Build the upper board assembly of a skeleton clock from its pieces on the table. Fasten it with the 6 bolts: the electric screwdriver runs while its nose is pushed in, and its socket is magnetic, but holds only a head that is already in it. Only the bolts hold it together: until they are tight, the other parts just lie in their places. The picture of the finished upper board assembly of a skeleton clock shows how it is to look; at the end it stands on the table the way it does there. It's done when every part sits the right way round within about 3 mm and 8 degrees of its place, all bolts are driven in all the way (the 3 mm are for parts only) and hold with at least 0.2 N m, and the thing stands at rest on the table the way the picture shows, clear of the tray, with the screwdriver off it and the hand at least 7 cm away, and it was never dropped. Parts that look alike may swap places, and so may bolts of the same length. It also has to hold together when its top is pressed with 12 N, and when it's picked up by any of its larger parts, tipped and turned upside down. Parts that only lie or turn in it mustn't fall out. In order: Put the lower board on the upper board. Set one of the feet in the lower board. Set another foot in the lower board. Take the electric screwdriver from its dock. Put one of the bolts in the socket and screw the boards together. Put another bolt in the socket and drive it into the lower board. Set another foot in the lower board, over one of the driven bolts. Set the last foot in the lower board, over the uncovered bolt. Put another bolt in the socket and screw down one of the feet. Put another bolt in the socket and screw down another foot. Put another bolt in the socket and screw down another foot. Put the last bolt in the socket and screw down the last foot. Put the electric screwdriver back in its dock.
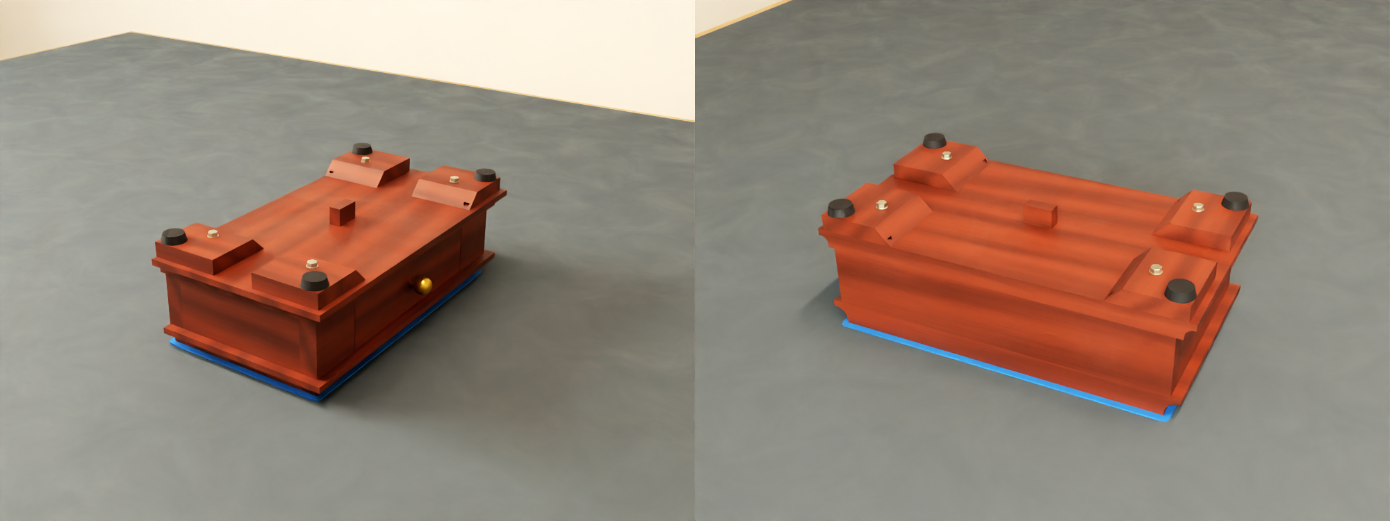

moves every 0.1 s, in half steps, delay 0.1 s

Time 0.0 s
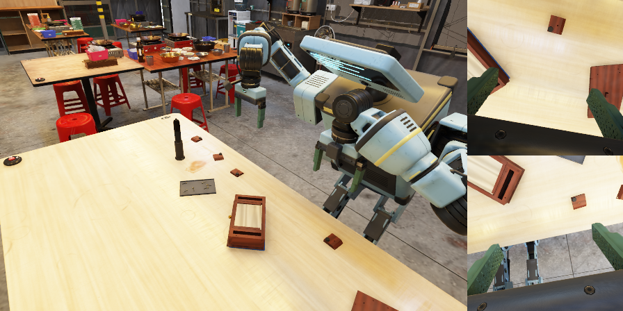C533 R517612482500600500439500579110e534554557 L573620407500600500561500421110e622599358

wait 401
R500494500 L500494500
R500480500e507476500 L500480500e501480502
R501462502498500501500e512454500 L501462502498500501500e505462504
R503448501e514440500 L501450502e508448505
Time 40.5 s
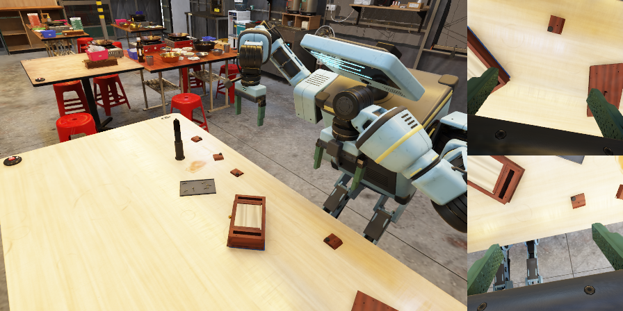C533 R517607482499600499439500579110e536549557 L573615407500600500561500421110e622595359

R503444501e513434499 L501444502e509442506
R500438500e512428497 L500438500e512436507
R500440500e511428498 L500438500e513438509
R500450500e505432497 L500448500e511448510
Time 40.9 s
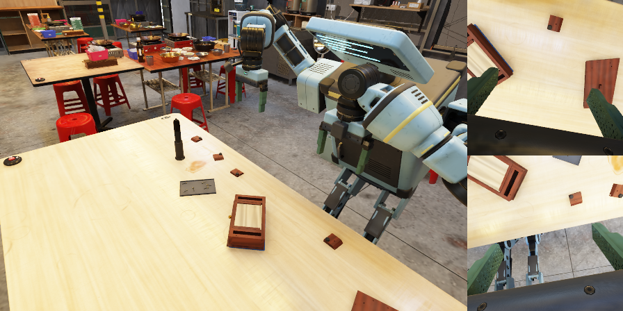C533 R517594482499600499439500579110e540535556 L573602407500600499561500421110e624581360

R499464498e499444498 L500464500e511464510
R497482499e493462497 L499484498
R496498498502500499500 L498500497502500499500e505498504
hold
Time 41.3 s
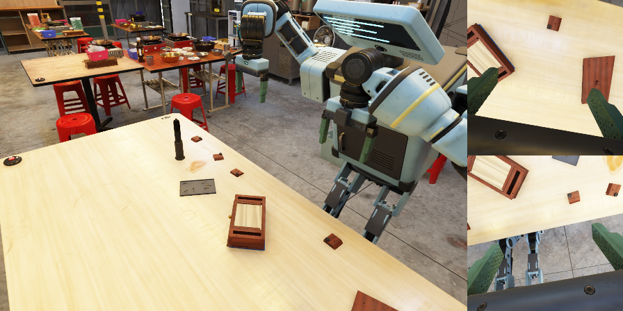C533 R517589482499600499439500579110e540527556 L573597407500600499561499421110e626575362

R500504500
hold
hold
hold
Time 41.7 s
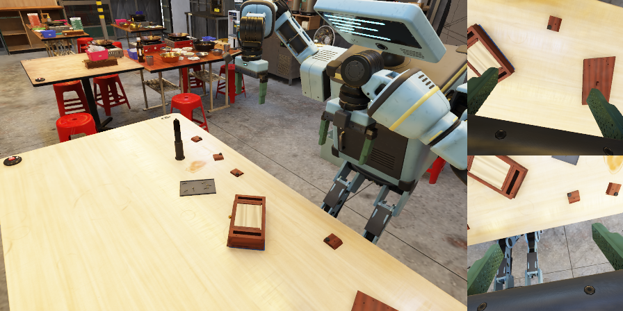C533 R517589482500600500439500579110e539527555 L573598407500600500561500421110e626577362

hold
hold
hold
B502497500
B506491500
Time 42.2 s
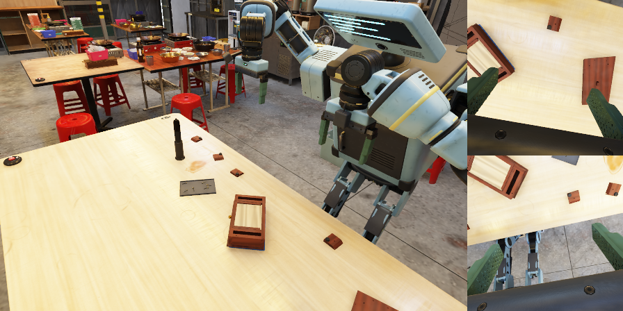C533 R517589482500600500439500579110e539527555 L573598407500600500561500421110e625577362

L497500502 B511484500
B515477500
B519472500
B521468500
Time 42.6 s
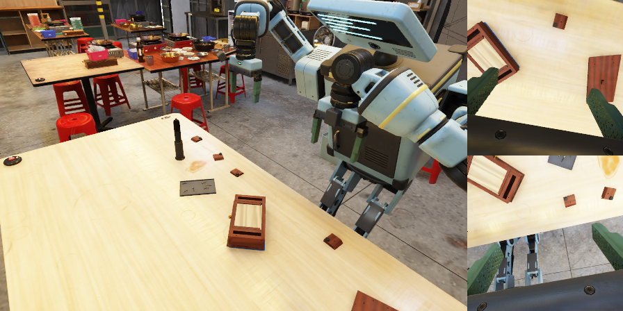C533 R510589484500600500439500579110e532527558 L566598409500600500561500421110e619577364

B522467500
B522468500
B520471500
B516476500
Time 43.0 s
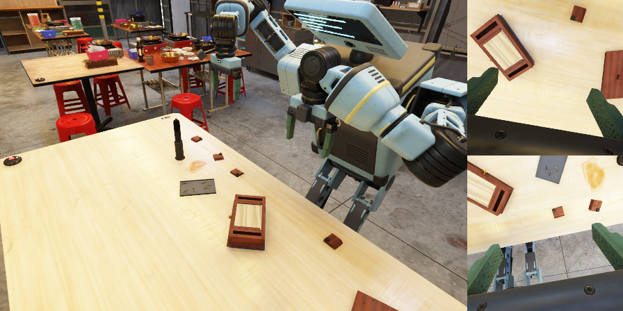C533 R494589490500600500439500579110e517527563 L550598415500600500561500421110e603577369

B512483500
B507490500
hold
hold
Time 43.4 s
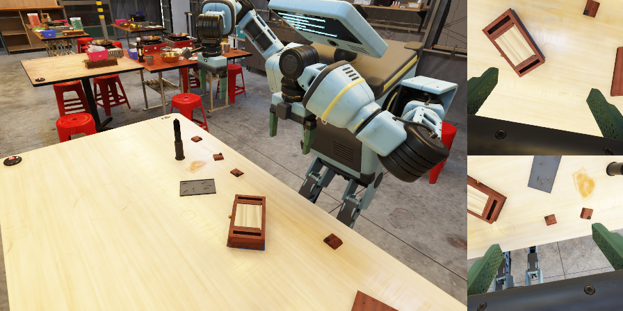C533 R484590493500600500439500579110e507527566 L540598418501600500561500421110e593577372

hold
hold
hold
hold
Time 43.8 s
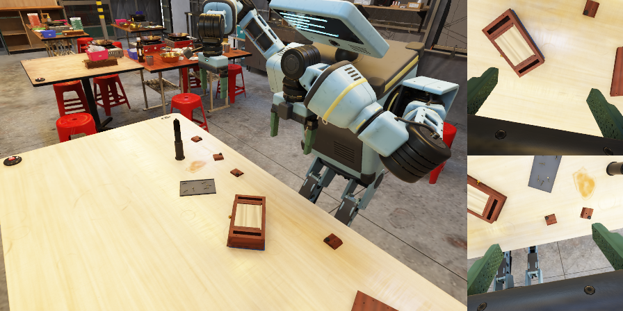C533 R485589493500600500439500579110e507527566 L541598418500600500561500421110e594577372

hold
hold
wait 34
R497500499498500501500
R496500500497500502500
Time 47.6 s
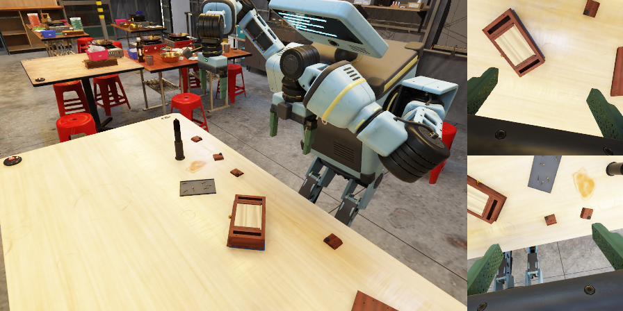C533 R485589493500600500439500579110e507527566 L541598418500600500561500421110e594577372

R493500500495500503500
R488500500492500505500e508496509
R486500500491500508500
R483500499489500509500e511498517
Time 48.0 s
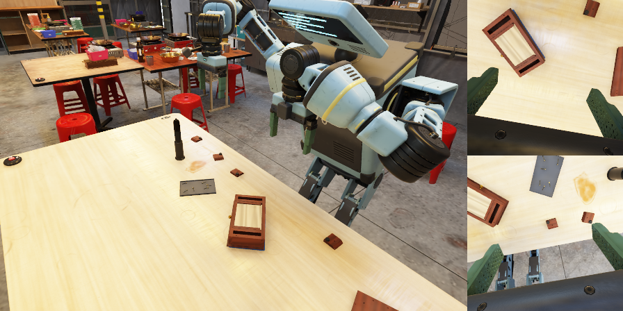C533 R483589492497600496439502579110e508527568 L541598418500600500561500421110e594577372

R480500499485498510500e513500520
R476498499484498512500
R473494498483498514500e514502526
R471494499479496516500e518502529
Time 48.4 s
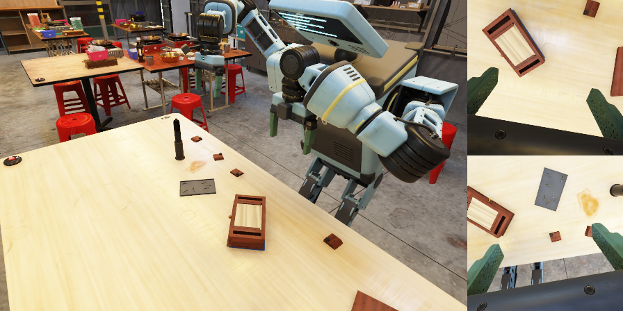C533 R478589492489598484438505578110e511527573 L541598418500600500561500421110e594577372

R467492500479496518500e520504535
R465488501476494522500e519506538
R461482501477490527500e520508539
R457478504476488530500e521512544
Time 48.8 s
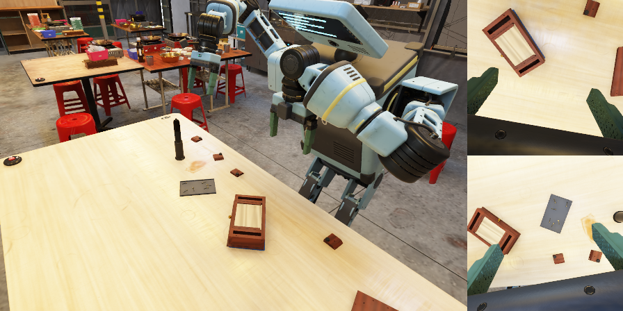C533 R471587492476591467433509574110e515528581 L541598418500600500561500421110e594577372

R452474507475486535500e522518545
R450466511476482541500e522524550
R449460513479476549500e522530550
R450454515483472556500e520534549
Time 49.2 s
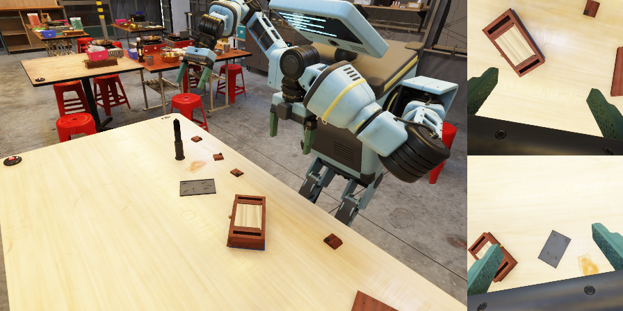C533 R461581494458575448423501564110e520533592 L541598418500600500561500421110e594577372

R453452516488472562500e517538549
R460452516492470565500e515540545
R469454515497470566500
R477454512502470570500
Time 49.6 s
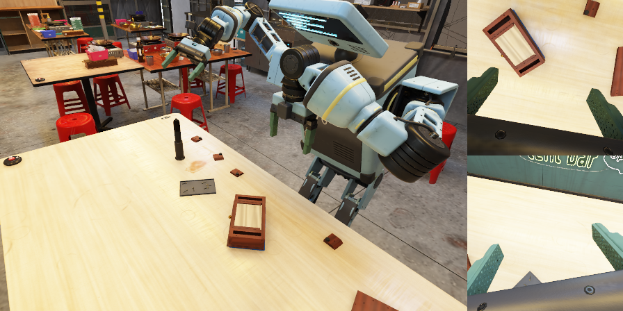C533 R451570497444546431417469546110e522542601 L541598418500600500561500421110e594577372

R487458509506470572500
R498462504509472573500
R509466499510472575500
R519472493511470576500
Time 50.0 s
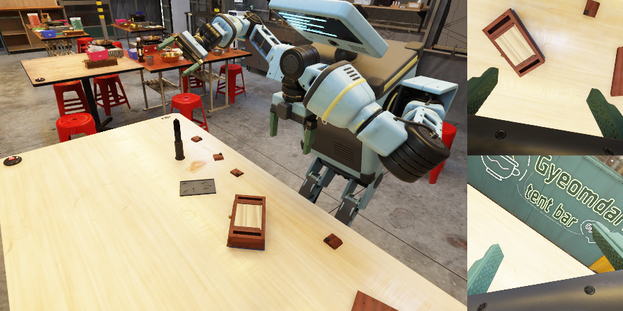C533 R449562498443518419438426527110e523552607 L541598418500600500561500421110e594577372

R530480488512470578500
R540486481511468581500
R553492475512468582500
R563502472512468582500
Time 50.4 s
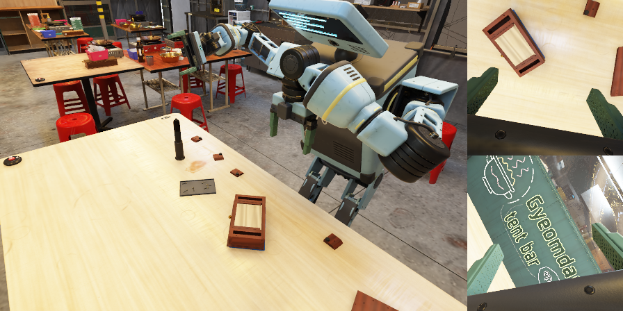C533 R455558496457498410479403512110e521561610 L541598418500600500561500421110e594577372

R572510468511466583500e478550500
R579520468511464583500e476550496
R587530468509464584500
R591540468509462584500e474540488
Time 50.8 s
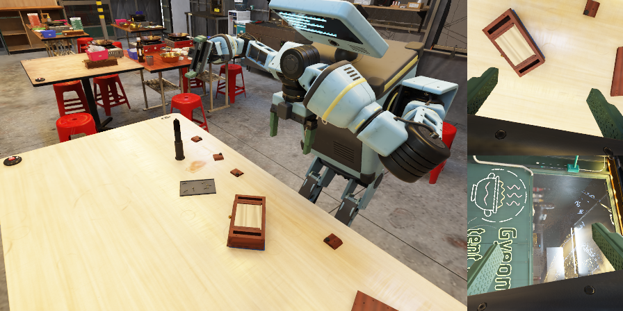C533 R473560489491487401546411508110e515574610 L541598418500600500561500421110e594577372

R593550471507460586500
R594558476506460584500
R590564481505458582500
R584574487505456582500
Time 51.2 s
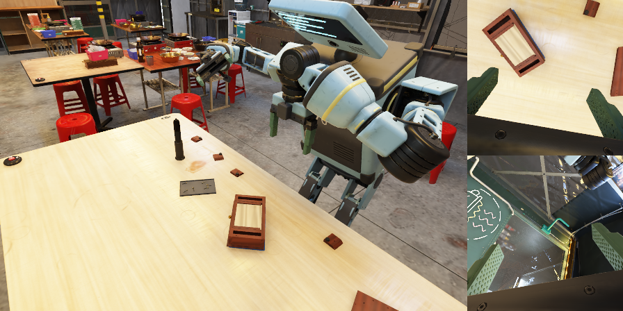C533 R491570483522494403583448522110e511579607 L541598418500600500561500421110e593577372

R577580494504454581500
R570584498503452579500e467520471
R560588504504452576500e469512470 Le502498499
R547588510504452573500
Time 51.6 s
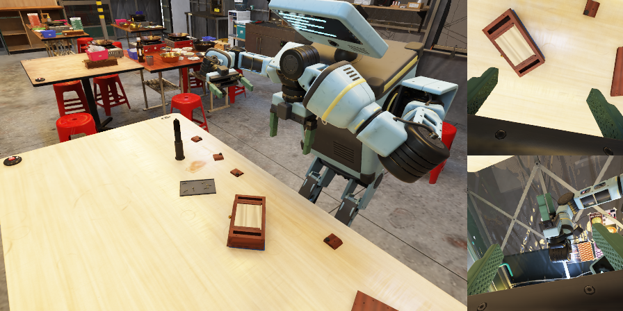C533 R509588482552521417584506554110e503585600 L541597418500600500561500421110e594575373

R542598518506444579500e467504467
R527582520504446573500
R511580521507452562500e473494470
R499576524510454560500
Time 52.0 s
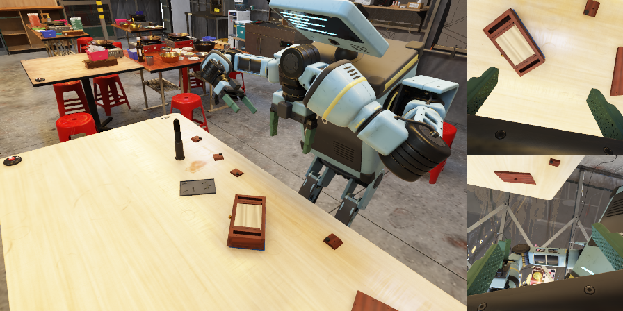C533 R516607485560553440545540580110e497585593 L541598418500600500561500421110e594576372

R488566526511454557500e477488472
R481560526510456553500
R474554526511458550500e481486474
R470546527513460546500
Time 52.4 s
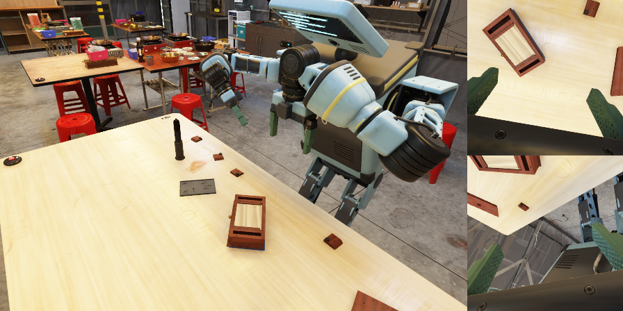C533 R513622491548579463498544590110e493583588 L541598418500600500561500421110e593577372

R466536524514462544500e485484476
R462528522513466539500
R462524522513468535500e490482480
R464520521513472532500
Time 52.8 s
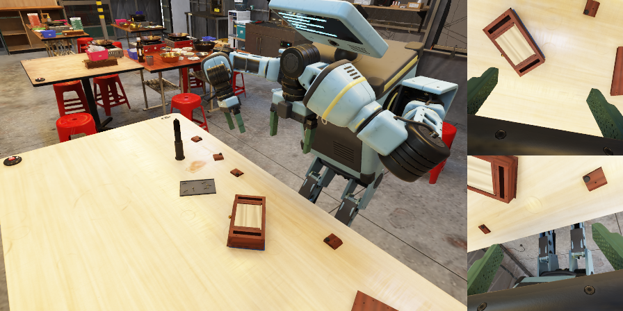C533 R506629496529594481461529587110e490580583 L541597418500600500561500421110e594577372

R465510515512476530500
R466508514512478526500e492486484
R471506514511482521500
R474502512509484518500
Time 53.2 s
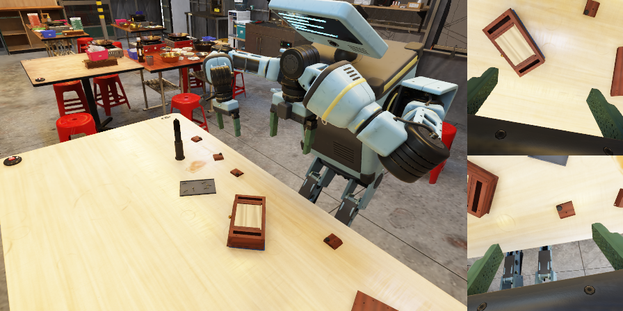C533 R499632499513599492443514581110e489578581 L541598418500600500561500421110e593577372

R479500508507488515500
R483502506508492512500e497488492
R489500505505494508500
R494500502
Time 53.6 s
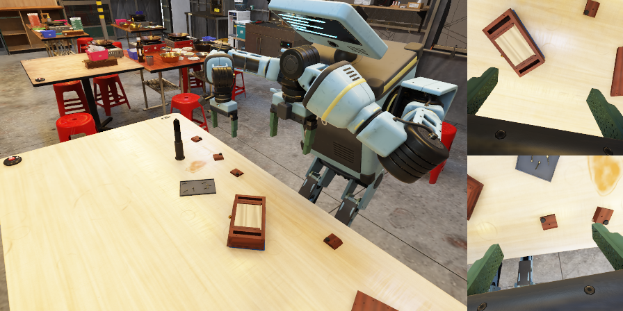C533 R494632502501600499434501575110e488575579 L541597418500600500561500421110e594576373

hold
hold
hold
hold
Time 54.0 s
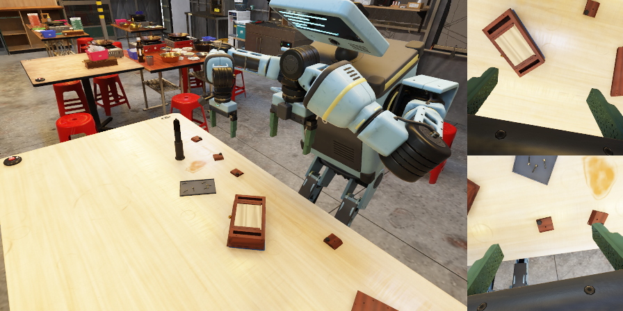C533 R493632502500600500434500575110e488576579 L541598418500600500561500421110e594576372

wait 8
R501504502 L500498500
R508520505 L500484500e502482499
R515540509500498500460e502514506 L502474499500498500500e508464497
R520562513500498500460 L511486481500492500500e529466486
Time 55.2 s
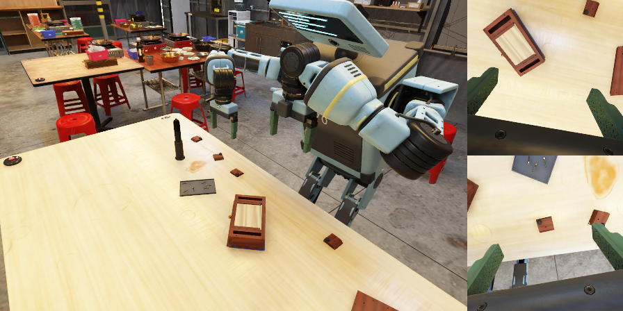C533 R495637503500600500433500574106e488578579 L541595418501600500562500421110e594573372

R523574514500500500460 L523506462500482500500e552474474
R528586518500500500470 L533536443500464500500e574480464
R529590519 L536556434500446500500e586482464
R530588517 L538564430500432500500
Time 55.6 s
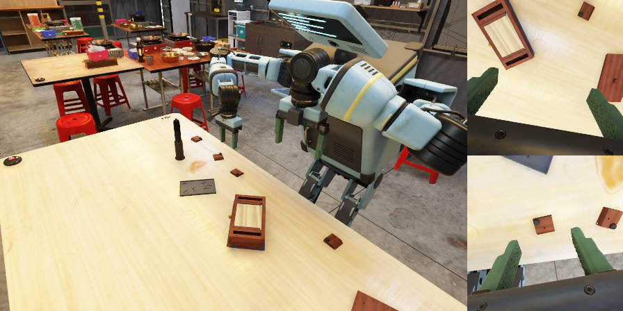C533 R500654506500600500433500574062e489583581 L547601407500600500580500440110e609568366

R529588515 L540570432502422499460e577524468
R525578513 L538572433502416499460
R521564510 L536564434500412500460
R515546505 L534556435498410501460
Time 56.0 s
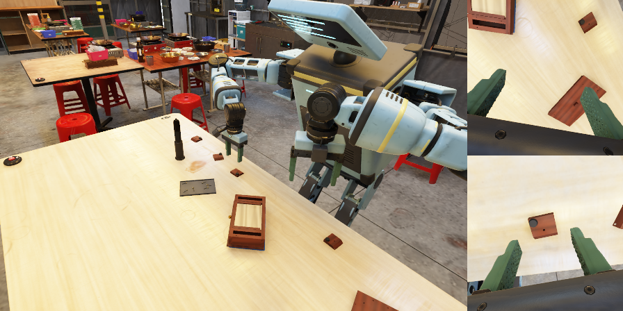C533 R506671509500600500433500574062e488590580 L555616393501600501600499497078e624574360

R512536504e497508488 L534562435500410500460e562524489
R507518503 L531558437500410500466
R503506501 L531556440500410500500
R501504502 L530560443500410500500
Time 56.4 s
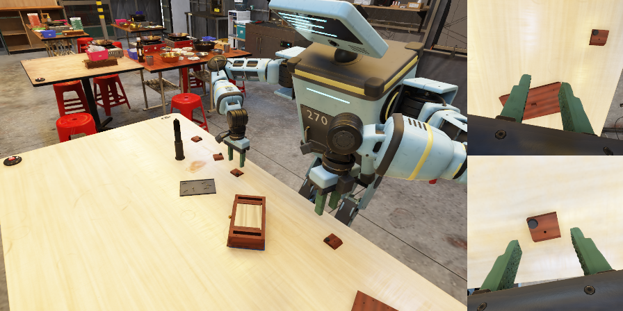C533 R508676510500600500433500574062e488591578 L562627381501600501585499553030e634578359

L530554443498410501500
L532556439500410500500e543516501
R500500500 L533558436500410500500
L533556436500410500500
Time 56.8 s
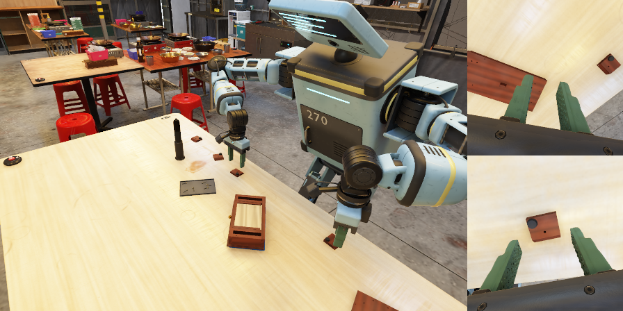C533 R508676510500600500433500574062e488591578 L569639368500600501533499595030e644583358

L536558437500410500500
L536562434500410500500
L540568432499412498500
L540570432499418498500
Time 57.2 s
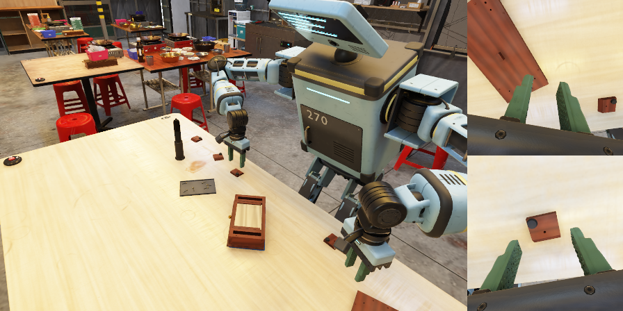C533 R508676510500600500433500574062e488591578 L578654352501600501459499591030e653589359

L537568436498426501500e519512504
L533558443498440501500
L528546451498454501500
L521536463500468500500
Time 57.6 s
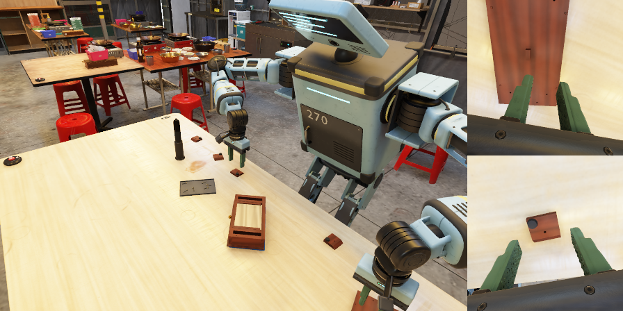C533 R508676510500600500433500574062e488591578 L585666341500600501425499566030e656591360

L514526474500480500500
L507514486500490500500
L503506493
L500502496
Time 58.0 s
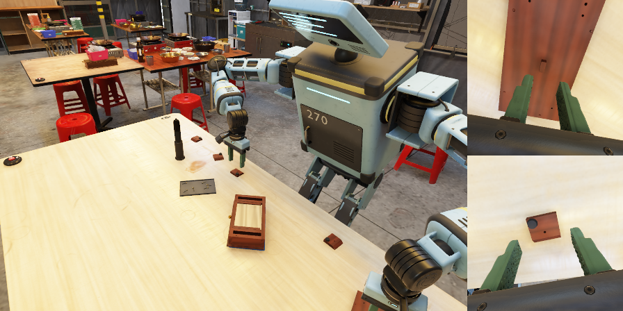C533 R508676510500600500433500574062e488591578 L588671336500600501416499555030e656593360

L499502498
hold
hold
hold
L500500500
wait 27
R502510499 L502512499
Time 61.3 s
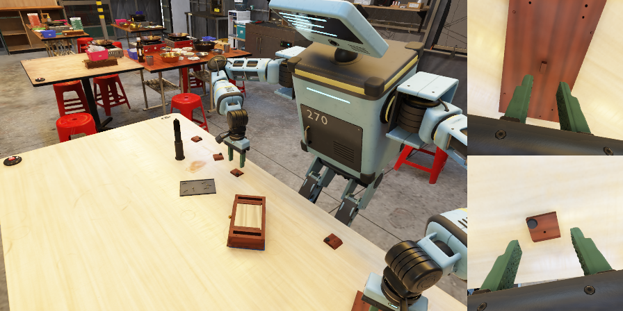C533 R508676510500600500433500574062e488591578 L587671336500600501417500555030e656593360

R504524500 L502532496
R504538500 L501548494499502498500
R503544501501500502500 L502554496
R503542501 L502548499
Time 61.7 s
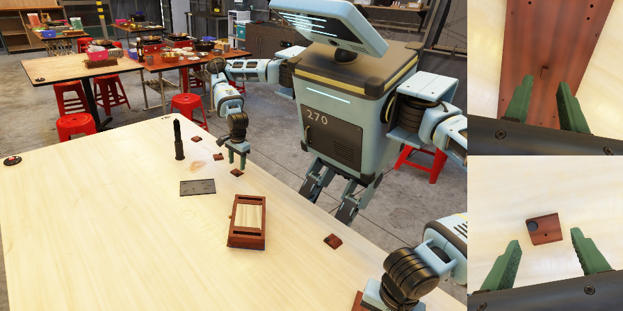C533 R508682510500600500433500574062e487594575 L588679335501600501417500556030e654596360

R503532501 L502536499
R500520500 L499522498
R500510500 L500512500
R500504500 L500506500
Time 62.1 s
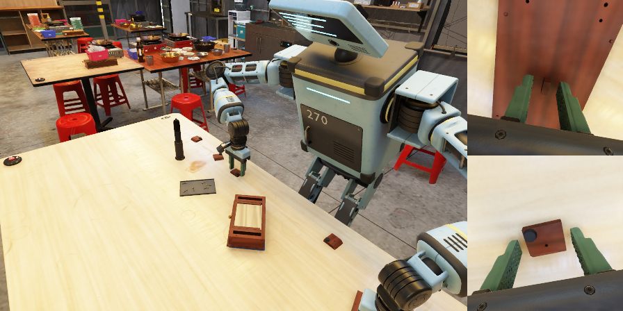C533 R509688510499600500433499574062e487597574 L588686335501600501417500556030e652598360

R500504500 L501504502
hold
hold
hold
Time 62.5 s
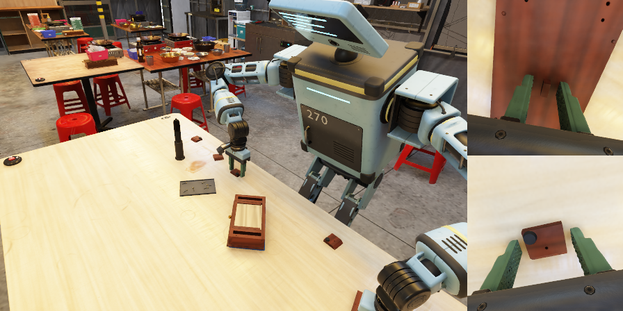C533 R509689510499600500433499574062e486597574 L588686335501600500417500556030e652598360

R500500500500500500460 L500500500500500500470
R500500500500500500460
R500500500500500500460
R500500500500500500460
R500500500500500500490
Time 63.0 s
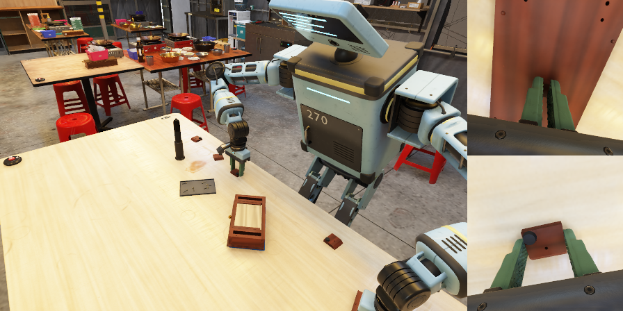C533 R509689510499600500433499574045e486597574 L588686335501600500417500556007e652598360

R500500500500500500490
R500500500500500500490
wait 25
L500498500
L500486500
L498468504
L489450516498506501500
L479438530500516500500
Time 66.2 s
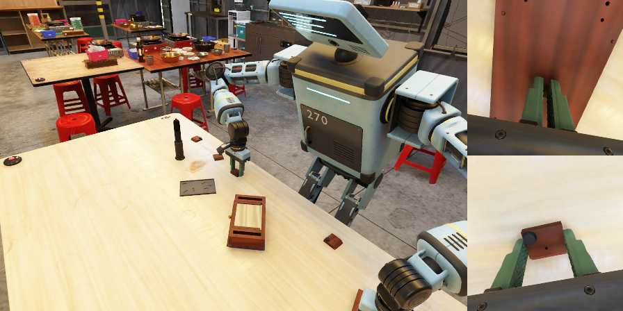C533 R509689510499600500433499574045e486597574 L588682335501600500417501556007e654596360

L468434547500528500500e495474496
L457432559500540500500
L452434566502552499500
L452436569502558499500
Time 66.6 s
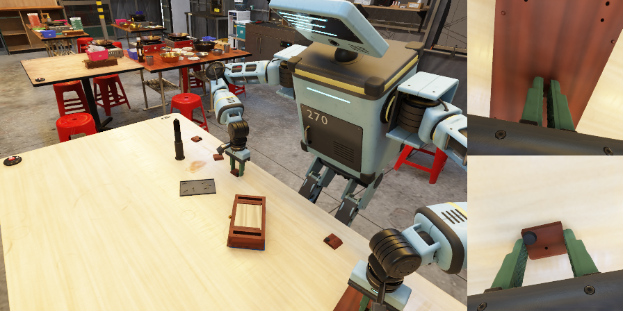C533 R509689510499600500433499574045e487597574 L581670344500600499430501571007e653592360

L450440570500562500500
L445448573500568500500
L443458577502572499500e445484495
L440466581502574499500
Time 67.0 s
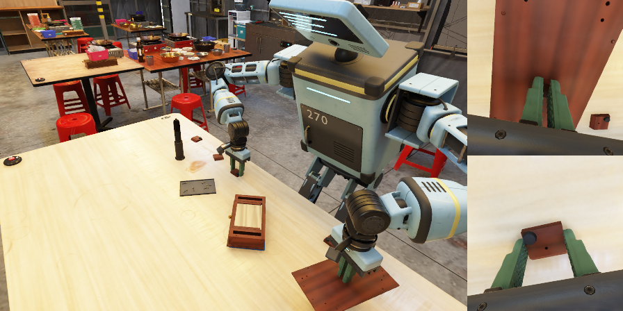C533 R509689510499600500433499574045e487597574 L570657359501600500470501595007e646590359

L439478582500576500500
L437488583501578502500
L437496583501578502500
L436502586500578500500e415498516
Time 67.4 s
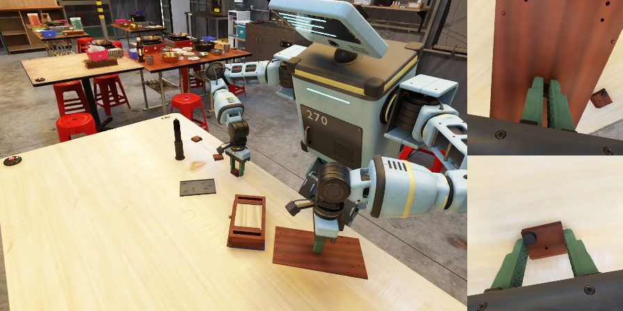C533 R509689510499600500433499574045e486597574 L557652377501600500527500596007e631588359

L436504586500578500500
L436504586500576500500
L440508584502574499500
L439508582501570502500
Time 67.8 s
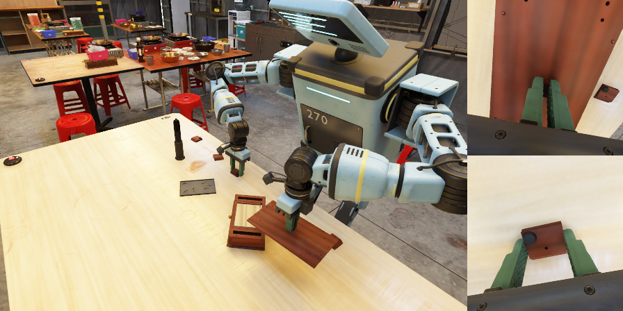C533 R509689510499600500433499574045e486597573 L541653397501600500580500560007e607589365

L439514582501566502500
L439520582500562500500
L441524583500556500500e420510553
L445526581500548500500
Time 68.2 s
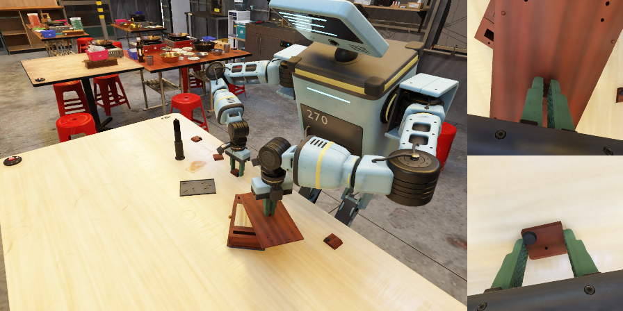C533 R509689510499600500433499574045e486597573 L529656413501600500598499521007e594591372

L452528569501538502500
L458530557501528502500
L475532535500514500500
L489530516
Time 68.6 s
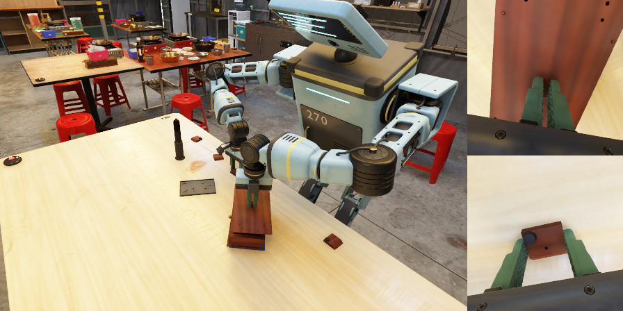C533 R509689510499600500433499574045e486597574 L518663429501600500599499489007e579596385

L496520505
hold
L500502500
hold
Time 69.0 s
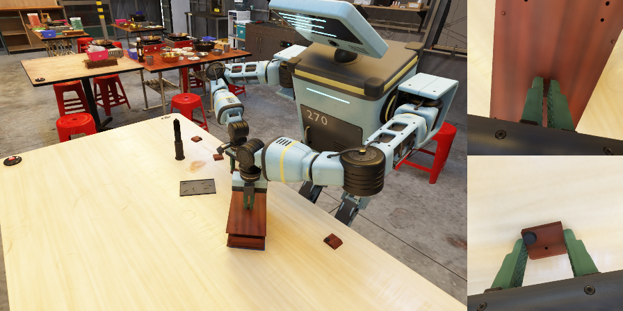C533 R509689510499600500433499574045e486597574 L517667430501600500599499489007e579597386

L498500501
hold
hold
L500500500
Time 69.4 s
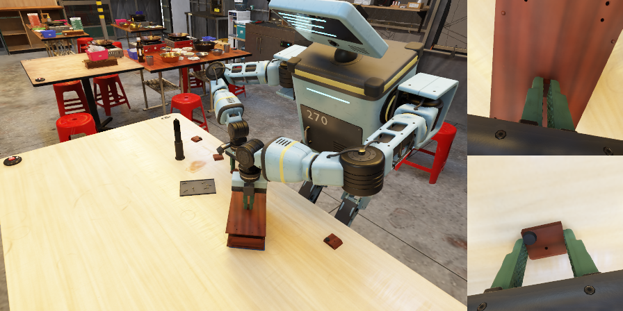C533 R509689510499600500433499574045e486597574 L516668430501600500599499489007e578597386

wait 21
L501508502498502501500
L502518506
L502520506
L499518503
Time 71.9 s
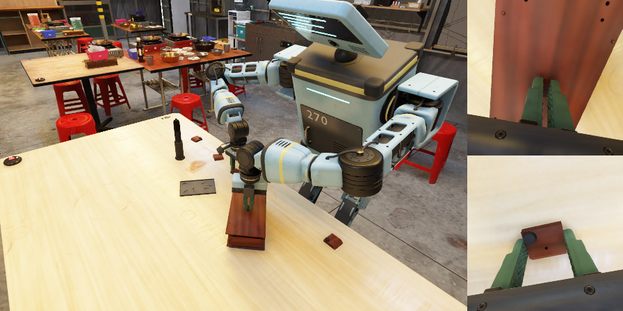C533 R509689510499600500433499574045e486597574 L517671431500600499599500488007e578599387

L500512500
L500506500
hold
L500502500
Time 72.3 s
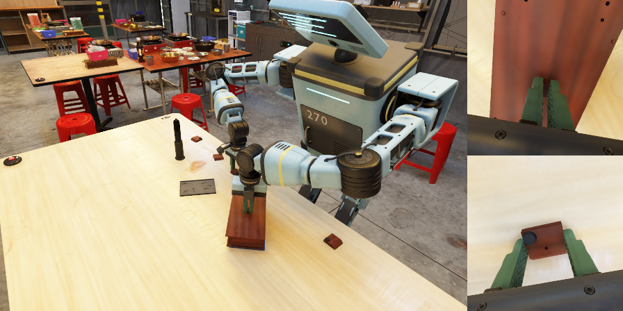C533 R509689510499600500433499574045e486597574 L517672431500600499599500488007e578600387

L500502500
L500504500
hold
L500504500
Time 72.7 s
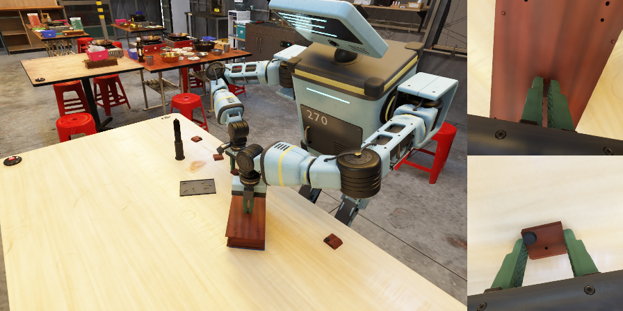C533 R509689510499600500433499574045e486597574 L516673431500600499599500489007e578600388

hold
hold
hold
hold
hold
hold
hold
hold
hold
hold
hold
hold
hold
hold
hold
hold
hold
hold
hold
hold
hold
hold
hold
hold
hold
L502502499
hold
hold
L502504499
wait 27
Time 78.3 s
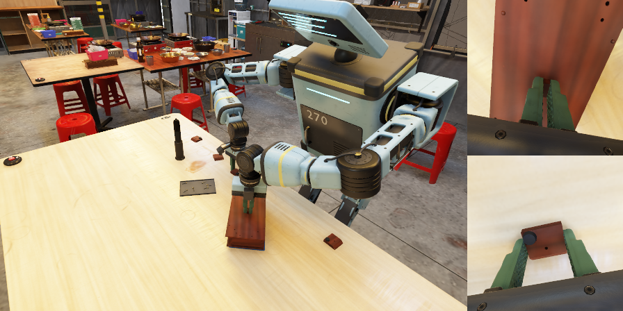C533 R509689510499600500433499574045e486597574 L517673431500600499599500489007e578601388

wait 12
L502504499500500500525
R500490500
R501474497 L499500498
R500462493500506500500
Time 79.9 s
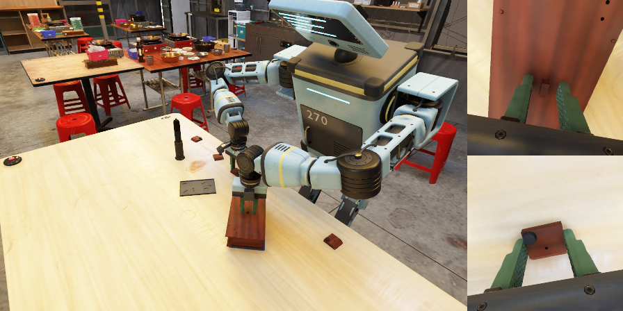C533 R509686510499600500433499574045e487596575 L517674431500600499599500489032e578601387

R501456487500516500500 L500496500
R501450476500532500500 L501488502
R499446465502548499500e488480477 L500476500
R501444457502566499500 L518470495500498500500
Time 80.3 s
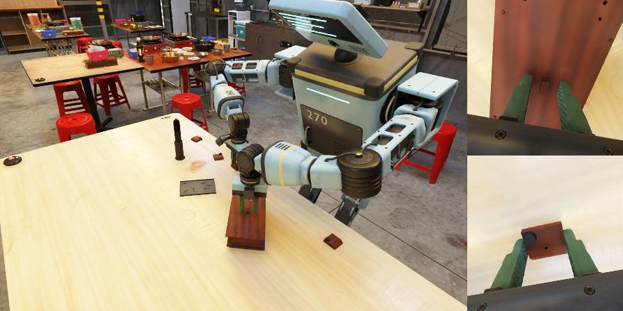C533 R509676505500600501451499587045e485593573 L517671431500600499599500489032e578599387

R501444450500580500500 L545470488500494500530
R503452446500586500500e483490454 L574486481500486500500
R501458442498588501500 L591500475500478500500
R500468441498590501500 L599514472500470500500
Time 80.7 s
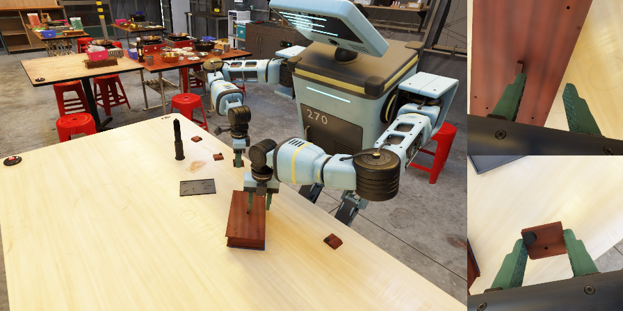C533 R509665493499600501511499599045e482591563 L531667427499600499600501498061e588596378

R499478439500592500500e486502440 L598520475502466499500
R500488436500592500500 L598518475501464497500
R500494433500590500500 L599516472501464497500
R501500431497590499500e493510433 L597514474500462500500e580504461
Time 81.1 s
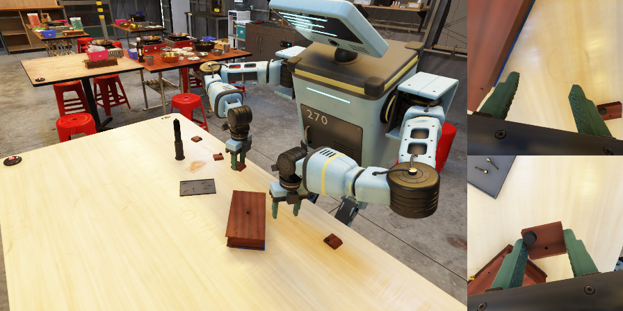C533 R509662480500600501571499570045e480592549 L552671422500600499597500524062e604599368

R501504428498590501500 L598518475500462500500
R500502426500586500500 L598518475501464497500
R502500425500580500500 L595514475501468497500
R502502432498566501500 L589514476500474500500
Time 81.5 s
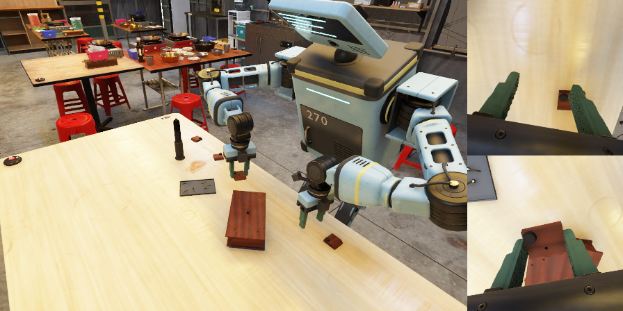C533 R509662464501600501599499514045e480595534 L573674417501600500587500549062e623601361

R499506443498548501500 L577512479500480500500
R499516458500530500500 L560510483502486499500
R499524472500514500500 L543508489500490500500
R499522487e504504488 L525504494499494498500
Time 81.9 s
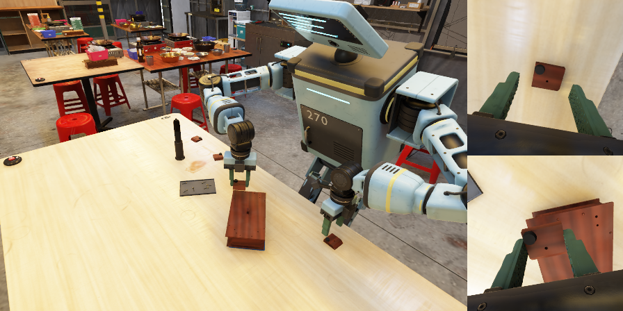C533 R509665454501600501599500489045e482598525 L587676413500600500581500559062e639601360

R500512496 L509502499
hold
hold
R500502500
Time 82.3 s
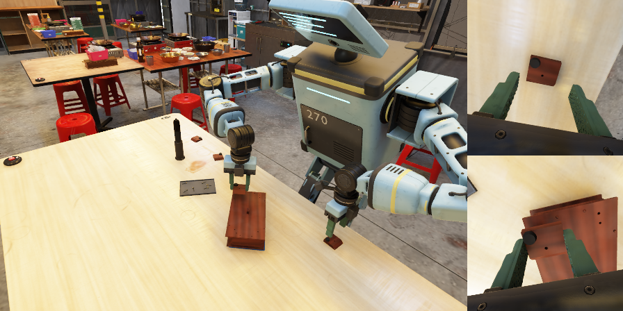C533 R509667453500600501599500489045e482598524 L588677413501600500580499560062e640601360

hold
hold
hold
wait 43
R501510502 L499512498
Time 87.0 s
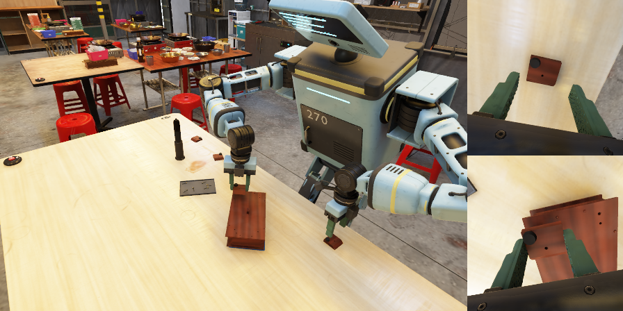C533 R509667453500600501599500489045e482598524 L588677413501600500580499560062e639601360

R503520501 L498528497
R503524501499502498500 L498540497e497512502
R503520501 L498542497501500502500
R501514502 L499538498
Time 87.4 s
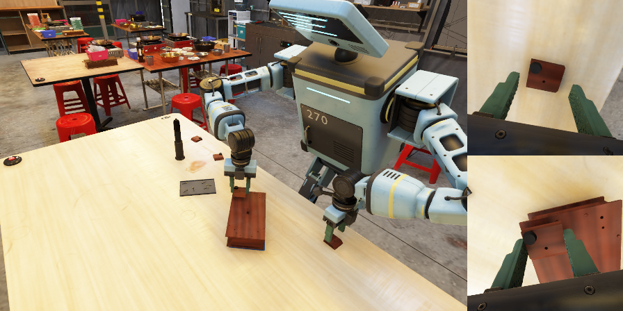C533 R510671454501600500599499488045e482600525 L587684412501600500580499560062e639604361

R501508502 L500530500
R500502500 L499518498
R500504500 L500510500
hold
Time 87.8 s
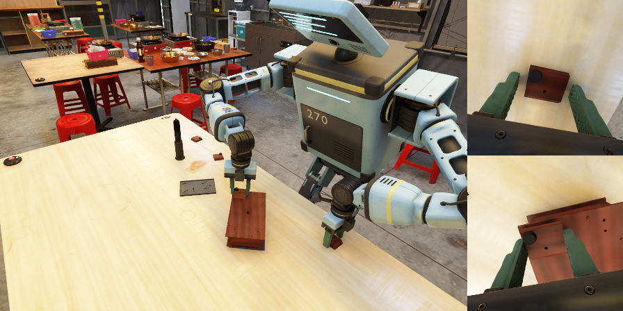C533 R510672454501600500599499488045e483601525 L587688412501600500580499560062e639606361

R500502500 L500502500500500500460
R500504500 L500502500500500500460
L500502500500500500460
L500500500500500500490
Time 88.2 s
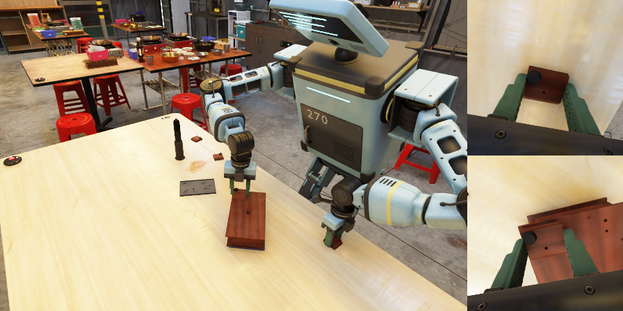C533 R510673454501600500599499488045e483601525 L587689412500600500580500560045e638606361

L500500500500500500490
L500500500500500500490
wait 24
R503504501500500500517 L500494500
L500480500
R500500500 L496466500500496500500
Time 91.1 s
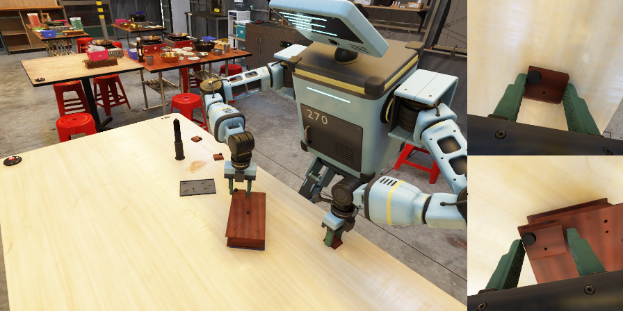C533 R510673454501600500599499488062e483602524 L588687412501600500580500560045e639606361

L487454501500488500500
R500494500 L476448499500476500500e481478493
R500482500 L460444497500458500500
R495468508 L449442495501440497500
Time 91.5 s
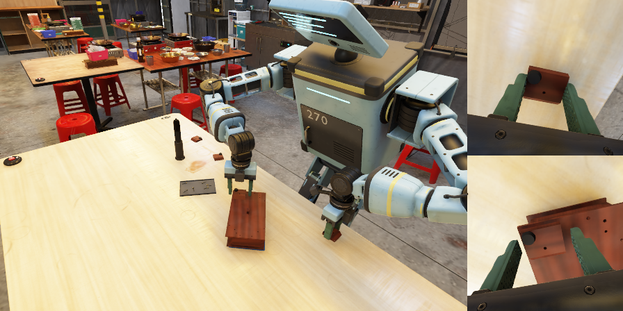C533 R510672454501600500599499488062e482601525 L582676412500600500567500574045e636602360

R485454521 L439442494500426500500
R477458546 L436450496500416500500e454488506
R461464565 L433460495500412500500
R452472578 L430468495500412500500
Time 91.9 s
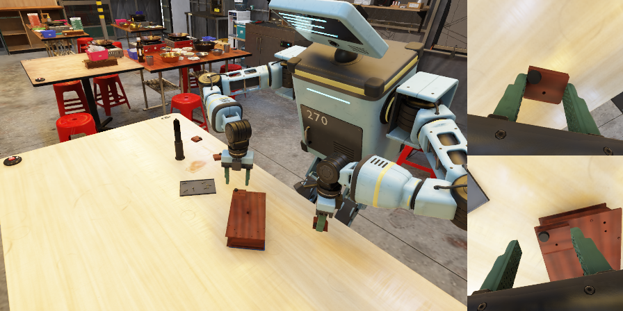C533 R505662462501600500599499488062e480595535 L568665411500600500514500599045e626599361

R452482585 L429480493500410500500e447502510
R451482583e503478593 L426486493500410500500
R450484584503500501500 L426494493500410500500
R449486583 L423498495498412501500
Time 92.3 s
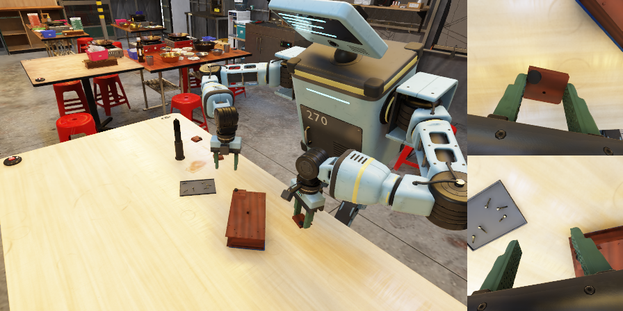C533 R494659481501600500599499488062e480591556 L553662409501600501449500586045e615600363

R450488582 L421502496498412501500
R453490575 L419502495500414500500e442506528
R460488564 L417500493500420500500
R469490551 L420500494498432501500
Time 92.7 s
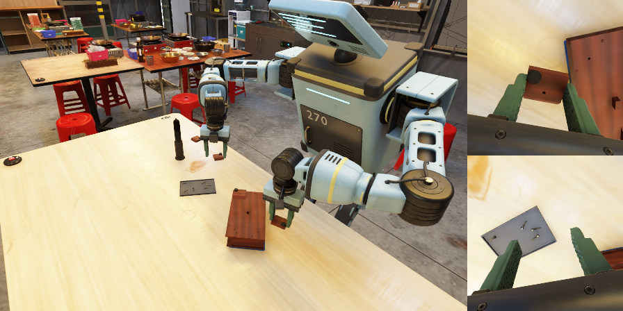C533 R484656496501600500599499488062e485589573 L535662408501600501408501540045e602602369

R476492541 L433508495498446501500
R484494527 L447514496499464503500
R493498512 L468522499501482502500
L486524500
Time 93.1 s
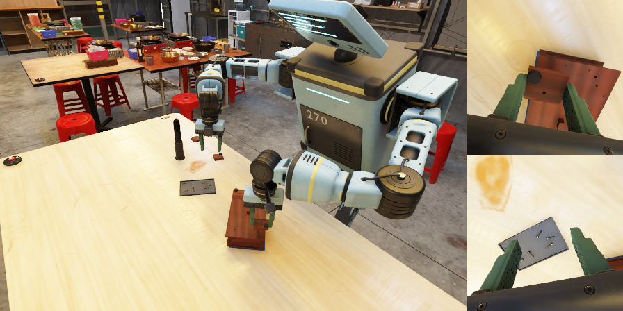C533 R480655502501600501599499488062e488589578 L524665407501600501401501512045e594604375

R500500500 L494514499
L497504499
hold
L500502500
L500502500
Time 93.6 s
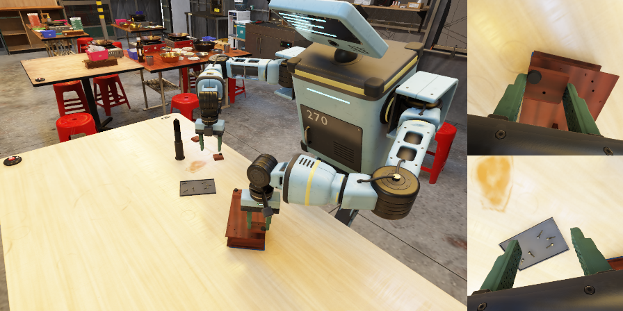C533 R480655502501600501599499488062e488589578 L523667407500600501401500512045e593605375

hold
hold
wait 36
L501508502
L501520502498498501500
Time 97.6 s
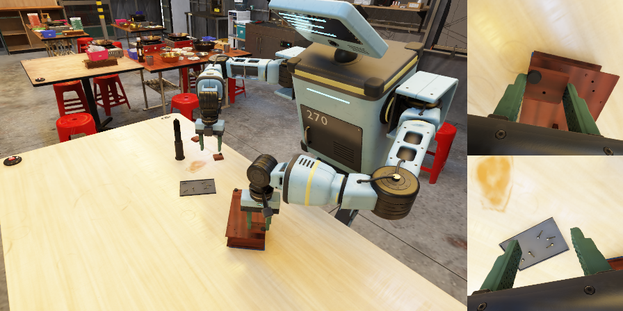C533 R480655502501600501599499488062e488589578 L523668407500600501401500512045e593606375

L501524502499498503500
L501520502
L500514500
L500508500
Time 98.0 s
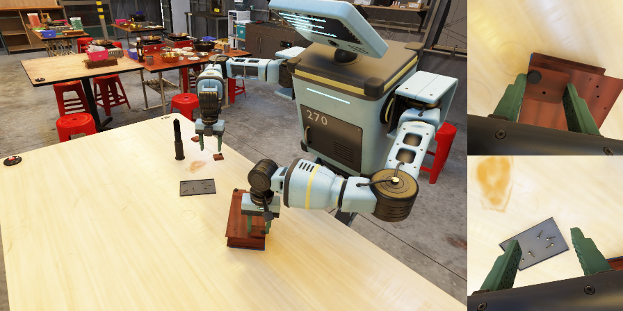C533 R480655502501600501599499488062e488589578 L523672407499600500401499511045e594608376

L500504500
L500504500
L500504500
hold
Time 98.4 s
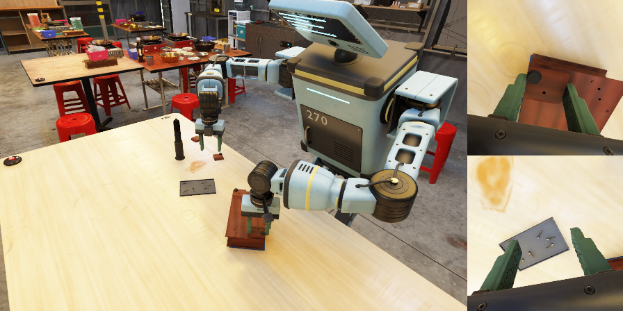C533 R480655502501600501599499488062e488589578 L523673407499600500401499511045e594608376

L500502500
L500504500
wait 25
R500494500 L500504500500500500517
R500482500 L500502500
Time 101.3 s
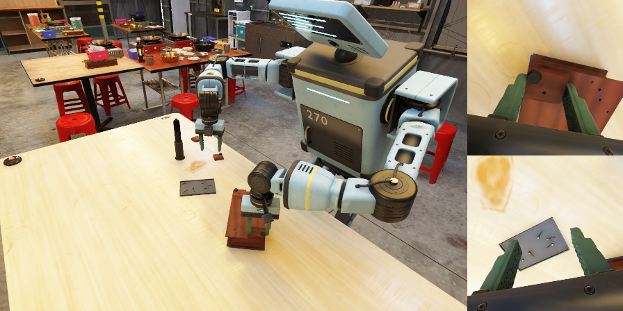C533 R480655502501600501599499488062e488589578 L523673407499600500401499511045e594609376

R494466506
R485448521
R476438541 L500496500
R467436557 L501486502
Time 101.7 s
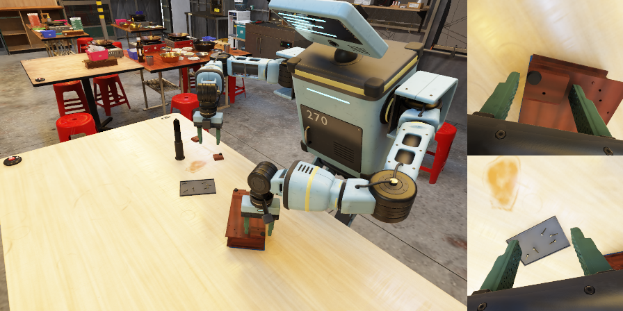C533 R478646505501600501599500488062e489587581 L523673407499600500401499511062e594609376

R465442560 L501474502
R467448557 L501458502
R473456546 L500450500
R479466535 L499446498
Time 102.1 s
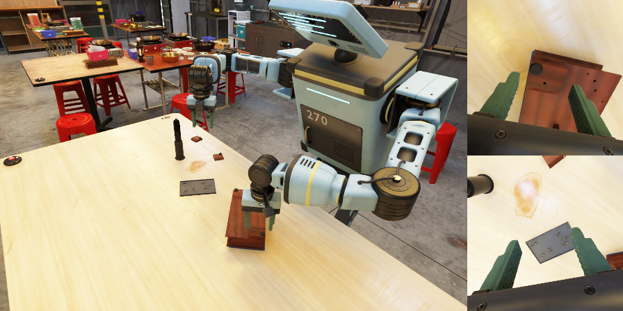C533 R470633519501600500599499488062e496583592 L523665407499600500401499511062e594605375

R485478524 L499452498
R491490513 L499462498
L500472500
L500486500
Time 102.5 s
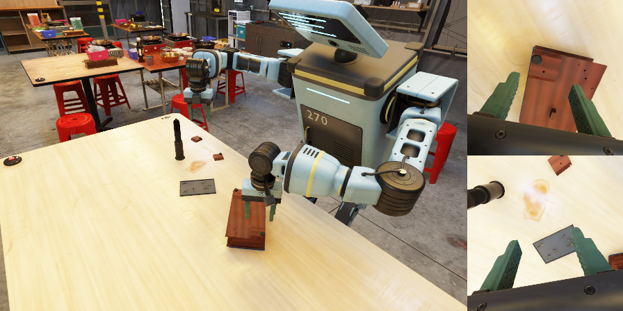C533 R468630522501600501599499488062e497583593 L523656407499600500401499511062e593601374

hold
hold
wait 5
B500498500
B500496500
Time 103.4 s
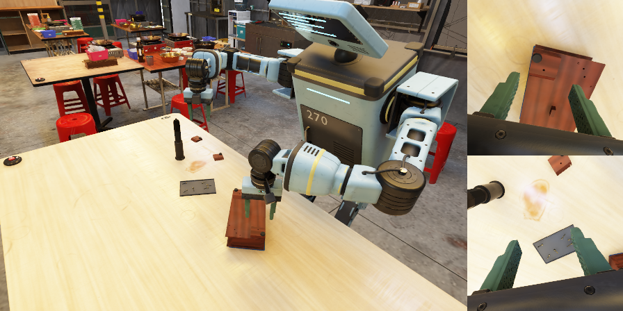C533 R468630522501600501599499488062e497583593 L523656407499600500401499511062e593601374

B501493500
B501490500
B501486500
B501484500
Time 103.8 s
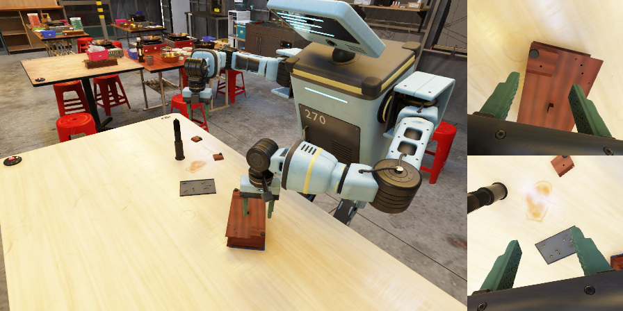C533 R466630524501600501599500488062e494583596 L521656410499600500401499511062e590601377

B501481500
B502479500
B502477500
B502474500
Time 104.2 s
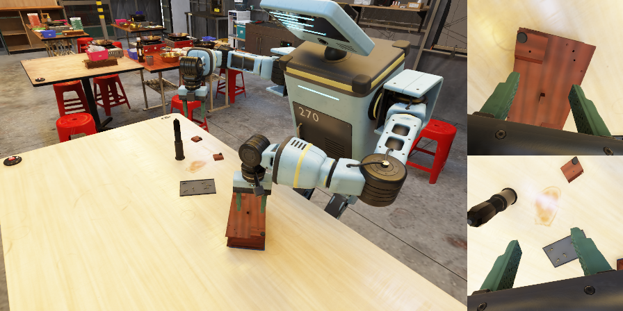C533 R461630530501600501599500488062e490583601 L516656415499600500401499511062e586601382

B502471500
B502470500
B503468500
B503466501
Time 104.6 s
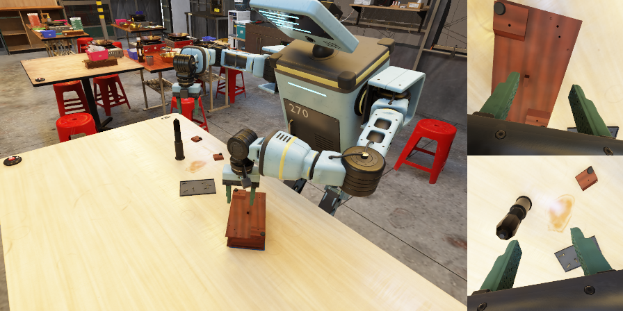C533 R452630540501600501599499488062e479583613 L507656425499600500401499511062e576601393

B503465501
B503464500
B503462500
B503461500
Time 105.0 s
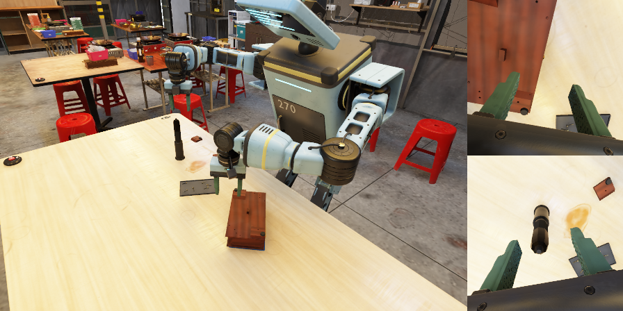C533 R441630551501600501599499488062e468583624 L497656436499600500401499511062e565601405

B503461500
B503460500
B503460500
B503460500
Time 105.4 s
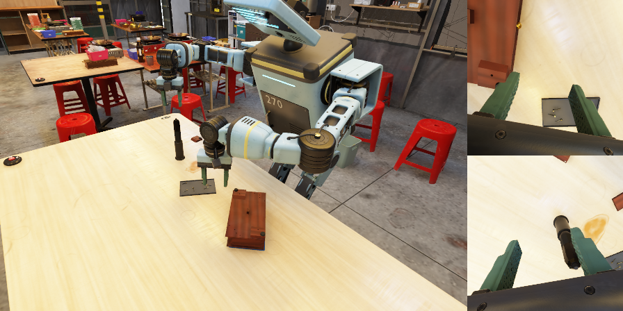C533 R430630564501600501599499488062e457583637 L485656449499600500401499511062e554601418

B503460500
B503461501
B503461500
B503462500
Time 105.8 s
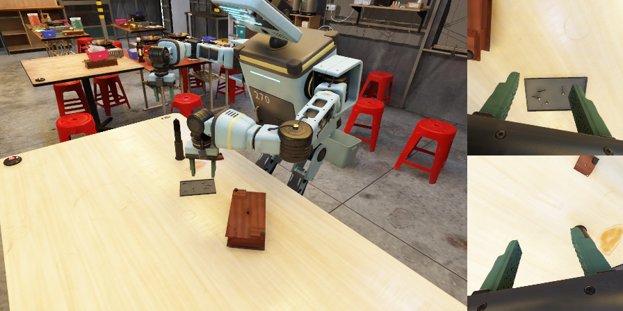C533 R418630576501600501599499489062e445583649 L474656462499600500401499511062e542601430

B503463500
B503464500
B503466500
B503467500
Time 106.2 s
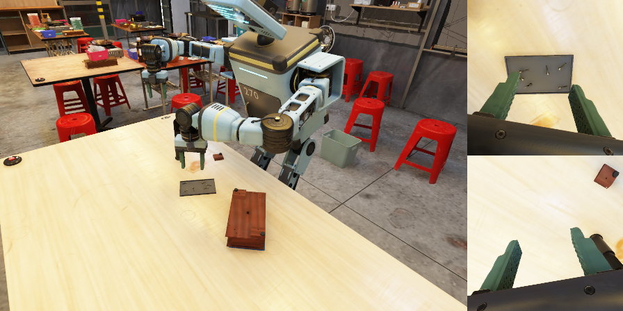C533 R407630588501600501599499488062e435583661 L463656474499600500401499511062e532601442

B502469500
B502471500
B502473501
B502475501
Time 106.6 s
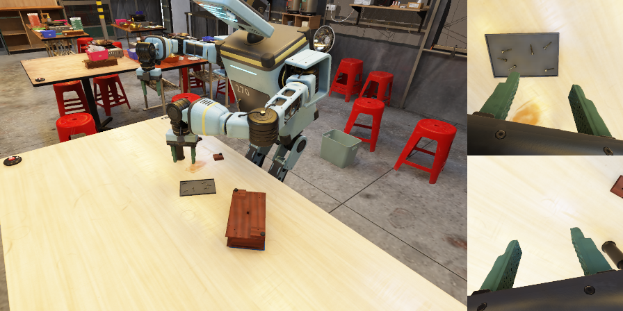C533 R400630597501600501599499488062e428583668 L455656482499600500401499511062e525601449

B502478500
B502481500
R502500499 B501483500
B501486500
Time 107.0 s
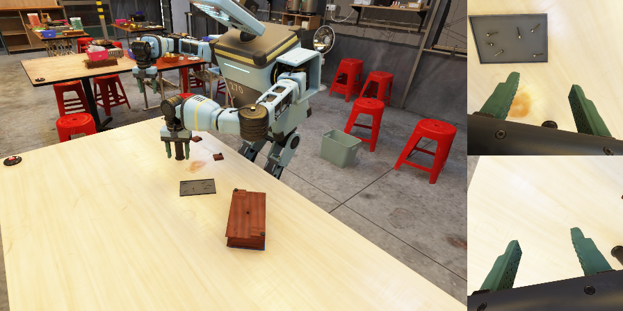C533 R392630605501600501599499489062e420583677 L448656490499600500401499511062e517601458

B501489500
B501491500
B500494500
hold
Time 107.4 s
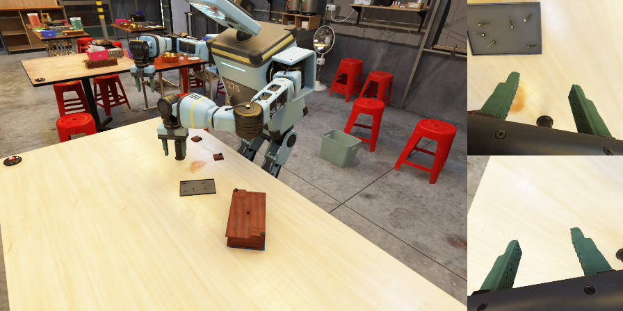C533 R389630608501600501599499489062e417583680 L445656493499600500401499511062e515601461

hold
hold
hold
hold
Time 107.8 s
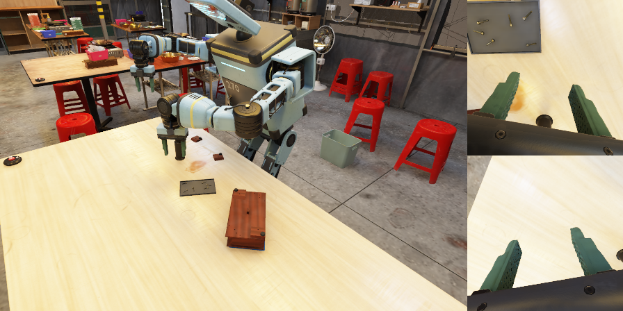C533 R389630608501600501599499489062e418583680 L445656494499600500401499511062e515601461

hold
hold
hold
hold
hold
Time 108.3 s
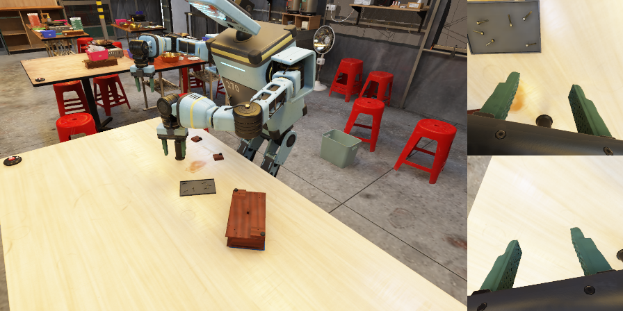C533 R389630608501600501599499489062e418583680 L445656494499600500401499511062e515601461

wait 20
L500490500
L500474500
L496458517500498500500
L494450542500494500486
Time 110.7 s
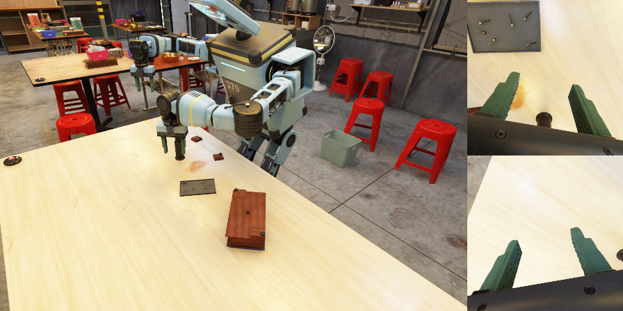C533 R389630608501600501599499489062e418583680 L444652494499600500401499510062e515599461

L491450568500490500500
L491454586500486500500
L489460597501482497500
L486462597501478497500
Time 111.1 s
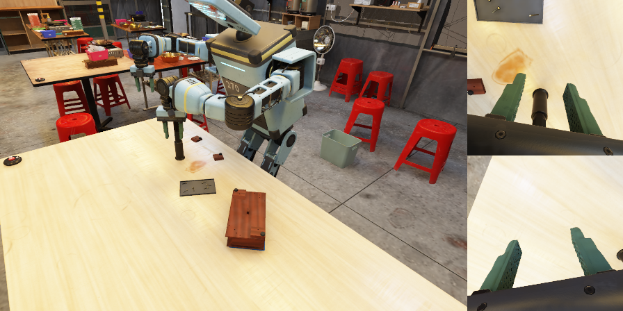C533 R389630608501600501599499489062e418583680 L443642509499600500400499502048e508595465

L487464594500478500500
L488466593500480500500
L488468586502484499500
L489472576502486499500
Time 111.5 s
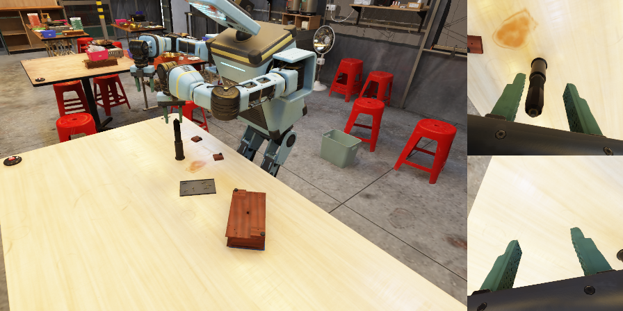C533 R389630608501600501599499489062e418583680 L439633532500600500401500485048e494591479

L492478558500490500500
L494484542500494500500
L497492525
L499498513
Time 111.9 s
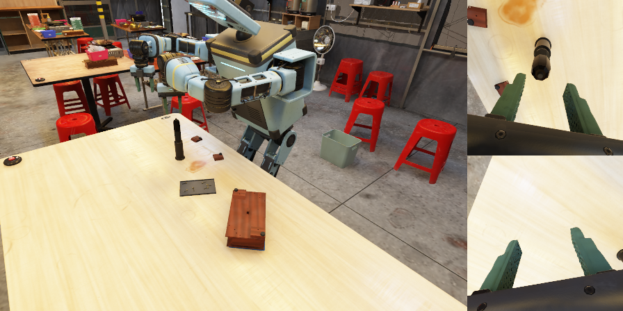C533 R389630608501600501599499489062e418583680 L438630541501600500402501480048e489589486

L499500506
L499498503
hold
L499500503
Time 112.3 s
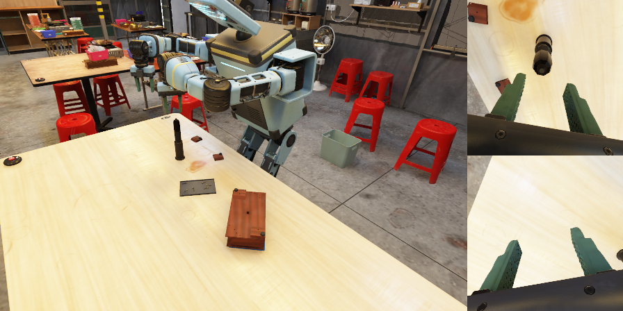C533 R389630608501600501599499489062e418583680 L437629542501600500402501480048e489589487

hold
hold
hold
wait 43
L506512494
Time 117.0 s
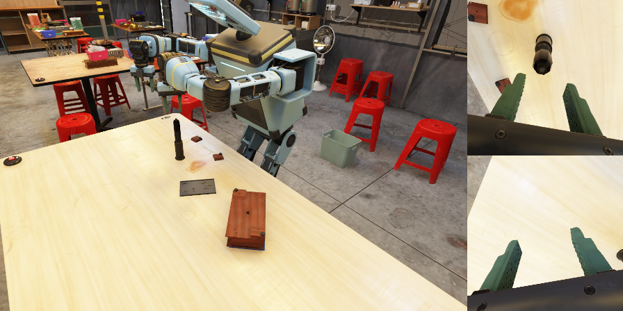C533 R389630608501600501599499489062e418583680 L437630543501600500402501480048e489589487

L512528490
L512546490500498500500
L507558496
L502564499
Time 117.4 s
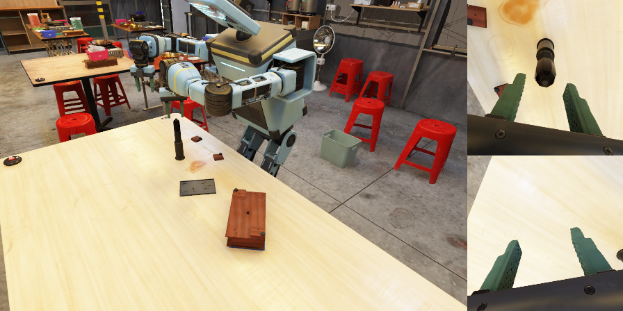C533 R389630608501600501599499489062e418583680 L439639541501600500402501479048e491594484

L499566498
L499562498500498500500
L500554500
L500542500
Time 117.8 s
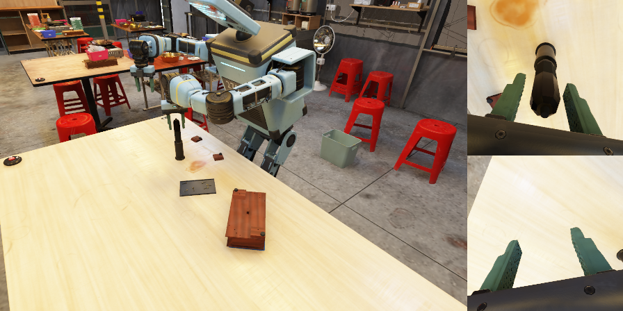C533 R389630608501600501599499489062e418583680 L439652541501600500402501478048e492601484

L500532500
L500518500
L501510502
hold
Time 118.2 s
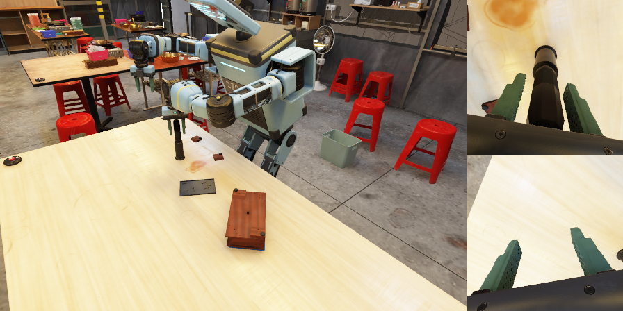C533 R389630608501600501599499489062e418583680 L439656541501600500402501478048e492603485

L500502500
L499502498500500500460
L499502498500500500460
L500500500500500500460
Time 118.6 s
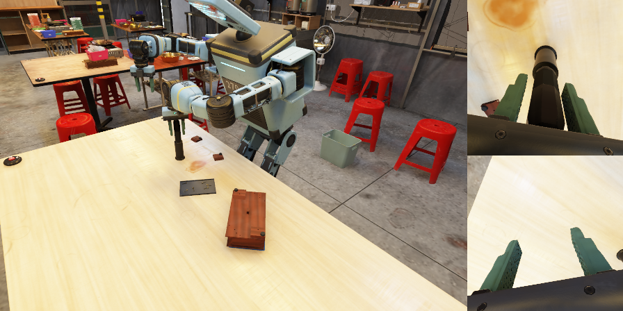C533 R389630608501600501599499489062e418583680 L439657541501600500402501478036e492603485

L500500500500500500470
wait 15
L500488500
L498466501
L498438501
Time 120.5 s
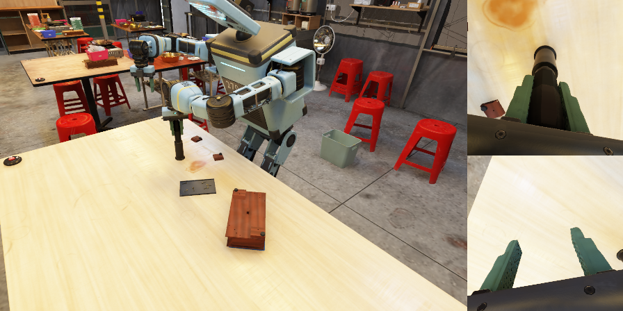C533 R389630608501600501599499489062e418583680 L439656541501600500402501478029e492603485

L500414500
L501400497
L503396498e493436497
L515404486e505424482
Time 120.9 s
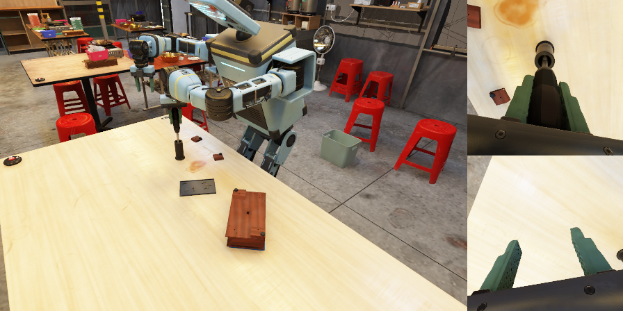C533 R389630608501600501599499489062e418583680 L439640540501600500402501478029e491595484

L535424458e529422456
L552450433e552436433
L563474420
L566490417
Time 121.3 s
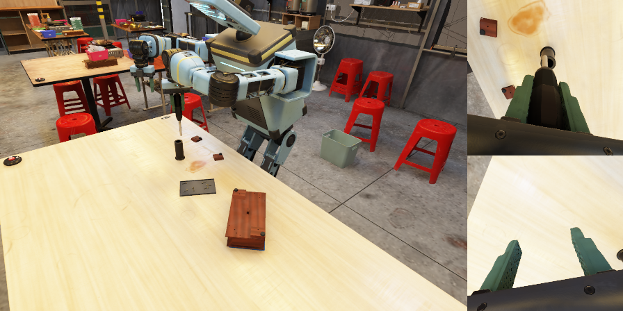C533 R389630608501600501599499489062e418583680 L446623533500600500402500478029e497580476

L566500417
L566502417
L567502415
L568500414
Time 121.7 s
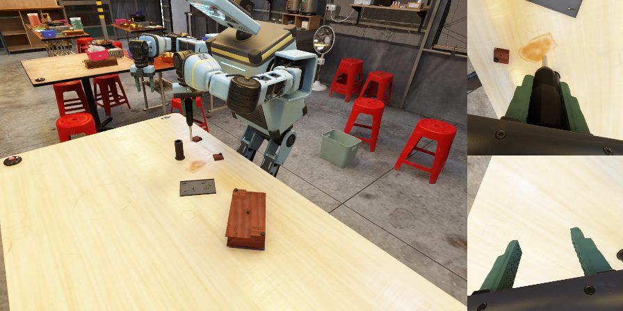C533 R389630608501600501599499489062e418583680 L462622513500600501402500478029e518580457

L568502414
L567502415
L565502416
L565502416e603500472
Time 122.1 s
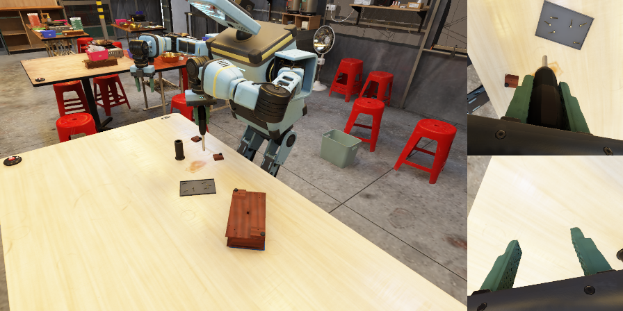C533 R389630608501600501599499489062e418583680 L477623495500600501402501478029e540582448

L568504416
L568502416
L568498416
L568498416
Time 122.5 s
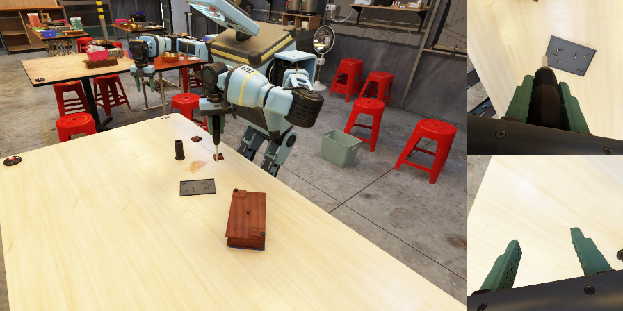C533 R389630608501600501599499489062e417583680 L490624479500600501402501478029e557583445

L568498416
L566498417e591496516
L563500417
L558500420
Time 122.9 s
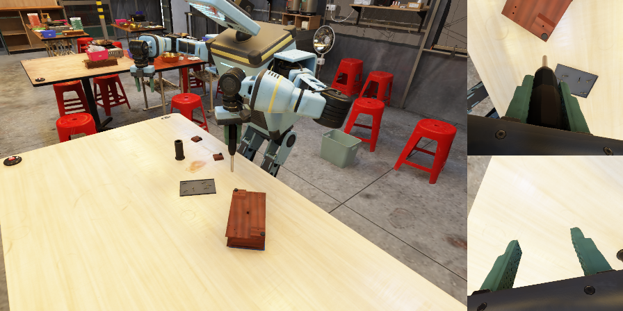C533 R389629608500600501599500489062e418582680 L506623459500600501402500478029e583583448

L553504431
L542500443
L533500455
L521498470
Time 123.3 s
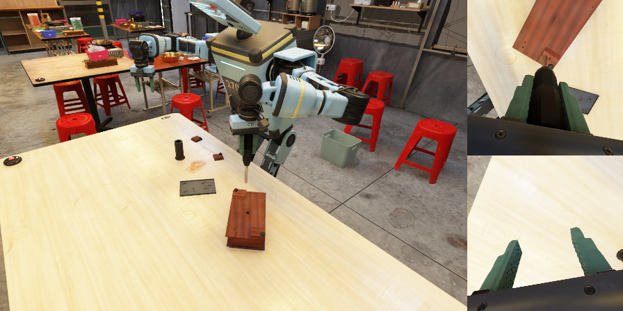C533 R389630608501600501599499489062e418582680 L517624445500600501402501478029e593584452

L510498486
hold
hold
hold
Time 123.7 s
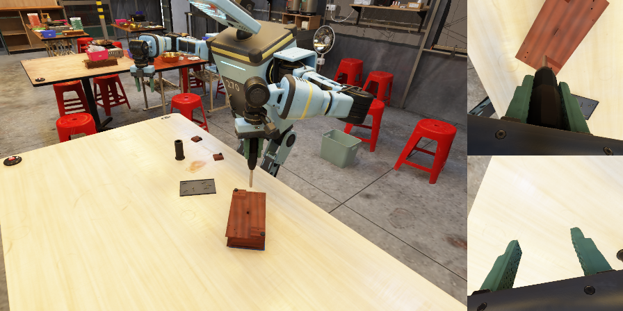C533 R389630608501600501599499489062e418582680 L519624442500600501402501478029e594584452

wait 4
B500501500
B500504500
B500507500
B499511500
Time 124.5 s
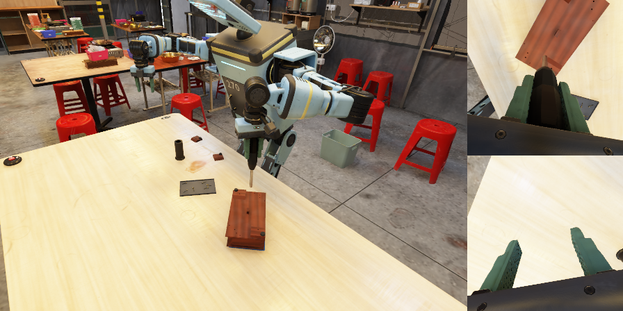C533 R390630607501600501599499489062e419582678 L519624442500600501402501478029e595584451

B499514500
B499516500
B499518500
B499521500
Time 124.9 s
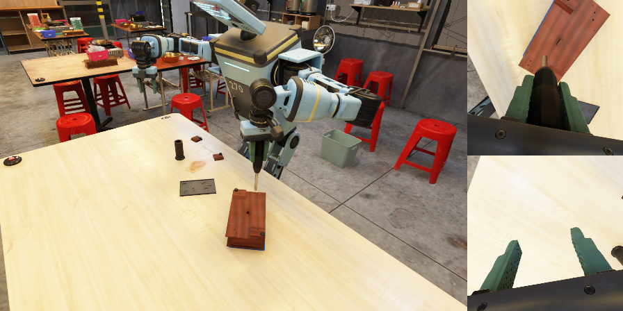C533 R395630602501600501599499489062e423582673 L524624436500600501402501478029e599584446

B498524500
B498526501
B498528501
B498530500
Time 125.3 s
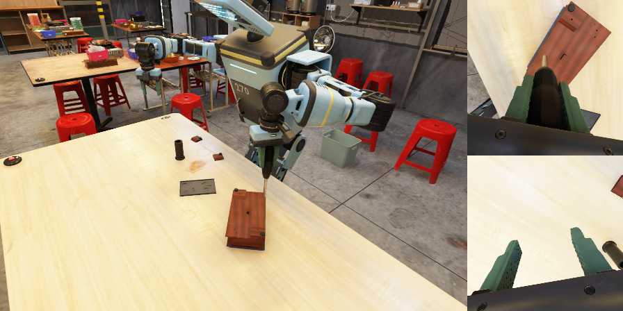C533 R402630594501600501599499489062e430582665 L532624428500600501402501478029e607583438

B498532500
B498534500
B498535500
B498536500
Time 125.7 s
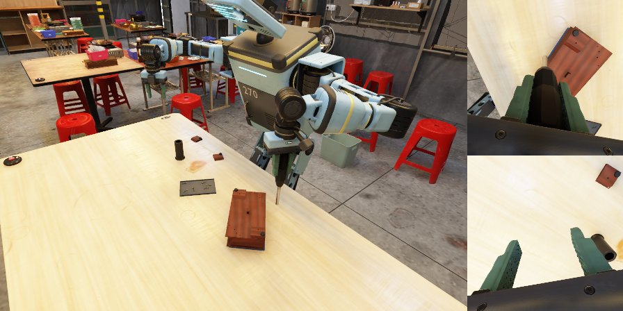C533 R412630583501600501599499489062e440582654 L541624417500600501402501478029e616584427

B498538501
B498539501
B497539500
B497540500
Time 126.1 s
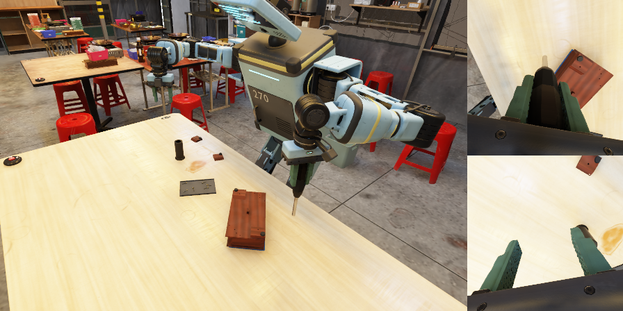C533 R421630572501600501599499489062e448582645 L551624406500600501403501478029e625584418

B497540500
B498540500
B498540500
B498539501
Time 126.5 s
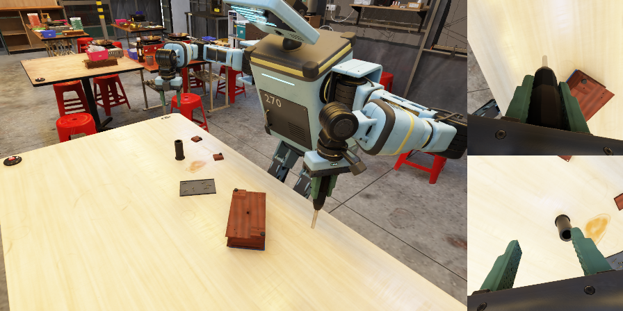C533 R434630557501600501599499489062e462582629 L564624392500600501403501478029e639583402

B497539501
B497538500
B498537500
B498535500
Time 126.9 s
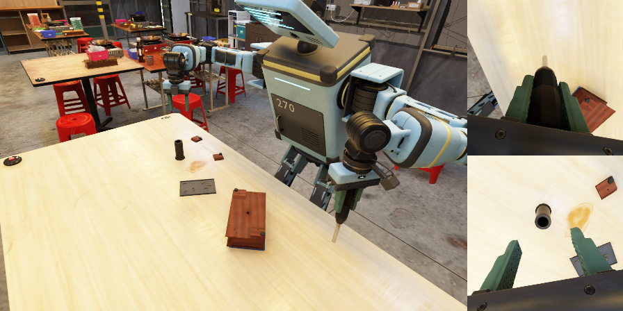C533 R445630545501600501599500489062e473582616 L575624379500600501403501478029e650584389

B498534500
B498532500
B498530501
B498528501
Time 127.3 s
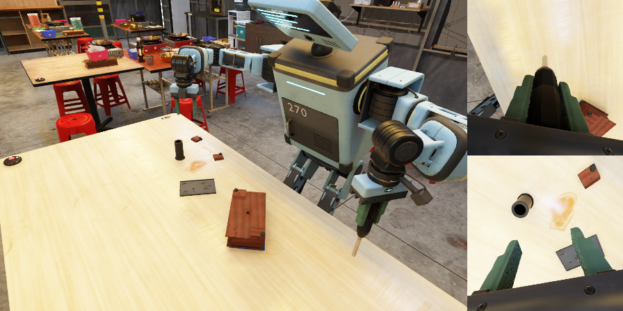C533 R455630534501600501599499489062e482582606 L585624369500600501403501478029e660584379

B498527500
B499524500
B499521500
B499519500
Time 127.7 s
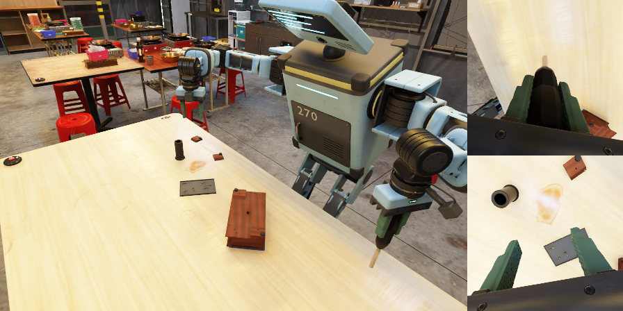C533 R461630527501600501599500489062e488582599 L591624362500600501403501477029e665584373

B499516500
B499513500
B499511500
B499508500
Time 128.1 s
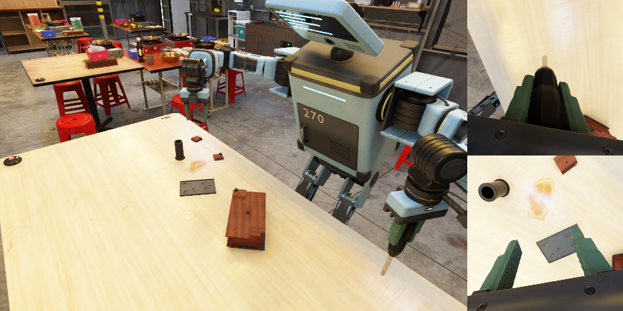C533 R466630521501600501599499489062e493582593 L596624357500600501403501477029e671584367

B500504500
hold
hold
hold
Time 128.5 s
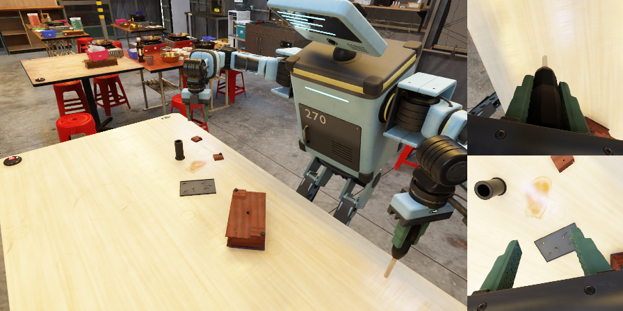C533 R466630521501600501599499489062e494582592 L596624356500600501403501477029e671584366

hold
hold
hold
hold
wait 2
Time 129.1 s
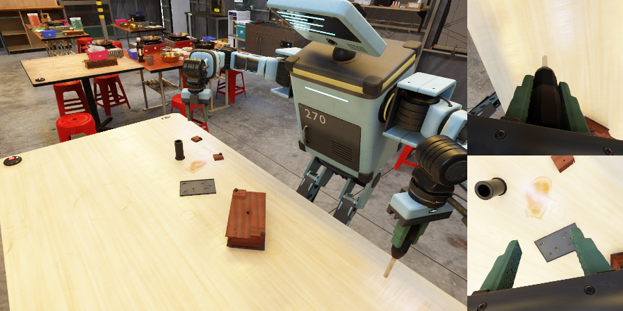C533 R466630521501600501599499489062e494582592 L597624356500600501403501477029e671584366

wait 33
R500492500
R500478500
R504486491500502500500
R508514476500508500500
R513546461500518500460
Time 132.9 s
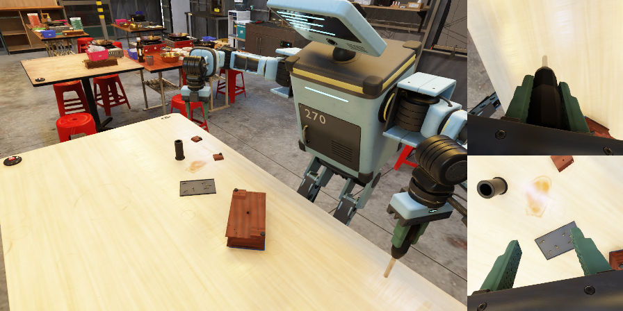C533 R467628519501600501599499488062e493582591 L597624356500600501403501477029e671583366

R515570453500528500460
R515582450500536500462
R515586450500542500500
R516588451498544501500
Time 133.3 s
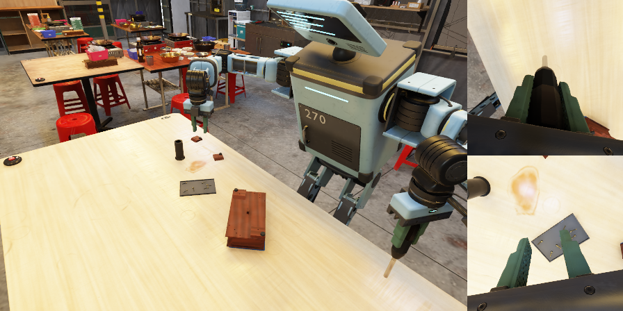C533 R469640511501600501595499470029e489585585 L597624356500600501403501477029e671584366

R518588450498546501500e476524456
R518586453498546501500
R516580454500544500500
R516574459500536500500
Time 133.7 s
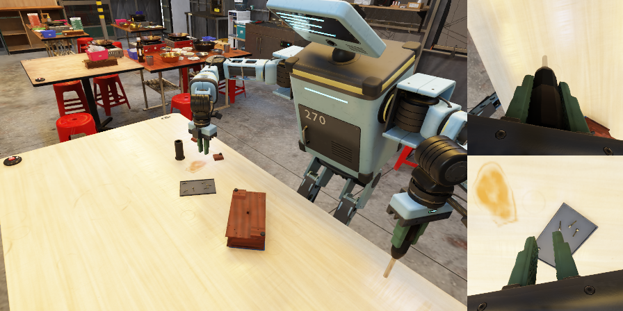C533 R474662499501600501577500437020e483592573 L596624356500600501403501478029e671584366

R514568463498528501500
R511556472498520501500
R508542479500514500500
R503526486500508500500
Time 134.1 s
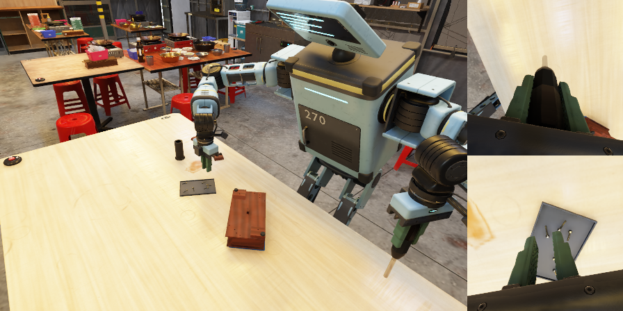C533 R476675492501600500564500423020e481598565 L596624356500600501403501477029e671584366

R503512493
R500504500
R500502500
R500502500
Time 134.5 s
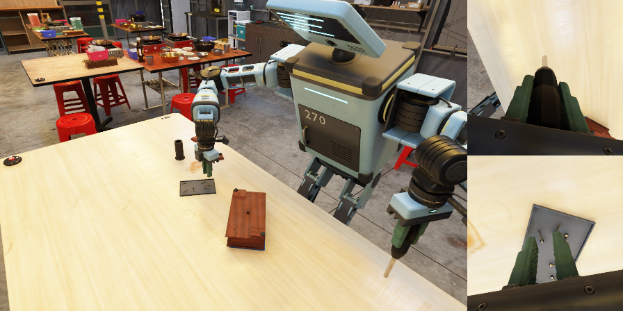C533 R477678490501600500562500421020e481599564 L597624356500600501403501478029e671584366

R502502499
hold
hold
hold
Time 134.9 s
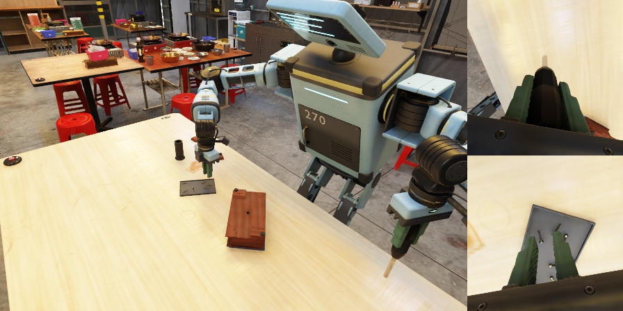C533 R477678490501600500562500421020e481600564 L597624356500600501403501477029e671584366

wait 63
R498502501500500500490
R494516502
R489530505501500502500
R489536505
R488534503
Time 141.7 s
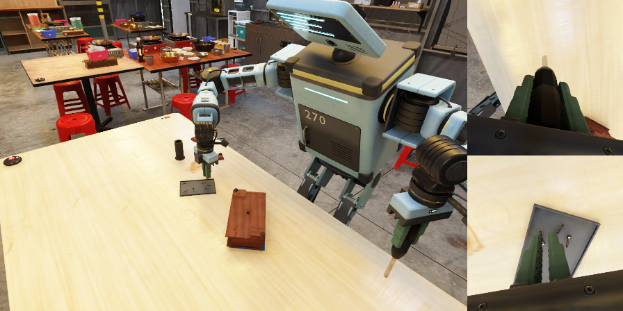C533 R476681491500600501562500421010e481601563 L597624356500600501403501477029e671584366

R492530503e502504492
R497522502
R500514500
R502510499
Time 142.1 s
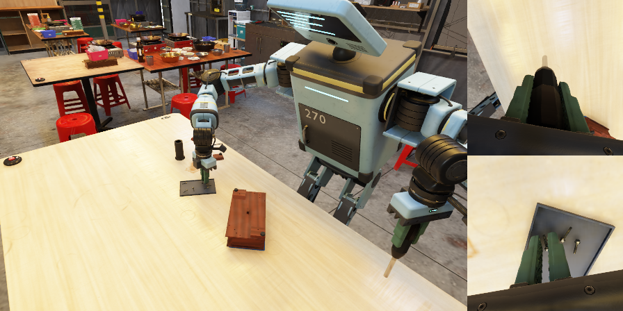C533 R474688491500600501562501421010e482603561 L597624356500600501403501477029e671583366

R499502498
R499502498
R500504500
R500504500
R500504500500500500491
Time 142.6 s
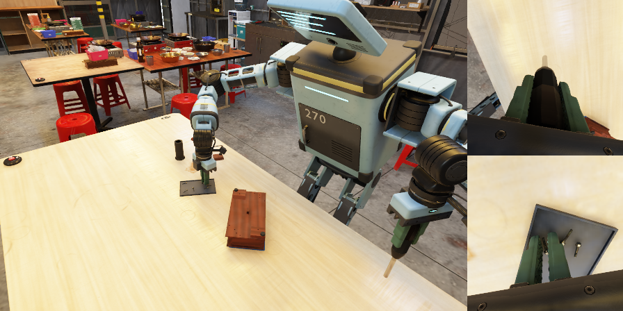C533 R474689491500600501562500421009e482603561 L597624356500600501403501478029e671583366

hold
hold
hold
R498504504
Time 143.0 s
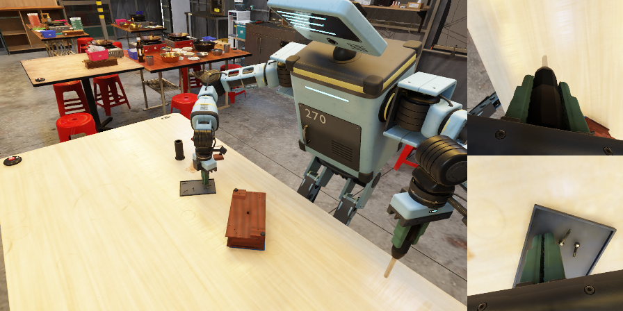C533 R474689491500600500562500422002e482603561 L597624356500600501403501477029e671583366

hold
hold
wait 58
R499500503 L498494501
R499488503 L498480501
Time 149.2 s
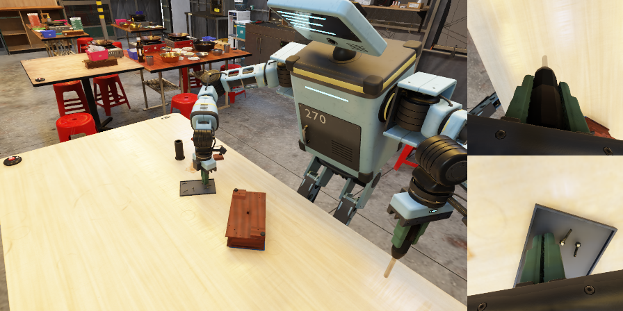C533 R474689491500600501562500421002e482603561 L597624356500600501403501477029e671583366

R502474496497498499500 L491470508
R509468480491492496500 L468472525
R515468464484484494500 L443480544
R518470446473474491500 L423488558
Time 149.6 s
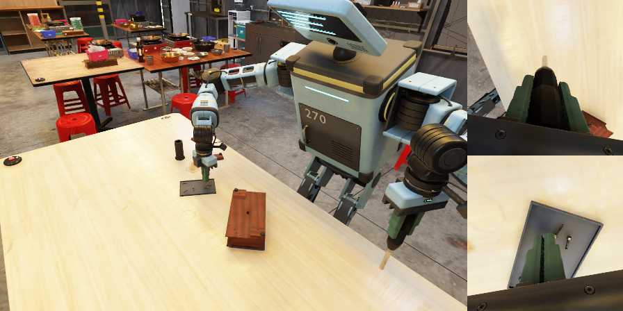C533 R475684488502600496565496424002e482602562 L592619359500600501403501477029e668583364

R522472434460468490500 L418492564
R525474432453464490500 L416492566
R525474432451460494500 L415490564e404494488
R525474434448460497500 L415490564
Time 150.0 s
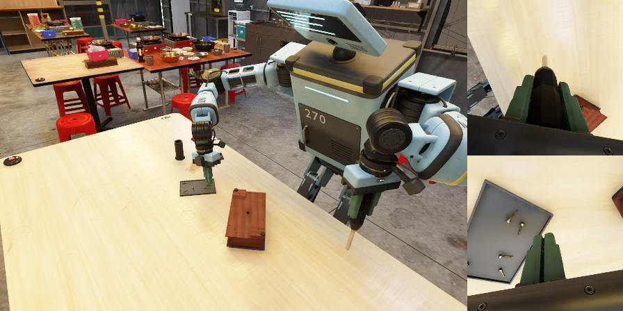C533 R480677474513594470580472447002e482602564 L574618373501600501403501478029e650583360

R525476439445464500500e509514513 L416490566
R523472443443466501500 L416490568e404476509
R522472445444468505500 L417492570e405470515
R523474447442470509500 L417490567
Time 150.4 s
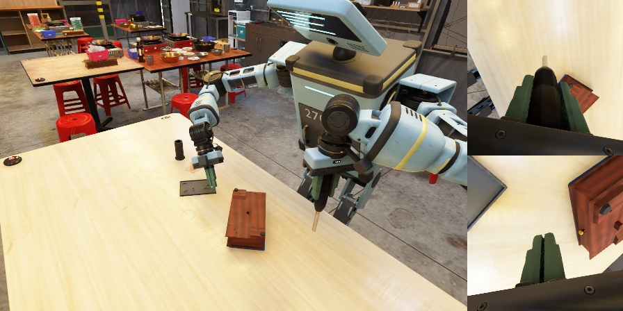C533 R486672461526576441589458485002e484605566 L556616387501600501403501477029e628580360

R522474445441472512500 L416490566
R521470444439476513500 L415488564
R523468443440478514500 L418492564
R522466441440482517500 L418494562
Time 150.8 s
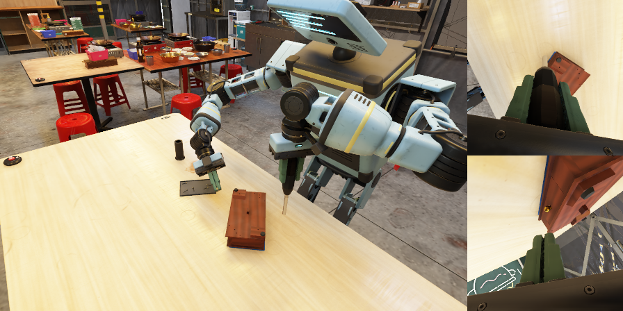C533 R491665449535547419592466520002e488616567 L537614400501600501403501477029e607576366

R523466440440486517500 L417496563
R523468440443492518500 L416492566
R521470444451496517500 L417490567
R517474456465498513500 L422488567
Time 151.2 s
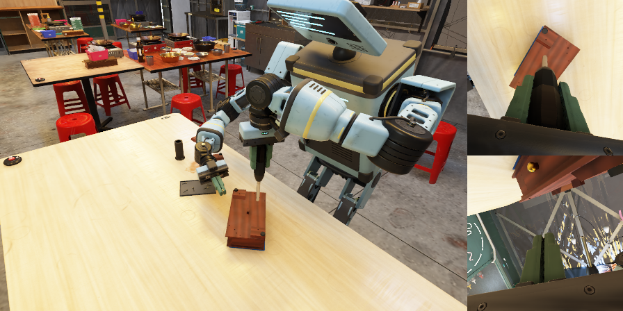C533 R496657435539512409592493538002e499638558 L517613416501600501403501477029e583574381

R514482470478498507500 L425490565
R507492486 L431494556
L442498547
L455498534
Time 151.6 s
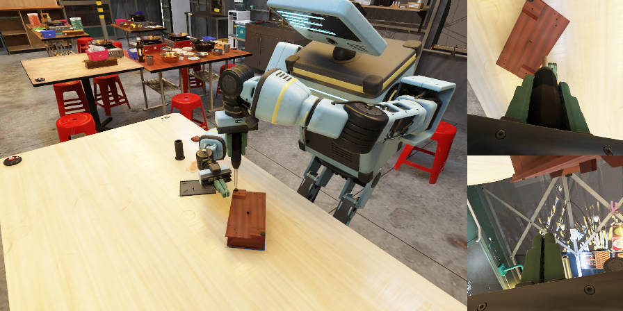C533 R498655431539504408592499539002e502642554 L503612427501600500403501477029e573572392

R500500500 L469498522
L486498511
hold
L500498500
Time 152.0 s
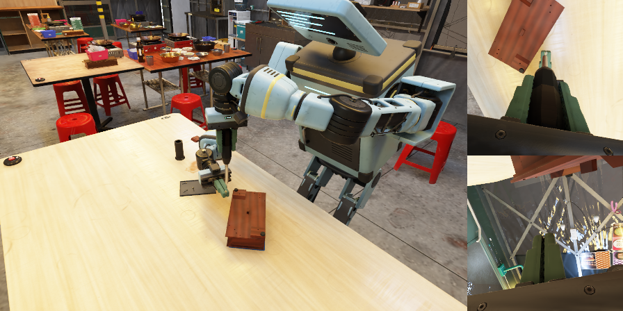C533 R498655431539504408592499539002e502642554 L498612431500600500403501477029e567571401

hold
L498500501
hold
hold
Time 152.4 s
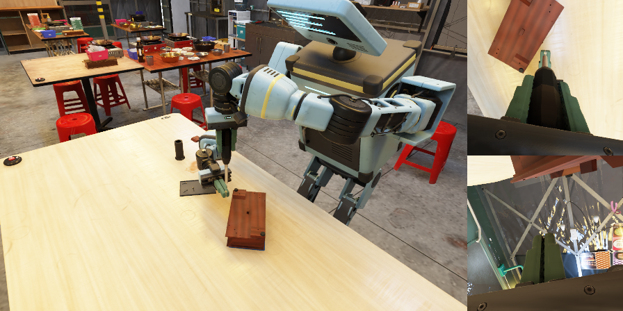C533 R498655431539504408592499539002e502642554 L498612431500600500403501477029e567571401

L500498500
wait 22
L500504500
L500520500
L502534499
L502534499498500501500
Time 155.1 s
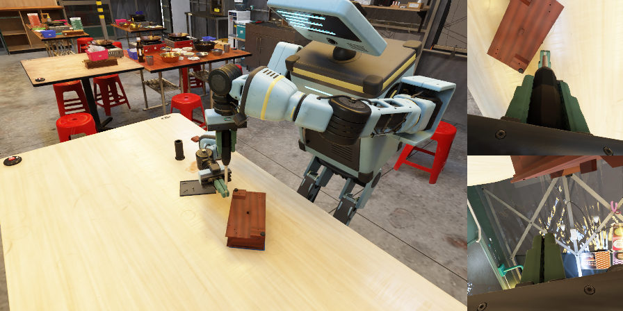C533 R498655431539504408592499539002e502642554 L498614431501600500403501477029e567573401

L501524502
R500498500498500501500 L501514502
L498506501
hold
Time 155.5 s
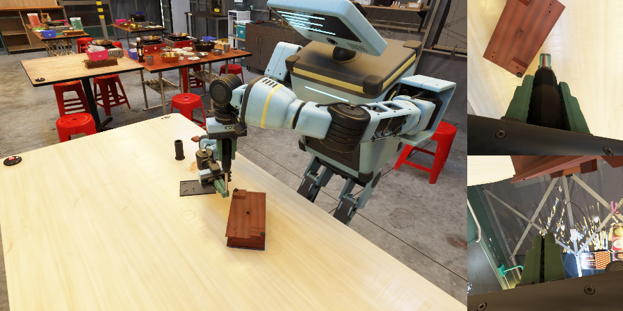C533 R498655431539504408592500539002e502642554 L498620431500600500403500477029e567576400

L500502500
L500502500
L500504500
L498506501
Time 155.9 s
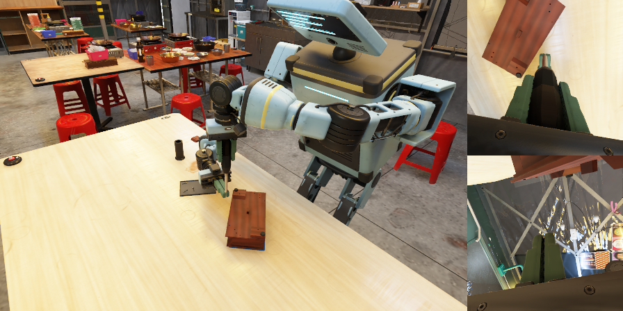C533 R498655431539504408592500539002e502642554 L498620431500600500403500477029e567576400

L498510501
L501514502
L501518502
L501516502
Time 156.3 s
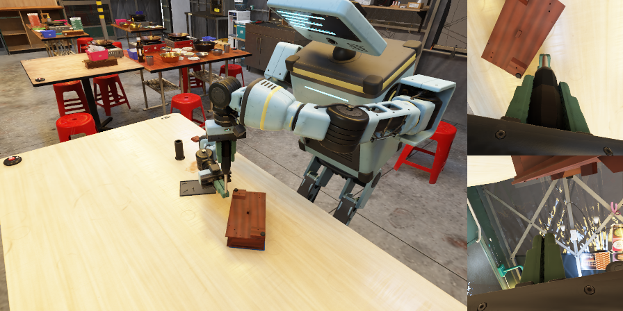C533 R498656431539505408592500539002e502642554 L497622432500600499403500477029e567577400

L500514500
hold
L500506500
L503496501
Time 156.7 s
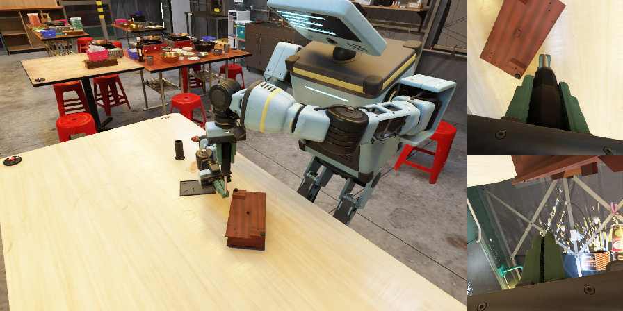C533 R497656431539505408592500539002e502642554 L497623432500600500403500477029e567577400

L503490501
hold
hold
L500502500
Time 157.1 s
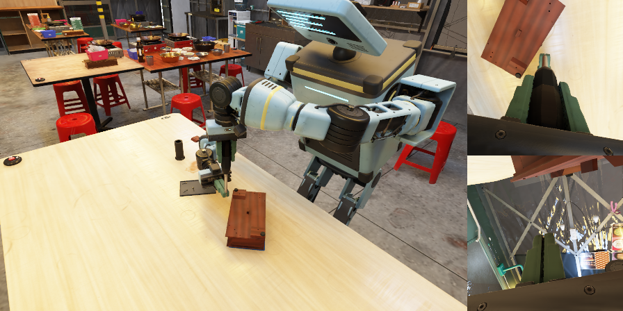C533 R498655431539504408592500539001e502642554 L498621432500600500403500477029e567576400

hold
hold
hold
hold
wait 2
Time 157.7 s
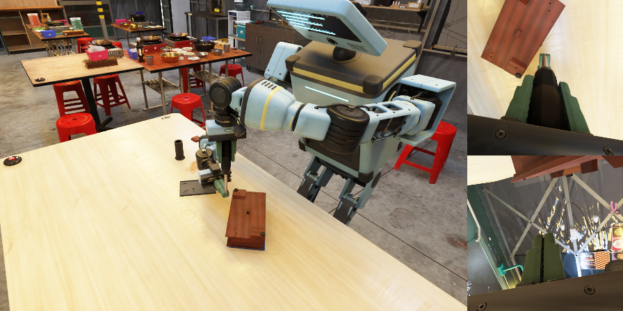C533 R498655431539504408592500539001e502642554 L497621432500600500403500477029e567577400

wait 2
L500498500
L500496500499512498500
L499496498500540500500
L499496498500566500500
L499498498500582500500
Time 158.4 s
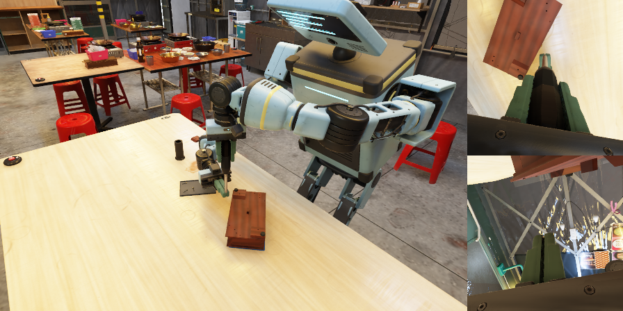C533 R498655431539504408592500539002e502642554 L497621431500600500400500497029e567576400

L498498501499574498500
L498498501499540498500
hold
hold
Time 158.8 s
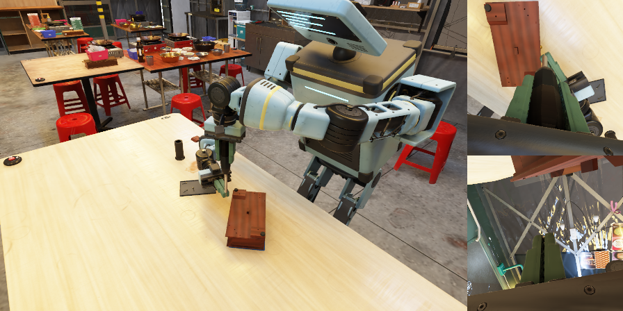C533 R498655431539504408592500539002e502642554 L497621432501600500407501537029e567576400

hold
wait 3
R501502502500500500515
hold
hold
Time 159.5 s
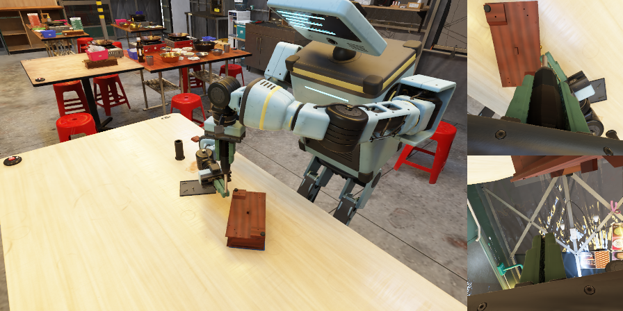C533 R498655431539504408592500539017e503642554 L497621431501600500407501537029e567576400

hold
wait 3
R497498507
R495498515
R491500527
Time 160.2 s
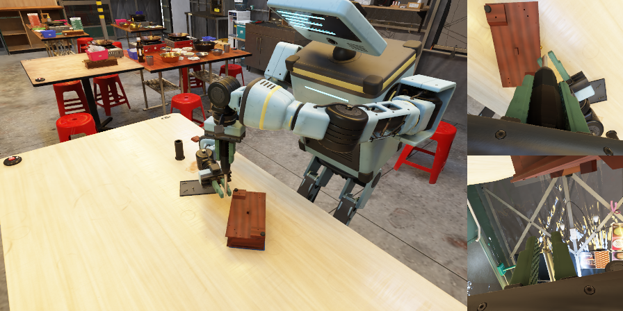C533 R497655432539504408592500539017e502642554 L497621431501600500407501537029e567576401

R489500531
R493498519
R499498506
hold
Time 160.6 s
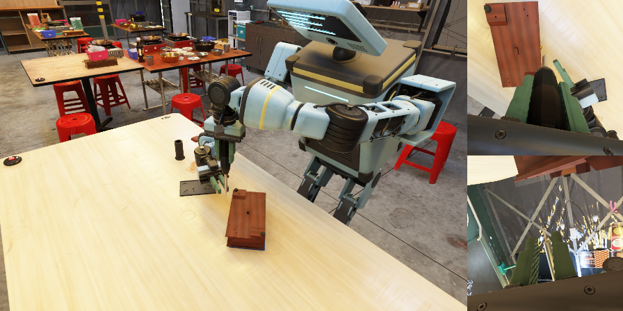C533 R496655437539504408592500539017e503641558 L497621432501600500407501537029e567576401

hold
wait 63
L502498499
R496500509 L506504484
R491502520501500502500 L512514464
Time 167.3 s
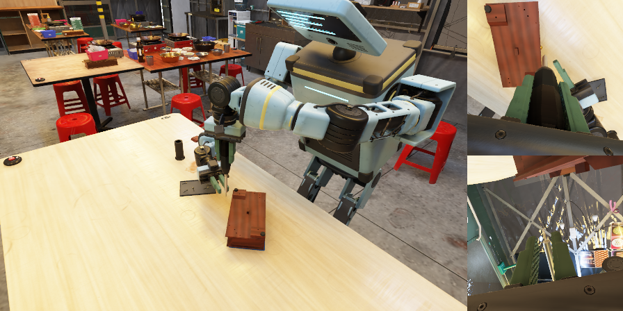C533 R495655438539504408592500539017e503641559 L497621430501600499407501537029e567577399

R487508527505500511500 L519524438
R485514529511498524500 L526528422
R483520532518496539500 L528530418
R482524538522492550503 L526530426
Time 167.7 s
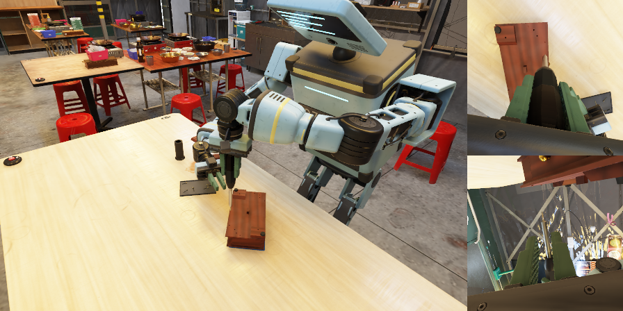C533 R492658444539517409590513541017e499636564 L503628415501600500407501537029e574580389

R478528540524488556500 L520528447
R477528538525484558500 L513526468
R479526537526480555500 L507520486
R479524535527478554500 L503508493
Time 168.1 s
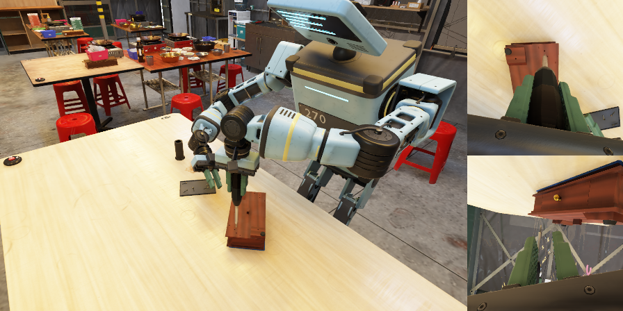C533 R488664452535548419574539555020e493624569 L506634407501600500407501537029e579584384

R481524533529474553500 L501500497
R481524533530472550500 L500500500
R480524536530468547500 L500500500
R482522538531466544500 L500500500
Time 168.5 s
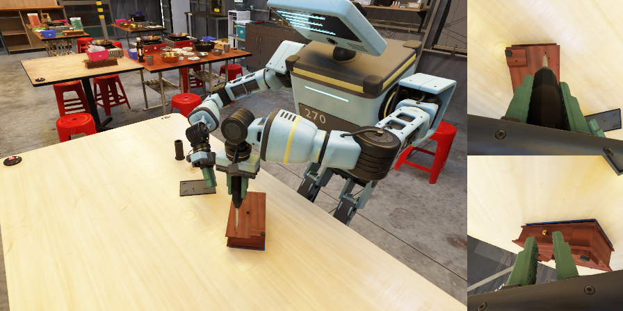C533 R483669459526575439542548577020e488617567 L506634407501600500407501537029e579584384

R483520537531464542500
R482518535535460539500e480476472
R480518539535458537500
R478520540535458532500
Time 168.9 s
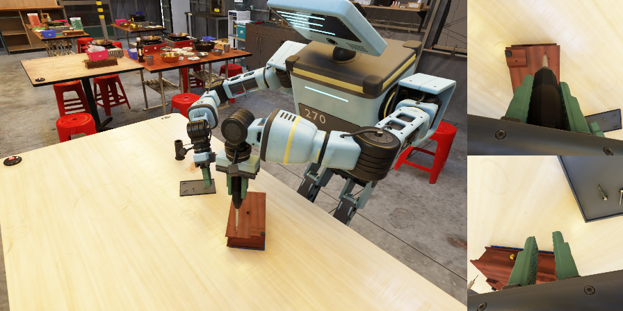C533 R479673467515593465504535594020e484612562 L506634407501600500407501537029e579584384

R480520543536458527500
R477518546538458526500
R478516543533464519500
R480514536525472513500
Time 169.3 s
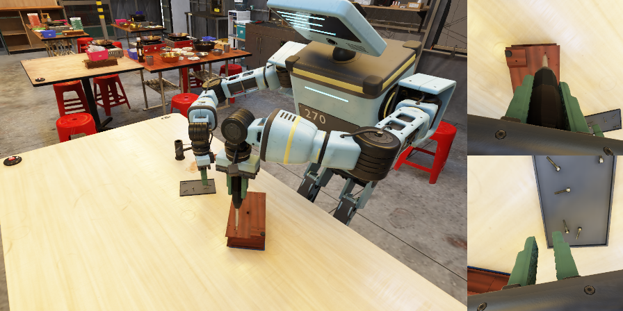C533 R474677477503600493471508595020e482610556 L506634407501600500407501537029e579584384

R486510523516484506500
R495504508507494503500
R500500500
hold
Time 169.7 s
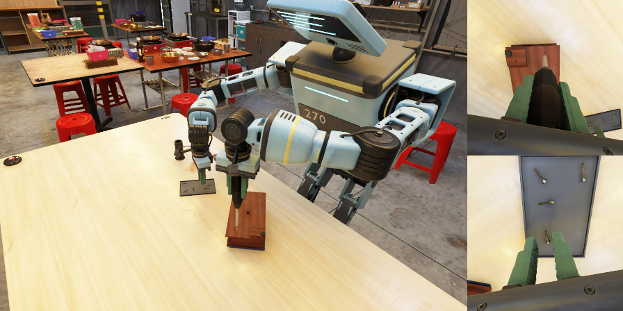C533 R473679480500600500464500593020e482610555 L506634407501600500407501537029e579584384

hold
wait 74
R503506501500500500490 L500504500
R507520503500502500500 L500514500499500503500
R510532505 L502518499
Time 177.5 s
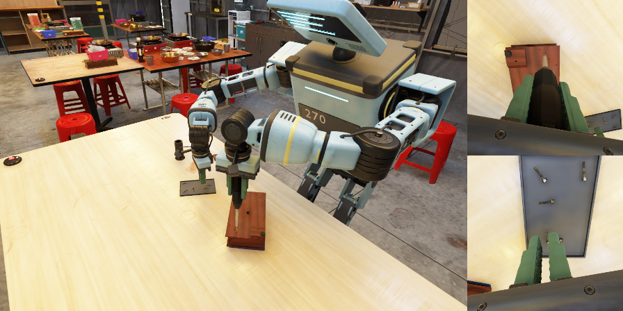C533 R473680480500600500464500593010e482610555 L506635407500600500407501537029e579584384

R510536505500502500500 L502512499
R508532502 L500504500
R504524502 L498502501
R501516502
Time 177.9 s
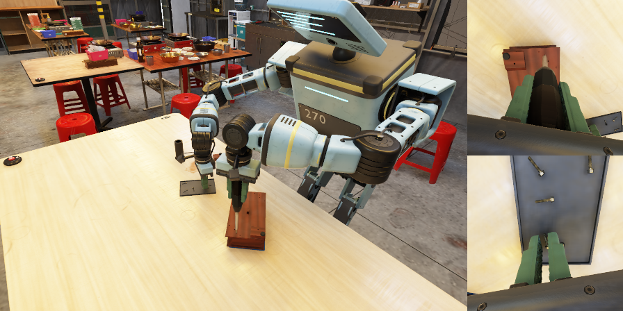C533 R475687481500600500465500594010e483613555 L506638407500600499407500537029e580586383

R500512500 L500502500
R500506500 L500502500
R500504500 L500504500
R500504500 L500508500
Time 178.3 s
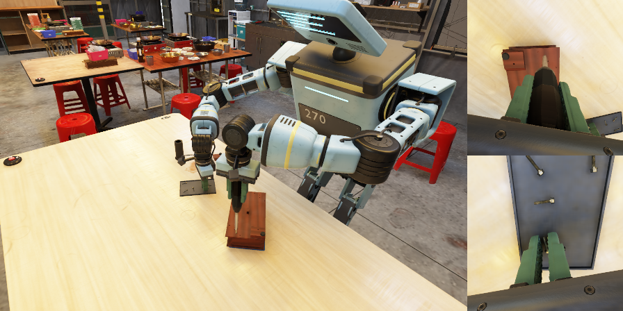C533 R475689481500600500465500594010e484614555 L506638407499600499407500537029e580586383

L500512500
R500504500 L500512500
hold
R500504500500500500491
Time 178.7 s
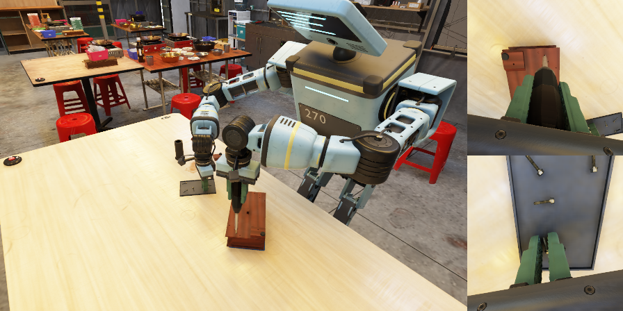C533 R475689481500600500465500594010e484614555 L506639407500600499407500537029e580587383

L499502498
R502504499500500500500
hold
hold
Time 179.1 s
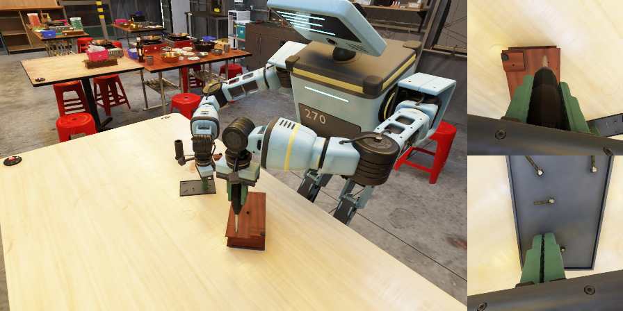C533 R475689481500600500466500594002e484614555 L506640407500600499407500537029e580587383

R500504500
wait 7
L500504500
L500510500
L499512498
L499510498
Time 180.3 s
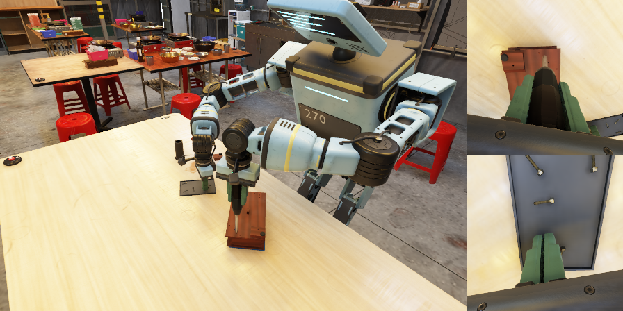C533 R475689481500600500466500594002e484614555 L506641407500600499407500537029e580588383

L497512499
hold
hold
hold
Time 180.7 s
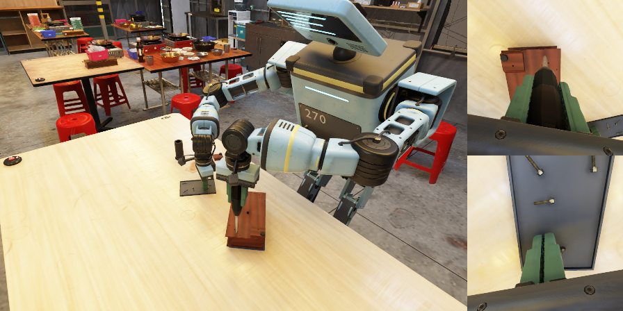C533 R475689481500600500466500594002e484614555 L506641407500600499407500537029e579588384

L499508498
hold
hold
L499510498
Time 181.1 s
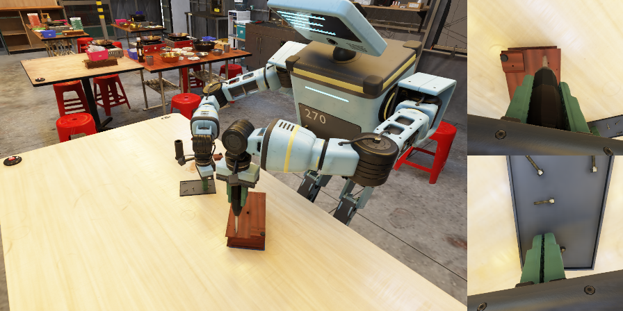C533 R475689481500600500466500594002e484614555 L506642407500600499407500537029e579588383

hold
hold
L499510498
hold
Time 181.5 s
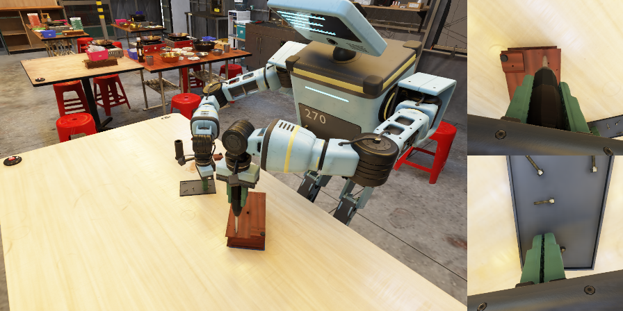C533 R475689481500600500466500594002e484614555 L506642407500600500407500537029e579588383

L499510498
L499510498
L499512498
hold
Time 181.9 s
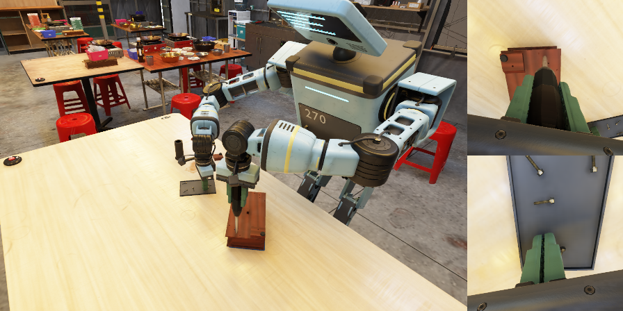C533 R475689481500600500466500594002e484614555 L506642407500600500407500537029e580588383

hold
R500500500
R498486501
R500472496499502498500 L499510498
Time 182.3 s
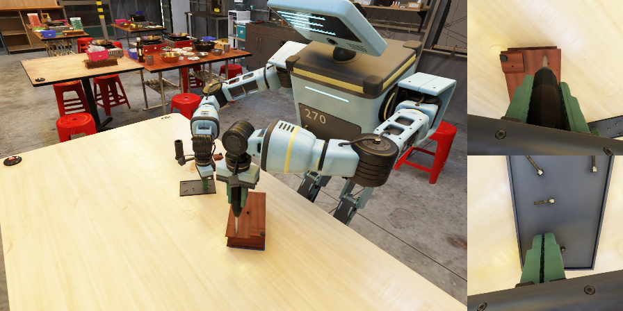C533 R475689481500600500466500594002e484614555 L506642407500600500407500537029e580588383

R509464480491510494500
R518464462483520485500
R525466446474530474500 L500512500
R529468438468536466500
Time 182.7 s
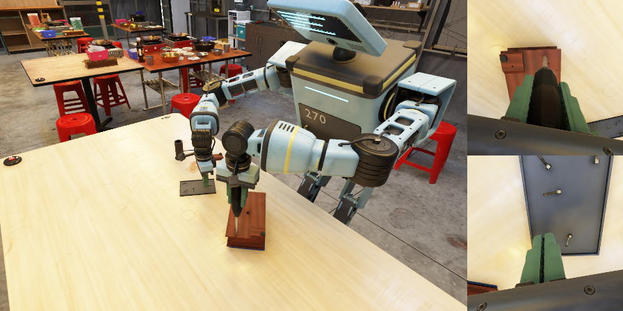C533 R478681475507599491476511596002e483613555 L506642407500600500407500537029e580588383

R529470438467540459500
R526472441466540455500 L499510498
R524474444469540451500e510518512
R526474448472538449500
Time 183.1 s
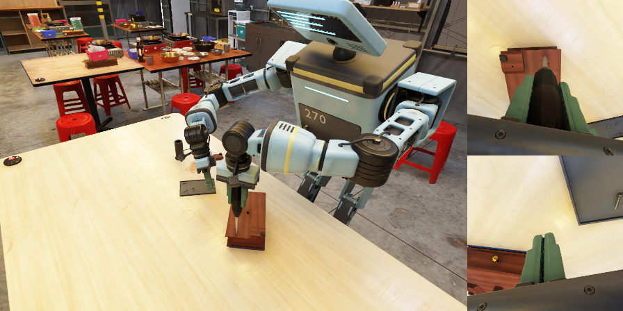C533 R484674462530588463512535593002e485617557 L506643407500600500407500537029e580589383

R524472449473534446500
R521474448473532443500 L499512498
R521472448477528441500
R523468447480524439500
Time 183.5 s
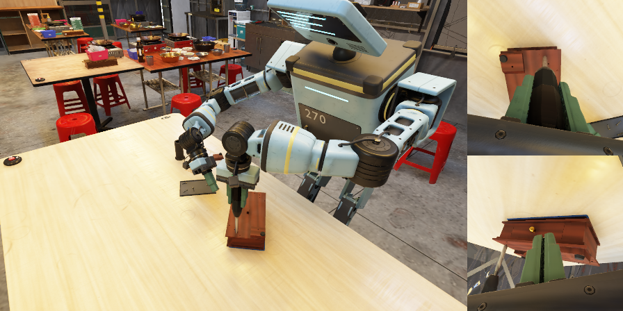C533 R489668451549562439550538578002e489624556 L506643407500600500407500537029e580589383

R523464447482522438500
R522464445482518435500
R524464444483512437500
R523466447485508443500
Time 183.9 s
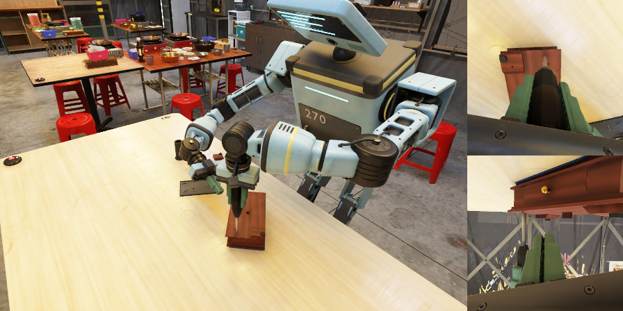C533 R494660440560527425574517565002e494634549 L506643407500600500407500537029e580589383

R521472455489506457500
R516482466494504473500 L500512500
R508492483497502488500
R501498494 L499510498
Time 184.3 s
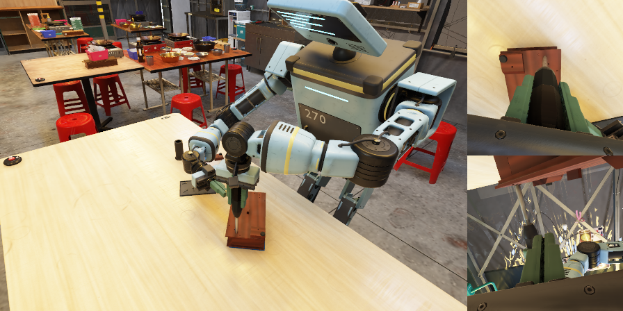C533 R498655431562505421579500562002e498639543 L506643407500600499407500537029e580589383

L499510498
hold
hold
hold
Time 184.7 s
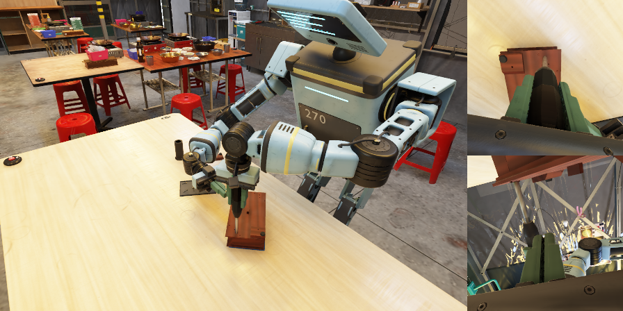C533 R498655431562504421579500562002e498639543 L506643407500600500407500537029e580589383

L499512498
hold
hold
hold
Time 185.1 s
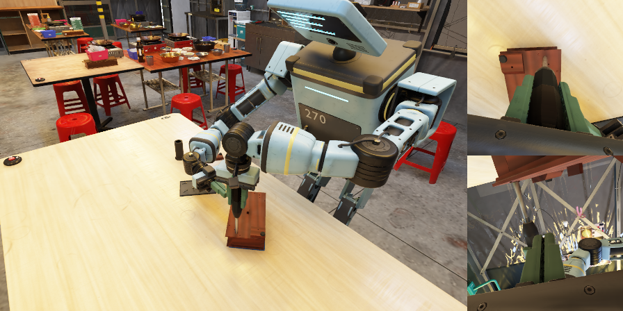C533 R498655431562504421579500562002e498639543 L506643407500600500407500537029e580589383

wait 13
L500508500
L499496498
L497480499
L496456505
L493428514
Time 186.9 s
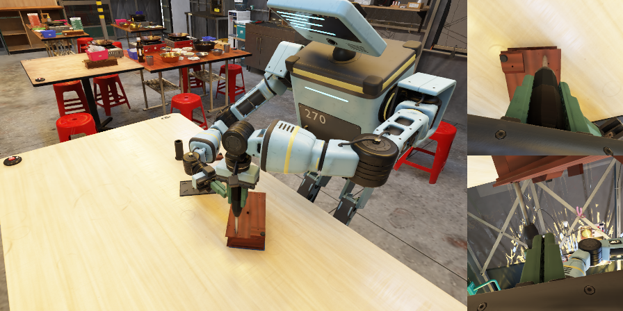C533 R498655431562504421579500562002e498639543 L506641407500600500407500537029e579587383

R501500502 L493414526
L490410537
L485412550
L481424562
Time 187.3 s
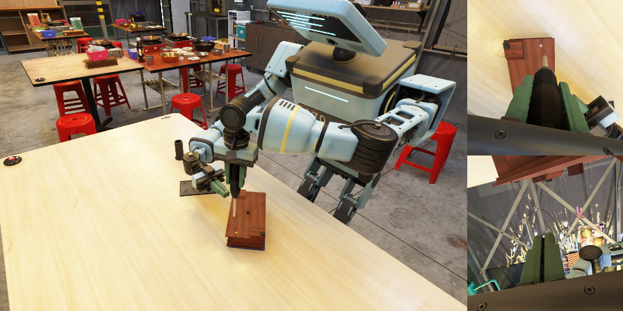C533 R498655431562504421579500562002e498639543 L504625411499600499407500537029e577579386

L479448568
L480470565
L483488556
L486494542
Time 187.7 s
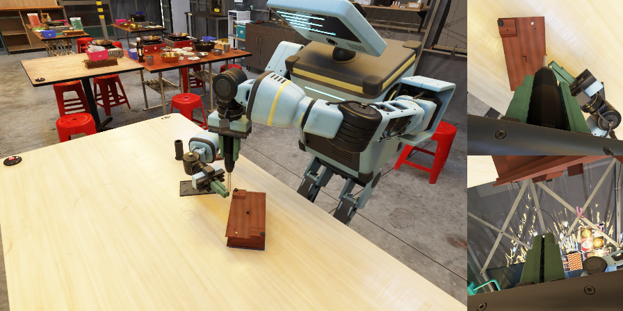C533 R498655431562504421579500562002e498639543 L499613427500600499407500537029e569572398

L492500524
L496500509
L499500503
hold
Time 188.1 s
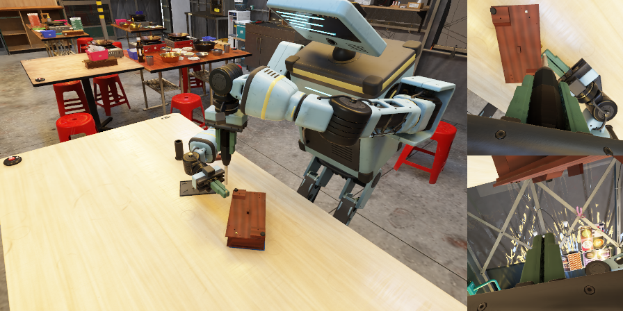C533 R498655431562504421579500562002e498639543 L497612431499600499407500537029e567572401

hold
L498500501
hold
hold
hold
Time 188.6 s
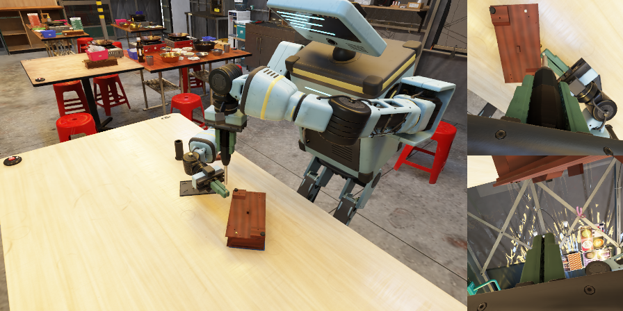C533 R498655431562504421579500562002e498639543 L497613431499600499407500537029e567572401

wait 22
L501500502
L503514501
L503530501
L501532502501500497500
L501522502
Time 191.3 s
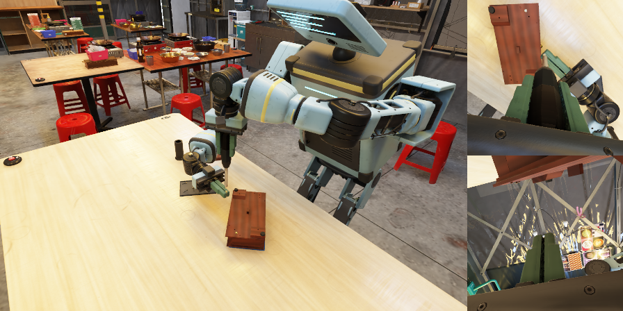C533 R498655431562504421579500562002e498639543 L498617432500600499407500537029e567575400

L501512502
L502506499
hold
L500500500
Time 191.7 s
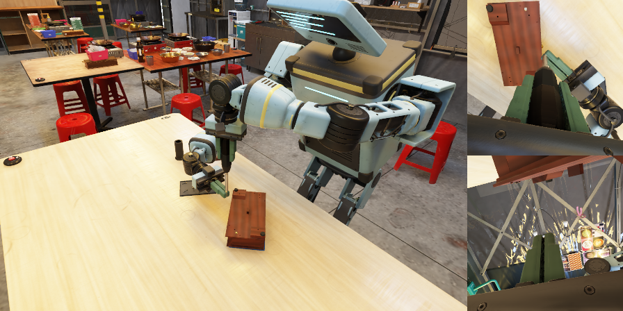C533 R498655431562504421579500562002e498639543 L498620432501600499407501537029e567576400

L498500501
L500502500
L500506500
R500498500 L502508499
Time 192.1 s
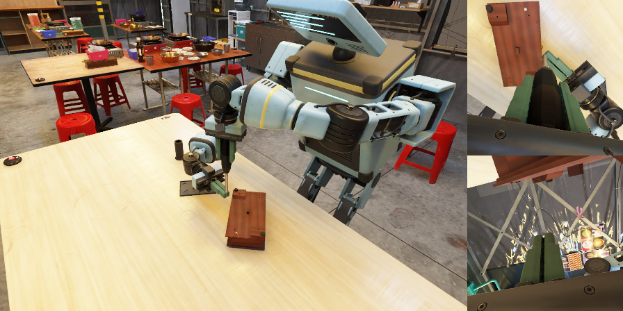C533 R498655431562505421579500562002e498639543 L498620432501600499407501537029e567576400

L500512500
R500494500 L499516498
L499516498
L500514500
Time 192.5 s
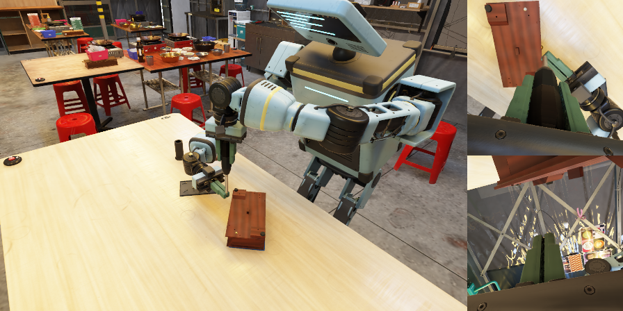C533 R498656431561506421579500561002e498639543 L497622431501600499407501537029e567577400

hold
hold
L500500500
L502492499
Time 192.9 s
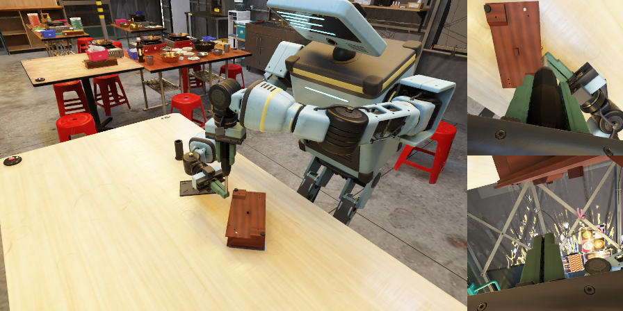C533 R498655431561505421579500561002e498639543 L497622431501600500407501537029e567577400

L503494501
hold
hold
L500500500
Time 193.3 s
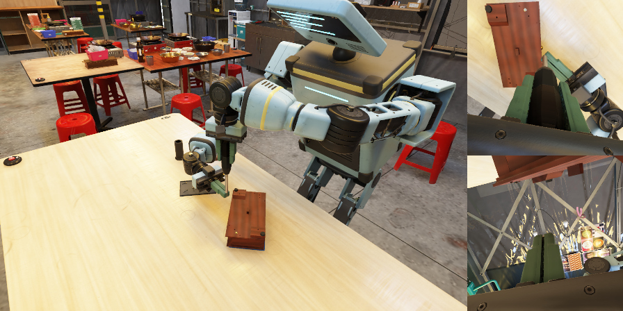C533 R498655431562505421579500562001e498639543 L498621431500600499407501537029e567577400

L500500500
hold
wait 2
R500500500500500500515
hold
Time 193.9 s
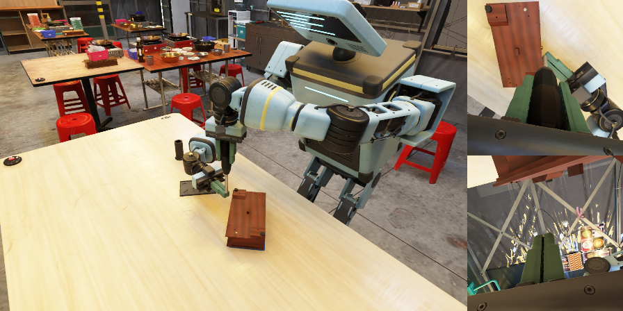C533 R498655431562505421579500562001e498639543 L498621431500600500407501537029e567577400

hold
hold
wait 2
R499502503
R497502507
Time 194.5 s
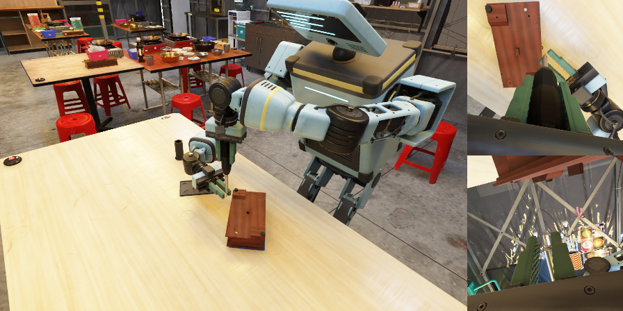C533 R498655431562505421579500562016e498639543 L498622431501600499407501537029e567577400

R490500514
R480498525
R478500526
R486500516
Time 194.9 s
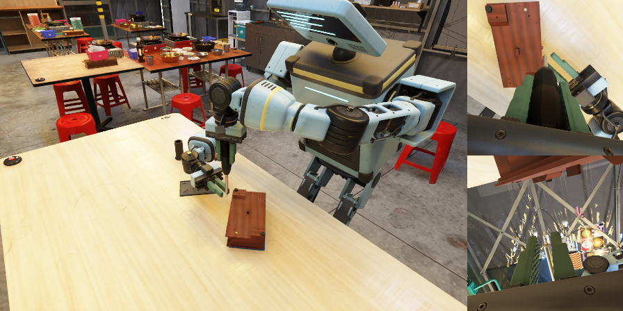C533 R495655435561505421579500562016e497638546 L498621431501600499407501537029e567577400

hold
hold
hold
hold
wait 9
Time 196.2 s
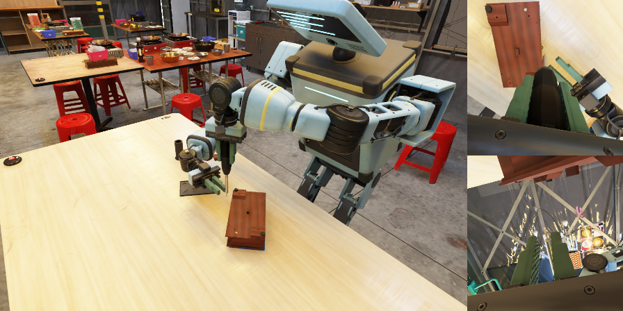C533 R494655436562505421579500562016e497638546 L498621431501600499407501537029e567577400

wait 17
R500500504 L505500504
R494502516 L522504517
R488504534503500501500 L541510531
R491510556512500504500 L561518544
R495514577521500508500 L574522552
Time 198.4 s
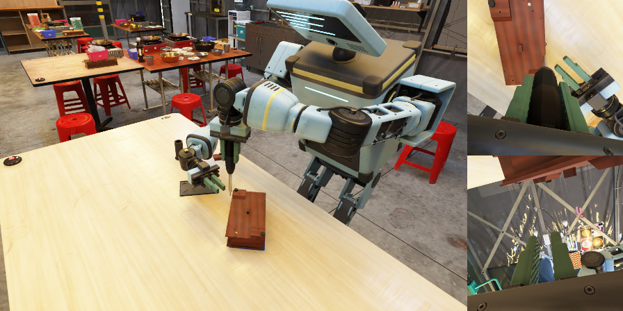C533 R493656441561506421579499562016e496636552 L504623436500600499407501537029e569579396

R495518593529500512500e483448592 L580524558
R495522603537502517540 L579526556
R494524606542502518540 L570524550
R494524606546504520540 L556520540
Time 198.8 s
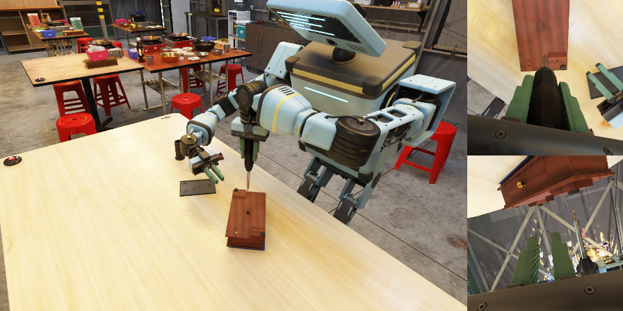C533 R492659458559527424580494560016e494627567 L518629447500600499407501537029e572582392

R495526608550506523540 L539522527
R496528609551506524540 L522520517
R495528610551508524535 L510512508
R492528614552510526500 L503502501
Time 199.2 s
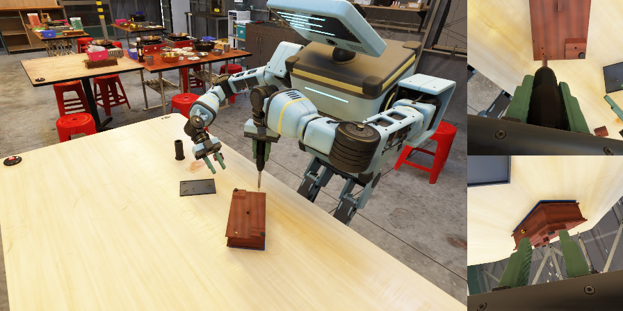C533 R490665482549562438584487553042e494611584 L527633453501600499407501537029e572585391

R490526614551510527500 L502498499
R491526612551510527500 L503498501
R490522611548512526500
R488520612543512527500
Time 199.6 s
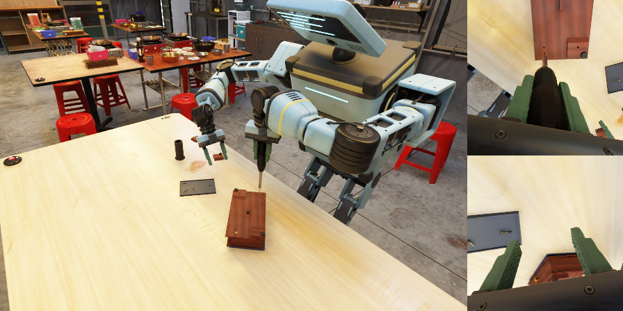C533 R488672509526591467591488540063e499595597 L528634453501600499407501537029e572585391

R492518610539510525500
R496516602536510522500
R496512590528508518500
R495510574520506513500
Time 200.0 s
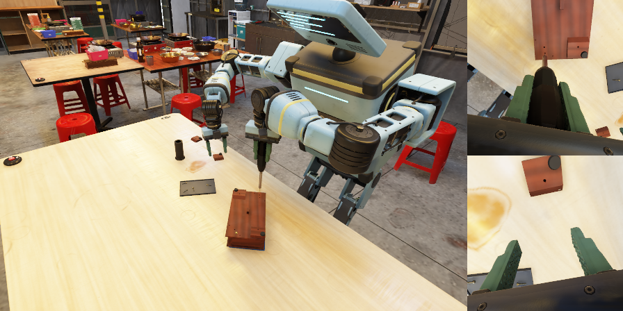C533 R486675531507599492595495529063e504586603 L528634454501600499407501537029e572585391

R498508556514504510500
R499506539509502506500
R499502520
hold
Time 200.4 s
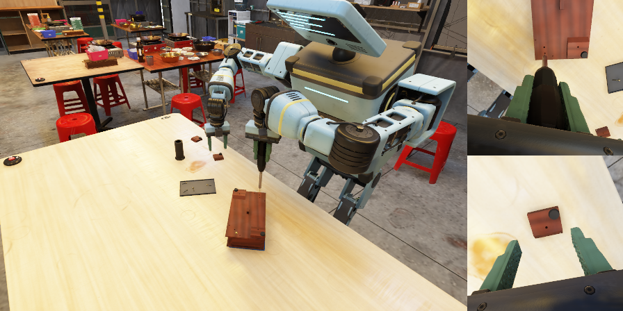C533 R485677542501600500596499527063e507583605 L528634454501600499407501537029e572585391

R500500500
hold
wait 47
R500502500 L500500500
R501516502 L500508500
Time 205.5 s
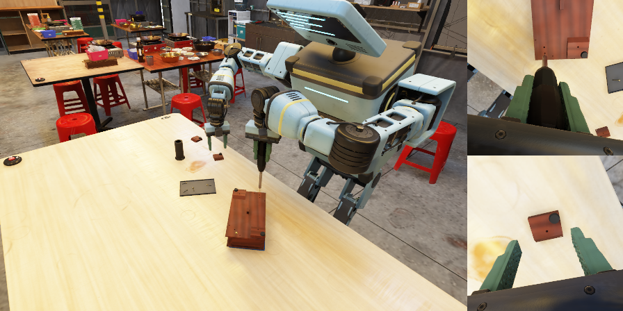C533 R485677543501600501596499527063e507583606 L528634453501600499407501537029e572585391

R503532501 L503518501501500502500
R502542499 L502516499
R501544497498500501500 L500508500
R499536498 L500502500
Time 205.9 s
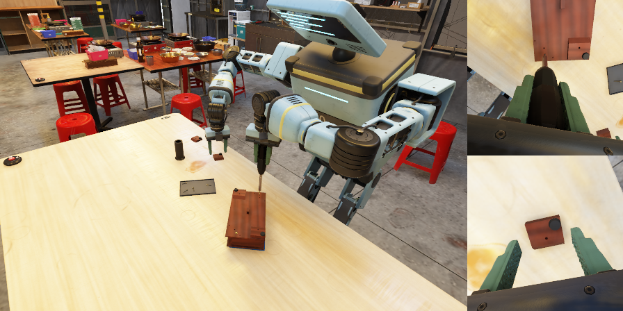C533 R485685542501600500596499527063e505587604 L528637453500600500407500537029e573587391

R500526500 L500502500
R500514500 L502502499
R500508500 L502502499
R500504500 L500504500
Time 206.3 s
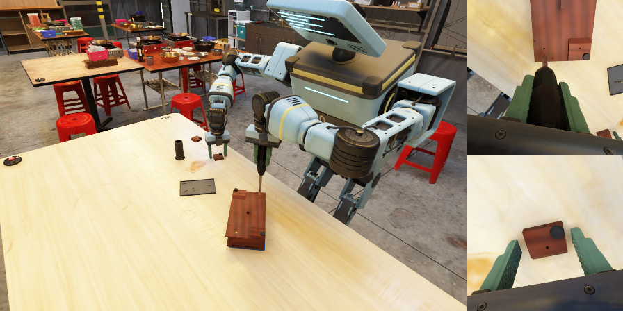C533 R485689542500600500596500527063e504589603 L528638453500600500407500537029e573587391

R500502500500500500460 L500506500
R502502499500500500460 L500506500
R500500500500500500460 L501506502
R500500500500500500460 L501504502
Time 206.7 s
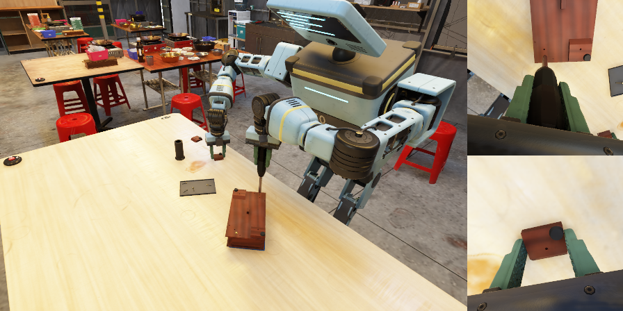C533 R486689542501600500596499527046e504590603 L528640453500600500407500537029e573588391

R500500500500500500490
R500500500500500500490
R500500500500500500490 L500498500
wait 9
L500502500
L500508500
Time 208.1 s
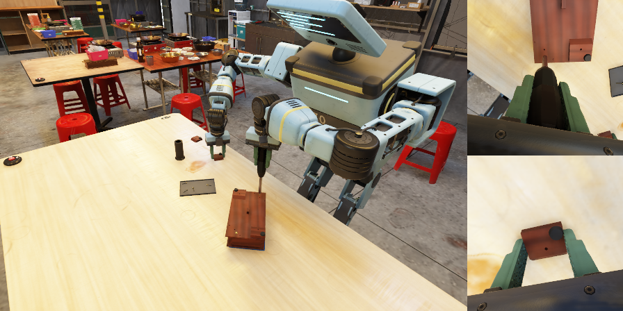C533 R485689542501600500596499527046e504590603 L528640453500600500407500537029e573589391

L500510500
L500510500
L500510500
L500508500
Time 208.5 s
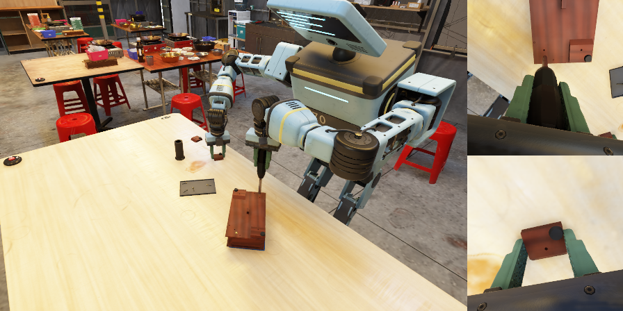C533 R486689542501600500596499527046e504590603 L528641453500600500407500537029e573589391

hold
hold
hold
hold
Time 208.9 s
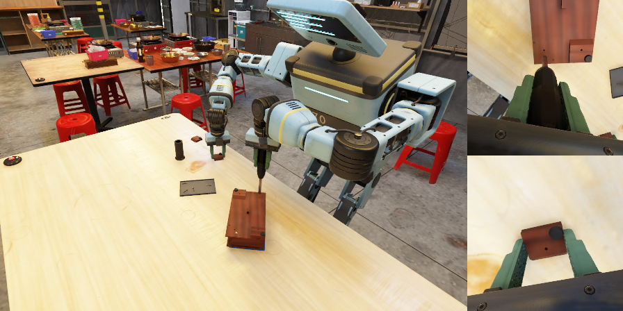C533 R486689542501600500596499527046e504590603 L528641453500600500407500537029e573589391

hold
L500508500
hold
hold
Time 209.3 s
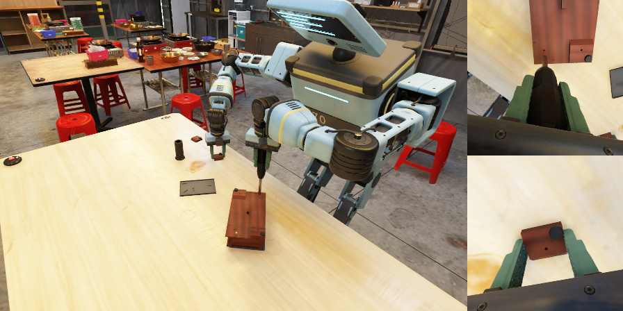C533 R486689542501600500596499527046e504590603 L528642453500600500407500537029e573590391

L500508500
hold
L500508500
hold
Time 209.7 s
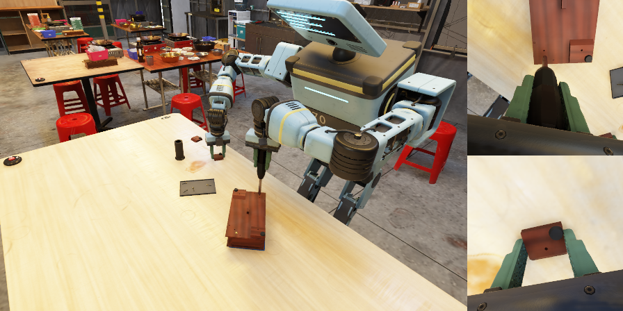C533 R486689542501600500596499527046e504590603 L528642453500600500407500537029e573590391

L500510500
hold
hold
hold
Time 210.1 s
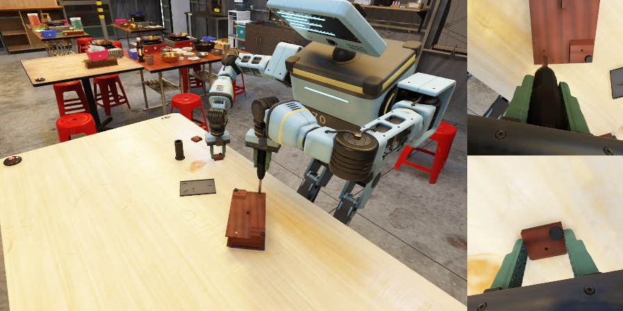C533 R486689542501600500596499527046e504590603 L528642453500600500407500537029e573590391

hold
hold
L502510499
hold
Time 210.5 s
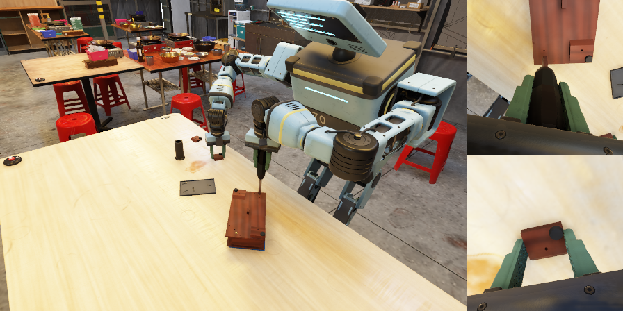C533 R486689542501600500596499527046e504590603 L528642453500600500407500537029e573590391

L500508500
L500508500
hold
hold
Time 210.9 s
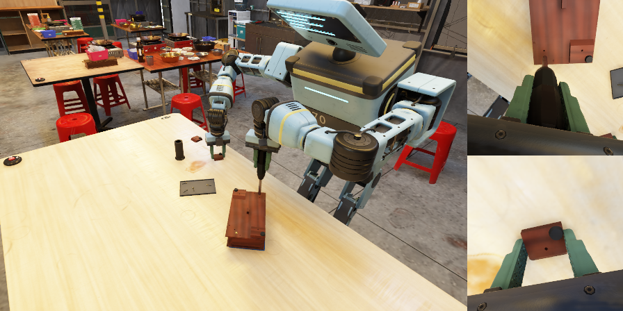C533 R486689542501600500596499527046e504590603 L528642453500600500407500537029e573590391

L500510500
hold
hold
hold
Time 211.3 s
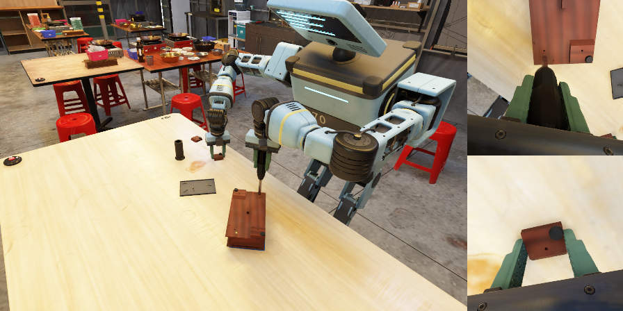C533 R486689542501600500596499527046e504590603 L528643453500600500407500537029e573590391

hold
hold
L500510500
hold
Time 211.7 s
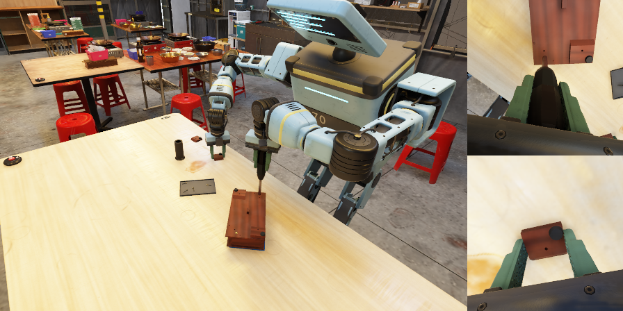C533 R486689542501600500596499527046e504590603 L528643453500600500407500537029e573590391

hold
hold
hold
hold
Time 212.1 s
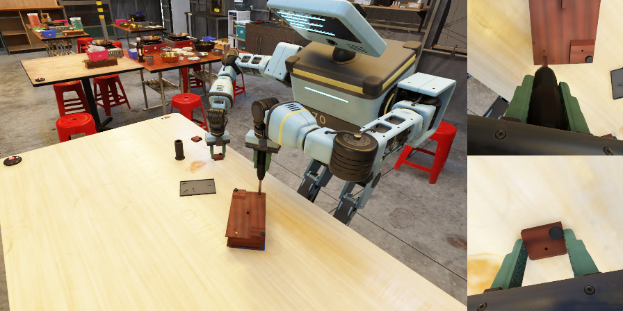C533 R486689542501600500596499527046e504590603 L528643453500600500407500537029e573590391

hold
L502510499
hold
hold
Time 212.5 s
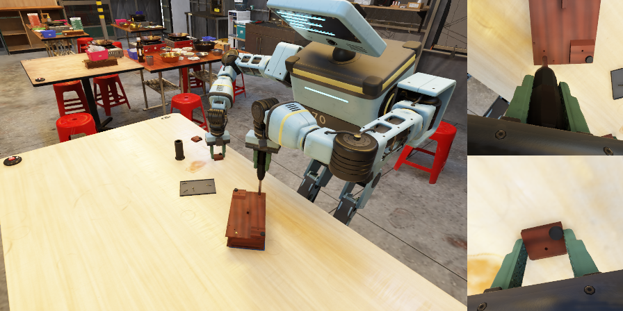C533 R486689542501600500596499527046e504590603 L528643453500600500407500537029e573590391

L500508500
hold
hold
L500510500
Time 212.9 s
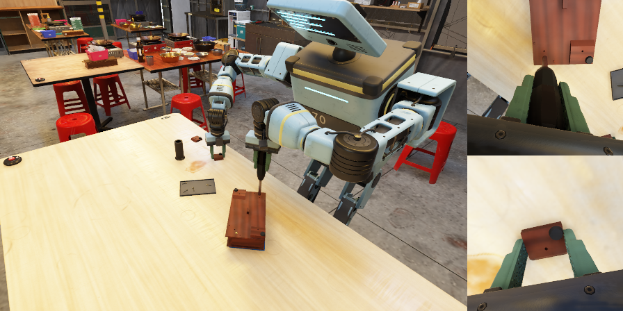C533 R486689542501600500596499527046e504590603 L528643453500600500407500537029e573590391

hold
hold
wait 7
L502500499
L502486499
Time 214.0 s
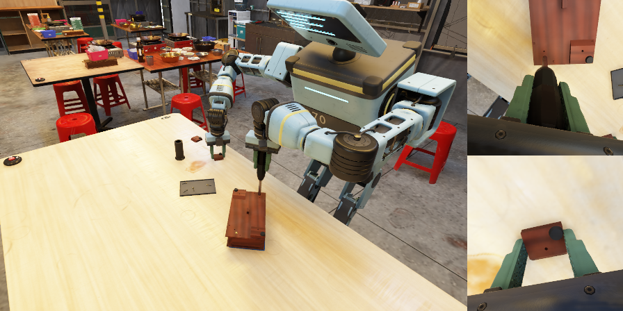C533 R486689542501600500596499527046e504590603 L528643453500600500407500537029e573590391

L507470486
L521456465
L534458442
L546472423
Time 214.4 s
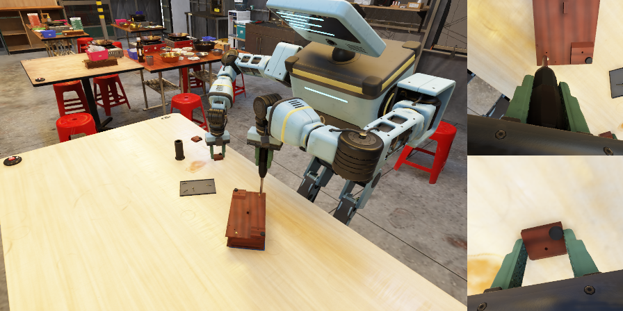C533 R485689543501600500596499527046e504589603 L530638450500600500407500537029e575587388

L553482412
L556488410
L554490411
L554492413
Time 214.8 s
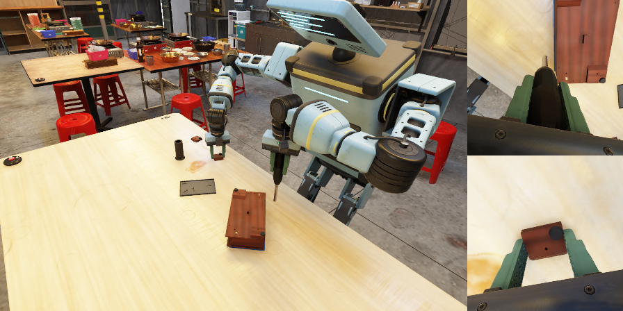C533 R485689542501600500596499527046e504590603 L541633432500600500407500537029e591586374

L553492412
L553490412
L552488410
L553490409
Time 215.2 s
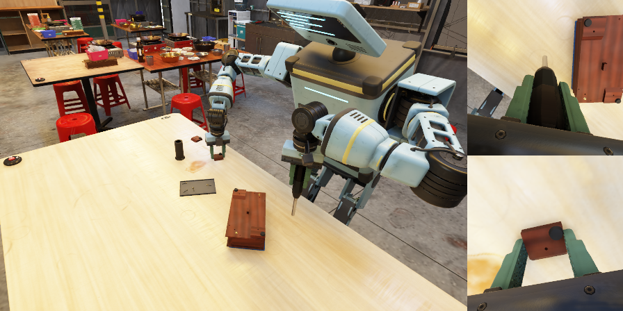C533 R485689542501600500596499527046e504589603 L553631414500600500407500537029e611586363

L554494411e601492480
L557494414
L557492414
L557492414502500499500
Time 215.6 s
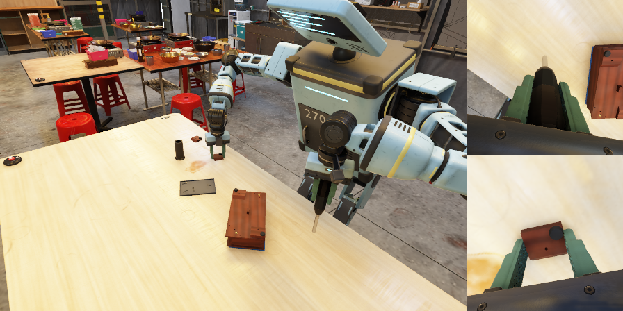C533 R485689542501600500596499527046e504589603 L566630392500600501407500537029e638585359

L552490422
L544492431
L533492448
L523494462
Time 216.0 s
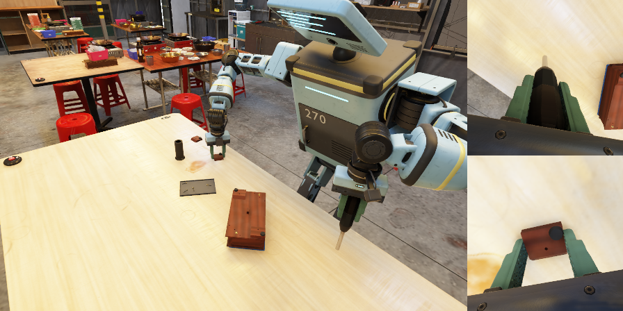C533 R486689542501600500596499527046e504589603 L577628376500600502407499537029e653585360

L513496475
hold
hold
hold
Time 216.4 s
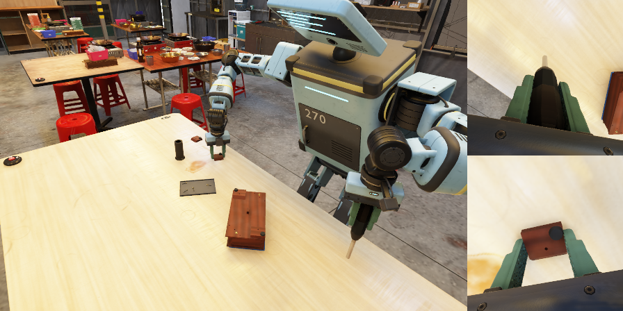C533 R485689542501600500596499527046e504589603 L580628372500600501407500537029e655585361

hold
hold
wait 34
R500494500
R500480500
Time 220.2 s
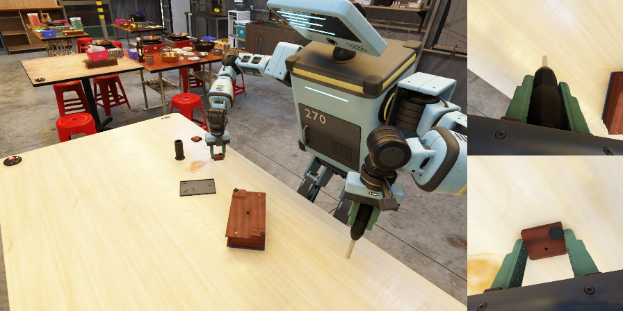C533 R485689542501600500596499527046e504589603 L579628372500600501407500537029e655585361

R502464492497502499500
R505456471489504498500
R507452448477512493500
R506448425461520487500
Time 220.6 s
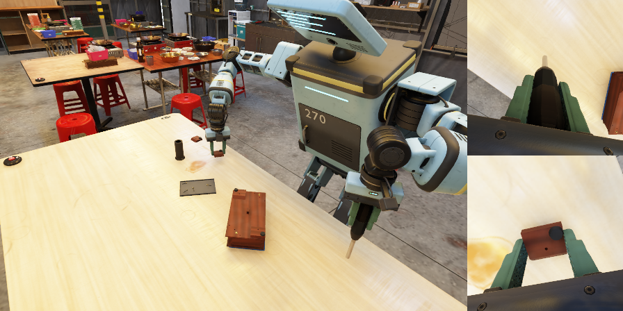C533 R486681538502600494597500524046e505586604 L579628372500600501407500537029e655585361

R508450412449526483500
R507454410444528479500
R507458415442526476500
R505460423445524473500
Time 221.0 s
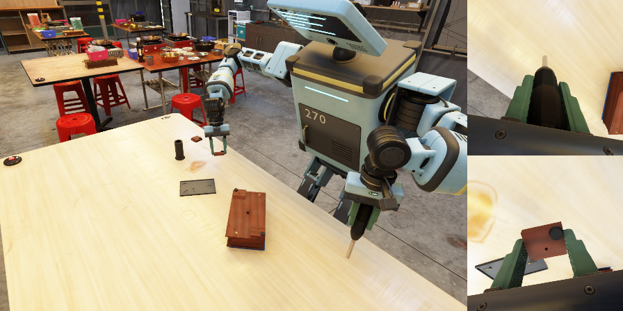C533 R488670518512588453599489505046e507582605 L579628372500600501407500537029e655585361

R502464432449522473500
R503466441454520473500
R504468447458516475500
R505468449461514475500
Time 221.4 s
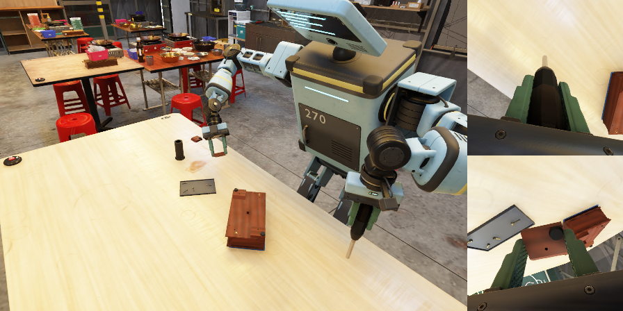C533 R489663506518567428596472498046e506584605 L579628372500600501407500537029e655585361

R505466449461512473500
R505464449460512471500
R506460446456510469500
R506456442452510462500
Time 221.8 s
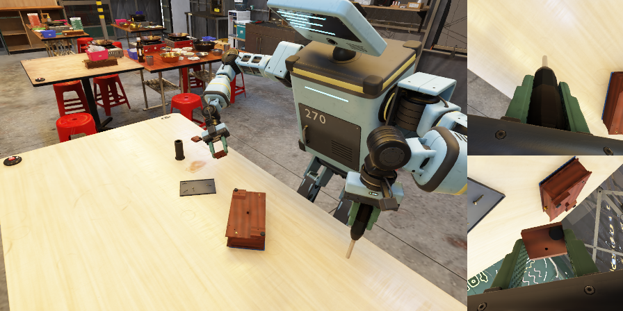C533 R491655494523534409586450502046e503591602 L579628372500600501407500537029e655585361

R504450436447508458500e475558464
R502448432444504457500
R500446429444500457500
R502446430446498456500
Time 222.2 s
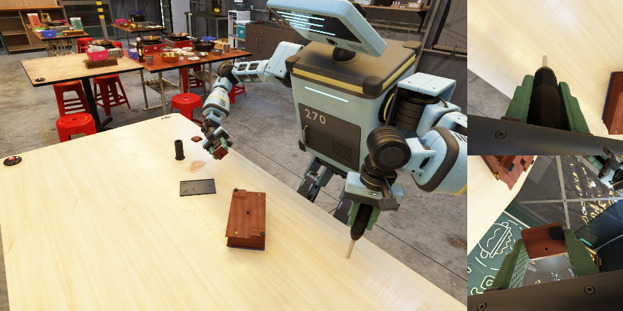C533 R491644479524489404567430525046e498605593 L579628372500600501407500537029e655585361

R504446431450496459500
R503448434457494466500e485568431
R502456444465492475500
R502468456476494485500
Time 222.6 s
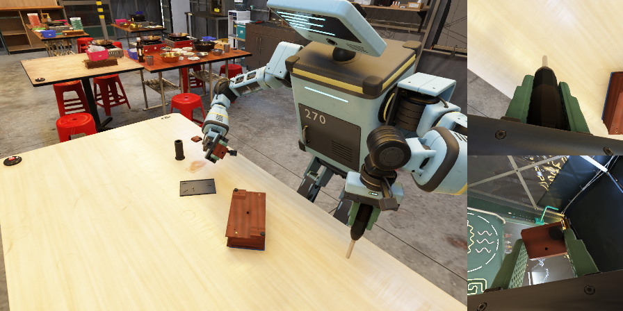C533 R492634467521456413548427548046e496618582 L579628372500600501407500537029e655585361

R502480470486498490500
R502490485
hold
hold
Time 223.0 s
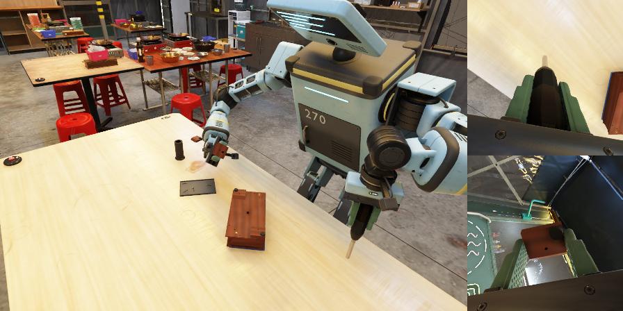C533 R492630461519447417542428556046e495624574 L579628372500600501407500537029e655585361

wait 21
R500496500
R501482502
R504472500503500501500
R518482491510500505500
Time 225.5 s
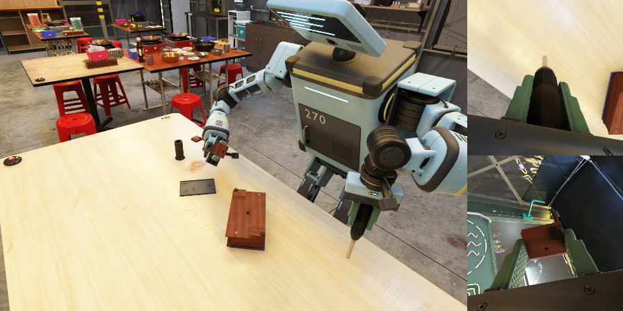C533 R492629461519447417542428555046e495623575 L579628372500600501407500537029e655585361

R531500485519502511500
R539522480533506519500
R541536479548506526500
R541542479555504531500
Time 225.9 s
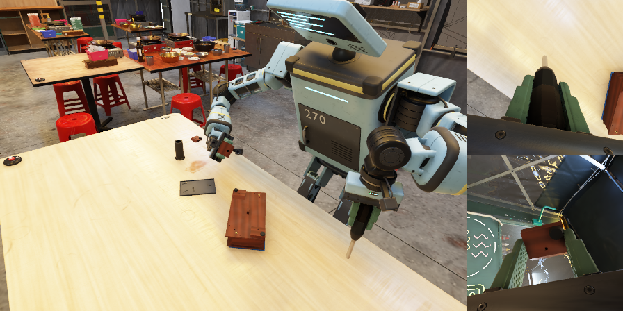C533 R499630458521466408551424540046e494618580 L579628372500600501407500537029e655585361

R538542481558502532500
R532538484555500531500
R527534490552498529500
R521530492545498526500
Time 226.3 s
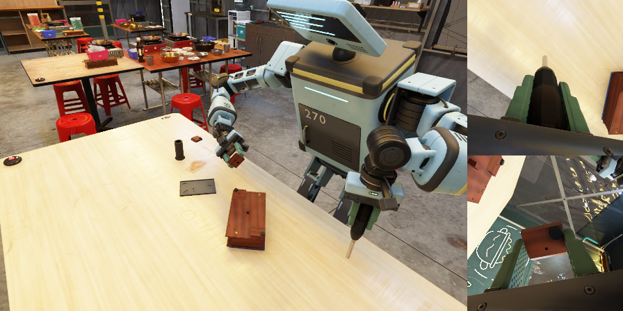C533 R507638454523510403569429509046e490608580 L579628372500600501407500537029e655585361

R517524494538498523500
R518522495536496520500e468440461
R519524497539496520500
R525530498548492524500e466446436
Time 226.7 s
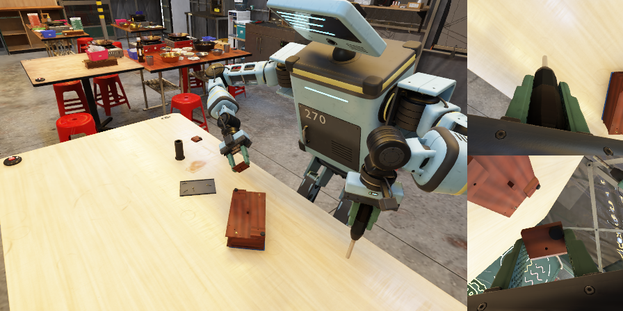C533 R511643453520541411580441491046e484596572 L579628372500600501407500537029e655584361

R528534499556488528500
R529534498561486528500
R529534498562484527500
R529536501562484527500
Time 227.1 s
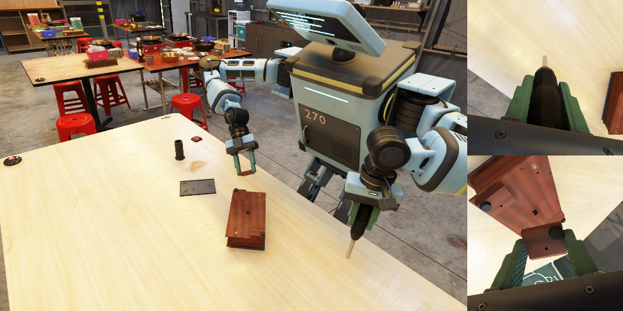C533 R517651453515576437591465480046e477582550 L579628372500600501407500537029e655585361

R530534502561482525500
R535534499562482522500
R536534496558482517500
R531532497548484512500
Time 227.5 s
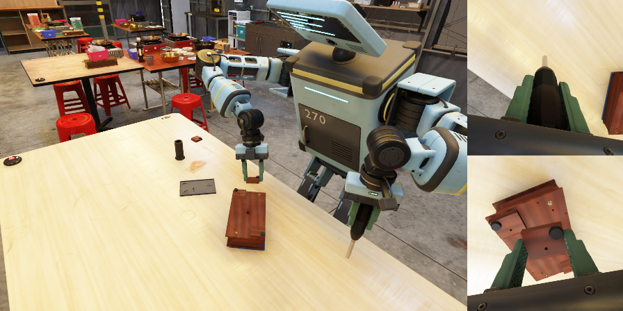C533 R524659453505598479598491483046e481573518 L579628372500600501407500537029e655585361

R525530498534488509500
R517532496518494505500
R510528496
R505516497
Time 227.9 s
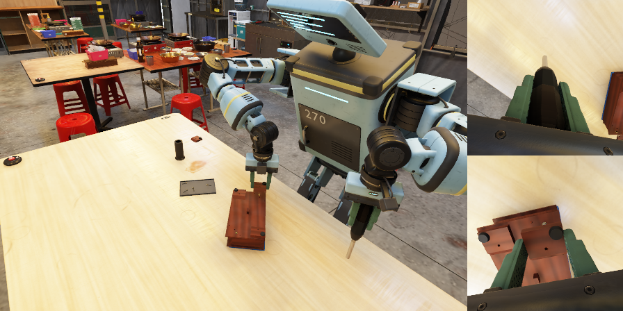C533 R528665452499600501599501489046e486575505 L579628372500600501407500537029e655585361

R502506499
R500502500
R500502500502500499500
R500502500
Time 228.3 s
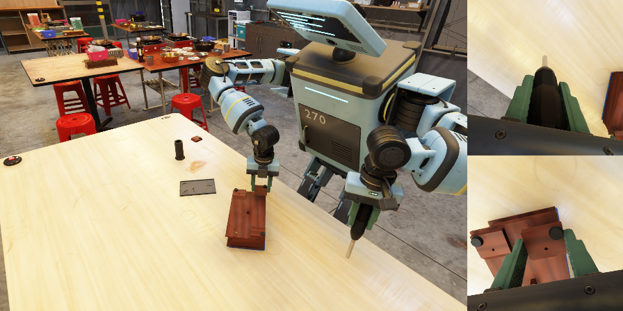C533 R529667452500600500599500489046e486576505 L579628372500600501407500537029e655585361

R500502500
hold
hold
R500500500
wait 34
R499508498498500501500
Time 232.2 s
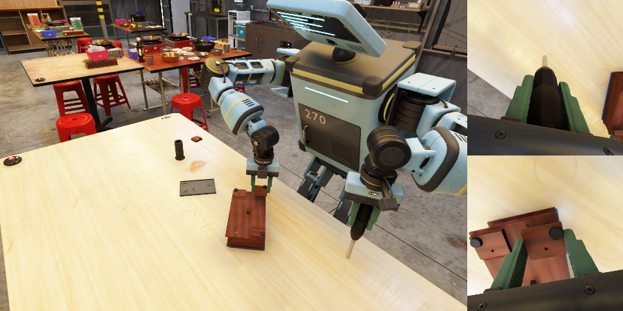C533 R529667452500600501599500489046e486576505 L579628372500600501407500537029e655585361

R496520498497500502500
R496526498
R497522499
R500514500
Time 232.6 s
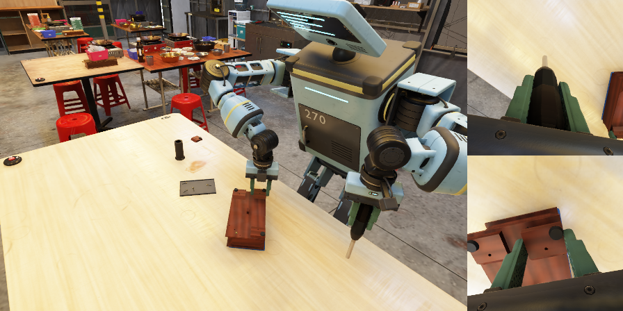C533 R528672451499600500599501489046e486579504 L579628372500600501407500537029e655585361

R500508500
R500504500
R502504499
hold
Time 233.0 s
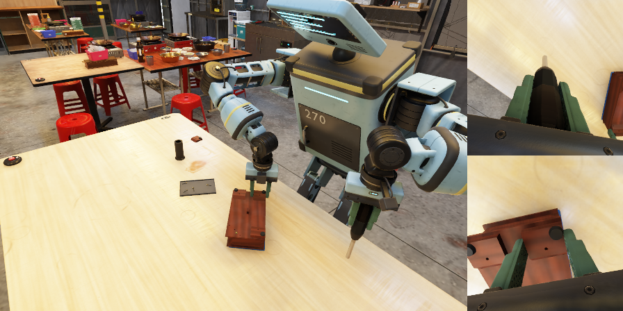C533 R528673451499600500599501489046e486580504 L579628372500600501407500537029e655585361

R500504500
hold
R500506500
hold
L500498500
hold
R500506500497500499500
hold
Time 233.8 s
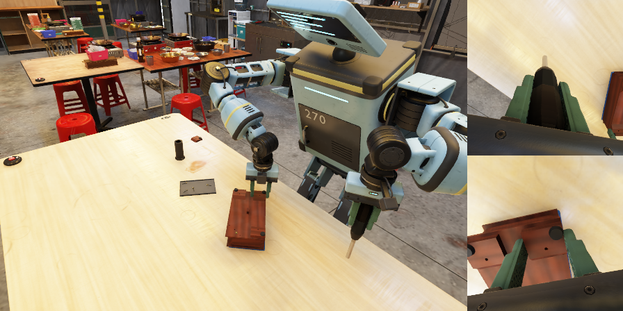C533 R528673451499600499599501489046e486580504 L579628372500600501407500537029e655585361

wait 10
R500504500
R498504501
hold
hold
R498502501
hold
hold
hold
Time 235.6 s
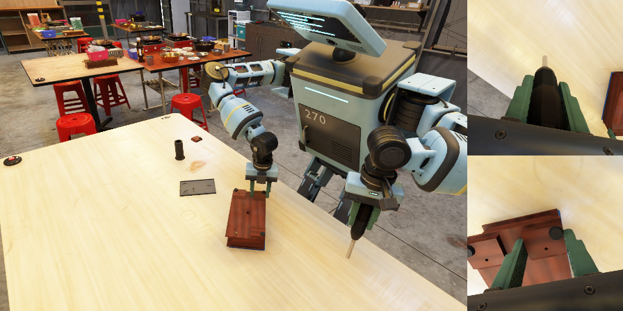C533 R528673452500600499599500489046e485580504 L579628372500600501407500537029e655585361

R498502501
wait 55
R498502501501498502517
hold
R500502500500500500500
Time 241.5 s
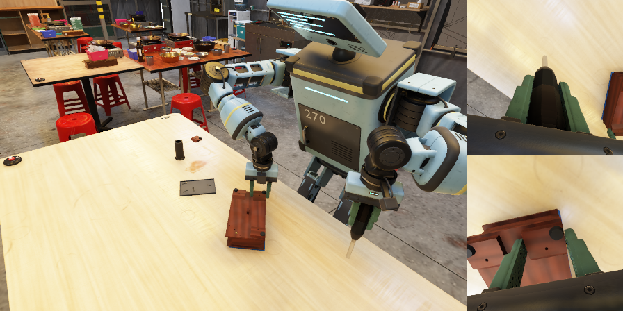C533 R528673452499600499599501490055e485580504 L579628372500600501407500537029e655585361

hold
hold
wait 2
R500490500
R500476500
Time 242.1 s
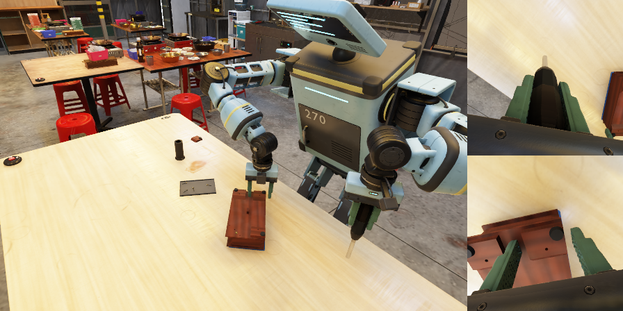C533 R528673452500600499599500489063e485580504 L579628372500600501407500537029e655585361

R493466514500504500500
R481464533500512500500
R468474558500526500500e479472563
R457488582500540500500
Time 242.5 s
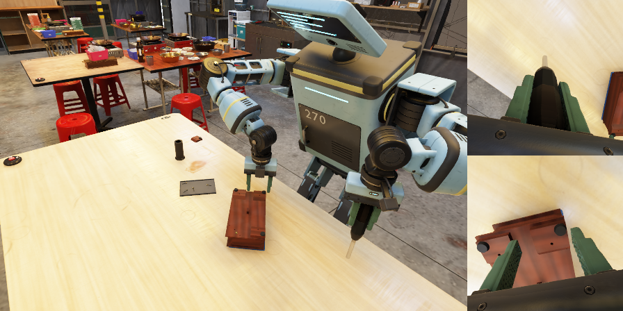C533 R525666456499600499599500483063e482575513 L579628372500600501407500537029e655585361

R451498593500552500500
R450504596501562497500
R451504593501568497500e485502614
R452506592500574500500e495518622 Le500496500
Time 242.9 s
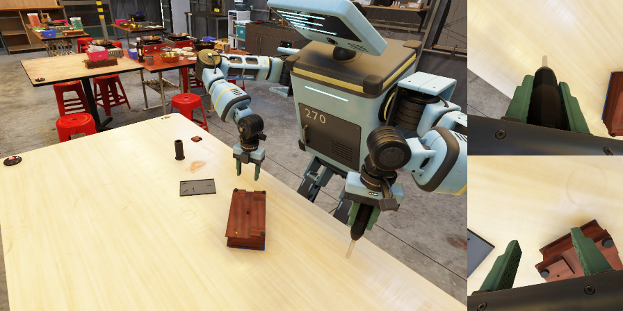C533 R515666476500600499584499445063e477575537 L579628372500600501407500537029e655585361

R452510592500578500500e503536631
R449510592500584500500 Le500492500
R454516596503586498500e529542631
R452506592500588500500 L499492498498500501500
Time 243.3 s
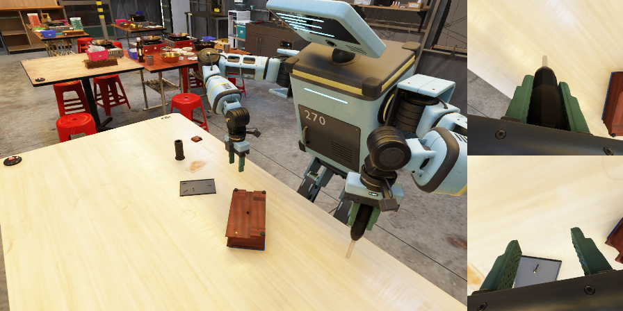C533 R504668496500600499538499407063e480582566 L579628372500600501407500537029e655584361

R453512597502590499500
R452510592502592499500
R451508591500592500500
R450508589500590500500
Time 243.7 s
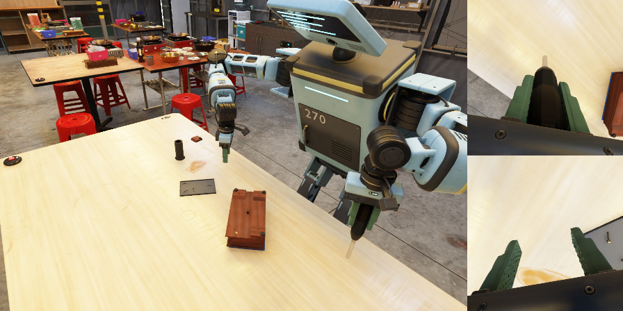C533 R494670516500600499471499404063e492586590 L579628372500600501407500537029e655583361

R451508591502590499500
R454510591502592499500
R452510592500590500500
R451510593500590500500
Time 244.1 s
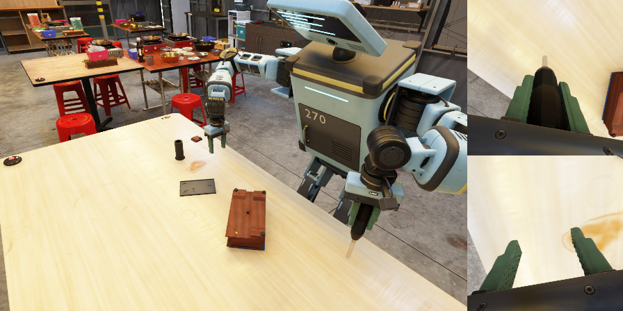C533 R483672535500600499417500444063e506587605 L579628372500600501407500537029e655583361

R450510596502588499500e554510539
R447510596502584499500
R446510594501580502500
R448508593501576502500e531506518
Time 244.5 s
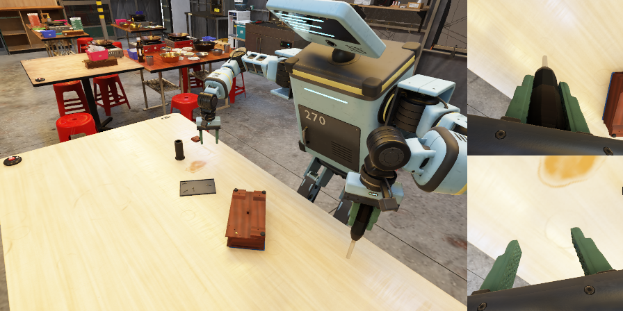C533 R472674555501600499400501506063e516588612 L580628372500600501407500537029e655584360

R451508593500570500500 Le501496502
R452504592500564500500e518508510
R454504584501554502500 Le501492502
R464512573502544499500e503512501
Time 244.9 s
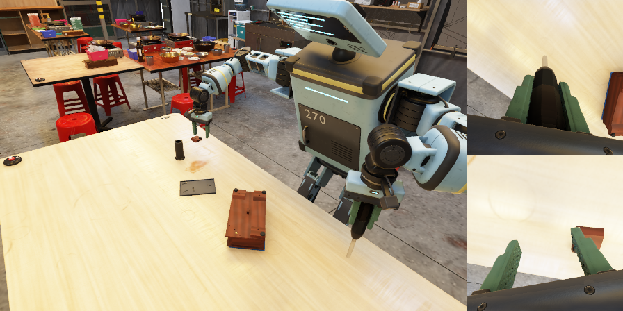C533 R462675573500600499413500550063e519588614 L579627372500600501407499537029e655584361

R463500554501532502500 Le501490502
R479508545502520499500e496508498
R486500526501510502500 Le501492502
R499506513502504499500e503506501
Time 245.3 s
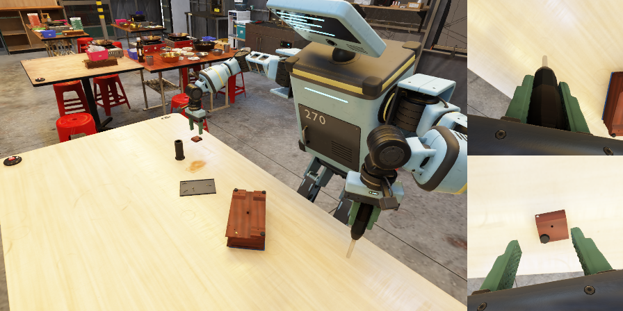C533 R455677586500600500430500571063e519589614 L579628372500600501407500537029e655585361

hold
R501502502
hold
hold
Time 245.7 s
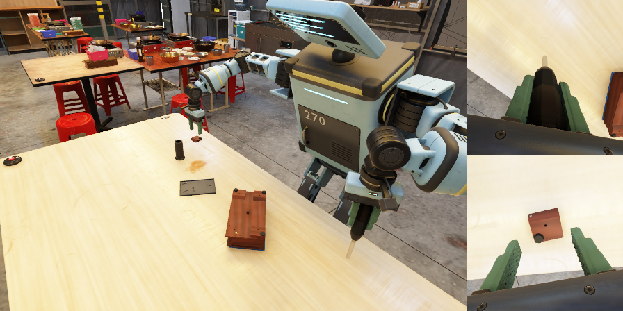C533 R454677587500600500430500572063e519590614 L579628372500600501407500537029e655585360

hold
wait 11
R500504500
R501518502498500501500
R502534503
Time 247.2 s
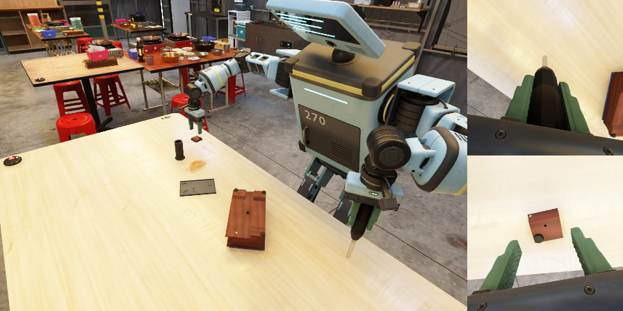C533 R454677587500600500430500572063e519590614 L579628372500600501407500537029e655585360

R502542503
R501542502e478490488
R501534502
R501524502501500502500
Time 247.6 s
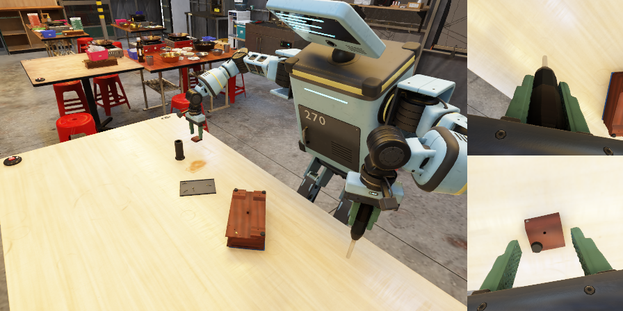C533 R455685588500600499430500572063e516589612 L580628372500600501407500537029e655585361

R501514502
R500506500e493494497
hold
R500502500
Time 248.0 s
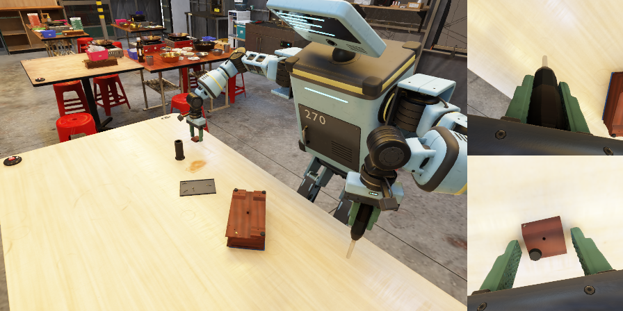C533 R455689588499600500430500572063e513588610 L580628372500600501407500537029e655584361

hold
hold
R500500500500500500460
R500500500500500500460
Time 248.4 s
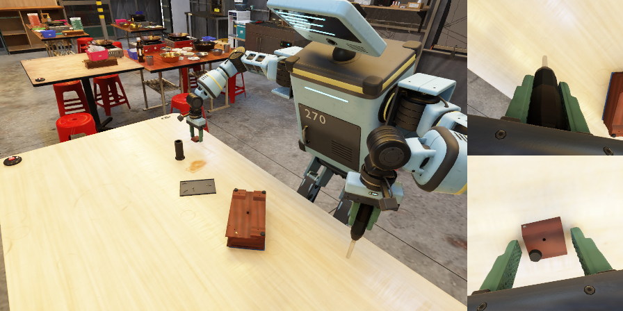C533 R455689588499600500430500572063e513588610 L579628372500600501407500537029e655584361

R500500500500500500460
R500500500500500500460
R500500500500500500490
R500500500500500500490
R500500500500500500490
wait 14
R501496502
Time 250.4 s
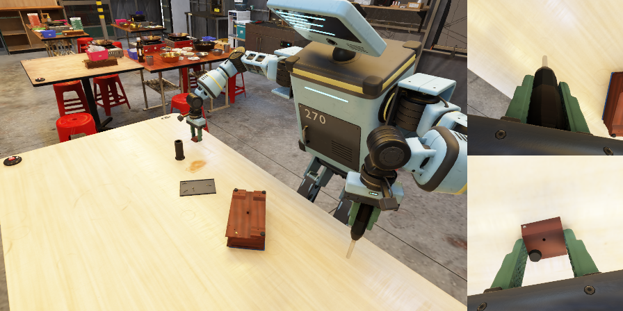C533 R455689588499600500430500572045e513588610 L579628372500600501407500537029e655584361

R501484502
R502470496500498500500
R507460474500492500500
R514454448499482498500
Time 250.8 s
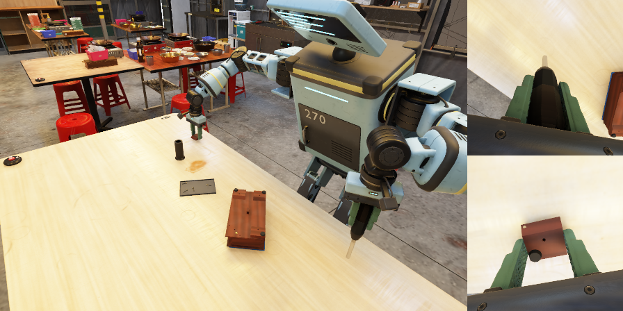C533 R455684587499600500429499571045e515588612 L579628372500600501407500537029e655584361

R518454424499470498500
R521458411500460500500
R525460406500452500500
R528460403500448500500
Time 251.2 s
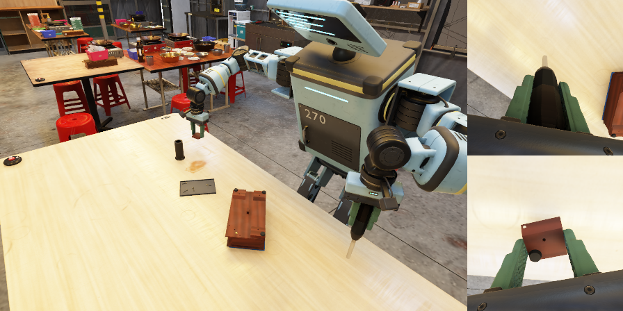C533 R460674568499600500412499547045e515586612 L579628372500600501407500537029e655584361

R527462402500444500500
R526466403499442498500
R525470401499438498500
R526472400500434500500
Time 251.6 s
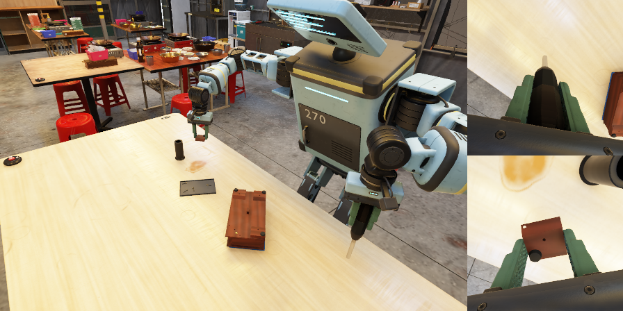C533 R466666547500600499400500505045e508586607 L579628372500600501407500537029e655584361

R526478400500432500500
R525482401500430500500
R525486401500426500500e441494438
R526492400500426500500
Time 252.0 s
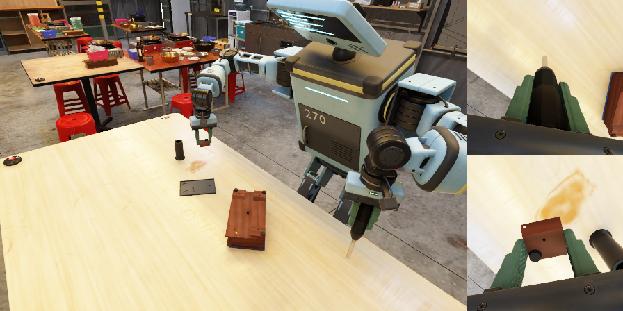C533 R472662525500600500412500453045e497586595 L579628372500600501407500537029e655584361

R525496398500426500500
R528500399500424500500e442494413
R529498396500422500500 Le500502500
R529498396500422500500e455496403
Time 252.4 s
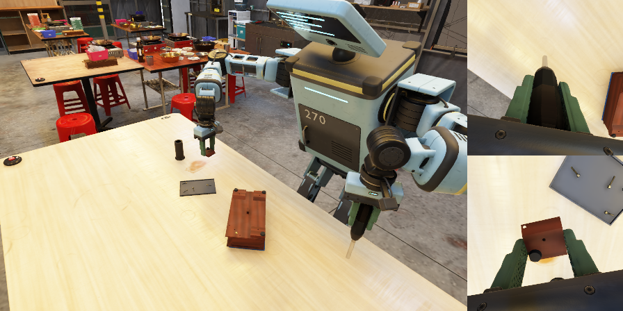C533 R477662506500600500445500417045e487585582 L579628372501600501407500537029e655584361

R527496395499422498500
R530508402501424497500
R527496397498424501500
R528500399498424501500e484496397
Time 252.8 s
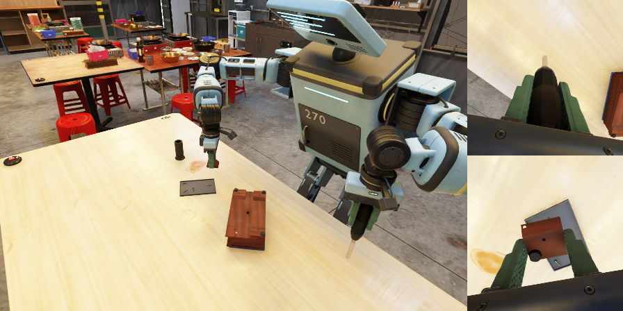C533 R484661481500600500507500400045e478584555 L579628372500600501407500537029e655584361

R531500400498426501500
R531500400500428500500
R528502399500430500500
R524500397498434501500e511502395
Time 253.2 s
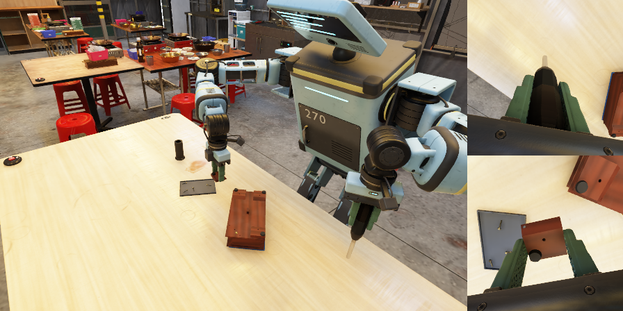C533 R491661459500600501558501418045e477585532 L579628372500600501407500537029e655584361

R525500398498436501500
R528500399500438500500
R530500398500442500500
R530500398498446501500e540508403
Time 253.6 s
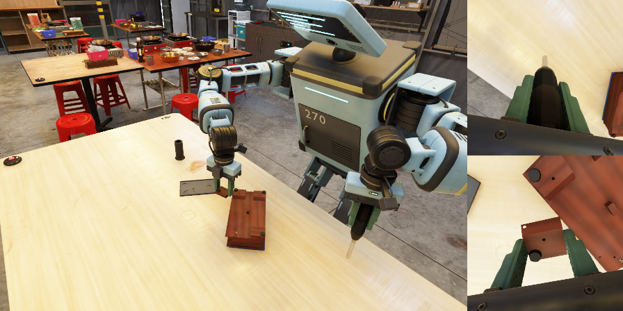C533 R497662437500600501588500452045e483587510 L579628372500600501407500537029e655584361

R530500398498452501500
R529500401498458501500
R526508414500466500500
R520512430498474501500
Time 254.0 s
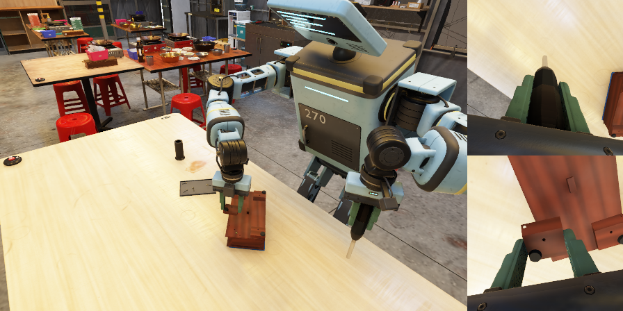C533 R503662418500600501598500480045e491588495 L580628372500600501407500537029e655584361

R509518454498486501500
R503522475
R498516489
hold
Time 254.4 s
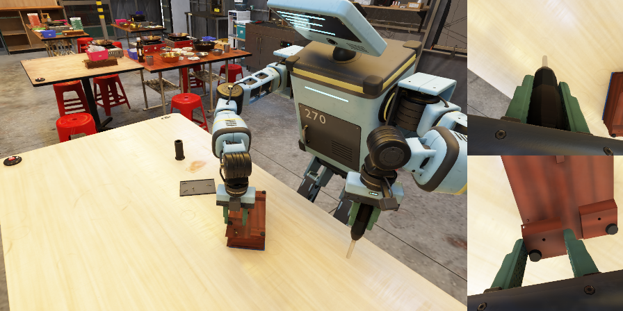C533 R505666409500600500599500489045e500593485 L579628372500600501407500537029e655584361

R500502500500498500500
R500502500
R500502500500500500500
hold
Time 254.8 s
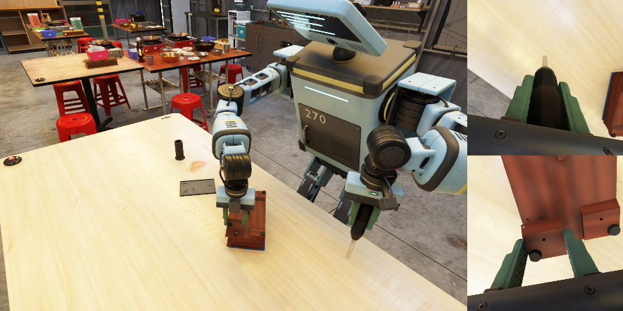C533 R505666409499600500599501489045e500594484 L579628372500600501407500537029e655584361

R500500500
hold
hold
R500500500
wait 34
R500504500
R499516498e502502496
R497526499501500497500
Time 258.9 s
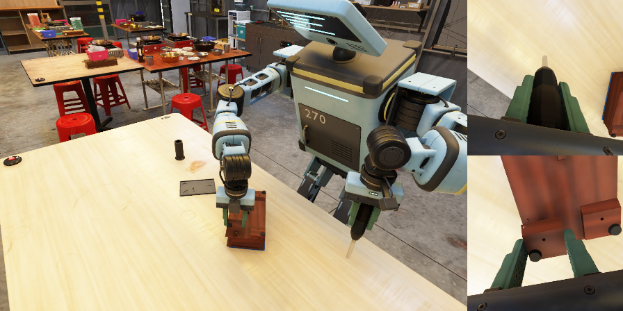C533 R505668409500600500599500489045e501594484 L579628372500600501407500537029e655584361

R499524498
R500516500
R500510500
R501506502
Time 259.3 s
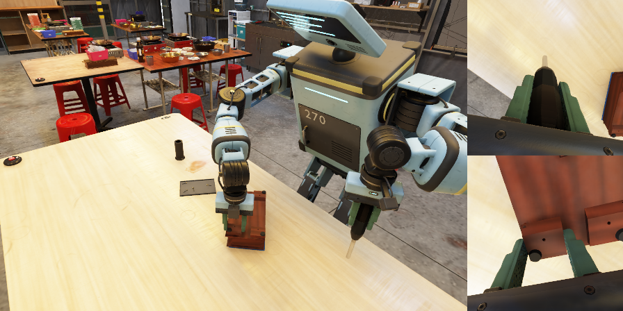C533 R504672409501600501599499489045e501596483 L579628372500600501407500537029e655585361

R503504501
R500504500
R500504500
hold
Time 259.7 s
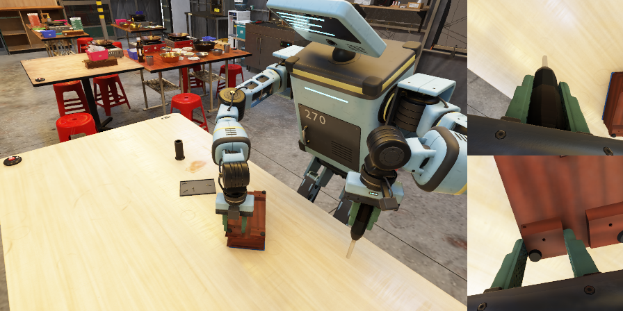C533 R505673409501600501599499489045e502597483 L579628372500600501407500537029e655585361

R500504500
hold
R500504500
hold
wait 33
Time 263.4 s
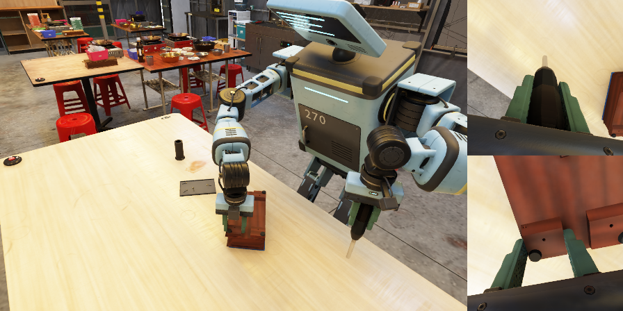C533 R505673409501600501599500489045e502597483 L580628372500600501407500537029e655585361

hold
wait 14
R500502500500500500517
hold
R500500500
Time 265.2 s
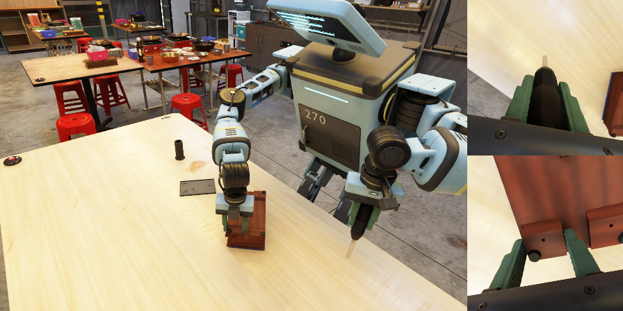C533 R505673409501600501599500489062e502597483 L580628372500600501407500537029e655585361

hold
hold
hold
R500498500
R499486498
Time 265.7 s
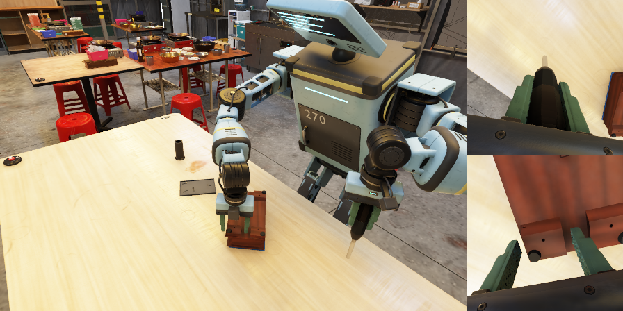C533 R505673409501600501599500489062e502597483 L579628372500600501407500537029e655585361

R498472501
R487462518500502500500
R471460540500506500500
R453472563500512500500e447470562
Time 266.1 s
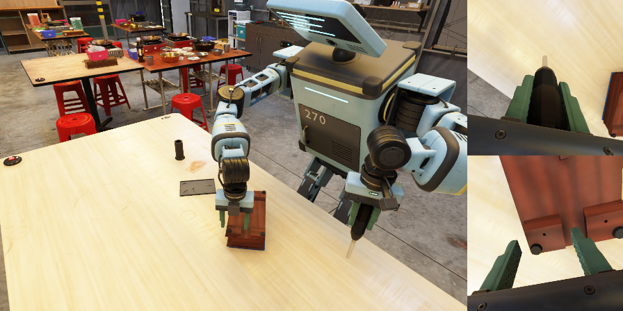C533 R504668410500600501599500489062e499594485 L580628372500600501407500537029e655585361

R442488580500516500460
R439496587500520500460
R442496587500522500462
R442498587500524500500e461488584
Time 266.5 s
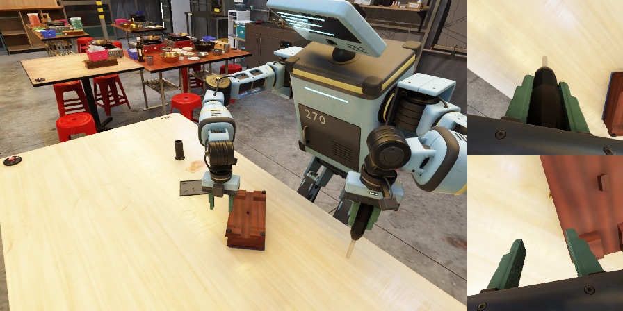C533 R490664428500600500597500475037e485589505 L579628372500600501407500537029e655585361

R440502588502526499500
R438504589502526499500
R437510588502526499500e479496582
R438516585500526500500
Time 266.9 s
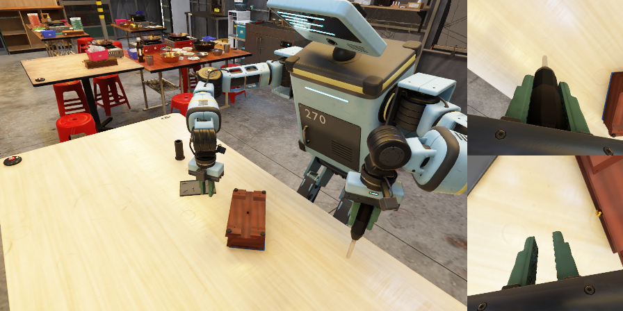C533 R479664445500600500591500460020e480588519 L580628372500600501407500537029e655584361

R440522584500526500500
R442532580500524500500
R444540572500522500500e497512552
R450542563500518500500
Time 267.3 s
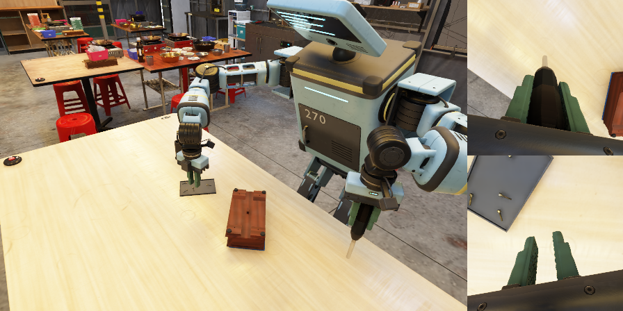C533 R464670464500600500581500441020e477590538 L579628372500600501407500537029e655584361

R459538555500514500500
R471530544501508502500
R483520532501504502500
R492512517
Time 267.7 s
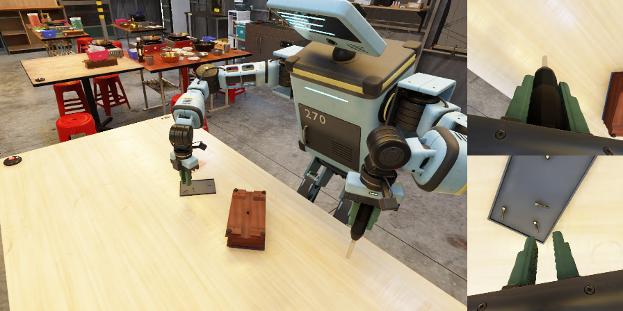C533 R456677475500600500575500434020e477593544 L579628372500600501407500537029e655584361

R497504507500502500500
hold
hold
hold
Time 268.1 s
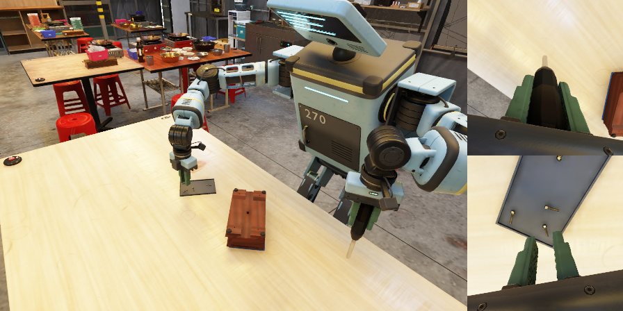C533 R455678476500600500575500434020e477593545 L579628372500600501407500537029e655584361

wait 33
R498506497500500500489
R494522494
R493532493
R494536494
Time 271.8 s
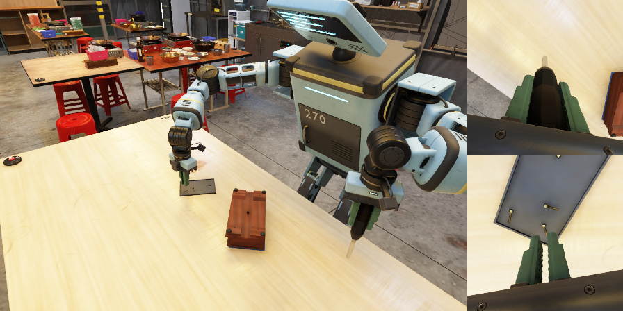C533 R455681476500600500575500433008e478595542 L580628372500600501407500537029e655584361

R497530495
R499524498
R499516498500500500500
R502512499
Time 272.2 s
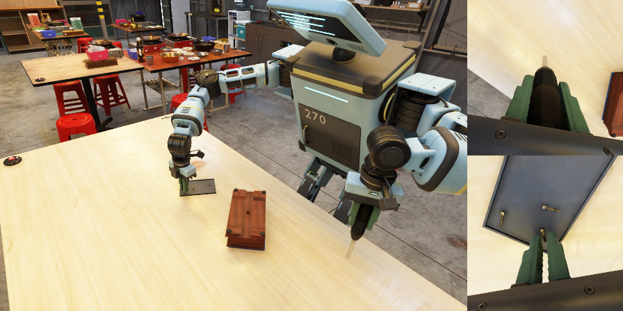C533 R454687475500600500575500434008e478598540 L579628372500600501407500537029e655584361

R502508499
R500506500
R500504500
R500504500
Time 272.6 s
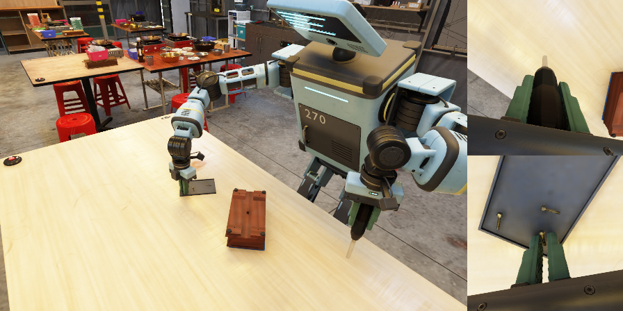C533 R454689475500600500575500434008e478599539 L579628372500600501407500537029e655584361

R500504500500500500492
hold
hold
hold
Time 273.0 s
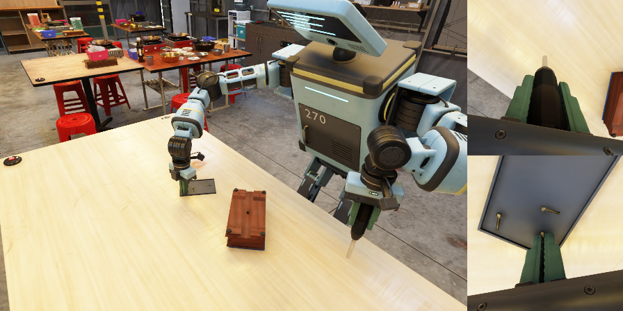C533 R454689475500600500575500434002e478599539 L580628372500600501407500537029e655584361

hold
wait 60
R500500500e498494497 L500494500
R500486500 L500482500
R503470498499502498500 L493470504
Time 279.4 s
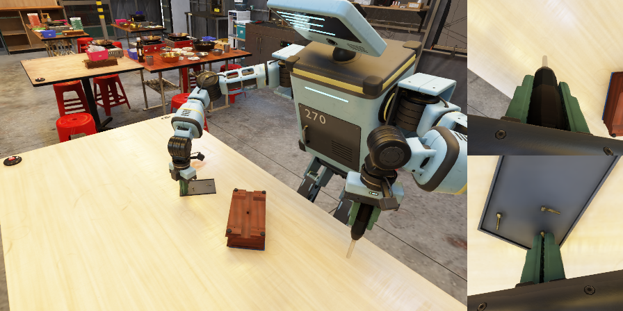C533 R454689474500600500575500434002e478599539 L580627372500600501407500537029e655584361

R508456490492510495500 L469468522
R518452484485522491500 L446474542e434486493
R525450477476536485500 L427480556
R530446469468546480500 L418482564
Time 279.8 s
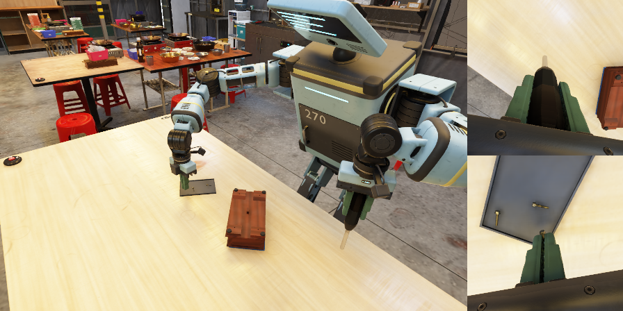C533 R457679472504600492566491426002e478594545 L572621378500600501407500537029e642581359

R533452467467552474500 L416484568
R533448462466554469500 L416480568e394482513
R534454464468552466500 L415484564
R534462464471550462500e505506534 L416488561498500501500
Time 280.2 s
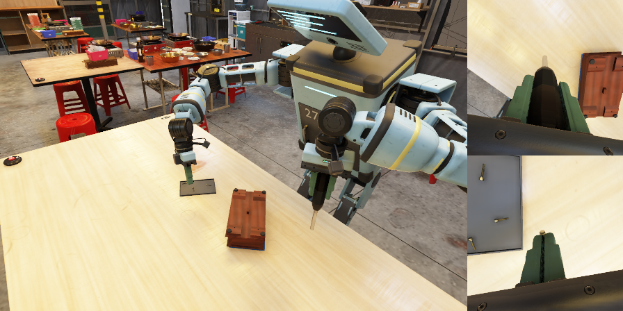C533 R463669465514594468535465413002e478594553 L555618390501600501407500537029e625580360

R533470462472548456500 L417488560
R535474461473546453500 L417488560
R538478459474542452500 L415486564
R539484461475540450500 L416488566
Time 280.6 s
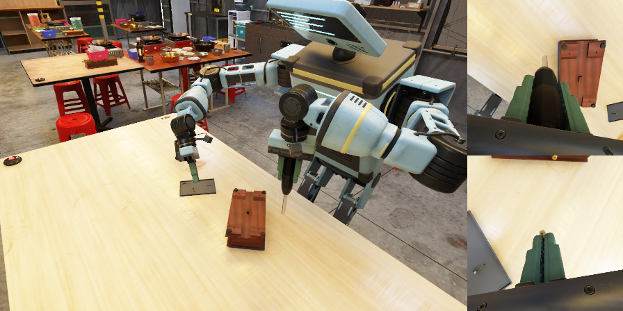C533 R472662456527576440482443420002e480599560 L535615405501600500407501537029e598577370

R539486461475536447500 L415488564
R539490461476532444500e510540505 L417488563
R541492460478530440500 L418488562
R542492459480526439500e522566498 L421490558
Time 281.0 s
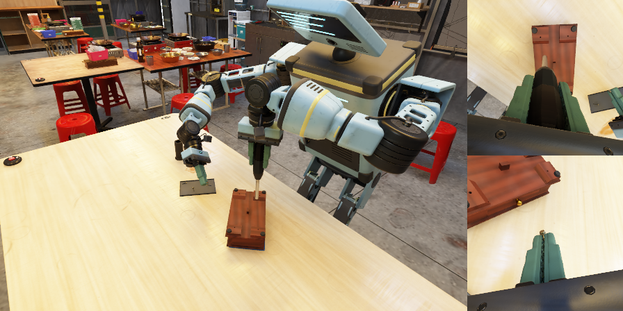C533 R479659449534555423445445437002e482605561 L518613417501600500407501537029e584575380

R544490458479522437500e534586495 L428492551
R546492456481518436500e543598489 L438496544
R547492455483514437500e550602482 L453498535
R549490457484510441500e554596477 L468498525
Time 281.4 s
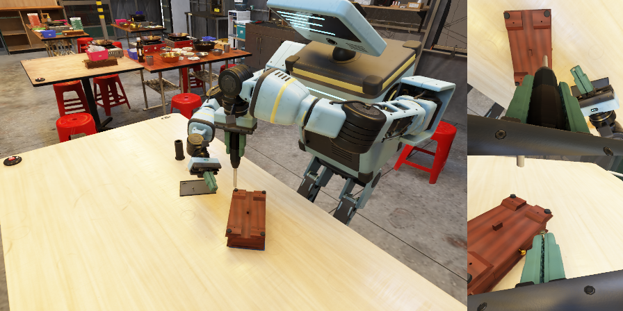C533 R489657440538526411415472455002e488622560 L503612428501600500407501537029e571572395

R541490464486506456500e549574476 L483496514
R532494472491504470500 L493498504
R516496485496502486500 L497498499
hold
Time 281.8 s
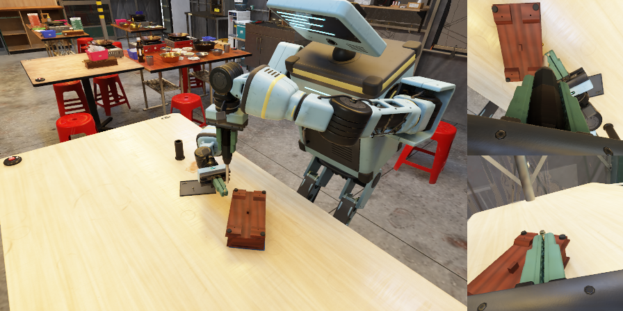C533 R497655432539504408408498461002e498638555 L498612432500600500407500537029e567572400

R500500500 L498500501
hold
hold
hold
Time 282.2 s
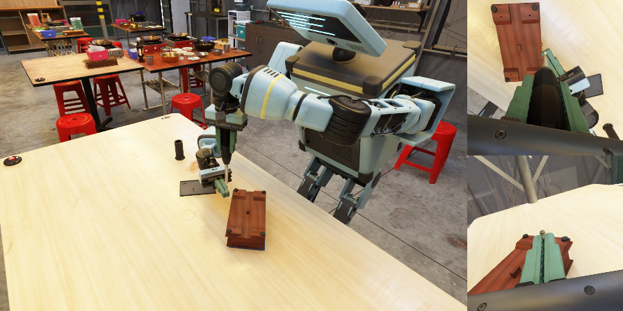C533 R498655431539503408408500461002e498638555 L498612432500600500407500537029e567572401

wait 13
L500498500
hold
hold
hold
hold
hold
hold
hold
L500504500
L497522499
L497536499
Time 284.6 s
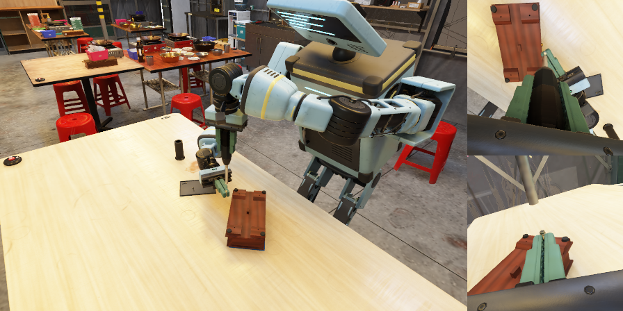C533 R498655431539503408408500461002e498638555 L498613432500600500407500537029e567572401

L499534498
L500522500
L500510500
L500502500
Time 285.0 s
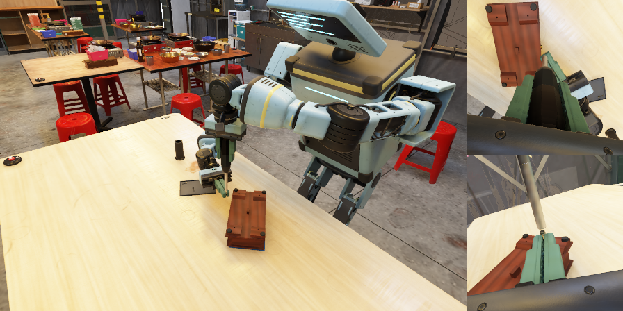C533 R498655431539503408408500461002e498638555 L497620431500600500407500537029e567576400

L500500500
L500502500
L500502500
L500504500
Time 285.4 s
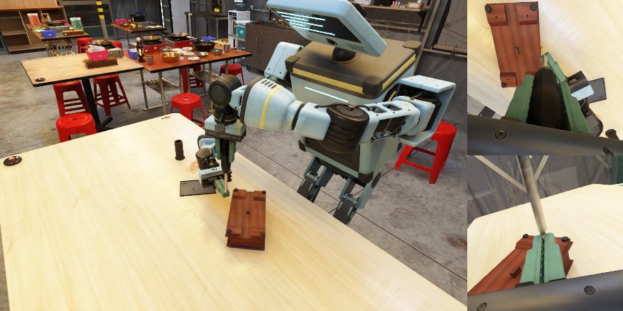C533 R498655431539503408408500461002e498638555 L497620431500600500407500537029e567576400

L500506500
L500510500
L500514500
L501516502
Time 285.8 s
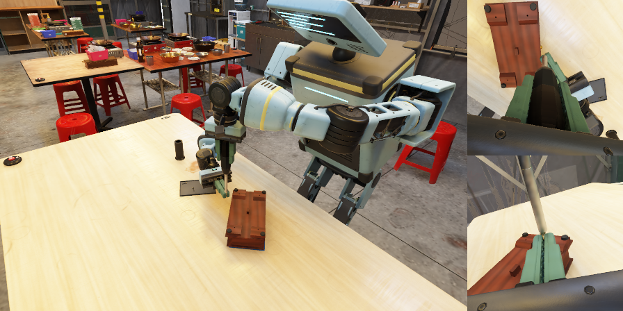C533 R498656431539504408408500461002e498638555 L497622431500600500407500537029e567577400

L501514502
L502514499497500499500
hold
L500506500
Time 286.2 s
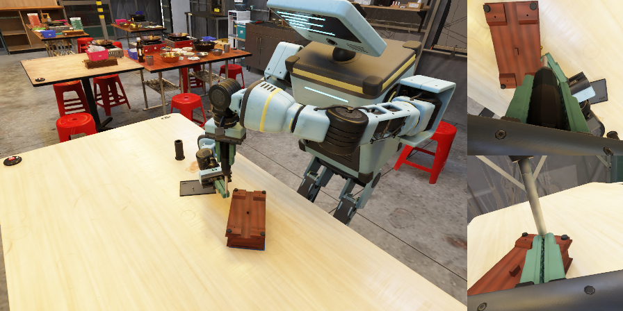C533 R498656431538504408408500461002e498638555 L497623432501600500407501537029e567578400

L500494500
L501490502
hold
L500500500
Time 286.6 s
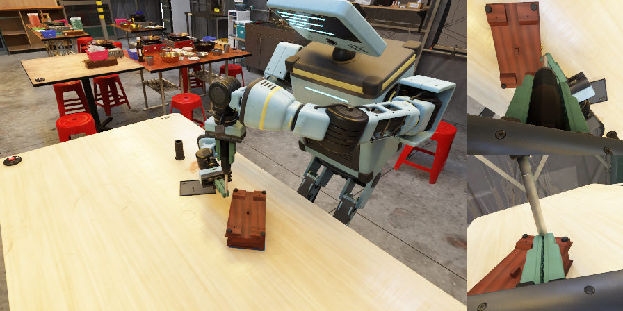C533 R498655431539504408408500461001e498638555 L497621432500600499407501537029e567577400

hold
L500500500
hold
hold
hold
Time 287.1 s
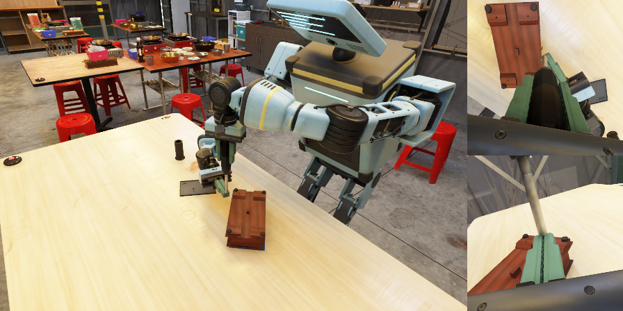C533 R498655431539504408408500461001e498638555 L497621432500600499407501537029e567577400

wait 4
L500498500
L500496500500502500500
L500496500500524500500
L498496501500552500500
L498498501500574500500
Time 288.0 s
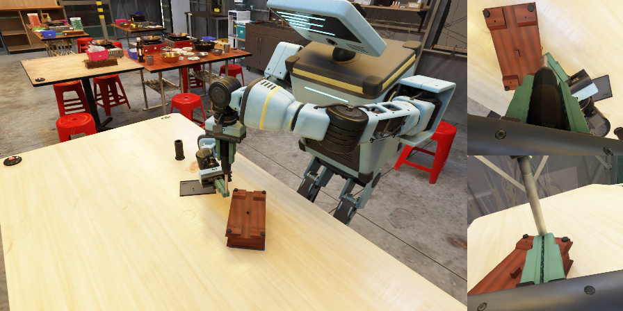C533 R498655431539503408408500461002e498638555 L497621432501600499416501554029e567577400

L498498501501584502500
L500498500501560502500
L500498500501526502500
hold
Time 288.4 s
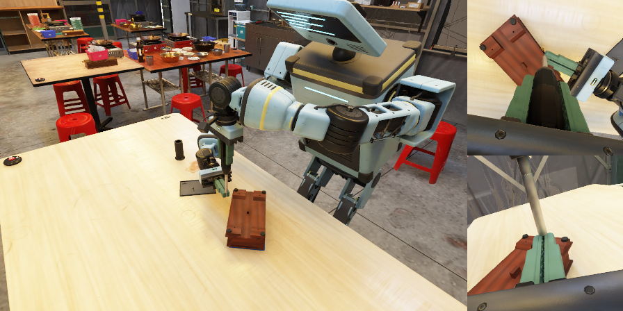C533 R498655431539503408408500461002e498638555 L497621432500600500445500584029e567577400

hold
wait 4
R500500500500500500514
hold
hold
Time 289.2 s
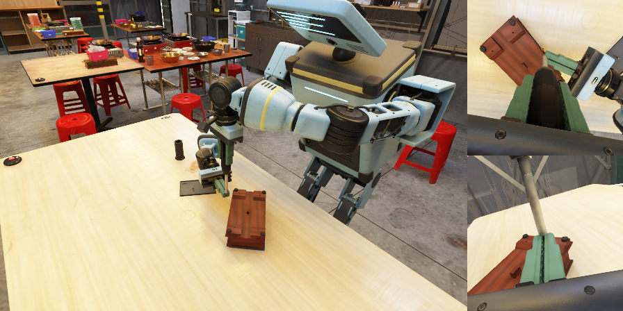C533 R498655431539503408408500461012e498638555 L497621432500600500446500584029e567577400

hold
hold
hold
R499500503e506506501
R497500507
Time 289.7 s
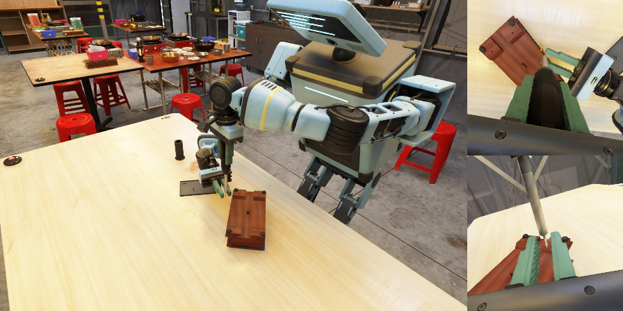C533 R498655431539503408408500461016e498638555 L497621432499600500446500584029e567577400

R495500515e509508511
R489498528
R489500531e513508520
hold
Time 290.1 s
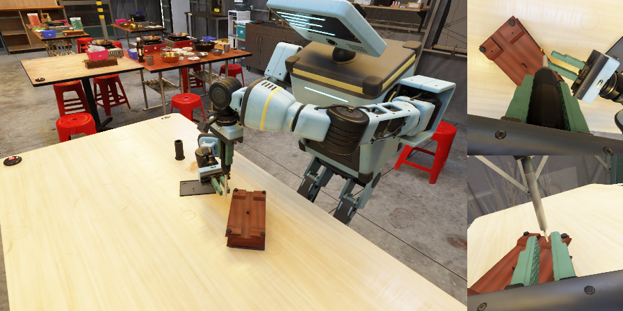C533 R496655436539503408408500461016e501640559 L497621432499600500446500584029e567577400

R499500503 L500498500
hold
hold
hold
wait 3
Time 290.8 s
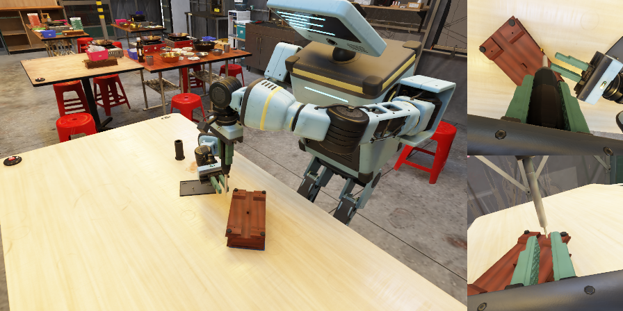C533 R496655437539503408408500461016e501640559 L497621432499600500446500584029e567577400

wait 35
R496500509 L506502510
R491500520502500499500 L517506530
R489506528512500492500 L529514548
R488512534525502484500 L540520562499500498500
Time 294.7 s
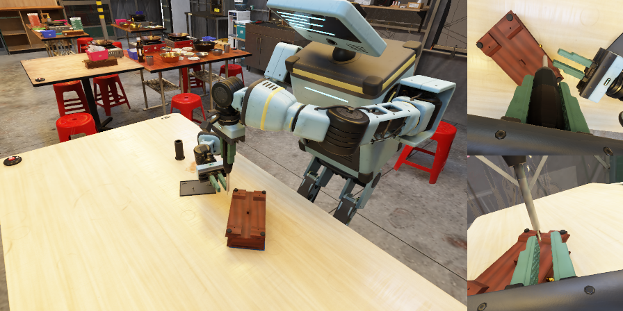C533 R494656440539506408408503461016e501639562 L500623437499600500446500584029e567578399

R486518537537504476500 L541524564
R487522539548508471504 L536522560
R487526539555512467500e455416526 L526524545
R486524537557516466500 L517524530
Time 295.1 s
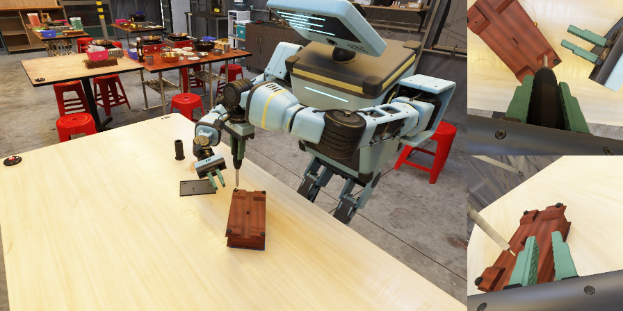C533 R492660447537525411409529470020e495630567 L507628449500600499446501584029e566580400

R485524536558522468500 L507518515
R486524537558526468500 L503510505
R486520537555528472500
R488520536554532473500
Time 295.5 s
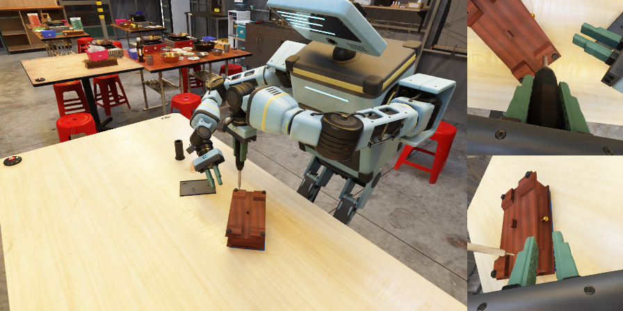C533 R489665455532553422417556503020e487612570 L509631452500600499445501584029e566582401

R489518535555536474500 L501498502
R488518536554538477500
R487518535552542481500
R487520535551544484500
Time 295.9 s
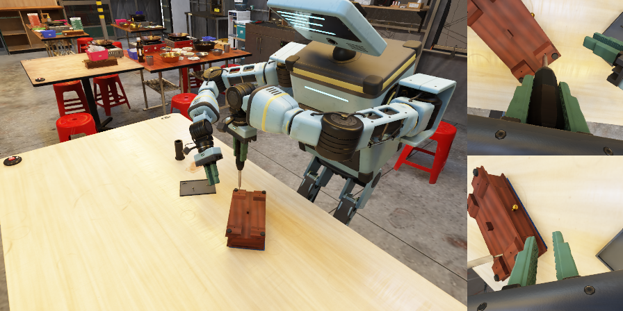C533 R486669463525576440434558547020e483601568 L509631452500600499445501584029e566583401

R486520537548546486500e488472477
R487518539547550489500
R487516539546552494500
R485518540546552497500
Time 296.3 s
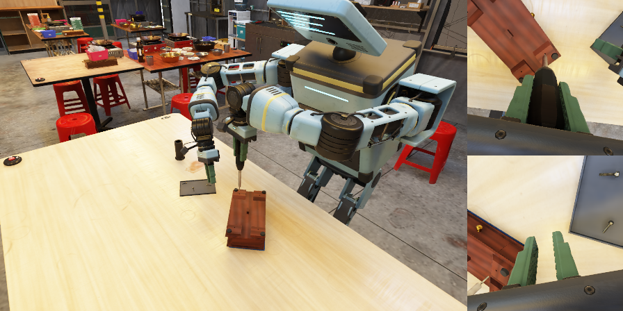C533 R483673472513593467466536587020e480595563 L509631452500600499445501584029e566582401

R484518541543552501500
R483518544541552505500
R485516543535546506500
R485514540526538507500
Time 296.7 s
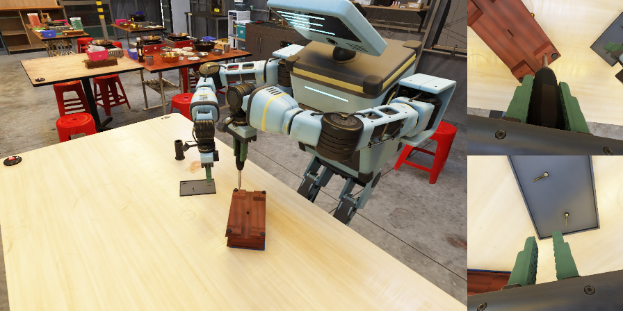C533 R479677481503600492501508600020e479594557 L509631452500600499445501584029e566582401

R491510527516524506500e496494490
R496504512507510503500
L500498500
hold
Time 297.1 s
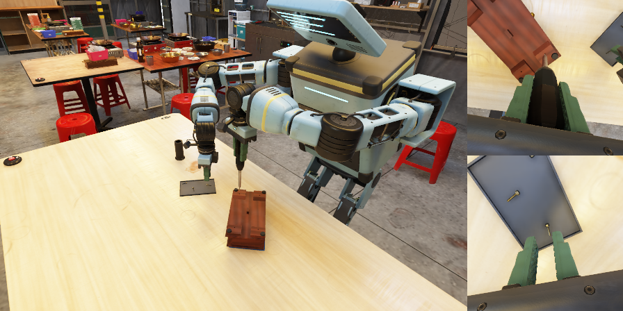C533 R477678485499600500512501599020e479593556 L509631452500600499445501584029e566583401

hold
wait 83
R501500502500500500490
R506512501 L500506500
R510526501502500499500 L501518502
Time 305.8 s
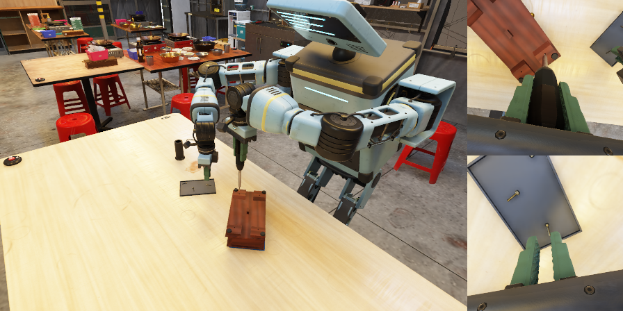C533 R478679485500600499511501599010e479593556 L509632452500600499445501584029e566583401

R511534502 L503518501
R508532502 L500510500
R507528503 L500504500
R503522501
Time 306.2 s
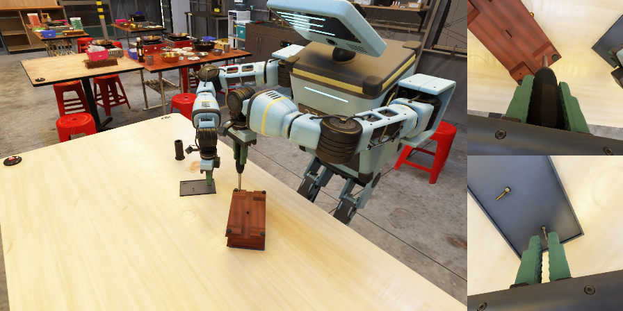C533 R480686486500600500511500599010e479597555 L509635452500600499445501584029e566585401

R502516499 L502502499
R500510500
L500504500
R500504500 L498504501
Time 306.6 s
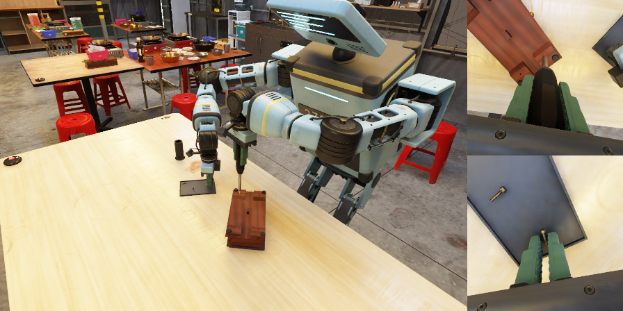C533 R480688486500600500511500599010e479598554 L509636452500600499445501584029e566585400

R500504500 L498508501
R498504501 L499512498
R498502501 L499512498501500502500
hold
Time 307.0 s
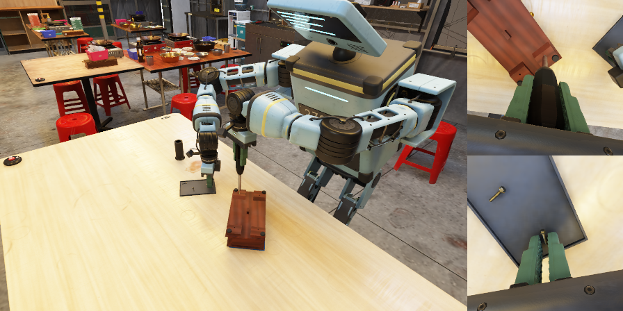C533 R480689486500600500511500599010e479598554 L509637452500600500445500584029e566586400

hold
R498502501500502500491
hold
hold
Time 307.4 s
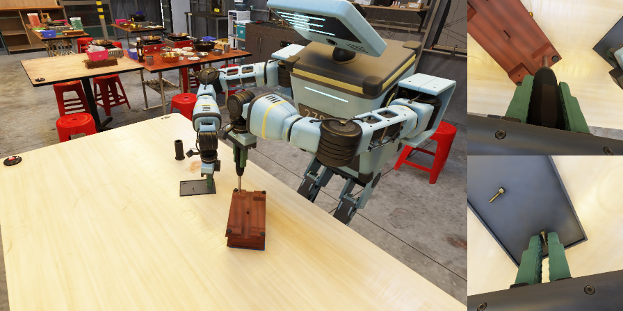C533 R480689486500600500512500599003e479598554 L509638452500600500445500584029e566586400

hold
hold
hold
hold
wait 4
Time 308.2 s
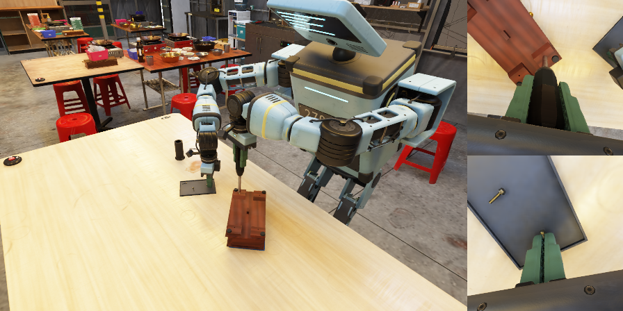C533 R480689486500600500512500599002e479598554 L509637452500600500445500584029e566586400

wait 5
L500502500
L500506500
L500510500
L497510499
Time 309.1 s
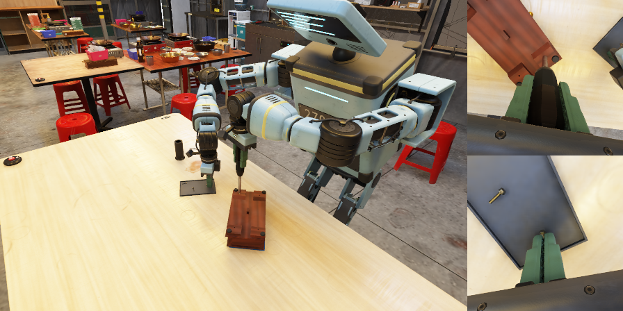C533 R480689486500600500512500599002e479598554 L509638452500600500445500584029e566587400

hold
L500508500
L500508500
hold
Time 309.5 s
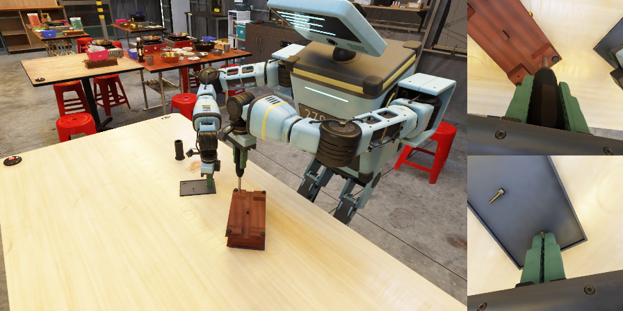C533 R480689486500600500512500599002e479598554 L509639452500600500445500584029e566587400

hold
hold
hold
hold
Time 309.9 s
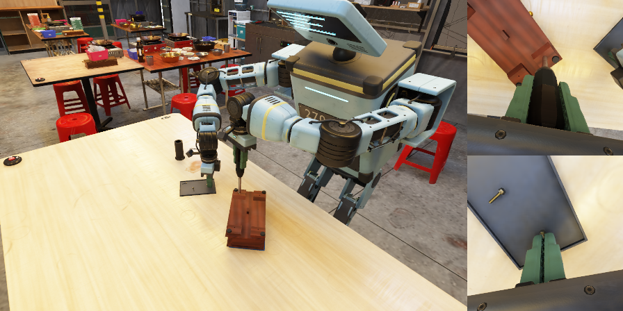C533 R480689486500600500512500599002e479598554 L509639452500600500445500584029e566587400

L497508499
hold
L499508498
L499508498
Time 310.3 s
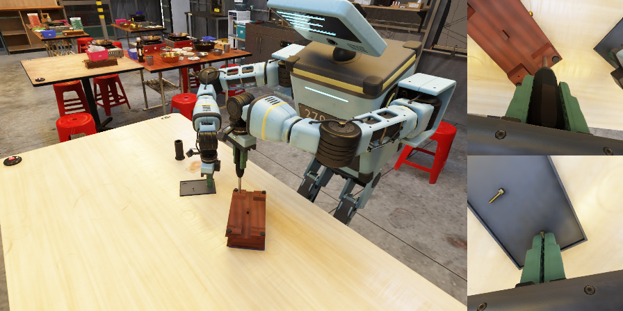C533 R480689486500600500512500599002e479598554 L509639452500600500445500584029e566587400

hold
L497510499
hold
hold
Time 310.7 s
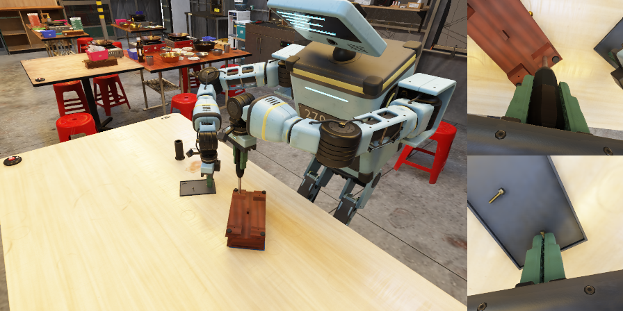C533 R480689486500600500512500599002e479598554 L509640452500600500445500584029e566587401

hold
R500492500
R500476500
R502464492496492498500 L499508498
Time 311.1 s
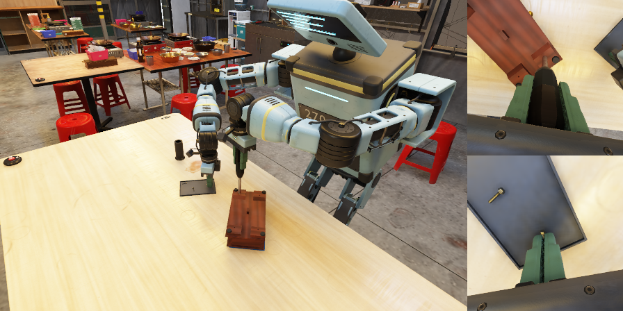C533 R480688486500600500512500599002e479598555 L509640452501600500445500584029e566587401

R504458483491484496500
R507456474480472494500e500478519 L499510498
R511454465471460492500
R513454461465452494500
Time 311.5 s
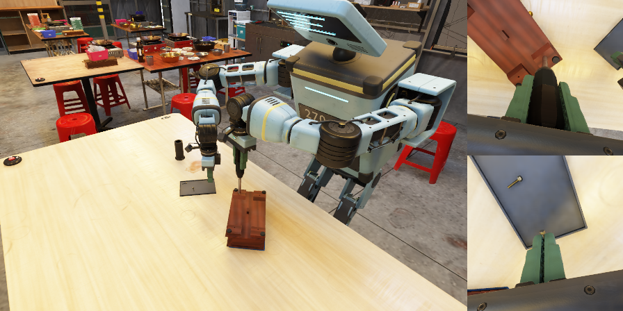C533 R481680483503600492500508600002e479594558 L509640452500600500445500584029e566588400

R513454461462450496500
R513458461458450498500
R513462461456450502500
R512466459454452506500
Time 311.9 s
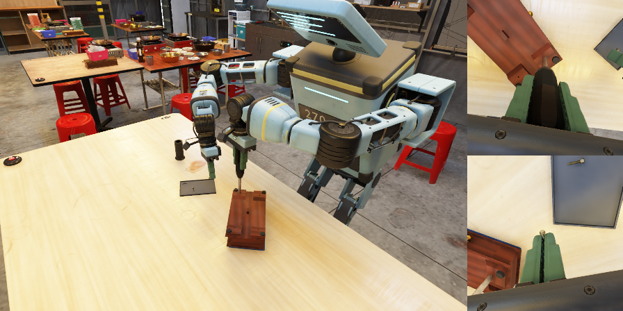C533 R484669473515593465462538584002e481594566 L509640452500600500445500584029e566588400

R512470459453454509500 L497510499
R511472457454456513500
R512476456453458516500
R511480455450460518500
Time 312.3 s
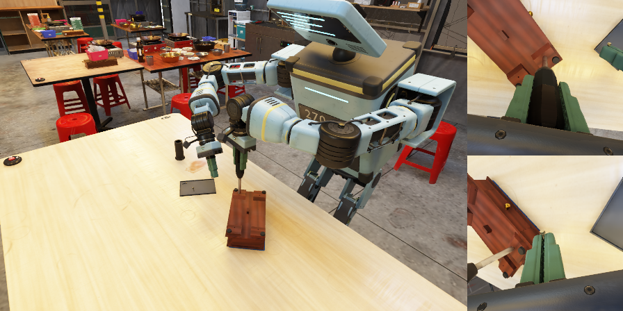C533 R487663466523580445438556555002e482596569 L509640452501600500445500584029e566588401

R513484454449464521500e507532500
R513490454449466523500 L500510500
R515492453448468526500
R516494454446472527500
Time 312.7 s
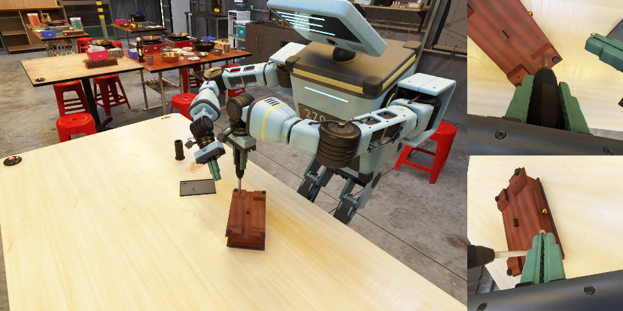C533 R490659456531559426420558513002e484603569 L509640452500600500445500584029e566588401

R515490453446476530500
R518492450444480531500
R519492448445482533500
R518492446447486532500e543588463 L499510498
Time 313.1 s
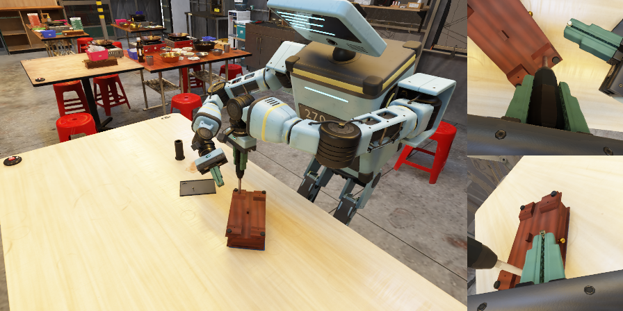C533 R494657445537534413410538477002e489620566 L509640452500600500445500584029e566588400

R515490443448490531500
R513494449457496525500
R511496462470498519500
R507498477483500511500
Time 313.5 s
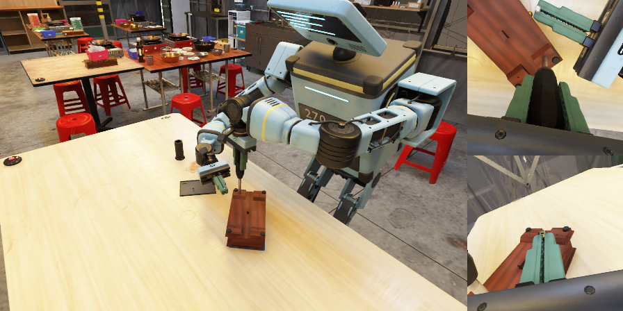C533 R497655433539507408408505461002e500640555 L509641452500600500445500584029e566588400

R504500491 L497510499
hold
hold
hold
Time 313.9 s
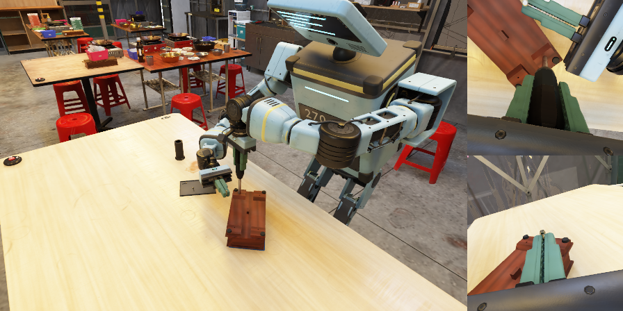C533 R498655431539503408408500461002e501642554 L509641452501600500445501583029e566588401

L499510498
hold
hold
hold
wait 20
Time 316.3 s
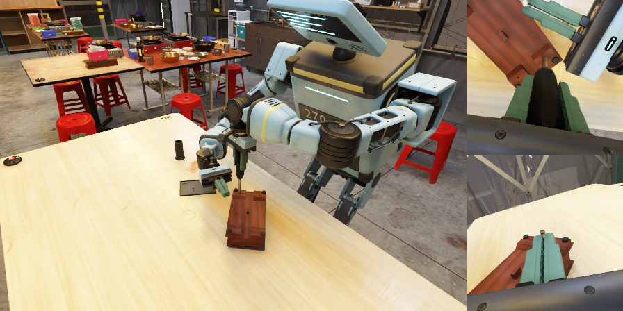C533 R498655431539503408408500461002e501642554 L509641452500600500445500584029e566588400

hold
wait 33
L497500499
L497488499
L494466494
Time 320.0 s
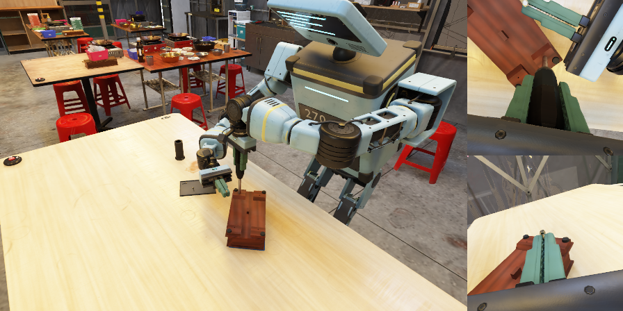C533 R498655431539503408408500461002e501642554 L509640452500600500445500584029e566588401

L492440488
L490418480
L487412473
L478414462
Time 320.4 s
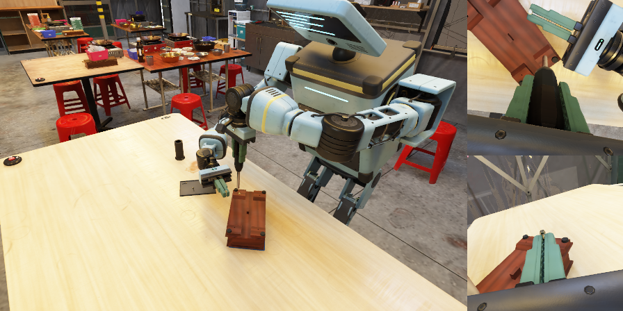C533 R498655431539503408408500461002e501641554 L507629450499600500446500584029e566582400

L471426455
L468448449
L468468447
L473486453
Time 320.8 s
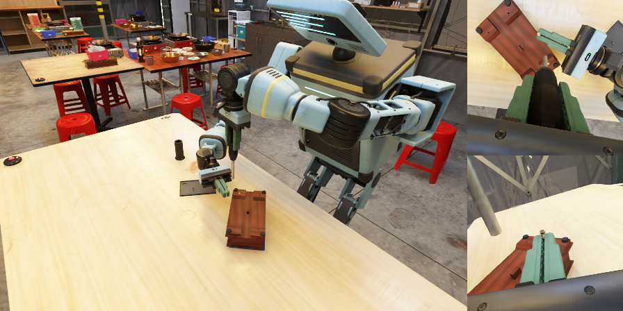C533 R498655431539503408408500461002e501642554 L501613439500600500445500584029e567572401

L477496465
L486500478
L495500492
L498500497
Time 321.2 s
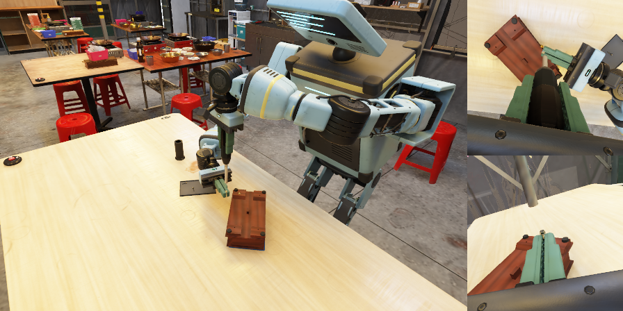C533 R498655431539503408408500461002e501642554 L497612432500600500446500584029e567572401

hold
hold
L500498500
hold
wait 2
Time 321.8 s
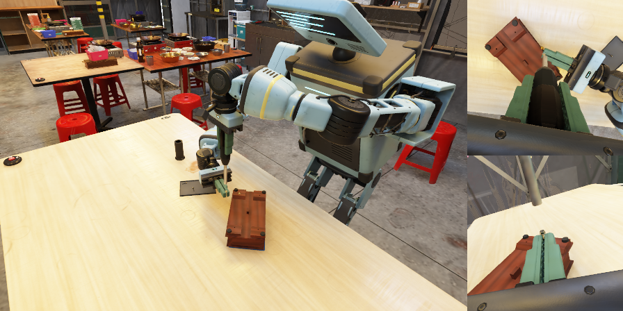C533 R498655431539503408408500461002e501642554 L497612432500600500445500584029e567572401

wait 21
L500502500
L502518499
L503532498
L503532498
L503522498
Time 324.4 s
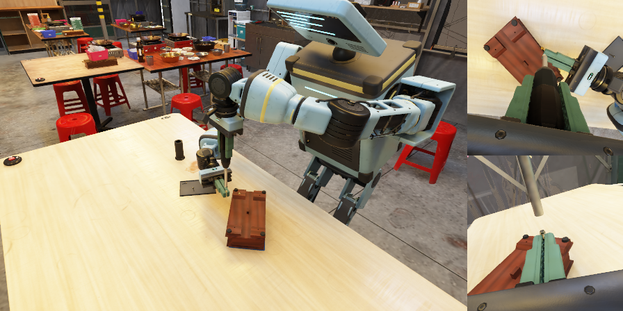C533 R498655431539504408408500461002e501642554 L497617431500600500445500584029e567575400

R500498500 L502512499
L500504500
L498502501
hold
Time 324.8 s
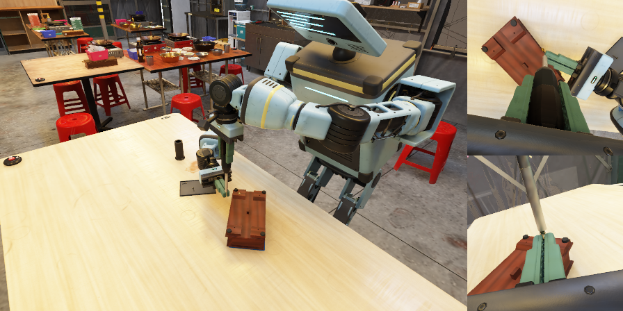C533 R498655431539503408408500461002e501641554 L497620431500600500445500584029e567576400

L500502500
L500504500
L500508500
L500510500
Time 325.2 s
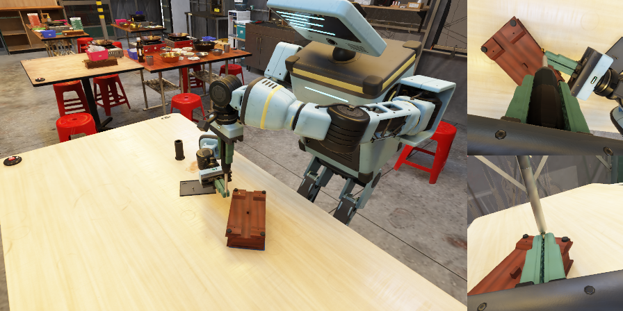C533 R498655431539504408408500461002e501641554 L497620431500600500445500584029e567577400

L502514499
L502516499
L502516499
L500516500
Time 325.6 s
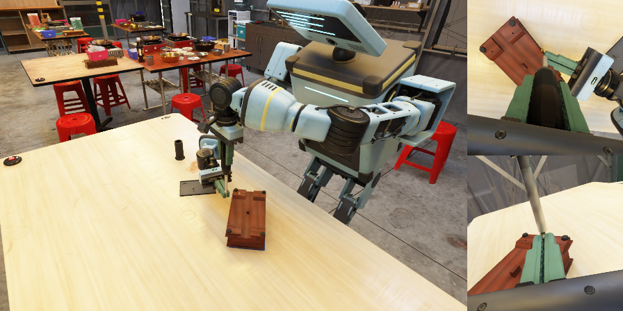C533 R498656431539505408408500461002e501641554 L497622431500600500445500584029e567577399

hold
L500508500
L500498500
L500492500
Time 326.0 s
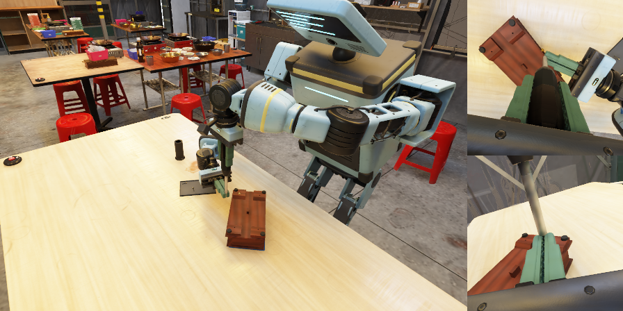C533 R498656431539505408408500461002e501641554 L497623431500600500445500584029e567578399

L500494500
L500500500500500500500
hold
hold
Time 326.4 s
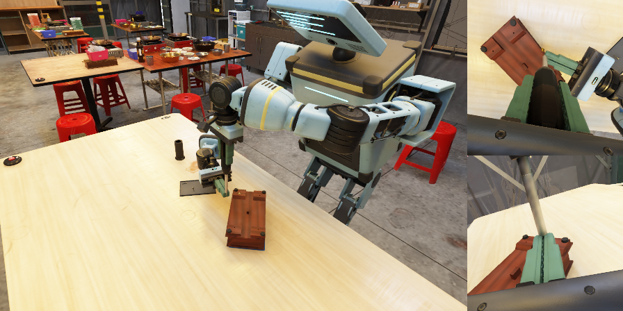C533 R498655431539504408408500461001e501641554 L497621431500600500445500584029e567577400

hold
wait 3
R500500500500500500515
hold
hold
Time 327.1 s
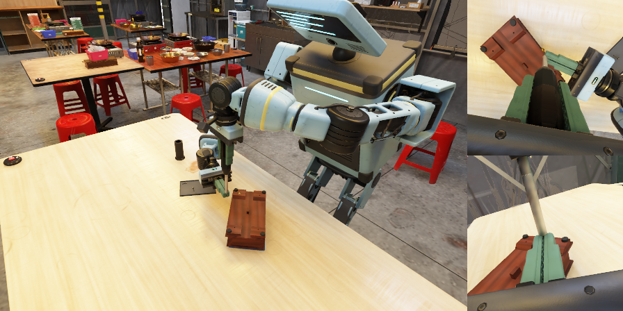C533 R498655431539504408408500461007e501641554 L497621431500600500445500584029e567577400

hold
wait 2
R499500503
R498500508
R495502515
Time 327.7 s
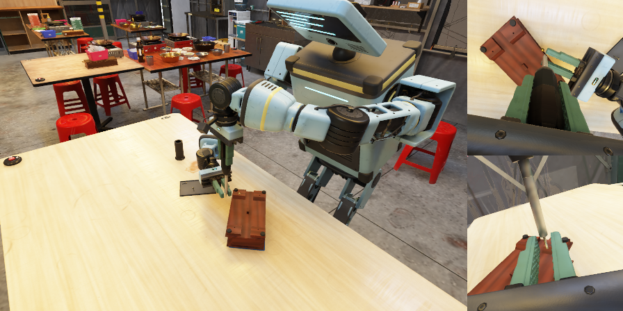C533 R498655431539504408408500461016e501641554 L497621431500600500445500584029e567577400

R490502525e497492521
R489500531
R494500520
hold
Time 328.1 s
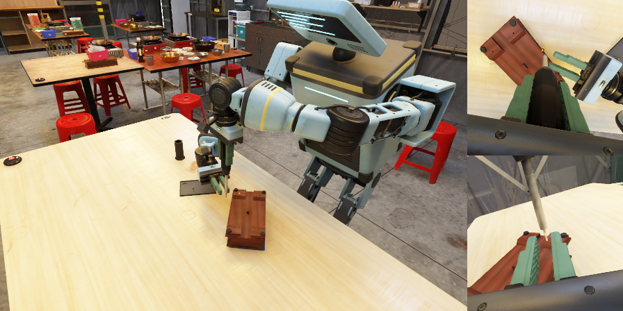C533 R496655437539504408408500461016e501640559 L497621431500600500445500584029e567577399

hold
R499500498
hold
hold
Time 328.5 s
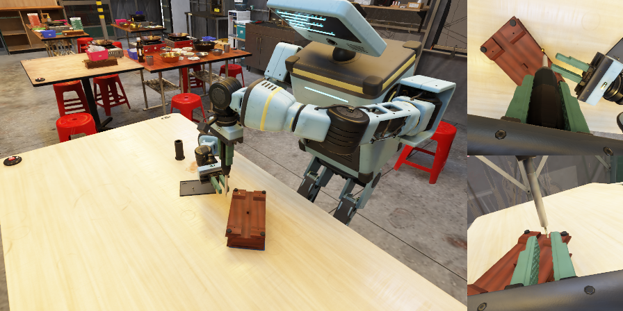C533 R496655437539504408408500461016e501640559 L497621431500600500445500584029e567577399

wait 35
R499500503 L501500497
R494500513 L507504481
R487504525504500502500 L514510463
R478514533519500507500 L518516443
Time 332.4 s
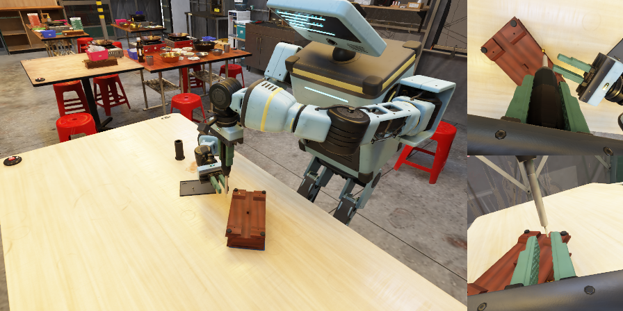C533 R495655439539504408408500461016e501639561 L498622429500600500445500584029e569578396

R469526537535498513504 L521522432
R460532542548498519500 L522524434
R459538548559500522500e443400518 L519524445
R459538550563502524500 L514522463
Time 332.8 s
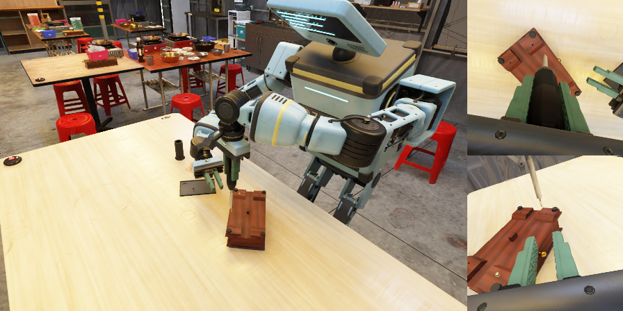C533 R488661447537534414408501461020e491623566 L503627415500600500445500584029e575581388

R459538550566502525500 L509520477
R461536551566500525500 L505514490
R460532549567500526500 L502506496
R461532551567502526500 L501500497
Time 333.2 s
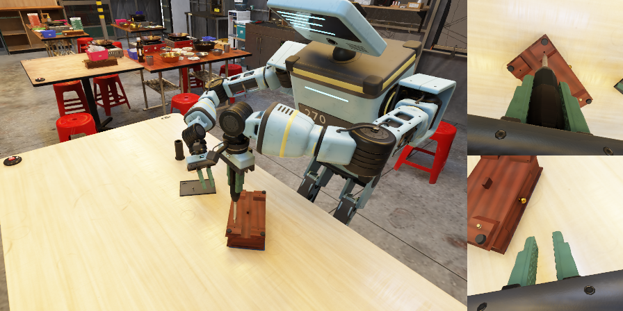C533 R479669458526575440408501462020e483609562 L504631411500600500445500584029e577583385

R460530552567502526500e477464449 L501500497
R456528554563502524500
R454526554557502523500
R463520545545500519500 L500498500
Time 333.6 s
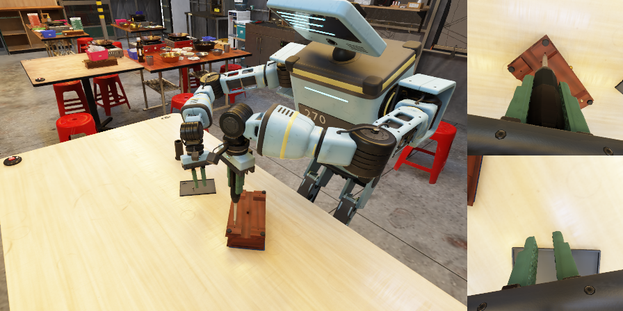C533 R471675468511596475407501464020e480603554 L505632410500600500445500584029e577583385

R473516536532500513500
R487510520518500505500
hold
hold
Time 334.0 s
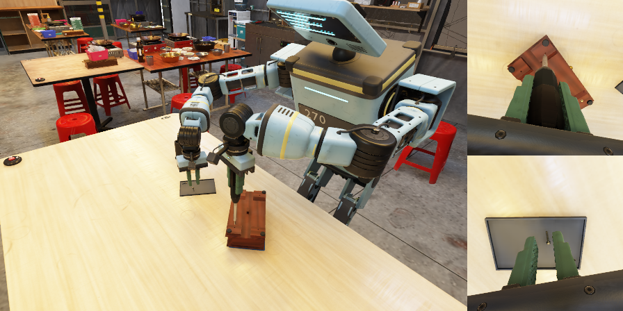C533 R464678475500600500407500465020e479602548 L504632410500600500445500584029e577583385

hold
hold
hold
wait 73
R499508503500502500490 L500504500
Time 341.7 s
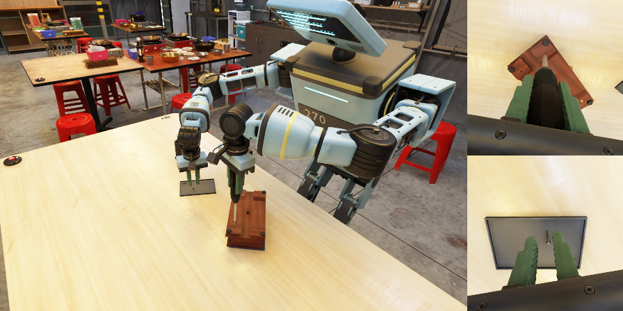C533 R464678475501600500407500464020e479602548 L504632410500600500445500584029e577583385

R496522509500506500500 L497514499
R496532512500508500500 L497516499
R496534512500508500500 L499510498
R497530507498506501500 L500502500
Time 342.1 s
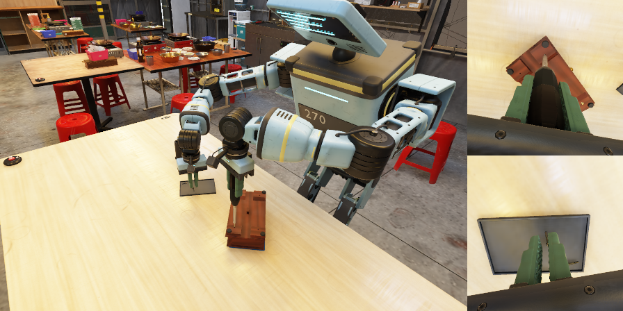C533 R464683477501600500405501468010e480604548 L504635410500600500445500584029e577585385

R499524503498504501500 L503502501
R501518502
R500512500 L500502500
R500506500 L499502498
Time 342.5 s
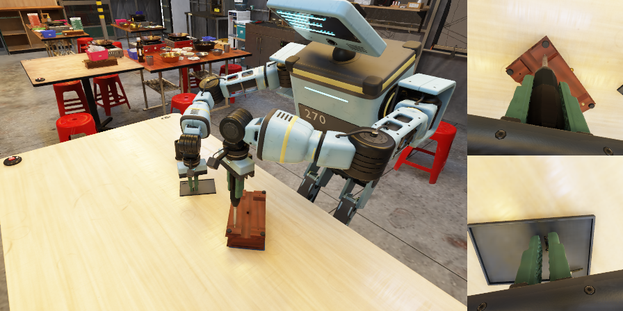C533 R464688478500600499404500471010e480607548 L504635410500600500445500584029e577585385

R500504500 L500504500
R500504500 L500506500
R500504500 L500508500
L500506500
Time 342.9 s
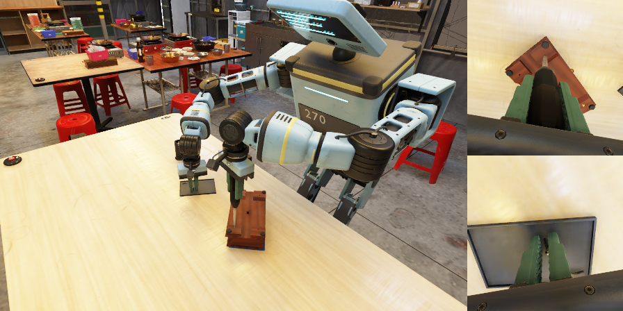C533 R464689478500600499404500471010e480607548 L504637410500600500445500584029e577586385

hold
hold
R500504500500500500490
hold
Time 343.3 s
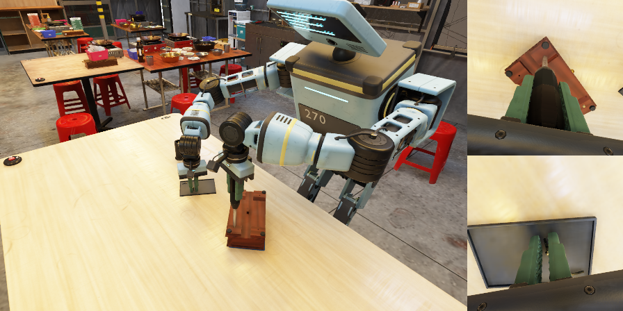C533 R463689478500600499404500471008e480607548 L504638410500600500445500584029e577586385

hold
hold
hold
hold
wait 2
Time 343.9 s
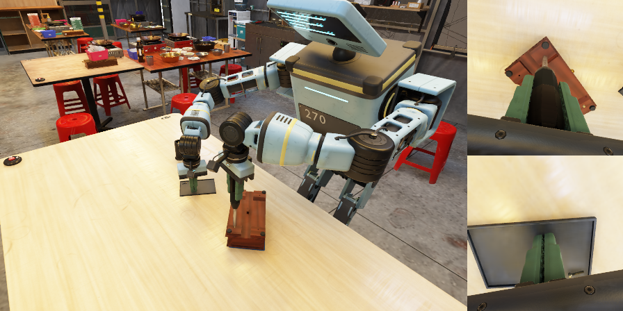C533 R463689477500600499404500471002e480607548 L504638410500600500445500584029e577586385

hold
hold
hold
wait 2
L500500500
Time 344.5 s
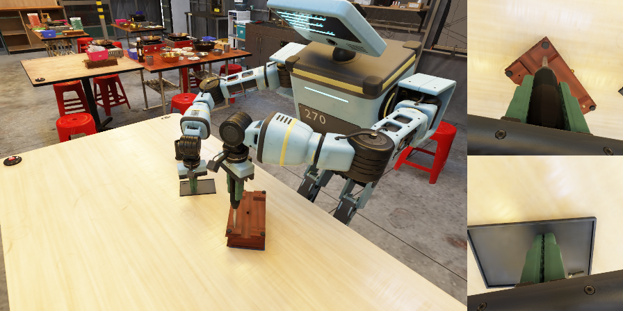C533 R463689477500600499404500471002e480607548 L504637410500600500445500584029e577586385

L500506500
L499510498
L499510498
L499512498
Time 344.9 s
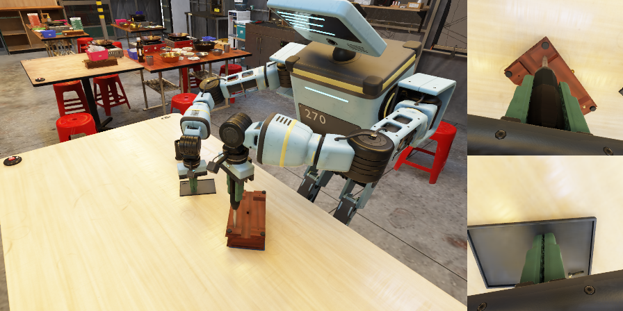C533 R463689477500600499404500471002e480607548 L504638410500600500445500584029e577587385

hold
hold
hold
hold
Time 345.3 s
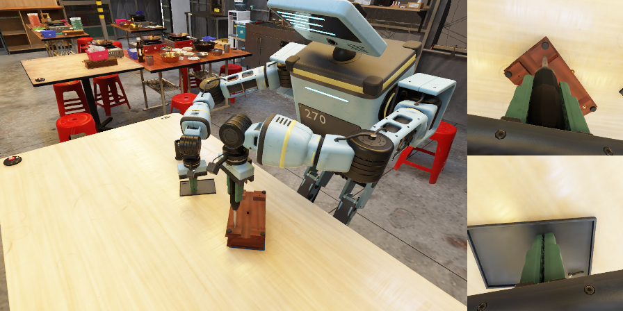C533 R463689477500600499404500471002e480607548 L504639410500600500445500584029e577587385

hold
hold
hold
L500510500
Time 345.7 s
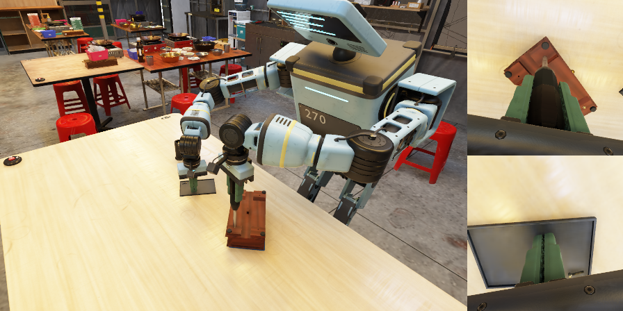C533 R463689477500600499404500471002e480607548 L504639410500600500445500584029e577587385

hold
hold
hold
L499510498
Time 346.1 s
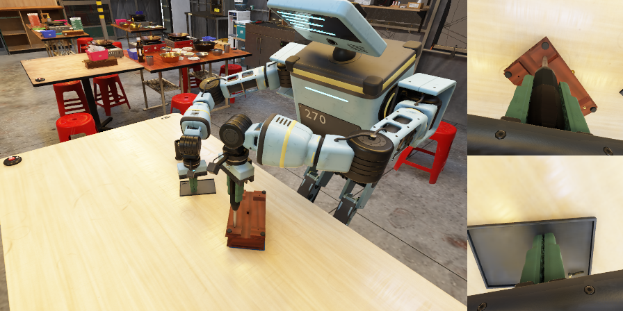C533 R463689477500600499404500471002e480607548 L504639410500600500445500584029e577587385

hold
L499510498
hold
L499510498
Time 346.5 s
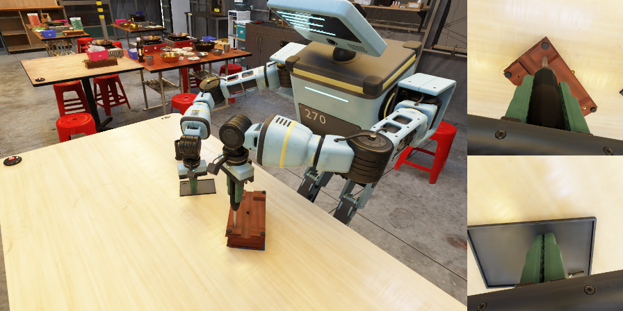C533 R463689477500600499404500471002e480607548 L504639410500600500445500584029e577587385

R501496502e497490499
R501482502 L499512498
R504470495498506497500
R510470486494514494500
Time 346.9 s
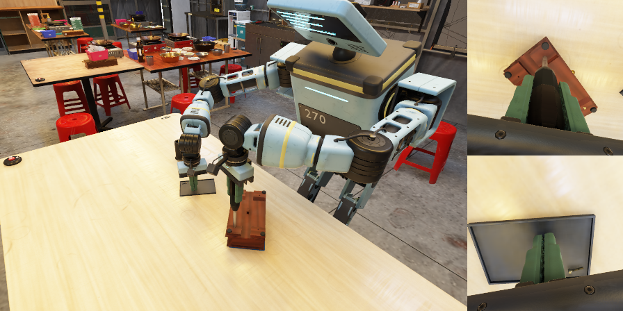C533 R464686478500600499404500471002e480606548 L504640410500600500445500584029e577587386

R518472476489526490500
R524474468485540484500
R527480464482550476500 L500512500
R527482461482556471500
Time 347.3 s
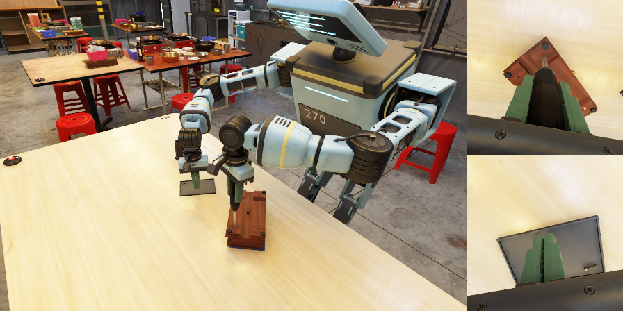C533 R469680471511599487401510499002e480605551 L504640410500600500445500584029e577587386

R525482461483556470500
R524484463484554468500e504508510
R523484466485554465500
R522484467488554463500 L501512497
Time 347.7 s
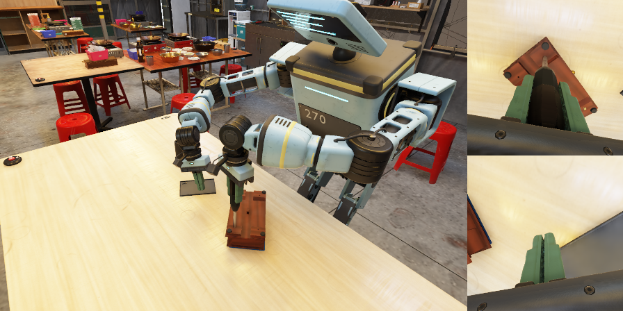C533 R474677464523593471411532532002e481607552 L504640410500600500445500584029e577587386

R520484468491552460500
R520484468494550457500
R520484468494548454500
R521486470494544454500
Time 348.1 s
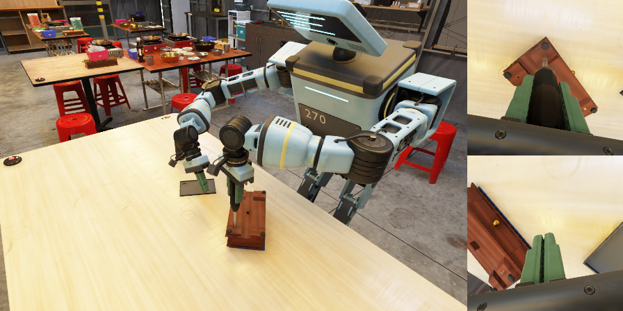C533 R479672457537580453448560561002e483611554 L504640410500600500445500584029e578588385

R521484470498542452500e507514503 L499512498
R521482470498542449500
R521482470499540446500
R520484473502536444500
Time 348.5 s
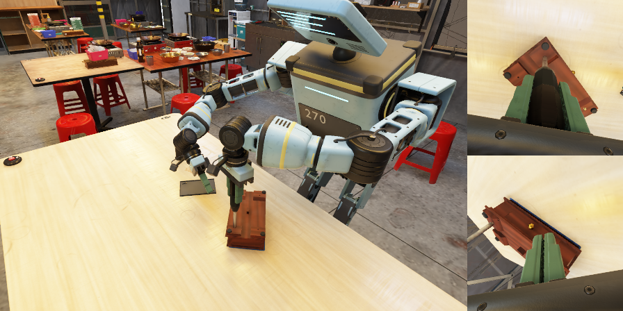C533 R484669450547563439494571570002e484615554 L504640410500600500445500584029e577588386

R519484471504532443500
R519482471504530443500
R521480470506528442500 L499512498
R522480472506524439500e507520488
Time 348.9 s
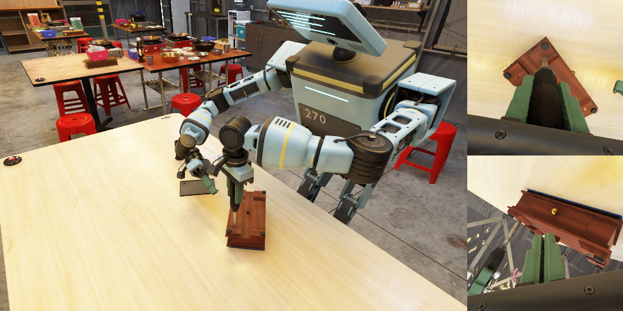C533 R488665445555546430535563569002e486620553 L504641410500600500445500584029e577588386

R521482470508522438500
R522480467508518438500e520540483
R523476466508514438500e532554480
R526476467509512437500e539560475
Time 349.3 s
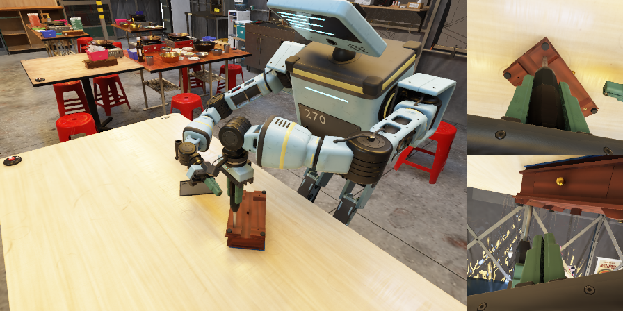C533 R494660437561521423571530564002e490629548 L504641410500600500445500584029e577588386

R523476466507508444500e536552475 L502512499
R521482470505504456500e529542474
R513488480505502471500
R505492490
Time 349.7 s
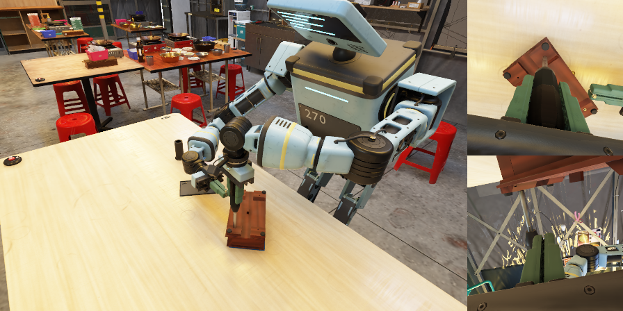C533 R498655432562505422578501562002e496637543 L504641410500600500445500584029e578588385

hold
hold
L499512498
R498502501
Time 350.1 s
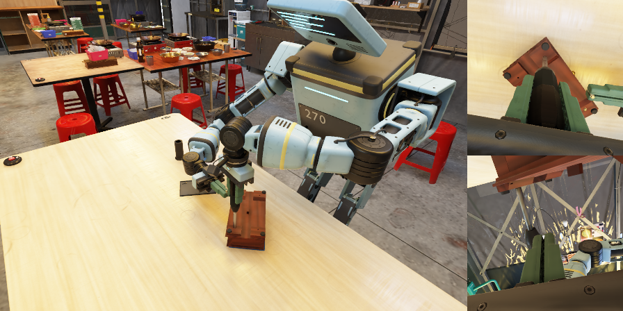C533 R498655431562504421579500562002e496637543 L504641410500600500445500584029e577588385

hold
hold
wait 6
L499502498
L499490498
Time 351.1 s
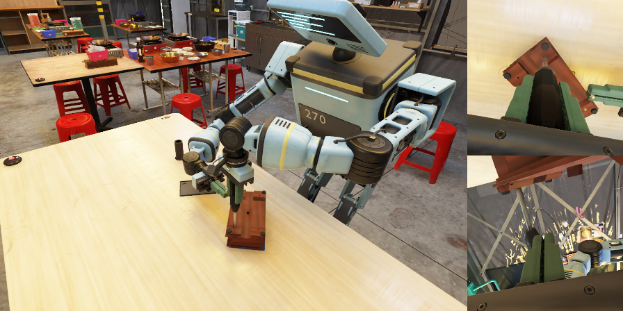C533 R498655431562505421579500562002e496637543 L504640410500600500445500584029e577588385

L498468501
L497444507
L495420518
L494416528
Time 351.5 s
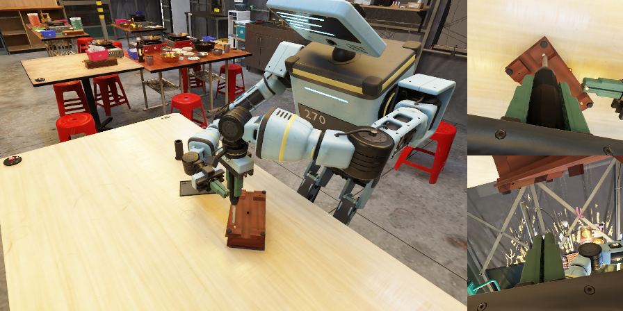C533 R498655431562505421579500562002e496637543 L504630412500600500445500584029e576582386

L489416538
L485426547
L483446556
L483468558
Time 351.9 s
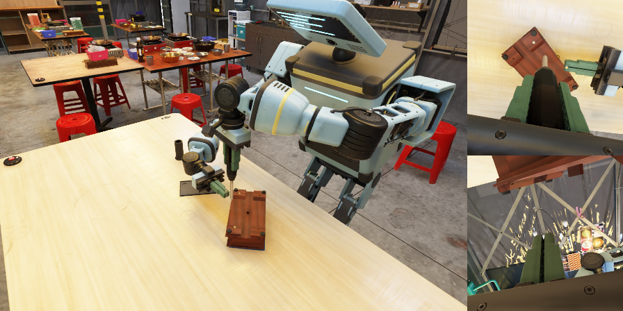C533 R498655431562504421579500562002e496637543 L501616420500600500445500584029e573575391

L486486552
L486494542
L490498525
L496498512
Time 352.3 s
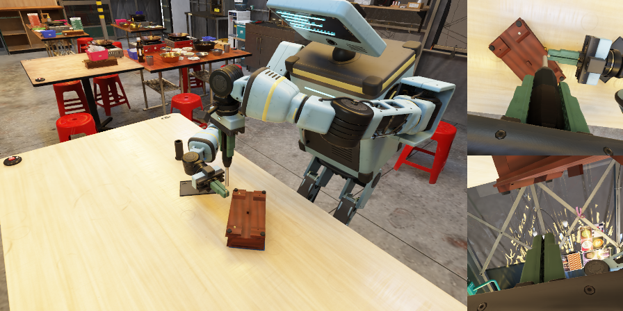C533 R498655431562504421579500562002e496637543 L498613430500600500445500584029e568573399

L499498506
hold
hold
hold
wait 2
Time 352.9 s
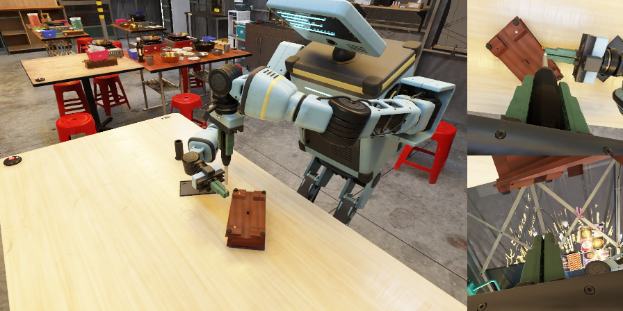C533 R498655431562505421579500562002e496637543 L497613431500600500445500584029e567572401

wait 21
L501502502
L500516504
L499528503
L501528502
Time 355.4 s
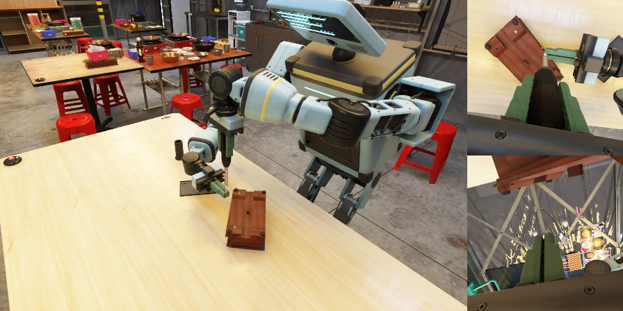C533 R498655431562505421579500562002e496637543 L497616432500600500445500584029e567574400

L500520500
L500512500
hold
L500502500
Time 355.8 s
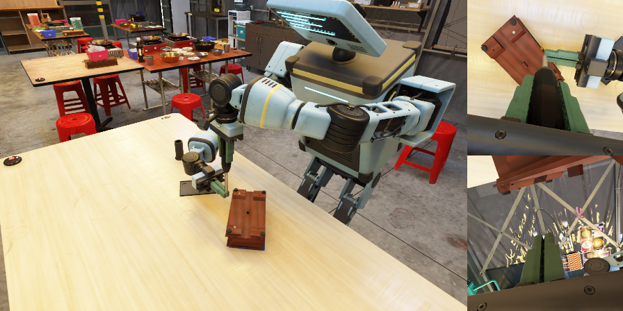C533 R498655431562505421579500562002e496637543 L497619432500600500445500584029e567576400

L500502500
L500502500
L500502500
L500506500
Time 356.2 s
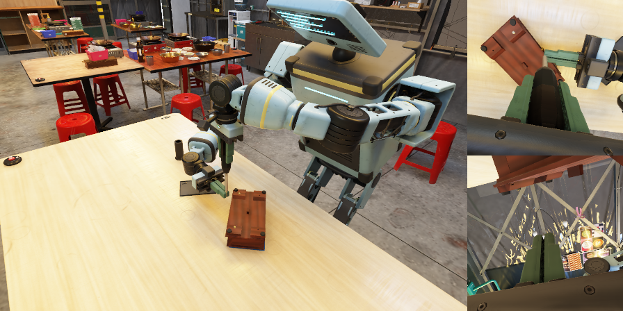C533 R498655431562505421579500562002e496637543 L497620432500600500445500584029e567576400

L500510500
L500516500
L500518500
L502518499
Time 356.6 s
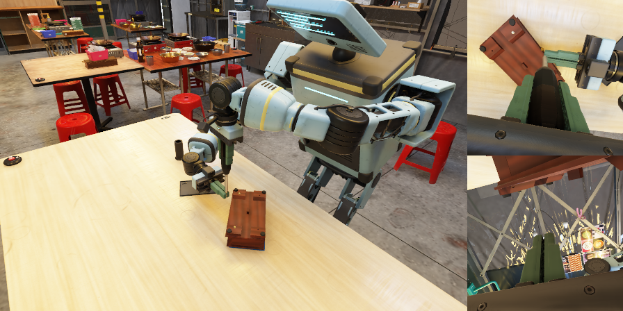C533 R498656431562506421579500562002e496637543 L497622432500600500445500584029e567577400

L503516501
hold
L501506502
L502496499
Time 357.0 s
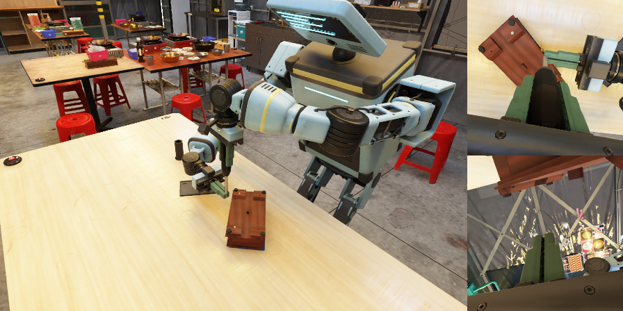C533 R498656431562506421579500562002e496637543 L497623432500600500445500584029e567578399

L502492499
L503496501
hold
R500500500
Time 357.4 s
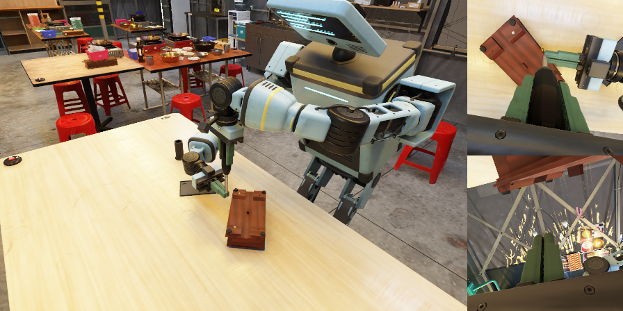C533 R498655431562505422579500562001e496637543 L497621432500600500445500584029e567577399

hold
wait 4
R500500500500500500515
hold
hold
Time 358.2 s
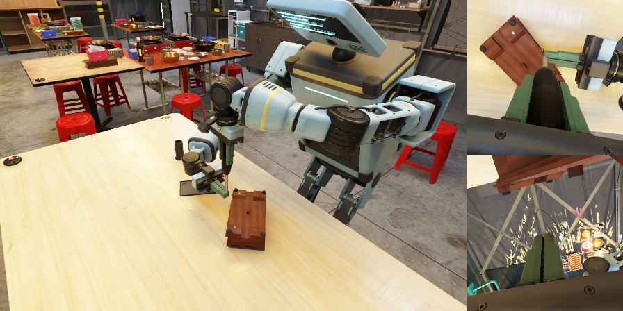C533 R498655431562505421579500562008e496637543 L498622432500600500445500584029e567577399

R501500502499500498500
hold
hold
R500500500
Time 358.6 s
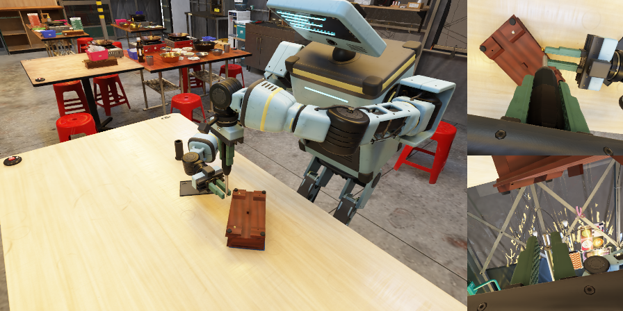C533 R498655431562504421579500562016e496638543 L498622432500600500445500584029e567577399

R498500504
R495500508
R487500518
R478498526
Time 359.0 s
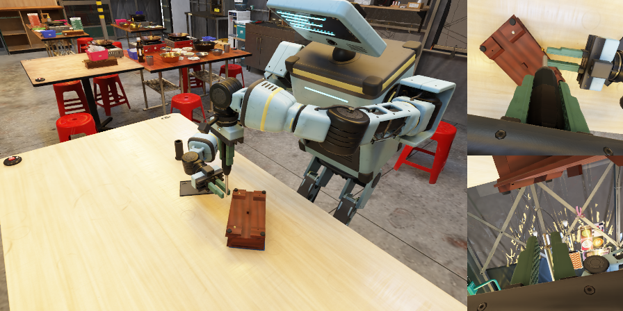C533 R497655433562504421579500562016e496637544 L498622432500600500445500584029e567577399

R481498522
R492500510
hold
hold
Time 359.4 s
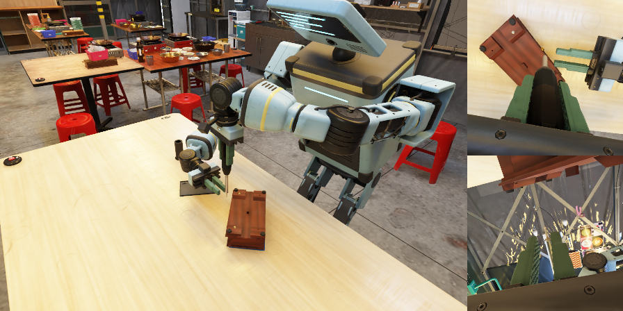C533 R494655436562504421579500562016e496637546 L498622432500600500445500584029e567577399

hold
hold
L500498500
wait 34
R498500504 L505498504
R490502514501500502500 L520502513
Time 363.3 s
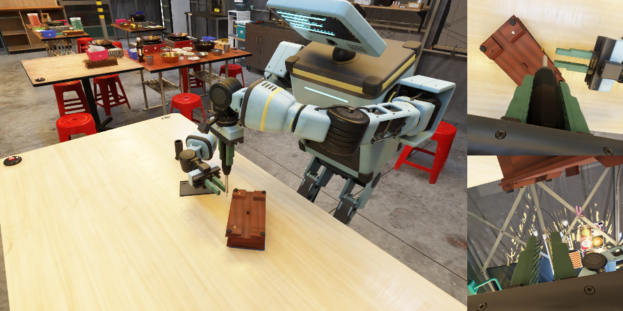C533 R494655436562504421579500562016e496637546 L498622432500600500445500584029e567577399

R478506526503500508500 L539506525
R469514537504500521500 L560510538
R463522545508498535500 L574514545
R459528550512492549500 L580516546
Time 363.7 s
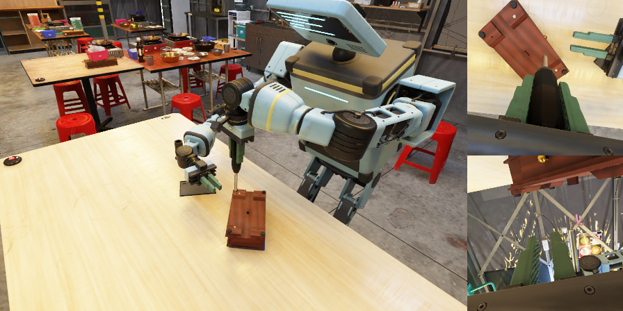C533 R489657442561513422578507562016e494635549 L507624438500600500445500584029e570579395

R455532552516488559504 L579516545
R454530554518486562500 L571518540
R455528552521482563500 L557520533
R457526551523478561500 L538520523
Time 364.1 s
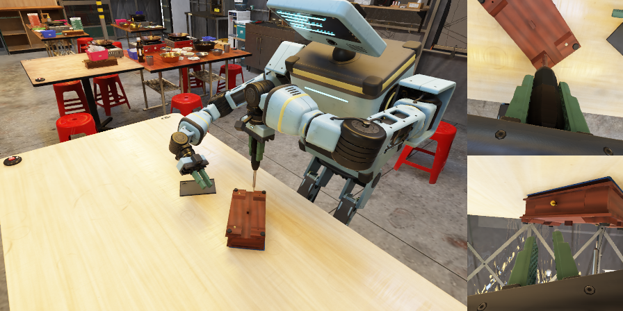C533 R478665454553551432561533572020e488624557 L524628448500600500445500584029e574582389

R456526550523474559500 L522518512
R454524551524472556500 L509510506
R454524551525468553500e484460501 L504502502
R454524551528466551500 L501500502
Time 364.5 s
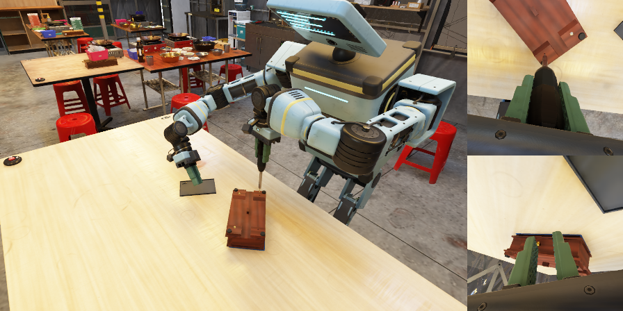C533 R470669464539577450533539586020e486617558 L527631450500600500445500584029e574584389

R454522551530464550500
R452522555532462546500 L500500500
R450522558533462541500
R448522560533464536500
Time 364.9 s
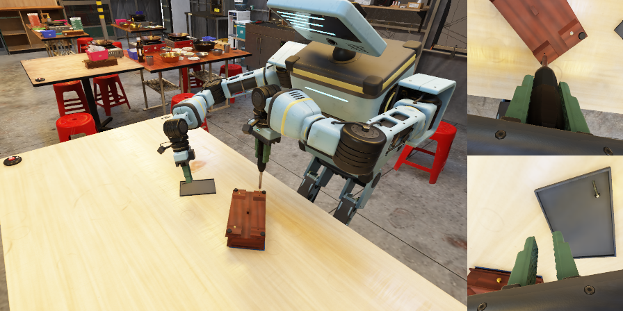C533 R458675477515597481491521597020e482610557 L527631450500600500445500584029e574584389

R453520556531470530500
R463516545523478521500
R475510528515486512500 L500500500
R488504515
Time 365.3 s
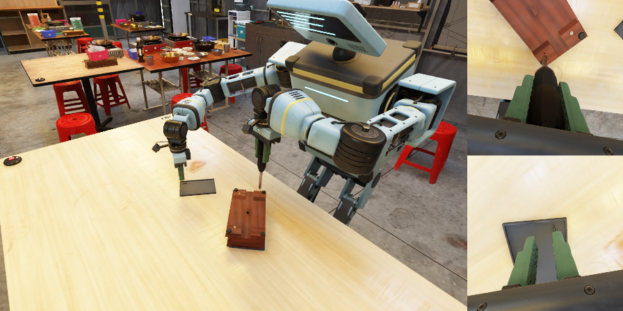C533 R450678486501600498472502596020e482609556 L527631450500600500445500584029e574584389

R498502504501498502500
R500500500
hold
hold
hold
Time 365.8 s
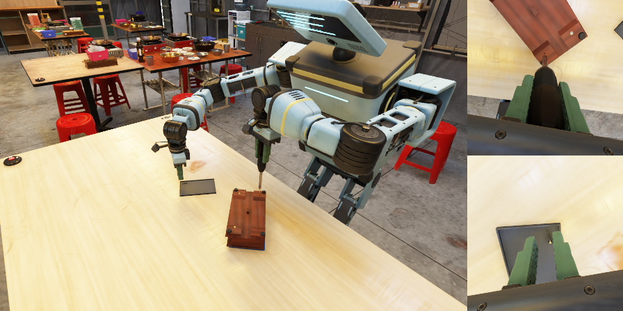C533 R449679487500600499471501596020e482609556 L527632450500600500445500584029e574584389

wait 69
R501506502500500500489 L500502500
R507518503 L503510501
R510528505e501504502 L503516501
R510532505502500499500 L502512499
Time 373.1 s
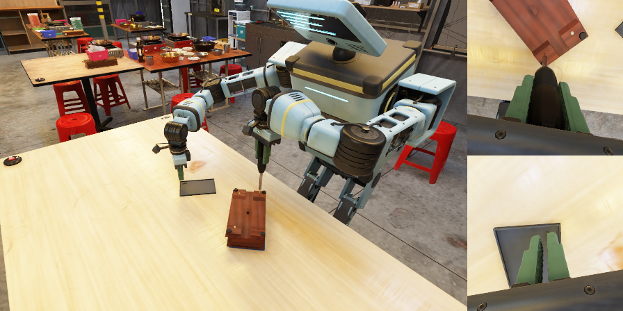C533 R450682488500600499471501596008e482609556 L528634450500600500445500584029e574585389

R508528505503502501500 L500506500
R506524501
R501518502 L498502501
R499512503 L498502501
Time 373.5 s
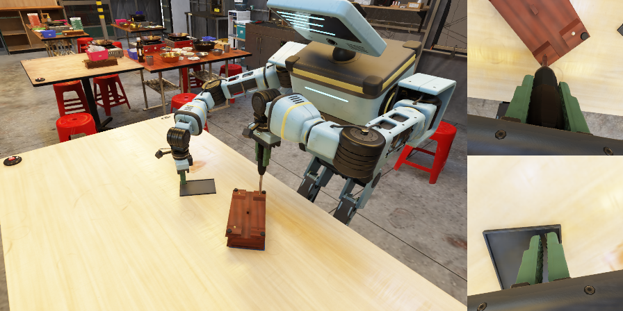C533 R451687488500600501472499596008e483611555 L528635450500600500445500584029e574586389

R500508500 L500504500
R499506498 L500504500
R500506500 L500506500
L500508500
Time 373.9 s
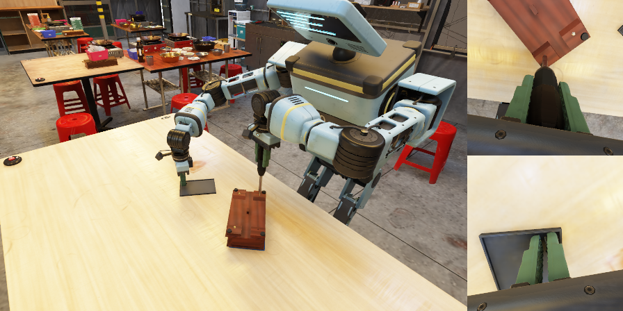C533 R451689488500600501471499596008e483612555 L527636450500600500445500584029e574586389

R501504502 L500506500
hold
hold
R501504502500500500492
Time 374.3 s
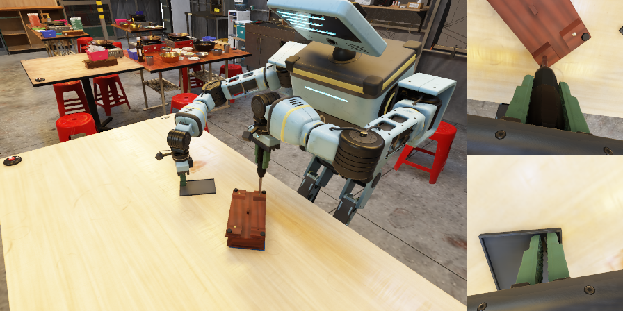C533 R451689488499600500471500596008e483612555 L528637450500600500445500584029e574587389

hold
hold
hold
hold
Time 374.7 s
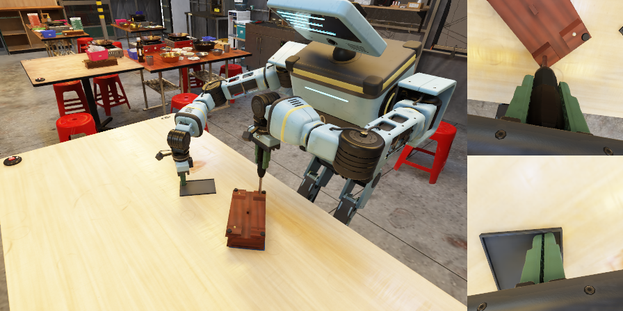C533 R451689488499600500471500596002e483612555 L528637450500600500445500584029e574587389

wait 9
L500500500
L500506500
L500510500
L500510500
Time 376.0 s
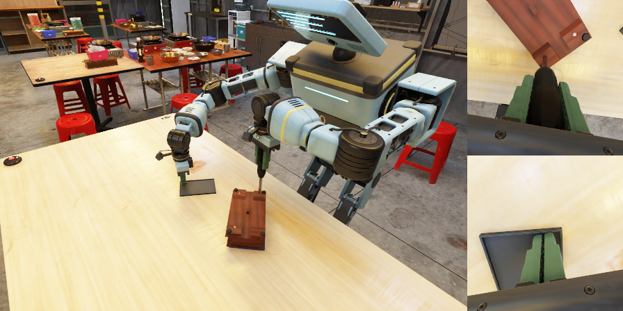C533 R451689488499600500471500596002e483612555 L528638450500600500445500584029e574588389

L498510501
hold
hold
L500506500
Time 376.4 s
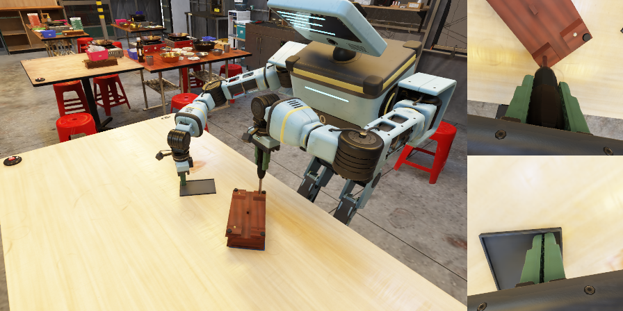C533 R451689488499600500472500596002e483612555 L528639450501600499445501584029e574588389

hold
hold
hold
hold
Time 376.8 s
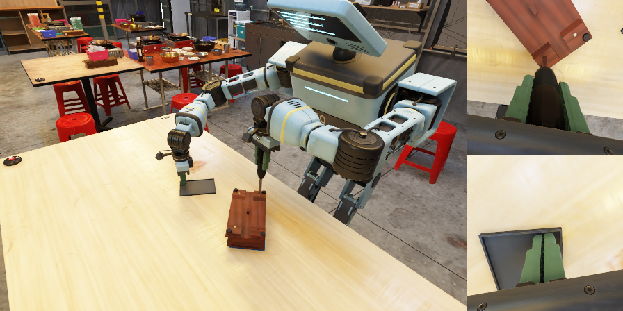C533 R451689488499600500472500596002e483612555 L528639450500600499445501584029e574588389

L500508500
hold
L500508500
L498508501
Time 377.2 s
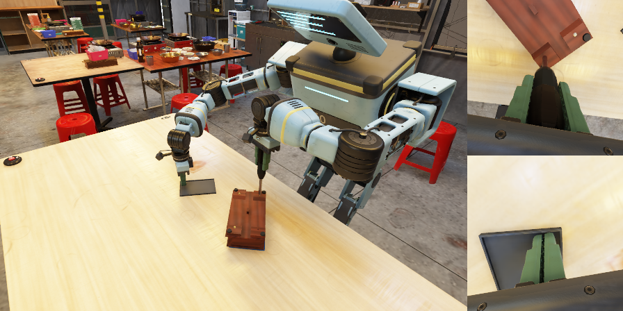C533 R451689488499600500471500596002e483612555 L528639450500600500445501584029e574588389

hold
L500508500
L500510500
hold
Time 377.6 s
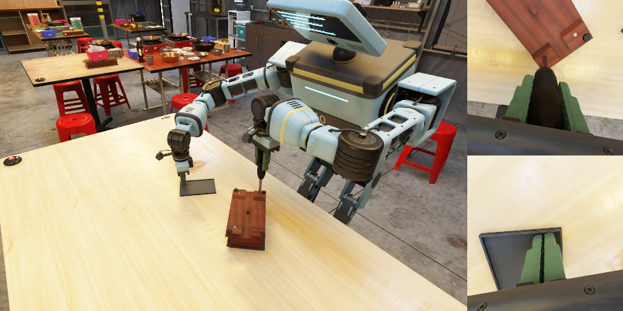C533 R451689488499600500471500596002e483612555 L528640450500600499445501584029e574588389

hold
R500492500
R500478500
R507466486495504496500 L500508500
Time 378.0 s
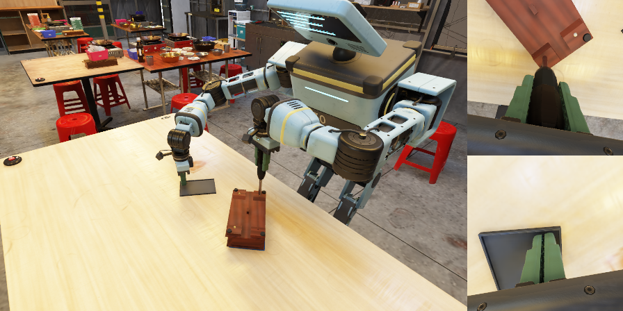C533 R452688488499600500471500596002e483612555 L528640450500600499445501584029e574588389

R521464470489510490500
R538466452481520481500
R548470441474528474500
R554474437470534467500e504508507 L500510500
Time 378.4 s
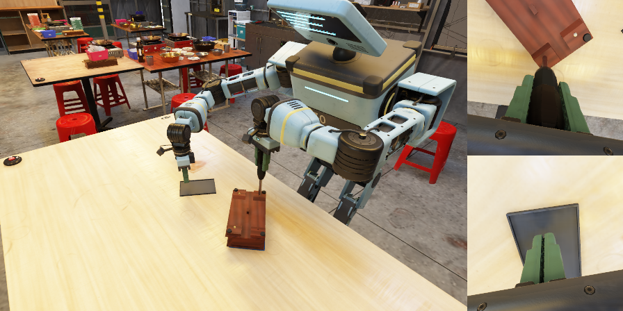C533 R459679479511599487486515598002e483611556 L528640450500600500445501584029e574589389

R553474435466536462500
R550474437468536457500
R548474438468536454500
R545474440471534452500
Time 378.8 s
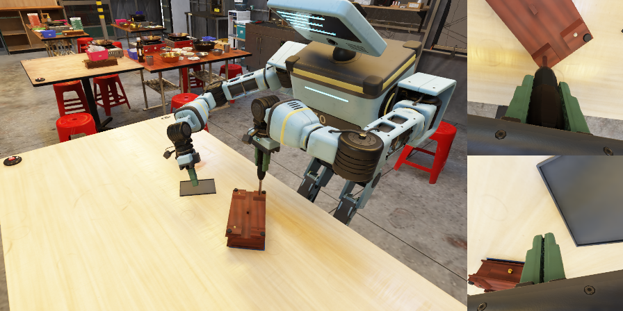C533 R469674467530588463515534593002e484614557 L528640450500600499445501584029e574589389

R543472444475532450500
R542472447477528449500 L500510500
R542472447477526446500
R543470444479524445500e516536485
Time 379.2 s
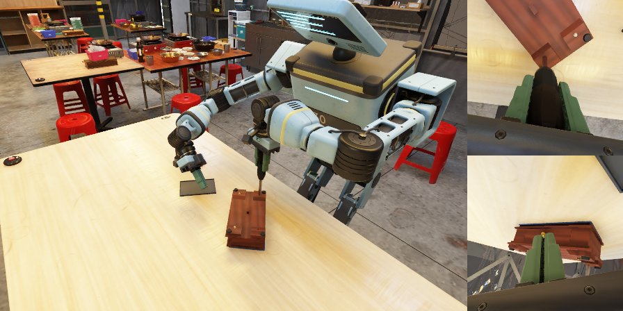C533 R479668455548564440549537579002e487620556 L528640450500600499445501584029e574589389

R544470443481520444500
R548468441481516441500
R549468440481514441500
R546468442485510448500 L500510500
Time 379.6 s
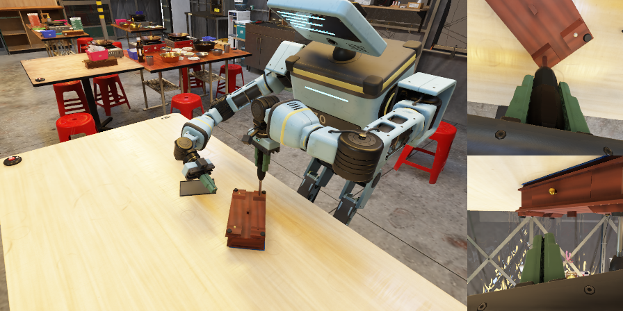C533 R490660441560527424574517565002e493632550 L528640450500600500445501584029e574589389

R543472449488506455500
R535478458491502468500
R526484469493502478500e509514477
R513490482495500489500 Le500512500
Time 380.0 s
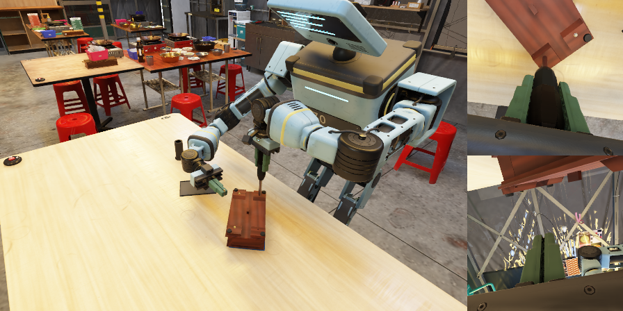C533 R498655432562505422578501562002e497638544 L528641450500600500445501584029e574589389

hold
hold
R500500500
hold
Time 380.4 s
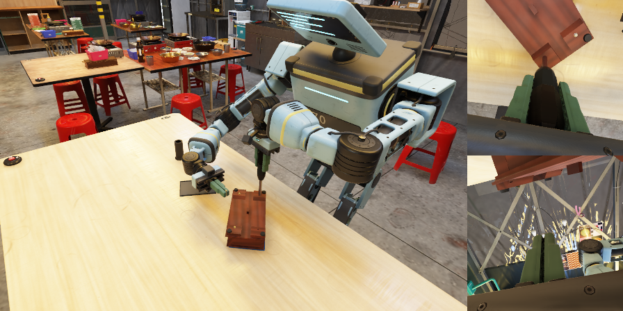C533 R498654431562504422578500562002e497638543 L528641450500600499445501584029e574590389

L500510500
hold
hold
hold
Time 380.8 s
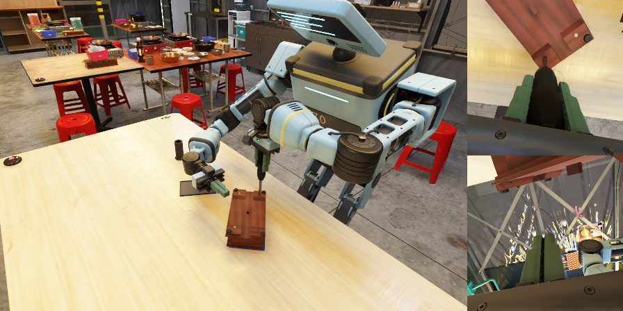C533 R498655431562504422578500562002e497638543 L528641450500600499445501584029e574590389

hold
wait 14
L500506500
L500494500
L497480499
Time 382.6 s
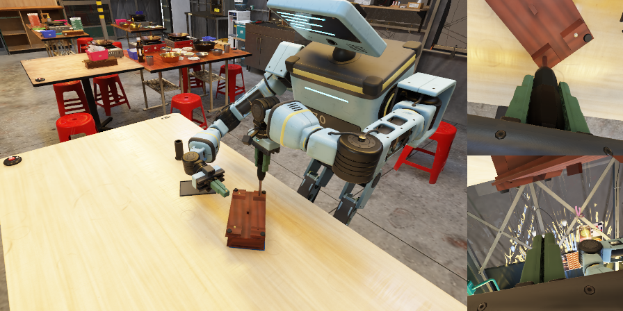C533 R498655431562504422578500562002e497638543 L528641450500600499445501584029e574590389

L490460495
L481438489
L469430482
R500500500 L455430474
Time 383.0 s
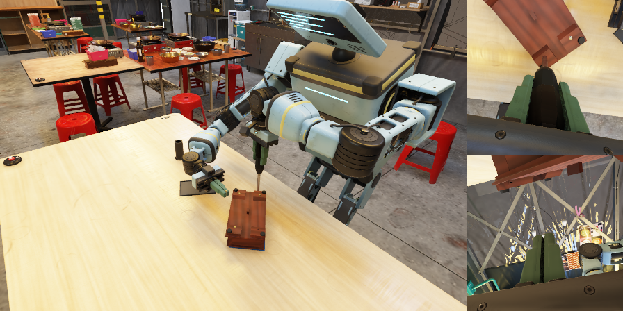C533 R498654431562504422578501562002e497638543 L524629448500600500445500584029e574584390

L443432467
L437438464
L434448464
L434460464
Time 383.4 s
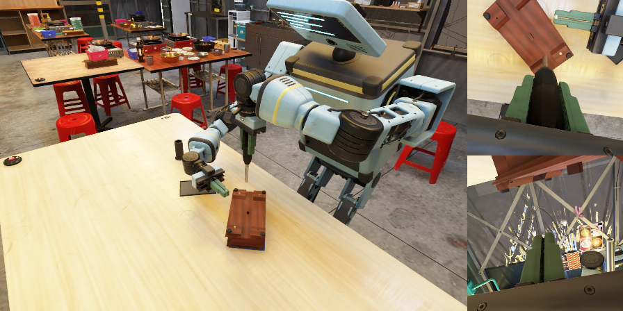C533 R498654431562504422578500562002e497638543 L510616440501600500445500584029e571576394

L441476467
L448488471
L462496477
L472498482
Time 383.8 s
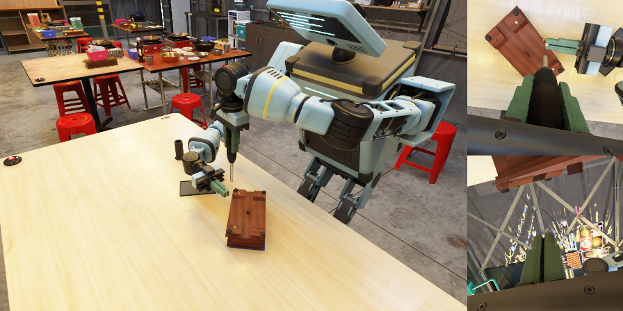C533 R498654431562504422578500562002e497638543 L500613434500600500445500584029e567573400

L485498491
hold
L499498498
L499498498
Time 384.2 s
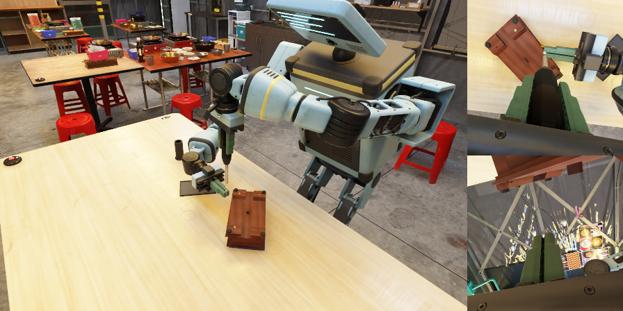C533 R498654431562504422578500562002e497638543 L497612432500600500445500584029e567573401

L497498499
L497500499
hold
hold
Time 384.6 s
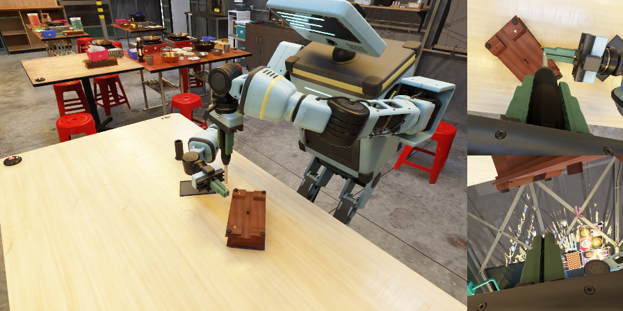C533 R498654431562504422578500562002e497638543 L497613432500600500445500584029e566573401

hold
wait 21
L503510501
L503526501
L502530499
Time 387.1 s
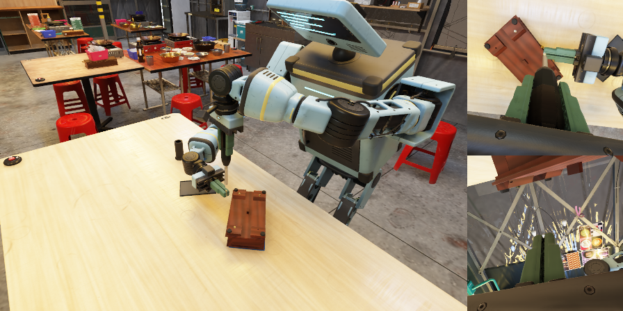C533 R498654431562504422578500562002e497638543 L497614432500600500445500584029e567573401

L502524499
L500516500
L500508500
L500502500
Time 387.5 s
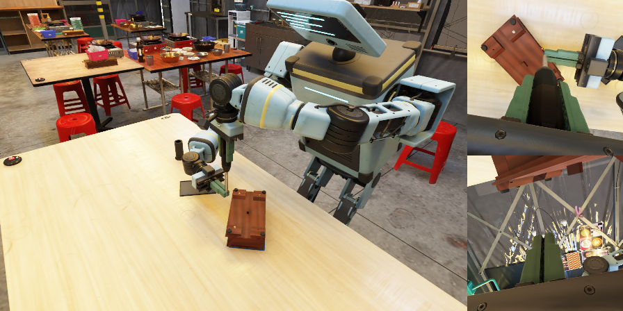C533 R498654431562504422578500562002e497638543 L497619432500600500445500584029e567577400

L500500500
L500500500
L500502500
L500504500
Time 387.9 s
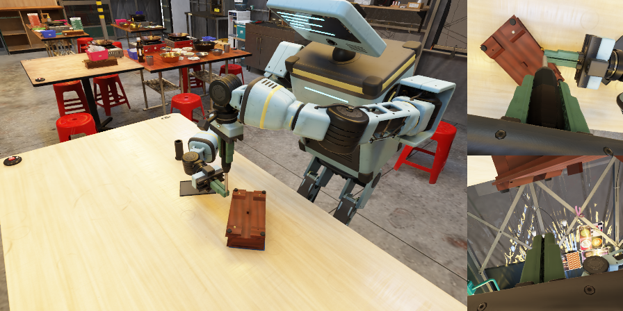C533 R498655431562504422578500562002e497638543 L497620432500600500445500584029e567577400

L500508500
L500512500
L500514500
L502514499
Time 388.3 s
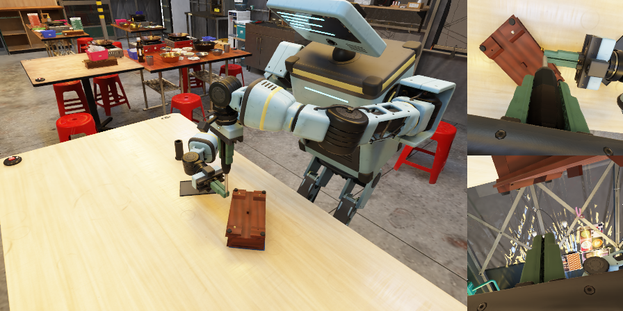C533 R498655432562505422578500562002e497638543 L497621432500600500445500584029e567578400

L502514499
R500492500499500498500
L500508500
L500500500
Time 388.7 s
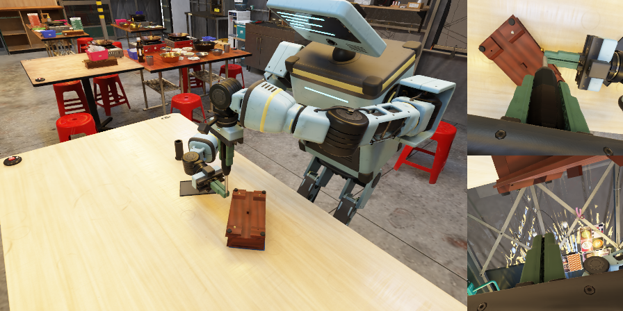C533 R498655432562505422578500562002e497638543 L497622432500600500445500584029e567578399

L499492503
L499492503
hold
hold
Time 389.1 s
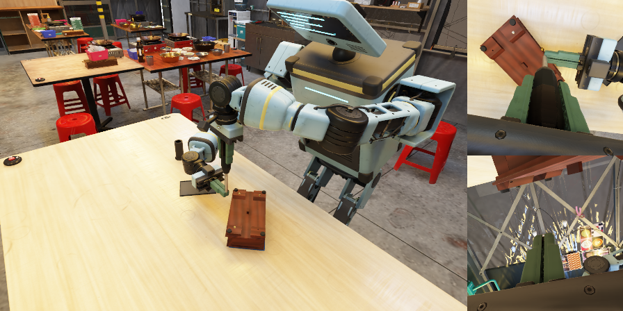C533 R498654432562504422578500562001e497638543 L497621432500600499445501584029e567577400

hold
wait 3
R500500500500500500515
hold
hold
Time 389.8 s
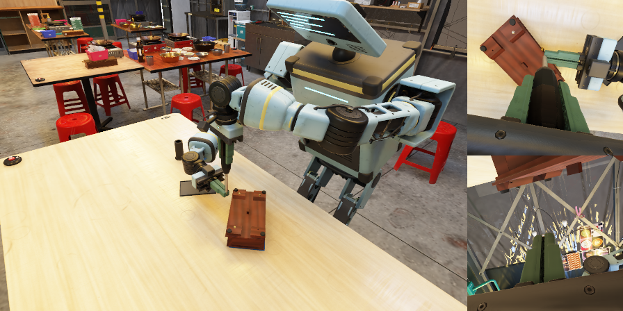C533 R498654432562504422578500562013e497638543 L497621432500600500445500584029e567578400

R500502500
hold
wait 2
R498500504
R494500509
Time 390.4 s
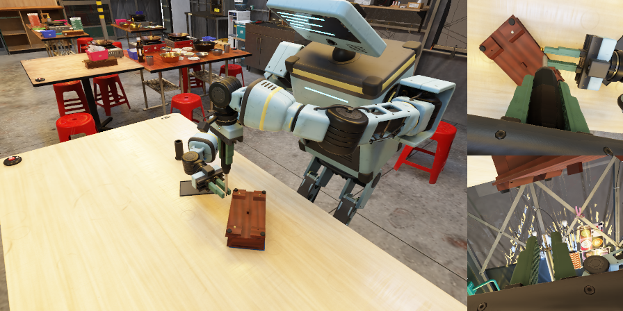C533 R498654431562504422578500562017e497638543 L497621432500600500445500584029e567578400

R486500519
R480500527
R483500522
hold
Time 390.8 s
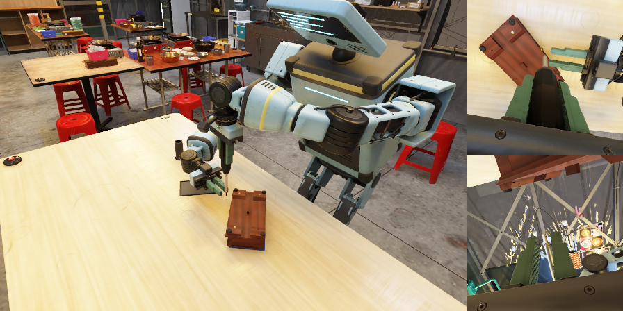C533 R495654435562504422578500562017e496638545 L497621432500600500445500584029e567578400

hold
hold
hold
hold
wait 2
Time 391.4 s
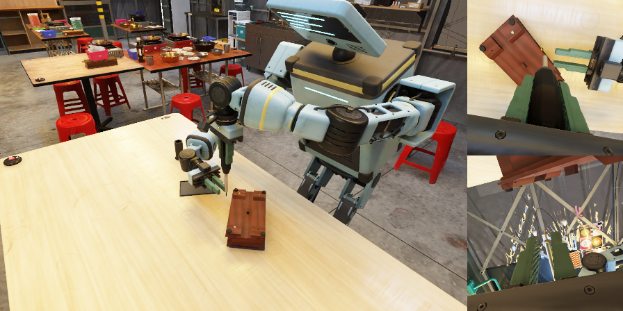C533 R494655436562504422578500562017e496637546 L497621432500600500445500584029e567578400

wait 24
R497500507 L507500493
R491500515 L522504479
R482500528506500506500 L540508462
R475500542516500514500 L555512448
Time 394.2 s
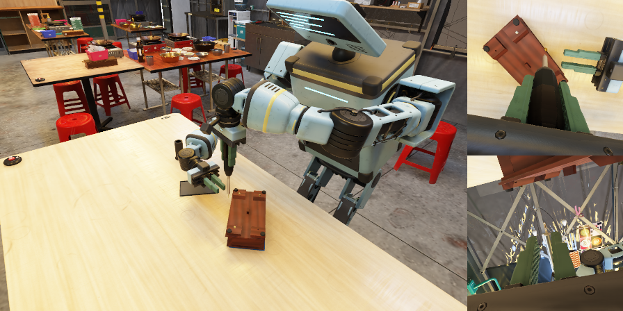C533 R492655439562506422578500562017e496636549 L502622428500600500445500584029e570579394

R470502557528500522500 L563516438
R468506568540500529500 L566518436500500500500
R467504571546500535500 L565518442
R466506569548500538500 L556518450
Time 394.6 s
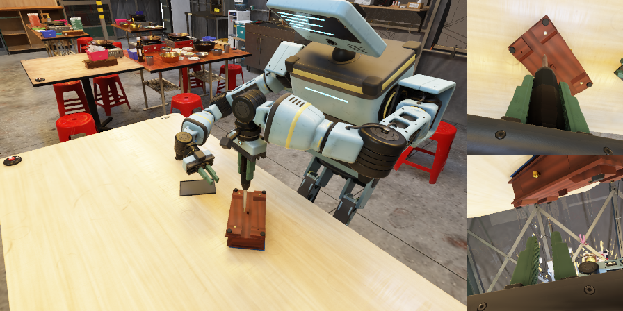C533 R485656453557539428579500562017e489623561 L516626415499600500445500584029e584582379

R468506568549500540500 L542520461
R467504567551500539500e478426526 L529520474
R465502568551500539500 L516516485
R462500570551498539500 L507508493
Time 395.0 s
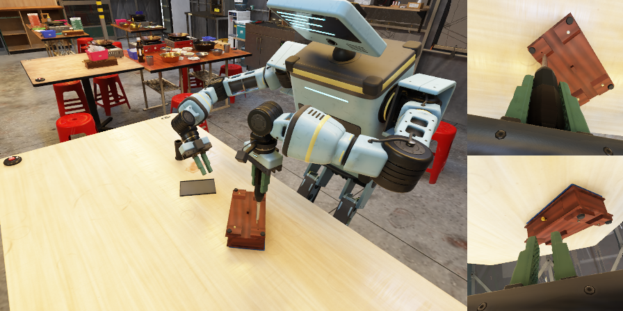C533 R478657467539577449579500562017e485608567 L522631409499600500445500584029e591585374

R463500571551498539500 L503504498
R462498574551500539500 L502500499
R464496573550500537500 L502500499
R464492570542500532500
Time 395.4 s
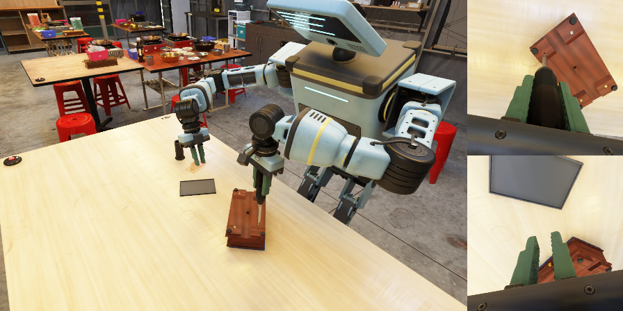C533 R470656483514597482579500562017e483600568 L523631408500600500445500584029e592585373

R469490563532500524500
R477494550522500517500
R487496532515498509500
R494498513
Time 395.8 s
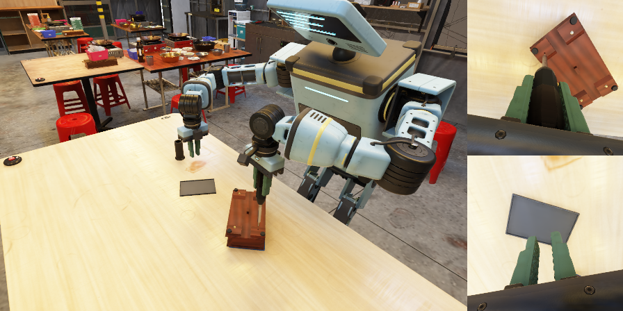C533 R464655494500600500578500562017e483598569 L523631409500600500445500584029e592585373

hold
R500502500
hold
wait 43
L500506500
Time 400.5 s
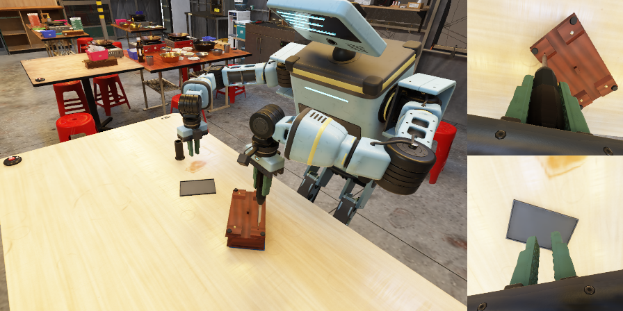C533 R464655494500600500578500563017e483598569 L523631408500600500445500584029e592585373

L502516499
L501518497
L499510498
L500504500
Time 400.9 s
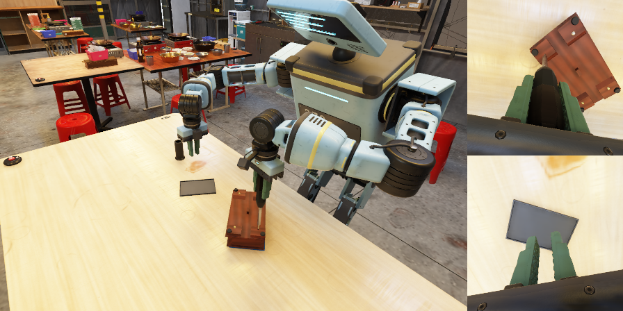C533 R464655494500600500578500563017e483598569 L523635408500600500445500584029e592587373

L501502502
hold
L500502500
L500504500
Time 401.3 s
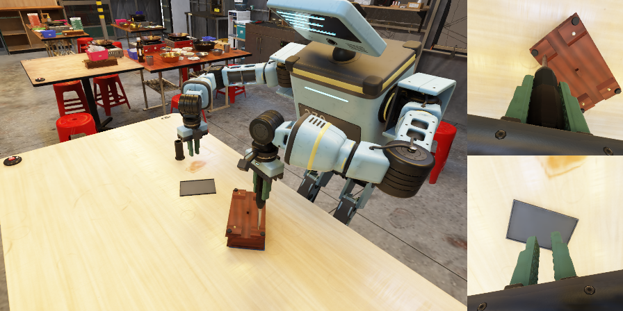C533 R464655494500600500578500563017e483598569 L523635408500600500445500584029e592587373

L500504500
L500504500
L500508500
L500508500
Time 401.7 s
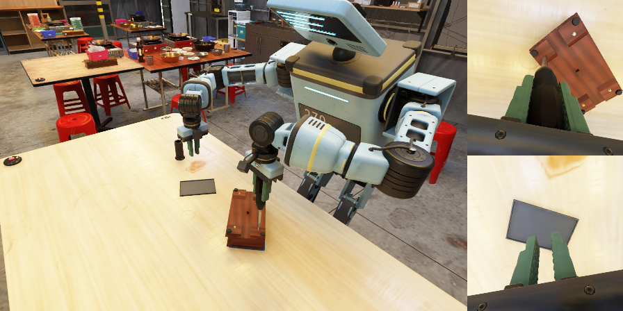C533 R464655494500600500578500563017e483598569 L523637408500600500445500584029e592588373

hold
hold
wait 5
L500502500
L500506500
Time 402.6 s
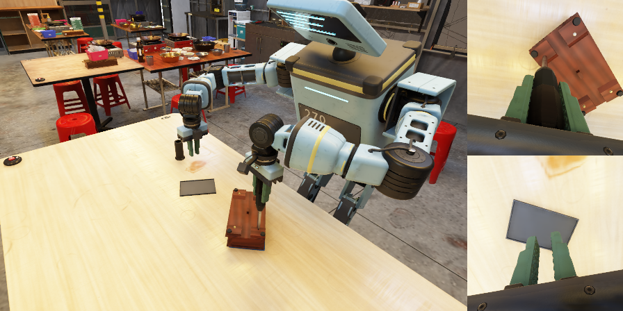C533 R464655494500600500578500563017e483598569 L523638408500600500445500584029e592589373

L500510500
L500510500
R500500500 L500512500
hold
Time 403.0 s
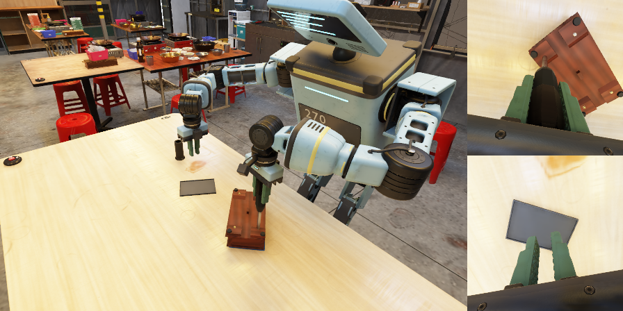C533 R464655494500600500578500563017e483598569 L523639408500600500445500584029e592589373

hold
hold
hold
hold
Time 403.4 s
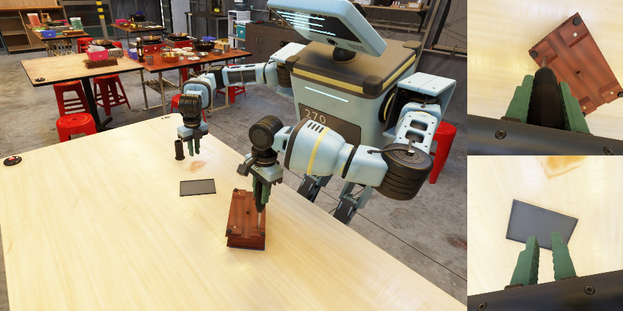C533 R464655494500600500578500563017e483598569 L523639408500600500445500584029e592589373

hold
L500508500e501514502
L500510500
hold
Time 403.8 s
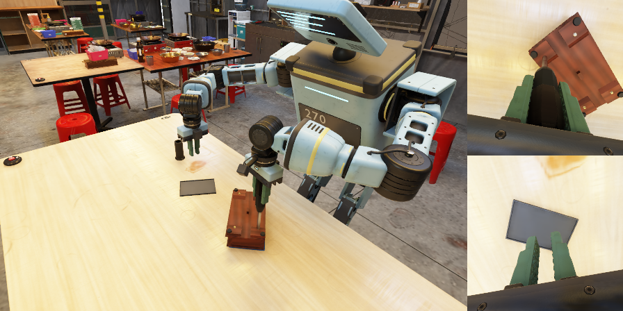C533 R464655494500600500578500563017e483597569 L523639408500600500445500584029e592590374

hold
hold
L500510500
hold
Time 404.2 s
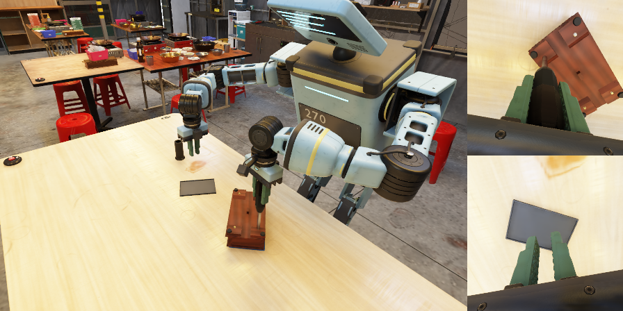C533 R464655494500600500578500563017e483598569 L523639408500600500445500584029e592591374

hold
hold
L500510500
hold
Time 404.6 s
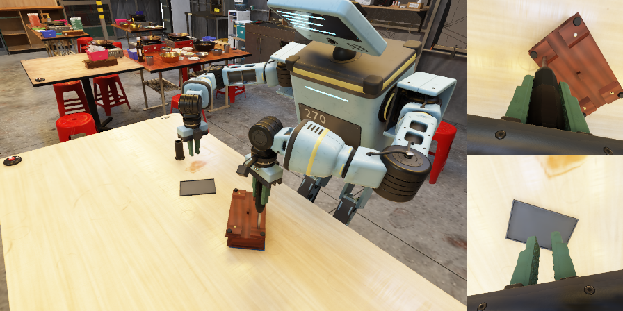C533 R464655494500600500578500563017e483598569 L523640408500600500445500584029e592591374

hold
L500510500
hold
L500510500
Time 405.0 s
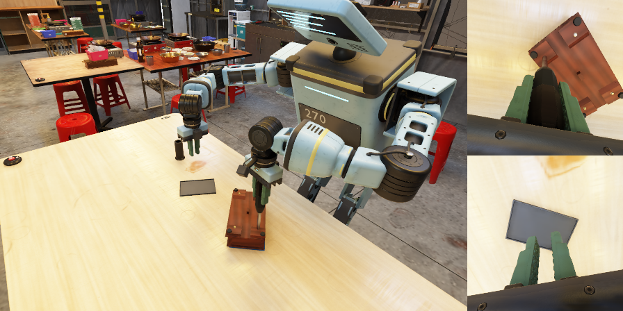C533 R464655494500600500578500563017e483598569 L523640408500600500445500584029e592591374

hold
L500512500
hold
hold
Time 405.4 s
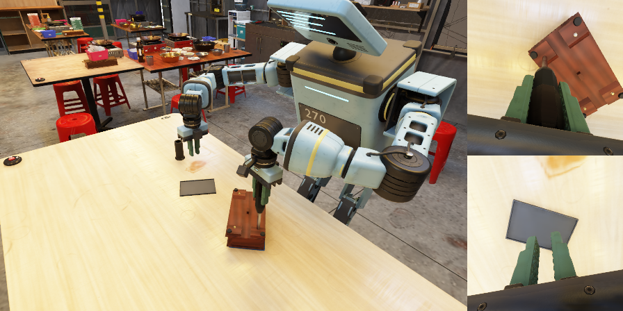C533 R464655494500600500578500563017e483598569 L523640408500600500445500584029e592591374

hold
hold
hold
L500510500
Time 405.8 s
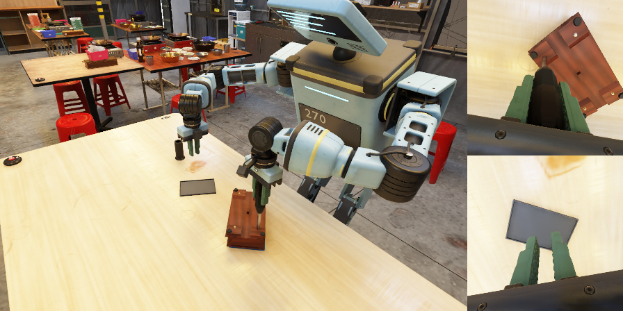C533 R464655494500600500578500563017e483598569 L523640408500600500445500584029e592591374

hold
hold
L500512500
hold
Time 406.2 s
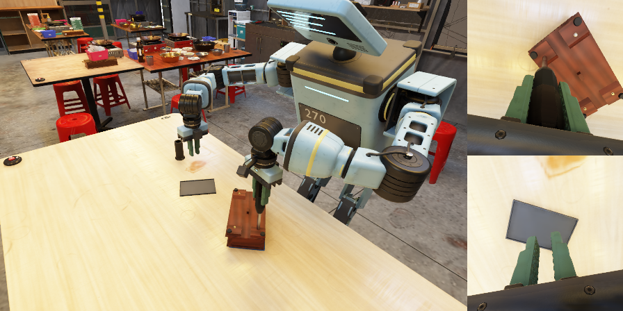C533 R464655494500600500578500563017e483598569 L523640408500600500445500584029e592591374

hold
hold
hold
hold
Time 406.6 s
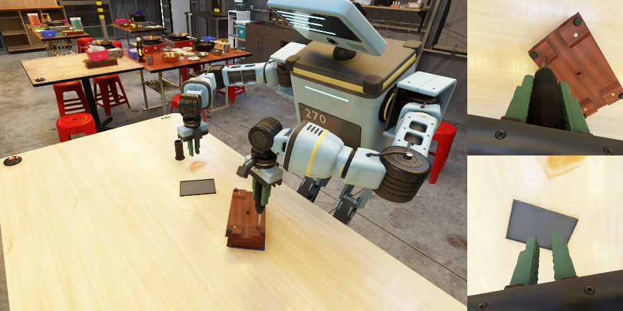C533 R464655494500600500578500563017e483598569 L523641408500600500445500584029e592591374

hold
L502512499
hold
hold
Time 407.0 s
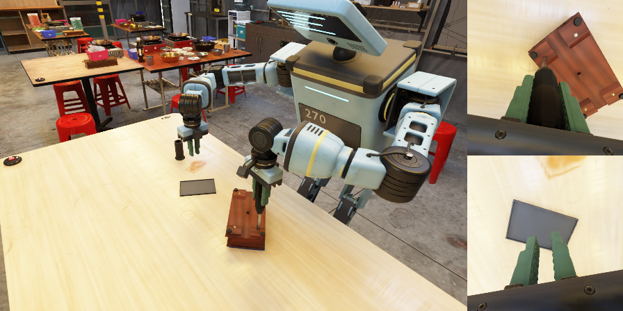C533 R464655494500600500578500563017e483598569 L523641408500600500445500584029e592591374

L500510500
hold
L500512500
hold
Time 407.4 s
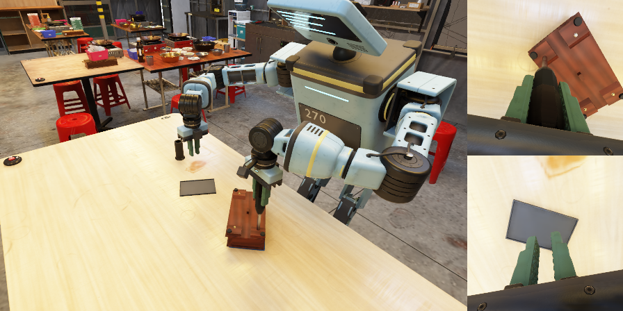C533 R464655494500600500578500563017e483598569 L523641408500600500445500584029e592591374

hold
hold
hold
hold
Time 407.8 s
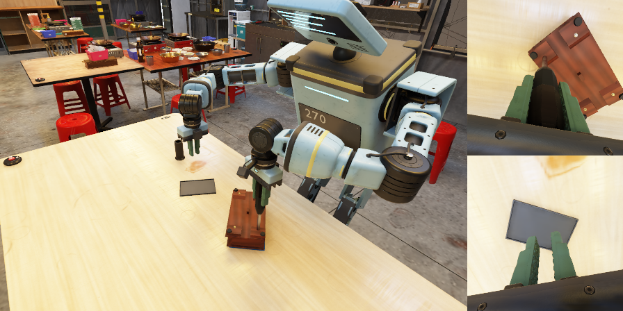C533 R464655494500600500578500563017e483598569 L523641408500600500445500584029e592591374

hold
hold
hold
hold
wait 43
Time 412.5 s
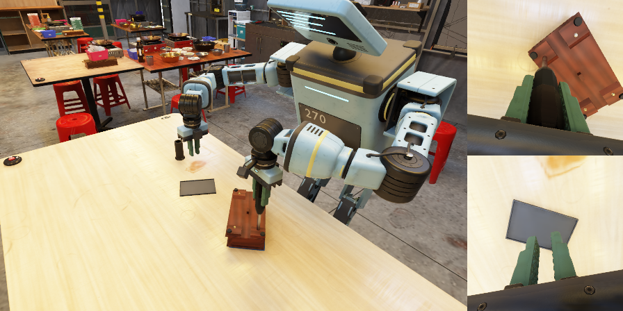C533 R464655494500600500578500563017e483598569 L523641408500600500445500584029e592591374

hold
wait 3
L500504500
L500496500
L500484500
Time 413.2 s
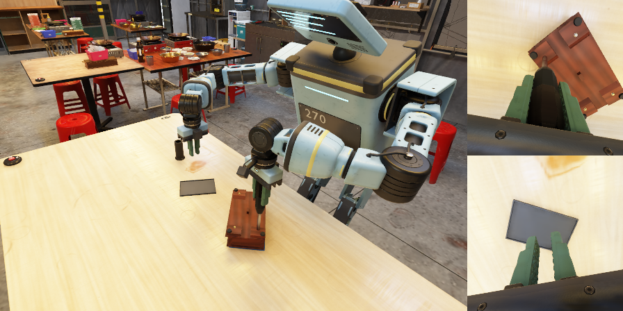C533 R464655494500600500578500563017e483598569 L523640408500600500445500584029e592591374

L500472500
L500458500
L501464502
L499478503
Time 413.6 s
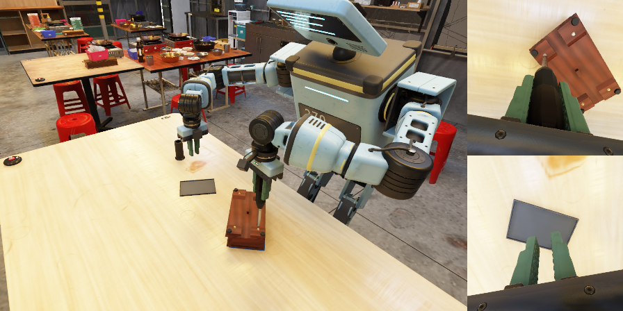C533 R464655494500600500578500563017e483597569 L523634408500600500445500584029e592589373

L498490501
hold
hold
hold
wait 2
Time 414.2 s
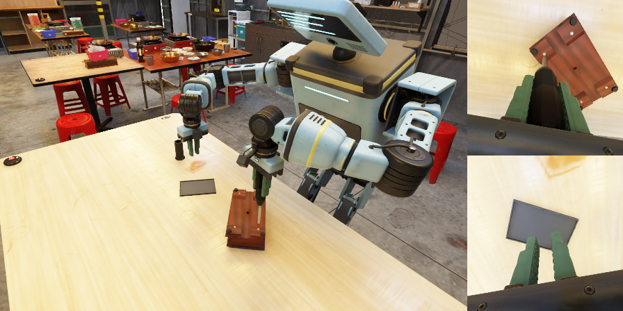C533 R464655494500600500578500563017e483597569 L523632408500600500445500584029e591587374

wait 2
B500498500
B500495500
B501492500
B501489500
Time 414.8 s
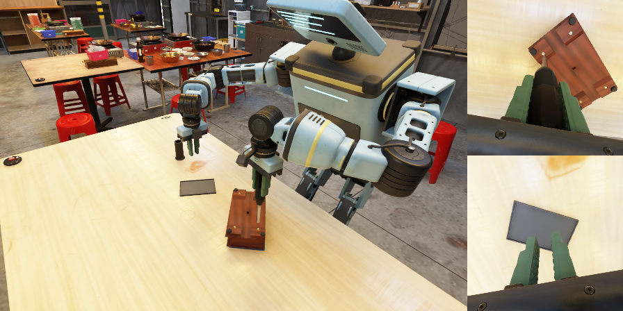C533 R463655495500600500578500563017e482598570 L522632409500600500445500584029e591587374

B501486500
B501483500
L501498502 B501481500
B501478500
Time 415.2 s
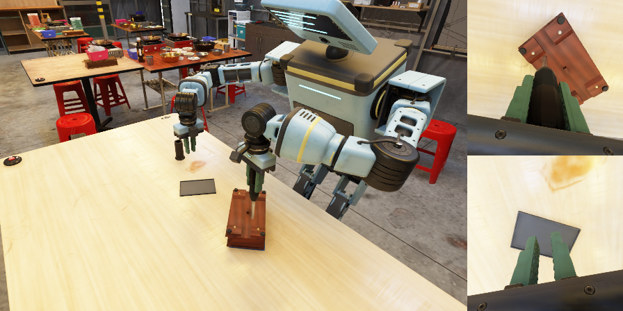C533 R458655500500600500578500563017e477598576 L517632415500600500445500584029e585587380

B501476500
B502473500
B502471500
B502469500
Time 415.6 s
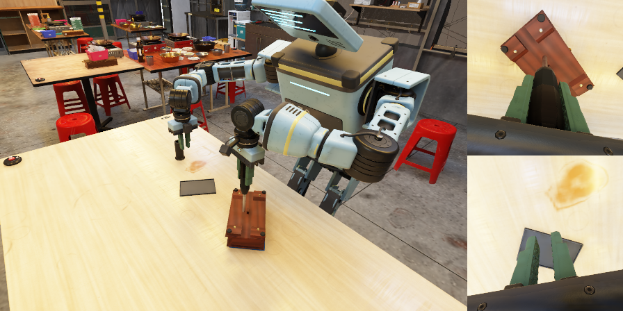C533 R451655509500600500578500563017e469598584 L510633423500600500445500584029e578587389

B502467500
B502465500
B502464500
B502463499
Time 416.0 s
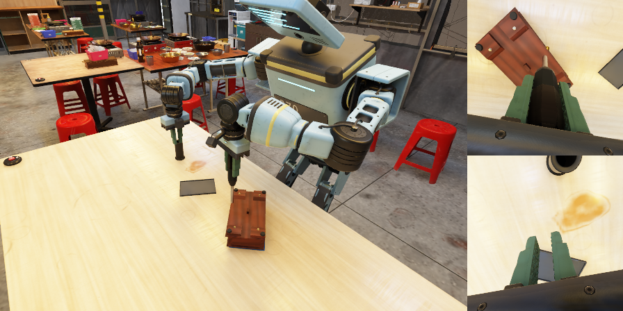C533 R442655519500600500578500563017e462598592 L501633433500600500445500584029e571587397

B502462499
B502461500
B503461500
B503460500
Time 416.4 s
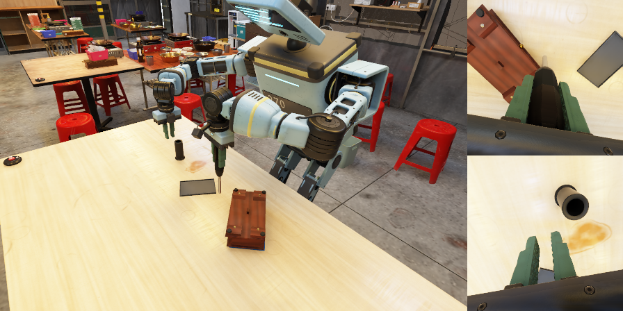C533 R431655531500600500578500562017e451598605 L490633446500600500445500584029e560587409

B503460500
B502460500
B502460500
B502461500
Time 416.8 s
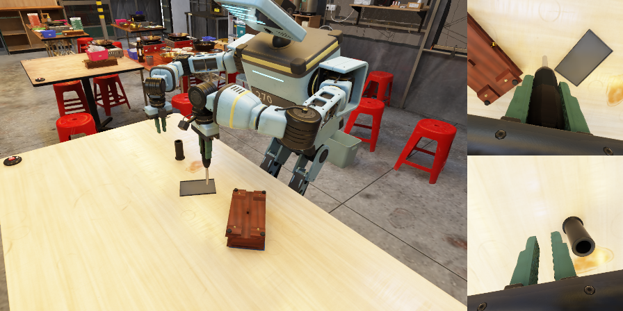C533 R418655546500600500578500562017e437598621 L477633460500600500446500584029e545587425

B502462500
B502463500
B503464500
B503466500
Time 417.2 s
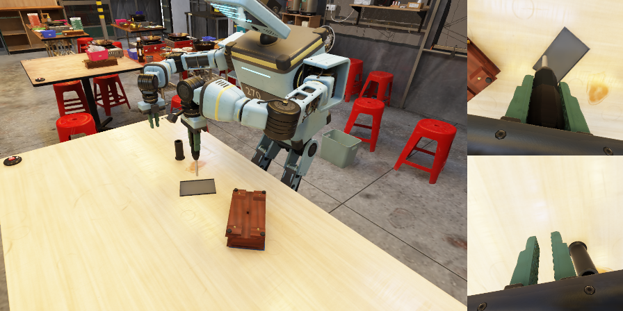C533 R409655557500600500578500562017e429598630 L467633471500600500445500584029e537587435

B502468500
B501469500
B501471499
B502473499
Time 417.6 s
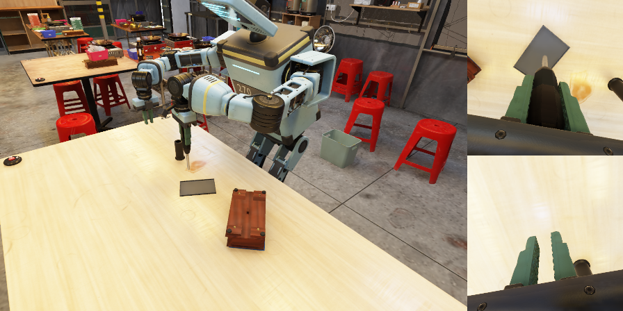C533 R398655568500600500578500562017e417598643 L457632483500600500446500584029e525587448

B502476500
B502478500
B501481500
B501484500
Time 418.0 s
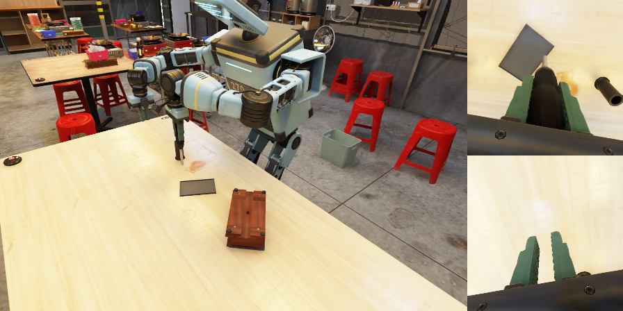C533 R392655575500600500578500562017e411598650 L450633490500600500446500584029e519587455

B501487500
B501489500
B500492500
B500495500
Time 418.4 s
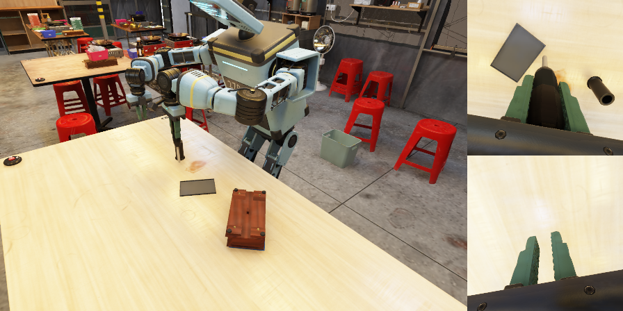C533 R388655579500600500578500562017e408598654 L447633493500600500446500584029e516587458

hold
hold
hold
hold
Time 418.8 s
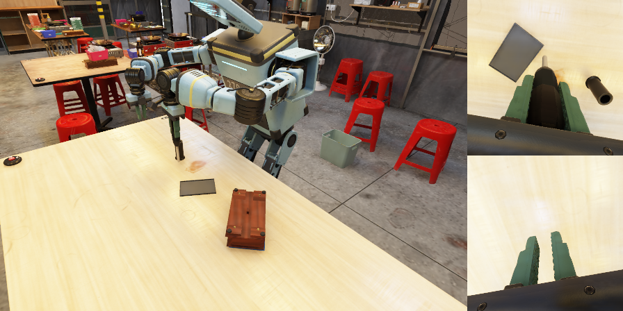C533 R388655579500600500578500562017e407598654 L447633494500600500446500584029e515587459

hold
hold
hold
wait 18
L500486500
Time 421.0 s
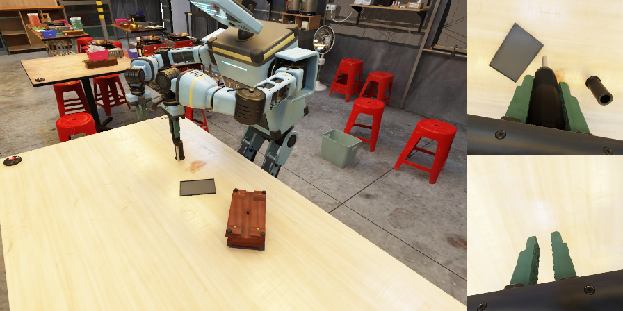C533 R388655579500600500578500562017e407598654 L447633494500600500446500584029e515587459

L499472503
L495466522
L491468549
L486476575
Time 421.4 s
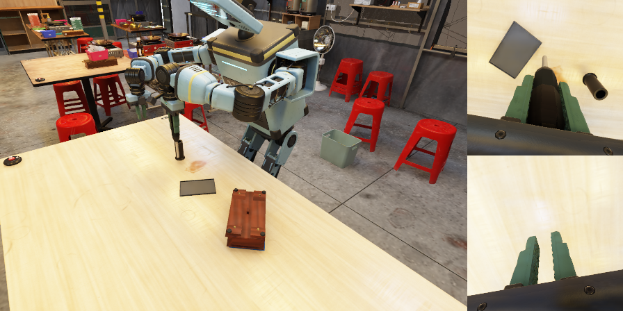C533 R388655579500600500578500562017e407598654 L446627499500600500446500584029e512584461

L483488592
L478498599
L479498601
L481498600
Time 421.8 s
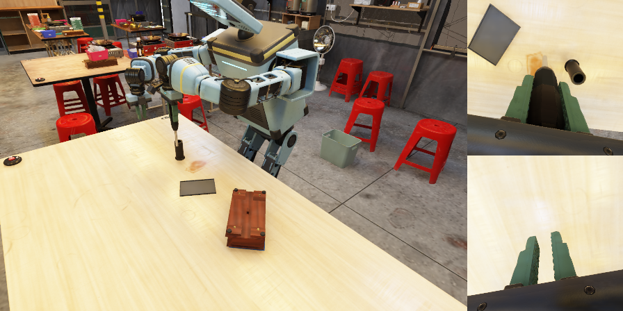C533 R388655579500600500578500562017e407598654 L441625519500600499446501584029e501583471

L482498597
L481502586
L484506572
L490512551
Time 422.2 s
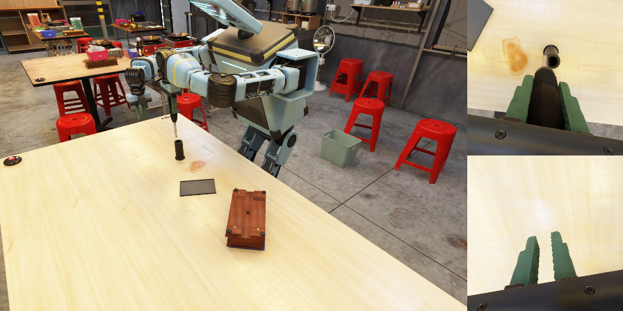C533 R388655579500600500578500562017e407598654 L437626538500600499446500584029e491583484

L497518533
L498514515
hold
hold
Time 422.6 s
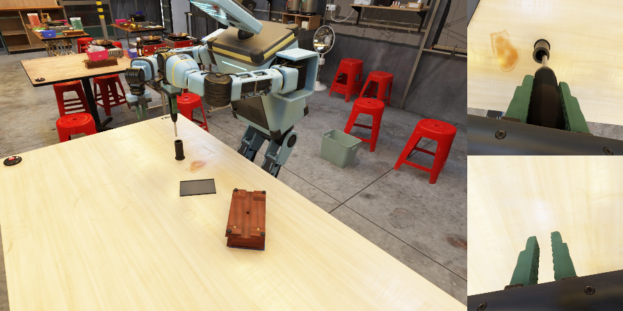C533 R388655579500600500578500562017e407598654 L437629542500600499446500584029e490584487

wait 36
L502500499
L508518497
L515538493
L511556495
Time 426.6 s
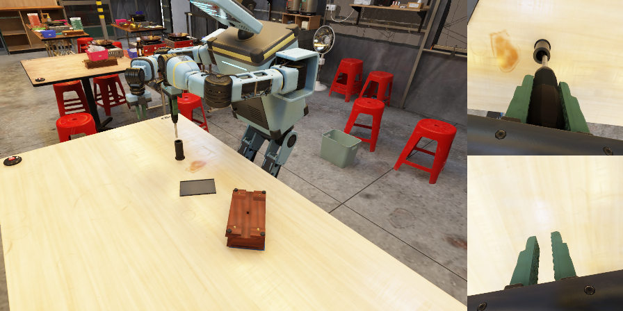C533 R388655579500600500578500562017e407598654 L438633541500600499446500584029e491587485

L503562498
L500564500
L500560500
L500550500
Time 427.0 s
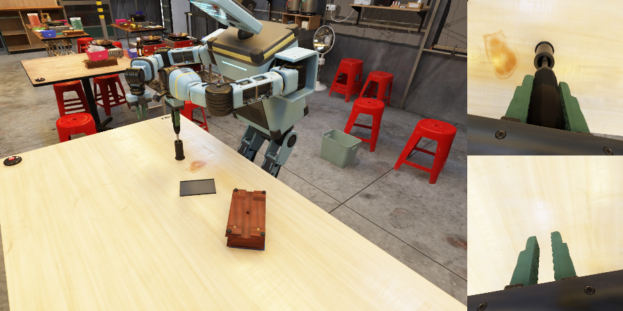C533 R388655579500600500578500562017e407598654 L439645541500600499446500584029e491592485

L500536500
L500520500
L500508500
L500502500
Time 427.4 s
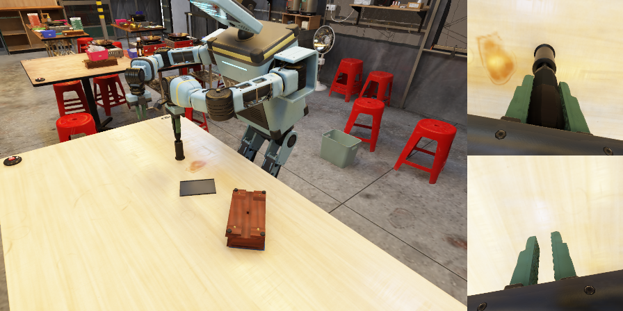C533 R388655579500600500578500562017e407598654 L439653541500600499446500584029e492597485

L502502499
L502502499
hold
L500500500
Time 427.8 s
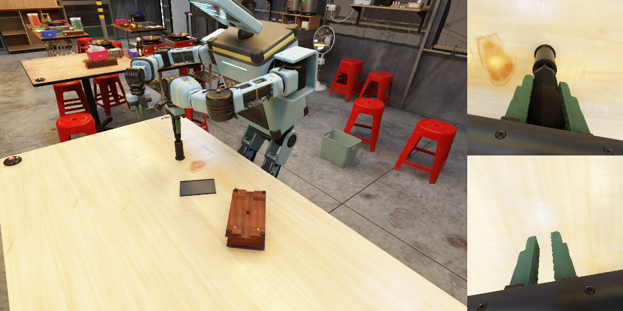C533 R388655579500600500578500562017e407598654 L439653541500600499446500584029e492597485

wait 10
L501500502
L501502502502500499500
L502506499
L501506497
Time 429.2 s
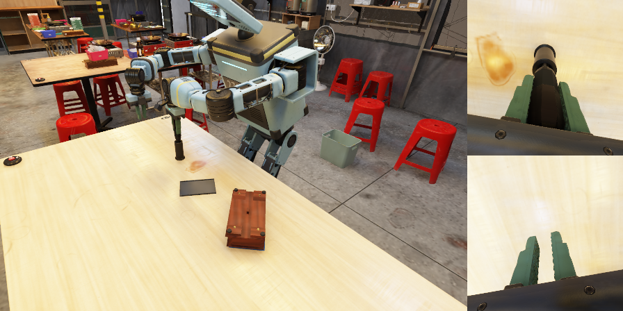C533 R388655579500600500578500562017e407598654 L439654541500600500446500584029e492598485

L500506500
L500508500
L500508500
L500506500
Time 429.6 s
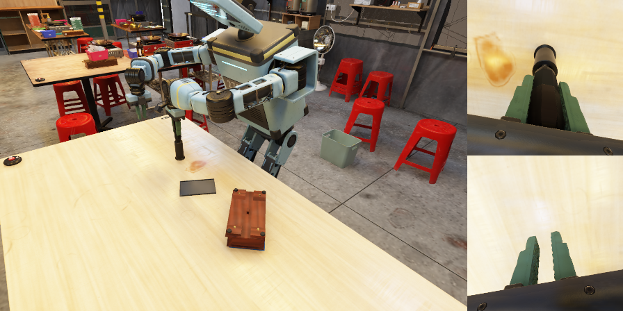C533 R388655579500600500578500562017e407598654 L439656541500600500446500584029e492599485

hold
L500500500
hold
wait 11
L501500502500500500521
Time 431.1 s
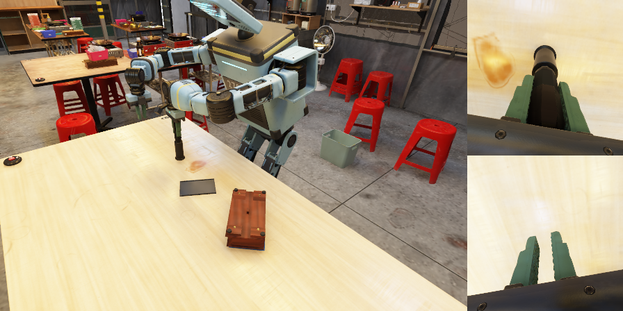C533 R388655579500600500578500562017e407598654 L439657541500600500446500584029e492599485

hold
hold
L500500500
hold
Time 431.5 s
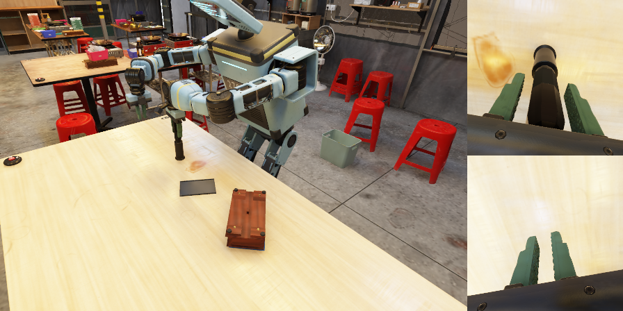C533 R388655579500600500578500562017e407598654 L439657541500600500446500584050e492599485

hold
L500490500
L500468500
L500442500
L501418497
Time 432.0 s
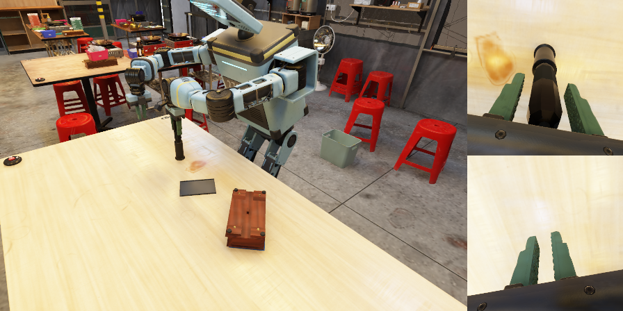C533 R388655579500600500578500562017e407598654 L439650541500600500446500584050e492596485

L499404498
L499400498
L500408500
L500418500
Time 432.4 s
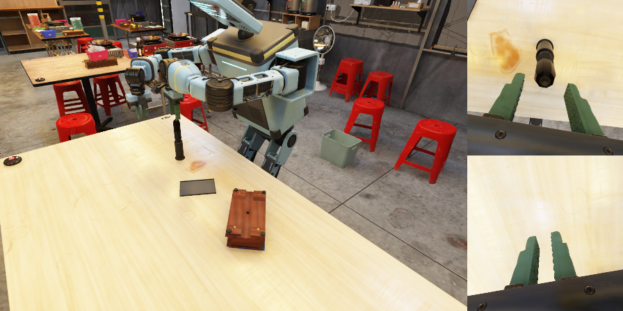C533 R388655579500600500578500562017e407598654 L439632541500600500446500584050e491588484

L500434500e497454507
L498450501e499450506
L498466501
L500486500e501480502
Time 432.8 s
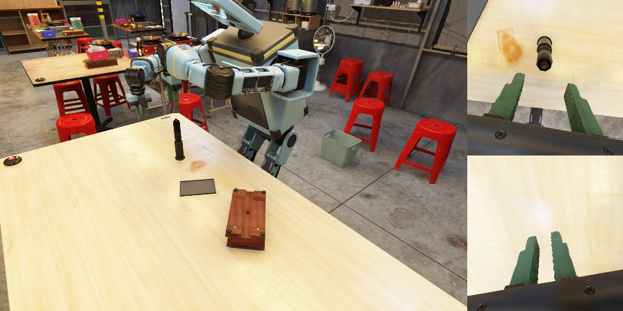C533 R388655579500600500578500562017e407598654 L438618541500600500446500584050e491576485

hold
hold
hold
hold
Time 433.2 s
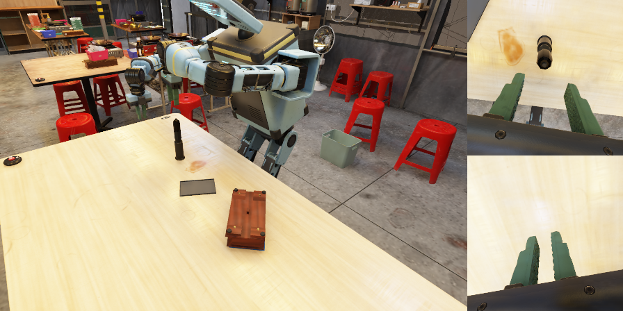C533 R388655579500600500578500562017e407597654 L439618541500600500446500584050e491575485

hold
hold
hold
hold
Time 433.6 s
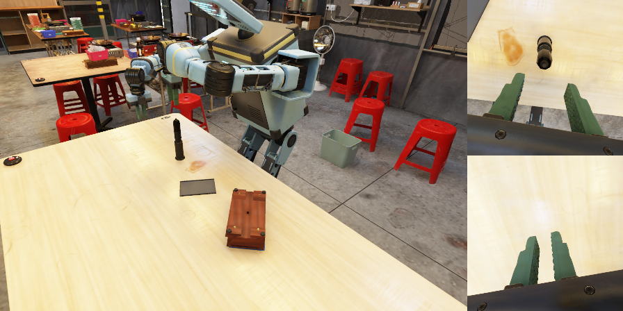C533 R388655579500600500578500562017e407597654 L439618541500600500446500584050e491575485

hold
hold
hold
hold
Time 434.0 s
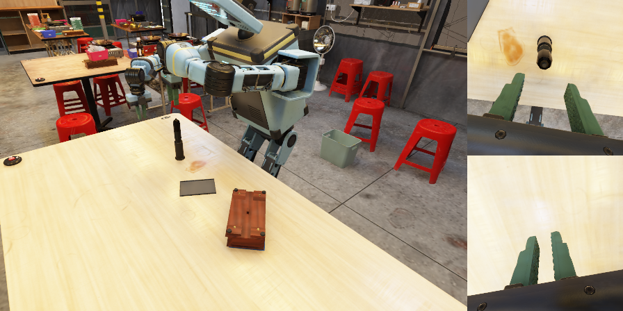C533 R388655579500600500578500562017e407597654 L438618541500600500446500584050e491575485

done
